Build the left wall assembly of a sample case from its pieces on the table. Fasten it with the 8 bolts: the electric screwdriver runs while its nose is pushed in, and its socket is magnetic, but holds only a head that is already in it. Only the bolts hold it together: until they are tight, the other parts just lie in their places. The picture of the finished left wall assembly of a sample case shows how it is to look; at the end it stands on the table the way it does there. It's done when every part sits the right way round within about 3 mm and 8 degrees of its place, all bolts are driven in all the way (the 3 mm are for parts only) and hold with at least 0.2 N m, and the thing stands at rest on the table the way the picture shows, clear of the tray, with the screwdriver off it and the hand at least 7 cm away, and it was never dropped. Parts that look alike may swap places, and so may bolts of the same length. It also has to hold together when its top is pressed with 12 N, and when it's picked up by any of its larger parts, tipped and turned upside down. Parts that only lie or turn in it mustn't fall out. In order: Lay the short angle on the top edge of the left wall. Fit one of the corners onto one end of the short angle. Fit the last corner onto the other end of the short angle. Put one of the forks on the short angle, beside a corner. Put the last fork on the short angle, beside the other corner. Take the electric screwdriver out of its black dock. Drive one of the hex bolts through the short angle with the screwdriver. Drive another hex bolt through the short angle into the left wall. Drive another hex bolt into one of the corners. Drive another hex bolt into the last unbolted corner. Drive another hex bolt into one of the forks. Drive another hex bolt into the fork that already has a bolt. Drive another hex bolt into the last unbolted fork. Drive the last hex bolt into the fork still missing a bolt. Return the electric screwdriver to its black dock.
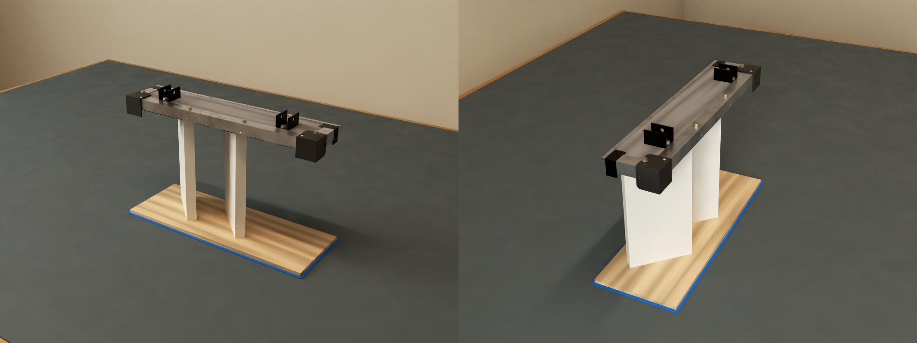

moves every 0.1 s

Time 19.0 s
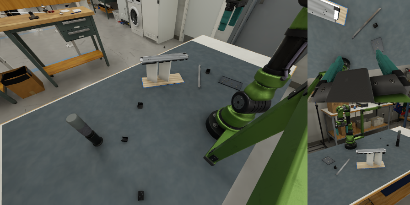C551 R590548407500600500576500565094e591505331

hold
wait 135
R500503501499501500482
R500508502498503500500
R500517505496506501465
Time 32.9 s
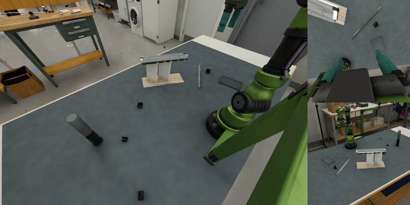C551 R590550408499600498578502563094e591505332

R500526508493510501500
R501535510491514501460
R501542511489516501462
R501545512488517500469
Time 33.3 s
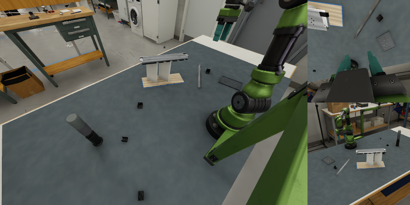C551 R590566412496598483589511544043e591508342

R501545514487518499500
R501545515487518499500
R501546514487518498500
R501546513487518497500
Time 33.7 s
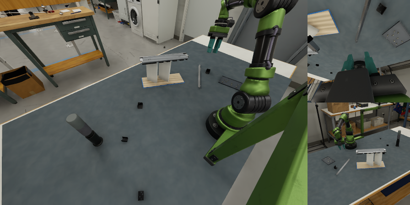C551 R591587419491593465598515514033e591517360

R501545514487517497500
R501545515487516496500
R502545514487516495500
R502541512488515495500
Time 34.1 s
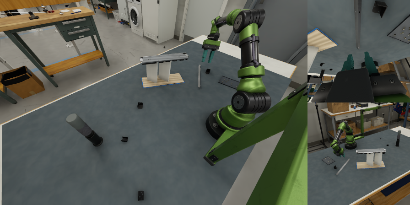C551 R591607425486585449599508487033e591534378

R501535510489512495500
R500527508491509496500
R500518505494506497500
R500510503497504499500
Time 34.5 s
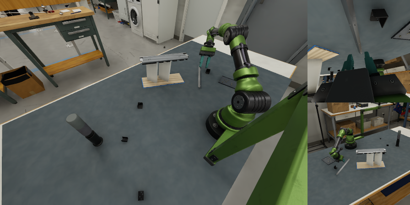C551 R591617428484579440597500474033e592549387

hold
hold
R500500500
hold
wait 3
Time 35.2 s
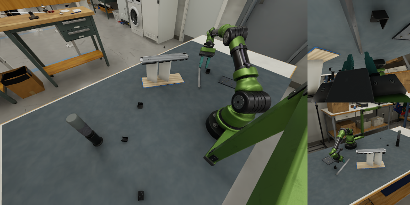C551 R591618428483579441596501473033e593550388

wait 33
R500502500
R500506499
R500512497500500499500
R500519495
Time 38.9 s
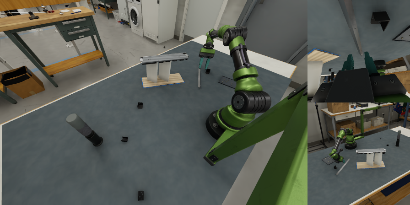C551 R591620427483579441596500473033e592550388

R500523494
R500522496
R500519498
R500515499
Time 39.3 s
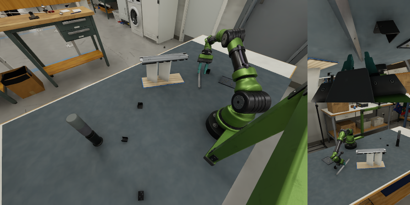C551 R591630425484579440596500473033e592553389

R500510500
R500507501
R500505501
R500504500
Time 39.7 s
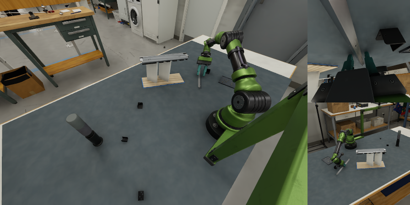C551 R591633426484579440596500473033e592555390

R500504500
R500504500
R500505500
hold
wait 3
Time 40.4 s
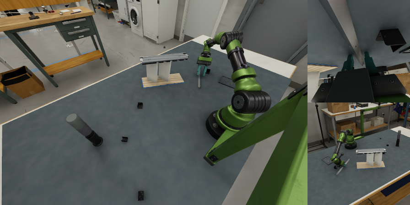C551 R591633426483578440596500473033e592555390

hold
hold
R500504500501500499500
R500504500500500498497
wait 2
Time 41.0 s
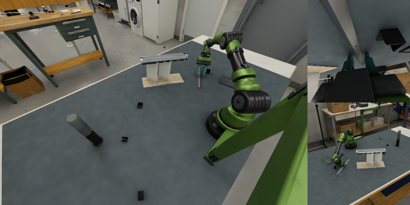C551 R591633426484578440596499473033e592555390

R500504500
R501504499501500499497
hold
R502503499500500499497
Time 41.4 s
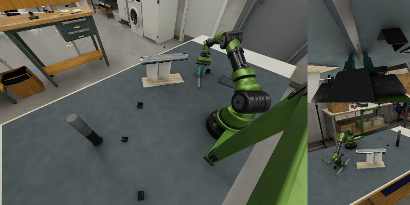C551 R591633426484579441596500473027e592555390

hold
R503503499500499498497
hold
R504503499499500499497
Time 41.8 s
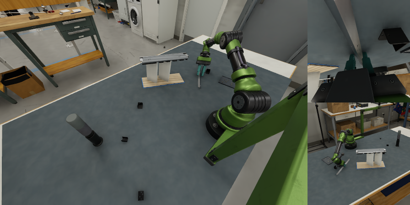C551 R590633426484579441596499474023e591555390

hold
R504503499500500498497
hold
hold
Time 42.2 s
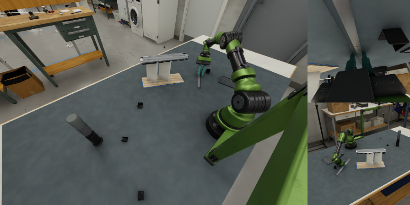C551 R590633426484579441596499473020e591555390

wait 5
R503500499
R503497499
R502494500
R500492500
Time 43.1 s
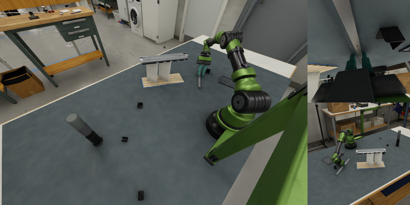C551 R591632426485579440596498473020e591554390

R500494500
R500497500
hold
hold
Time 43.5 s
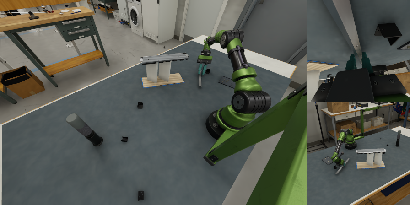C551 R591631426485579440596498473020e591553389

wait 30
R500497500
R499493500
R498487499501498500500
R496480497501496499500
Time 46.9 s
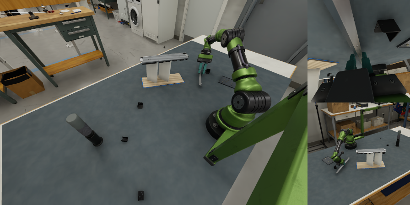C551 R591627425486579441597498474020e591551388

R493472495502493498500
R490465494503491497500
R488462493504489496500
R487461491504487495500
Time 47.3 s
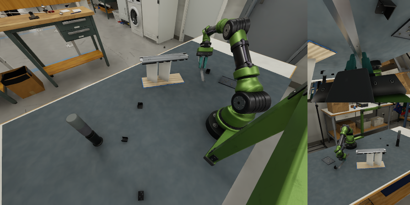C551 R587613423497582444599495487020e586540382

R485461490504485495500
R483461489505484495500
R482462488505483495500
R481464487505482495500
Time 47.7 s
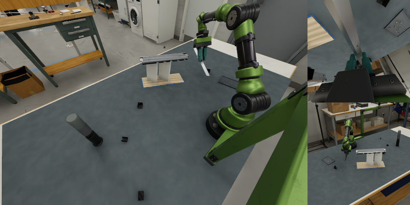C551 R579596418516586452599487511020e579527371

R480465487505482494500
R480466488505482494500
R479468488505481494500
R479471488506480494500
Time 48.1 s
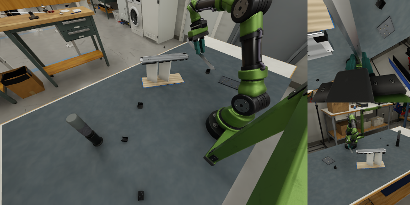C551 R570581412536587467590477536020e573518358

R479475488506480494500
R478478489505480494500
R477482489506480493500
R477486489506481493500
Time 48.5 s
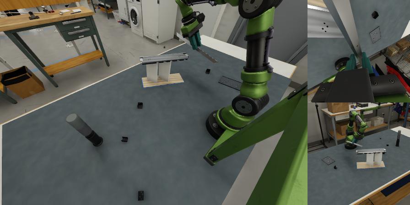C551 R561571407551585489572464559020e571513347

R477489489506481493500
R477491489506481494500
R475495489506480494500
R474499489506480493500
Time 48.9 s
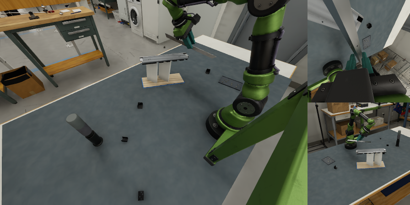C551 R550567403559579514548452573020e570510339

R473502489507481493500
R474505489507481493500
R474510489507481493500
R474514488507481493500
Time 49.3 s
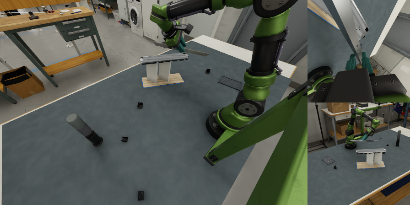C551 R540569398560571537522441578020e568510334

R474517489507482493500
R474519491507483494500
R478521495505485495500
R483522500504489496500
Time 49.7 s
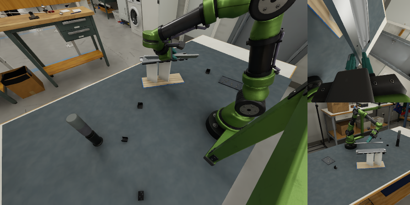C551 R528578394553559561493431572020e563511333

R489519505503494498500
R494514508501497499500
R497509508
R499506506
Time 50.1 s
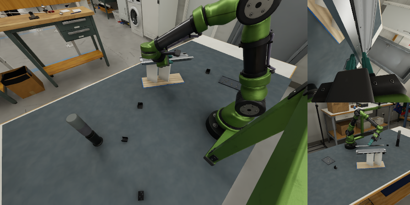C551 R524584397550556566487430570020e559514335

R500504503
hold
hold
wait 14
R500500501
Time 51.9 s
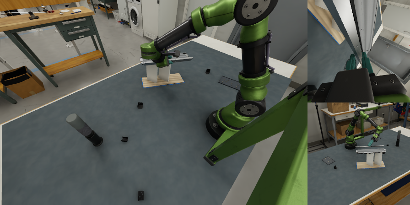C551 R524585397550556566487430570020e558514335

R499501502
R498502505
R497503509501500500500
R496503512
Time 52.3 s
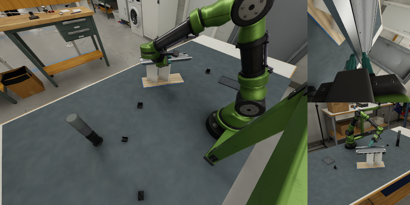C551 R524586400550556566487429570020e557515337

R496504512
R497504512500499500500e497504509
R498504509
R499504506
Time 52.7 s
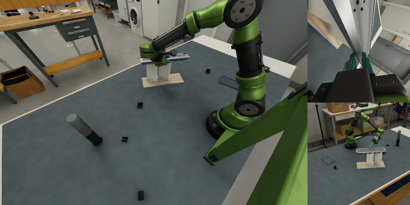C551 R522588404550556566487429569020e555517340

R499503504
hold
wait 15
R500500500500500500494
hold
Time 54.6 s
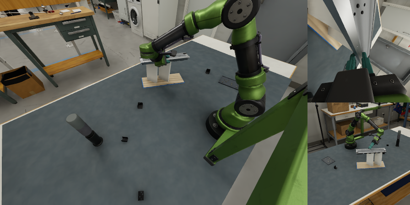C551 R522589406550556566486429569020e555517340

R499500500
hold
R500500500500500500515
R500500500500500500513
hold
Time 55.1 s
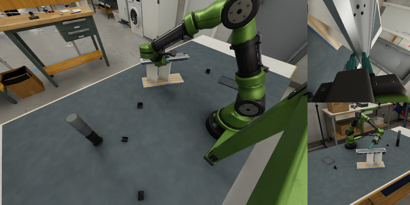C551 R522589406550556566486429569019e555517340

hold
hold
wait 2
R500499498
R500497496
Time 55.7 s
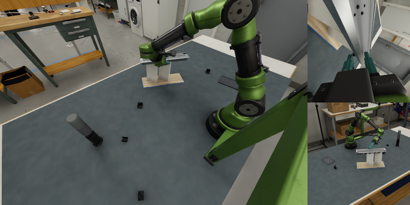C551 R522589405550556566486429569032e555517340

R499494492
R498491489
R497487486
R496486484
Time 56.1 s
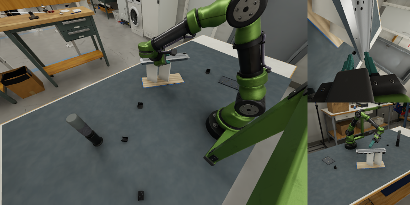C551 R521585401550556567486429569032e556516337

R496488487
R497492493
R499496497
hold
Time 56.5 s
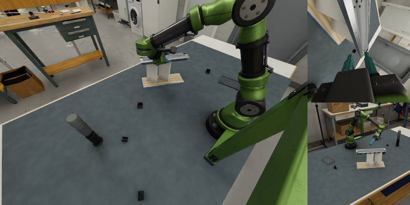C551 R520581397550556566486429569032e557514335

hold
R500500500
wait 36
R499500499500500500506
R496504496499500503500
R492509492497500506512
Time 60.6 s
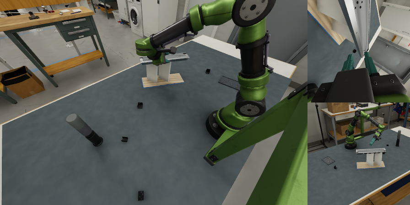C551 R519582396549557566488430570032e557514335

R485515486495500510500
R478520480492500513507
R472527474489500516500
R468532470487501519500
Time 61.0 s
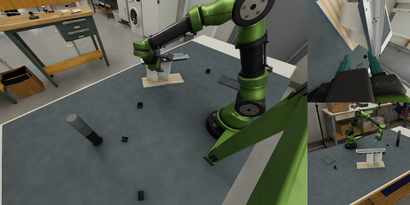C551 R510590387537572559501437578051e557515336

R466533468486502519500
R466533468485502517500
R467533467483503515500
R468533466482503514500e491512517
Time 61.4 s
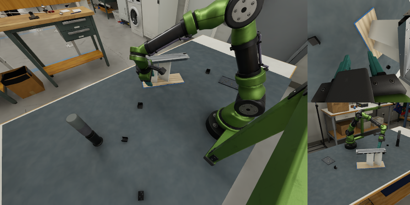C551 R495605373517591539518458589051e554518340

R469532466481504512500
R470529468481504510500
R472526471483504508500
R476522476485503506500
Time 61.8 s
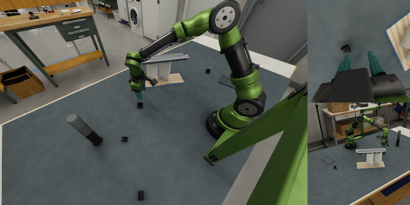C551 R482618359505599512528487595051e548525347

R482517482488502504500
R489511488492502503500
R495505494
hold
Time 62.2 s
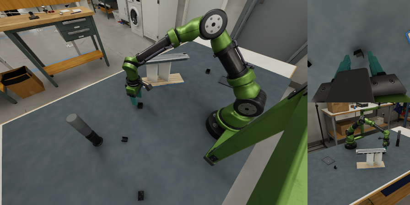C551 R476623353500600500531500595051e545529351

hold
hold
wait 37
R500500500500502499500
R499500500500506499495
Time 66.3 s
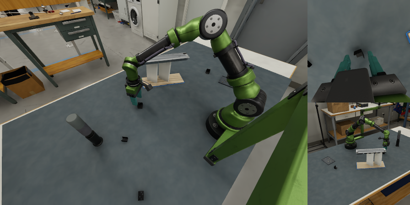C551 R476623353501600500532500595051e545530351

R499500500500512498500
R500500500500517497500
R500500500501521496505
R499501500501525496490
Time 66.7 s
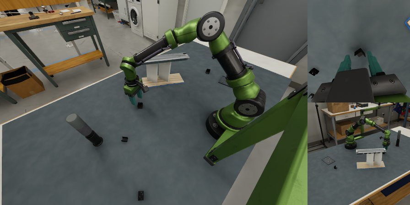C551 R476623353505600500554498584045e543531349

R499501499501527495496
R500500499502527495500
R500500499503526495500
R499501500503526495490e492507497
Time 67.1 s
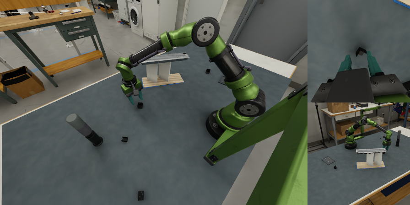C551 R476623353512599499583490555046e539533346

R499501500503526495500
R499500500504526495500
R499500499505526495500
R499500499505527495500
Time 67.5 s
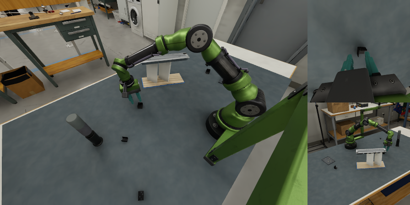C551 R476623353520598498597481518036e535536343

R499501499505526495500
R499501500506526495500
R499500500507526495500
R500500499507526495500
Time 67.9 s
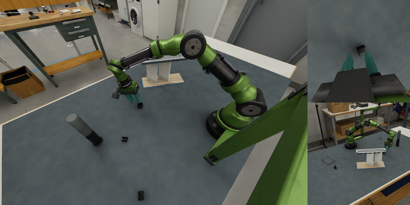C551 R475624353527596498593474476036e531539340

R500500500507525495500
R500500500508525494500
R499501499508525494500
R499500500509525495500
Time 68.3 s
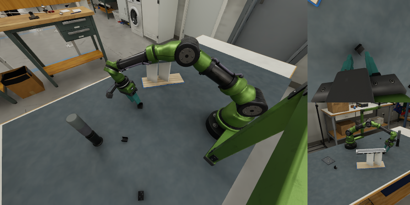C551 R475624352534594497574471439036e527544337

R500500500509525495500
R500501500510525495500
R499500499510524494500
R499500500511524494500
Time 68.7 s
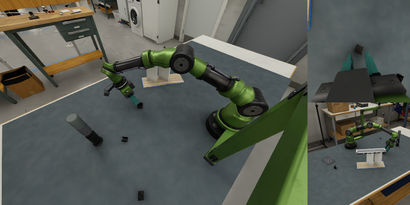C551 R475624352541591497543478413036e523549335

R499501500511524495500
R499501500511523495500
R499500499511521495500
R500500499510519495500
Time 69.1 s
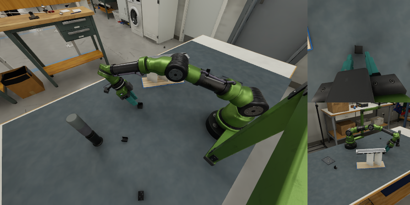C551 R474624352547588497508492401036e520556333

R500500500507514497500
R500500500504508498500
R500500500502504499500
hold
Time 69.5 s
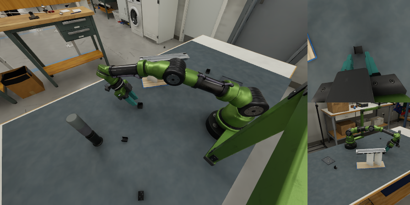C551 R474624352549587496493499400036e519559332

R500500500
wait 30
R500501500
R502504500
R505509500
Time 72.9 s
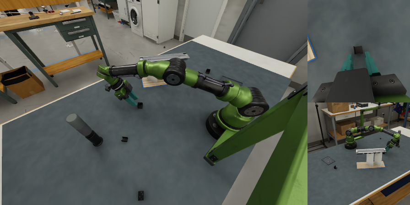C551 R475625352549587496493499400036e519559332

R506514500e502495503
R507517500
R507515499
R506512499
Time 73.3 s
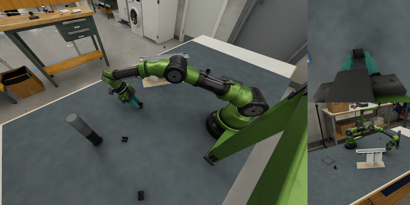C551 R478631352549587496493499400036e520557333

R504508500
R502504500
R501502500
hold
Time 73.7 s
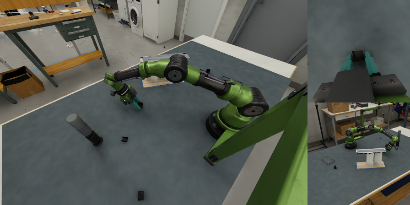C551 R479633352549587496493499400036e520556333

hold
R500500500500500499496
hold
hold
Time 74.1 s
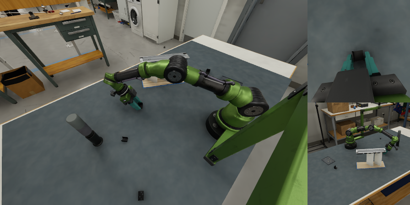C551 R479634352550586496493499400036e520557333

hold
R500499500500500501496
R500499500500500501496
R500500500500500500496
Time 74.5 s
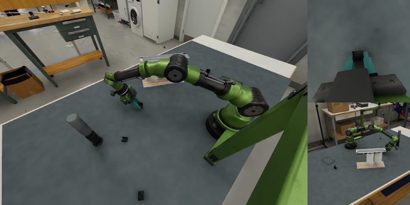C551 R479633352549587496493499400028e520556333

R500501500500500499496
hold
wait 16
R500500500
R501497500
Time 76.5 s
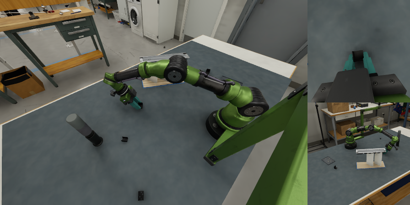C551 R479634352550586496493499400027e520557333

R501494500
R500491499498499501500
R500488496496496502500
R501486492492493503500
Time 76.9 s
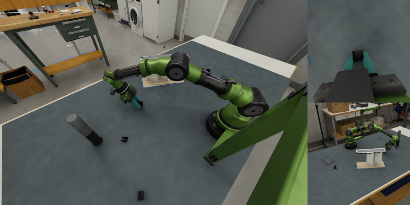C551 R479630351549587495496496400027e521553333

R502487488487490504500
R504489485483487506500
R505491482481485507500
R505492480480485508500
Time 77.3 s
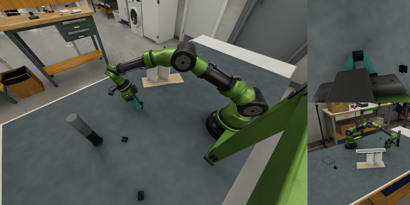C551 R481625345543588483516474405027e526545336

R505494480480484509500
R505495481480484510500
R505495482481484510500e513490515
R505496482481485511500
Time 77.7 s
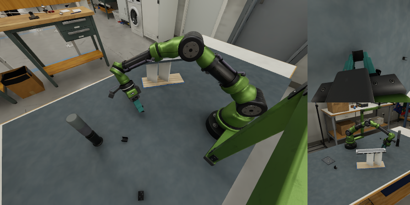C551 R483622336536587466543452424027e531540341

R505497482481485512500
R505498481481485513500
R506499481482485513500
R506500482482485514500
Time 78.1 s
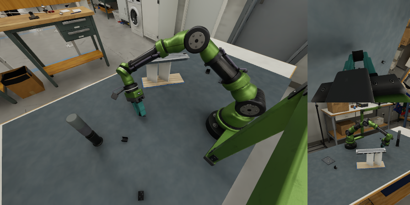C551 R485621328530581450568445452027e535537347

R506501482482486515500
R506501482483486515500
R506501482483487516500
R506503482483487517500
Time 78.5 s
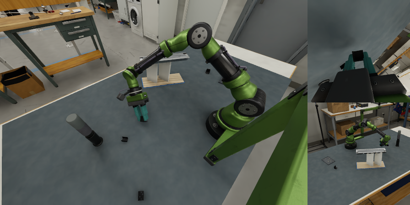C551 R488622320524572435588455482027e539538353

R507505482483488517500
R508505482483488518500
R507506482484489518500e507516522
R506508484486491517500
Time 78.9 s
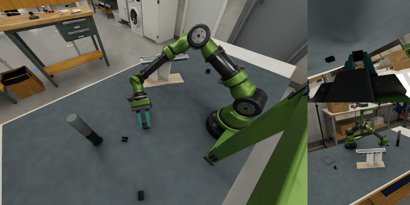C551 R491624311518560422598480508027e542543362

R505509487488493514500
R503510490491495510500
R502510493494497507500
R501509497
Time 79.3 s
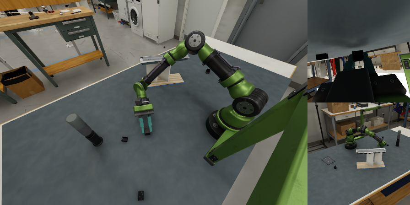C551 R492628307516551415598499517027e542550368

R500506500499499501500
hold
R500501500
hold
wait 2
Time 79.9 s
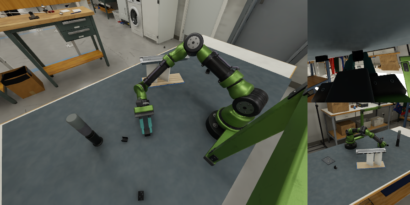C551 R492630307516550415598500518027e542552368

R500500500500500500508
R500501500
R500503500
R500504500
R500504500
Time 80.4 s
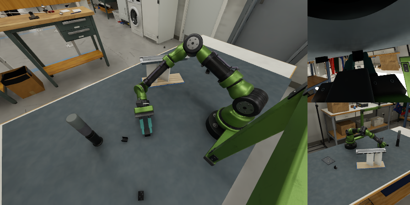C551 R492631307516550415598500518027e542552368

R500505500
R500500500
hold
hold
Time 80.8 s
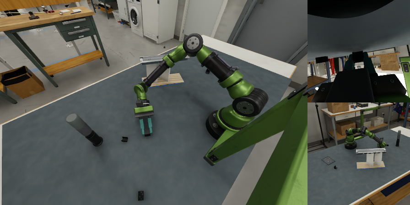C551 R493631307516550415598500518027e542552368

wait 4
R500500500500500500514
R500500500500500500511
hold
hold
hold
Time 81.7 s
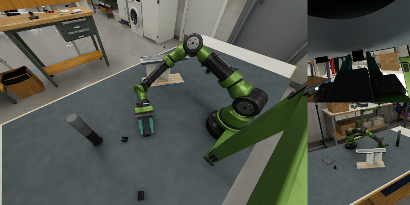C551 R493631307516550415598500518039e542552368

hold
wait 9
R500499501500500500497
R500498502
R499496505501500500507
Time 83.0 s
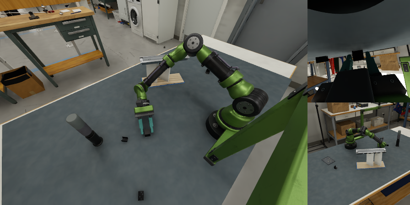C551 R493631307516550415598500518038e542552368

R499493507
R498489509503500500500
R497484509507500501500
R499481507511500502500
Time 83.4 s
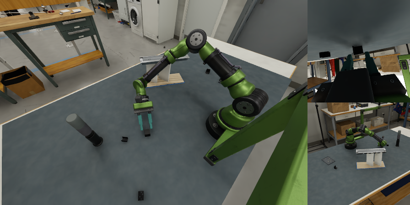C551 R492626311515555418598500518035e544546367

R501480503516500503500
R501483501520499503500
R500488499523499504500
R500494499524500504500
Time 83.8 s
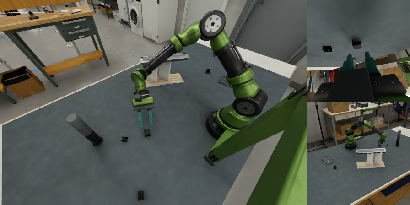C551 R492619311512577438598499519035e548530355

R501501499524500504500
R500506498521500504500
R500508499518500504500
R500509500514500504500
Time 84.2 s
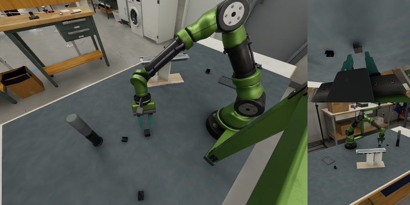C551 R492620311507594466598499518035e550521341

R499508499509500503500
R500505499505500501500
R500502500
hold
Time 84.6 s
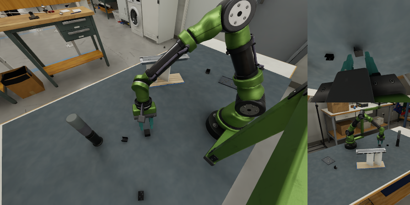C551 R492623311505597475598500518035e549520337

hold
hold
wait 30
R500502499
R500505499
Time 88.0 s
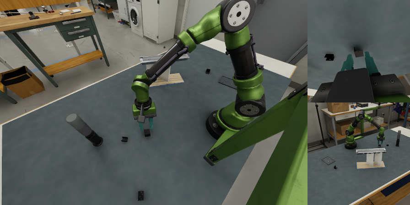C551 R492623311505597474598500518035e549520337

R501510497
R501514496
R501515495
R501516495
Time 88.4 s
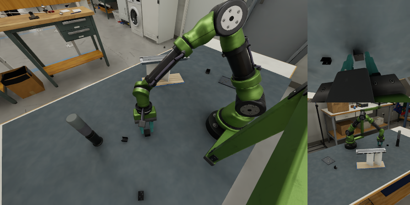C551 R492629309505597474598500518035e546522337

R501514496
R500511496
R500507497
R500504499
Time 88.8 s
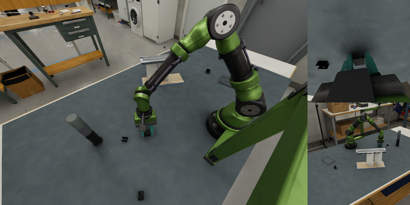C551 R492634307505597474598500518035e543524337

hold
hold
R500500500500500500496
hold
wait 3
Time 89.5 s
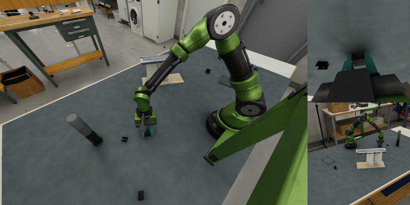C551 R492634307505597474598500518031e543524337

R500500500500500500496
hold
R500500500500500500496
hold
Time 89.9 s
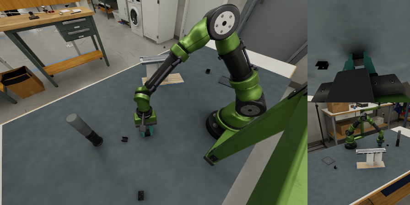C551 R492634307505597474598500518027e543524337

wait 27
R500497500
R501494501
R502489503500500501500
R504485507499500503500
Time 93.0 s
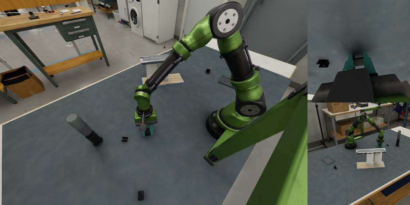C551 R493631308504597474598501518027e545523337

R507479514499500505500e524485508
R511474521498500508500
R515472527498500511500
R517471531498500512500
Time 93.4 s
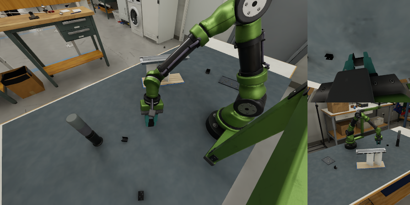C551 R497621317492596472597514518027e560514340

R519470533497499513500
R521469534497499514500
R522471536497500514500
R523474536497500514500
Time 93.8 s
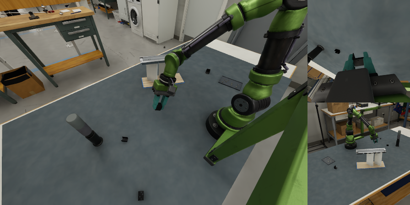C551 R506607332472591468592535517027e581506334

R522475537497500514500
R522475537497499515500
R523475538497499515500
R523475539497500515500
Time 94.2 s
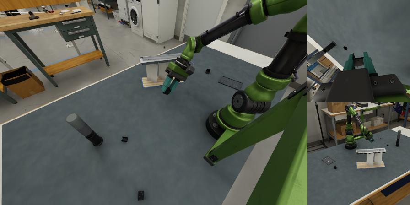C551 R516596348452580465582555515027e587504323

R523476539497500516500
R523478538497499516500
R524479539497499516500
R525479540497499516500e508504527
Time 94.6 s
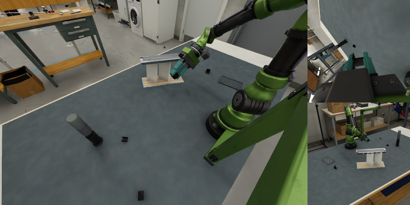C551 R527586365434565461566574512027e591505329

R524481540497500516500
R523482539497500516500
R526483542497500516500e512512537
R526484543497500517500e510515539
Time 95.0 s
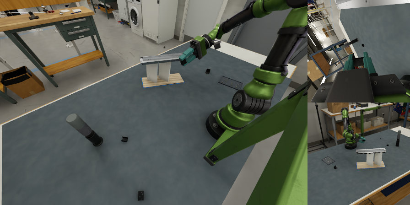C551 R538577384421545459545589509027e595509344

R525486541496500517500e510519540
R527488541496500517500e510522540
R528489542497500517500
R527490542497500517500e516530539
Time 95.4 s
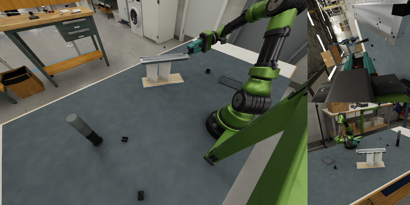C551 R550572402412521456521598504027e601518361

R524492539497500515500
R519495532497500512500
R513496522498500509500
R508497513499500506500
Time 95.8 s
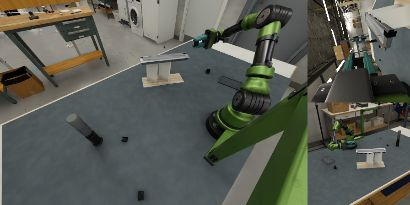C551 R559569417410502456502600500027e609531373

R504499506
hold
hold
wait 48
R500501499500500501509
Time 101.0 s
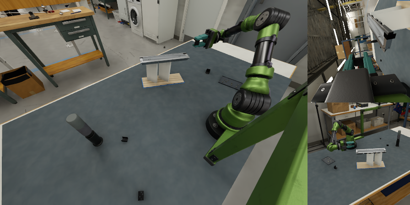C551 R560569418410500456500600500027e610533374

R501506497
R503512494e496499501
R505520490
R505525487
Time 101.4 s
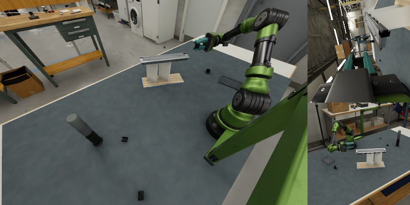C551 R561574415410499456499600500028e610533375

R505529488e496505505
R504529491500500499500
R500528494
R496524496
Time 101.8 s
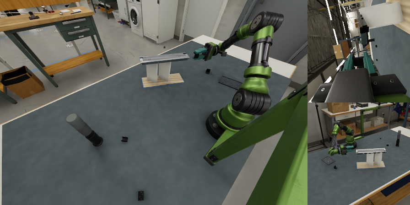C551 R563586411410500456500600500028e609536377

R491515497
R488507498
R486502499
R487500501
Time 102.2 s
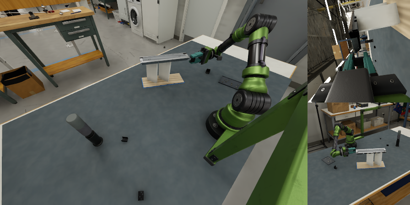C551 R558591410410500456500600500028e606537379

R489500503
R491500505
R492500506
R493500506
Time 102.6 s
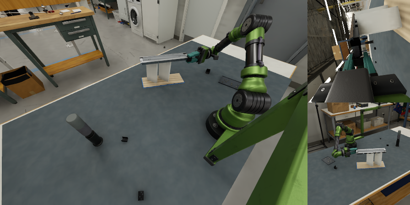C551 R553591412410500456500600500028e603538380

R494500505
R495501503
R495501502
R496500501
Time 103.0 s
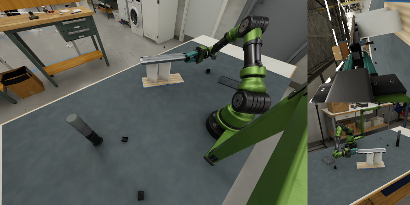C551 R551591414410500456500600500028e601539381

R496499501
hold
hold
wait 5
R499500500
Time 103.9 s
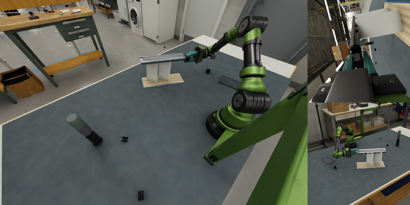C551 R550591414410500456500600500028e601539381

R499502501
R499503501
R499504500
R499505500
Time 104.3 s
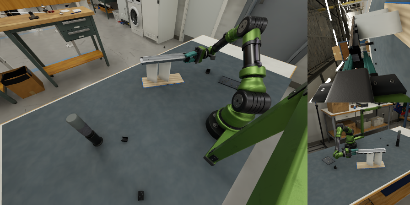C551 R550592414410499456499600500028e601540382

R500500500
hold
hold
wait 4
R500500500500500500515
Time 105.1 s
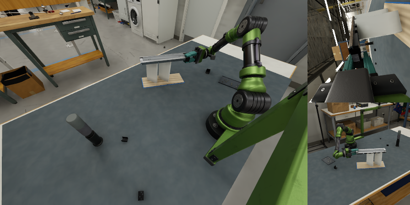C551 R550592414410500456500600500028e601539382

R500500500500500500511
hold
hold
hold
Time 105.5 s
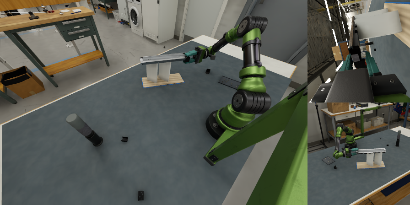C551 R550592414410500456500600500039e601539382

R502500501
R506500502
R511500505
R514500507
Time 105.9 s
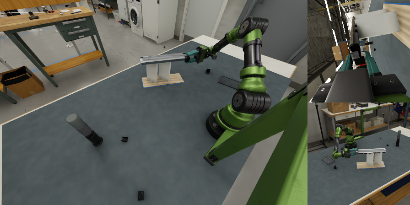C551 R553592415410500456500600500039e603540382

R513500506
R511501505
R506500503
R502500501
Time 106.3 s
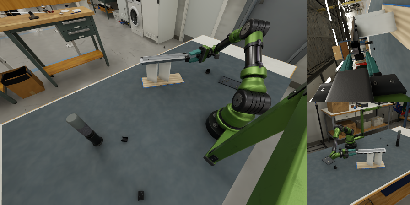C551 R557592417410500456500600500039e606542382

hold
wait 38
R503500501
R508500503500500500503
R513502507501501497500
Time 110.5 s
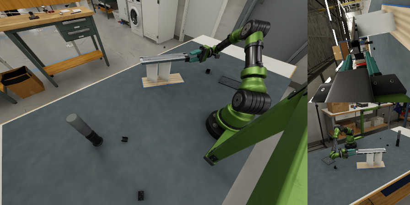C551 R559592418410500456500600500039e607543383

R517505510502502494500
R522509513503503489500
R524513514504504483508
R524517515505505479500
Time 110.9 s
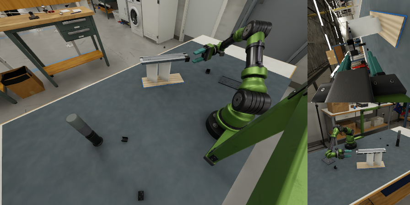C551 R568596423410517460517598504050e608543382

R524519515506506476500
R525520515506507475500e482489496
R525521514505508475500
R525520514505508475500
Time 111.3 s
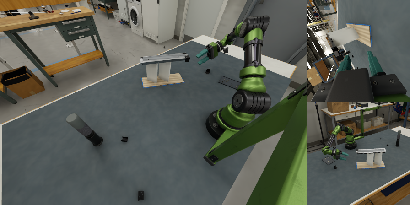C551 R579605430419552472552585508050e602539381

R526518514505508475500
R527518514504509474500
R528518513504509474500
R528518512504509475500
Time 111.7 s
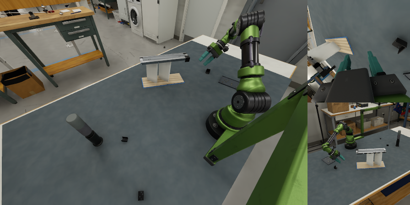C551 R589612435439578484578562504050e594535379

R528517512504509475500
R528515512504509475500
R529514512503509475500
R527513510503509477500
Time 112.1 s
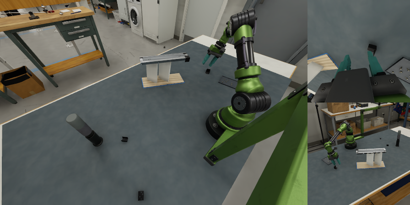C551 R604620441476597496597524493050e585535379

R523511508503507481500
R517508506502505486500e483508503
R511505504501503490500
R505503502501502495500
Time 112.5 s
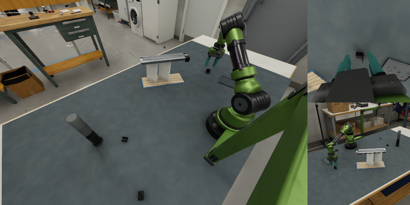C551 R611623444496600500599504485050e578538380

R502501500500501498500
hold
R499500500
hold
hold
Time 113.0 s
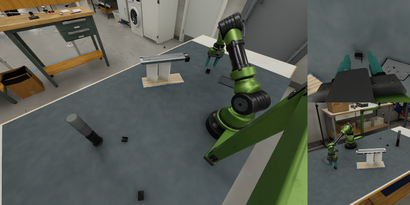C551 R612624444500600500599500484050e577538380

hold
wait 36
R500500500500499500496
R500500500501497501500
R501500499502493503492
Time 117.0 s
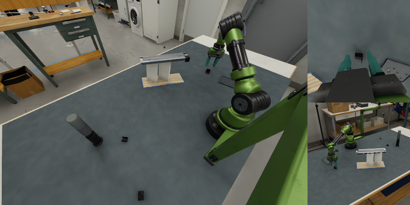C551 R612624444498600501599502488042e578538380

R502500497502488505500
R502500496503483506494
R501500495505479507500
R501500494506477507500
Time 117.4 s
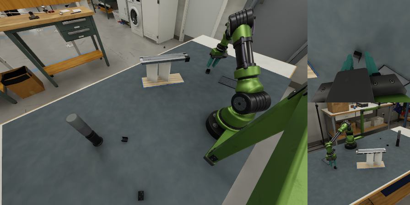C551 R612624442488599505598511516036e584534378

R502500494507476507500
R502500494508476507500
R502500494509476507500
R502499495510476507500
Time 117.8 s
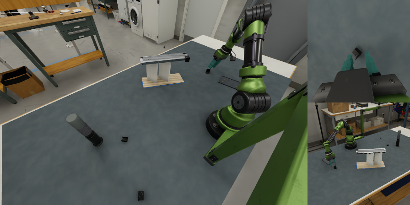C551 R613624440474596511584516552036e593530375

R502499495510477506500
R502500494511477506500
R502500494512477505500
R503500494513479504500
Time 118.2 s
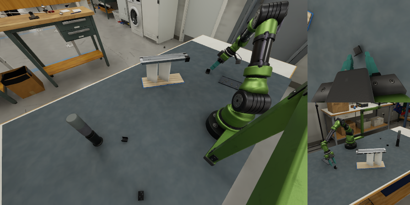C551 R614624437462591517560510580036e603528372

R502500495512481504500e511500497
R501501496510485503500e504502501
R501501497507489502500
R501500498504493501500
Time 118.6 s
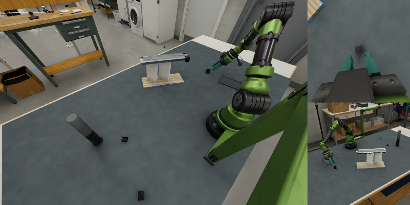C551 R615624435455587520542501591036e607528371

R500500499502497501500
R500500500
hold
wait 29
R499502500
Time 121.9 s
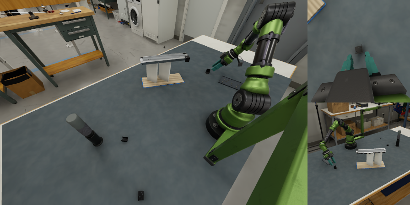C551 R615624435454586520540500591036e608528371

R498504501
R495509502
R493513503
R492515504
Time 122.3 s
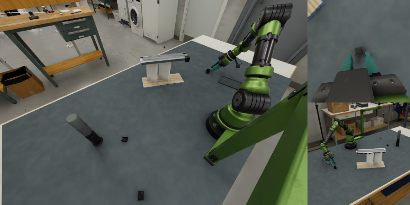C551 R613627436454586520540500591036e607529372

R492514504
R493512503
R494509502
R497506502
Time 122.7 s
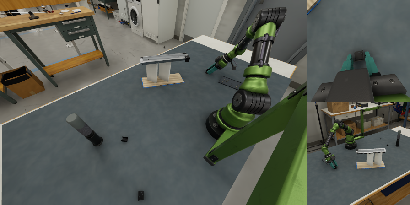C551 R610633438454586520540500591036e607532375

R498504501
hold
hold
R500500500500500500496
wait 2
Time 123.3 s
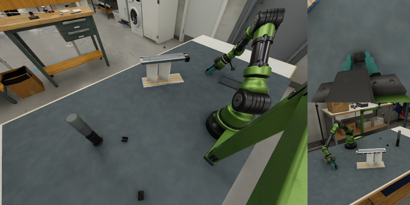C551 R609634438454586520540500591036e607533375

hold
R500500500500500500496
R500500500500500500496
R500500500500500500496
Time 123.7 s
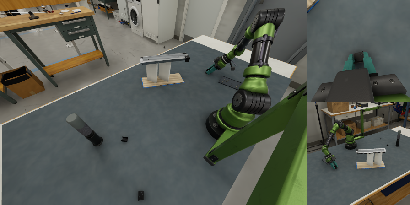C551 R609634438454586520540500591028e607533375

R500500500500500500496
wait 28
R500499500
R500497500
R500494499
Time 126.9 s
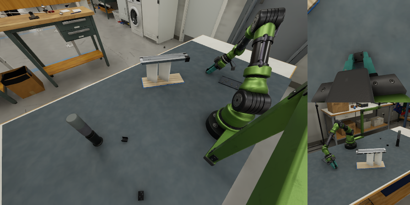C551 R609633438454586520540500591027e607532375

R500490496499499498500
R499488489498497495500
R498487478497494492500
R497488469496490488500
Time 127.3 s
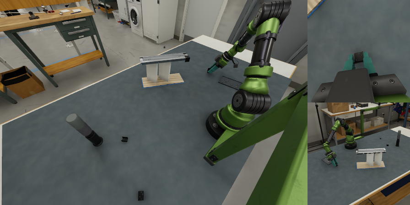C551 R609628431461591515534499594027e603527371

R494489460495487483500
R490491455494486480500
R488493455495485479500
R485494456496484478500
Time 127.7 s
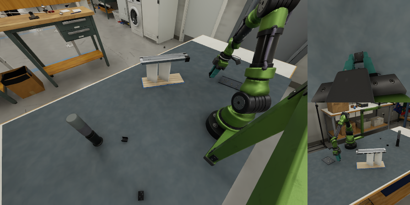C551 R604624412488599503513499599027e591516358

R483495458497484477500
R480496461499484477500
R476497464501484478500
R471498467502485478500e475493468
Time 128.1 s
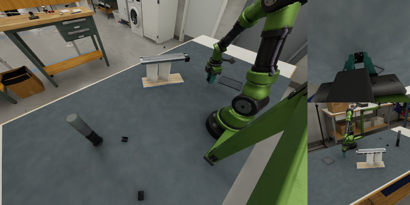C551 R596622397518598503491499600027e580509342

R467499470503485478500
R465500472504485479500
R464502475506485479500
R462503478507485480500
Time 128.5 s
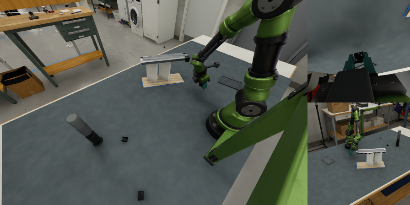C551 R579623383550585519465499594027e568509331

R459503481508485481500
R457505484508486482500
R456507486509487483500
R456508487509488485500e455530473
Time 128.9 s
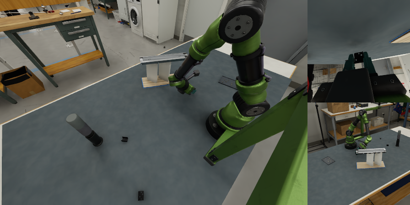C551 R563624377563567539448499585027e548518323

R459508489508489488500
R466510492507491490500e472526486
R476511495505493493500
R485510497503496496500
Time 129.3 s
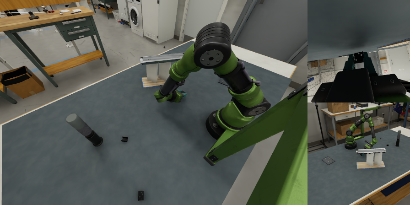C551 R547629373566551555436500577027e534530315

R493508499
R498505500e497504503
R499502500
hold
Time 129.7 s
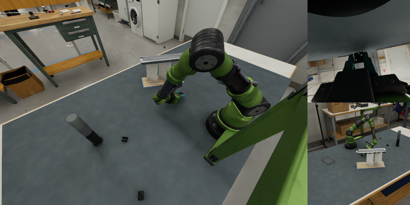C551 R546631372566551556435500576027e532532315

R500500500
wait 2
R500500500500500500508
R500502500
R500503500
R500504500
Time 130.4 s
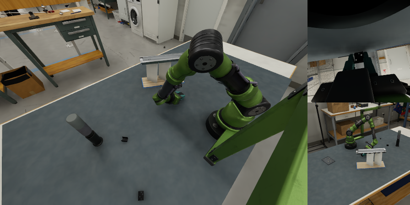C551 R546632372566551556435500576027e531533315

R500504500
R500503500
R500500500
hold
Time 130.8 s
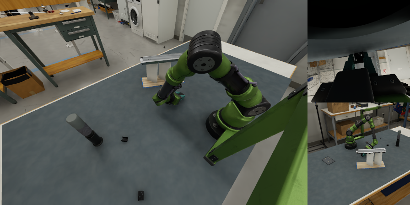C551 R546632372566550556435500576028e531533315

hold
hold
hold
hold
hold
R500500500500500500514
R500500500500500500511
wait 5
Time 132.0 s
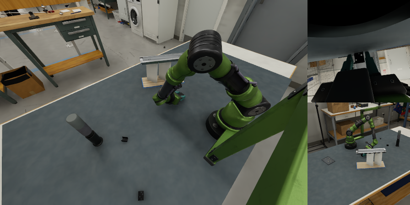C551 R546632372566551556435500576039e531533315

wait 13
R500500500500500500497
R499499499
R498498498
R495495496500500501507
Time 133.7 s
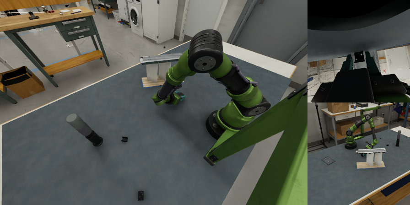C551 R545632372566551556435500576035e531533315

R493491494500501502500e507492501
R493485493501505505500e514484508
R493479494501508508500
R496476497501512512500
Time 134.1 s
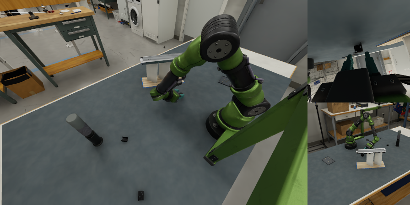C551 R542624369565557551443493582036e537526317

R499476500501515516500
R501478502501518518500
R502481502501519517500
R502484502500520516500
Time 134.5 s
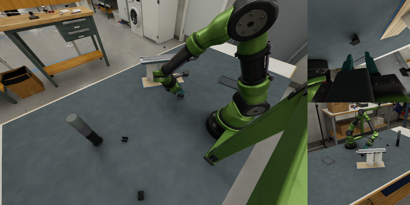C551 R542615370560573534471480593036e550516321

R502487503500521516500
R501491503500522516500
R501494503500522515500
R501498503499522513500
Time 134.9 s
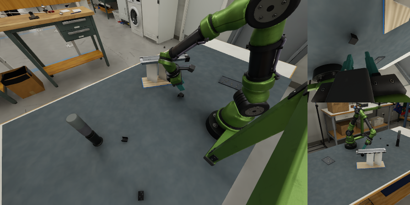C551 R543611371549586516508478597036e560511324

R501501503498523512500
R500505502498523512500
R500509502498523512500
R501512502497524511500
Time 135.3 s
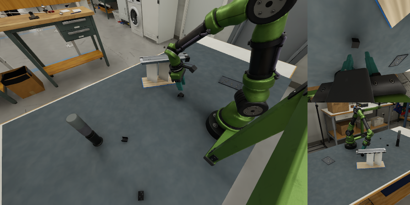C551 R543614372535594497546486588036e562510328

R501515502496524510500
R500516502496522508500
R500516502496518507500
R500514502497513505500
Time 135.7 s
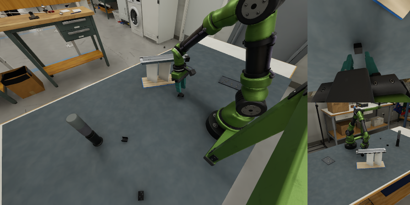C551 R543621373520596483571498570036e561512334

R500510502498509503500
R500505501499505502500
hold
hold
hold
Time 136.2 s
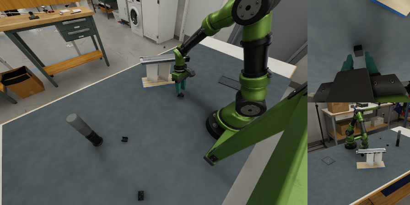C551 R543623373517597480576500565036e560513336

hold
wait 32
R500502499
R501504499
R501508498
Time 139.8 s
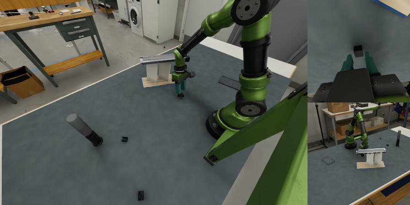C551 R543624373517597480576500565036e560513336

R501513497
R502515497
R503515497
R503514497
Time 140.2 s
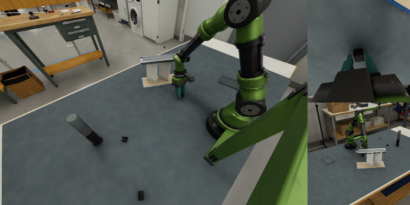C551 R544631372517596480576500565036e557515338

R502511498
R501508499
R501505499
R500503499
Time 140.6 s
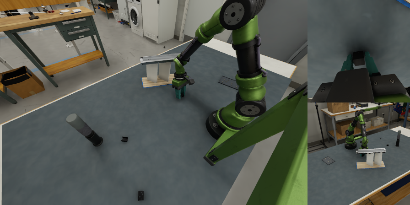C551 R545634371517597480576500565036e555517339

hold
hold
R500500500500500500496
hold
hold
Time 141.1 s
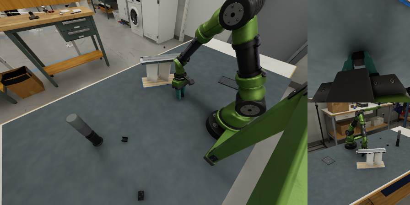C551 R545634371517597480576500565032e555517339

R500499500500500500496
hold
R500500500500500500496
hold
hold
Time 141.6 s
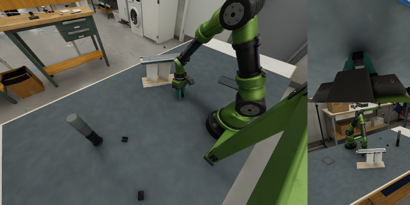C551 R545634371517597480576500565027e555517339

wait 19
R500499500
R500497500
R500493500501500499500
R498489501502499499500
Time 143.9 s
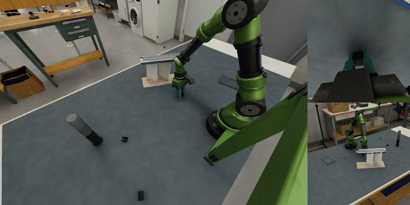C551 R545632371518597481576499565027e556516338

R493485504505496498500
R487480508510494496500
R482478510514491494500
R477477512518489493500
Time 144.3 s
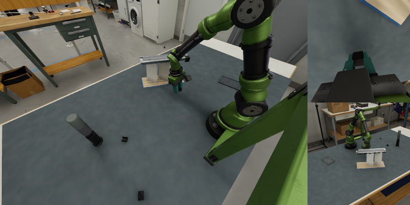C551 R538623375525597500567482572027e557513331

R473476514521488493500e493499473
R472475514522487492500
R472475514522486492500
R470474514522486492500
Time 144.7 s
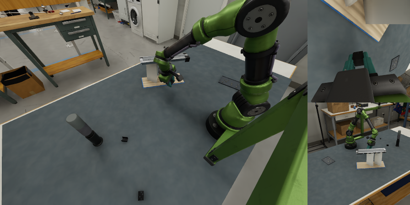C551 R526612381532587537548451573027e554514320

R468473514523487492500e490506485
R468472513523487492500e491506491
R468471512523487493500e491506493
R468470511523487493500e489507493
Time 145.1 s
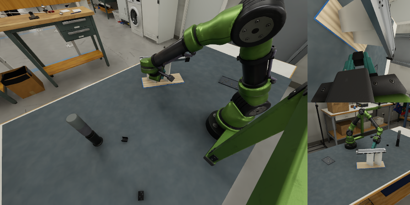C551 R511599386531564570528424558027e549516315

R467470511523487493500e487509494
R466470510523488493500e486510495
R466469508524488493500e485512496
R465469506524488493500e485513497
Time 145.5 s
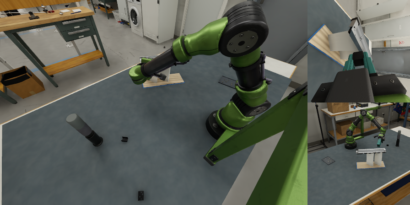C551 R497585390521532592510405531027e544521313

R466471504523489494500e485513498
R471474504521490495500e487511501
R477479504516492496500e490509503
R484486502511495497500
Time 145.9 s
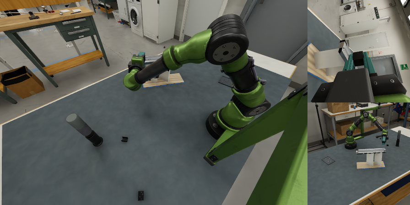C551 R485575392510505599501400505027e538525313

R490492501507497498500e495505502
hold
hold
hold
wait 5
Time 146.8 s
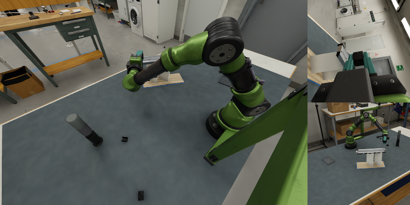C551 R483574392508500600500400500027e537527313

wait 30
R499502500500500500509
R496506498e496504504
R493513496
R491521497e487514505
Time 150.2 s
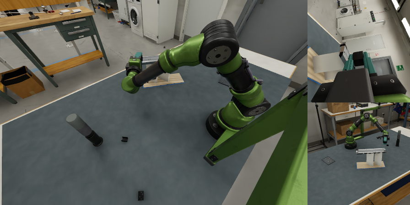C551 R482576391508500600500400500027e535529314

R491527498
R495528500
R499525502
R500517508
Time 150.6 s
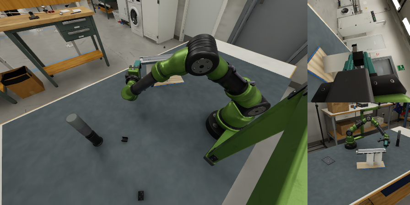C551 R479588391508500600500400500028e529536316

R501508512
R504503514
R505501513
R506500512
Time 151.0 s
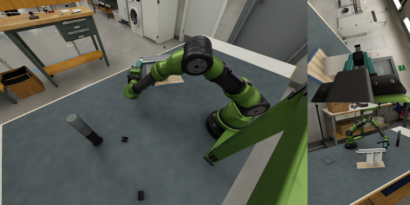C551 R480591397508500600500400500028e528537318

R506500510
R507500509
R506500508
R505500506
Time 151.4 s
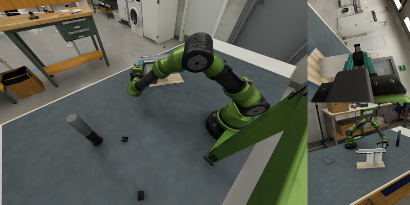C551 R483591401508500600500400500028e529536320

R504499505
R502499506
R501500506
R501500504
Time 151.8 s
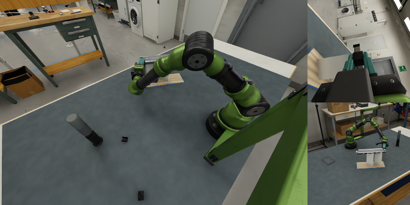C551 R484591403507500600500400500028e529535321

R501500503
hold
hold
R501500502
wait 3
R501501502
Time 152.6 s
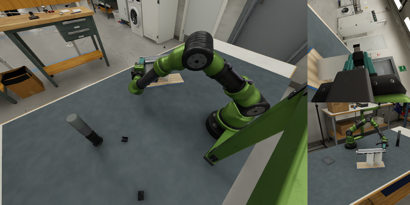C551 R484591403507500600500400500028e529536322

R501502501
R501504501
R501505501
R501506501
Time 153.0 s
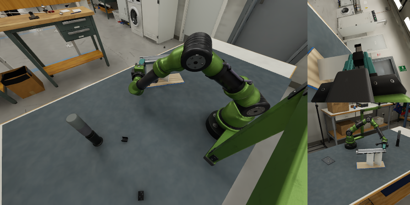C551 R484592403508500600500400500028e529536322

R501506501
R500500500
R500500501
hold
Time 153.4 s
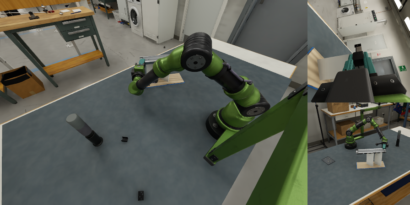C551 R484592403508500600500400500028e529536322

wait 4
R500500501500500500515
R501500501500500500511
hold
hold
hold
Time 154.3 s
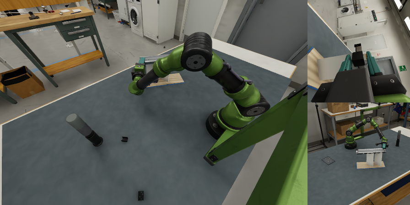C551 R484592404508500600500400500039e529536322

R499500498
R499501495
R498501490
R498501485
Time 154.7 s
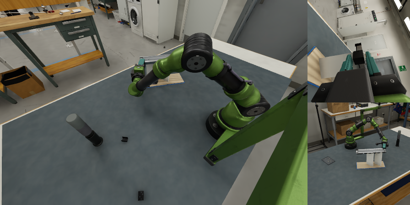C551 R484592400508500600500400500039e529536321

R499500484
R499500487
R499500492
hold
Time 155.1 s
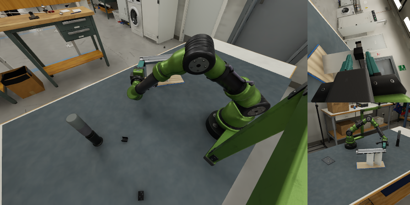C551 R484592396508500600500400500039e529536318

R500500499
hold
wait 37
R499500498
R499500495
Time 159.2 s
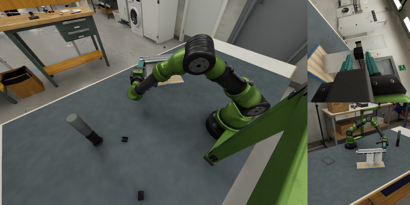C551 R483592395508500600500400500039e529536317

R499501488499500501496
R498503479496499503500
R497506471493497505500
R495510463488496507500
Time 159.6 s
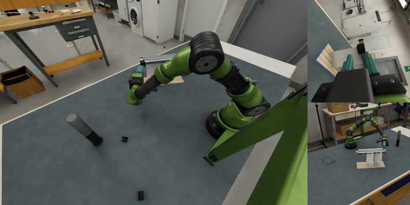C551 R482594384504509600506401508035e531533315

R494514457484495509492
R493518454481493511500
R492519452478492512500
R492519452477492511500
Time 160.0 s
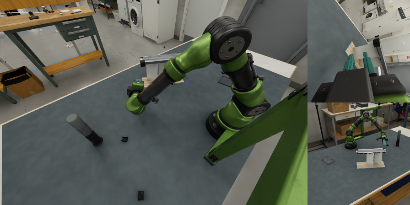C551 R479602364490538592519410539027e538525313

R492519453477492510500
R493519453476492510500
R493519452476493510500
R492518451476492509500
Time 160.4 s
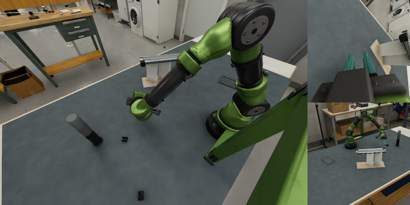C551 R476609345474561575525430567027e545520316

R491517450475492507500
R492517450475492506500
R493517450475492506500
R494517450475492506500
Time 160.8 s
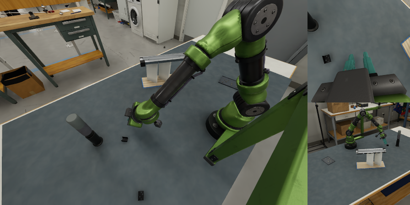C551 R472618320458582539520467592027e548517319

R494516452476492505500
R496514457479493503500e497503511
R498511465483494502500
R499508476488496502500
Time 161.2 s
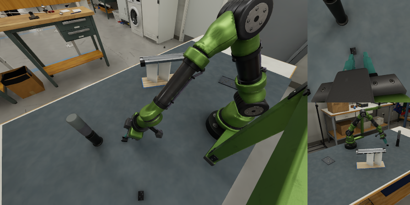C551 R471623303451587510512495599027e547518323

R499504486492498501500
R500502494
hold
R500500500
hold
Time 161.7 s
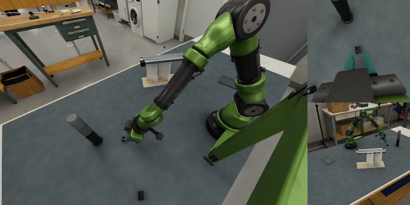C551 R471624300451587505511500599027e547518323

hold
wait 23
R500501500
R498503500
R496506500
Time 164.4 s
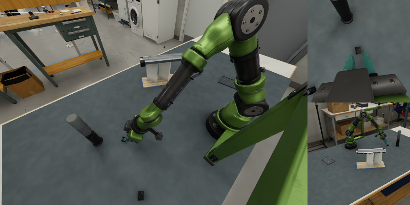C551 R470625300451587505511500599027e546519323

R494510500
R492513500
R491514500
R492513501
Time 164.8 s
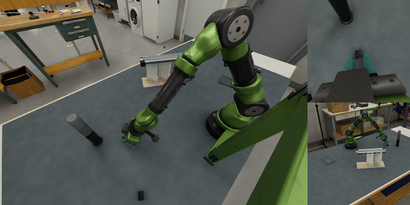C551 R466630300451587505511500599027e541522322

R494511501
R495509500
R497506501
R498503501
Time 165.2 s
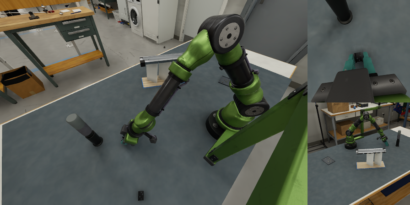C551 R465634301451587505511500599027e538525322

R499501500
hold
hold
R500500500500499500496
hold
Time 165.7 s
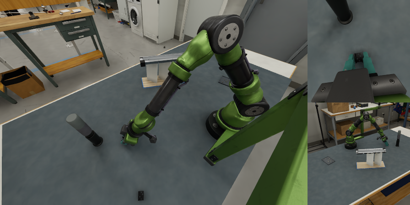C551 R464634301451587505510500599027e538526322

hold
hold
hold
R500500500500500500496
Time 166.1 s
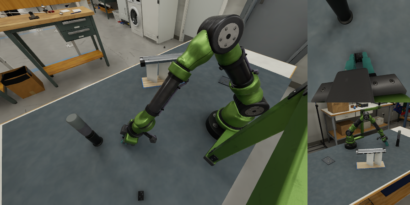C551 R464634301451587505510500599019e538526322

hold
R500500500500501500496
hold
R500500500500500500496
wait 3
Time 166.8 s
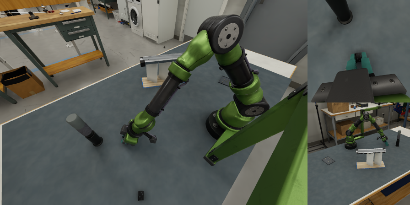C551 R464634301451587505511500599018e538526322

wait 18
R500497500
R500494500
R501489502500501500500
R503485506500502500500
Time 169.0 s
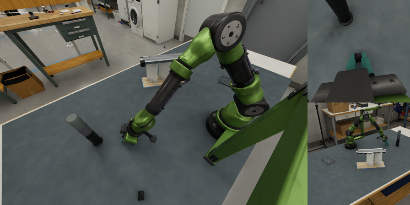C551 R465632301451587505511500599018e540524323

R504479513500504500500
R506475521500507500500
R508472529500510500500
R509471535500512500500
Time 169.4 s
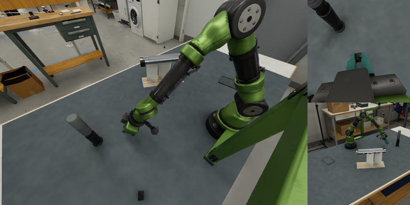C551 R467620310451587510521500598018e548518326

R510471539500513499500
R510471541500514499500
R510471540500514499500
R510472540500514500500
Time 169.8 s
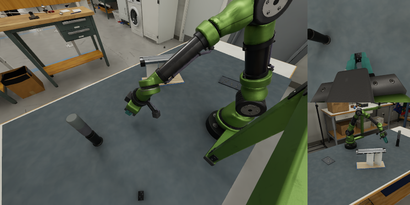C551 R472607327455587520541500591018e559512329

R511473542500515500500
R511473544500515500500
R512474544500515500500
R512475544501515500500
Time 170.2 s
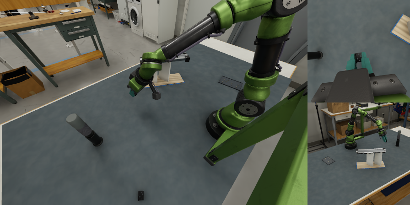C551 R477595346461587529560501580018e568509329

R512478546501516499500
R512481548500516499500
R512482547500516500500
R512484547501516500500
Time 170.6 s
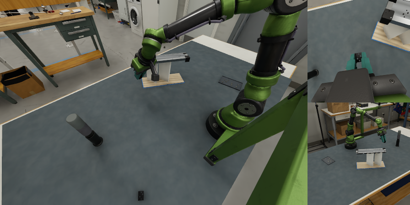C551 R482586367469588537578500563018e571508331

R512485548501517500500
R513487549501517500500e497504514
R514490549501517500500
R515493548500516501500
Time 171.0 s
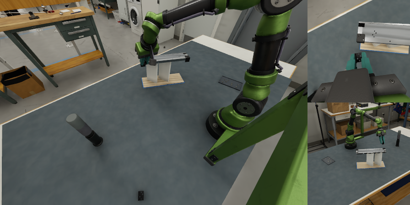C551 R487581386479587544590500544018e570510336

R514497543500515501500
R512500537501513500500
R508503528501510500500
R505506519501506500500
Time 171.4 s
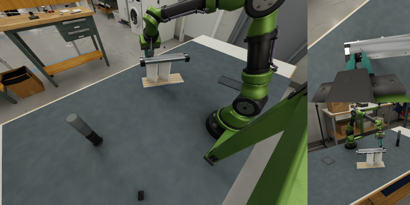C551 R493581404489587548598500522018e567512342

R502506510501503500500
R500505503500501500500
hold
R500501500
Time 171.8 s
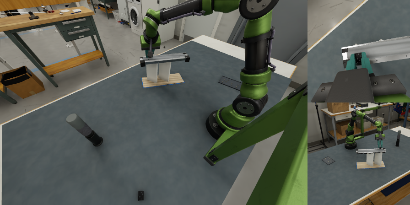C551 R494583407490587549598500519018e565513343

hold
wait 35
R500501500500500500509
R500503498
R500504496
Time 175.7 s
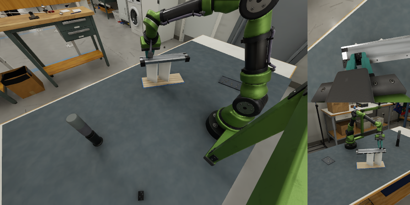C551 R494584407490587549598500520018e565513343

R500504496
R501504497
R501504498
R501503499
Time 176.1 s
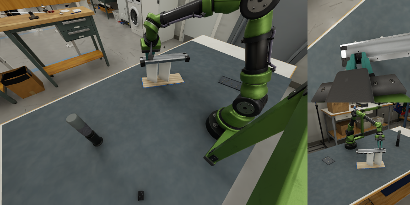C551 R494585405490587549598500519018e565513343

R500502501
R500502503
R500502504
R500502503
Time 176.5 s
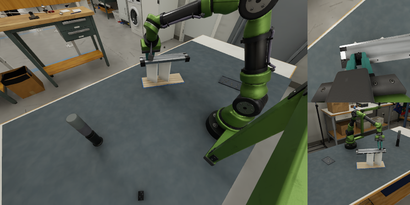C551 R494586406490587549598500520018e565513343

R500503503
R500503502
R500503501
R500503501
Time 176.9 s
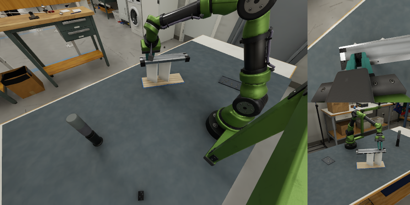C551 R494587407490587549598500519018e565514344

R500503500
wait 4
R500502500500500500515
R500502500500500500511
hold
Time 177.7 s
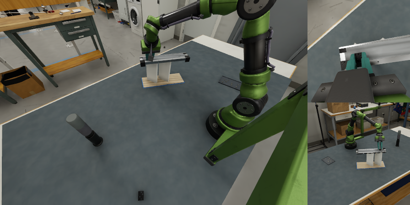C551 R494587407490587549598500519020e565514344

hold
hold
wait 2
R501500499
R501498499
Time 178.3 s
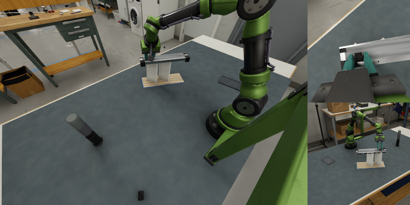C551 R494587407490587549598500519029e565514344

R501494497
R501488495
R501485493
R501483493
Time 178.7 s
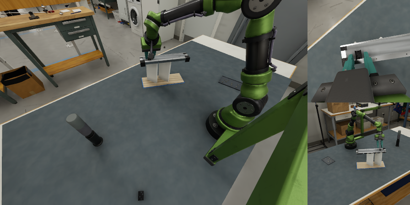C551 R494583405490587549598500519029e566512342

R501486494
R500491496
R500496498
hold
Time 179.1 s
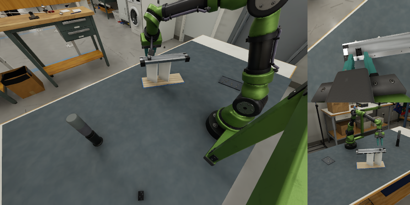C551 R495579403490587549598500519029e567511340

hold
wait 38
R501497499
R501494497500500500503
R499492491499498499500
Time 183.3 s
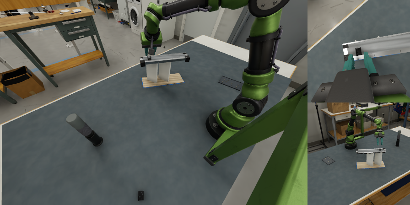C551 R495577403490587549598500519029e568511339

R497491483499496499500
R493494474499493499500
R489502465498489498509
R486509459498485498500
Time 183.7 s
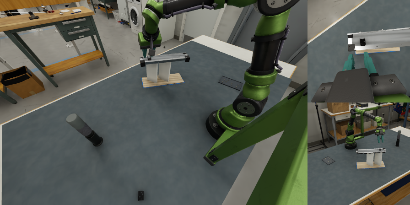C551 R492576392487588546595499530029e570509336

R484514455497483498500
R485517453497483497500
R486518451498482497506
R486517451498482497500
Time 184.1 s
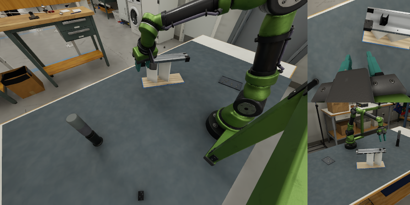C551 R485583371479590538584496554044e570508332

R487516451497482497506
R489516450497482497500
R491515449498482497500
R493515449498482497500e495502499
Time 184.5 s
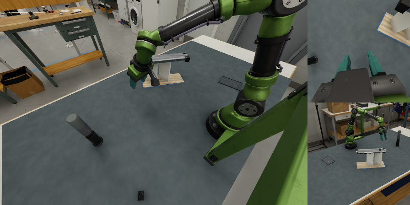C551 R480589349474592529565495575050e568509330

R494515449498483498500
R494516449498483498500
R495517449498482497500
R497517450499482497500
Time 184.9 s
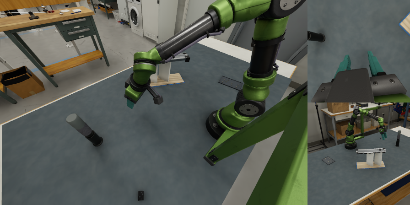C551 R478597326471594519543495590050e564510329

R499517451499482497500
R500515450498482498500
R501515450498482498500
R502515449499482497500
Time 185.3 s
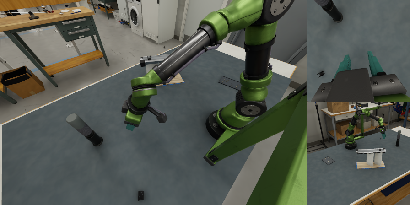C551 R478604304471595509516495599050e557513327

R503515450499482497500
R504515451499482498500e479512495
R505515451499482498500
R506516451499482497500
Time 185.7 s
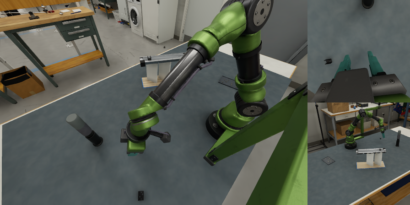C551 R480610282474597501488496599050e548518324

R507517452499482497500
R508518452499482498500
R509517451499482498500
R509515454499483498500
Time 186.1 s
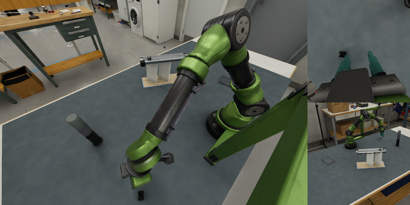C551 R483618260479597493461498592050e539525317

R509513460499485498500
R508510470499488498500
R507507480500492499500
R504504489500496500500
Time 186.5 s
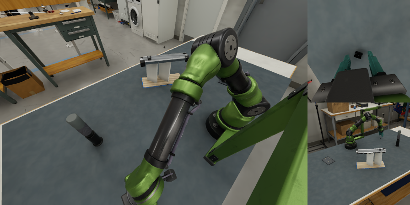C551 R486623248483598489446500584050e534530311

R501501496
hold
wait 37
R500500500500500500490
R501500500500498499500
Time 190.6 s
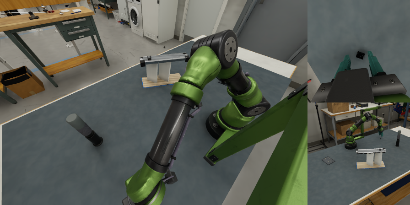C551 R487623246483598489444500583050e533531310

R501500500500495499481
R500500500501489499500
R501501501502484498484
R502501501503480497500
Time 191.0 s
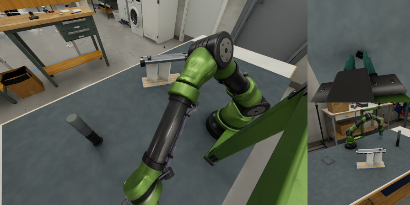C551 R488623246487598488432500573026e532532312

R502500501504476497500
R502501502505473497500e491511503
R501500502505473497500
R501501502505473497500
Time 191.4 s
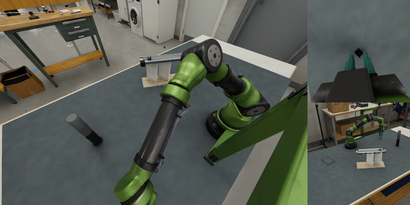C551 R488623247496600491409500542026e529536312

R502501502505473498500
R501501502505475499500
R500500502504478499500
R500500502503483499500
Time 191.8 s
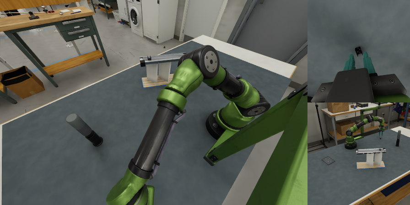C551 R489624247501600498400501505026e527539310

R500500501502488500500
R500501501501494500500
R500500500501498500500
R500500500
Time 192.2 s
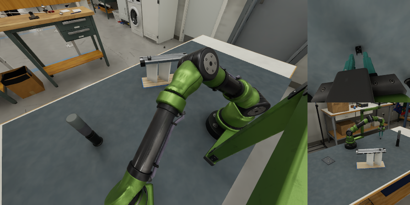C551 R489624248501600500400501494026e527539309

hold
hold
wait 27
R500501500
R500503500
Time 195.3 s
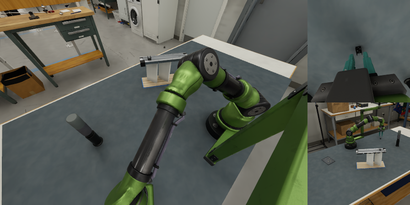C551 R489624248501600500400501494026e527539309

R500508500
R500513500
R500516500
R499517500
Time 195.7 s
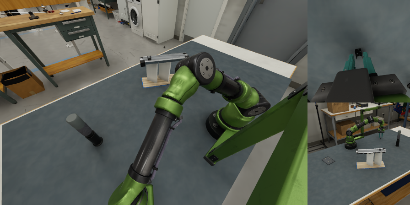C551 R489630248501600500400501494026e526541309

R499515500
R500512500
R500509500
R500506499
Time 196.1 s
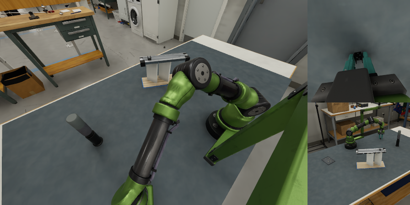C551 R488635248501600500400501494026e524544308

hold
R500501500
R500500501500500500496
hold
hold
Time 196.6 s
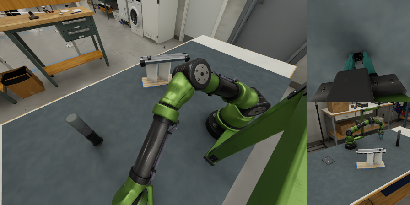C551 R488635248501600500400501494024e524544308

R500500499500500500496
R500500499500500500496
R500500500500500500496
hold
R500500500500500500496
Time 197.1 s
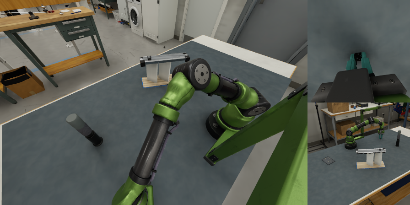C551 R488635248501600500400501494018e524544308

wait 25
R500498500
R500496500
R499492503500501500500
R499488506500503500500e502494509
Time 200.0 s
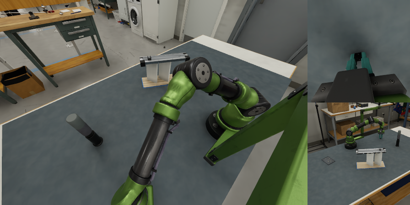C551 R488633248501600500400501494018e525543308

R498483513500507500500
R497479522500511500500
R497478532500515500500
R498478540500519500500
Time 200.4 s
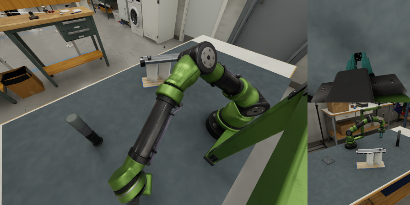C551 R487625257500600500401500511018e528537316

R498477545500521500500
R499477547500521500500
R500479547501522499500
R500479547501522499500
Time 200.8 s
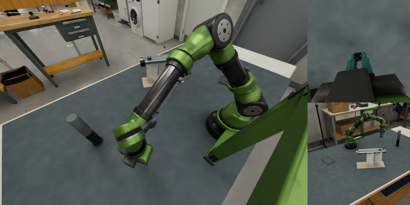C551 R487616275500600499408500538018e538527328

R501480547500522500500
R504481546500522500500e526484520
R505481547501522499500
R505482548501522499500
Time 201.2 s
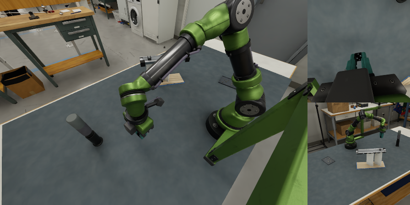C551 R488606299500600500429500570018e549519336

R506483548500522500500
R507483547500522500500
R509484548500522500500
R511486549500522499500
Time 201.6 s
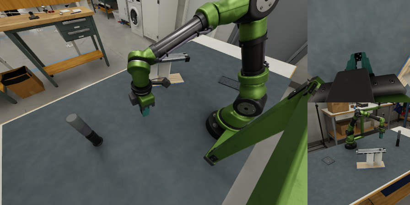C551 R491599320500600499456501590018e561513339

R512487548501522499500
R513486547501522500500
R515487546500523500500
R516489547500523500500
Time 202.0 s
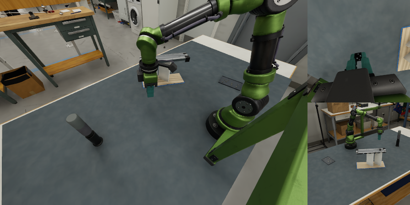C551 R497593341500600499490501599018e571510339

R516489547501523500500
R517489546501523500500
R518489545500523500500
R520489544500523499500
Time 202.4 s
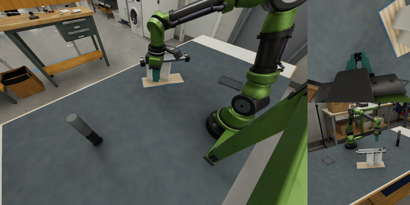C551 R504588359500600500521500598018e576509338

R522490545500523499500e509500507
R524492545500524500500
R525493544500524500500
R526494543501524500500
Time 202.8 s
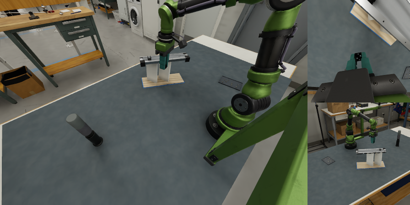C551 R515584381500600499558501581018e579509341

R528495543501524499500
R528494542500525499500
R529495542500525500500
R530497542501525500500
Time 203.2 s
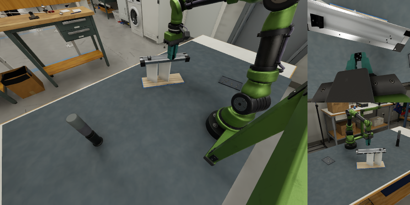C551 R528581400500600499584500554018e581510346

R529499538501524500500
R526501532500521500500
R520504524500516500500
R515507517500511500500
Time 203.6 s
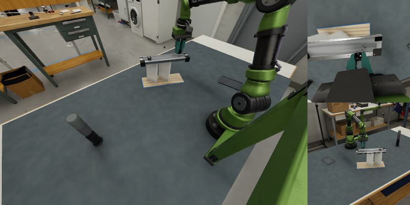C551 R539582414500600499597500525018e583512351

R509507509501506500500
R503505503
R500503500500501500500
hold
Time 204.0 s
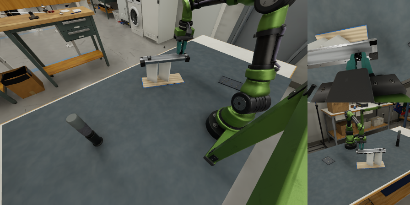C551 R541584416500600500598500519018e583513352

hold
hold
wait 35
R500501500500500500509
R501503500
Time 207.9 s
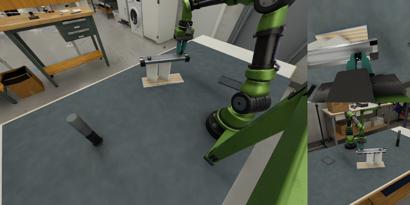C551 R541585416500600500598500519018e583513352

R501505499
R500505499
R500505499
R501505500
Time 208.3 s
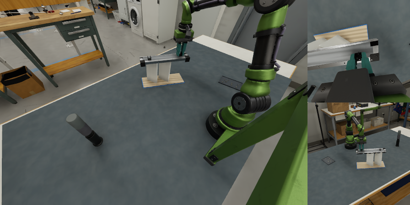C551 R541587416500600500598500519018e583513352

R501504501
R500503501e503502504
R500503501
R501503502
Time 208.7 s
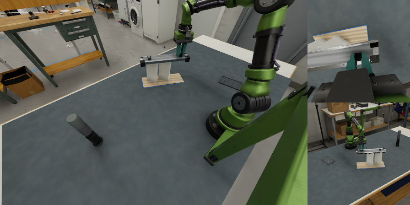C551 R541588417500600500598500519018e584513354

R500503501
R500503500
hold
R500500500
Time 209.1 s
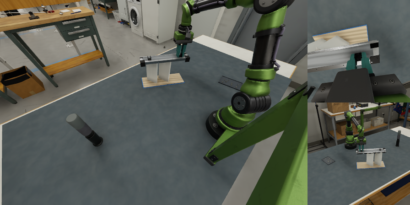C551 R542589417500600500598500519018e584514354

R500499501
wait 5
R500500501500500500514
R500500501500500500511
hold
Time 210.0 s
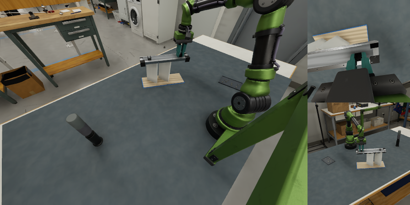C551 R541588417500600499598500519018e584514354

hold
hold
R500498499
R500496499
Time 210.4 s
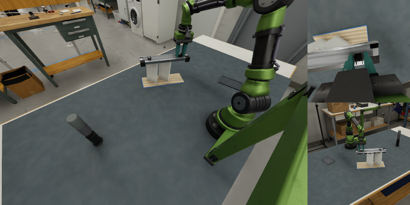C551 R542589417500600499598500519029e584514354

R500491500
R500487500
R500484500
R500483500
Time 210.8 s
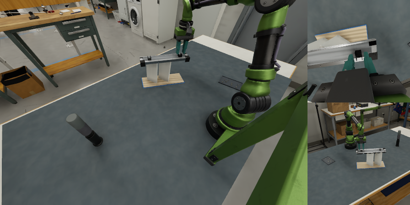C551 R542584417500600499598500519029e584513353

R500485500
R500489500
R500495500
hold
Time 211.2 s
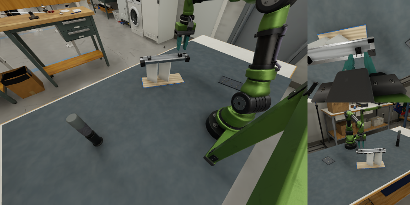C551 R542578417500600500598500519029e584513352

hold
hold
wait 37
R500497500
R500493500500500500516
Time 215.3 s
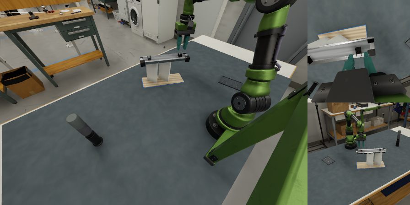C551 R542577417500600499598500519029e584513352

R505489500500499500500
R512486499500497500530
R522487497500495500500
R532491496500494500526
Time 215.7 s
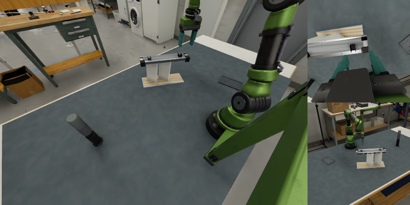C551 R549572416500600500597500524066e586511349

R541497495500492500500
R548503494500490500514
R550508495500489499500
R549512496500489499507
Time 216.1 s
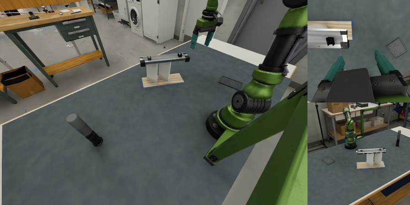C551 R569574414500600500592500539093e591507340

R550515496500490500500
R550517496500490500500
R550519496500490499500
R549521495500490499500e502499497
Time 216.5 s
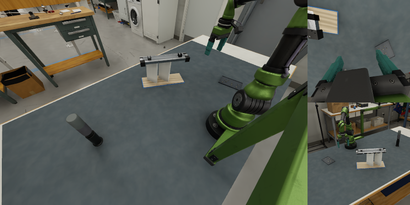C551 R592582412500600500585500553094e595506336

R547522494500490500500
R545523494500490500500
R546525493500491500500e504502507
R544527493500491500500
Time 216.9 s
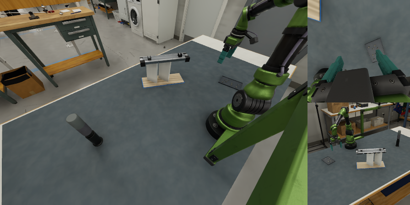C551 R612593409499600500576500564094e596507337

R543528494500491499500
R543528494500491499500e507506517
R541529495500491500500
R540531496500491500500e507511525
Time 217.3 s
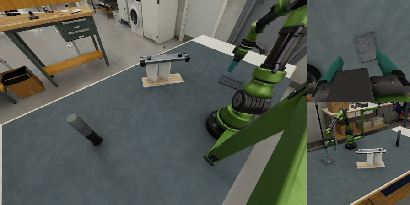C551 R631606407499600500567501574094e600509345

R538530497500492500500e505512526
R531527498500493499500
R524521498501495499500e506510518
R516514499501497500500
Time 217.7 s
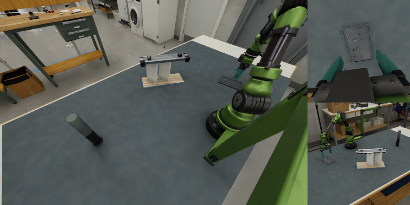C551 R643617406499600501559500580094e603515355

R509507500500498500500
hold
hold
hold
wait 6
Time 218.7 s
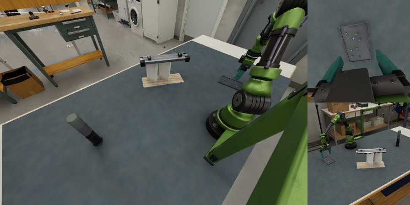C551 R645618406499600500559500581094e604516356

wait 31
R499500500500500500496
R494499499501499500500
R488497498502497500493
R478495496502496500500
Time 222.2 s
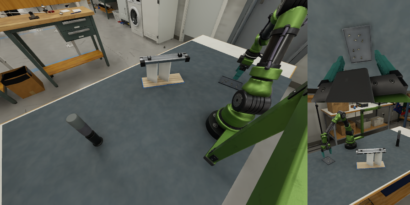C551 R642617405499600502557499582087e603514354

R468493494503494501496
R460492493504492501500
R454491492504491501497
R451491491504491502500
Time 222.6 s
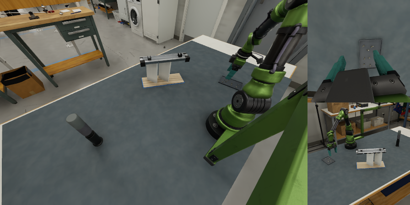C551 R625614402498600507547495588080e597509344

R449491490504491503497
R449492489504492503500
R450492489503492503496
R450492489503491503500
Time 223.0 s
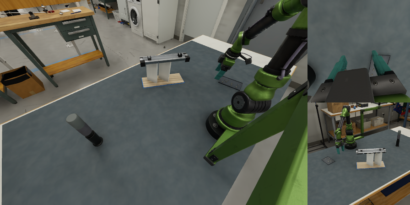C551 R600609397492599513534490593073e593505330

R450493488503491503497
R451493488503492504500
R452493488502492505497
R452494487502492505500
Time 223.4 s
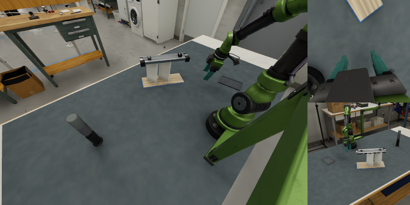C551 R581607392486598516524488596067e592504321

R451495486502492504495
R451495484502492504500
R452495482501492505500
R452495481501492505500
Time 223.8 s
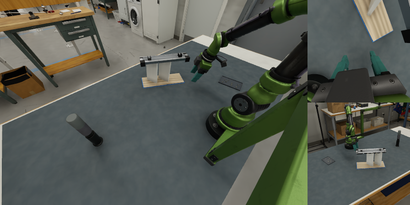C551 R560605385478596516513486598062e592504316

R452495481501492505500
R452495479500492505500
R451494478500492505500
R450495478500492505500
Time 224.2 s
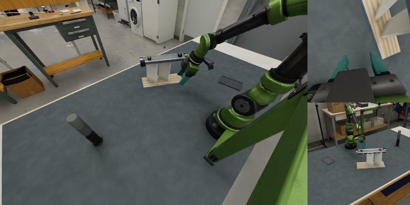C551 R535602375469594514500486599062e592504315

R450496478500492505500
R453496477499492505500
R454497476499492505500
R455497475499491505500
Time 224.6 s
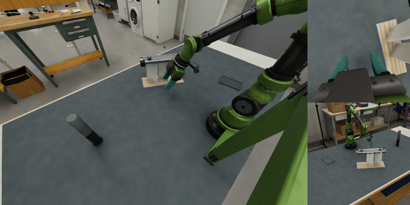C551 R514601364461592508489486598062e588504319

R456496474498491505500
R455496474498492505500
R454497473498492505500
R455497471497492505500
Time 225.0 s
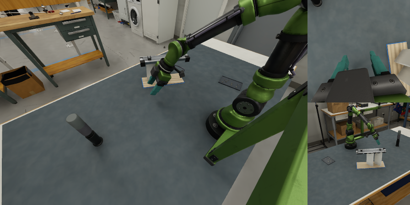C551 R497599354455589501479488597062e581505325

R457497470497491505500
R457497469497491504500
R456498469497492504500
R458498468496491504500
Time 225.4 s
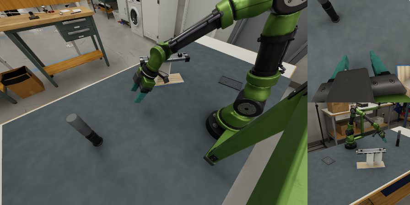C551 R475598338450586490465491593062e571508331

R460497468496491504500
R460496467496491504500
R460496464495491504500
R462497463495491504500
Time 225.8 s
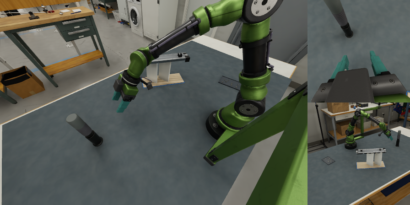C551 R458596322448582476453496588062e559513335

R464498464495491503500
R468498468495491502500
R473498473496492502500
R481499481497495502500
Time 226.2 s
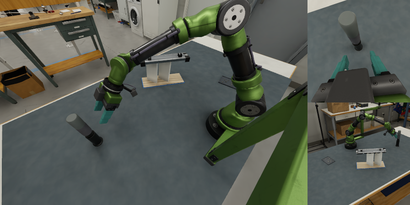C551 R445596309450579465443500582062e547521336

R488500488498497501500
R494500495499498501500
hold
hold
hold
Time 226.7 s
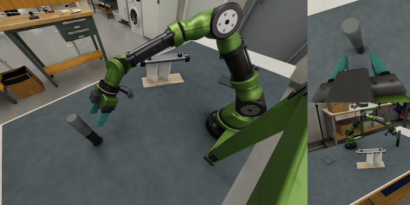C551 R443596307450578463441500580062e544524337

R500500500
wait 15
R499501499
R497504498
R494508496
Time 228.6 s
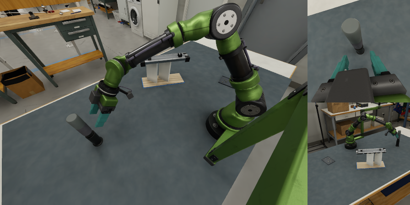C551 R442597306450578463441500581062e543524336

R491512493
R489516492
R488517491
R488516491
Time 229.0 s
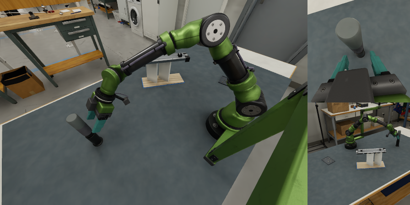C551 R438602303450578462441500580062e538529335

R488512491
R490508492
R492504493
R494502496
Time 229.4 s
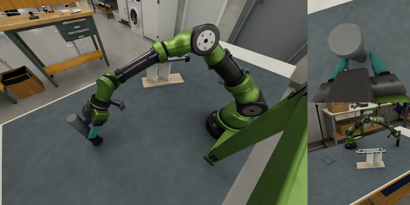C551 R433607299450578463441500581062e533533333

R496501497
R498501499
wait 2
R500500500500500500460
R500500500500500500460
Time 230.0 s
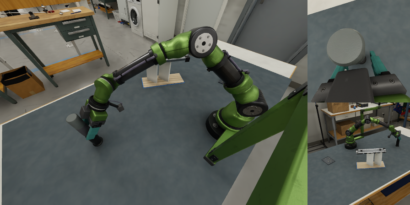C551 R432607299450578463441500581062e532534332

R500500500500500500460
hold
R500500500500500500460
R500500500500500500460
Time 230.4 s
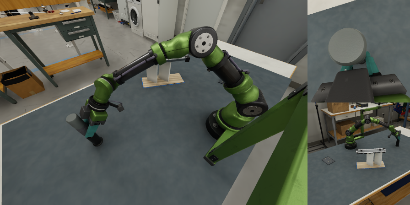C551 R432607298450578463441500581037e532534332

R500500500500500500490
R500500500500500500490
R500500500500500500490
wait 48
R499499500
R499498500
R499493500
R499486500
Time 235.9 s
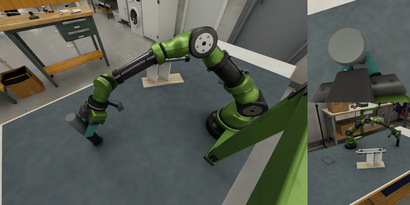C551 R432606298450578463441501581037e532534332

R500476500
R500470501
R500466500
R500463500
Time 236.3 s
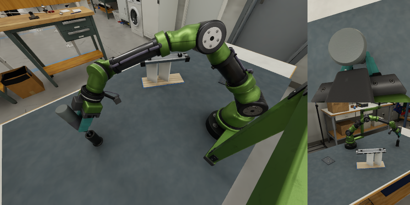C551 R432593298450578463441500580037e535530330

R503463504500501500500
R506465510500503499500
R512471520501505498500
R519476529501506497500
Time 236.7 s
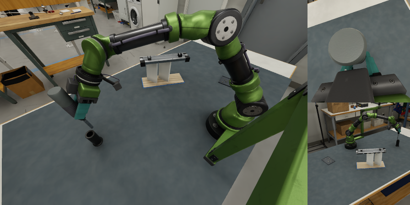C551 R435580303450579465444501583037e540524329

R524483536501508495500
R528488540502509494500
R531492542502510494500
R533494542501510494500
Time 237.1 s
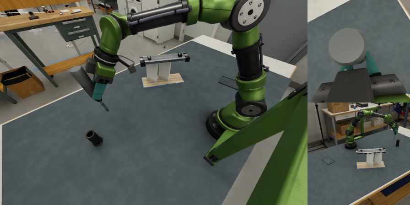C551 R449574322453584475458503591037e551517331

R534495541501510493500
R534496541501510493500
R535497541501510494500
R536498539500510494500
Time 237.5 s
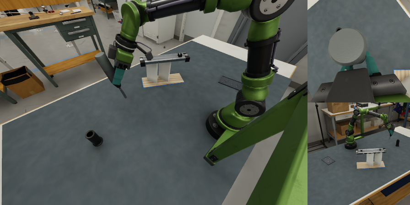C551 R464573340458589483472505596037e562511332

R537498538500510493500
R538497536500509493500
R539498536499509494500
R541500536499510494500
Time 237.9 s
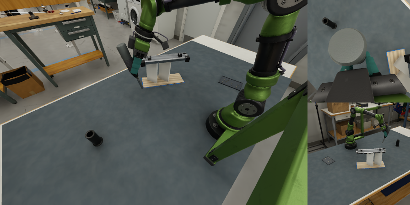C551 R481572356464593488487508599037e570508331

R542502536499510494500
R541503534498509494500
R541503532498509494500
R542503531498510494500
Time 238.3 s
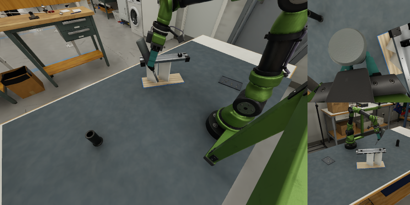C551 R499573370471595490502511599037e577506330

R542503529497510494500
R542505529497509494500
R543505528497509494500
R544505527497509495500
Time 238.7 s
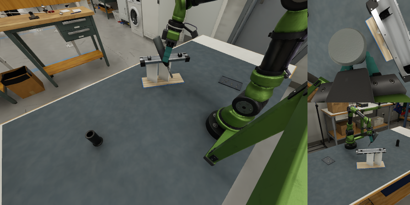C551 R518576383478597489518515597037e580506331

R544505525497509495500
R544505524497510495500
R545505523496510495500
R546504523496509496500
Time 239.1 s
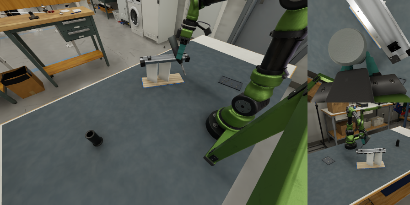C551 R538578393483598486533519592037e582506333

R546505522496509496500
R546506520495510496500
R547507520495510496500
R547507520495509496500
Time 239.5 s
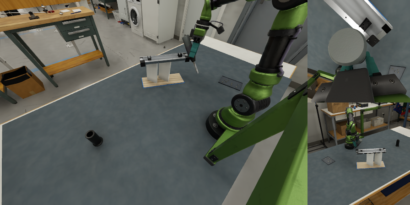C551 R558581403487597481547523585037e584507339

R547509519495509496500
R546510517495510497500
R546510515495510497500
R547509515495510497500
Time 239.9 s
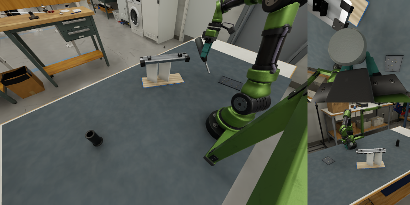C551 R579586410488596475561527575037e585510348

R549510515495510498500
R549511515494510498500
R548512513494510498500
R547512510494510498500
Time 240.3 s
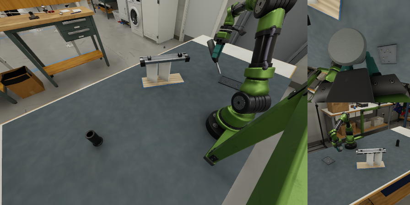C551 R600591416487594468572531562037e590517360

R546512509494510499500
R546513509494510499500
R546515508494510500500
R546517506494510500500
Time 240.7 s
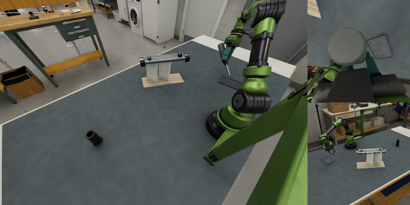C551 R621598420482590461581537546037e599527371

R545519505494510500500
R544521504494510500500
R540523503495509501500e524537519
R534525502496508501500e519538518
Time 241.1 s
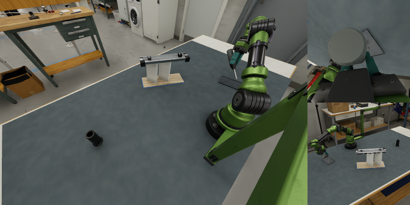C551 R638607421475587456586540532037e611542381

R524525502497505500500
R516524501498503500500e510526509
R508519501499502500500
R503514501
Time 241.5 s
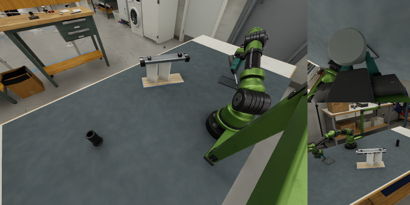C551 R646618421472585454587542525037e617554385

R501508500e497505503
R500504500
hold
R500500500
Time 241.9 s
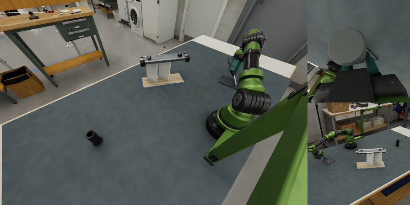C551 R646620421473585455587542525037e616556386

hold
hold
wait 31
R501500499
R501502497
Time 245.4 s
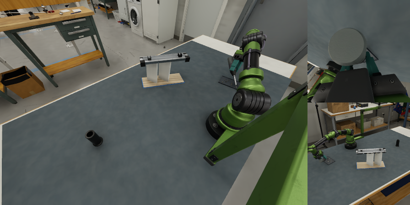C551 R646620421473585455587542525037e616556386

R500503496
R499502496
R500500496
R501499495
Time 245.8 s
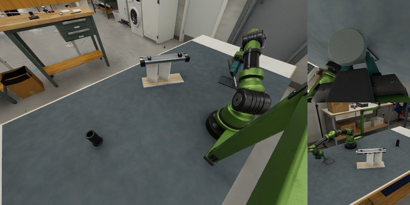C551 R646622419472585455588542525037e615554386

R501500493
R501500492
R500500492
R499500494501498501500
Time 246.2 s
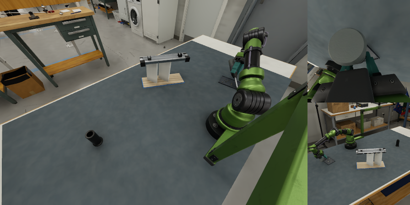C551 R646622416473585454588542524037e613551385

R496499497501495501500
R494499498501492501500e488494501
R493499498502491500500
R492500498501490500500
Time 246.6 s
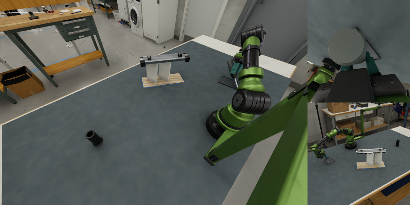C551 R644621414476585452585542532037e609549385

R491499498501489501500
R491499497501489501500
R491499498501490500500
R491499498501490500500
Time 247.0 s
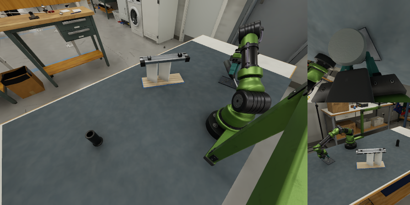C551 R640621413484585450578542546037e604545384

R492499496501489501500
R493499495501489501500
R493500495500490500500
R495500495500492500500
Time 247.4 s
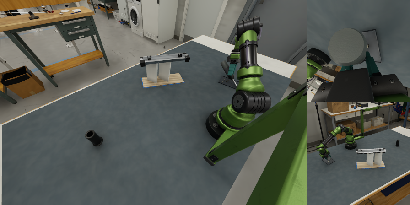C551 R637621411494585448569542559037e599541383

R497500495500494501500
R499500497501497501500
R499500498
hold
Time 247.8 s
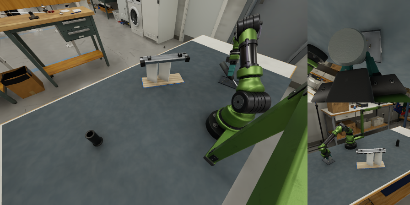C551 R636621409497585447565542564037e597539382

hold
R500500500500501501500
hold
hold
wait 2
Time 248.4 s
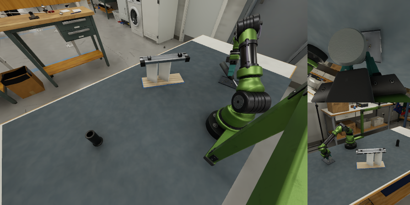C551 R636621409497585447565542564037e597540382

hold
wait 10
R499500499
R500500499501501499500
R500500499504504495500
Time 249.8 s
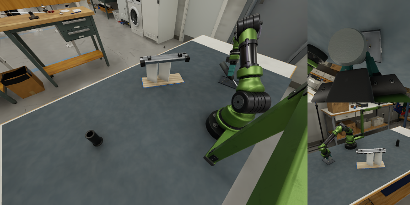C551 R636621409498585448565541564037e596539382

R500500499507507490500
R500501499510510485500
R500501499511511482500
R499501500512512482500e471489489
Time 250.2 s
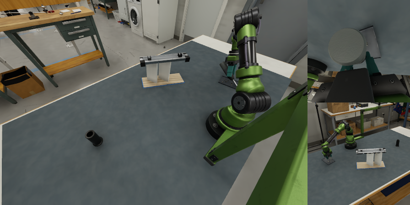C551 R636621409511591459579517558037e588533378

R500500500512512482500
R500500499512512481500
R500500499512512481500
R500500499512512482500
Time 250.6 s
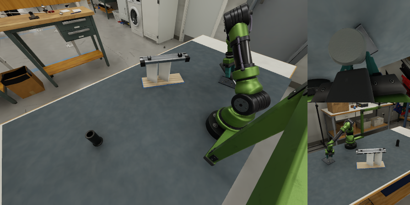C551 R636621409532590472588482544037e575531373

R499500500512512482500
R499500500512512482500
R499500500512512482500
R499500500512512482500
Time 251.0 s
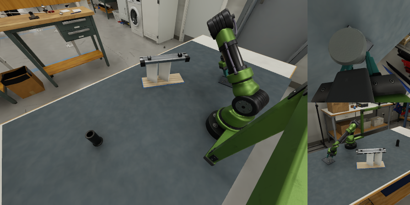C551 R636621409553582480584451522037e560535371

R499500501512512481500
R500500501512511483500
R500499501510509486500e474529499
hold
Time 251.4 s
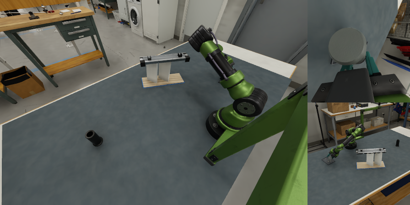C551 R636621409569570482572430502037e546548370

R500500500500499501500
R500500500495495510500
R500500500492491516500
R500499500490489519500
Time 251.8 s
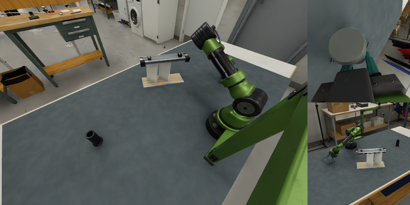C551 R636622409563575481577437510037e552542370

R500499500490489520500
R500499500490489520500
R499500500489489520500
R499500500489489520500
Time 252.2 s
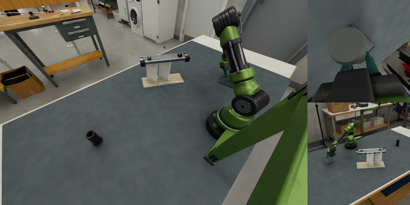C551 R636622409543587476588466534037e568532372

R500499499489490520500
R500499499489490519500
R500500500489489519500
R500500500489489520500
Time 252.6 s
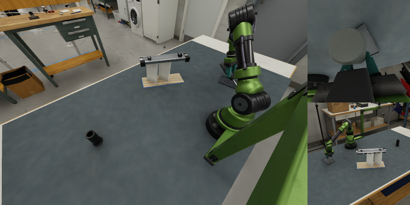C551 R636621409521591466586499552037e582531375

R500500500489489520500
R499500500489489519500
R499499500490489519500
R498497501492492515500
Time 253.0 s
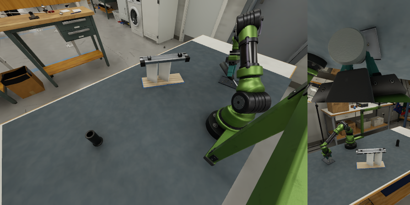C551 R636621409502588452571532563037e594536380

R497494502495495509500
R495485503497498505500
R492476503
R492475503e493492495
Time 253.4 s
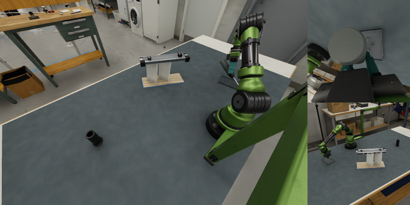C551 R634617410496585447565542564037e597537380

R494479502
R497487501
R499494501
hold
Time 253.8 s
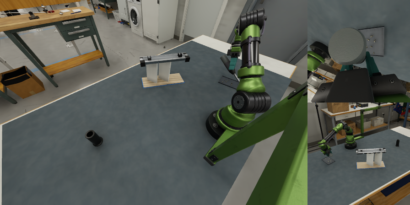C551 R632610411496585447565542564037e595535379

hold
hold
hold
hold
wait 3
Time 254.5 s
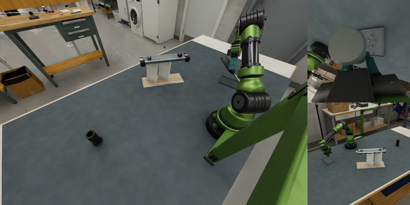C551 R632610411496585447565542564037e595535379

hold
hold
hold
hold
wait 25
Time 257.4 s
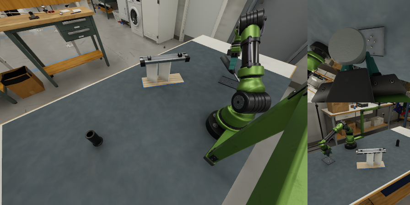C551 R632610411496585447565542564037e595535379

R498497500501499500500
R494493501502499499500
R487486503504500497500
R481481504506500496500
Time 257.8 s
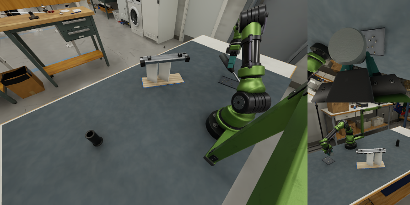C551 R628606412499587451566537566037e592532376

R474474505508499495500
R468469506510499495500
R465467505511499495500
R464467503512500495500
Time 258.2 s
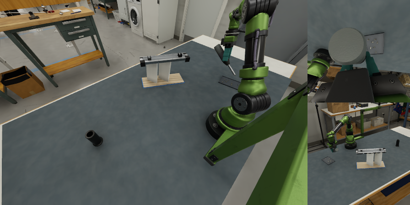C551 R616594413507593464567523571037e584521365

R463469503512500496500
R463471504512500497500
R461472503513500499500
R460472502513500500500
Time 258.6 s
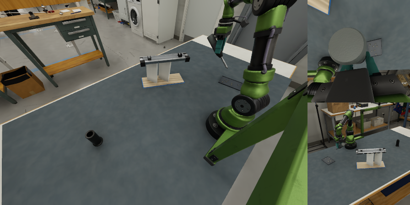C551 R597580415511598485568504574037e580512349

R459473502513500501500
R458473503513500502500
R456474502513500503500
R454477500514500504500
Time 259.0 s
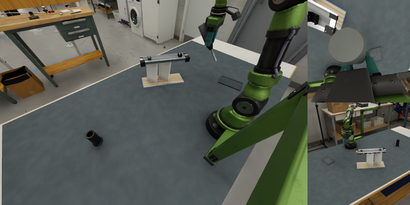C551 R578569416509599505568491573037e581507337

R454479497513501505500
R453479496513501507500
R452479496513500508500
R452480495512499509500
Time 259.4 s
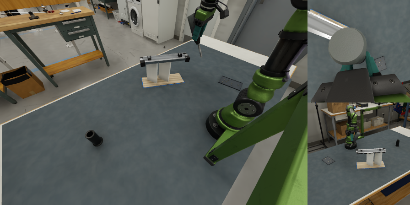C551 R557560414499597524570483570037e584505328

R452481495511500511500
R451483494510500513500
R450485492510499513500
R450487489509499514500
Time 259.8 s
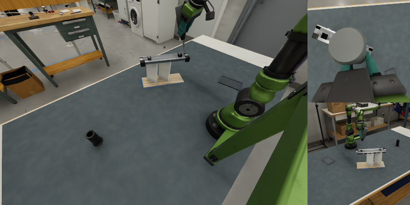C551 R535554411481590539572486568037e587504323

R452489488507499515500
R453491489506498516500
R459497490505498514500
R468503491503498511500
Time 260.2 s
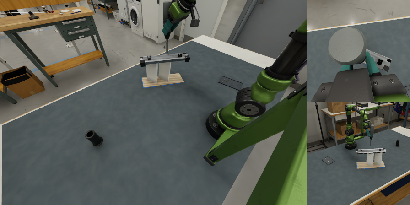C551 R517551406463582545573495568037e589504321

R479508493502499508500
R489511497502499505500
R495511499
R499510500500500501500
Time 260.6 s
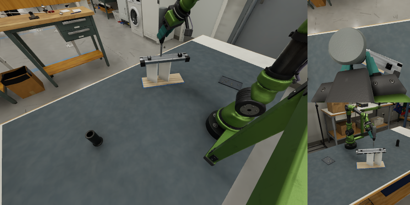C551 R511556405456577546572500569037e589504321

R500507500
R501503501
R501501500
hold
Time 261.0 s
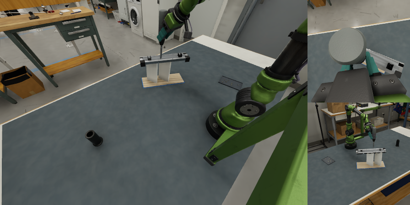C551 R511558405456577546572500569037e588504321

hold
R500499500
hold
hold
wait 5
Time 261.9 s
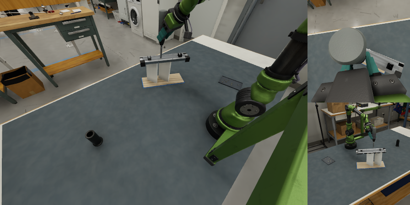C551 R511558405456577546572500569037e588504321

hold
hold
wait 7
R500499500
R495500500
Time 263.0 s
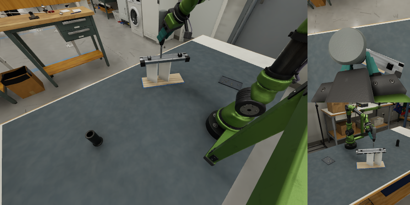C551 R511558405456577546572500569037e588504321

R491502500
R492503499
R495502499
R498502500
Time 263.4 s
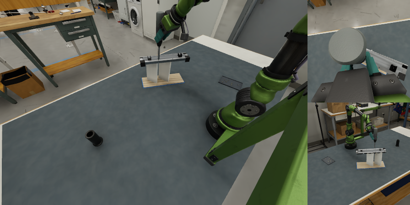C551 R508560405456577546572500569037e586504322

R500502500
R501502500
R500502500
hold
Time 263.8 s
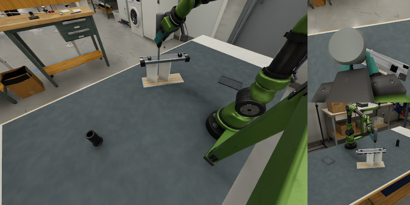C551 R508561405456577546572500569037e586504322

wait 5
R500500500
R500501500
R500503500
R500504500
R500505500
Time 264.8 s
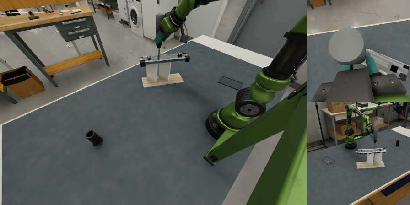C551 R508561405456577546572500569037e586504322

R500505500
hold
R500504501
hold
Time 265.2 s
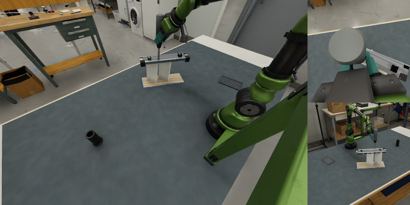C551 R508562405456577546572500569037e586504322

R500504500
hold
R500504500
hold
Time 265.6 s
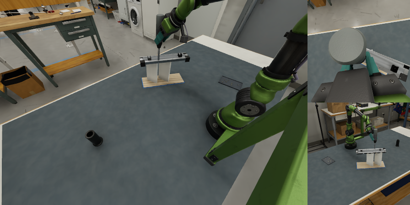C551 R508562405456577546572500569037e586504322

R500504500
hold
R500505500
hold
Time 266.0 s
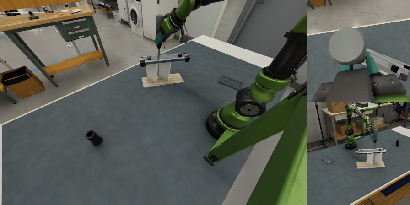C551 R508562405456577546572500569037e586504322

hold
hold
hold
hold
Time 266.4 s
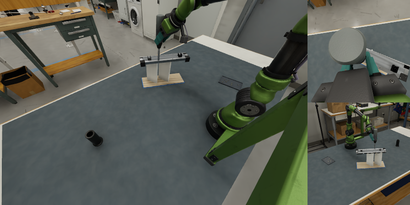C551 R508562405456577546572500569037e586504322

hold
R500505500
hold
hold
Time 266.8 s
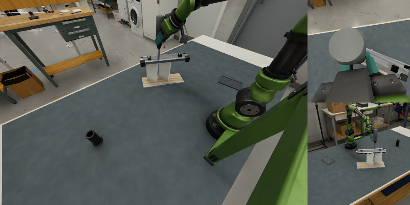C551 R508562405456577546572500569037e586504322

hold
R500505500
hold
hold
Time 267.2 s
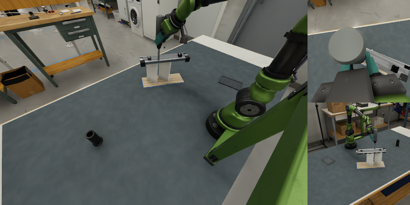C551 R508563405455577546572500570037e586504322

R500505501
hold
hold
hold
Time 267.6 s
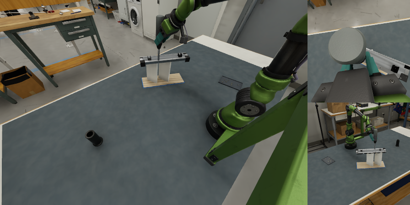C551 R508563405455577546572500569037e586504323

hold
hold
hold
hold
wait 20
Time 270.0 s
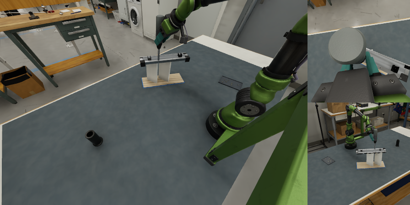C551 R508563405455577546572500569037e586504322

hold
hold
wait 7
R500503500
R500501501
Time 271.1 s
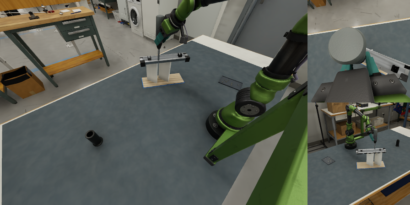C551 R508563405455577546572500569037e586504322

R500497501
R501491501500500499500
R507484504499501498500
R516476508498502496500
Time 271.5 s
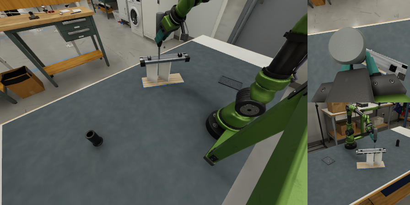C551 R509559405457578545572500569037e586504323

R525477512497504494500
R534480516495505491500
R541485519493505489500
R546489520491506489500
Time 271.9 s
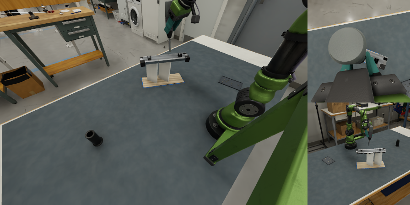C551 R523551412471586541576495564037e584504325

R549495520490506489500
R550500520490506490500
R549505519490506491500
R549509517489506491500
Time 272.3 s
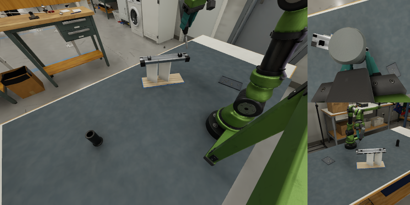C551 R545551420488595528581493558037e580506332

R549513515488505492500e487509524
R549517515488505494500
R548520513488505495500
R547522511489505496500
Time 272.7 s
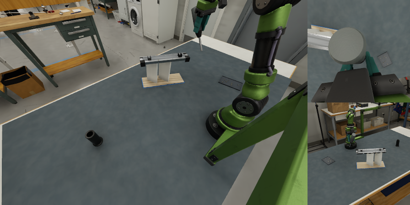C551 R566558427499600510585495553037e576511344

R544524509489505497500
R543527508489504497500
R542529508489504498500
R541531507489504499500
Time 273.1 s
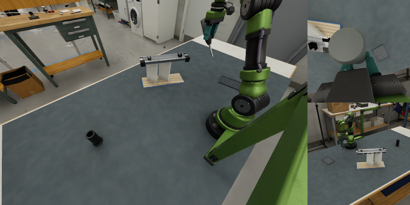C551 R583569430503600494588500548037e577517357

R538533506490504500500
R536535505490504500500
R534535504490504501500
R534535504491504502500
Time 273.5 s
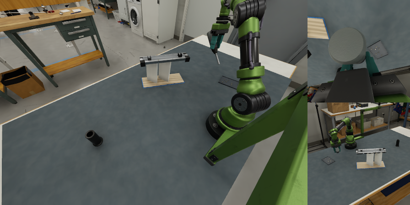C551 R602586433502597475591509541037e582527371

R533537504491504502500
R532539503491503502500
R529538502492503502500
R527536502494503502500
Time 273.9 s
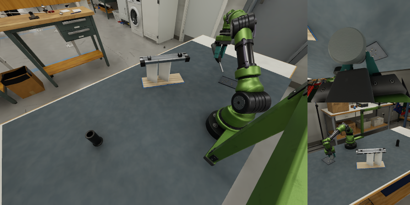C551 R616603434497592462592517534037e592540383

R521533502495502502500
R514529501497502502500
R508523501499501501500
R504516501
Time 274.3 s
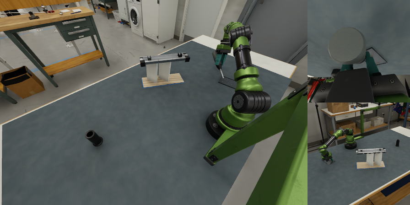C551 R623617434493590457593522531037e598551388

R501509501500500500500
R500504501
R499501501
hold
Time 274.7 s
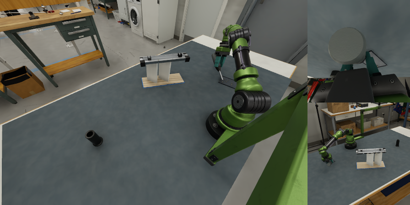C551 R623620435493590457593522531037e598552389

hold
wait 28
R500499500
R500500499
R499501497
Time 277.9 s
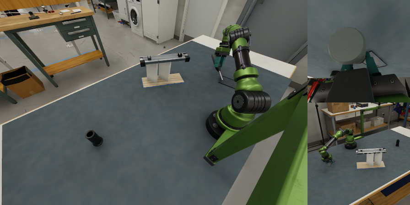C551 R623620434493590457593522531037e598552388

R499502496
R500502496
R501501496
R501500494e494496499
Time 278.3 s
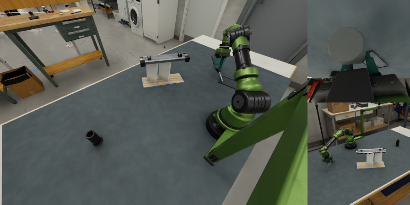C551 R623622432493590457593522531037e597550388

R501500492
R501499491
R501499492500499501500
R499499493500497501500
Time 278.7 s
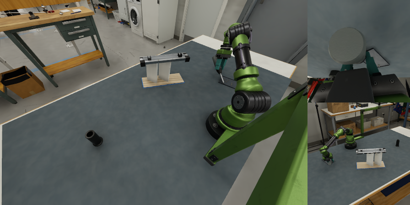C551 R623622428493590457592522532037e595547386

R496499495501493500500
R493499496501490500500
R492500496500489500500
R492499496500489501500
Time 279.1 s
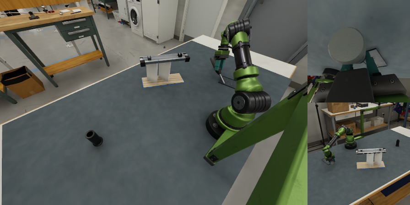C551 R620622426500590456587522545037e591544385

R492499496500489501500
R493499496501490500500
R496499494501491500500
R500499492500493501500
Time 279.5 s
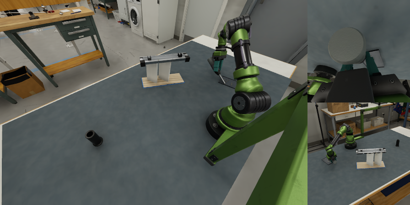C551 R618621424506590457579522558037e587540382

R506499491
R510499490500499500500
R512499490
R512499490
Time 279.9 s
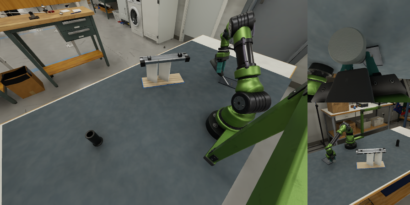C551 R623621420508590457577522560037e588537380

R513498490
R513498490
R513499490
R513500491
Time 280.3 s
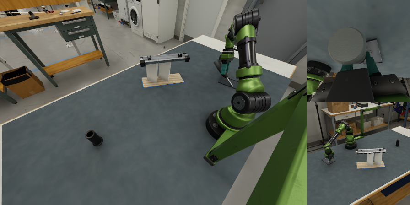C551 R628621415508590457577522560037e590535379

R513499491
R512499491
R512499490
R511499491
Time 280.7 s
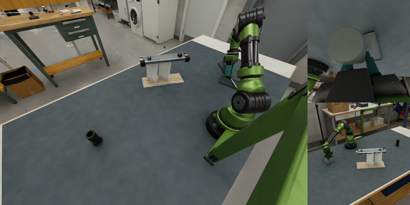C551 R634621411508590457577521559037e592533378

R509499493
R505500496
R502500498
hold
hold
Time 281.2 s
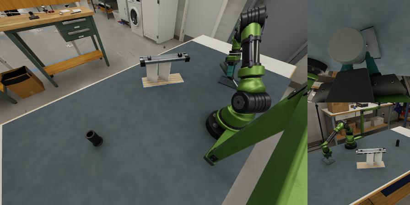C551 R636621409508590457577522560037e593532377

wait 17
R500500499500501500500
hold
R500500499503504496500
R500500499506507491500
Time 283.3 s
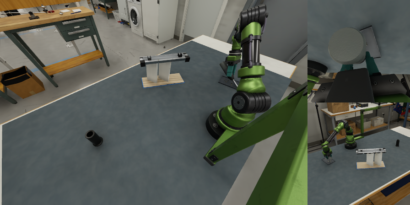C551 R636621410511591460580516557037e592532376

R500500499509509486500
R500500498510511483500
R500500499511512481500
R499499499512513481500e468498492
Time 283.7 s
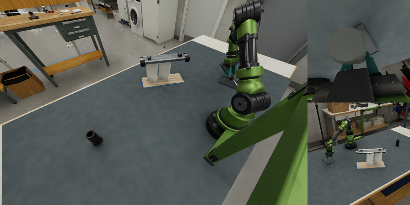C551 R636621409530591472588485544037e583528372

R498499500512513481500
R499499500511512481500
R499499500511512481500
R499499500512513481500
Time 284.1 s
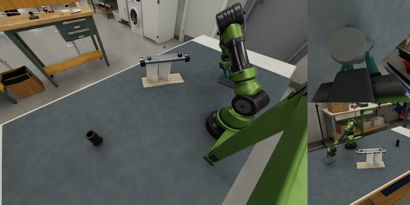C551 R636621409549585479586456526037e568530370

R500500500512512481500
R500500500512512481500
R499499500512512481500
R499499501512512481500
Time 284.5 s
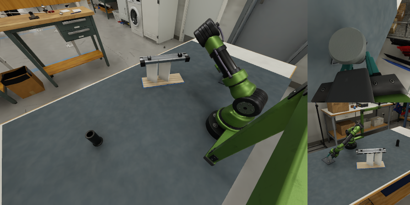C551 R636621409571568483569428498037e552541369

R499499500511511483500
R499499500510509485500
R499500500506506491500
R500500500501501499500
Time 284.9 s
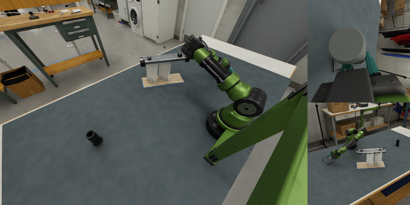C551 R636621409581556481554417482037e542554369

R500500499495496508500
R500500499491492515500
R500500499490490519500
R500500499489489520500
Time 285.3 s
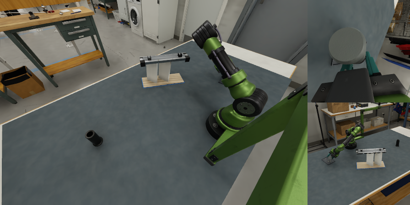C551 R636621409569570483572430502037e550542369

R499500499488489520500
R499500500489490520500
R499500500489490520500
R499500500489490520500
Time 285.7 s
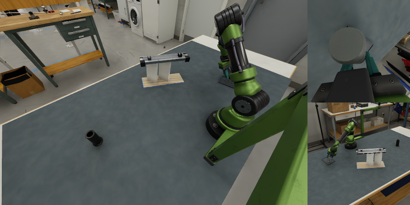C551 R636622409549584479586457526037e567531370

R500500500489490520500
R500500499489490520500
R500500499489489520500
R499500499489489520500
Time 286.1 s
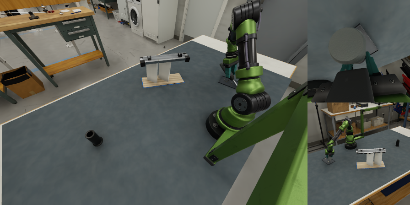C551 R636622409527591470588489547037e581528372

R499500499489490520500
R499500499489490520500
R498498499491492516500
R498494501494495511500
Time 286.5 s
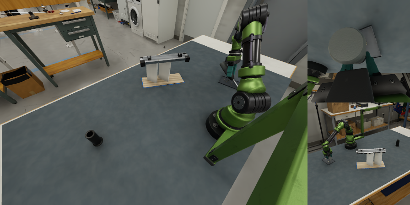C551 R636621409509591459579518558037e592531376

R496485500497498506500
R494475498
R494473499
R495479499
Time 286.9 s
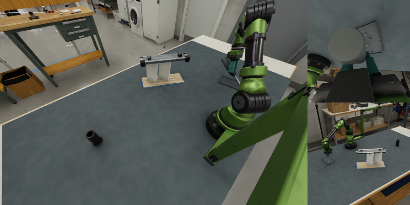C551 R633611409506590458578522559037e593528373

R497487500
hold
hold
hold
R500499500
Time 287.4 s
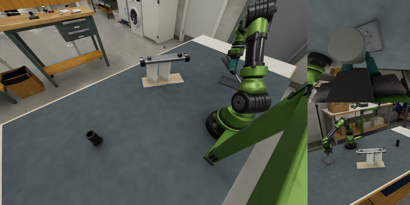C551 R633609409507590457578522559037e592527372

hold
hold
hold
hold
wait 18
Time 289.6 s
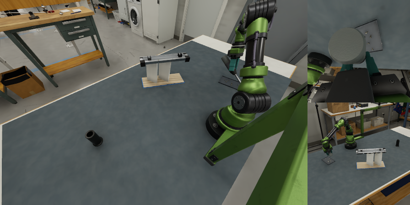C551 R633609409507590457578522559037e592526372

hold
hold
hold
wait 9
R497496501501500499500
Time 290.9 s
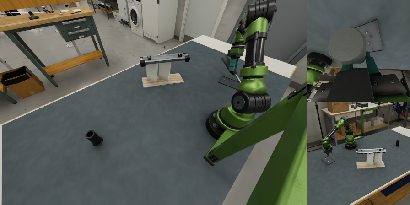C551 R633609409507590457578522559037e592526372

R493491502502500499500e491495495
R487483503505499498500
R480476504507499497500
R475469505510500496500
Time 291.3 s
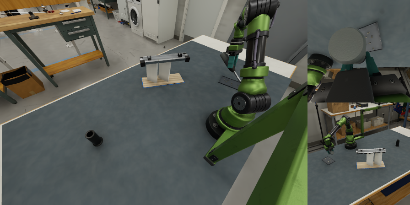C551 R627603410510593464578515561037e588522366

R471465505511500496500
R468465505512500497500
R466465506513500498500
R464466506514500499500
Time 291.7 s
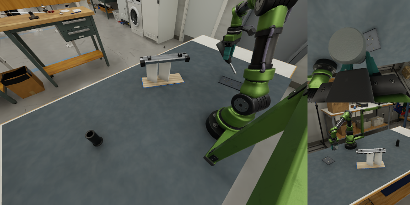C551 R613588412515597482578499562037e583512350

R463466505514500500500
R462467504514500501500
R461469503514500502500
R458470502514500503500
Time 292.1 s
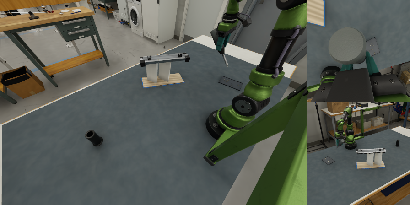C551 R597574414515599503578486561037e585506335

R457470502515500505500
R456472501515500507500
R455474500514500508500
R454475499514500509500
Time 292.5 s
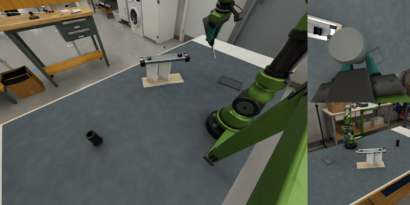C551 R577562414506597525580481557037e590504324

R453477498514499511500
R451480496512499513500
R450483493511499515500
R450486492511498516500
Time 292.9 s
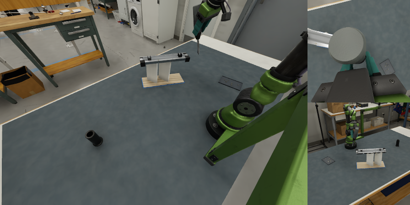C551 R556553412488590543583486554037e595504317

R450489492510498517500
R457496492507498515500
R466503493505498512500
R478509496503498508500
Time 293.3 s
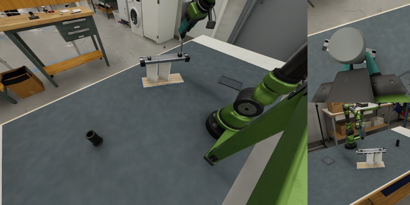C551 R537552409468579552583498555037e598504314

R488512498502499505500
R496512500
R499509500
R501506500
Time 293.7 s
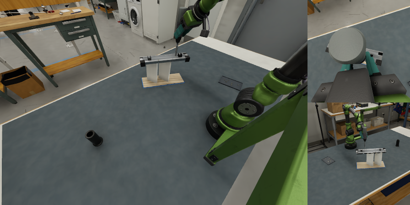C551 R533557409464577553583501556037e598504314

R501503499
hold
R500499500
hold
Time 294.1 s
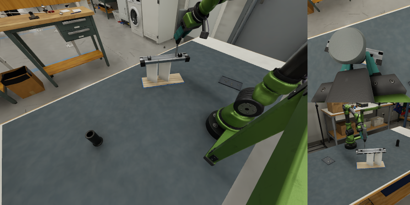C551 R533558408464577553583500556037e598504314

hold
hold
hold
hold
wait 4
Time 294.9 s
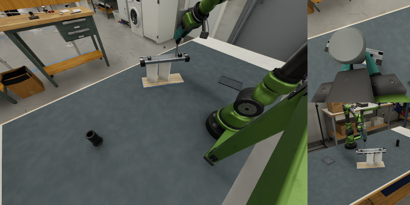C551 R533558409464577553583500556037e598504314

hold
hold
hold
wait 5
R497500500
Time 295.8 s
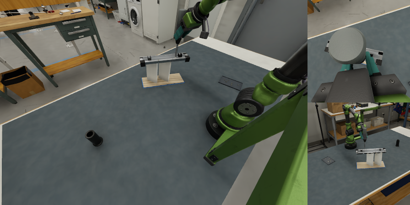C551 R533558409464577553583500556037e598504314

R491501501
R490502501
R493503501
R496503500
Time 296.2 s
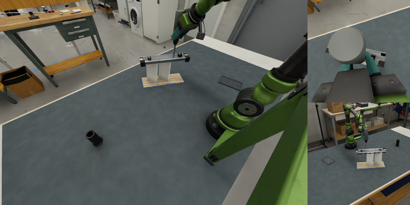C551 R530559409464577553583500556037e595504316

R499502500
R501502500
R501503500
hold
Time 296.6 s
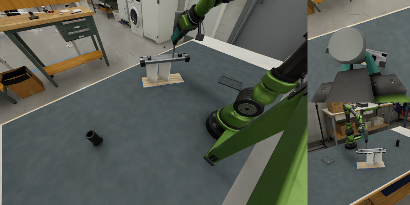C551 R530560409464577553583501556037e595504316

hold
hold
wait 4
R499501501
hold
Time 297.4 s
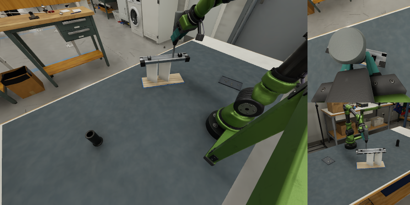C551 R530560409464577553583501556037e595504316

R499501500
R499501498
R500501498
R501501498
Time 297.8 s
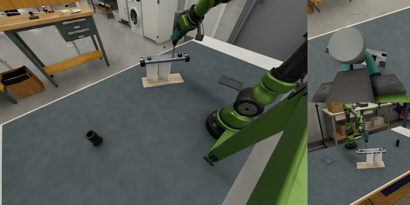C551 R529560409464577554583500556037e595504316

R502501499
R503501500
R502501501
R501501502
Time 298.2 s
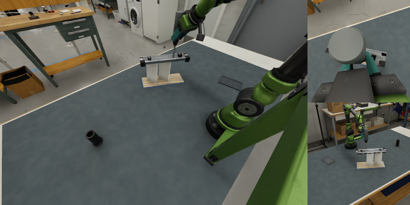C551 R530560409464577553583501556037e596504316

R500501503
R498501503
R497501502
R497501500
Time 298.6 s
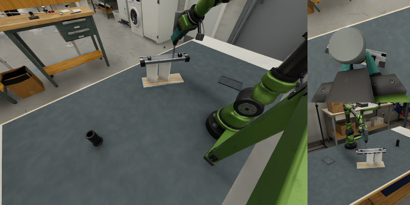C551 R530560410464577553583500556037e595504317

R497501498
R499501497
R501501497
R502501497
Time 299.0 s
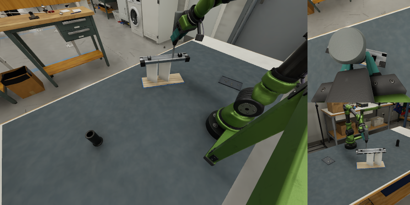C551 R529560409464576553583500556037e596504316

R503501498
R503501500
R502502502
R501502504
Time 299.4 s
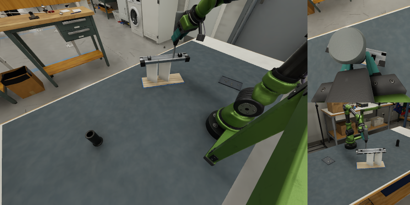C551 R530560408464577553583501556037e596504316

R499501504
R497501503
R496501502
R497501500
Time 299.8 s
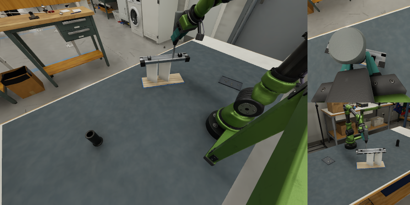C551 R530560410464577553583500556037e595504317

R499501498
R500501497
R500502498
hold
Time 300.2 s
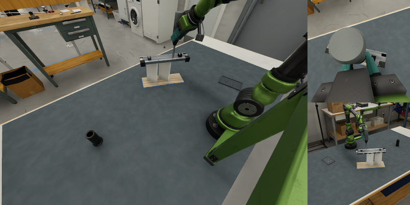C551 R530560409464576554583500556037e595504316

hold
hold
hold
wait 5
R500501500
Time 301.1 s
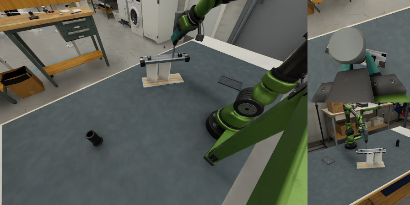C551 R530560409464576554583500556037e595504316

R500501499
R500501498
R499500498
R498499501
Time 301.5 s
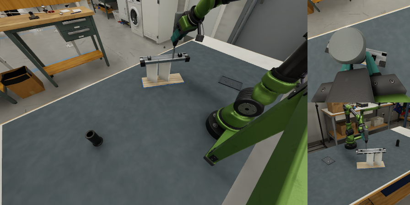C551 R530561409464577553583500556037e595504316

R499498501
R500498501
R500500500
R500501500500500500500
R500502500499500500500
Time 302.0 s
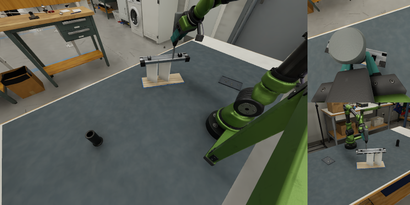C551 R530561409464577553583500556037e595504316

R500503500498500499500
R500503499
R501502499498500499500
R501502499
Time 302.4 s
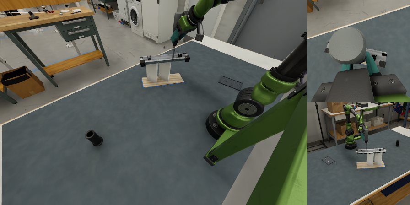C551 R530561409465578552583501556037e595504317

hold
R500502499499500500500
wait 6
R500501499
hold
hold
hold
hold
R499500500
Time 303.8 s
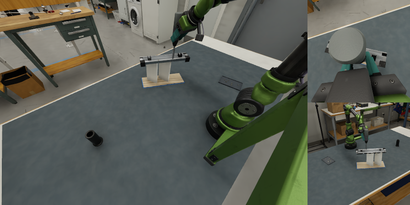C551 R530561409464578552583501556037e595504317

R500500499
R499501498
hold
R498501499
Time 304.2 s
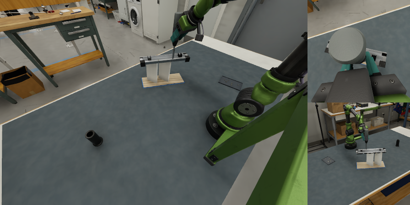C551 R529561409465578552583500556037e595504317

R499500500
R499500500
R500501501
hold
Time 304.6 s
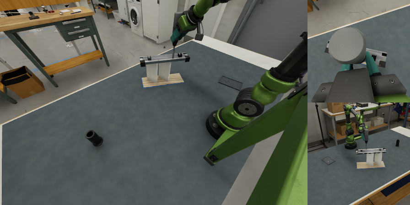C551 R529561410465578551583501556037e594504317

R501500500
R502500499
hold
R501500499
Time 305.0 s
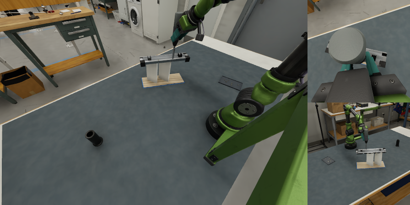C551 R530561409464578552583502556037e595504317

R501500498
R501501498
R500501498
hold
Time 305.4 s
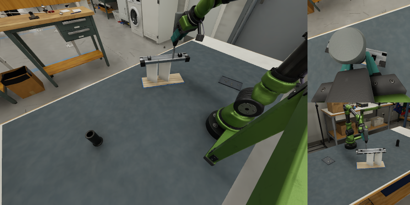C551 R530561409464577552583501556037e595504316

R499501497
R498501498
hold
R497500498
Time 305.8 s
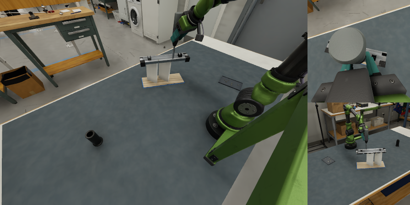C551 R530561409465578552583500556037e595504317

R497500499
R497501499
R498501500
hold
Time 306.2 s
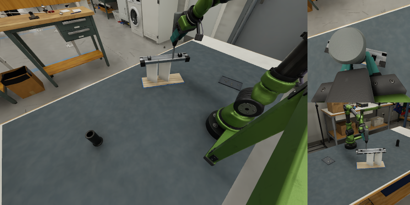C551 R529561409465578552583500556037e594504317

R497500500
R498500500
R499500501
hold
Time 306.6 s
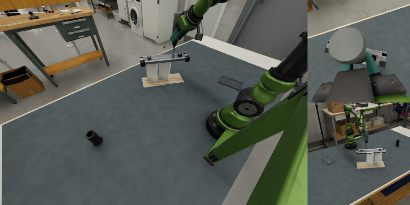C551 R529561410465579551583500556037e594504317

R499500501
R500499501
R501499501
R501500501
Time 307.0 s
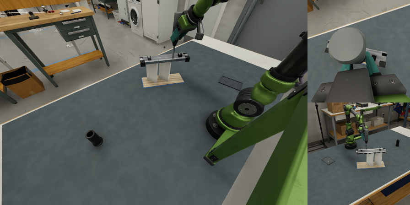C551 R529561410465579551583501556037e594504317

R502500501
R503500500
hold
R502500500
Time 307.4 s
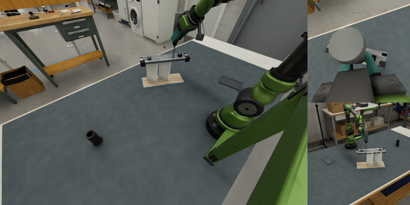C551 R530561410463578551583502556037e595504317

R502500499
R503501498
R502501498
R501501498499500498500
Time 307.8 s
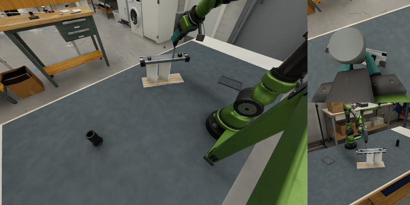C551 R530561409463577552583502556037e595504316

R500502497
hold
R500502497
R499502496
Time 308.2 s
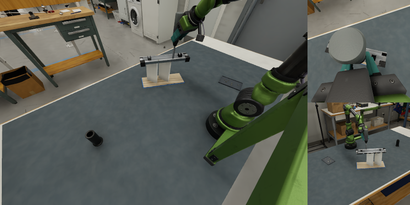C551 R530561409464577552583501556037e595504316

hold
R499502496
R498502496
R497502496
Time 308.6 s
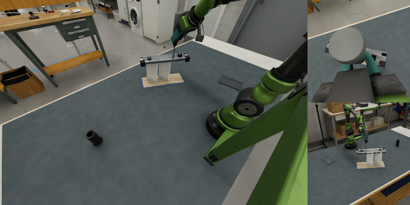C551 R530561409464577553583500556037e595504316

R497502497
R496502497
hold
R496501496
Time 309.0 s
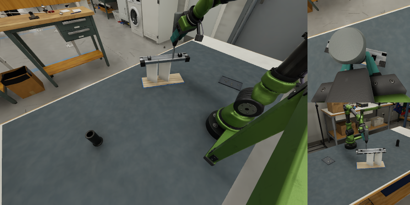C551 R529561409465578553583499556037e595504316

R495502497
R495502498
R496501498
R497501497
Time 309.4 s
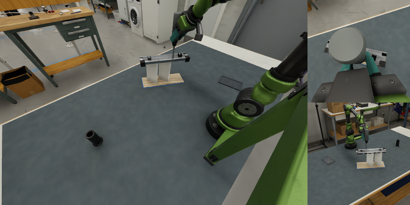C551 R529561409466578552583499556037e594504317

R497501497498500502500
R498501498
R498501498498501502500
R499501498
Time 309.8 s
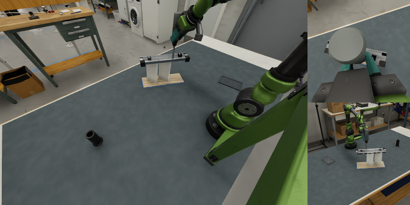C551 R529561409466578553584499555037e594504317

R498501498
R496501499498500501500
R496501500
R497501500
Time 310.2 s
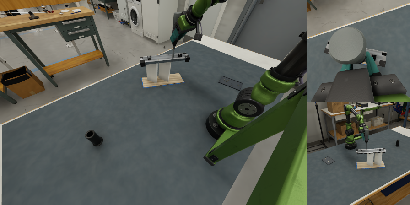C551 R529561410467579552584499554037e593504317

hold
R498501500
R498500501
R498500501
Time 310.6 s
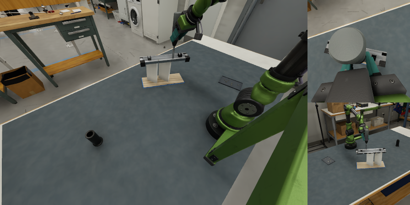C551 R529561410467579551584500554037e593504318

R498500500
R499500499
hold
hold
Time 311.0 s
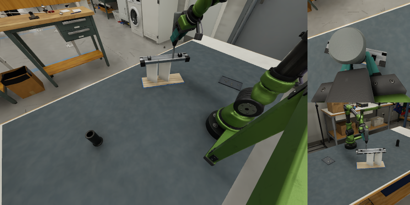C551 R529561410466579551584500554037e593504318

hold
R499500501
R500500502
R501500502
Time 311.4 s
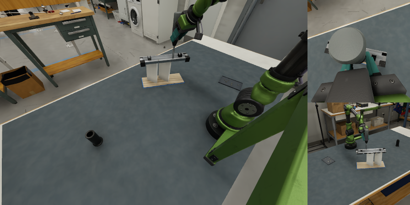C551 R529561410466579551584501555037e593504318

R502500502
R502500501
R503500501
hold
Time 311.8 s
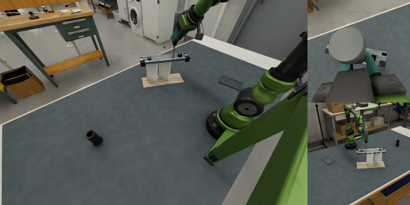C551 R530561410465579551584503555037e594504317

R503500501
R503501501
R503501500
R504501500
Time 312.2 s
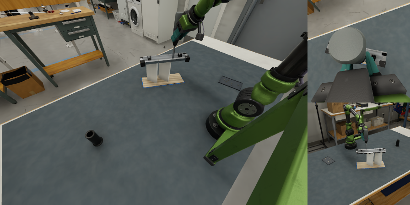C551 R530561410464578551584503555037e594504317

R503501499
R503501499
R503501499
R503502498
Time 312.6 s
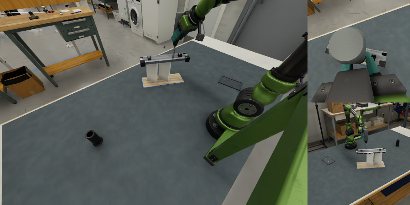C551 R530561410463577552584503555037e595504316

R503502497
hold
R502502497
R501502496
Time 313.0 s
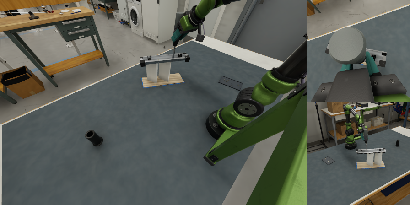C551 R530561409464577553584502555037e596504316

R501503496
R502503497
R502503499
hold
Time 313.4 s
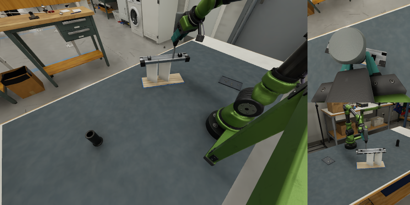C551 R530561409464577553584502555037e596504316

R501503499
R501503499
hold
R501502498
R501502498498499498500
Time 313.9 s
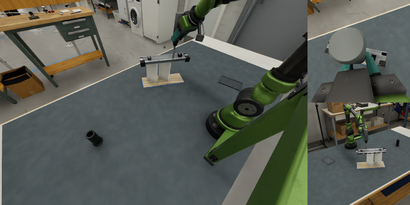C551 R530561409464577553584502555037e595504316

R500502499
hold
hold
R500502497
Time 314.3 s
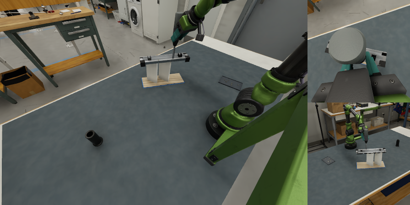C551 R530561409464578552583502555037e595504316

R500502496
R500502495
R499502495
R498502495
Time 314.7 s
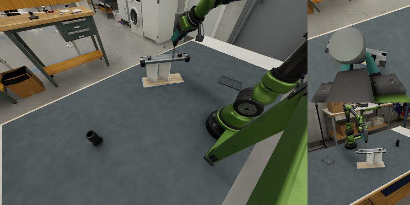C551 R530561409465577553583500555037e595504316

hold
R497503495
hold
R496503496
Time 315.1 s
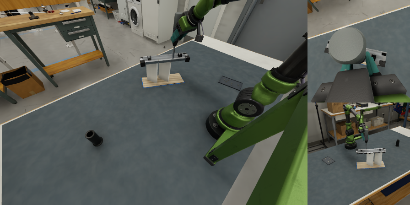C551 R530561409466577554584499555037e595504316

R496502496
hold
R498502496
R498503497497501501500
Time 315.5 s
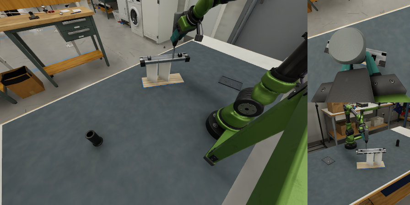C551 R529561409466577553584499555037e595504316

R499502498
R499502498497501501500
hold
R497502498
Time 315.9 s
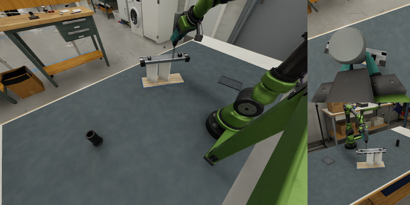C551 R529561409466578553584500554037e595504316

R496502498
R495502498
hold
R496501498
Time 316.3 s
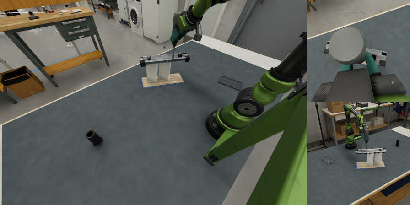C551 R529561409468578553585499553037e594504317

R496501499
hold
R496501500
R497501500
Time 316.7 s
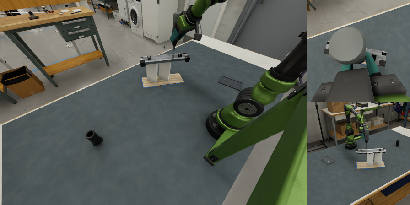C551 R529561409468579552585499553037e593504318

R497500500
R498500501
hold
hold
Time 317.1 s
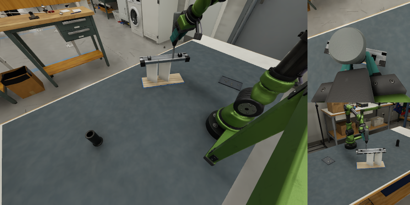C551 R529561410467579551585500553037e593504318

hold
hold
hold
Re495500497
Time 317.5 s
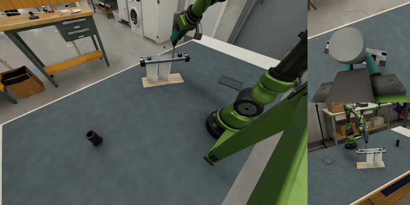C551 R529561410467579551585500553037e593504318

hold
R497500501
R497498500
R497496500
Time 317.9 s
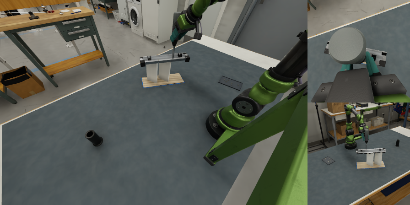C551 R529561410468580551585500553037e592504317

R498494500
R498492500
R498492500
R499493500
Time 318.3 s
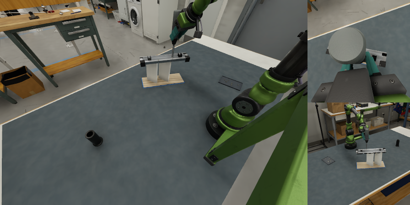C551 R528559410466579551584501554037e592504317

hold
hold
hold
hold
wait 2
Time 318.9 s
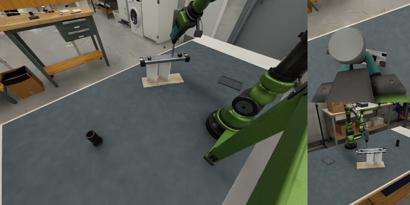C551 R528558410466579552584501554037e592504317

hold
hold
hold
hold
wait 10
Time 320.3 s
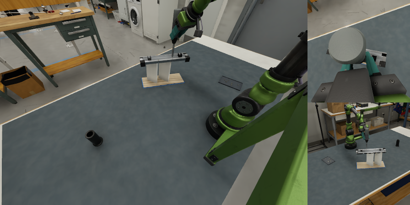C551 R528558410466579552584501554037e592504317

hold
hold
hold
hold
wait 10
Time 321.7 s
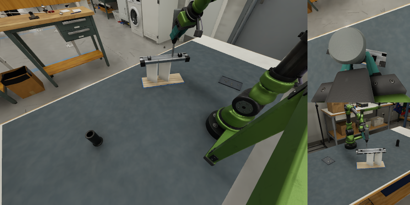C551 R528558410466579552584501554037e592504317

hold
hold
hold
hold
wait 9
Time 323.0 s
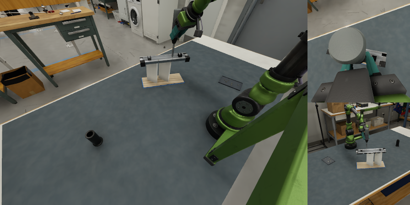C551 R528558410466579552584501554037e592504317

hold
hold
hold
hold
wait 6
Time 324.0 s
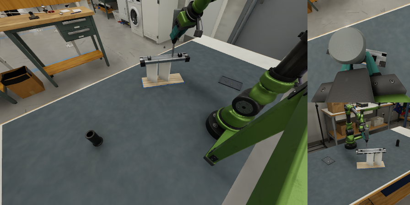C551 R528558410466579552584501554037e592504317

hold
hold
hold
hold
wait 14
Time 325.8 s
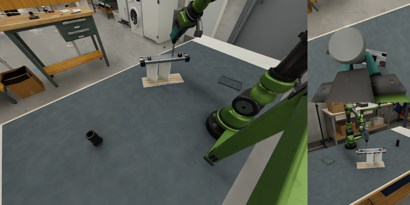C551 R528558410466579552584501554037e592504317

hold
hold
hold
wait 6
R502499500
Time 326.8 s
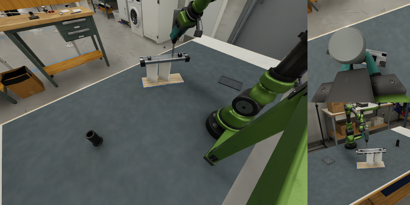C551 R528558410466579552584501554037e592504317

R503501500
R503503500
R501503499
R500503499
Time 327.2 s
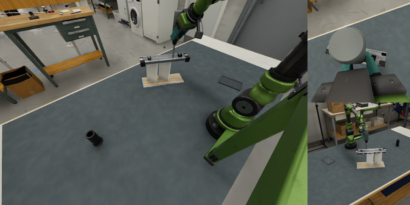C551 R529560410466579552584501554037e592504316

R500502500
R500502500
R500503500
R499503500
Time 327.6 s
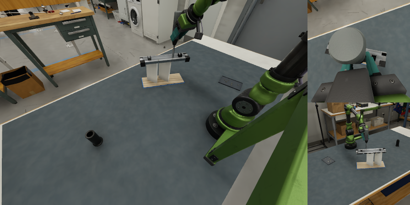C551 R529560410466579552584501554037e592504316

hold
hold
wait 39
R500501500
R500500500
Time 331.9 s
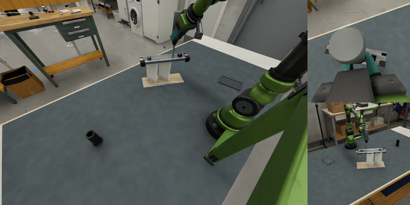C551 R529560410466579552584501554037e592504316

R501500499
hold
R502501499
hold
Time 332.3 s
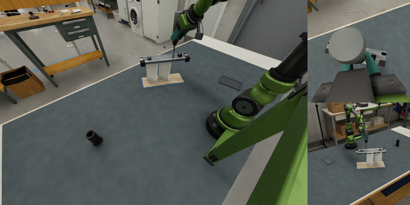C551 R530560409466579552584501554037e593504316

hold
hold
R500498500
R500499501
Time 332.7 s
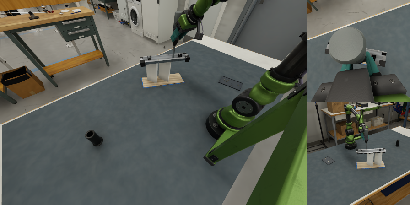C551 R530560410466579552584501554037e593504316

R500500500
R500500500
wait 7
R500500500
R500501500
R500502500
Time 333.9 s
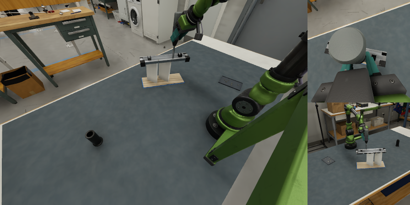C551 R529561410466579552584501554037e592504316

R500504500
R500505500
R500505500
hold
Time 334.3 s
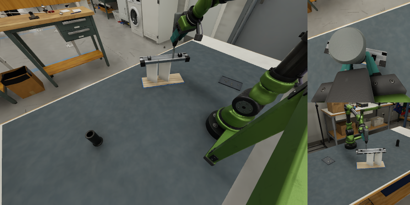C551 R529562410466579552584501554037e592504316

R500504500
R500505500
hold
hold
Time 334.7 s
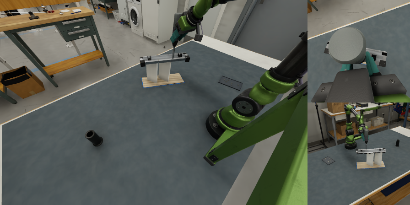C551 R529562410466578552584501554037e592504316

hold
hold
hold
hold
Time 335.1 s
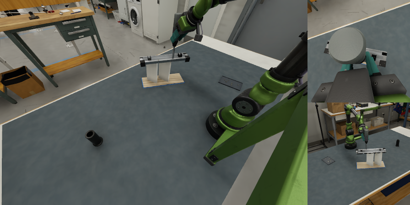C551 R529562410466578552584501554037e592504316

hold
R500505501
hold
hold
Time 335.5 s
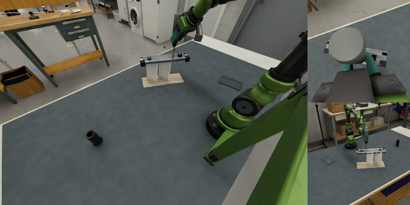C551 R529562410466579552584501554037e592504317

hold
R500505500
hold
hold
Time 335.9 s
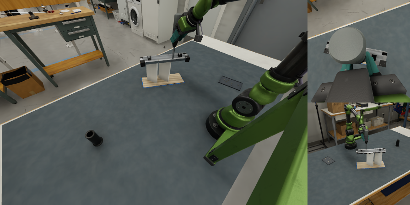C551 R530562410466578552584501554037e592504316

hold
R500505501
hold
hold
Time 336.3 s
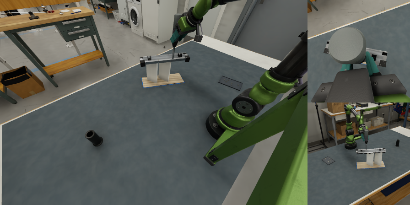C551 R529562410466579552584501554037e592504317

hold
hold
hold
hold
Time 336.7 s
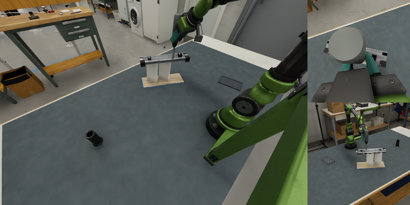C551 R529562410466579551584501554037e592504317

R500505500
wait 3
R500504501
hold
hold
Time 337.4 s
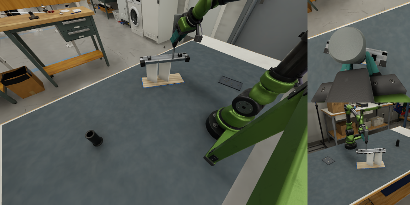C551 R529563410466579552584501554037e592504316

hold
hold
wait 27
R500503500
R500500500
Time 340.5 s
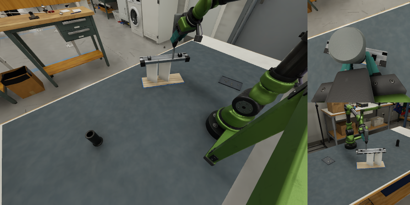C551 R529562410466578552584501554037e592504316

R500495500500501500500
R502490500499502501500
R507483501497504502500
R513480501495508503500
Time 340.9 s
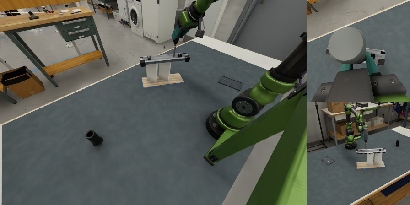C551 R532557410467580551587504549037e593504316

R521485502493513506500
R527490502491518508500
R531494502489520508500
R533497502488522509500
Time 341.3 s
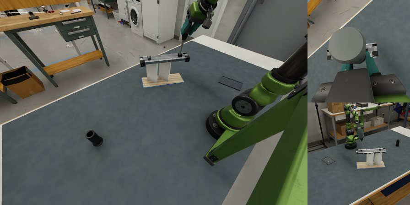C551 R544554411471584547595521522037e594504314

R534499502488523509500
R534500501489522509500
R534502500490522509500
R535504498489523509500
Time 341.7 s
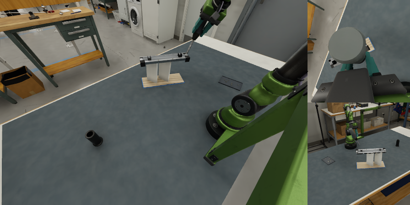C551 R559555411474587541592535484037e595504312

R535504497489523509500
R534504497490523509500
R533505498490523508500
R533506498489523508500
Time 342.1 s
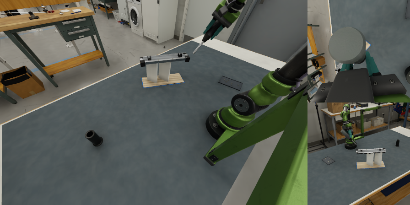C551 R574557410475590535574541447037e596504312

R533508497489523509500
R533509496490523509500
R534511496490523508500
R534512496490523508500
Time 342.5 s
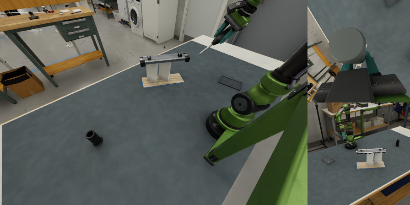C551 R589562408474592529544538419037e595504314

R533513495490523509500
R533514494490523508500
R532515494490524508500
R531516493490524508500
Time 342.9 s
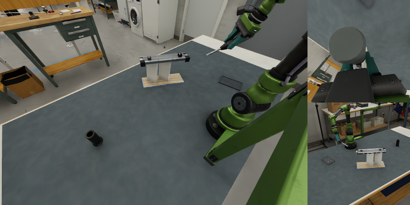C551 R603569406471593525507528404037e595504318

R530518492490523508500
R531518491490523508500
R531519491490523508500
R531520491490523508500
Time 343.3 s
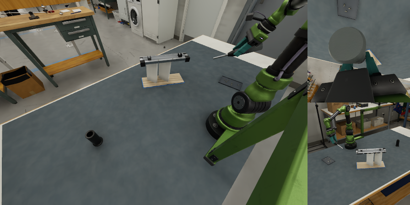C551 R617578402467592521470511405037e595504325

R531522491490523508500
R531523491490523509500
R531524489490524509500
R531525488490523508500
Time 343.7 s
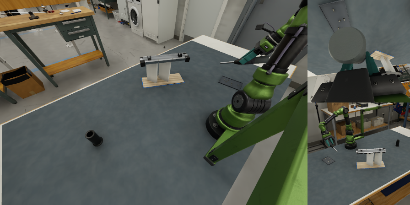C551 R630589397461590520438491422037e598507336

R530527488490523509500
R530529489489523509500
R529531489489523509500e517521539
R529531489490522509500e516527544
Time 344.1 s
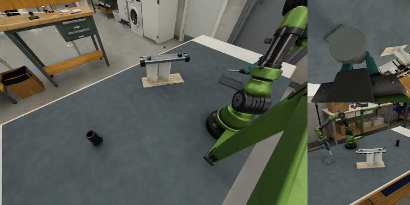C551 R643602392455587521418469451037e605513352

R526530490491520508500e516531543
R522529491492518507500e516533538
R516528492493513505500e514531531
R511524494495508503500e511526523
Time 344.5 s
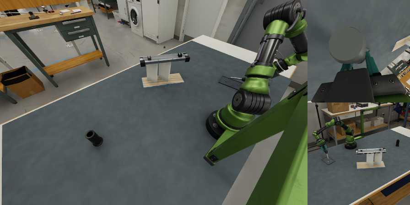C551 R652615389451585522413457475037e612527369

R506518497498504502500
R503512499e503513511
R500506500500501500500
R499503500e497507506
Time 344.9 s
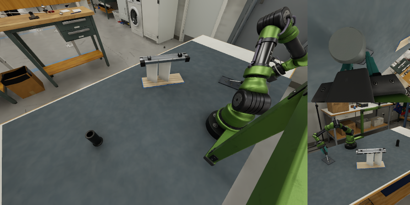C551 R653620388451584523413456478037e613534374

R500501500499500500500
hold
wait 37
R500499500
R499499501
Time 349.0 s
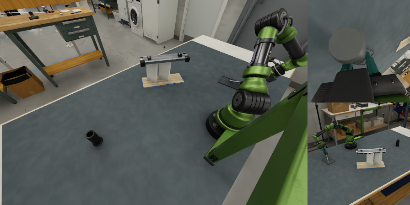C551 R653621389451584522413455478037e613535375

R498500503
R498501504
R497501504
R497500505
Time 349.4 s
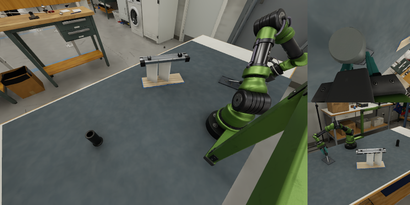C551 R652621390451584522413455478037e612535376

R496500507499501502500
R495500510498502504500
R494500512497503504500
R494499513497503505500
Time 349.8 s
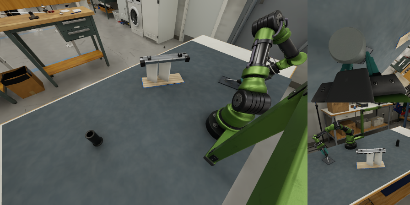C551 R650622394448582522415451482037e612537377

R494499513496503505500
R494499513496503505500
R493499511497503504500
R495499507498504503500
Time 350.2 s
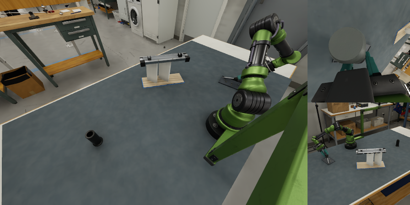C551 R647621400443579520418444488037e612539379

R495499503499505502500
R494499500500507501500
R493499498500509500500
R492499498499510500500
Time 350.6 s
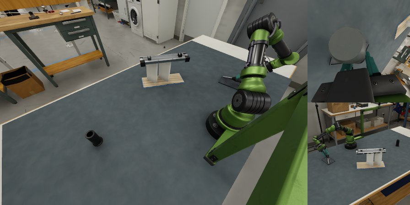C551 R644622400444578526418442497037e609538379

R491499498499510501500
R491499497499510501500
R492499497500511500500
R492499498500511500500
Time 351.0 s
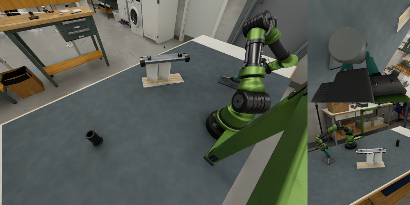C551 R640621399448578535419442511037e603537379

R491499499499511501500
R491499499499510501500
R492499500500509500500
R494499501500507500500
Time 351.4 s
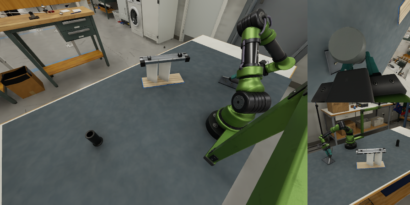C551 R636621399454578543422442523037e596536380

R496499500499505501500
R496499500499504501500
R495499500500505501500
R493499500500508500500
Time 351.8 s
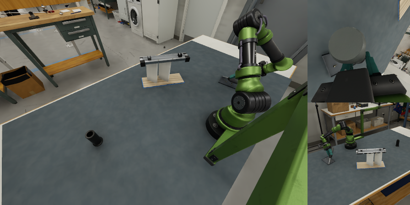C551 R634621399457578546425441530037e593536380

R491499501500510500500
R490499501500511501500
R490499501500511501500e479505502
R490499501500510501500
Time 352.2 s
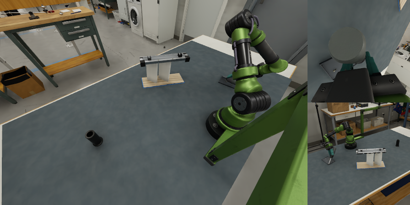C551 R630621400465578553431441542037e584537380

R491499501500509501500
R493499501500507501500
R496500500
R498500500500501501500
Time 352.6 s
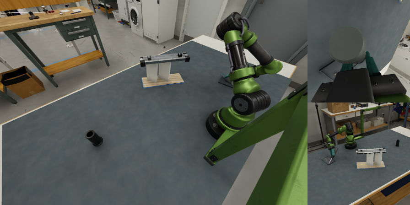C551 R627621400471577556436440549037e578539380

hold
R499499500499499500500
hold
hold
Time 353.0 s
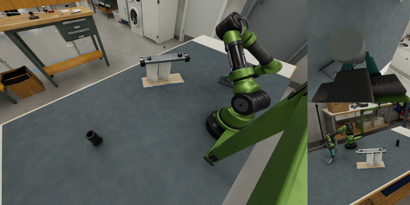C551 R627621400471577556436441549037e577539380

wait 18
R500500501
R500501501
R500501501499499500500
R500501502498497496500
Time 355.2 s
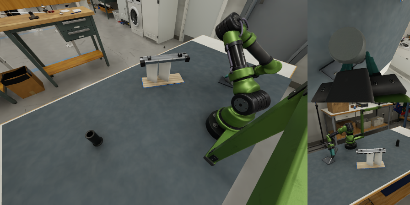C551 R628621400472578556435442549037e577539380

R500500501496493490500
R499500501495490484500
R499500502495489481500
R499500502494488480500
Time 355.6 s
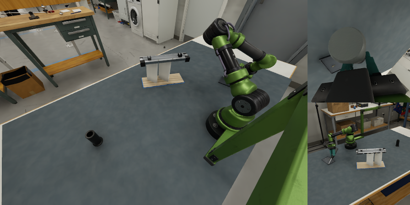C551 R628621400487587547417464543037e565543378

R500500502494487479500
R500500501494487479500
R500499501494487479500
R500499501494487479500
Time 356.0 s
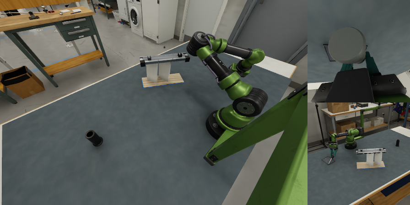C551 R628621400509592538404498528037e548553374

R500499501494487479500e467534486
R500499501494488479500
R500499501494488479500
R500499500494488479500
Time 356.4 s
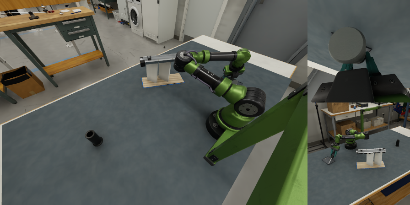C551 R628621401533588533406532510037e534569367

R499499500494488479500
R499499501495489481500
R499499501495490483500
R500498501497493490500
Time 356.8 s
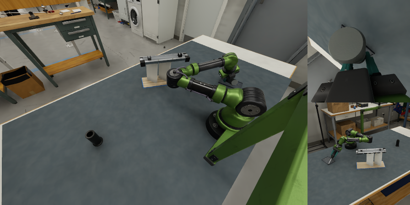C551 R628621401552579533418557493037e525585357

R500499500499498499500
R499500500502503508500
R499500500505508516500
R499500501505510520500
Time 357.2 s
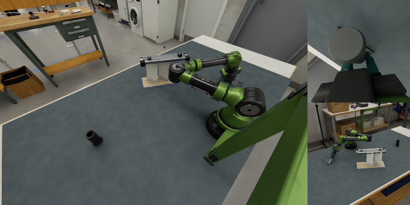C551 R628621401542584533410544502037e527580360

R499499501505510521500
R499499500506511522500
R499500500506511522500
R500500500506511522500
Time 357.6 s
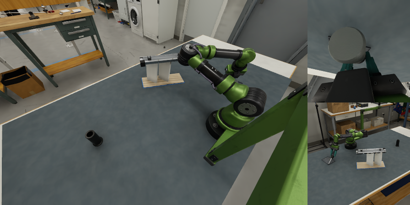C551 R628621400522591535403516518037e538562370

R500500501506511522500
R499500501505511522500e534473515
R499499501505511522500
R499500501506511522500
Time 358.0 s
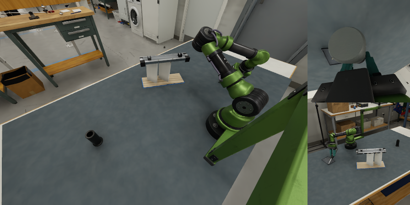C551 R628621401498591541408482535037e554549376

R499500501506511522500
R498500501506511521500
R498501501505511521500
R499499500505509519500
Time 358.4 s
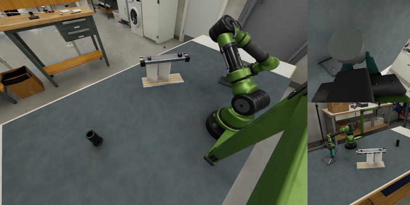C551 R628621401476581553429448547037e570541379

R498495499503506513500
R498488497501503507500
R499478496501501503500
R500474496
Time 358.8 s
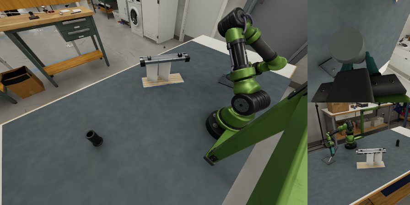C551 R627614400471577556436440549037e576535377

R500477497
R500485499
hold
R501498500
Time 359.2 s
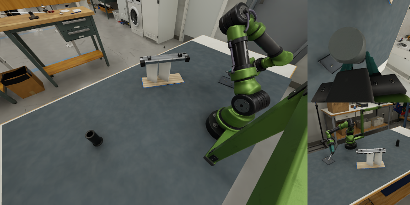C551 R627609399471577556436441549037e574531373

hold
hold
hold
hold
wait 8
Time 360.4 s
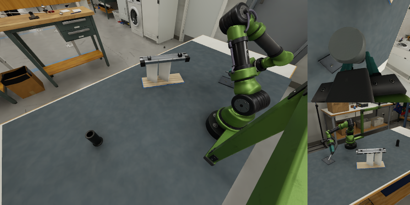C551 R627609399471577556436441549037e574531373

hold
hold
hold
hold
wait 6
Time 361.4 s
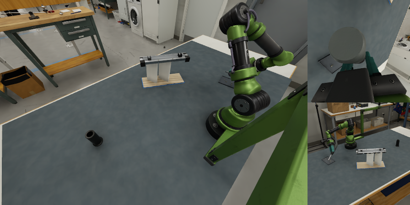C551 R627609399471577556436441549037e574531373

hold
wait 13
R498498500499499501500
R495496500499496501500
R491492501498492500500
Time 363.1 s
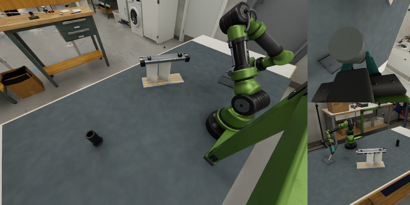C551 R626609399469578555435441548037e574530372

R486486502497487500500
R480482502496482501500
R476479503495478501500
R473477503494475500500
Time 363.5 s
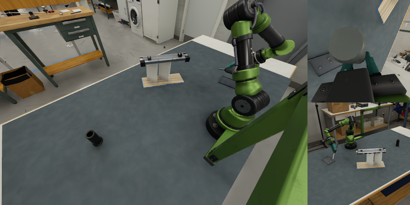C551 R618602400456581540425443533037e573524366

R472477503493474499500
R472478504494474499500e496490485
R473479503495475498500
R473480501495475498500
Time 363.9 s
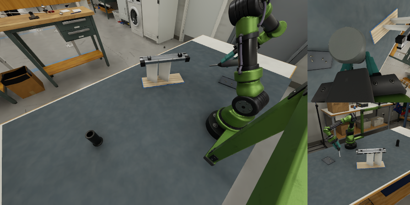C551 R606592401448585513415447506037e571519358

R474481501494474498500
R476481501495474497500
R476481500496475496500
R475481500496475495500
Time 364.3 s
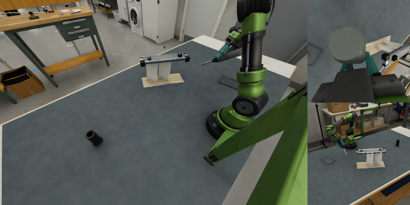C551 R595584401453587486416451476037e571516353

R474481501496474495500
R475482501496474495500
R476483501497475495500
R476484501498475495500
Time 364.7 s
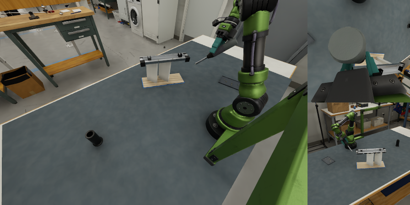C551 R583576402471589466428456447037e570515350

R476484502499475494500
R475484502499475494500
R474486502499474494500
R474487503500474494500
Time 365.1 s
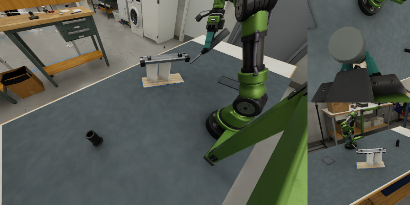C551 R572570402495590457450461423037e568515350

R474486503501475494500
R474486503502475494500
R475487504502474494500
R475488504503474495500
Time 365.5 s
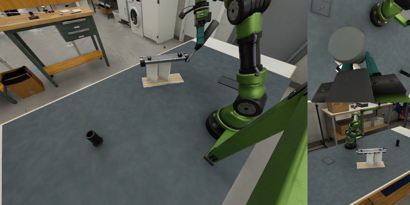C551 R561564404520591463481466408037e563517349

R474488502503475495500
R473489502504475495500
R471490502505475495500
R471490502505475496500
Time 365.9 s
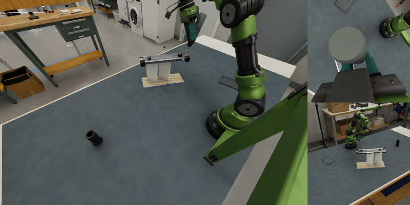C551 R549560405538590480515472405037e558518346

R471490503505474497500
R472490503505474497500
R471490502506474497500
R470491501507475498500
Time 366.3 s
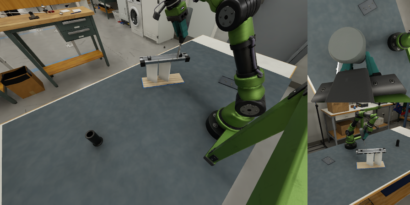C551 R536556406546589504551478417037e554518341

R470492500506475499500
R470493500506475500500
R469493500507474500500
R468492499507474501500
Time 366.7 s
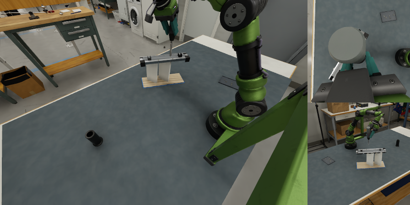C551 R522553406540587530579484441037e554516335

R468492498506475501500
R468493498506475502500
R467495497506474503500
R466496496506474503500
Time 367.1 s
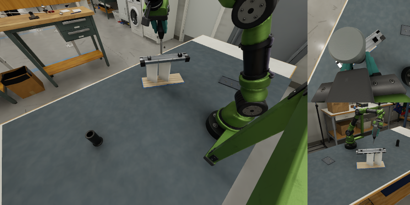C551 R508550405521584551596491475037e558513330

R466497495506474504500
R466497494505475504500
R467496493504475504500
R470498493504477505500
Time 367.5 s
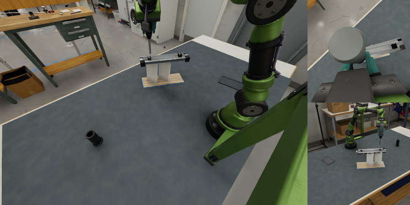C551 R493549403495580560599497513037e562511328

R475503494503481505500
R481508495502486503500
R489511498502491502500
R495512499501495501500
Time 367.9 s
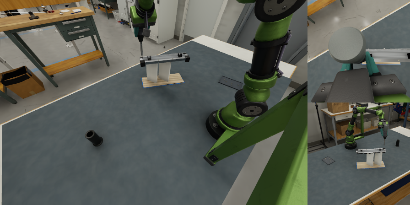C551 R484553401477577560594501535037e565509328

R499511499
R501508499
R501504500
R500501500
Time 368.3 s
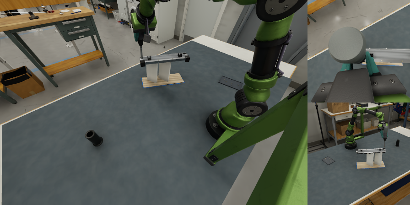C551 R484557400476577559593501537037e565509327

R500500500
hold
hold
hold
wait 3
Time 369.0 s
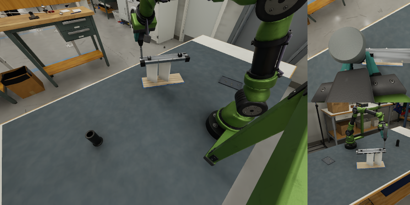C551 R484557400476577559593501536037e565509328

hold
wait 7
R500499501
R500500504
R500502508
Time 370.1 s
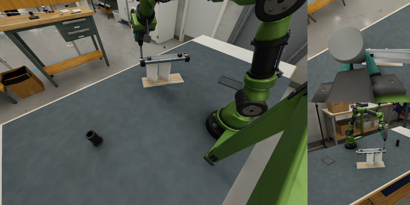C551 R484557401476577559593501536037e564510328

R499503507
R499503504
R499502502
R500502501
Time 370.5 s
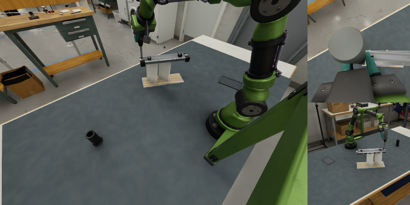C551 R483559404476577559593501536037e563510329

R500502500
R500502499
hold
hold
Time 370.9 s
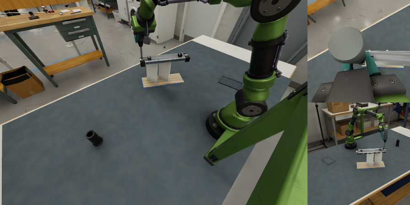C551 R483559403476577560593501536037e563510329

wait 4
R500501500
R499501501
hold
R499501500
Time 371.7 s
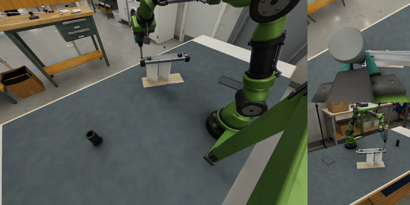C551 R483559404476577559593501536037e563510329

R499500499
R499500498
hold
R501501499
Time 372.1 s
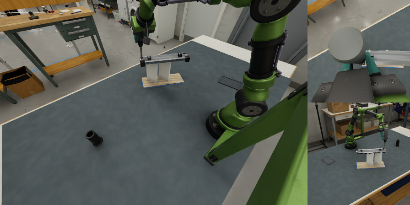C551 R483559403476576560593500536037e563510329

R502501499
R502501501
R502501502
R501501503
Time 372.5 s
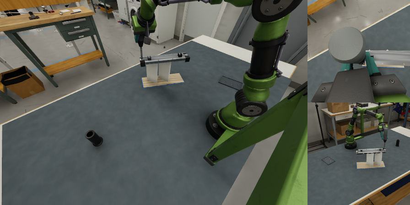C551 R483559403475577559593502537037e564510329

R500501503
R498498502
R498497500
R497498499
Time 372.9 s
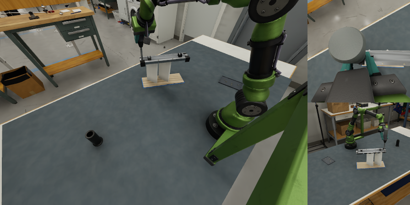C551 R483560404476577559593501536037e563510329

R498498498
R499498497
R500498497501500501500
R502498498
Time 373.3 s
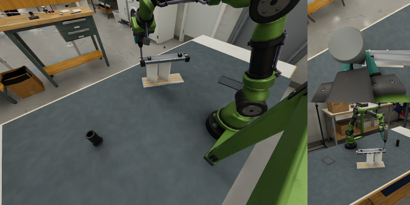C551 R483560403477577560593500536037e563510329

R503499500
R503499502
R502499503
R500498503
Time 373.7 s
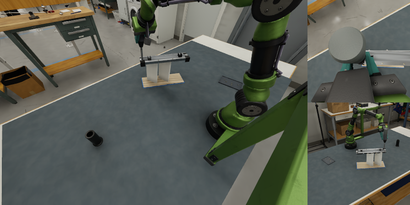C551 R484560404476577559593502536037e564510329

R499498503
R498499502
R497499501
R499499499
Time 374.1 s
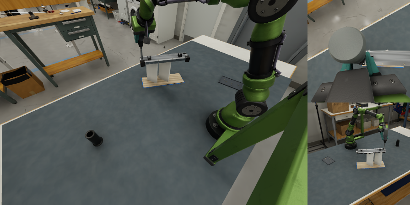C551 R483560404476577559593501536037e562511329

R501499498
hold
R500499499
hold
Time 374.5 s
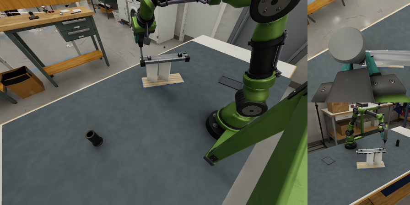C551 R483560404476577560593501536037e563510329

hold
R500499500
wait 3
R500500500
R500502500
R500503501
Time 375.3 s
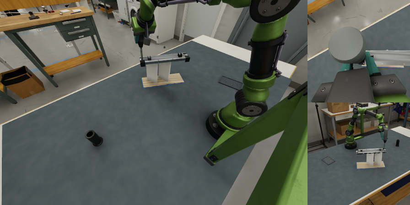C551 R483560404476577560593501536037e563510329

R499504501
R499505501
R499505501
R499505501
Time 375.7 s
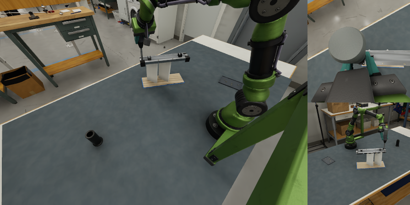C551 R483561404476577559593501536037e563510329

hold
hold
R499504501
hold
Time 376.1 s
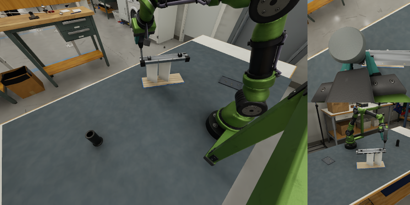C551 R483561404477577559593501536037e563510329

R499505501
hold
hold
hold
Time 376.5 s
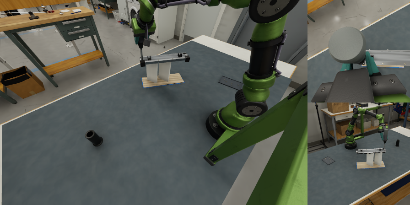C551 R483561404477577559593501536037e563510329

hold
hold
R499504501
hold
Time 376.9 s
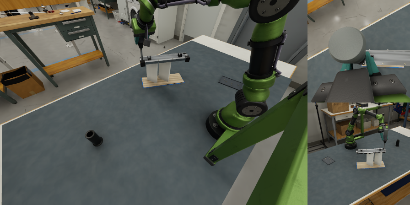C551 R483562404477577559593501536037e563510329

R499504500
hold
R499504501
R499505501
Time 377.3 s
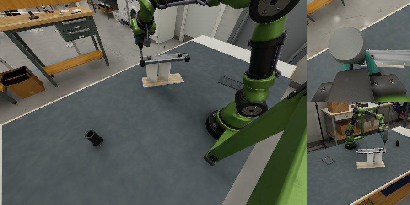C551 R483562403477577560593500536037e563510329

hold
hold
R499504501
hold
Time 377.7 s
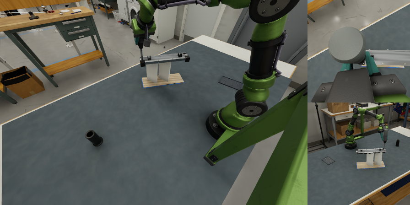C551 R483562403477577560593500536037e563510329

hold
R499504501
hold
hold
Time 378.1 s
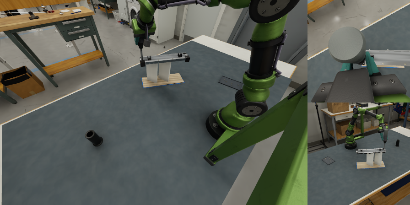C551 R483562404476577560593501536037e563510329

hold
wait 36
R499502501
R499498501
R500493501
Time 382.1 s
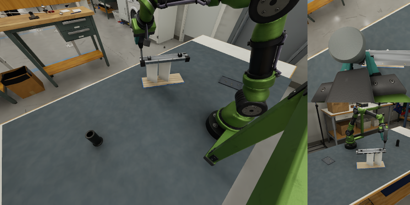C551 R483562404477577560593500536037e563510329

R503486502500501501500
R509475504500502500500
R517473507498505498500
R526476510497508497500
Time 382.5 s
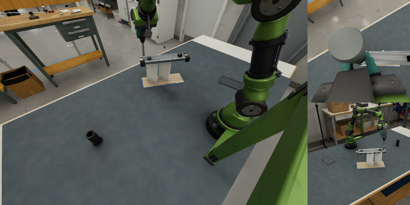C551 R487553405480578559595500532037e564510329

R535481514496510496500
R543486517495512496500
R548492519494513496500
R549495518494513495500
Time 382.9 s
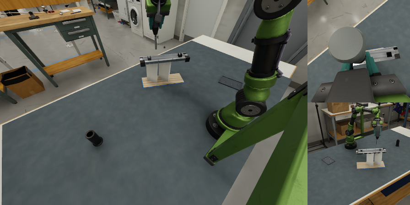C551 R502548411492583556598497518037e567509331

R550497517494514495500
R549499516493514496500
R548501515493514496500
R549502513493514496500
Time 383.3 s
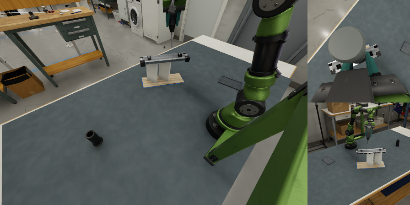C551 R524547419509588546600491498037e569509334

R550503512493513497500
R550505511493513497500
R550508511493513497500
R549510510493513498500
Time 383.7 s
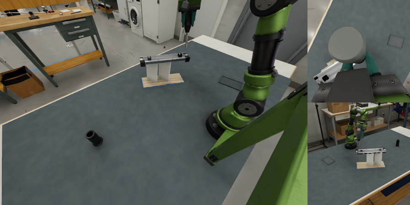C551 R549550425522592531596484477037e571510338

R548511509493513499500
R548513509493513499500
R548514508493513499500
R547514507493513499500
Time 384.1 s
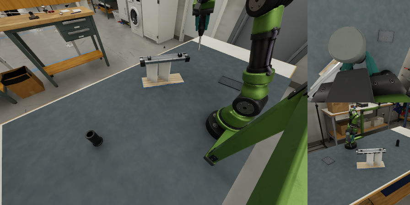C551 R571556429528595515590480460037e573512345

R546516506492513499500
R546518504493512500500
R546518502493512500500
R545519501493512500500
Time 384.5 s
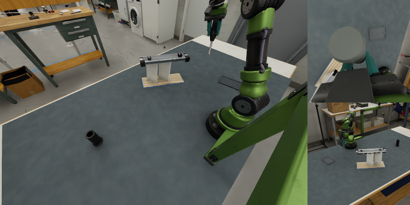C551 R591564430529596498581474447037e575515354

R544521501493512500500
R544522500494512501500
R543523499494512502500
R543523499494512502500
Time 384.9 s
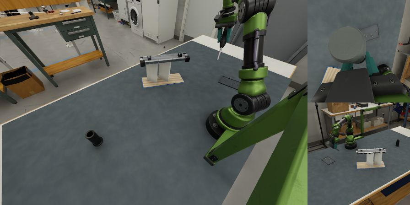C551 R611575430525595483570470436037e581521364

R542525499494512501500
R541526499494511502500
R539527499494511502500
R539528498494511502500
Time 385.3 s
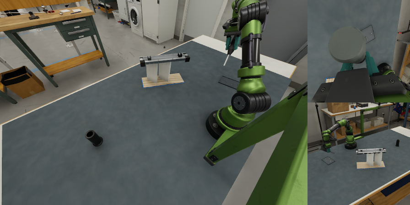C551 R629587430517594469559465427037e590530375

R539529497494511502500
R537531496495510503500
R533532496496509503500
R527532496497508502500
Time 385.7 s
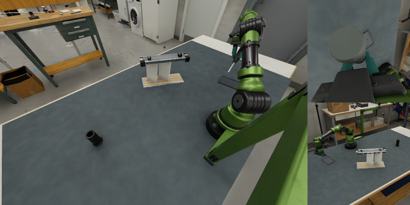C551 R645601428507591459549461422037e603543383

R521531497497506501500
R514528499498504501500
R508523500
R504516500500501500500
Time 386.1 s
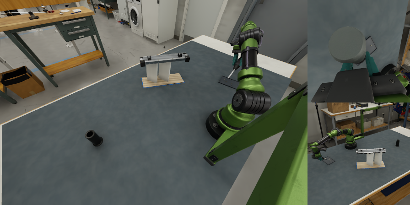C551 R652614427502590456544460420037e610553387

R501510501
R500505501
R500502501
hold
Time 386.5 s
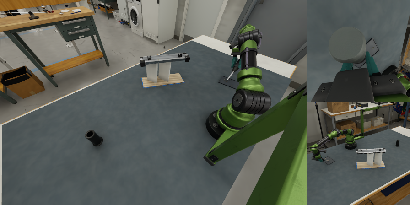C551 R652617427502590456544460420037e610554387

R500499500
R500498500500500499500
hold
hold
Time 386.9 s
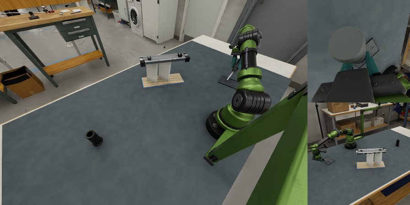C551 R652617427503590456544459420037e610554387

hold
hold
hold
R500499500
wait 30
R500499500
R498500499
R497501498
R496501498
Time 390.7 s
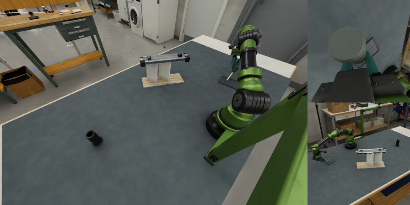C551 R651618427503590456544459420037e609553387

R496500497
R496499497
R496499496499500500500
R495500494497502500500
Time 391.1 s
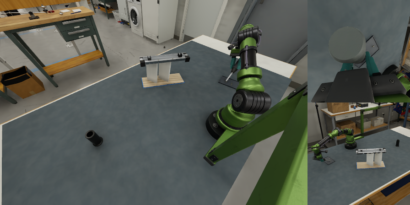C551 R650618425503589455544459420037e607551386

R494501493496503499500
R493502492495503499500
R493501493495503499500
R495501495
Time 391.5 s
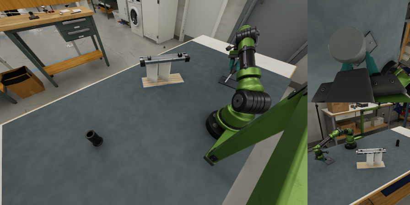C551 R647619422501586449540453421037e605551387

R497500497498500499500
hold
R500500500499500500500
R501500498499502500500
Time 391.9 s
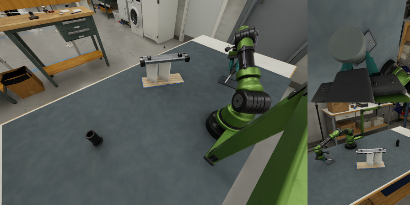C551 R646619421502585447539451422037e605552387

R503500496500505500500
R505499494500508500500
R505499493499510500500
R505499492499511500500
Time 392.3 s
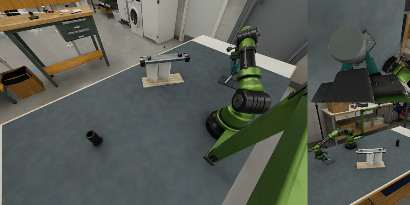C551 R648619419496585447530451418037e607552387

R504499492500511500500
R504499492500511500500
R504499492499511500500
R505500492499511500500
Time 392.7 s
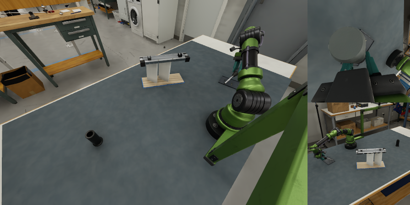C551 R650619416488585448518451415037e610551386

R505500493500511500500
R505499492500511500500
R505499492500511499500
R504499493500511499500
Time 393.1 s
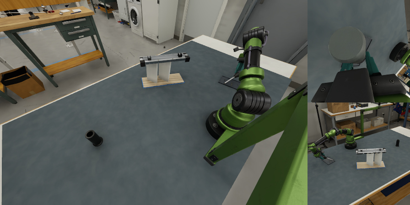C551 R652620412478584451501450413037e613551385

R503499493500510499500
R502499492500510499500e500498499
R502499491500511500500
R502499491499511500500
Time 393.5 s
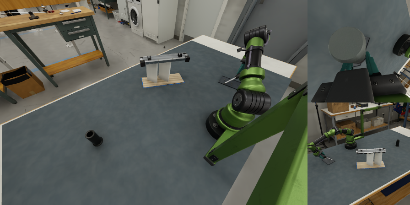C551 R653620408470584456487450414037e614549384

R502499491499511499500
R501499491500511499500
R500500491500511500500
R500500491499511500500
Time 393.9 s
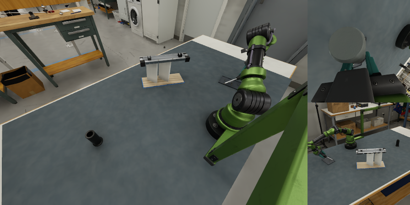C551 R653620404462584461472450418037e615547383

R499500491499511500500
R499500491500511499500
R499499491500511499500
R499499492499510500500
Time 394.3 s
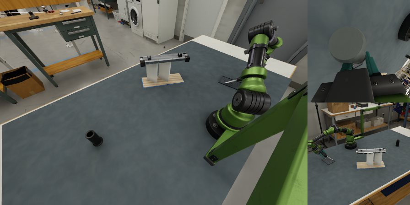C551 R653620400456584468459450424037e615545381

R497500493498510500500
R495501495498510501500
R493501499498508502500
R491502505497505503500
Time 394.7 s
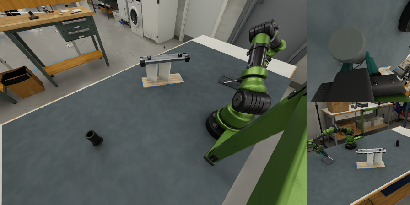C551 R651620398450582473450447431037e615544381

R490503507496503504500
R493502506497502503500
R496501503498501501500
hold
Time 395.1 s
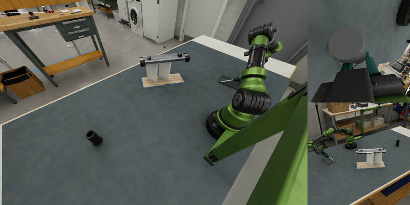C551 R647621401444578472450441436037e616547382

R499500500499500500500
R500500500
hold
hold
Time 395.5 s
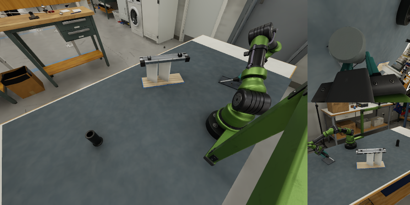C551 R647621401444578471450441436037e616547382

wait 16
R499500500
R499500500502498498500
R499500500506496497500
R499500500511493496500
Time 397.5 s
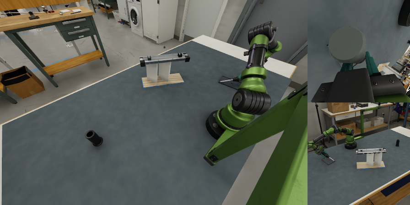C551 R647621401446580474451445432037e615545381

R499500500517490495500
R499500500519489494500
R499501500520488493500
R500501500520488494500e487480489
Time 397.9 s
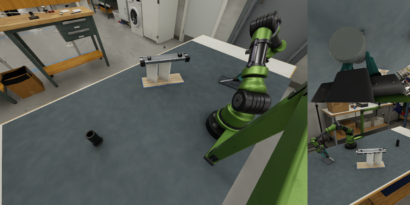C551 R646621401455589491459471413037e609536377

R500500500520488494500
R499500500521488493500
R499500499521489493500
R500500499520489494500
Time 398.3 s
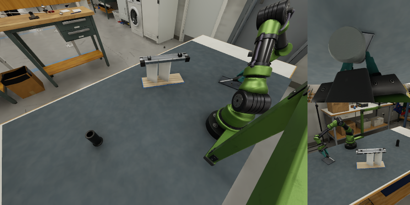C551 R646621401463592511472500404037e606527370

R500500500520488494500
R500499499520488494500e505489485
R499499499520489494500e504494491
R499499499520488495500e503499497
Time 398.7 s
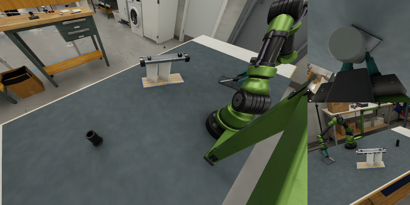C551 R647621401468587537492537407037e607522364

R499499499520488495500e505502501
R498500499516490495500e505504503
R498500500511493497500e503505505
R498500500502497499500
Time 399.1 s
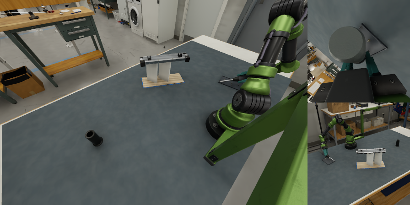C551 R646621401468578553506558418037e609523365

R498500500492502502500
R499500500485506504500
R499500500480509506500
R499500500478511506500
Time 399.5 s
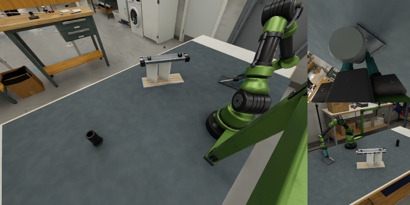C551 R647621401468585542496543410037e605524368

R499499500478511506500
R499499500478511506500
R499499500478511506500
R499500500478511506500
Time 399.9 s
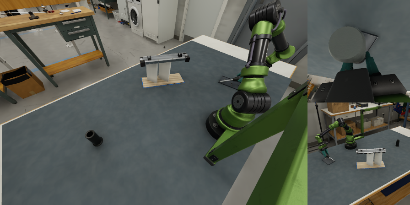C551 R646621401466591522480516403037e601530374

R499500500478511506500
R499499500478511506500e505523517
R499499500478511506500
R499499499478512506500
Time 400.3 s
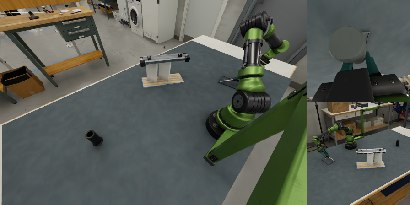C551 R647621401458591496463479410037e602539381

R499499499478512506500
R500500499478511506500
R501499500479510506500
R502497499484508504500
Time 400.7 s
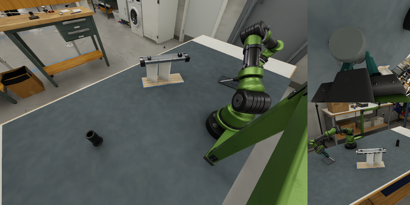C551 R646621401449583478453452426037e610547384

R502492499490505502500e509509502
R503483499495503501500
R503475499498501500500
R503474500
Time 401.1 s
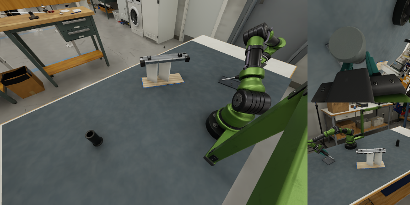C551 R648615400444578471450441436037e613547383

R503479500
R502488500
R501496500
hold
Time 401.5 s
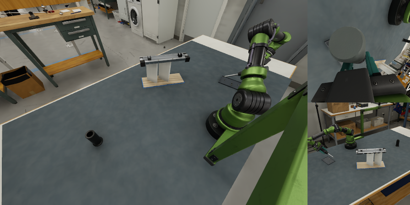C551 R648609400445578471450441436037e614544381

hold
hold
hold
hold
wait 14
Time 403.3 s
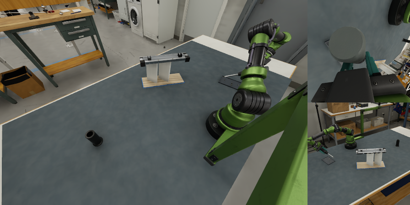C551 R648609400444578471450441436037e614544381

hold
hold
hold
hold
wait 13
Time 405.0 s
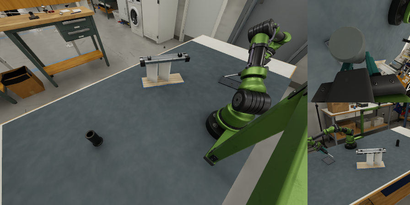C551 R648609400444578471450441436037e614544381

R499498501500499500500
R496497502502497500500
R492494503505494499500
R487490504508490498500
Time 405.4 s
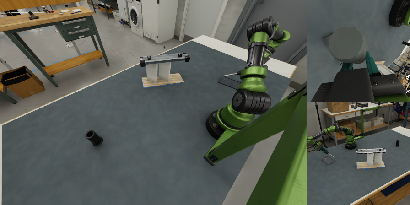C551 R646608401447580472454445430037e612542381

R481487505511486497500
R476484507514483497500
R473482508515481496500
R472482509515479496500
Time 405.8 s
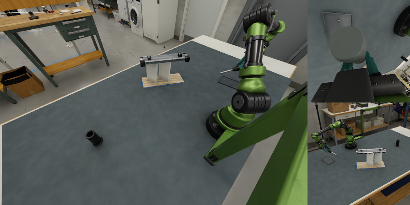C551 R636602404457587477470462412037e598531376

R472482509515479496500e469477480
R472481508515479496500
R472481507514479496500
R472481507514478497500
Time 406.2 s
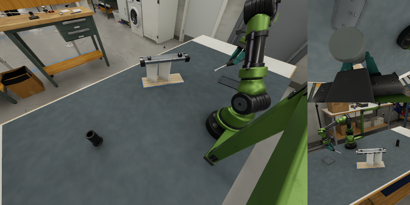C551 R622593408470595487504488401037e585521365

R472481506514478497500
R472481506514479496500
R472481506514479495500
R472481506514478496500
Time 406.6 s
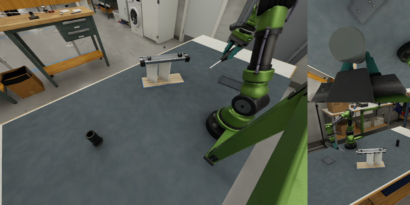C551 R610585410479598500536508407037e580512349

R472481505513478496500
R471481505513478495500
R471481505514478495500
R471481505514478495500
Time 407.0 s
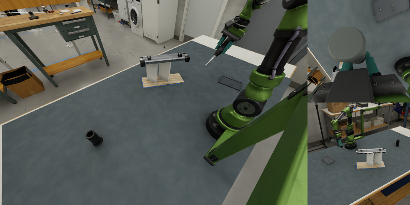C551 R597577413484598514566521428037e584506333

R471480505513478494500
R470479504513478494500
R470479503514478495500
R470479502514479494500
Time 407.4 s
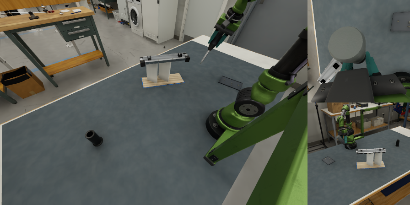C551 R584569414486595529588526459037e595504321

R470479501514479493500
R469479501514479493500
R469480501514479493500
R470480501514479493500
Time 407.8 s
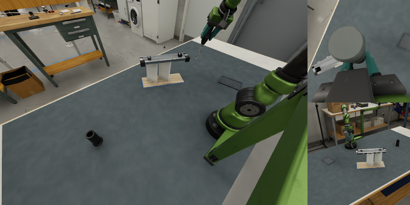C551 R570560415484588544598520495037e603505316

R470479501514479493500
R470479500515480493500
R472482500514482493500
R477489499511485494500
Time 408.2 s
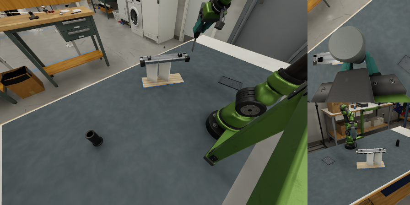C551 R557552415479580557596506526037e606505314

R483496498509488496500
R489503498506493498500
R494508499503497499500
R498509500
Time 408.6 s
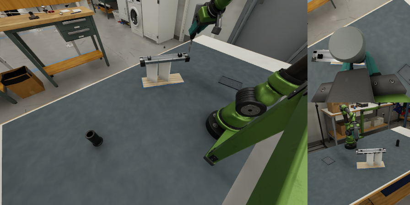C551 R553555414476576560593501536037e607505313

R499508499500499500500e503500502
R500505499
R501502500
hold
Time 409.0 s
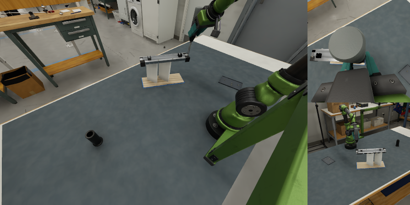C551 R553557414476576560593501536037e608505314

hold
hold
hold
hold
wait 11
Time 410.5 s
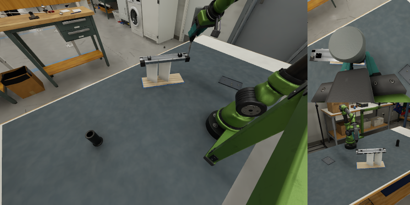C551 R553557414476576560593501536037e608505314

R499500503
R498502508501500500500
R499503508
R499503504
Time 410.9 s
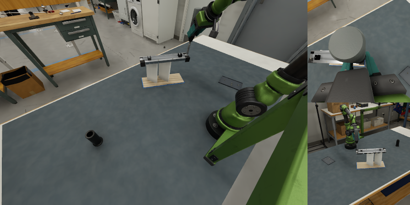C551 R553558417476576560593501536037e606505315

R500502501
R500502500
R501502500
R500503500
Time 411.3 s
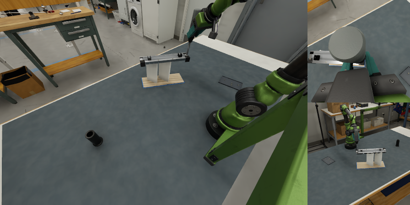C551 R553559417476576560593501536037e605505316

hold
hold
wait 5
R499501501
hold
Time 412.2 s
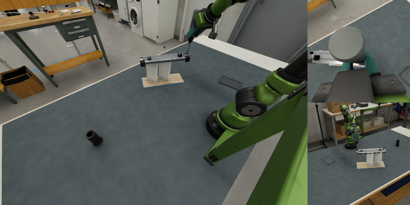C551 R553559417476576560593501536037e605505316

R499501500
R500501499
R500501498
R501502498
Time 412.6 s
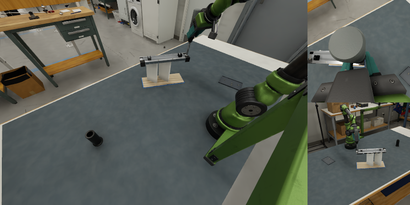C551 R552559417476576561593500536037e605505315

R502502498
R503501499
R502501501
R501501503
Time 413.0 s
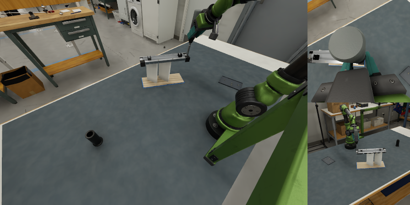C551 R553560417476576561593501536037e606505315

R500498503
R499498502
R498498501
R497498500
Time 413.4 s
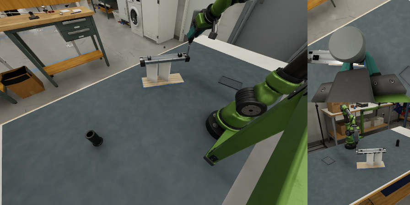C551 R553560417476577560593501536037e605505316

hold
R499498499
R500498498
R501499498
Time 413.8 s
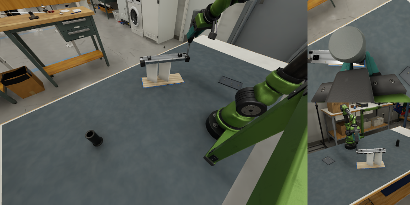C551 R552560417477576560593500536037e605505316

R502499498
R503499499
R502499501
R501499502499500500500
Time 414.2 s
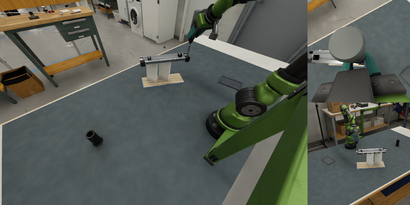C551 R553560417475576560593501536037e606505315

R499499503
R498499503
R497499501
R497498500
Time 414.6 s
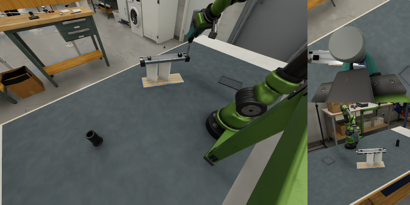C551 R553560417476577559593501536037e604505316

R500498499
R501498498
R500499499
hold
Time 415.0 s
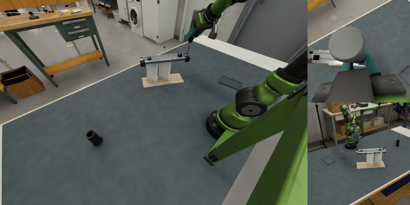C551 R553560417476576560593501536037e605505316

R500500500
hold
hold
hold
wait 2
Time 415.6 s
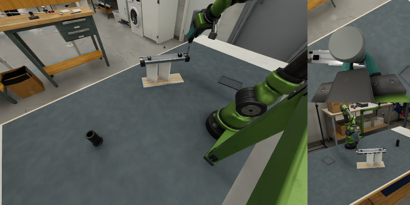C551 R553560417476576560593501536037e605505316

R499501500
R499502500
R500504500
R500505500
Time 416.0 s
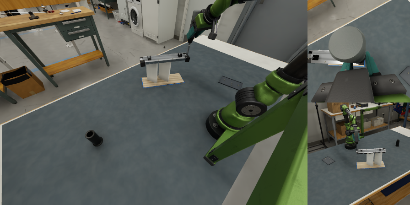C551 R553561417476576560593500536037e605505316

R500505500
R499505500
hold
R499504500
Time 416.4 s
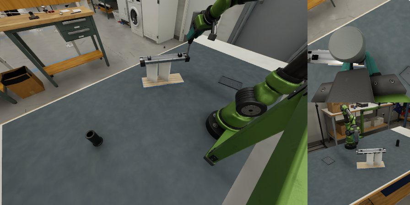C551 R553561417477577560593500536037e604505316

R500504501
hold
R499504500
R499504500
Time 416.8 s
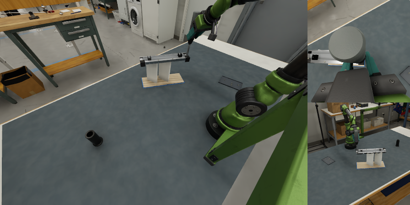C551 R553561417476577560593501536037e605505316

hold
hold
R499504500
hold
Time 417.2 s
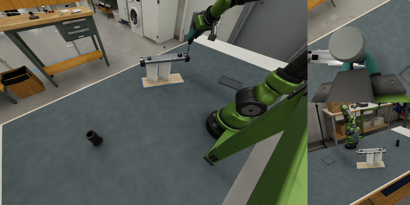C551 R553562417476576560593500536037e605505316

hold
hold
hold
hold
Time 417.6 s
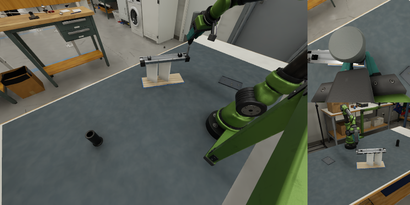C551 R553562417476576560593500536037e605505316

R500504500
hold
R500504501
R500505501
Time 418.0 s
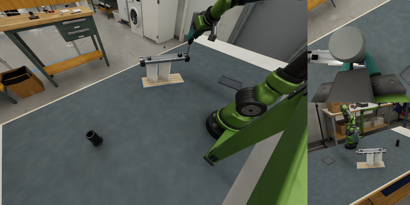C551 R553562417476576560593501536037e605505316

hold
R499504500
R499504500
hold
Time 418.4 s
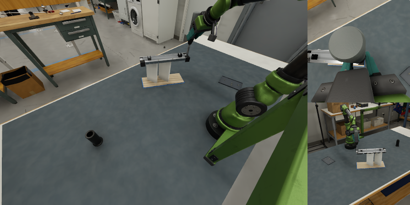C551 R553562417476576560593500537037e605505316

hold
hold
hold
hold
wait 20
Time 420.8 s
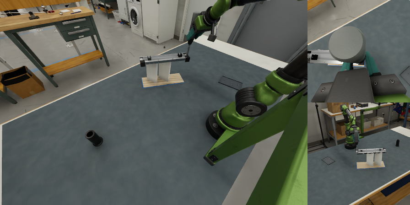C551 R553562417476576560593500536037e604505316

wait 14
R499503500
R499500500
R500495500
R502490499500502501500
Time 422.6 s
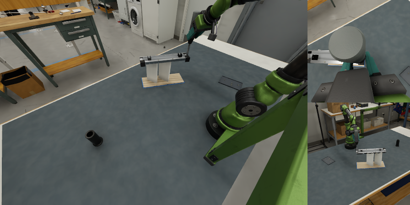C551 R553561417476576560593500536037e605505316

R507485499499505501500
R515484499497509499500
R523489498495514499500
R530494497494519499500
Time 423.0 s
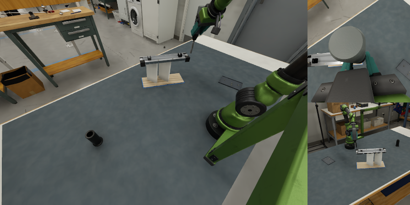C551 R559556416485579559597501523037e605505314

R535499496493522499500
R538504495491524499500
R539505495491525500500
R538506495492525501500
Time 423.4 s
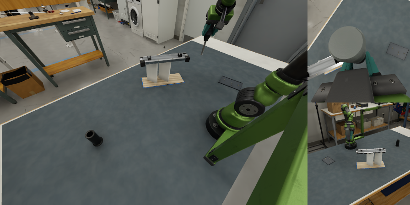C551 R575557414505586550599501487037e602505314

R538507493492525502500
R538509491492525503500
R537510490492524503500
R536510489492524504500
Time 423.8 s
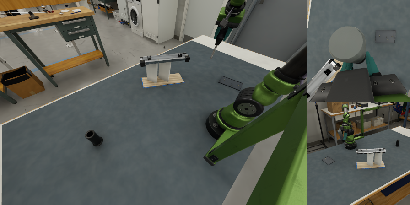C551 R592561411517592534587502451037e600504315

R536511489493525505500
R537513489494525505500
R535515488494524506500
R534516487494524506500
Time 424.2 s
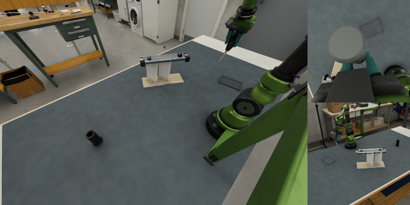C551 R608567406518597517563502422037e597504318

R533517487495524507500
R531517487496525507500
R530519486497525507500
R529520486498524508500
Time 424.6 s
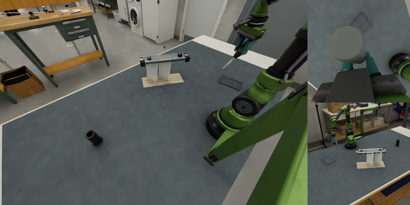C551 R622576400511599504529501404037e594504324

R530521486499524508500
R531523485499524508500
R531524486499524508500e491506530
R531524487500524508500
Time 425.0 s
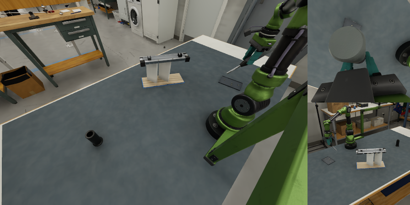C551 R633585394499600501496501400037e590506334

R531525486502524507500
R531526484502525507500
R529527485503525508500
R527528486504524507500
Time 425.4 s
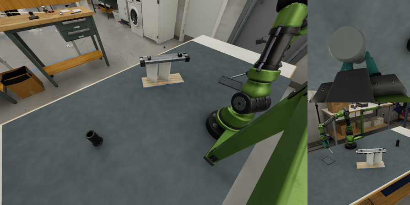C551 R649599387486599507455500411037e594510348

R525528487503521505500
R521527489503517504500
R514524492502513503500
R508521495501508502500
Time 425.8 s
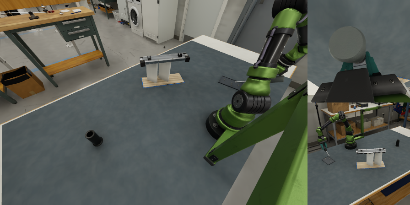C551 R658611382482597516432500426037e603516357

R504516498501503501500
R501510499
R500505500
R500502501
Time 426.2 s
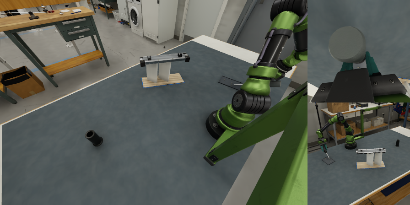C551 R659617382481597518430500428037e605518360

hold
hold
R500498500499500499500
hold
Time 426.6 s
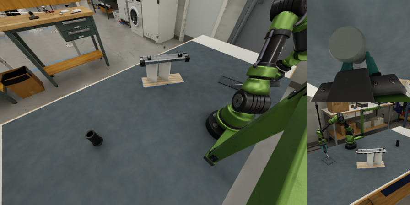C551 R659617382482597517430500428037e605519361

hold
hold
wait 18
R499500501
R499501502
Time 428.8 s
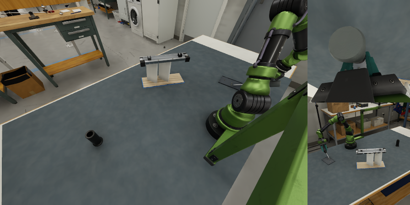C551 R658617382482597517430500428037e605519361

R498501503
R498501503
R496500504500501500500
R495499505499502501500
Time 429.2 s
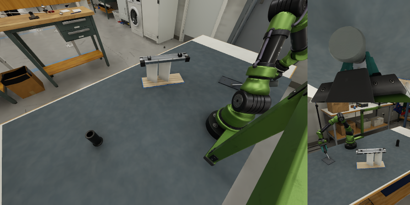C551 R657618383482597517430500429037e604519361

R493500507497503504500
R491501509496504506500
R490501510496505506500
R490501510495505507500
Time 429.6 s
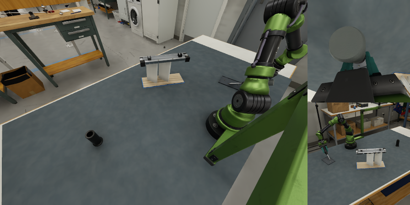C551 R653619387476596514426491433037e604521364

R490501510495506507500
R489501510495506507500
R489500510494506507500
R489500510494506507500
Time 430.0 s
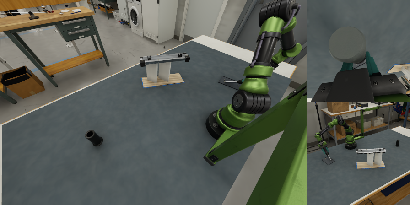C551 R649619392466593509422477441037e604525369

R490500510495505506500
R491501509496504506500
R494501506497503504500
R497500503498502502500
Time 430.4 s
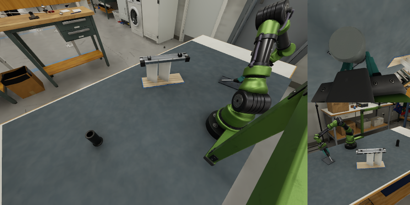C551 R645620395457590506421466448037e605528371

R499500501499501501500
R498500500499501501500
R498499499499502500500
R497499497499504500500
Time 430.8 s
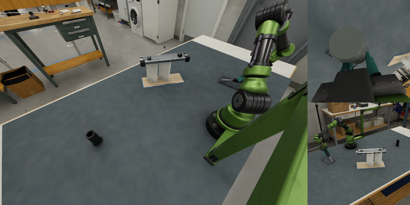C551 R644620396456590506421465450037e605528372

R495499496499507500500
R493499495499510500500
R492499495499511500500
R493499494500511500500
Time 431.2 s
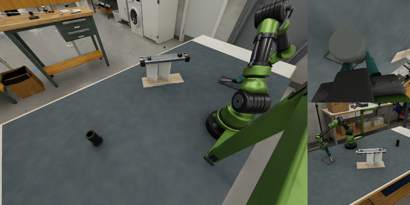C551 R641620394457590511415464462037e602526370

R493499495500511500500
R492499496499511500500
R492499496499511500500
R492499495499511500500
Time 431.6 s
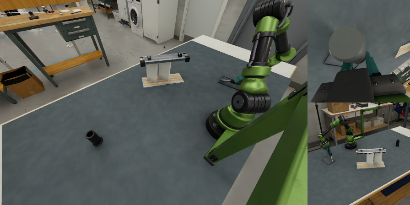C551 R637620392460590518410464477037e598524368

R492499495500511500500
R492500495500512501500
R492499496499511501500
R491499497499511500500
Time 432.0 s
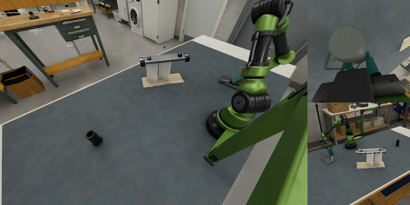C551 R634620390463589525407463494037e594521366

R491499498500511500500
R491499498500511500500
R491499499499511501500
R491499499499511501500
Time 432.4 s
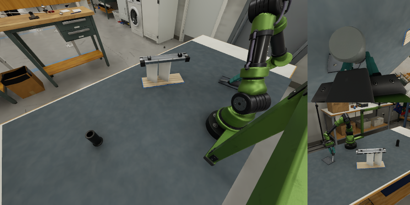C551 R630620389468589531408463510037e588519363

R491499500500511501500
R491500500500511500500e484500498
R491500501500511500500
R491499501500511501500
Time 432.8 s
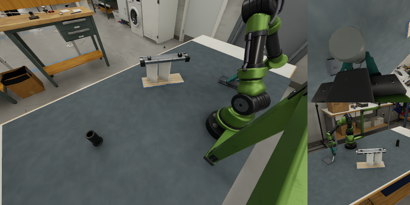C551 R626620389472589536410463523037e582519362

R491499502499511501500
R492500502499511501500
R492500503500511502500
R493500505500510502500
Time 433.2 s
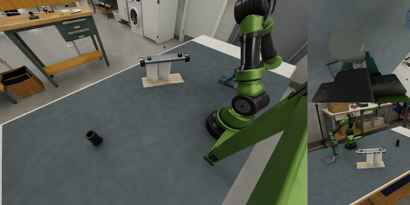C551 R622620390478588542417461540037e575519360

R498500507501508504500
R503500509502507506500
R507500511503506508500
R509501512504505508500
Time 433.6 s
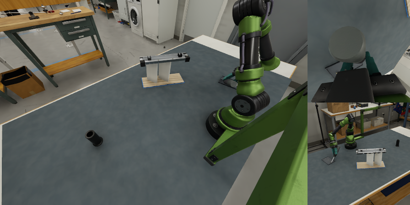C551 R623620394477585547426453548037e577521363

R509501512504504508500
R509501511503504508500
R507501508503503507500
R505501505502502505500
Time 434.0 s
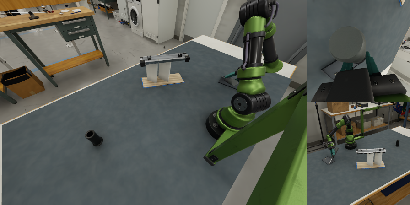C551 R627621399471579553434443549037e586523368

R502500503
hold
hold
hold
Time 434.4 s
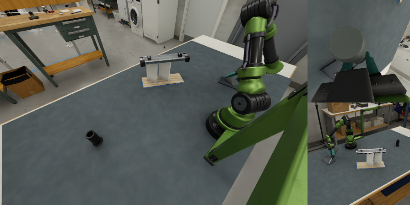C551 R627621400470578555436441549037e587524369

hold
hold
hold
hold
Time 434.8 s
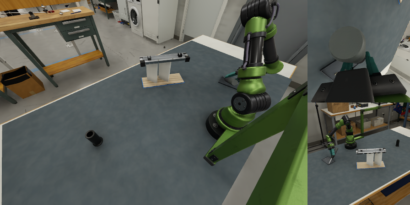C551 R627621400470578555436441549037e587524369

hold
hold
hold
hold
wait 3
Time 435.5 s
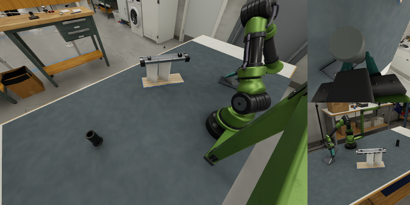C551 R627621400470578555436441549037e587524369

hold
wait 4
R500500500
R500500501
R500500502
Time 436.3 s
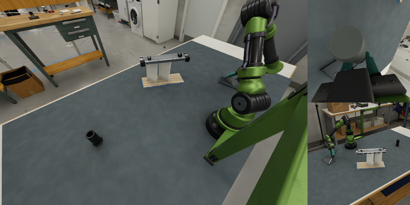C551 R628621400470578555436440549037e588524369

R500500502499500500500
R500500501498498496500
R500501501497494491500
R500501501495491485500
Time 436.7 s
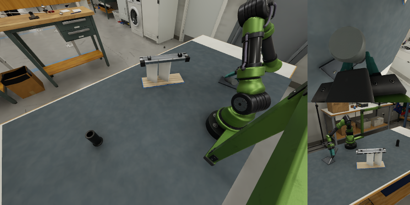C551 R628621400474581552430446548037e584524368

R500500501494489481500
R500500501494488479500
R500500501494488479500
R499500500494488479500
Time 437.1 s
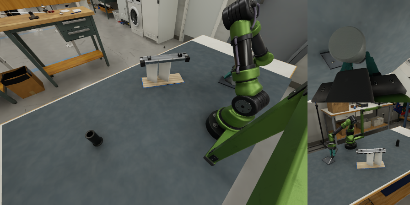C551 R628621401494590542411476538037e568525365

R499499500493488479500
R499499501493488479500
R500499501494487480500
R500500501494487480500
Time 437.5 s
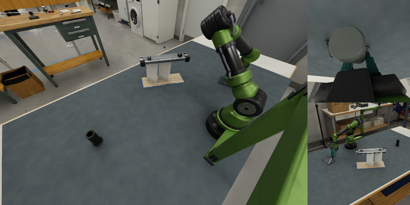C551 R628621401518592535403510523037e552532361

R499500501493488479500e464527491
R499500501493488479500
R500500501493487479500
R500499501495488481500
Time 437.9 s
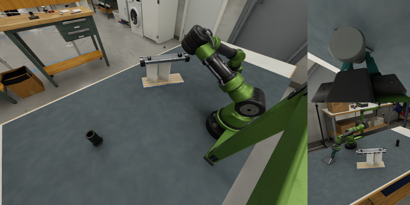C551 R628621401542585531410543503037e536544356

R499499501495490483500
R499499501497493489500
R500499501500497497500
R500500500502503507500
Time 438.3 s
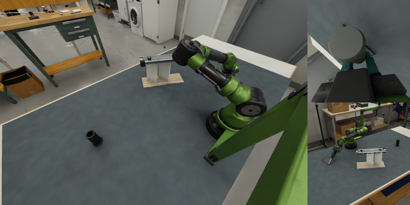C551 R628621401553579532419558493037e530551352

R499499500504508516500
R499499500505510521500
R500499501506511522500
R499500501506511522500
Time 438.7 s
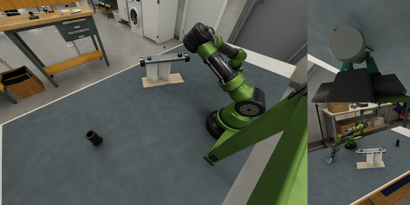C551 R628621401534589532406533509037e541539358

R499500500506511522500
R499500500506511522500
R499500501506511522500
R499500501506511522500
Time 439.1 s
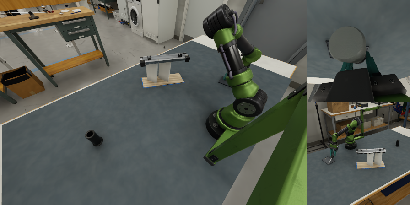C551 R628621401510593536404499528037e557529362

R499500501506511522500
R499500501506511522500
R499501500505511522500
R499501500505511522500
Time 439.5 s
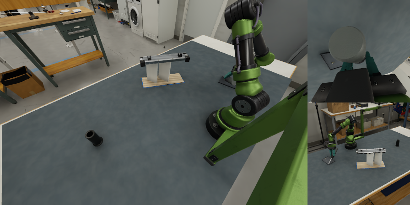C551 R628621401489589544414470540037e574524366

R498501500505511522500
R498499500504509519500
R498496498502506513500
R498487497501503507500
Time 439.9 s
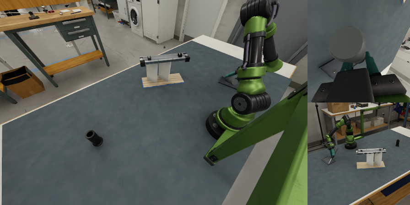C551 R628620400471579554434443549037e587523367

R498477497
R500474497500501501500
R501478498
R501486499
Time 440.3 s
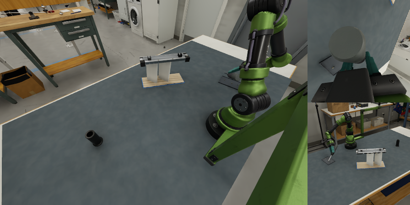C551 R627611399470578554437441550037e585517359

R500494499
hold
hold
hold
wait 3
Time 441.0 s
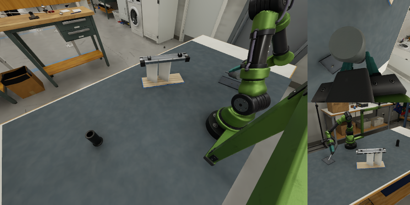C551 R627610399470578554437441550037e584516358

hold
hold
hold
hold
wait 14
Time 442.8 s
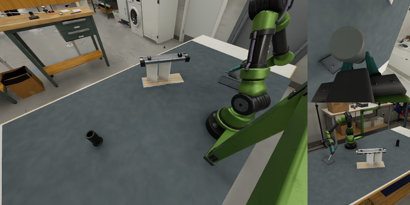C551 R627610399470578554437441550037e584516358

hold
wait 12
R498497500500498501500
R494494500499495501500
R489489501497489500500
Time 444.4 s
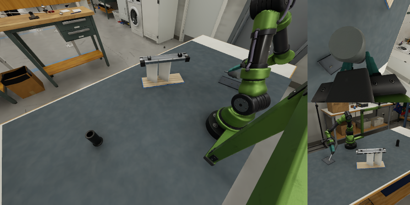C551 R625608399466579552434441547037e584516357

R483485502496484500500
R479481503495479500500
R475478503494476501500
R473477502494474500500
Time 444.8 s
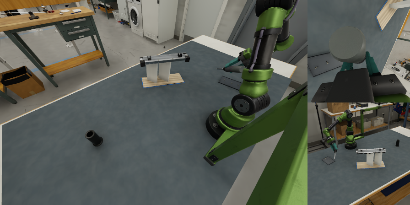C551 R616600400452582531421444527037e583513352

R474477501494473499500
R474478501494473499500
R475479501494474498500
R475480501495474497500
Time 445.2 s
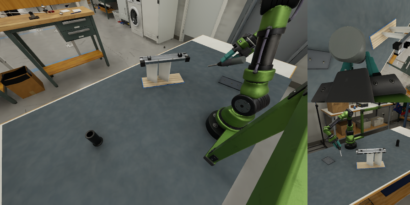C551 R604590400449586502414449498037e583511349

R475479501495474497500
R475479501495474497500
R476481501495474496500
R476482501496474495500
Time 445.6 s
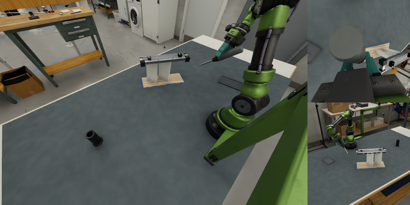C551 R593582401459588477418453467037e581511348

R476483501497474495500
R476483501497473495500
R477484501497474494500
R477484502498474494500
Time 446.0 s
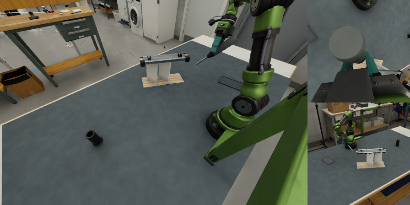C551 R584576401477589462431457441037e578512349

R476483503499474494500
R476483502500474494500
R476484501500474494500
R477485502501474494500
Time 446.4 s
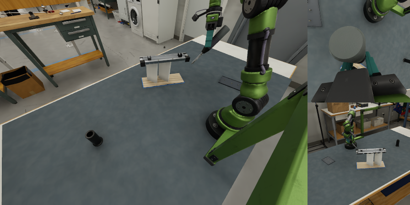C551 R572568402506590457460463416037e573513349

R477486504502474494500
R476487503502474494500
R474488502503474494500
R474489503504474494500
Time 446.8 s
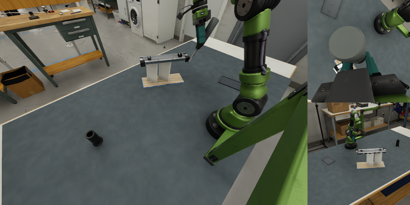C551 R563563403527590466489468406037e568514347

R474488504504473495500
R474488504504473495500
R474489503505474496500
R473490502506474497500
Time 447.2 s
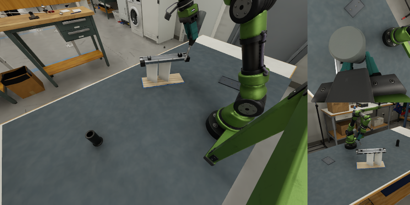C551 R551558404543589487526474407037e563514344

R471490502506474497500
R471491503506474497500
R472491503506474498500
R471492502506474499500
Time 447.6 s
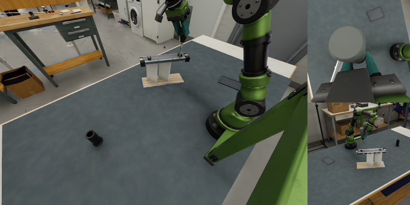C551 R537554406546587517564481426037e561513338

R470493500507474500500
R469493499507474501500
R468493499507474501500
R468493499507474501500
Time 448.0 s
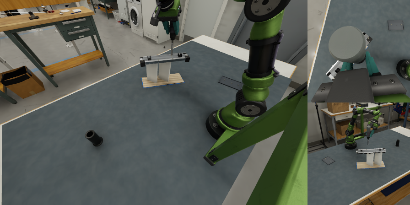C551 R525552406535585540586487451037e564511333

R468494499506474502500
R468495498506473503500
R468495497506473504500
R468496495505474504500
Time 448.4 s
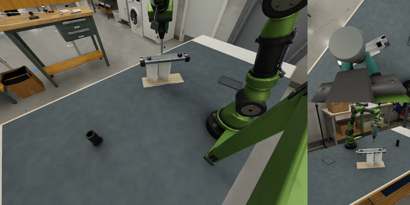C551 R509550405508581559600495494037e569508329

R468497494505475504500
R471500495504477504500
R476504496503481504500
R484509497502487503500
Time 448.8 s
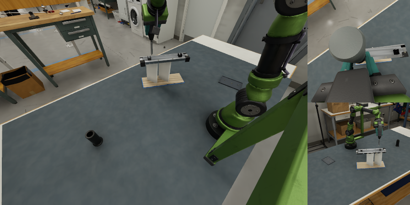C551 R497551403486577562597499523037e572507327

R492513498501492502500
R497512500
R499509500
R500507500
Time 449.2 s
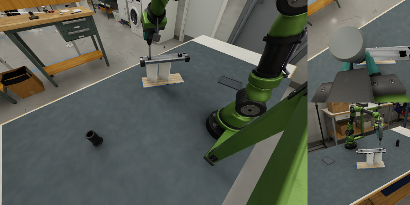C551 R495556402480577561595501530037e573507327

R500504500
R500501500501500500500
hold
hold
hold
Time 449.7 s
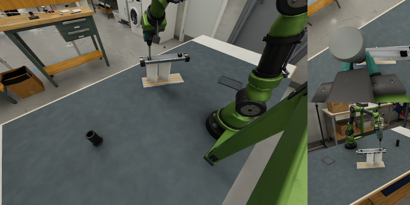C551 R495557402480576562595501530037e573507327

hold
hold
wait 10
R500499501
R499501505
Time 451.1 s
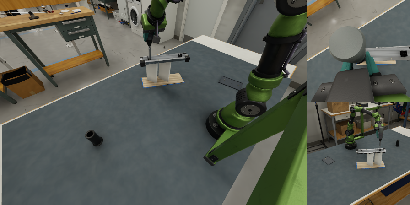C551 R495557402480576562595501530037e573507327

R499502508
R499503507
R500503504
R500503501
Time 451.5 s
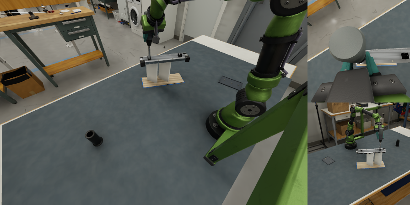C551 R494559405480576562595501530037e571507328

R500502499
R500502499
R500501500
hold
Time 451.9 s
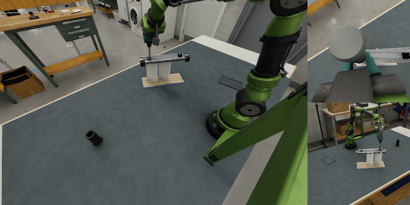C551 R495560405480576562595501530037e571507328

hold
hold
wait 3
R499501500
R499502500
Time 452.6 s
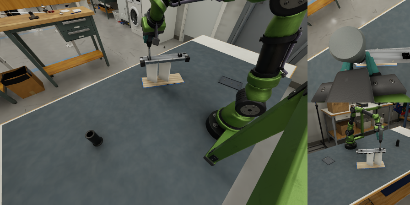C551 R494561405480576562595501530037e571507328

R500503500
R500505500
R500505500
R500505500
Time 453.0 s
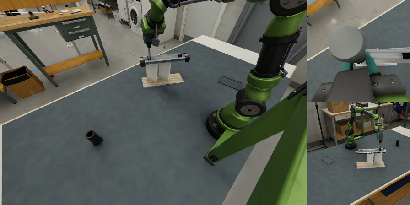C551 R494561405480576562595500530037e571507328

hold
hold
hold
hold
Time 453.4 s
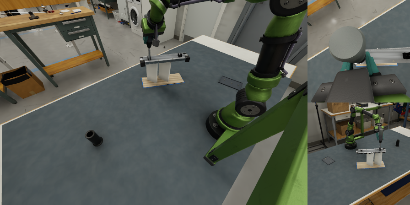C551 R494561405480576562595500530037e571507328

hold
R500504501
hold
R500505501
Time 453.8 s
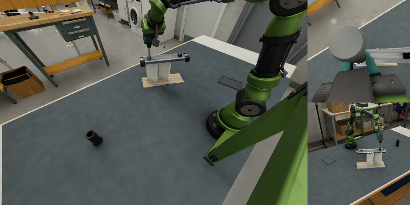C551 R494561405480576562595500530037e571507328

hold
hold
hold
hold
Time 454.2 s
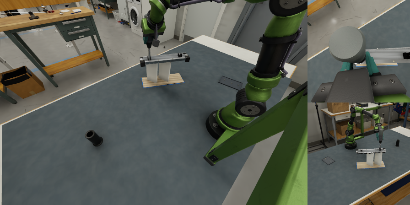C551 R494562405480576562595500530037e571507328

hold
R500504500
R500505500
hold
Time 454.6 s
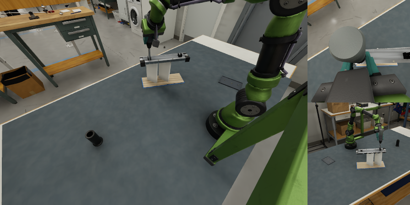C551 R494562405480576562595500530037e571507328

hold
R500504501
hold
R500505501
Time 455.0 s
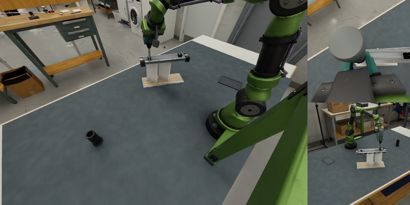C551 R494562405480576562595500530037e571507328

hold
hold
R500504500
hold
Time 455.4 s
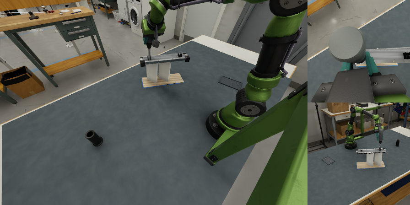C551 R494562405480576562595500530037e571507328

hold
hold
hold
hold
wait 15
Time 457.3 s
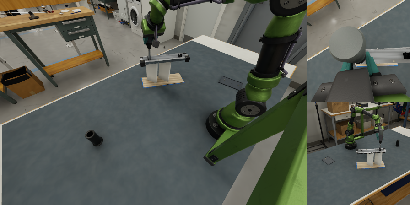C551 R494562405480576562595500530037e571507328

hold
hold
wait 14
R500503500
R500502500
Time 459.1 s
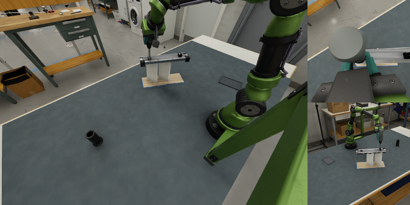C551 R494562405480576562595500530037e571507328

R500497500
R501492500
R506485502498501499500
R514477505497501498500
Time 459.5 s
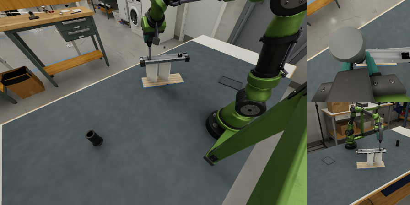C551 R495560405480576562595500530037e572507328

R525478511496503496500
R534481515495504495500
R540486516493504495500
R545490517492504495500
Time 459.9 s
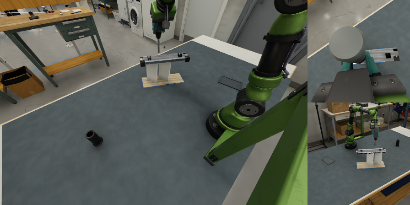C551 R509551411488583555597497526037e575507329

R548493517491504495500
R549495515491505495500
R549497513491505496500
R549499513491504497500
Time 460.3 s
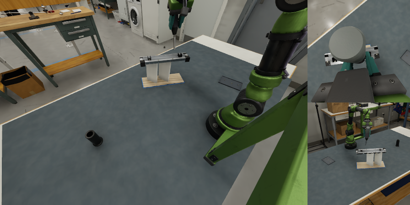C551 R528549417497590544598494521037e578506331

R550501512491504498500
R550503511490504498500
R550505511490504499500
R549507510491503500500
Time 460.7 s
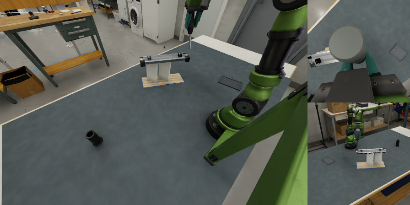C551 R553551423502596528599494515037e580507335

R548508509492503501500
R548510509491504501500
R547512509491504502500
R546514507492503503500
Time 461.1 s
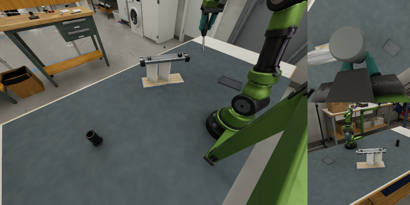C551 R574556427500599514599498511037e583508341

R546516505493503503500
R546517503493503503500
R546520502493503504500
R545522502493503504500
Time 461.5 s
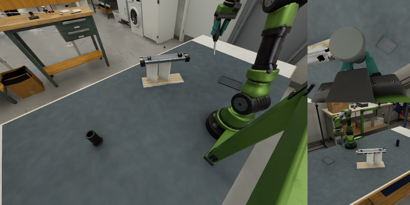C551 R594564428495600503600505506037e587511349

R544523502494503504500
R543522501495503505500
R543523502495503506500
R542525503495503506500
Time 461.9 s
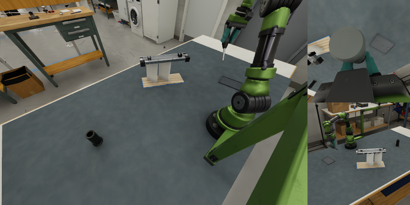C551 R611573429488599495599512502037e594517359

R540527501496503506500
R539528499496503507500
R538529499497503507500
R538529499498503507500e526525520
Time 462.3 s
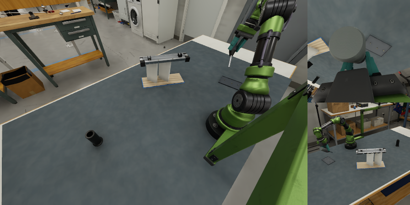C551 R631588429476596488597524495037e605526369

R538530498498502507500e523530522
R537531497498503507500e522534522
R534532497499503506500e521536520
R530532498499502505500e521538517
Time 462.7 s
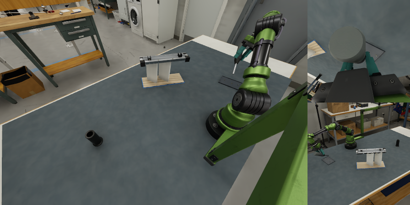C551 R647602428465593487593534490037e615540378

R522530499499502504500e517534513
R514527499500501503500
R507521500e505517506
R503515500
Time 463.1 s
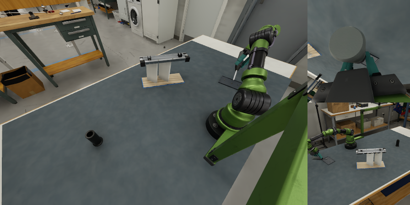C551 R654614427460591486591539489037e620552383

R500508500500501500500e496507505
R500503499
R499501500
hold
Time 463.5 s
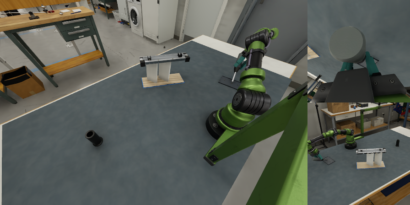C551 R654617427460591486591539488037e619554384

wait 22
R500499500
R499500498
R498501497
R499501496
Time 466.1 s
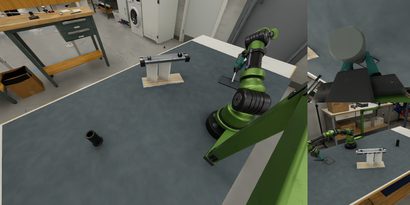C551 R654618427460590486591539488037e618553384

R499501495
R498500495
R497500495500499500500
R497501492499499501500
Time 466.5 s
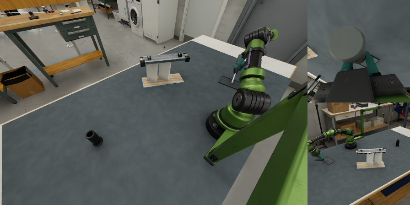C551 R653618424460590486591539488037e616551384

R496501489498500501500
R495502488498500501500
R495501490498500501500
R496501492
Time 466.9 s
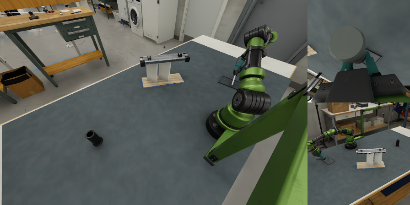C551 R650619419458589482591540487037e614549384

R497500494499500500500
R499500496
R499500499500499500500
R497500500500498501500
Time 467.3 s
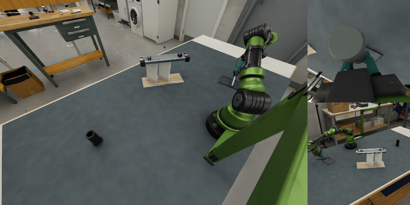C551 R650619418458589481591540487037e613548384

R495500501500496500500
R492500501500493500500e493502503
R490500502500490501500
R491500502500489501500
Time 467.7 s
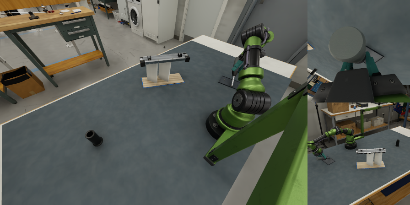C551 R647619419460589477592540497037e611549385

R491500501500489501500
R491500501499489501500
R490500501499489500500
R490500501500489500500
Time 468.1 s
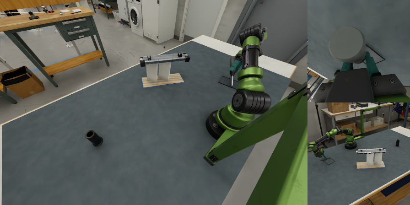C551 R644619419464589471591540510037e608548385

R490500500500489501500
R490500500500489501500
R490500499500489501500
R490500499500489501500
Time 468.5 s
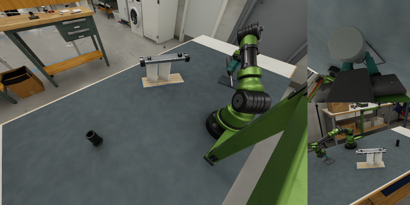C551 R639619420470589465588540526037e605547385

R491500498500489500500
R491500498500489500500
R491500497500489501500
R491500498500489501500
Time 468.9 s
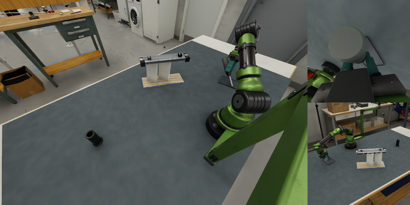C551 R635620418477588459581541542037e600545385

R491500498500489500500
R491499497501489500500e486495499
R492499497501489500500
R492499496500489500500
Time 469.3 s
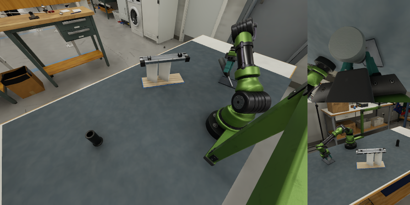C551 R631620417485588456573540555037e595543384

R493500495500489500500
R496500493500490500500
R500501492499493500500
R506501492498497500500
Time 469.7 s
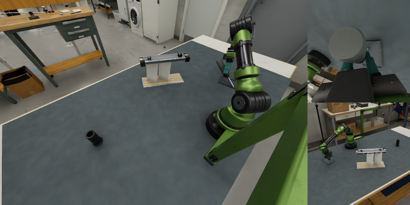C551 R630620414492588453564540565037e591541383

R509502492498499500500
R511502491498500499500
R511501492498501499500
R509500494498501500500
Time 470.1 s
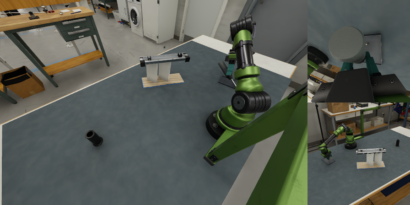C551 R634621411495586450564541565037e592541383

R506500496
hold
R500499499
hold
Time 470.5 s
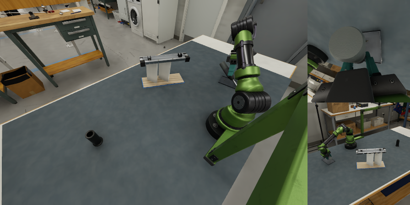C551 R636621410495586449564542564037e593541383

hold
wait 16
R500499500500501500500
R500500500500501499500
R500500499502503496500
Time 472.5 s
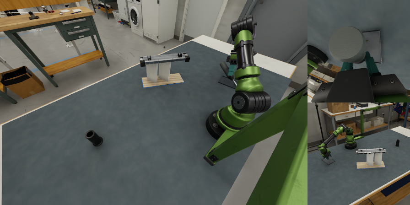C551 R636621410495586449565541564037e593541383

R500500499505506491500
R500500499508509486500
R500500499510511483500e471490491
R500500499511512482500
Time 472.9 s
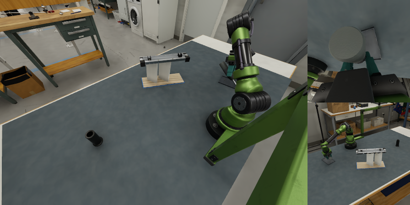C551 R636621410507591460578520559037e584537380

R500500499511512481500
R500500499511512481500
R500499499512512481500
R500499499512512481500
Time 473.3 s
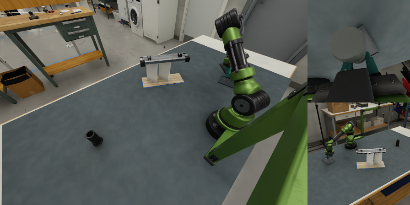C551 R636621410529592473588486545037e570535375

R500500499511512481500e464513493
R499501499512512482500
R499500499512512482500
R498500500512512482500
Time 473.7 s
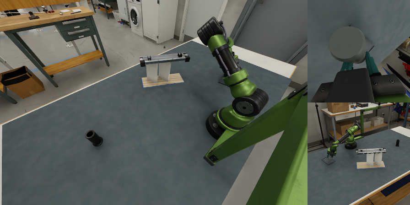C551 R636621409551584482585454525037e554542372

R498500500512513481500
R498500500512512482500
R499499499510510485500
R499499499507508490500e484527498
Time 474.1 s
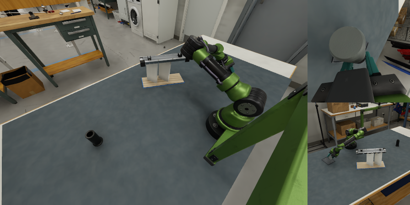C551 R635621409568572486573432505037e540556369

R500500500502503498500
R500500500497498506500
R500500500492493514500
R500500500489491518500
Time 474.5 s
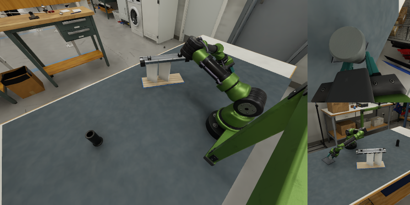C551 R636621409566574485575435507037e543553370

R500500500489490520500
R500500499489489520500
R499500499489489520500
R499499499489490520500e536481507
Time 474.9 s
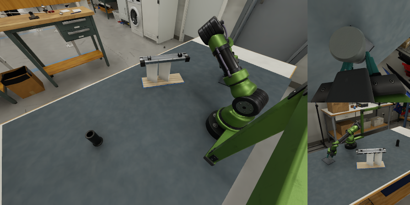C551 R636621409545587480587462531037e558539372

R500499499489490520500
R500500499489490520500
R500500499489490520500
R500500499489490520500
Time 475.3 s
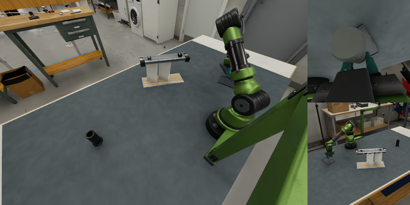C551 R636621409523593470586495550037e574534376

R500500499489490519500
R500500500489489519500
R499500500488489519500
R499499501490491517500
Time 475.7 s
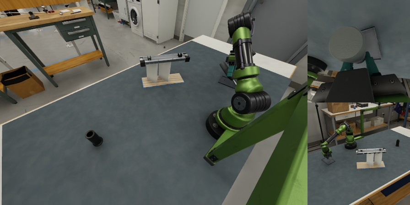C551 R636621409502589455573529562037e588538381

R498496502493494512500
R496490502496496507500
R494480502
R492474503500500501500
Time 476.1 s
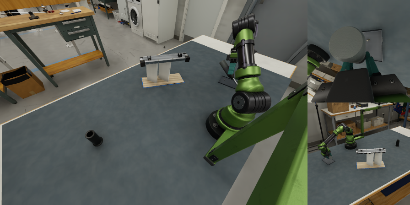C551 R634617410495586449565542564037e593539382

R493476503e495493495
R495483502
R498491501
hold
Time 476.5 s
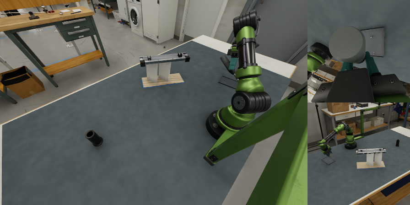C551 R632609411495586449565542564037e591536380

hold
hold
hold
hold
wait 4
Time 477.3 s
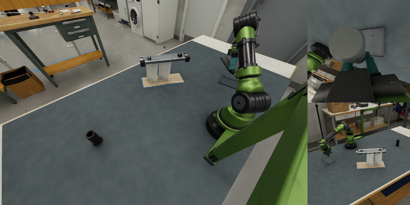C551 R632609411495586449565542564037e591536380

hold
hold
hold
hold
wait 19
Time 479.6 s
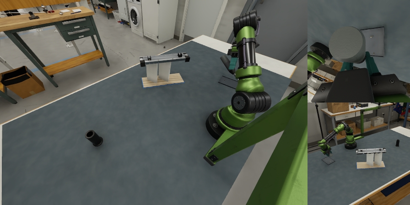C551 R632609411495586449565542564037e591536380

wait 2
R499498501
R495495501501500500500
R490489502503499499500
R484481504505499497500
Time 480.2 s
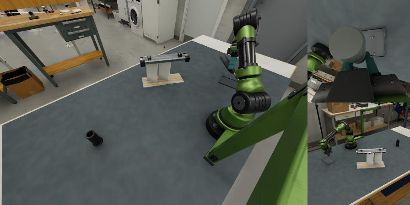C551 R630607411496587451565540565037e590534378

R478475506506499495500
R472470506508499495500
R467466507509499495500
R464464508510499495500
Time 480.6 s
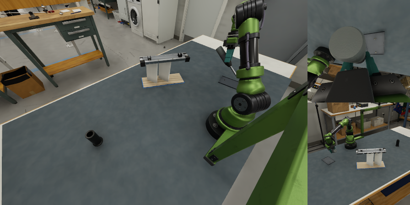C551 R618595414504592461566527570037e581525368

R462465507511500495500
R461467506512500496500
R461469506512499498500
R460470505511499499500e489487472
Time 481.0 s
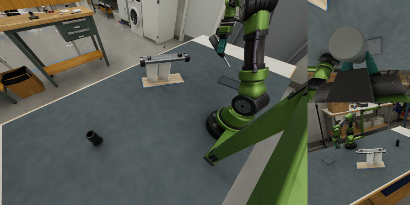C551 R601580417510597478567510574037e575516354

R459470505512500499500
R457470504512500500500
R457471504512500501500
R455474503513499503500
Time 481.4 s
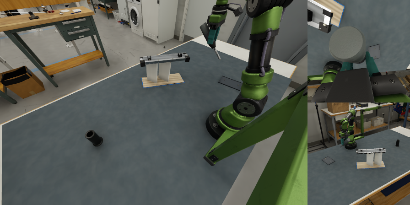C551 R585569418511599494567497574037e572511343

R453477501513499504500
R452478500512500505500
R452478500512500506500
R452479499512500507500
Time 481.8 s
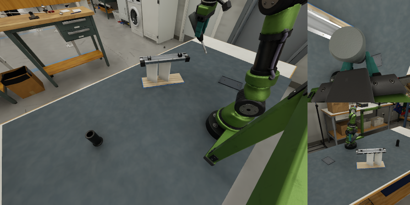C551 R561558419504599515567486573037e574508334

R450481498512499508500
R449484496511499510500
R447487494510499511500
R447489493509499511500
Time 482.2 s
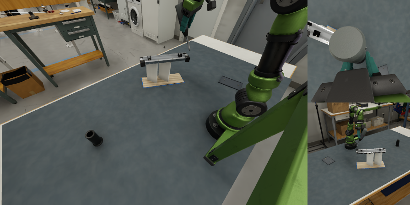C551 R539551417491594531569483571037e575506328

R447490492509499512500
R447491491508498514500
R446494488507498515500
R448498486505498515500
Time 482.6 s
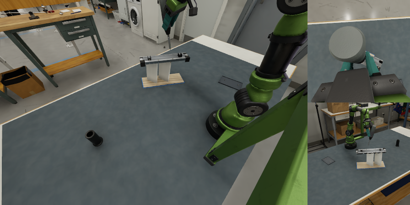C551 R515548413472586542570489570037e576506326

R451501486504497515500
R459506488503497513500
R469510490502498510500
R480514494501499507500
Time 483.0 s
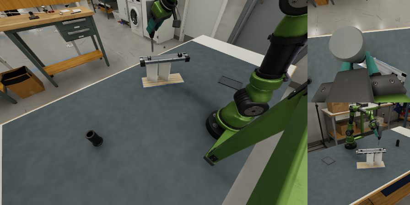C551 R496551408454577544569499573037e575506324

R490515497501499504500
R497513500
R501509501
R501506501
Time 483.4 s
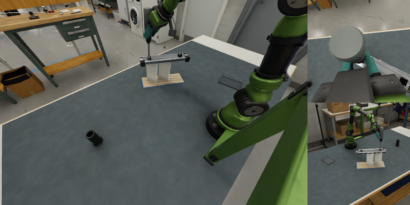C551 R494556407451575544568501573037e574506324

R501503500
hold
R500499500
hold
hold
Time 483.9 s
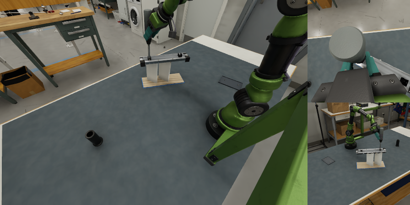C551 R494558407452575544568501573037e574506324

hold
hold
hold
hold
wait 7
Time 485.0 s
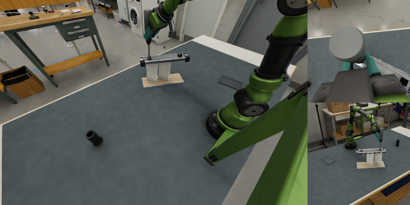C551 R494558407452575544568501573037e574506324

hold
R500500503
R500501507e492502500
R500502508
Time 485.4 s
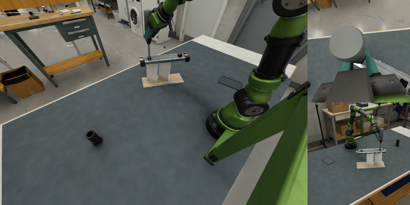C551 R494558409452575544568501573037e572507325

R499502505
R500502503
R500502500
R501502499
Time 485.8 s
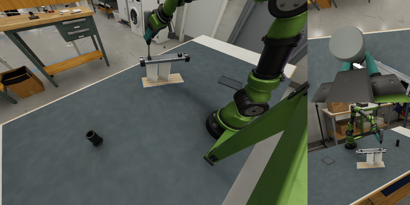C551 R494559410451575544568501573037e571507325

R501502499
R500503500
hold
R500502500
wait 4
R499501500
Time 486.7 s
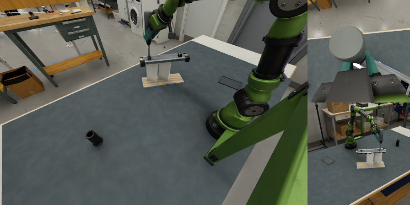C551 R494560410451575545568501573037e571507325

hold
R498501500
R499501499
R500501498
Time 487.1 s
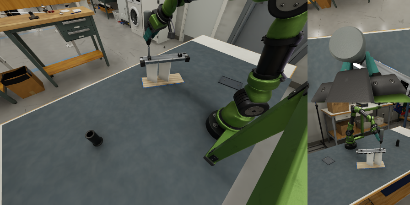C551 R493559410452575545568500573037e571507325

R501501498
hold
R502501500
R502501501
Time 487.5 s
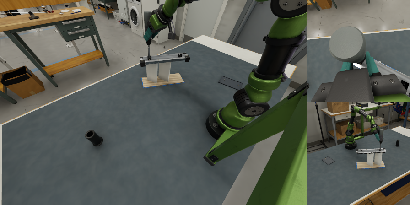C551 R494560409451575545568501573037e572507325

R502501502
R500498503
R499497502
R498497502
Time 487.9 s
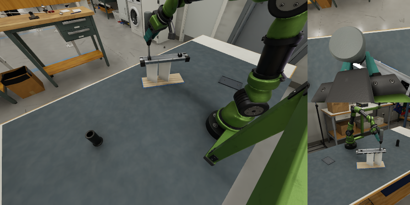C551 R494560410451576544568501573037e571507325

R498498501
R498498499
R498498498
R500498497
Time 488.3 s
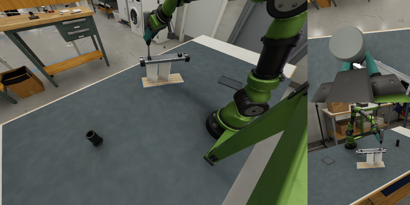C551 R493560410452576544568500573037e570507325

R501499497
R502499498
R503499500
R503499502
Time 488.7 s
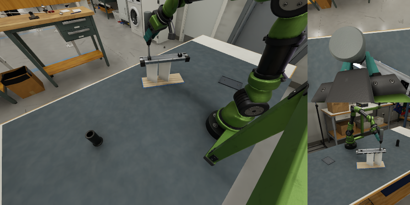C551 R494560409451575545568500573037e572507325

R502500503
R500500503
R499499503
R498499502
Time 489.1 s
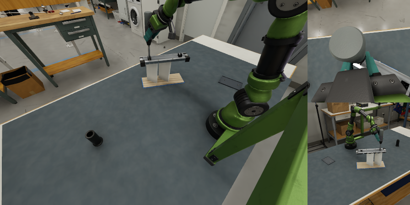C551 R494560410451576543568502573037e571507325

R498499500
R499499498
R500499498
hold
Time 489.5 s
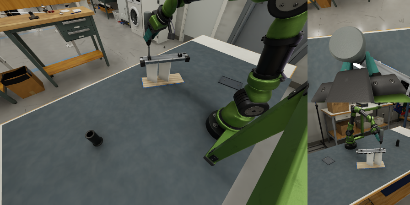C551 R493560410452576544568501573037e571507325

hold
R500499500
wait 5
R500500500
R500502500
R500503500
R499504500
R499505500
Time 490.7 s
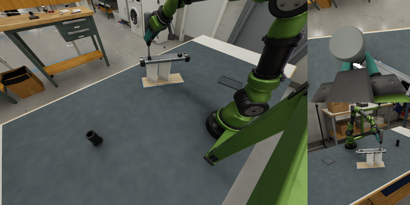C551 R494561410452575544568501573037e571507325

R499505500
R499505501
hold
R499505500
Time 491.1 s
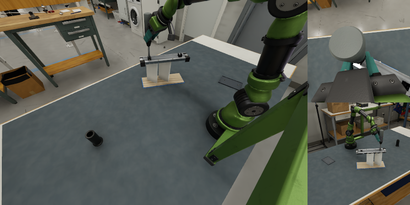C551 R493561410451575544568501573037e571507325

hold
hold
hold
hold
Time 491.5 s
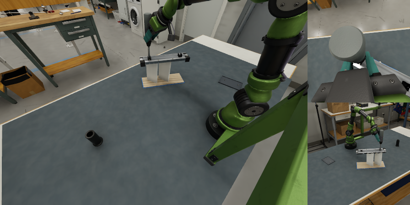C551 R493561410451575545568501573037e571507325

R499505500
hold
hold
R500505500
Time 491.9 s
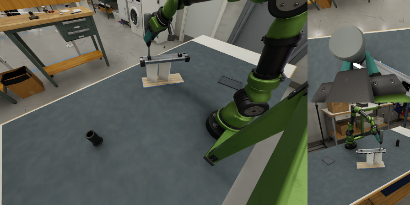C551 R493562410451575544568501573037e571507325

hold
R500505500
R500505500
hold
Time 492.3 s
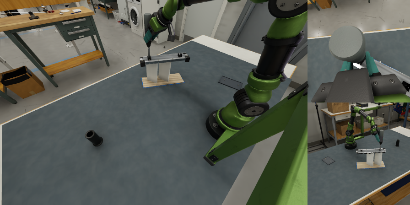C551 R493562410451575545568501573037e571507325

R499505500
hold
hold
hold
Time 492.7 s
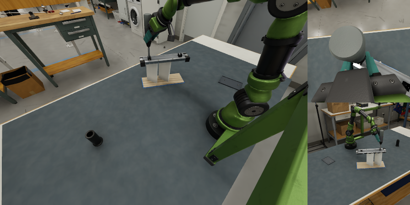C551 R493562410451575545568501573037e571507325

R500505500
hold
hold
hold
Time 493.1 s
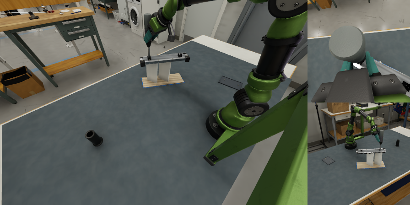C551 R493562410451575545568501573037e571507325

hold
hold
hold
hold
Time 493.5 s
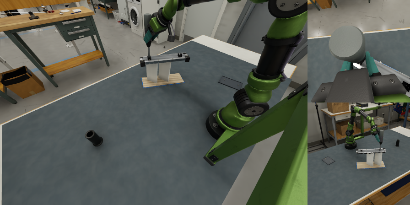C551 R493562410451575545568501573037e571507325

hold
hold
R500505500
hold
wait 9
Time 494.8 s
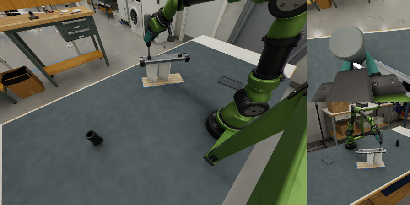C551 R493562410451575545568501573037e571507325

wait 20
R500503500
R500500500
R501495500
R503489500500502499500
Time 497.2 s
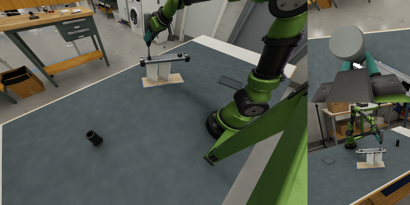C551 R493561410451575545568501573037e571507325

R508481501499507499500
R515477502498511499500
R523481505497517497500
R525485504496521497500
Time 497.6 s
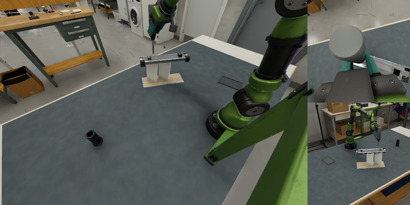C551 R501553411464578550582501557037e573506323

R530489504496524497500
R533491504496526498500
R533492503495527498500
R532494502494527498500
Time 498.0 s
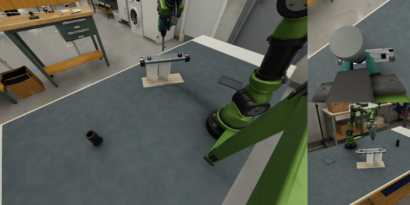C551 R515550412487584553598501521037e573506322

R531496501494527499500
R531497501495527500500
R532497500495527500500
R532498499494527501500e487504501
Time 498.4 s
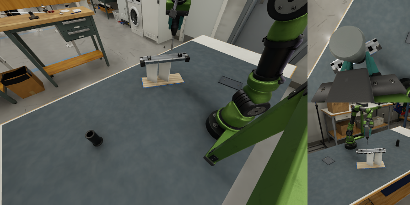C551 R527549412506587548599501485037e569507322

R531499498494527501500
R530500497495526501500
R532502497495526502500
R531504496495527503500
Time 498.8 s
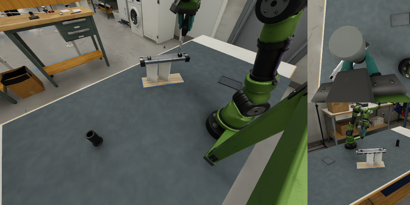C551 R543549411521592532582501443037e565509323

R531504496495527503500
R530504495496526504500
R529505494496526504500
R527507494497526504500
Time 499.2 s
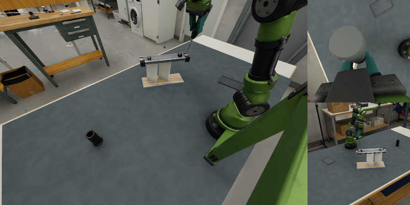C551 R554552409525595518557501418037e565509326

R526509494497526505500
R526509494498527505500
R525509494498527505500
R525510494499526505500
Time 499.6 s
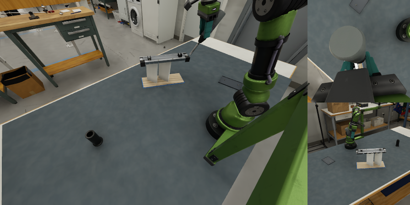C551 R567557406521598503514500401037e566509327

R526511495500526506500
R526512495500526506500e501500501
R525513494500526505500
R523514493501526505500
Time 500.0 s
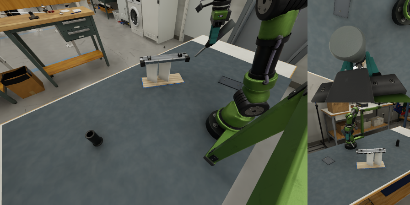C551 R578563404512599497473500404037e567509328

R524515493502526505500
R524516494502526505500
R524517493502526504500
R524518493503526504500
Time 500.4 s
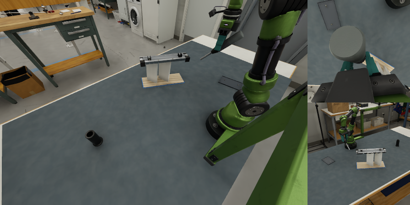C551 R589571400503600497437500422037e568508327

R524520494504526504500
R525521494504527503500
R524521494504527503500
R524521494505526502500e490505507
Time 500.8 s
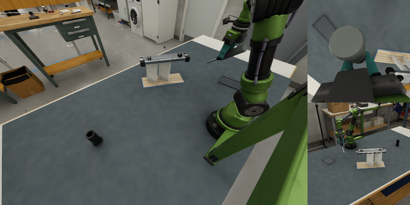C551 R598580398497600503414499449037e564510328

R525523494505526502500
R524524493505526502500
R523524493505526501500
R523526493505526500500
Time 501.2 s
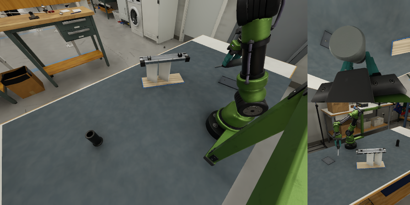C551 R610592395498599514400499493037e559513333

R523528492505527500500e491509516
R522529492505526499500
R521530493505523499500
R519529495504520499500
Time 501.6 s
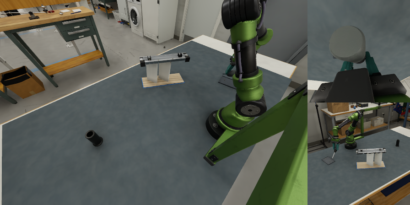C551 R620606392505597522405499530037e556517342

R514526496503515499500
R508523496501509499500e503505514
R503517498500504500500
R501511499500501500500
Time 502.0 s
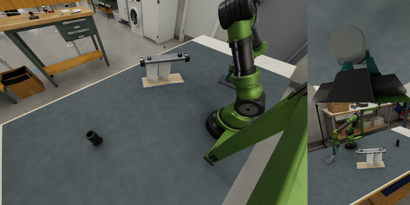C551 R624615391509597523409499542037e558519349

R500506500
R499503500
hold
R500499500
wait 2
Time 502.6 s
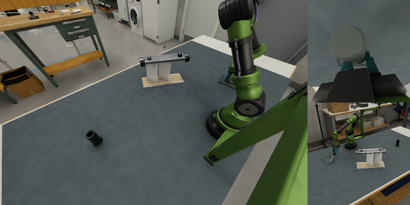C551 R623617391509597523409499542037e559519350

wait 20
R500500500
R501501501
R502502502
R501502503
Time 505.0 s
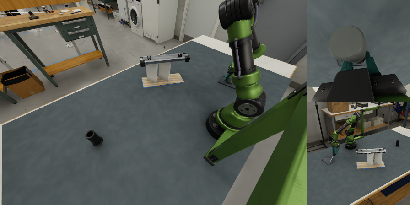C551 R624618392509597523409499542037e559520351

R501501503499500499500
R501500503
R501499504499499498500
R501499505498498496500
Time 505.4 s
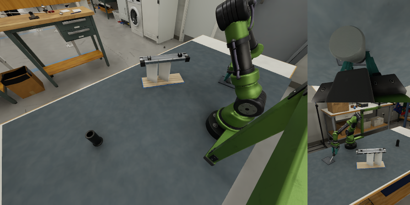C551 R625618393512597521409502541037e558521352

R502500505498497493500
R503501507499495491500
R504501508499493489500
R503501509498492488500
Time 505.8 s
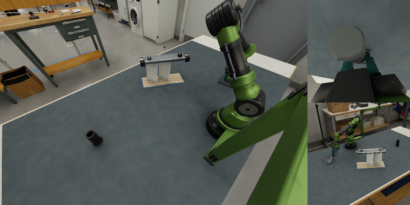C551 R626619396524595521407517533037e553525353

R503502508498493489500
R503501507499495491500
R503500505499497493500
R501500503500498496500
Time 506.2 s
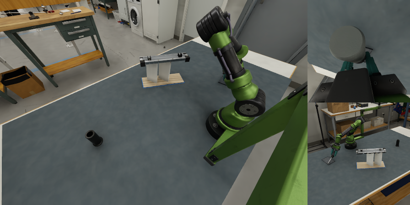C551 R627620399535591521408529526037e547530354

R501500501500498498500
R502500499499497499500
R504499499499495499500
R506499499500493499500
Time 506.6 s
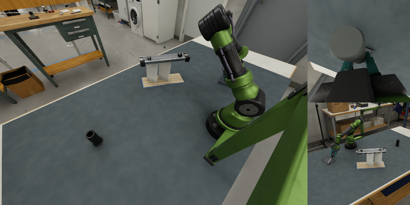C551 R628620399535591523407531522037e548529354

R508500498500491499500
R509499497500490500500
R508499497500489500500
R508499497500489500500
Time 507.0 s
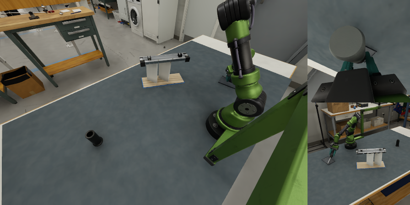C551 R632620398531590529405531505037e559521353

R509499497500489500500
R509500497500489500500
R509500498500489499500
R509499499500489499500
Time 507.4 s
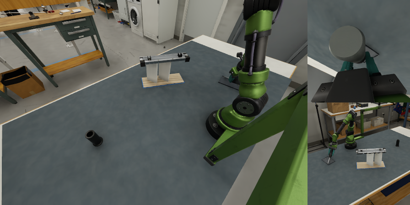C551 R636621397526590534406532489037e572514350

R509499500500490499500
R509500500500490499500
R508500501500489499500
R508500501500489500500
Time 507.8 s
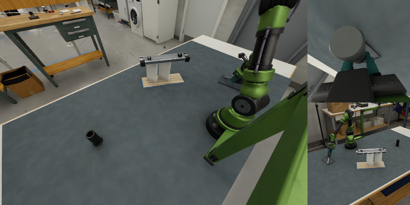C551 R639621397522590538409533476037e582511349

R508500501500489500500
R508500501500489499500
R508500502500489499500
R509500503500489499500
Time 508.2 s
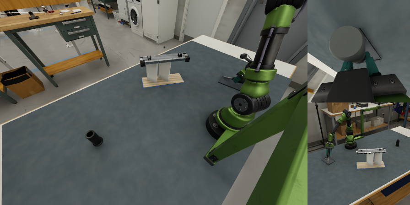C551 R644621398515589542415534459037e588511350

R509500503500490499500
R508500503500490499500
R508500503500489498500
R508500504500489498500
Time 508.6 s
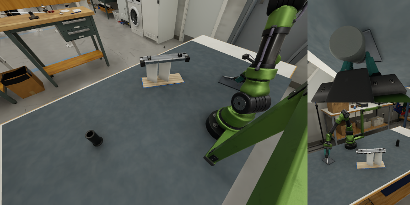C551 R647621400510589545424536446037e592513353

R506500504501490498500
R505500505502490497500
R503501505502492497500
R501501504503495497500
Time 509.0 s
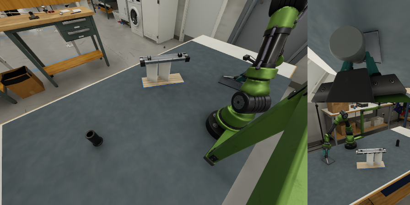C551 R649621402505587549433540437037e596514355

R500500502502498496500
R500500501
hold
hold
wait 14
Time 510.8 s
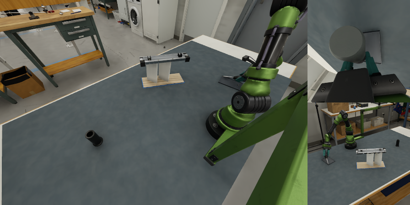C551 R648621403506586551435542437037e597514355

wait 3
R501500501500501499500
R500500502
R500500502498502502500
R500500503496504505500
R501500501494507510500
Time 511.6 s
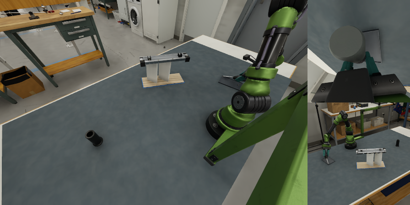C551 R648621403502588547431535437037e597515356

R501500501491511514500
R500500500489512517500
R500500500488513517500
R500500501488513517500
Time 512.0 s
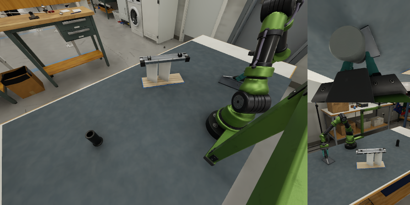C551 R648621403484593534416505447037e598519363

R501500501488512518500
R501500501488512518500
R500501501488513517500
R500501500488512517500
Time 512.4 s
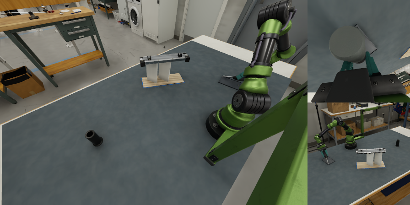C551 R648621403462590522411471463037e606527370

R500501500488512517500
R500501500488512517500e517525516
R500501501488512518500e514530519
R500501501488512517500e515530516
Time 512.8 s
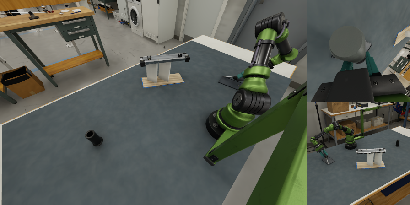C551 R648621403440579515420442485037e615538377

R500500501488512517500e515528512
R500501501490510513500
R500501501493508509500
R500501501498503501500
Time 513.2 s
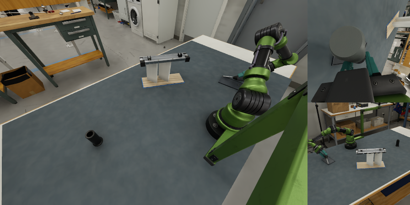C551 R648621403428568514432427501037e622546379

R500501501503498492500
R500500501507494486500
R501500501509491482500
R500500501510490480500
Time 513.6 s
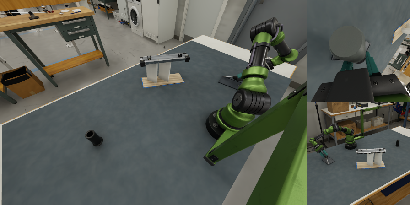C551 R648621403441579515419443485037e615543380

R501500500511490479500e466487502
R501500501511489479500
R501499501511489480500
R501500501511489480500
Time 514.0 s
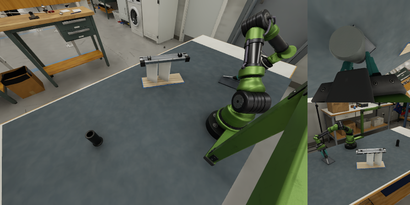C551 R648621403463590522411472463037e602536379

R501500501511489480500
R501500500511490480500
R501500501511490480500
R501500501511489480500
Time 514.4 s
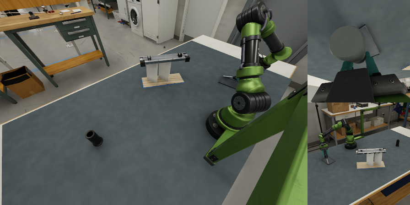C551 R648621403481593532414501448037e591530375

R501500501511489479500
R501500501511490480500e481491490
R501499500510490481500
R502496500508493485500
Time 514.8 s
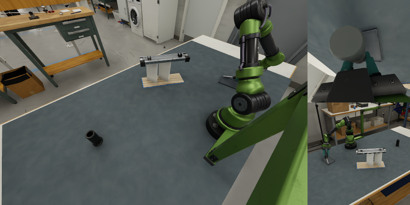C551 R648621403503588547431536438037e584526370

R502492500505496490500
R503482501503498495500
R503474502
R503474503
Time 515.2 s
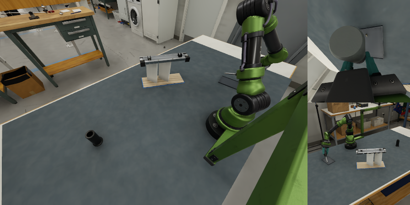C551 R649613404507586551435542437037e581522365

R502480504
R501489503
hold
hold
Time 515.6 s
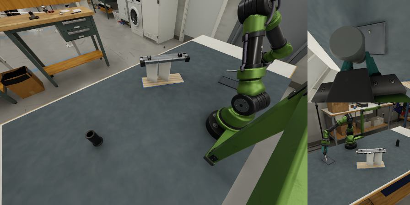C551 R650609405507586551435542437037e580520363

hold
hold
hold
hold
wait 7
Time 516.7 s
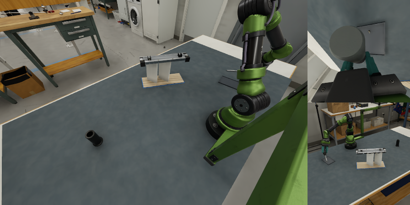C551 R650609405507586551435542437037e580520363

hold
hold
hold
hold
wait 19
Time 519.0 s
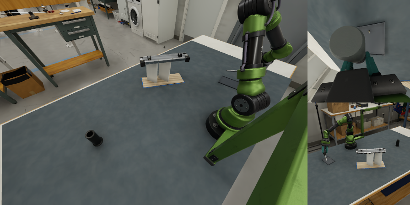C551 R650609405507586551435542437037e580520363

hold
R499498500500499500500
R496497501499497501500
R491495502498494501500
R484490504496489502500
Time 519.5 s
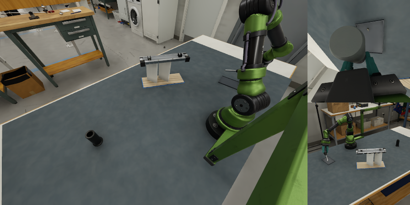C551 R647608405502587549439540432037e580519362

R476486506494485504500
R468482507492480504500
R461479507491476503500
R459478506491475503500
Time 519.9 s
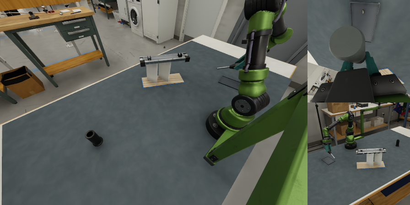C551 R632600408483592535462527411037e579515356

R459479506492475502500e494495489
R460479505493474499500
R460479504494474498500
R460479503495474497500
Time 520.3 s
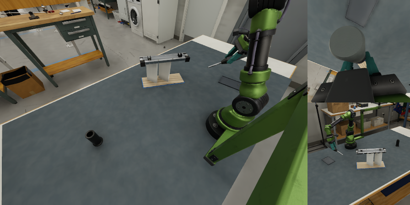C551 R614591410475595516500517401037e576513350

R461478502497473495500
R461478502499473493500
R461478502500474493500
R462479502501475492500
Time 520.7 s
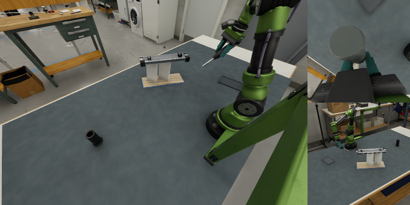C551 R597582411481598506540513409037e574510340

R463480502503476491500
R463479502505476490500
R464478501507476489500e503494476
R464477501509478489500
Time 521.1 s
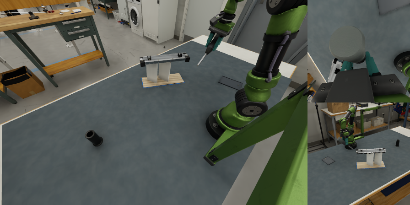C551 R582574411493599508569511428037e574507330

R463476502511479489500
R463476501512479489500e533492482
R463478501513479490500
R463478501515480491500e552498502
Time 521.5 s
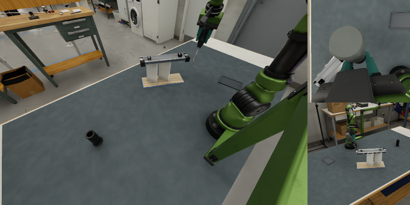C551 R564563412505596528591507460037e588504323

R464477500518481491500e536500501
R465474500520483492500
R465477498519484493500
R468483497516486494500
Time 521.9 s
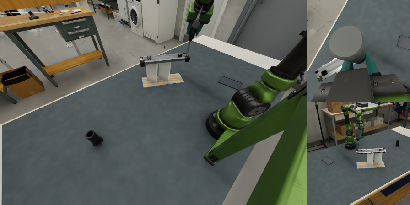C551 R551554412506585553598504483037e599504323

R475491498513489495500
R484500499510493497500
R491507499506496498500
R496510500
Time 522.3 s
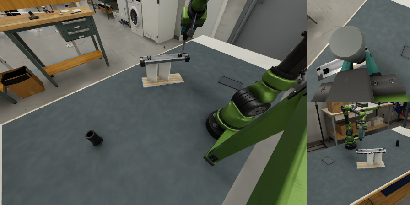C551 R543554411503575566600500495037e600504322

R499509500
R501505500
R500502500
R500501500
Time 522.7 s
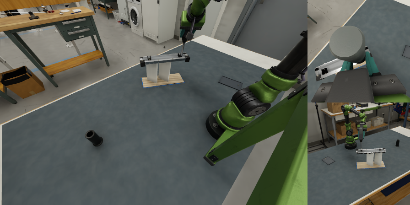C551 R543557411503575566600500495037e599504322

hold
hold
hold
hold
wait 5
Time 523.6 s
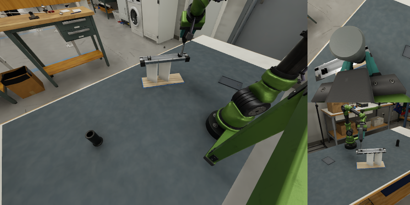C551 R543557411503575566600500495037e599504322

hold
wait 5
R500499501
R499500505501500500500
R498502508
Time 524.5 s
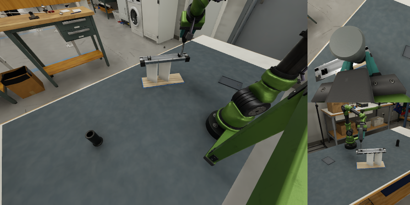C551 R542557412503575566600500495037e598504322

R498503507
R498503505
R499502502
R500501500
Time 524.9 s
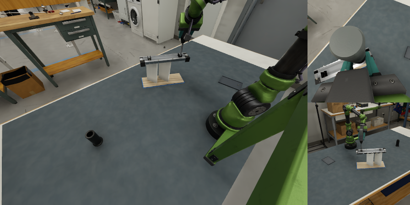C551 R542559414503575566600500495037e594504322

R500502500
R499502500
hold
hold
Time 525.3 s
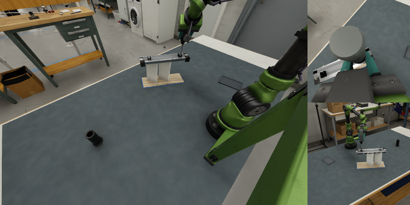C551 R542560414504575566600500495037e594504322

hold
R500499500
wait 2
R500500500
R500502500
R500503500
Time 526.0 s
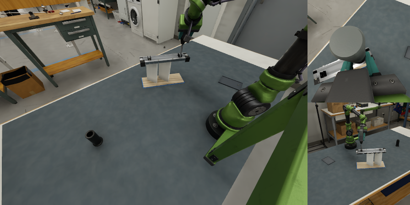C551 R542560414504575566600500495037e594504322

R500504500
R500504500500500501500
R500505500
hold
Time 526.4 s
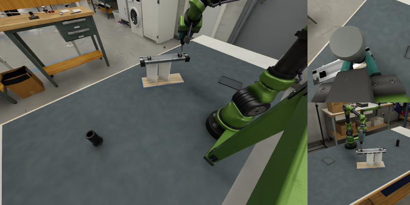C551 R542561414503575566600500495037e594504322

hold
R500504500
hold
R500504501
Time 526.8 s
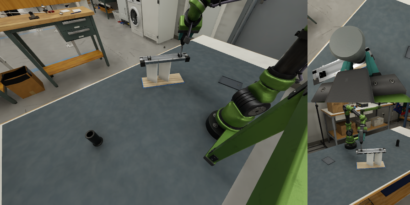C551 R542561414503575566600500495037e594504322

hold
hold
hold
R500504500
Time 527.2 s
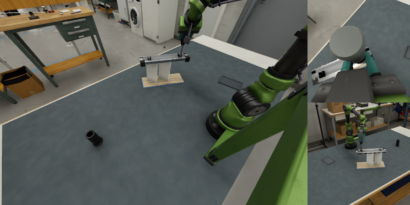C551 R542562414504575566600500495037e594504322

hold
hold
hold
hold
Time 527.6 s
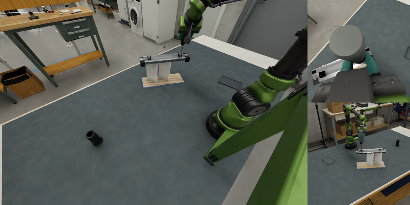C551 R542561414503575567600500495037e594504322

R499505500
hold
hold
hold
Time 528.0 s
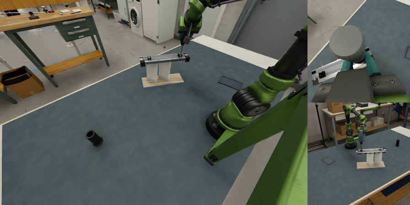C551 R542562414504575567600500495037e594504322

hold
hold
hold
hold
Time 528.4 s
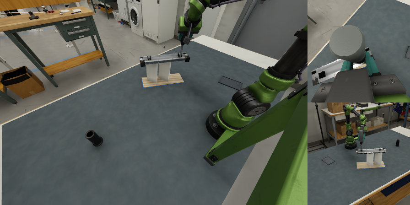C551 R542562414504575566600500495037e594504322

R499504500
R499505500
hold
hold
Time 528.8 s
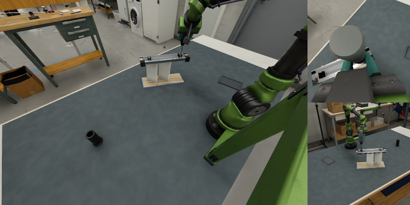C551 R542562414504575566600500495037e594504322

hold
hold
hold
hold
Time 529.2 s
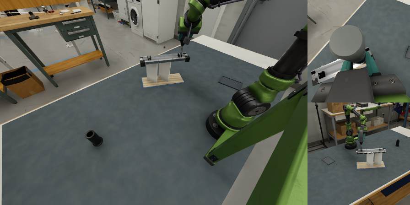C551 R542562414504575566600500495037e593504322

hold
hold
R500503500
hold
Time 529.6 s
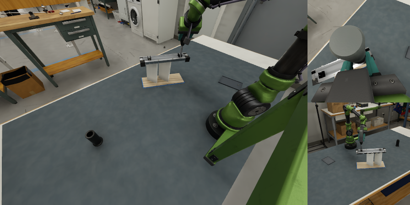C551 R542562414503575567600500495037e594504322

hold
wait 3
R499504500
hold
hold
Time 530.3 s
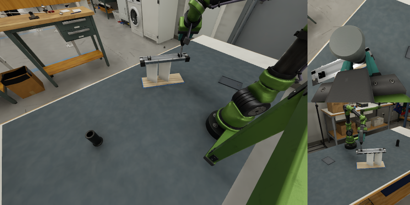C551 R542562414504575567600500495037e594504322

hold
hold
R499503500
hold
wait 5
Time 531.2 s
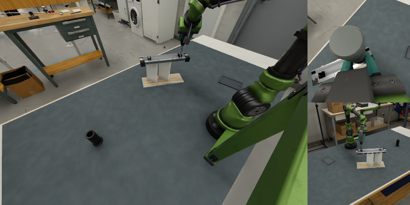C551 R542562414504575566600500495037e593504322

hold
Re493500494
hold
hold
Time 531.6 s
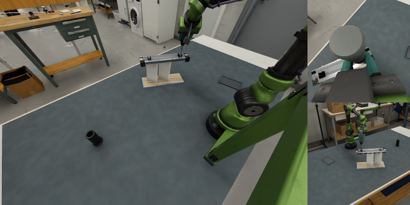C551 R542562414504575566600500495037e592504321

R499504500
hold
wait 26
R499503500
R499501500
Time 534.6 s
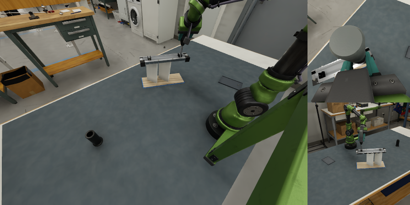C551 R542562414504575566600500495037e592504320

R500498500
R500493500
R504489500498501500500
R511483501495503499500
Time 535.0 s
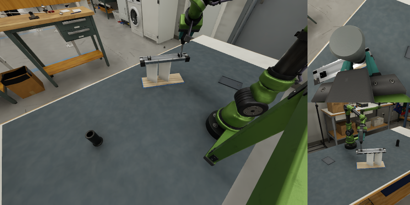C551 R543559414504576565600500494037e593504320

R521486500491506498500
R535492500487510495500
R541499498483512496500
R546503497480513499500
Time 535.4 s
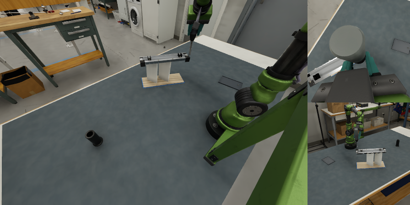C551 R556556414514587548598494482037e590504322

R547506495479514501500
R548509493480515504500
R549511492481515506500
R548511492483515509500
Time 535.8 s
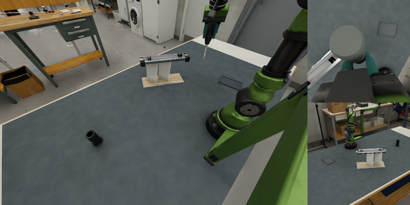C551 R577560411515598515593491463037e585505327

R547511491486515511500
R546511490489515512500
R545513489491516514500
R544515489494516515500
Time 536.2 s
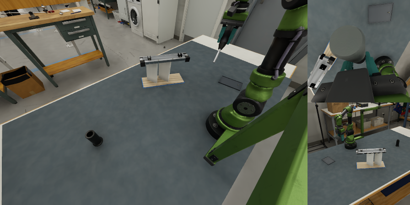C551 R597566407496600494582500443037e584506334

R544517490497516514500
R544517491500517513500e505504517
R543517491503518513500
R542519490506517512500
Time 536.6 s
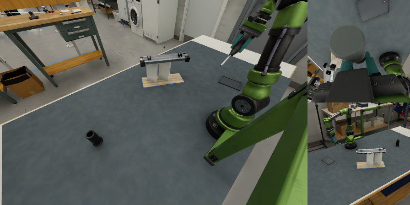C551 R616574403473596498563516424037e587508341

R542521489508517510500
R540521488510518508500
R540521488512519506500
R542523487513519504500
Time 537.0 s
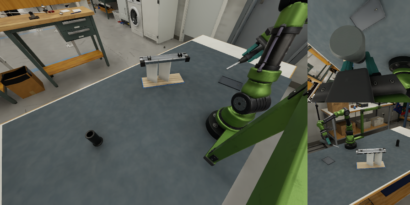C551 R632583398462591517541533415037e594509345

R542525486513519501500
R542525486513519498500e515506511
R541526485513519496500
R540527484513519494500
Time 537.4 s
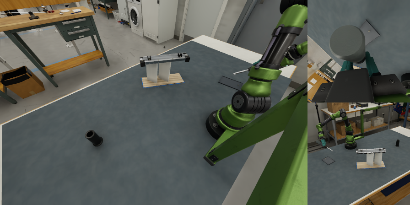C551 R653596391473583549512553416037e601512350

R538528484512518492500
R534528484510517491500e517511515
R528527485508515491500e514517524
R520525490506510492500e512521527
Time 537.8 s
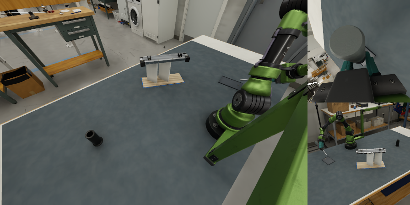C551 R669608384498575566499566425037e609517357

R512522495503506495500e511520524
R505517498501503498500
R500511499e503511512
R499506500
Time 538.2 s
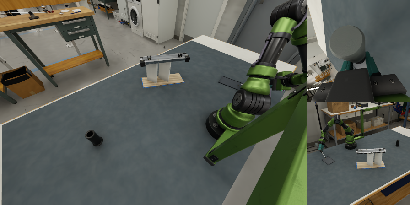C551 R672616382505573568497568427037e613525365

R499503500500500499500e499507508
hold
hold
hold
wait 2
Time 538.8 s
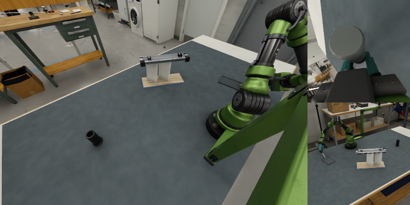C551 R672617383505573568498568427037e613526367

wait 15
R500500501
R499502501e499505505
R498503502
R498502502
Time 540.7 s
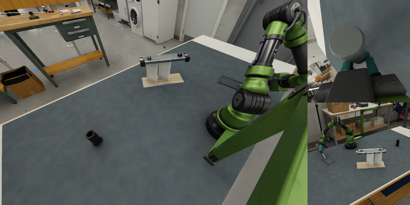C551 R671618383506573568498568427037e612528369

R497501502
R495500503
R493500505499500500500
R491500507499501501500
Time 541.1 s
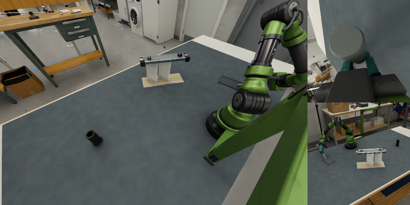C551 R669619385505573568497568427037e610528370

R489501509499502502500
R489501510499501502500
R489501509499501502500
R488501510499502502500
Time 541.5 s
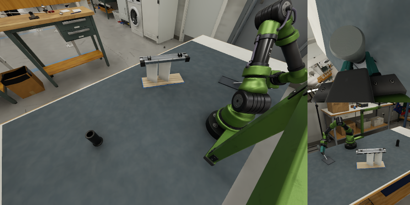C551 R664619389504574567493567426037e605527371

R488501510498502501500
R489501510498501501500e484503506
R489501509499501502500
R488501510499501502500
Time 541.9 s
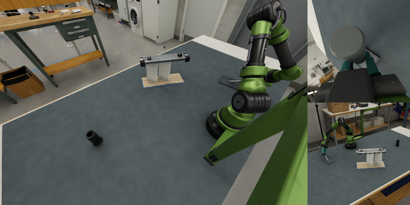C551 R658620394502575566488566426037e599528373

R488501510499501501500
R489501510499501501500
R489501509498501502500
R488501510498502502500
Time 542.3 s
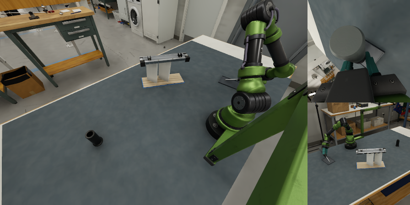C551 R653620399501576565484564425037e594528373

R489500509
R491500507499501501500
R494500506
R496500504
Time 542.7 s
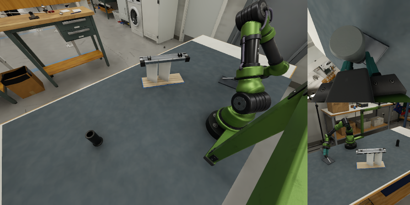C551 R650620402500577564482563425037e589529374

hold
R499500501499500500500
R501500503499498500500
R503500505500495500500
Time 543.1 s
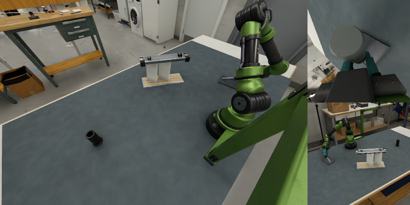C551 R650620402499577564483563424037e589529374

R504501506500493500500
R505501508500491500500
R505500509500489500500
R504500510500488499500
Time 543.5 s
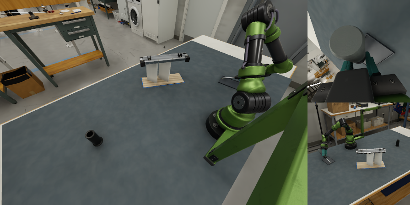C551 R652620406489577563494562422037e595529374

R503500510500488499500
R502500510500489500500
R501501510500489500500
R500501510501488500500
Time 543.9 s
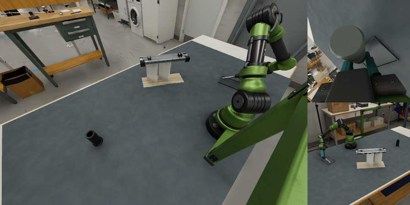C551 R654620410479577560508562422037e601531375

R500501510501488500500
R500500510500489500500
R501500511500489500500
R501500511501488500500e510512507
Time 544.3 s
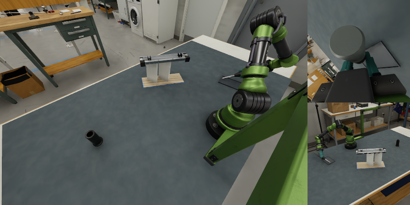C551 R655620413470578555520562424037e607533376

R501500511501489500500
R501500511501489500500
R500500511501489500500
R499500510501489500500
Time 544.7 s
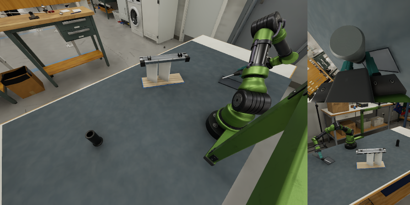C551 R655620418459577548534562430037e612538378

R498500510501489499500
R499500510500489499500e505511506
R500500509500489499500e503515509
R498500509501489499500
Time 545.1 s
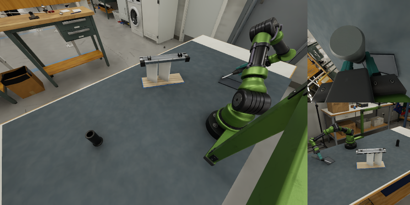C551 R654621422450577541545563437037e615543380

R497500509501489499500e503511505
R498500509500489499500e502514507
R498500509500489498500
R497500509500489498500e503511504
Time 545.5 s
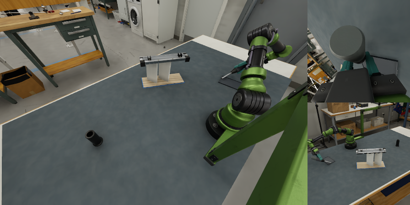C551 R653621426444577531555563445037e617548382

R496500509501489499500e502513506
R496500509501489499500
R494500506500491499500
R492500502500493499500
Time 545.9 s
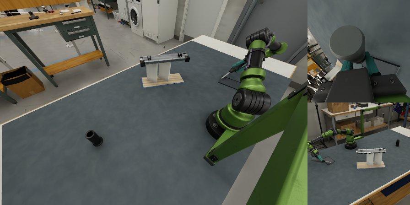C551 R650621429440577521563562454037e619552384

R491501498499495499500
R491501494499499499500
R490501490499501499500e486494502
R490501489499502500500
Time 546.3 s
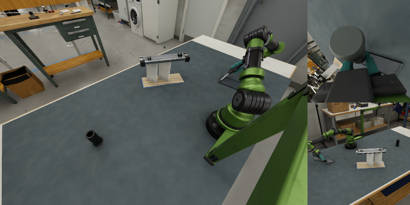C551 R647621425439578517565561454037e615551384

R491501490499502500500
R493501493
R495500496500501500500
hold
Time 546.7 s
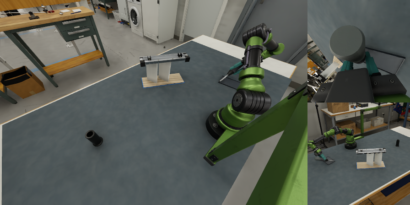C551 R644621422439578516564560452037e613548384

hold
R500500501
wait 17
R501500501501502499500
R502500500501503499500
R504499498501505499500
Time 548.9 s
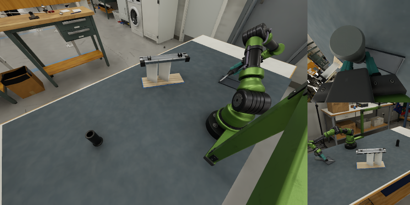C551 R645622422440578517563560450037e612548384

R505499496501507499500
R504500495501507499500
R504500494501507499500
R505500493500507499500
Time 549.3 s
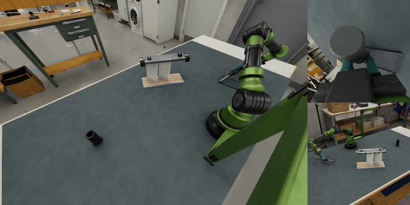C551 R646621419442578524557560444037e611547383

R505500493500507499500
R504500494500507499500
R503500494500507499500
R503500494500507499500
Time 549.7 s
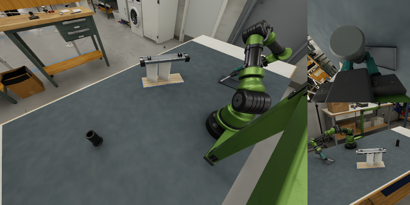C551 R648622416445578530550560438037e610546383

R502500495501505499500
R501500497501503499500
R499500498
R498499499500501498500
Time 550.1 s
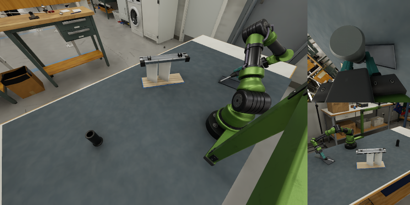C551 R648622415446577533547560436037e610545383

R498499500
R499500501500499499500
R499500503500497500500
R498500506500494499500
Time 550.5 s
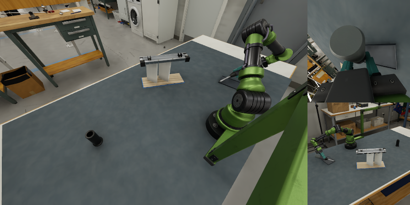C551 R647622416446578531549560436037e609544383

R497500508501491499500
R497500509501490499500e503507503
R497499510501490499500
R497499510501489499500
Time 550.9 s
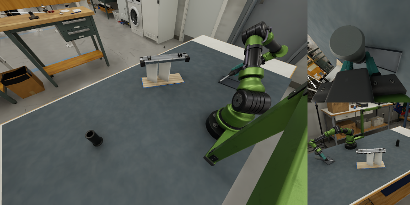C551 R645622420441578521559560446037e611547384

R497500508501491499500
R497500506501493499500
hold
hold
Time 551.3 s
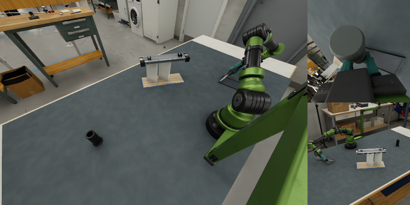C551 R644622422439578516564560451037e613548384

R500500501
R500500501501500499500
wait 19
R500500501500501499500
R500500500498502497500
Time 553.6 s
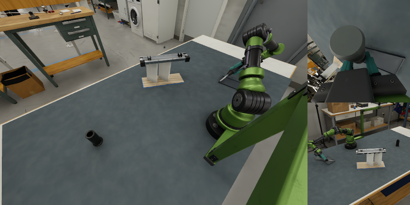C551 R644622422439578516564559451037e613548384

R499500500495504495500
R499500501490507492500
R499500501485510490500
R499500501483512488500
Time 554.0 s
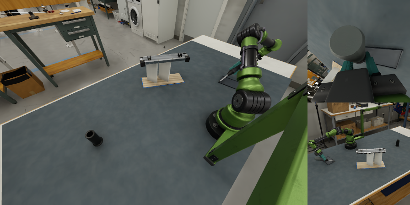C551 R644622422449586507564544437037e606549386

R499500501482512488500e477513509
R499500502482512488500
R500500501482512488500
R500501501483512488500
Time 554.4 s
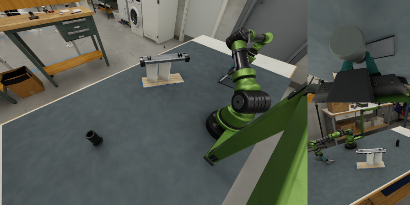C551 R644621422464593488557512418037e599555389

R500501501483512488500
R499500501482512488500
R500500501482512487500
R500500501482512488500
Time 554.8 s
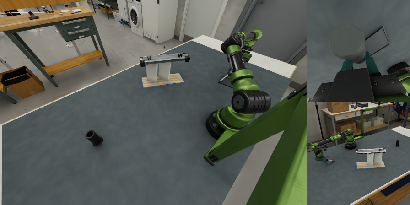C551 R644622422477592467541478412037e597562392

R500500501482512488500
R499500500482512488500
R499500500484511489500
R499501500487509492500
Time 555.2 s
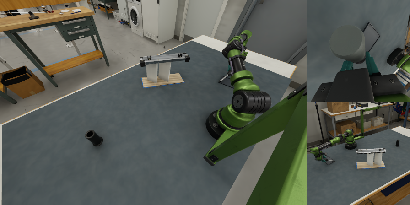C551 R644621422485582445520448417037e604569392

R499501500492506495500e518503497
R499500501501501500500
R499500501509496505500e488483499
R498501501515493509500
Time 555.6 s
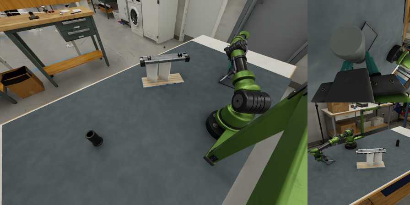C551 R644622422486581444519446418037e606567392

R498501501518491511500
R498500501520490511500
R498500501520489511500
R498500501520489512500
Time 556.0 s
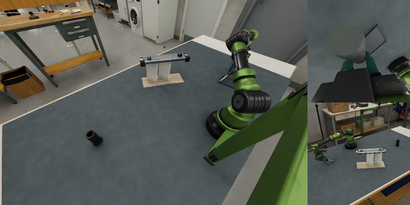C551 R644621422479591465539475411037e600555390

R498500501520489512500
R499500501520489512500
R499501501520489512500
R499501501520489512500
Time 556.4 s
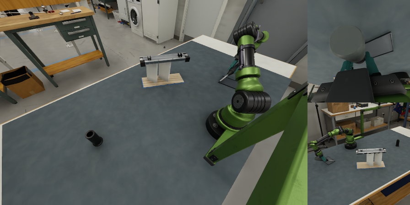C551 R644622422467593487555508417037e603546385

R499500501520489512500
R498500500520489512500e514493493
R498500500520489512500
R499500500519490512500
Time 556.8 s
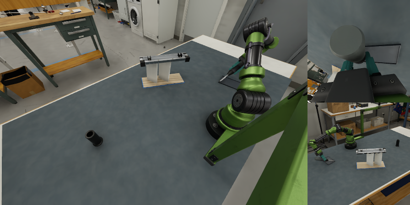C551 R644622422453588504563536432037e610543382

R499499501518491510500e518501495
R500496501513493507500
R502490502508496504500e506502499
R504479502504498502500e499499500
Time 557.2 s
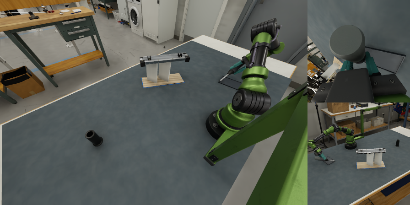C551 R644620422440579516564559451037e615543380

R504473502
R502475502
R501483501
R501491501
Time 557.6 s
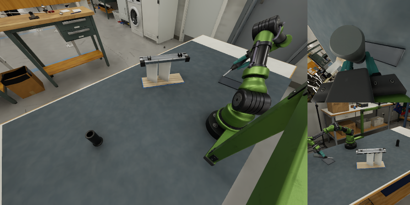C551 R645610423440578516564559452037e615540378

hold
hold
hold
hold
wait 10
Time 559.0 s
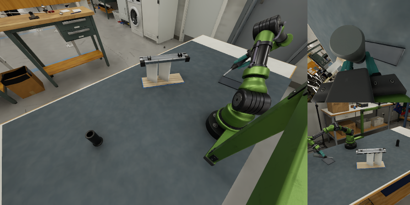C551 R645610423440578517564560452037e615540378

hold
hold
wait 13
R499498500
R496495500501499499500
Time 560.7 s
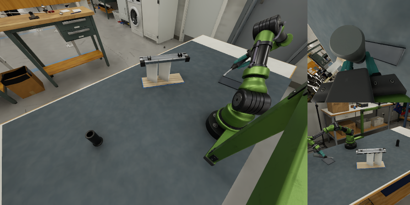C551 R645609423440578517564560452037e615540378

R491489500502498498500
R484481501503497496500
R478475503504496495500e472479492
R472470504506494493500
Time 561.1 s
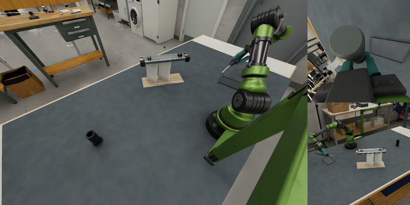C551 R637601424445581518571557459037e607533376

R468466503506493492500
R467465502506493492500
R466466501507493493500
R464467501508492493500
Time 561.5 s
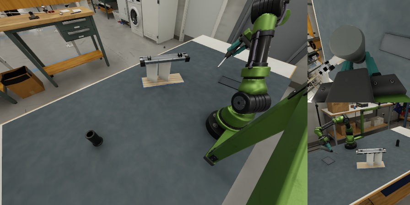C551 R622586425453586521581552473037e592521365

R462468501508492492500
R462469500508492492500e476481465
R462469499508492493500
R460471498509492493500
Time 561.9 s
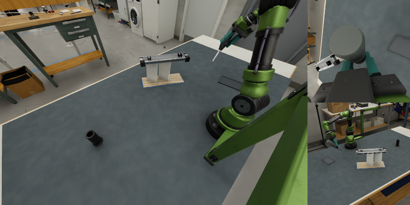C551 R605573425461588527590543489037e582512350

R458472498509492493500
R458473498510491493500
R458475498510491493500
R457477496510491493500
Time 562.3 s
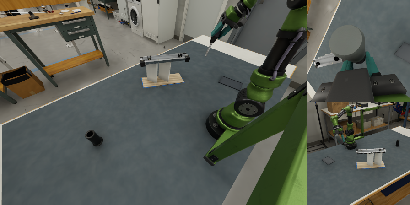C551 R586562423467588535594533507037e585505330

R456479494511491493500
R456480494512490494500
R455481494513490494500
R455483493513491494500
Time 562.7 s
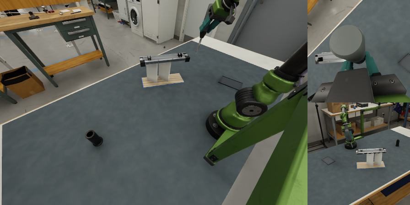C551 R566554421470584546595519525037e602504319

R455485492513491495500
R455488491513490495500
R458494490512491495500
R465501491510493497500
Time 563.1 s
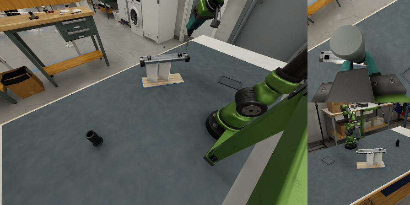C551 R547551417470576557591506540037e604505317

R474507493507494498500
R485510496505496498500
R493512498
R497510499
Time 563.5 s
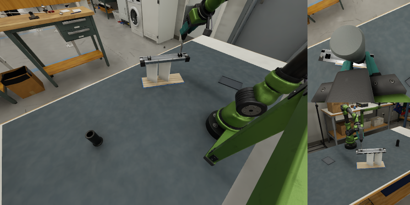C551 R542555415469573561589501545037e603505316

R499508500
R501505500
hold
hold
R500499500
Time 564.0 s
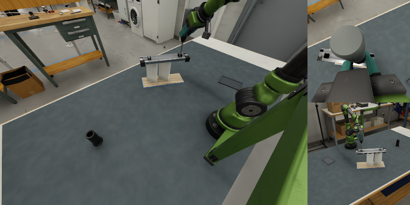C551 R541558415469574560590501545037e602504317

hold
hold
hold
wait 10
R500499501
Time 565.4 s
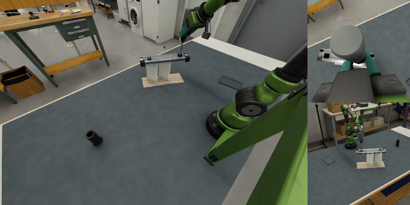C551 R541558415469574560590501545037e602504317

R499499505
R499500509501500500500
R499501508
R500503506
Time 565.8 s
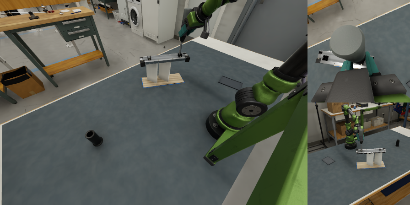C551 R541558419469573561590501545037e600504318

R500503504
R500502502
R500502500
R500503499
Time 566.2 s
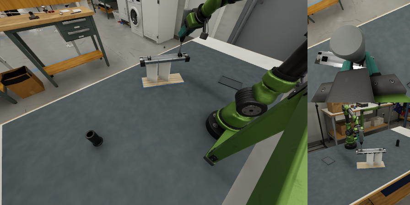C551 R541559419469573561589501545037e599504319

hold
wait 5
R500502500
R500502501
R499502501
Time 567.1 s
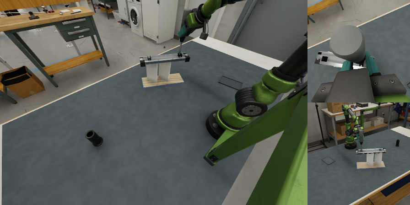C551 R541559420469573561589501545037e599504319

R499502499
R499502498
R501502497
hold
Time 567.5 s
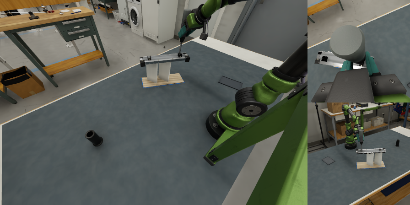C551 R541559419469572562590501545037e599504318

R502502498
R502502500
R502502501
R500499502
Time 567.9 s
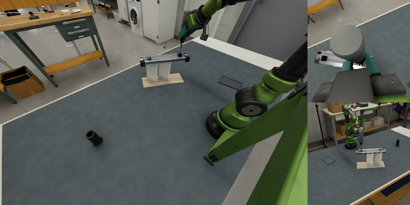C551 R541560419469573561589501545037e599504318

R500499503
R498499502
R498498501
R497498500
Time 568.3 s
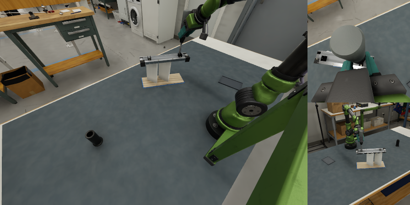C551 R541560419470574560590501544037e598504319

R498498499
R499498498
R500498497
R501499498
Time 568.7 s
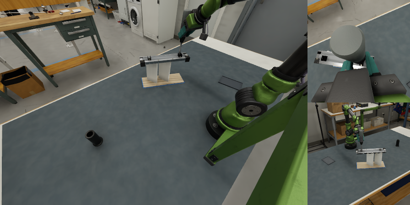C551 R541560419470573561590500544037e599504318

R502500499
R503500500
R502499502
R501499503
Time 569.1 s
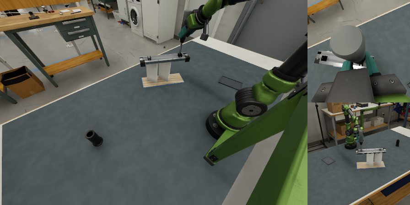C551 R541560419469573561589501545037e599504318

R500499503
R499498503
R497498502
R498498500
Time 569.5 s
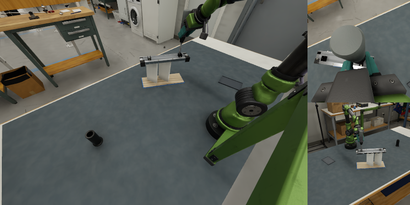C551 R541560420470574560590501544037e597504319

R500498499
R501499499
hold
R500500500
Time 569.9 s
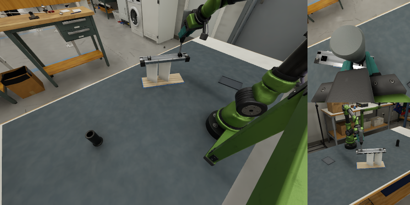C551 R541560419469573561590501545037e598504319

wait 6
R500501500
R500502500
R500504500
R500505500
R500505500
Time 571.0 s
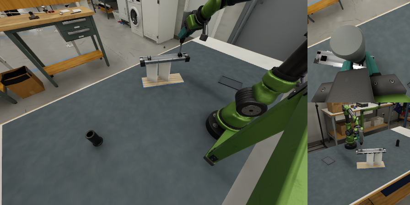C551 R541561419469573561590501545037e598504319

R500506500
hold
hold
R500505501
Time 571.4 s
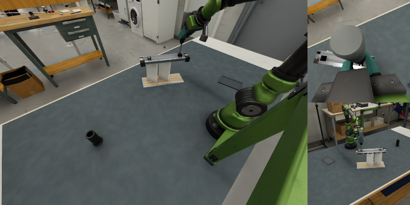C551 R541561419469573561589501545037e599504319

hold
hold
hold
hold
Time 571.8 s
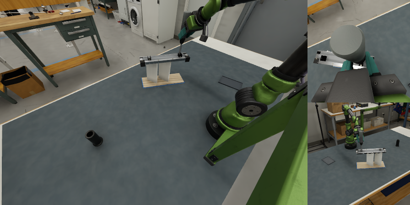C551 R541561419469573561589501545037e599504319

hold
R500505500
R501505500
hold
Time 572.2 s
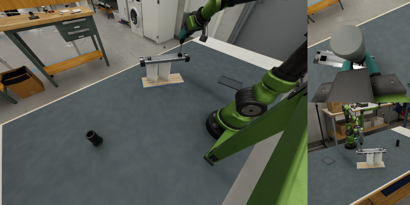C551 R541561419469573561589501545037e599504319

hold
R500505501
hold
hold
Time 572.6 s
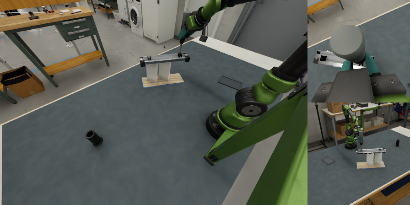C551 R541562419469573561589501545037e598504319

R501505500
hold
hold
hold
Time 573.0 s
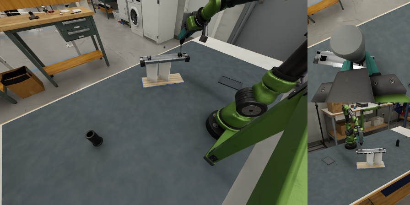C551 R541562419468573561589501545037e598504319

R500505500
R500505500
R500505501
hold
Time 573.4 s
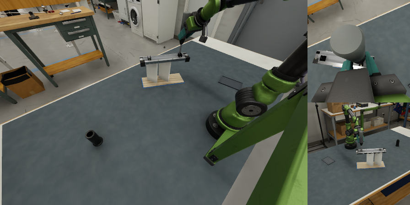C551 R541562419468573561589501545037e598504319

hold
hold
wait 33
R501503500
R500500500
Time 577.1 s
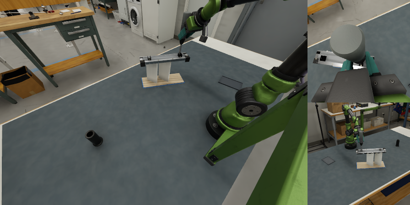C551 R541562419468573561589501545037e598504319

R500495500
R497489499499499499500
R491483495499496500500
R482481489500493500500
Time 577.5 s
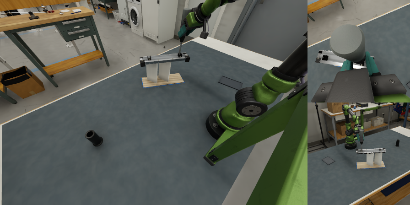C551 R540558419469574560588500547037e598504319

R468483481500489502500
R462487475500486502500
R458491471500484500500
R457493469500483500500
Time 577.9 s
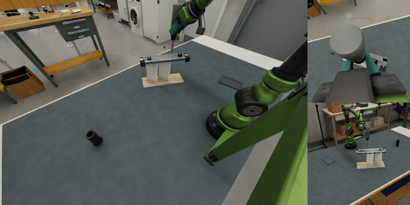C551 R524553408457574552577501563037e599504319

R457496467500482500500
R457498466500482500500
R458498466500483500500
R460498465500483500500
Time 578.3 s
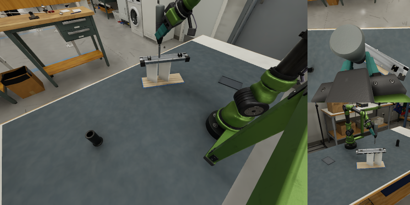C551 R507552395446574540560501580037e595504320

R460501464500483500500
R460503463500484500500
R461504462500484500500
R462504462500484501500
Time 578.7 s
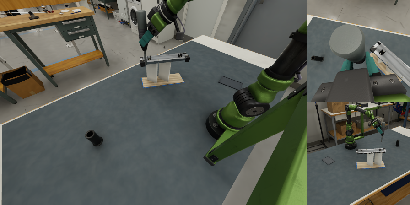C551 R487553377438575523535500594037e588504320

R463504461500484501500
R464504461500484501500
R465505461500484500500
R466506461500484500500e475505495
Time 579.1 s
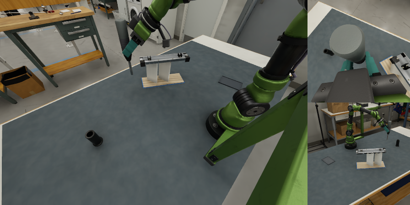C551 R471556360434575507511500599037e578505320

R468507460500484501500
R469507458500485501500
R470508459500485501500
R471509457500484501500
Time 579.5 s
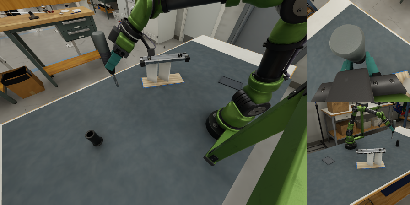C551 R457560341434575491487500599037e567508318

R472510458500485501500
R473512457499485501500
R473514457499485501500
R474515457500486501500
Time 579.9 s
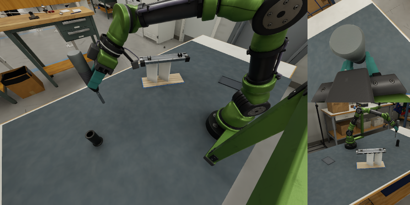C551 R444565322437574475464501593037e555513317

R475516457500486501500
R477516459499486501500e473518494
R482518466499488501500
R486519473500491501500
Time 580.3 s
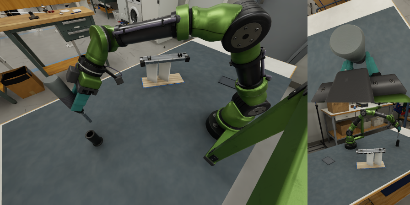C551 R435573304443574463446501584037e543521315

R491517483500494501500
R495514490
R498510497
R500508499
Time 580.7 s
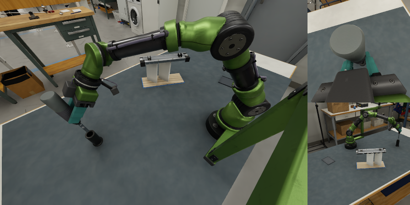C551 R432580299445573460441500581037e539524315

R501509500
R501513500
R501520500500499500500
R501526500
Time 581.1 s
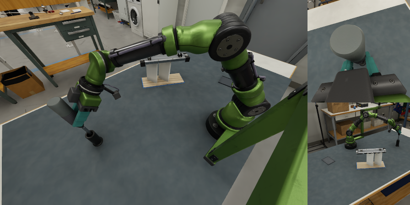C551 R432587299445573460441500581037e538525315

R500528499
R499528500
R500524501
R501520501
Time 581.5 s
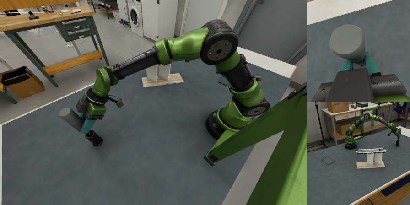C551 R432599299446573459440500580037e535528317

R500513500
R500509500
R500506500
R500506500
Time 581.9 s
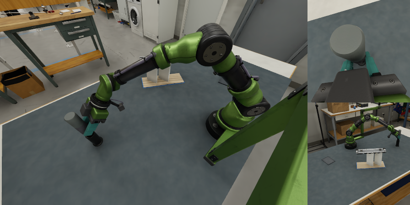C551 R432605299445573460441500580037e534530318

R500504500
R500503501
hold
hold
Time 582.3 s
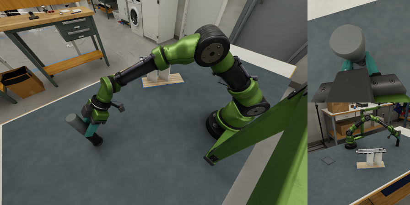C551 R432606298445573459440500580037e533530318

hold
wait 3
R500501501500501500525
hold
hold
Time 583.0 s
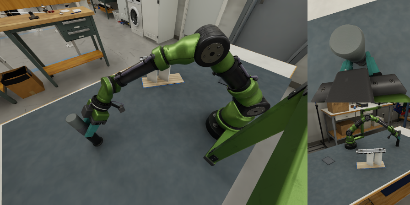C551 R432606299445573459441500581046e533530318

hold
hold
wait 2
R501499500
R501496500
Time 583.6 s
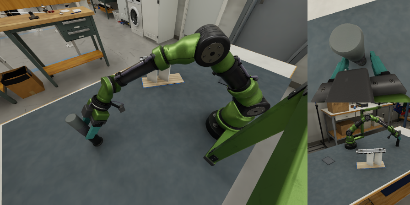C551 R432606299445573460441500581062e533530318

R501493501
R502490502
R504486503e506493496
R506482505
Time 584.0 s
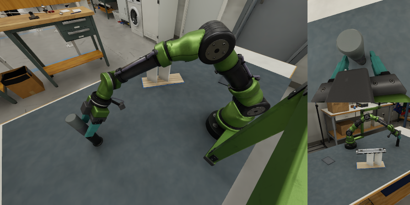C551 R433603299445573459441500581062e535528318

R507478505
R507477506
R507478505
R507482505
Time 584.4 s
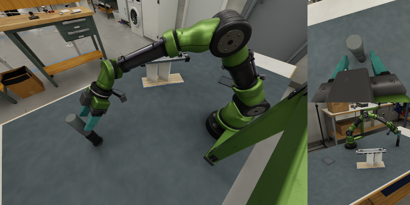C551 R436592302445573459441500581062e540523318

R505487504
R503492502
hold
R500499500
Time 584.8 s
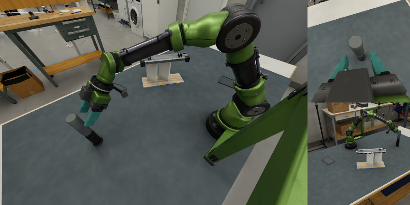C551 R438588303445573460441500581062e542521318

hold
hold
hold
hold
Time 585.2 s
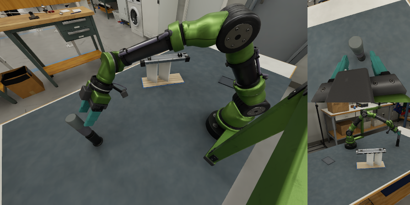C551 R438588303445573459441500581062e542521318

hold
hold
hold
hold
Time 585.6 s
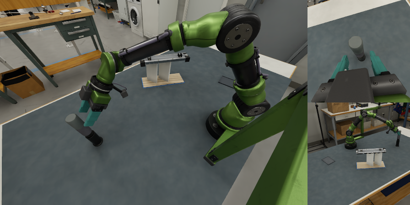C551 R438588303445573459441500581062e542521318

done
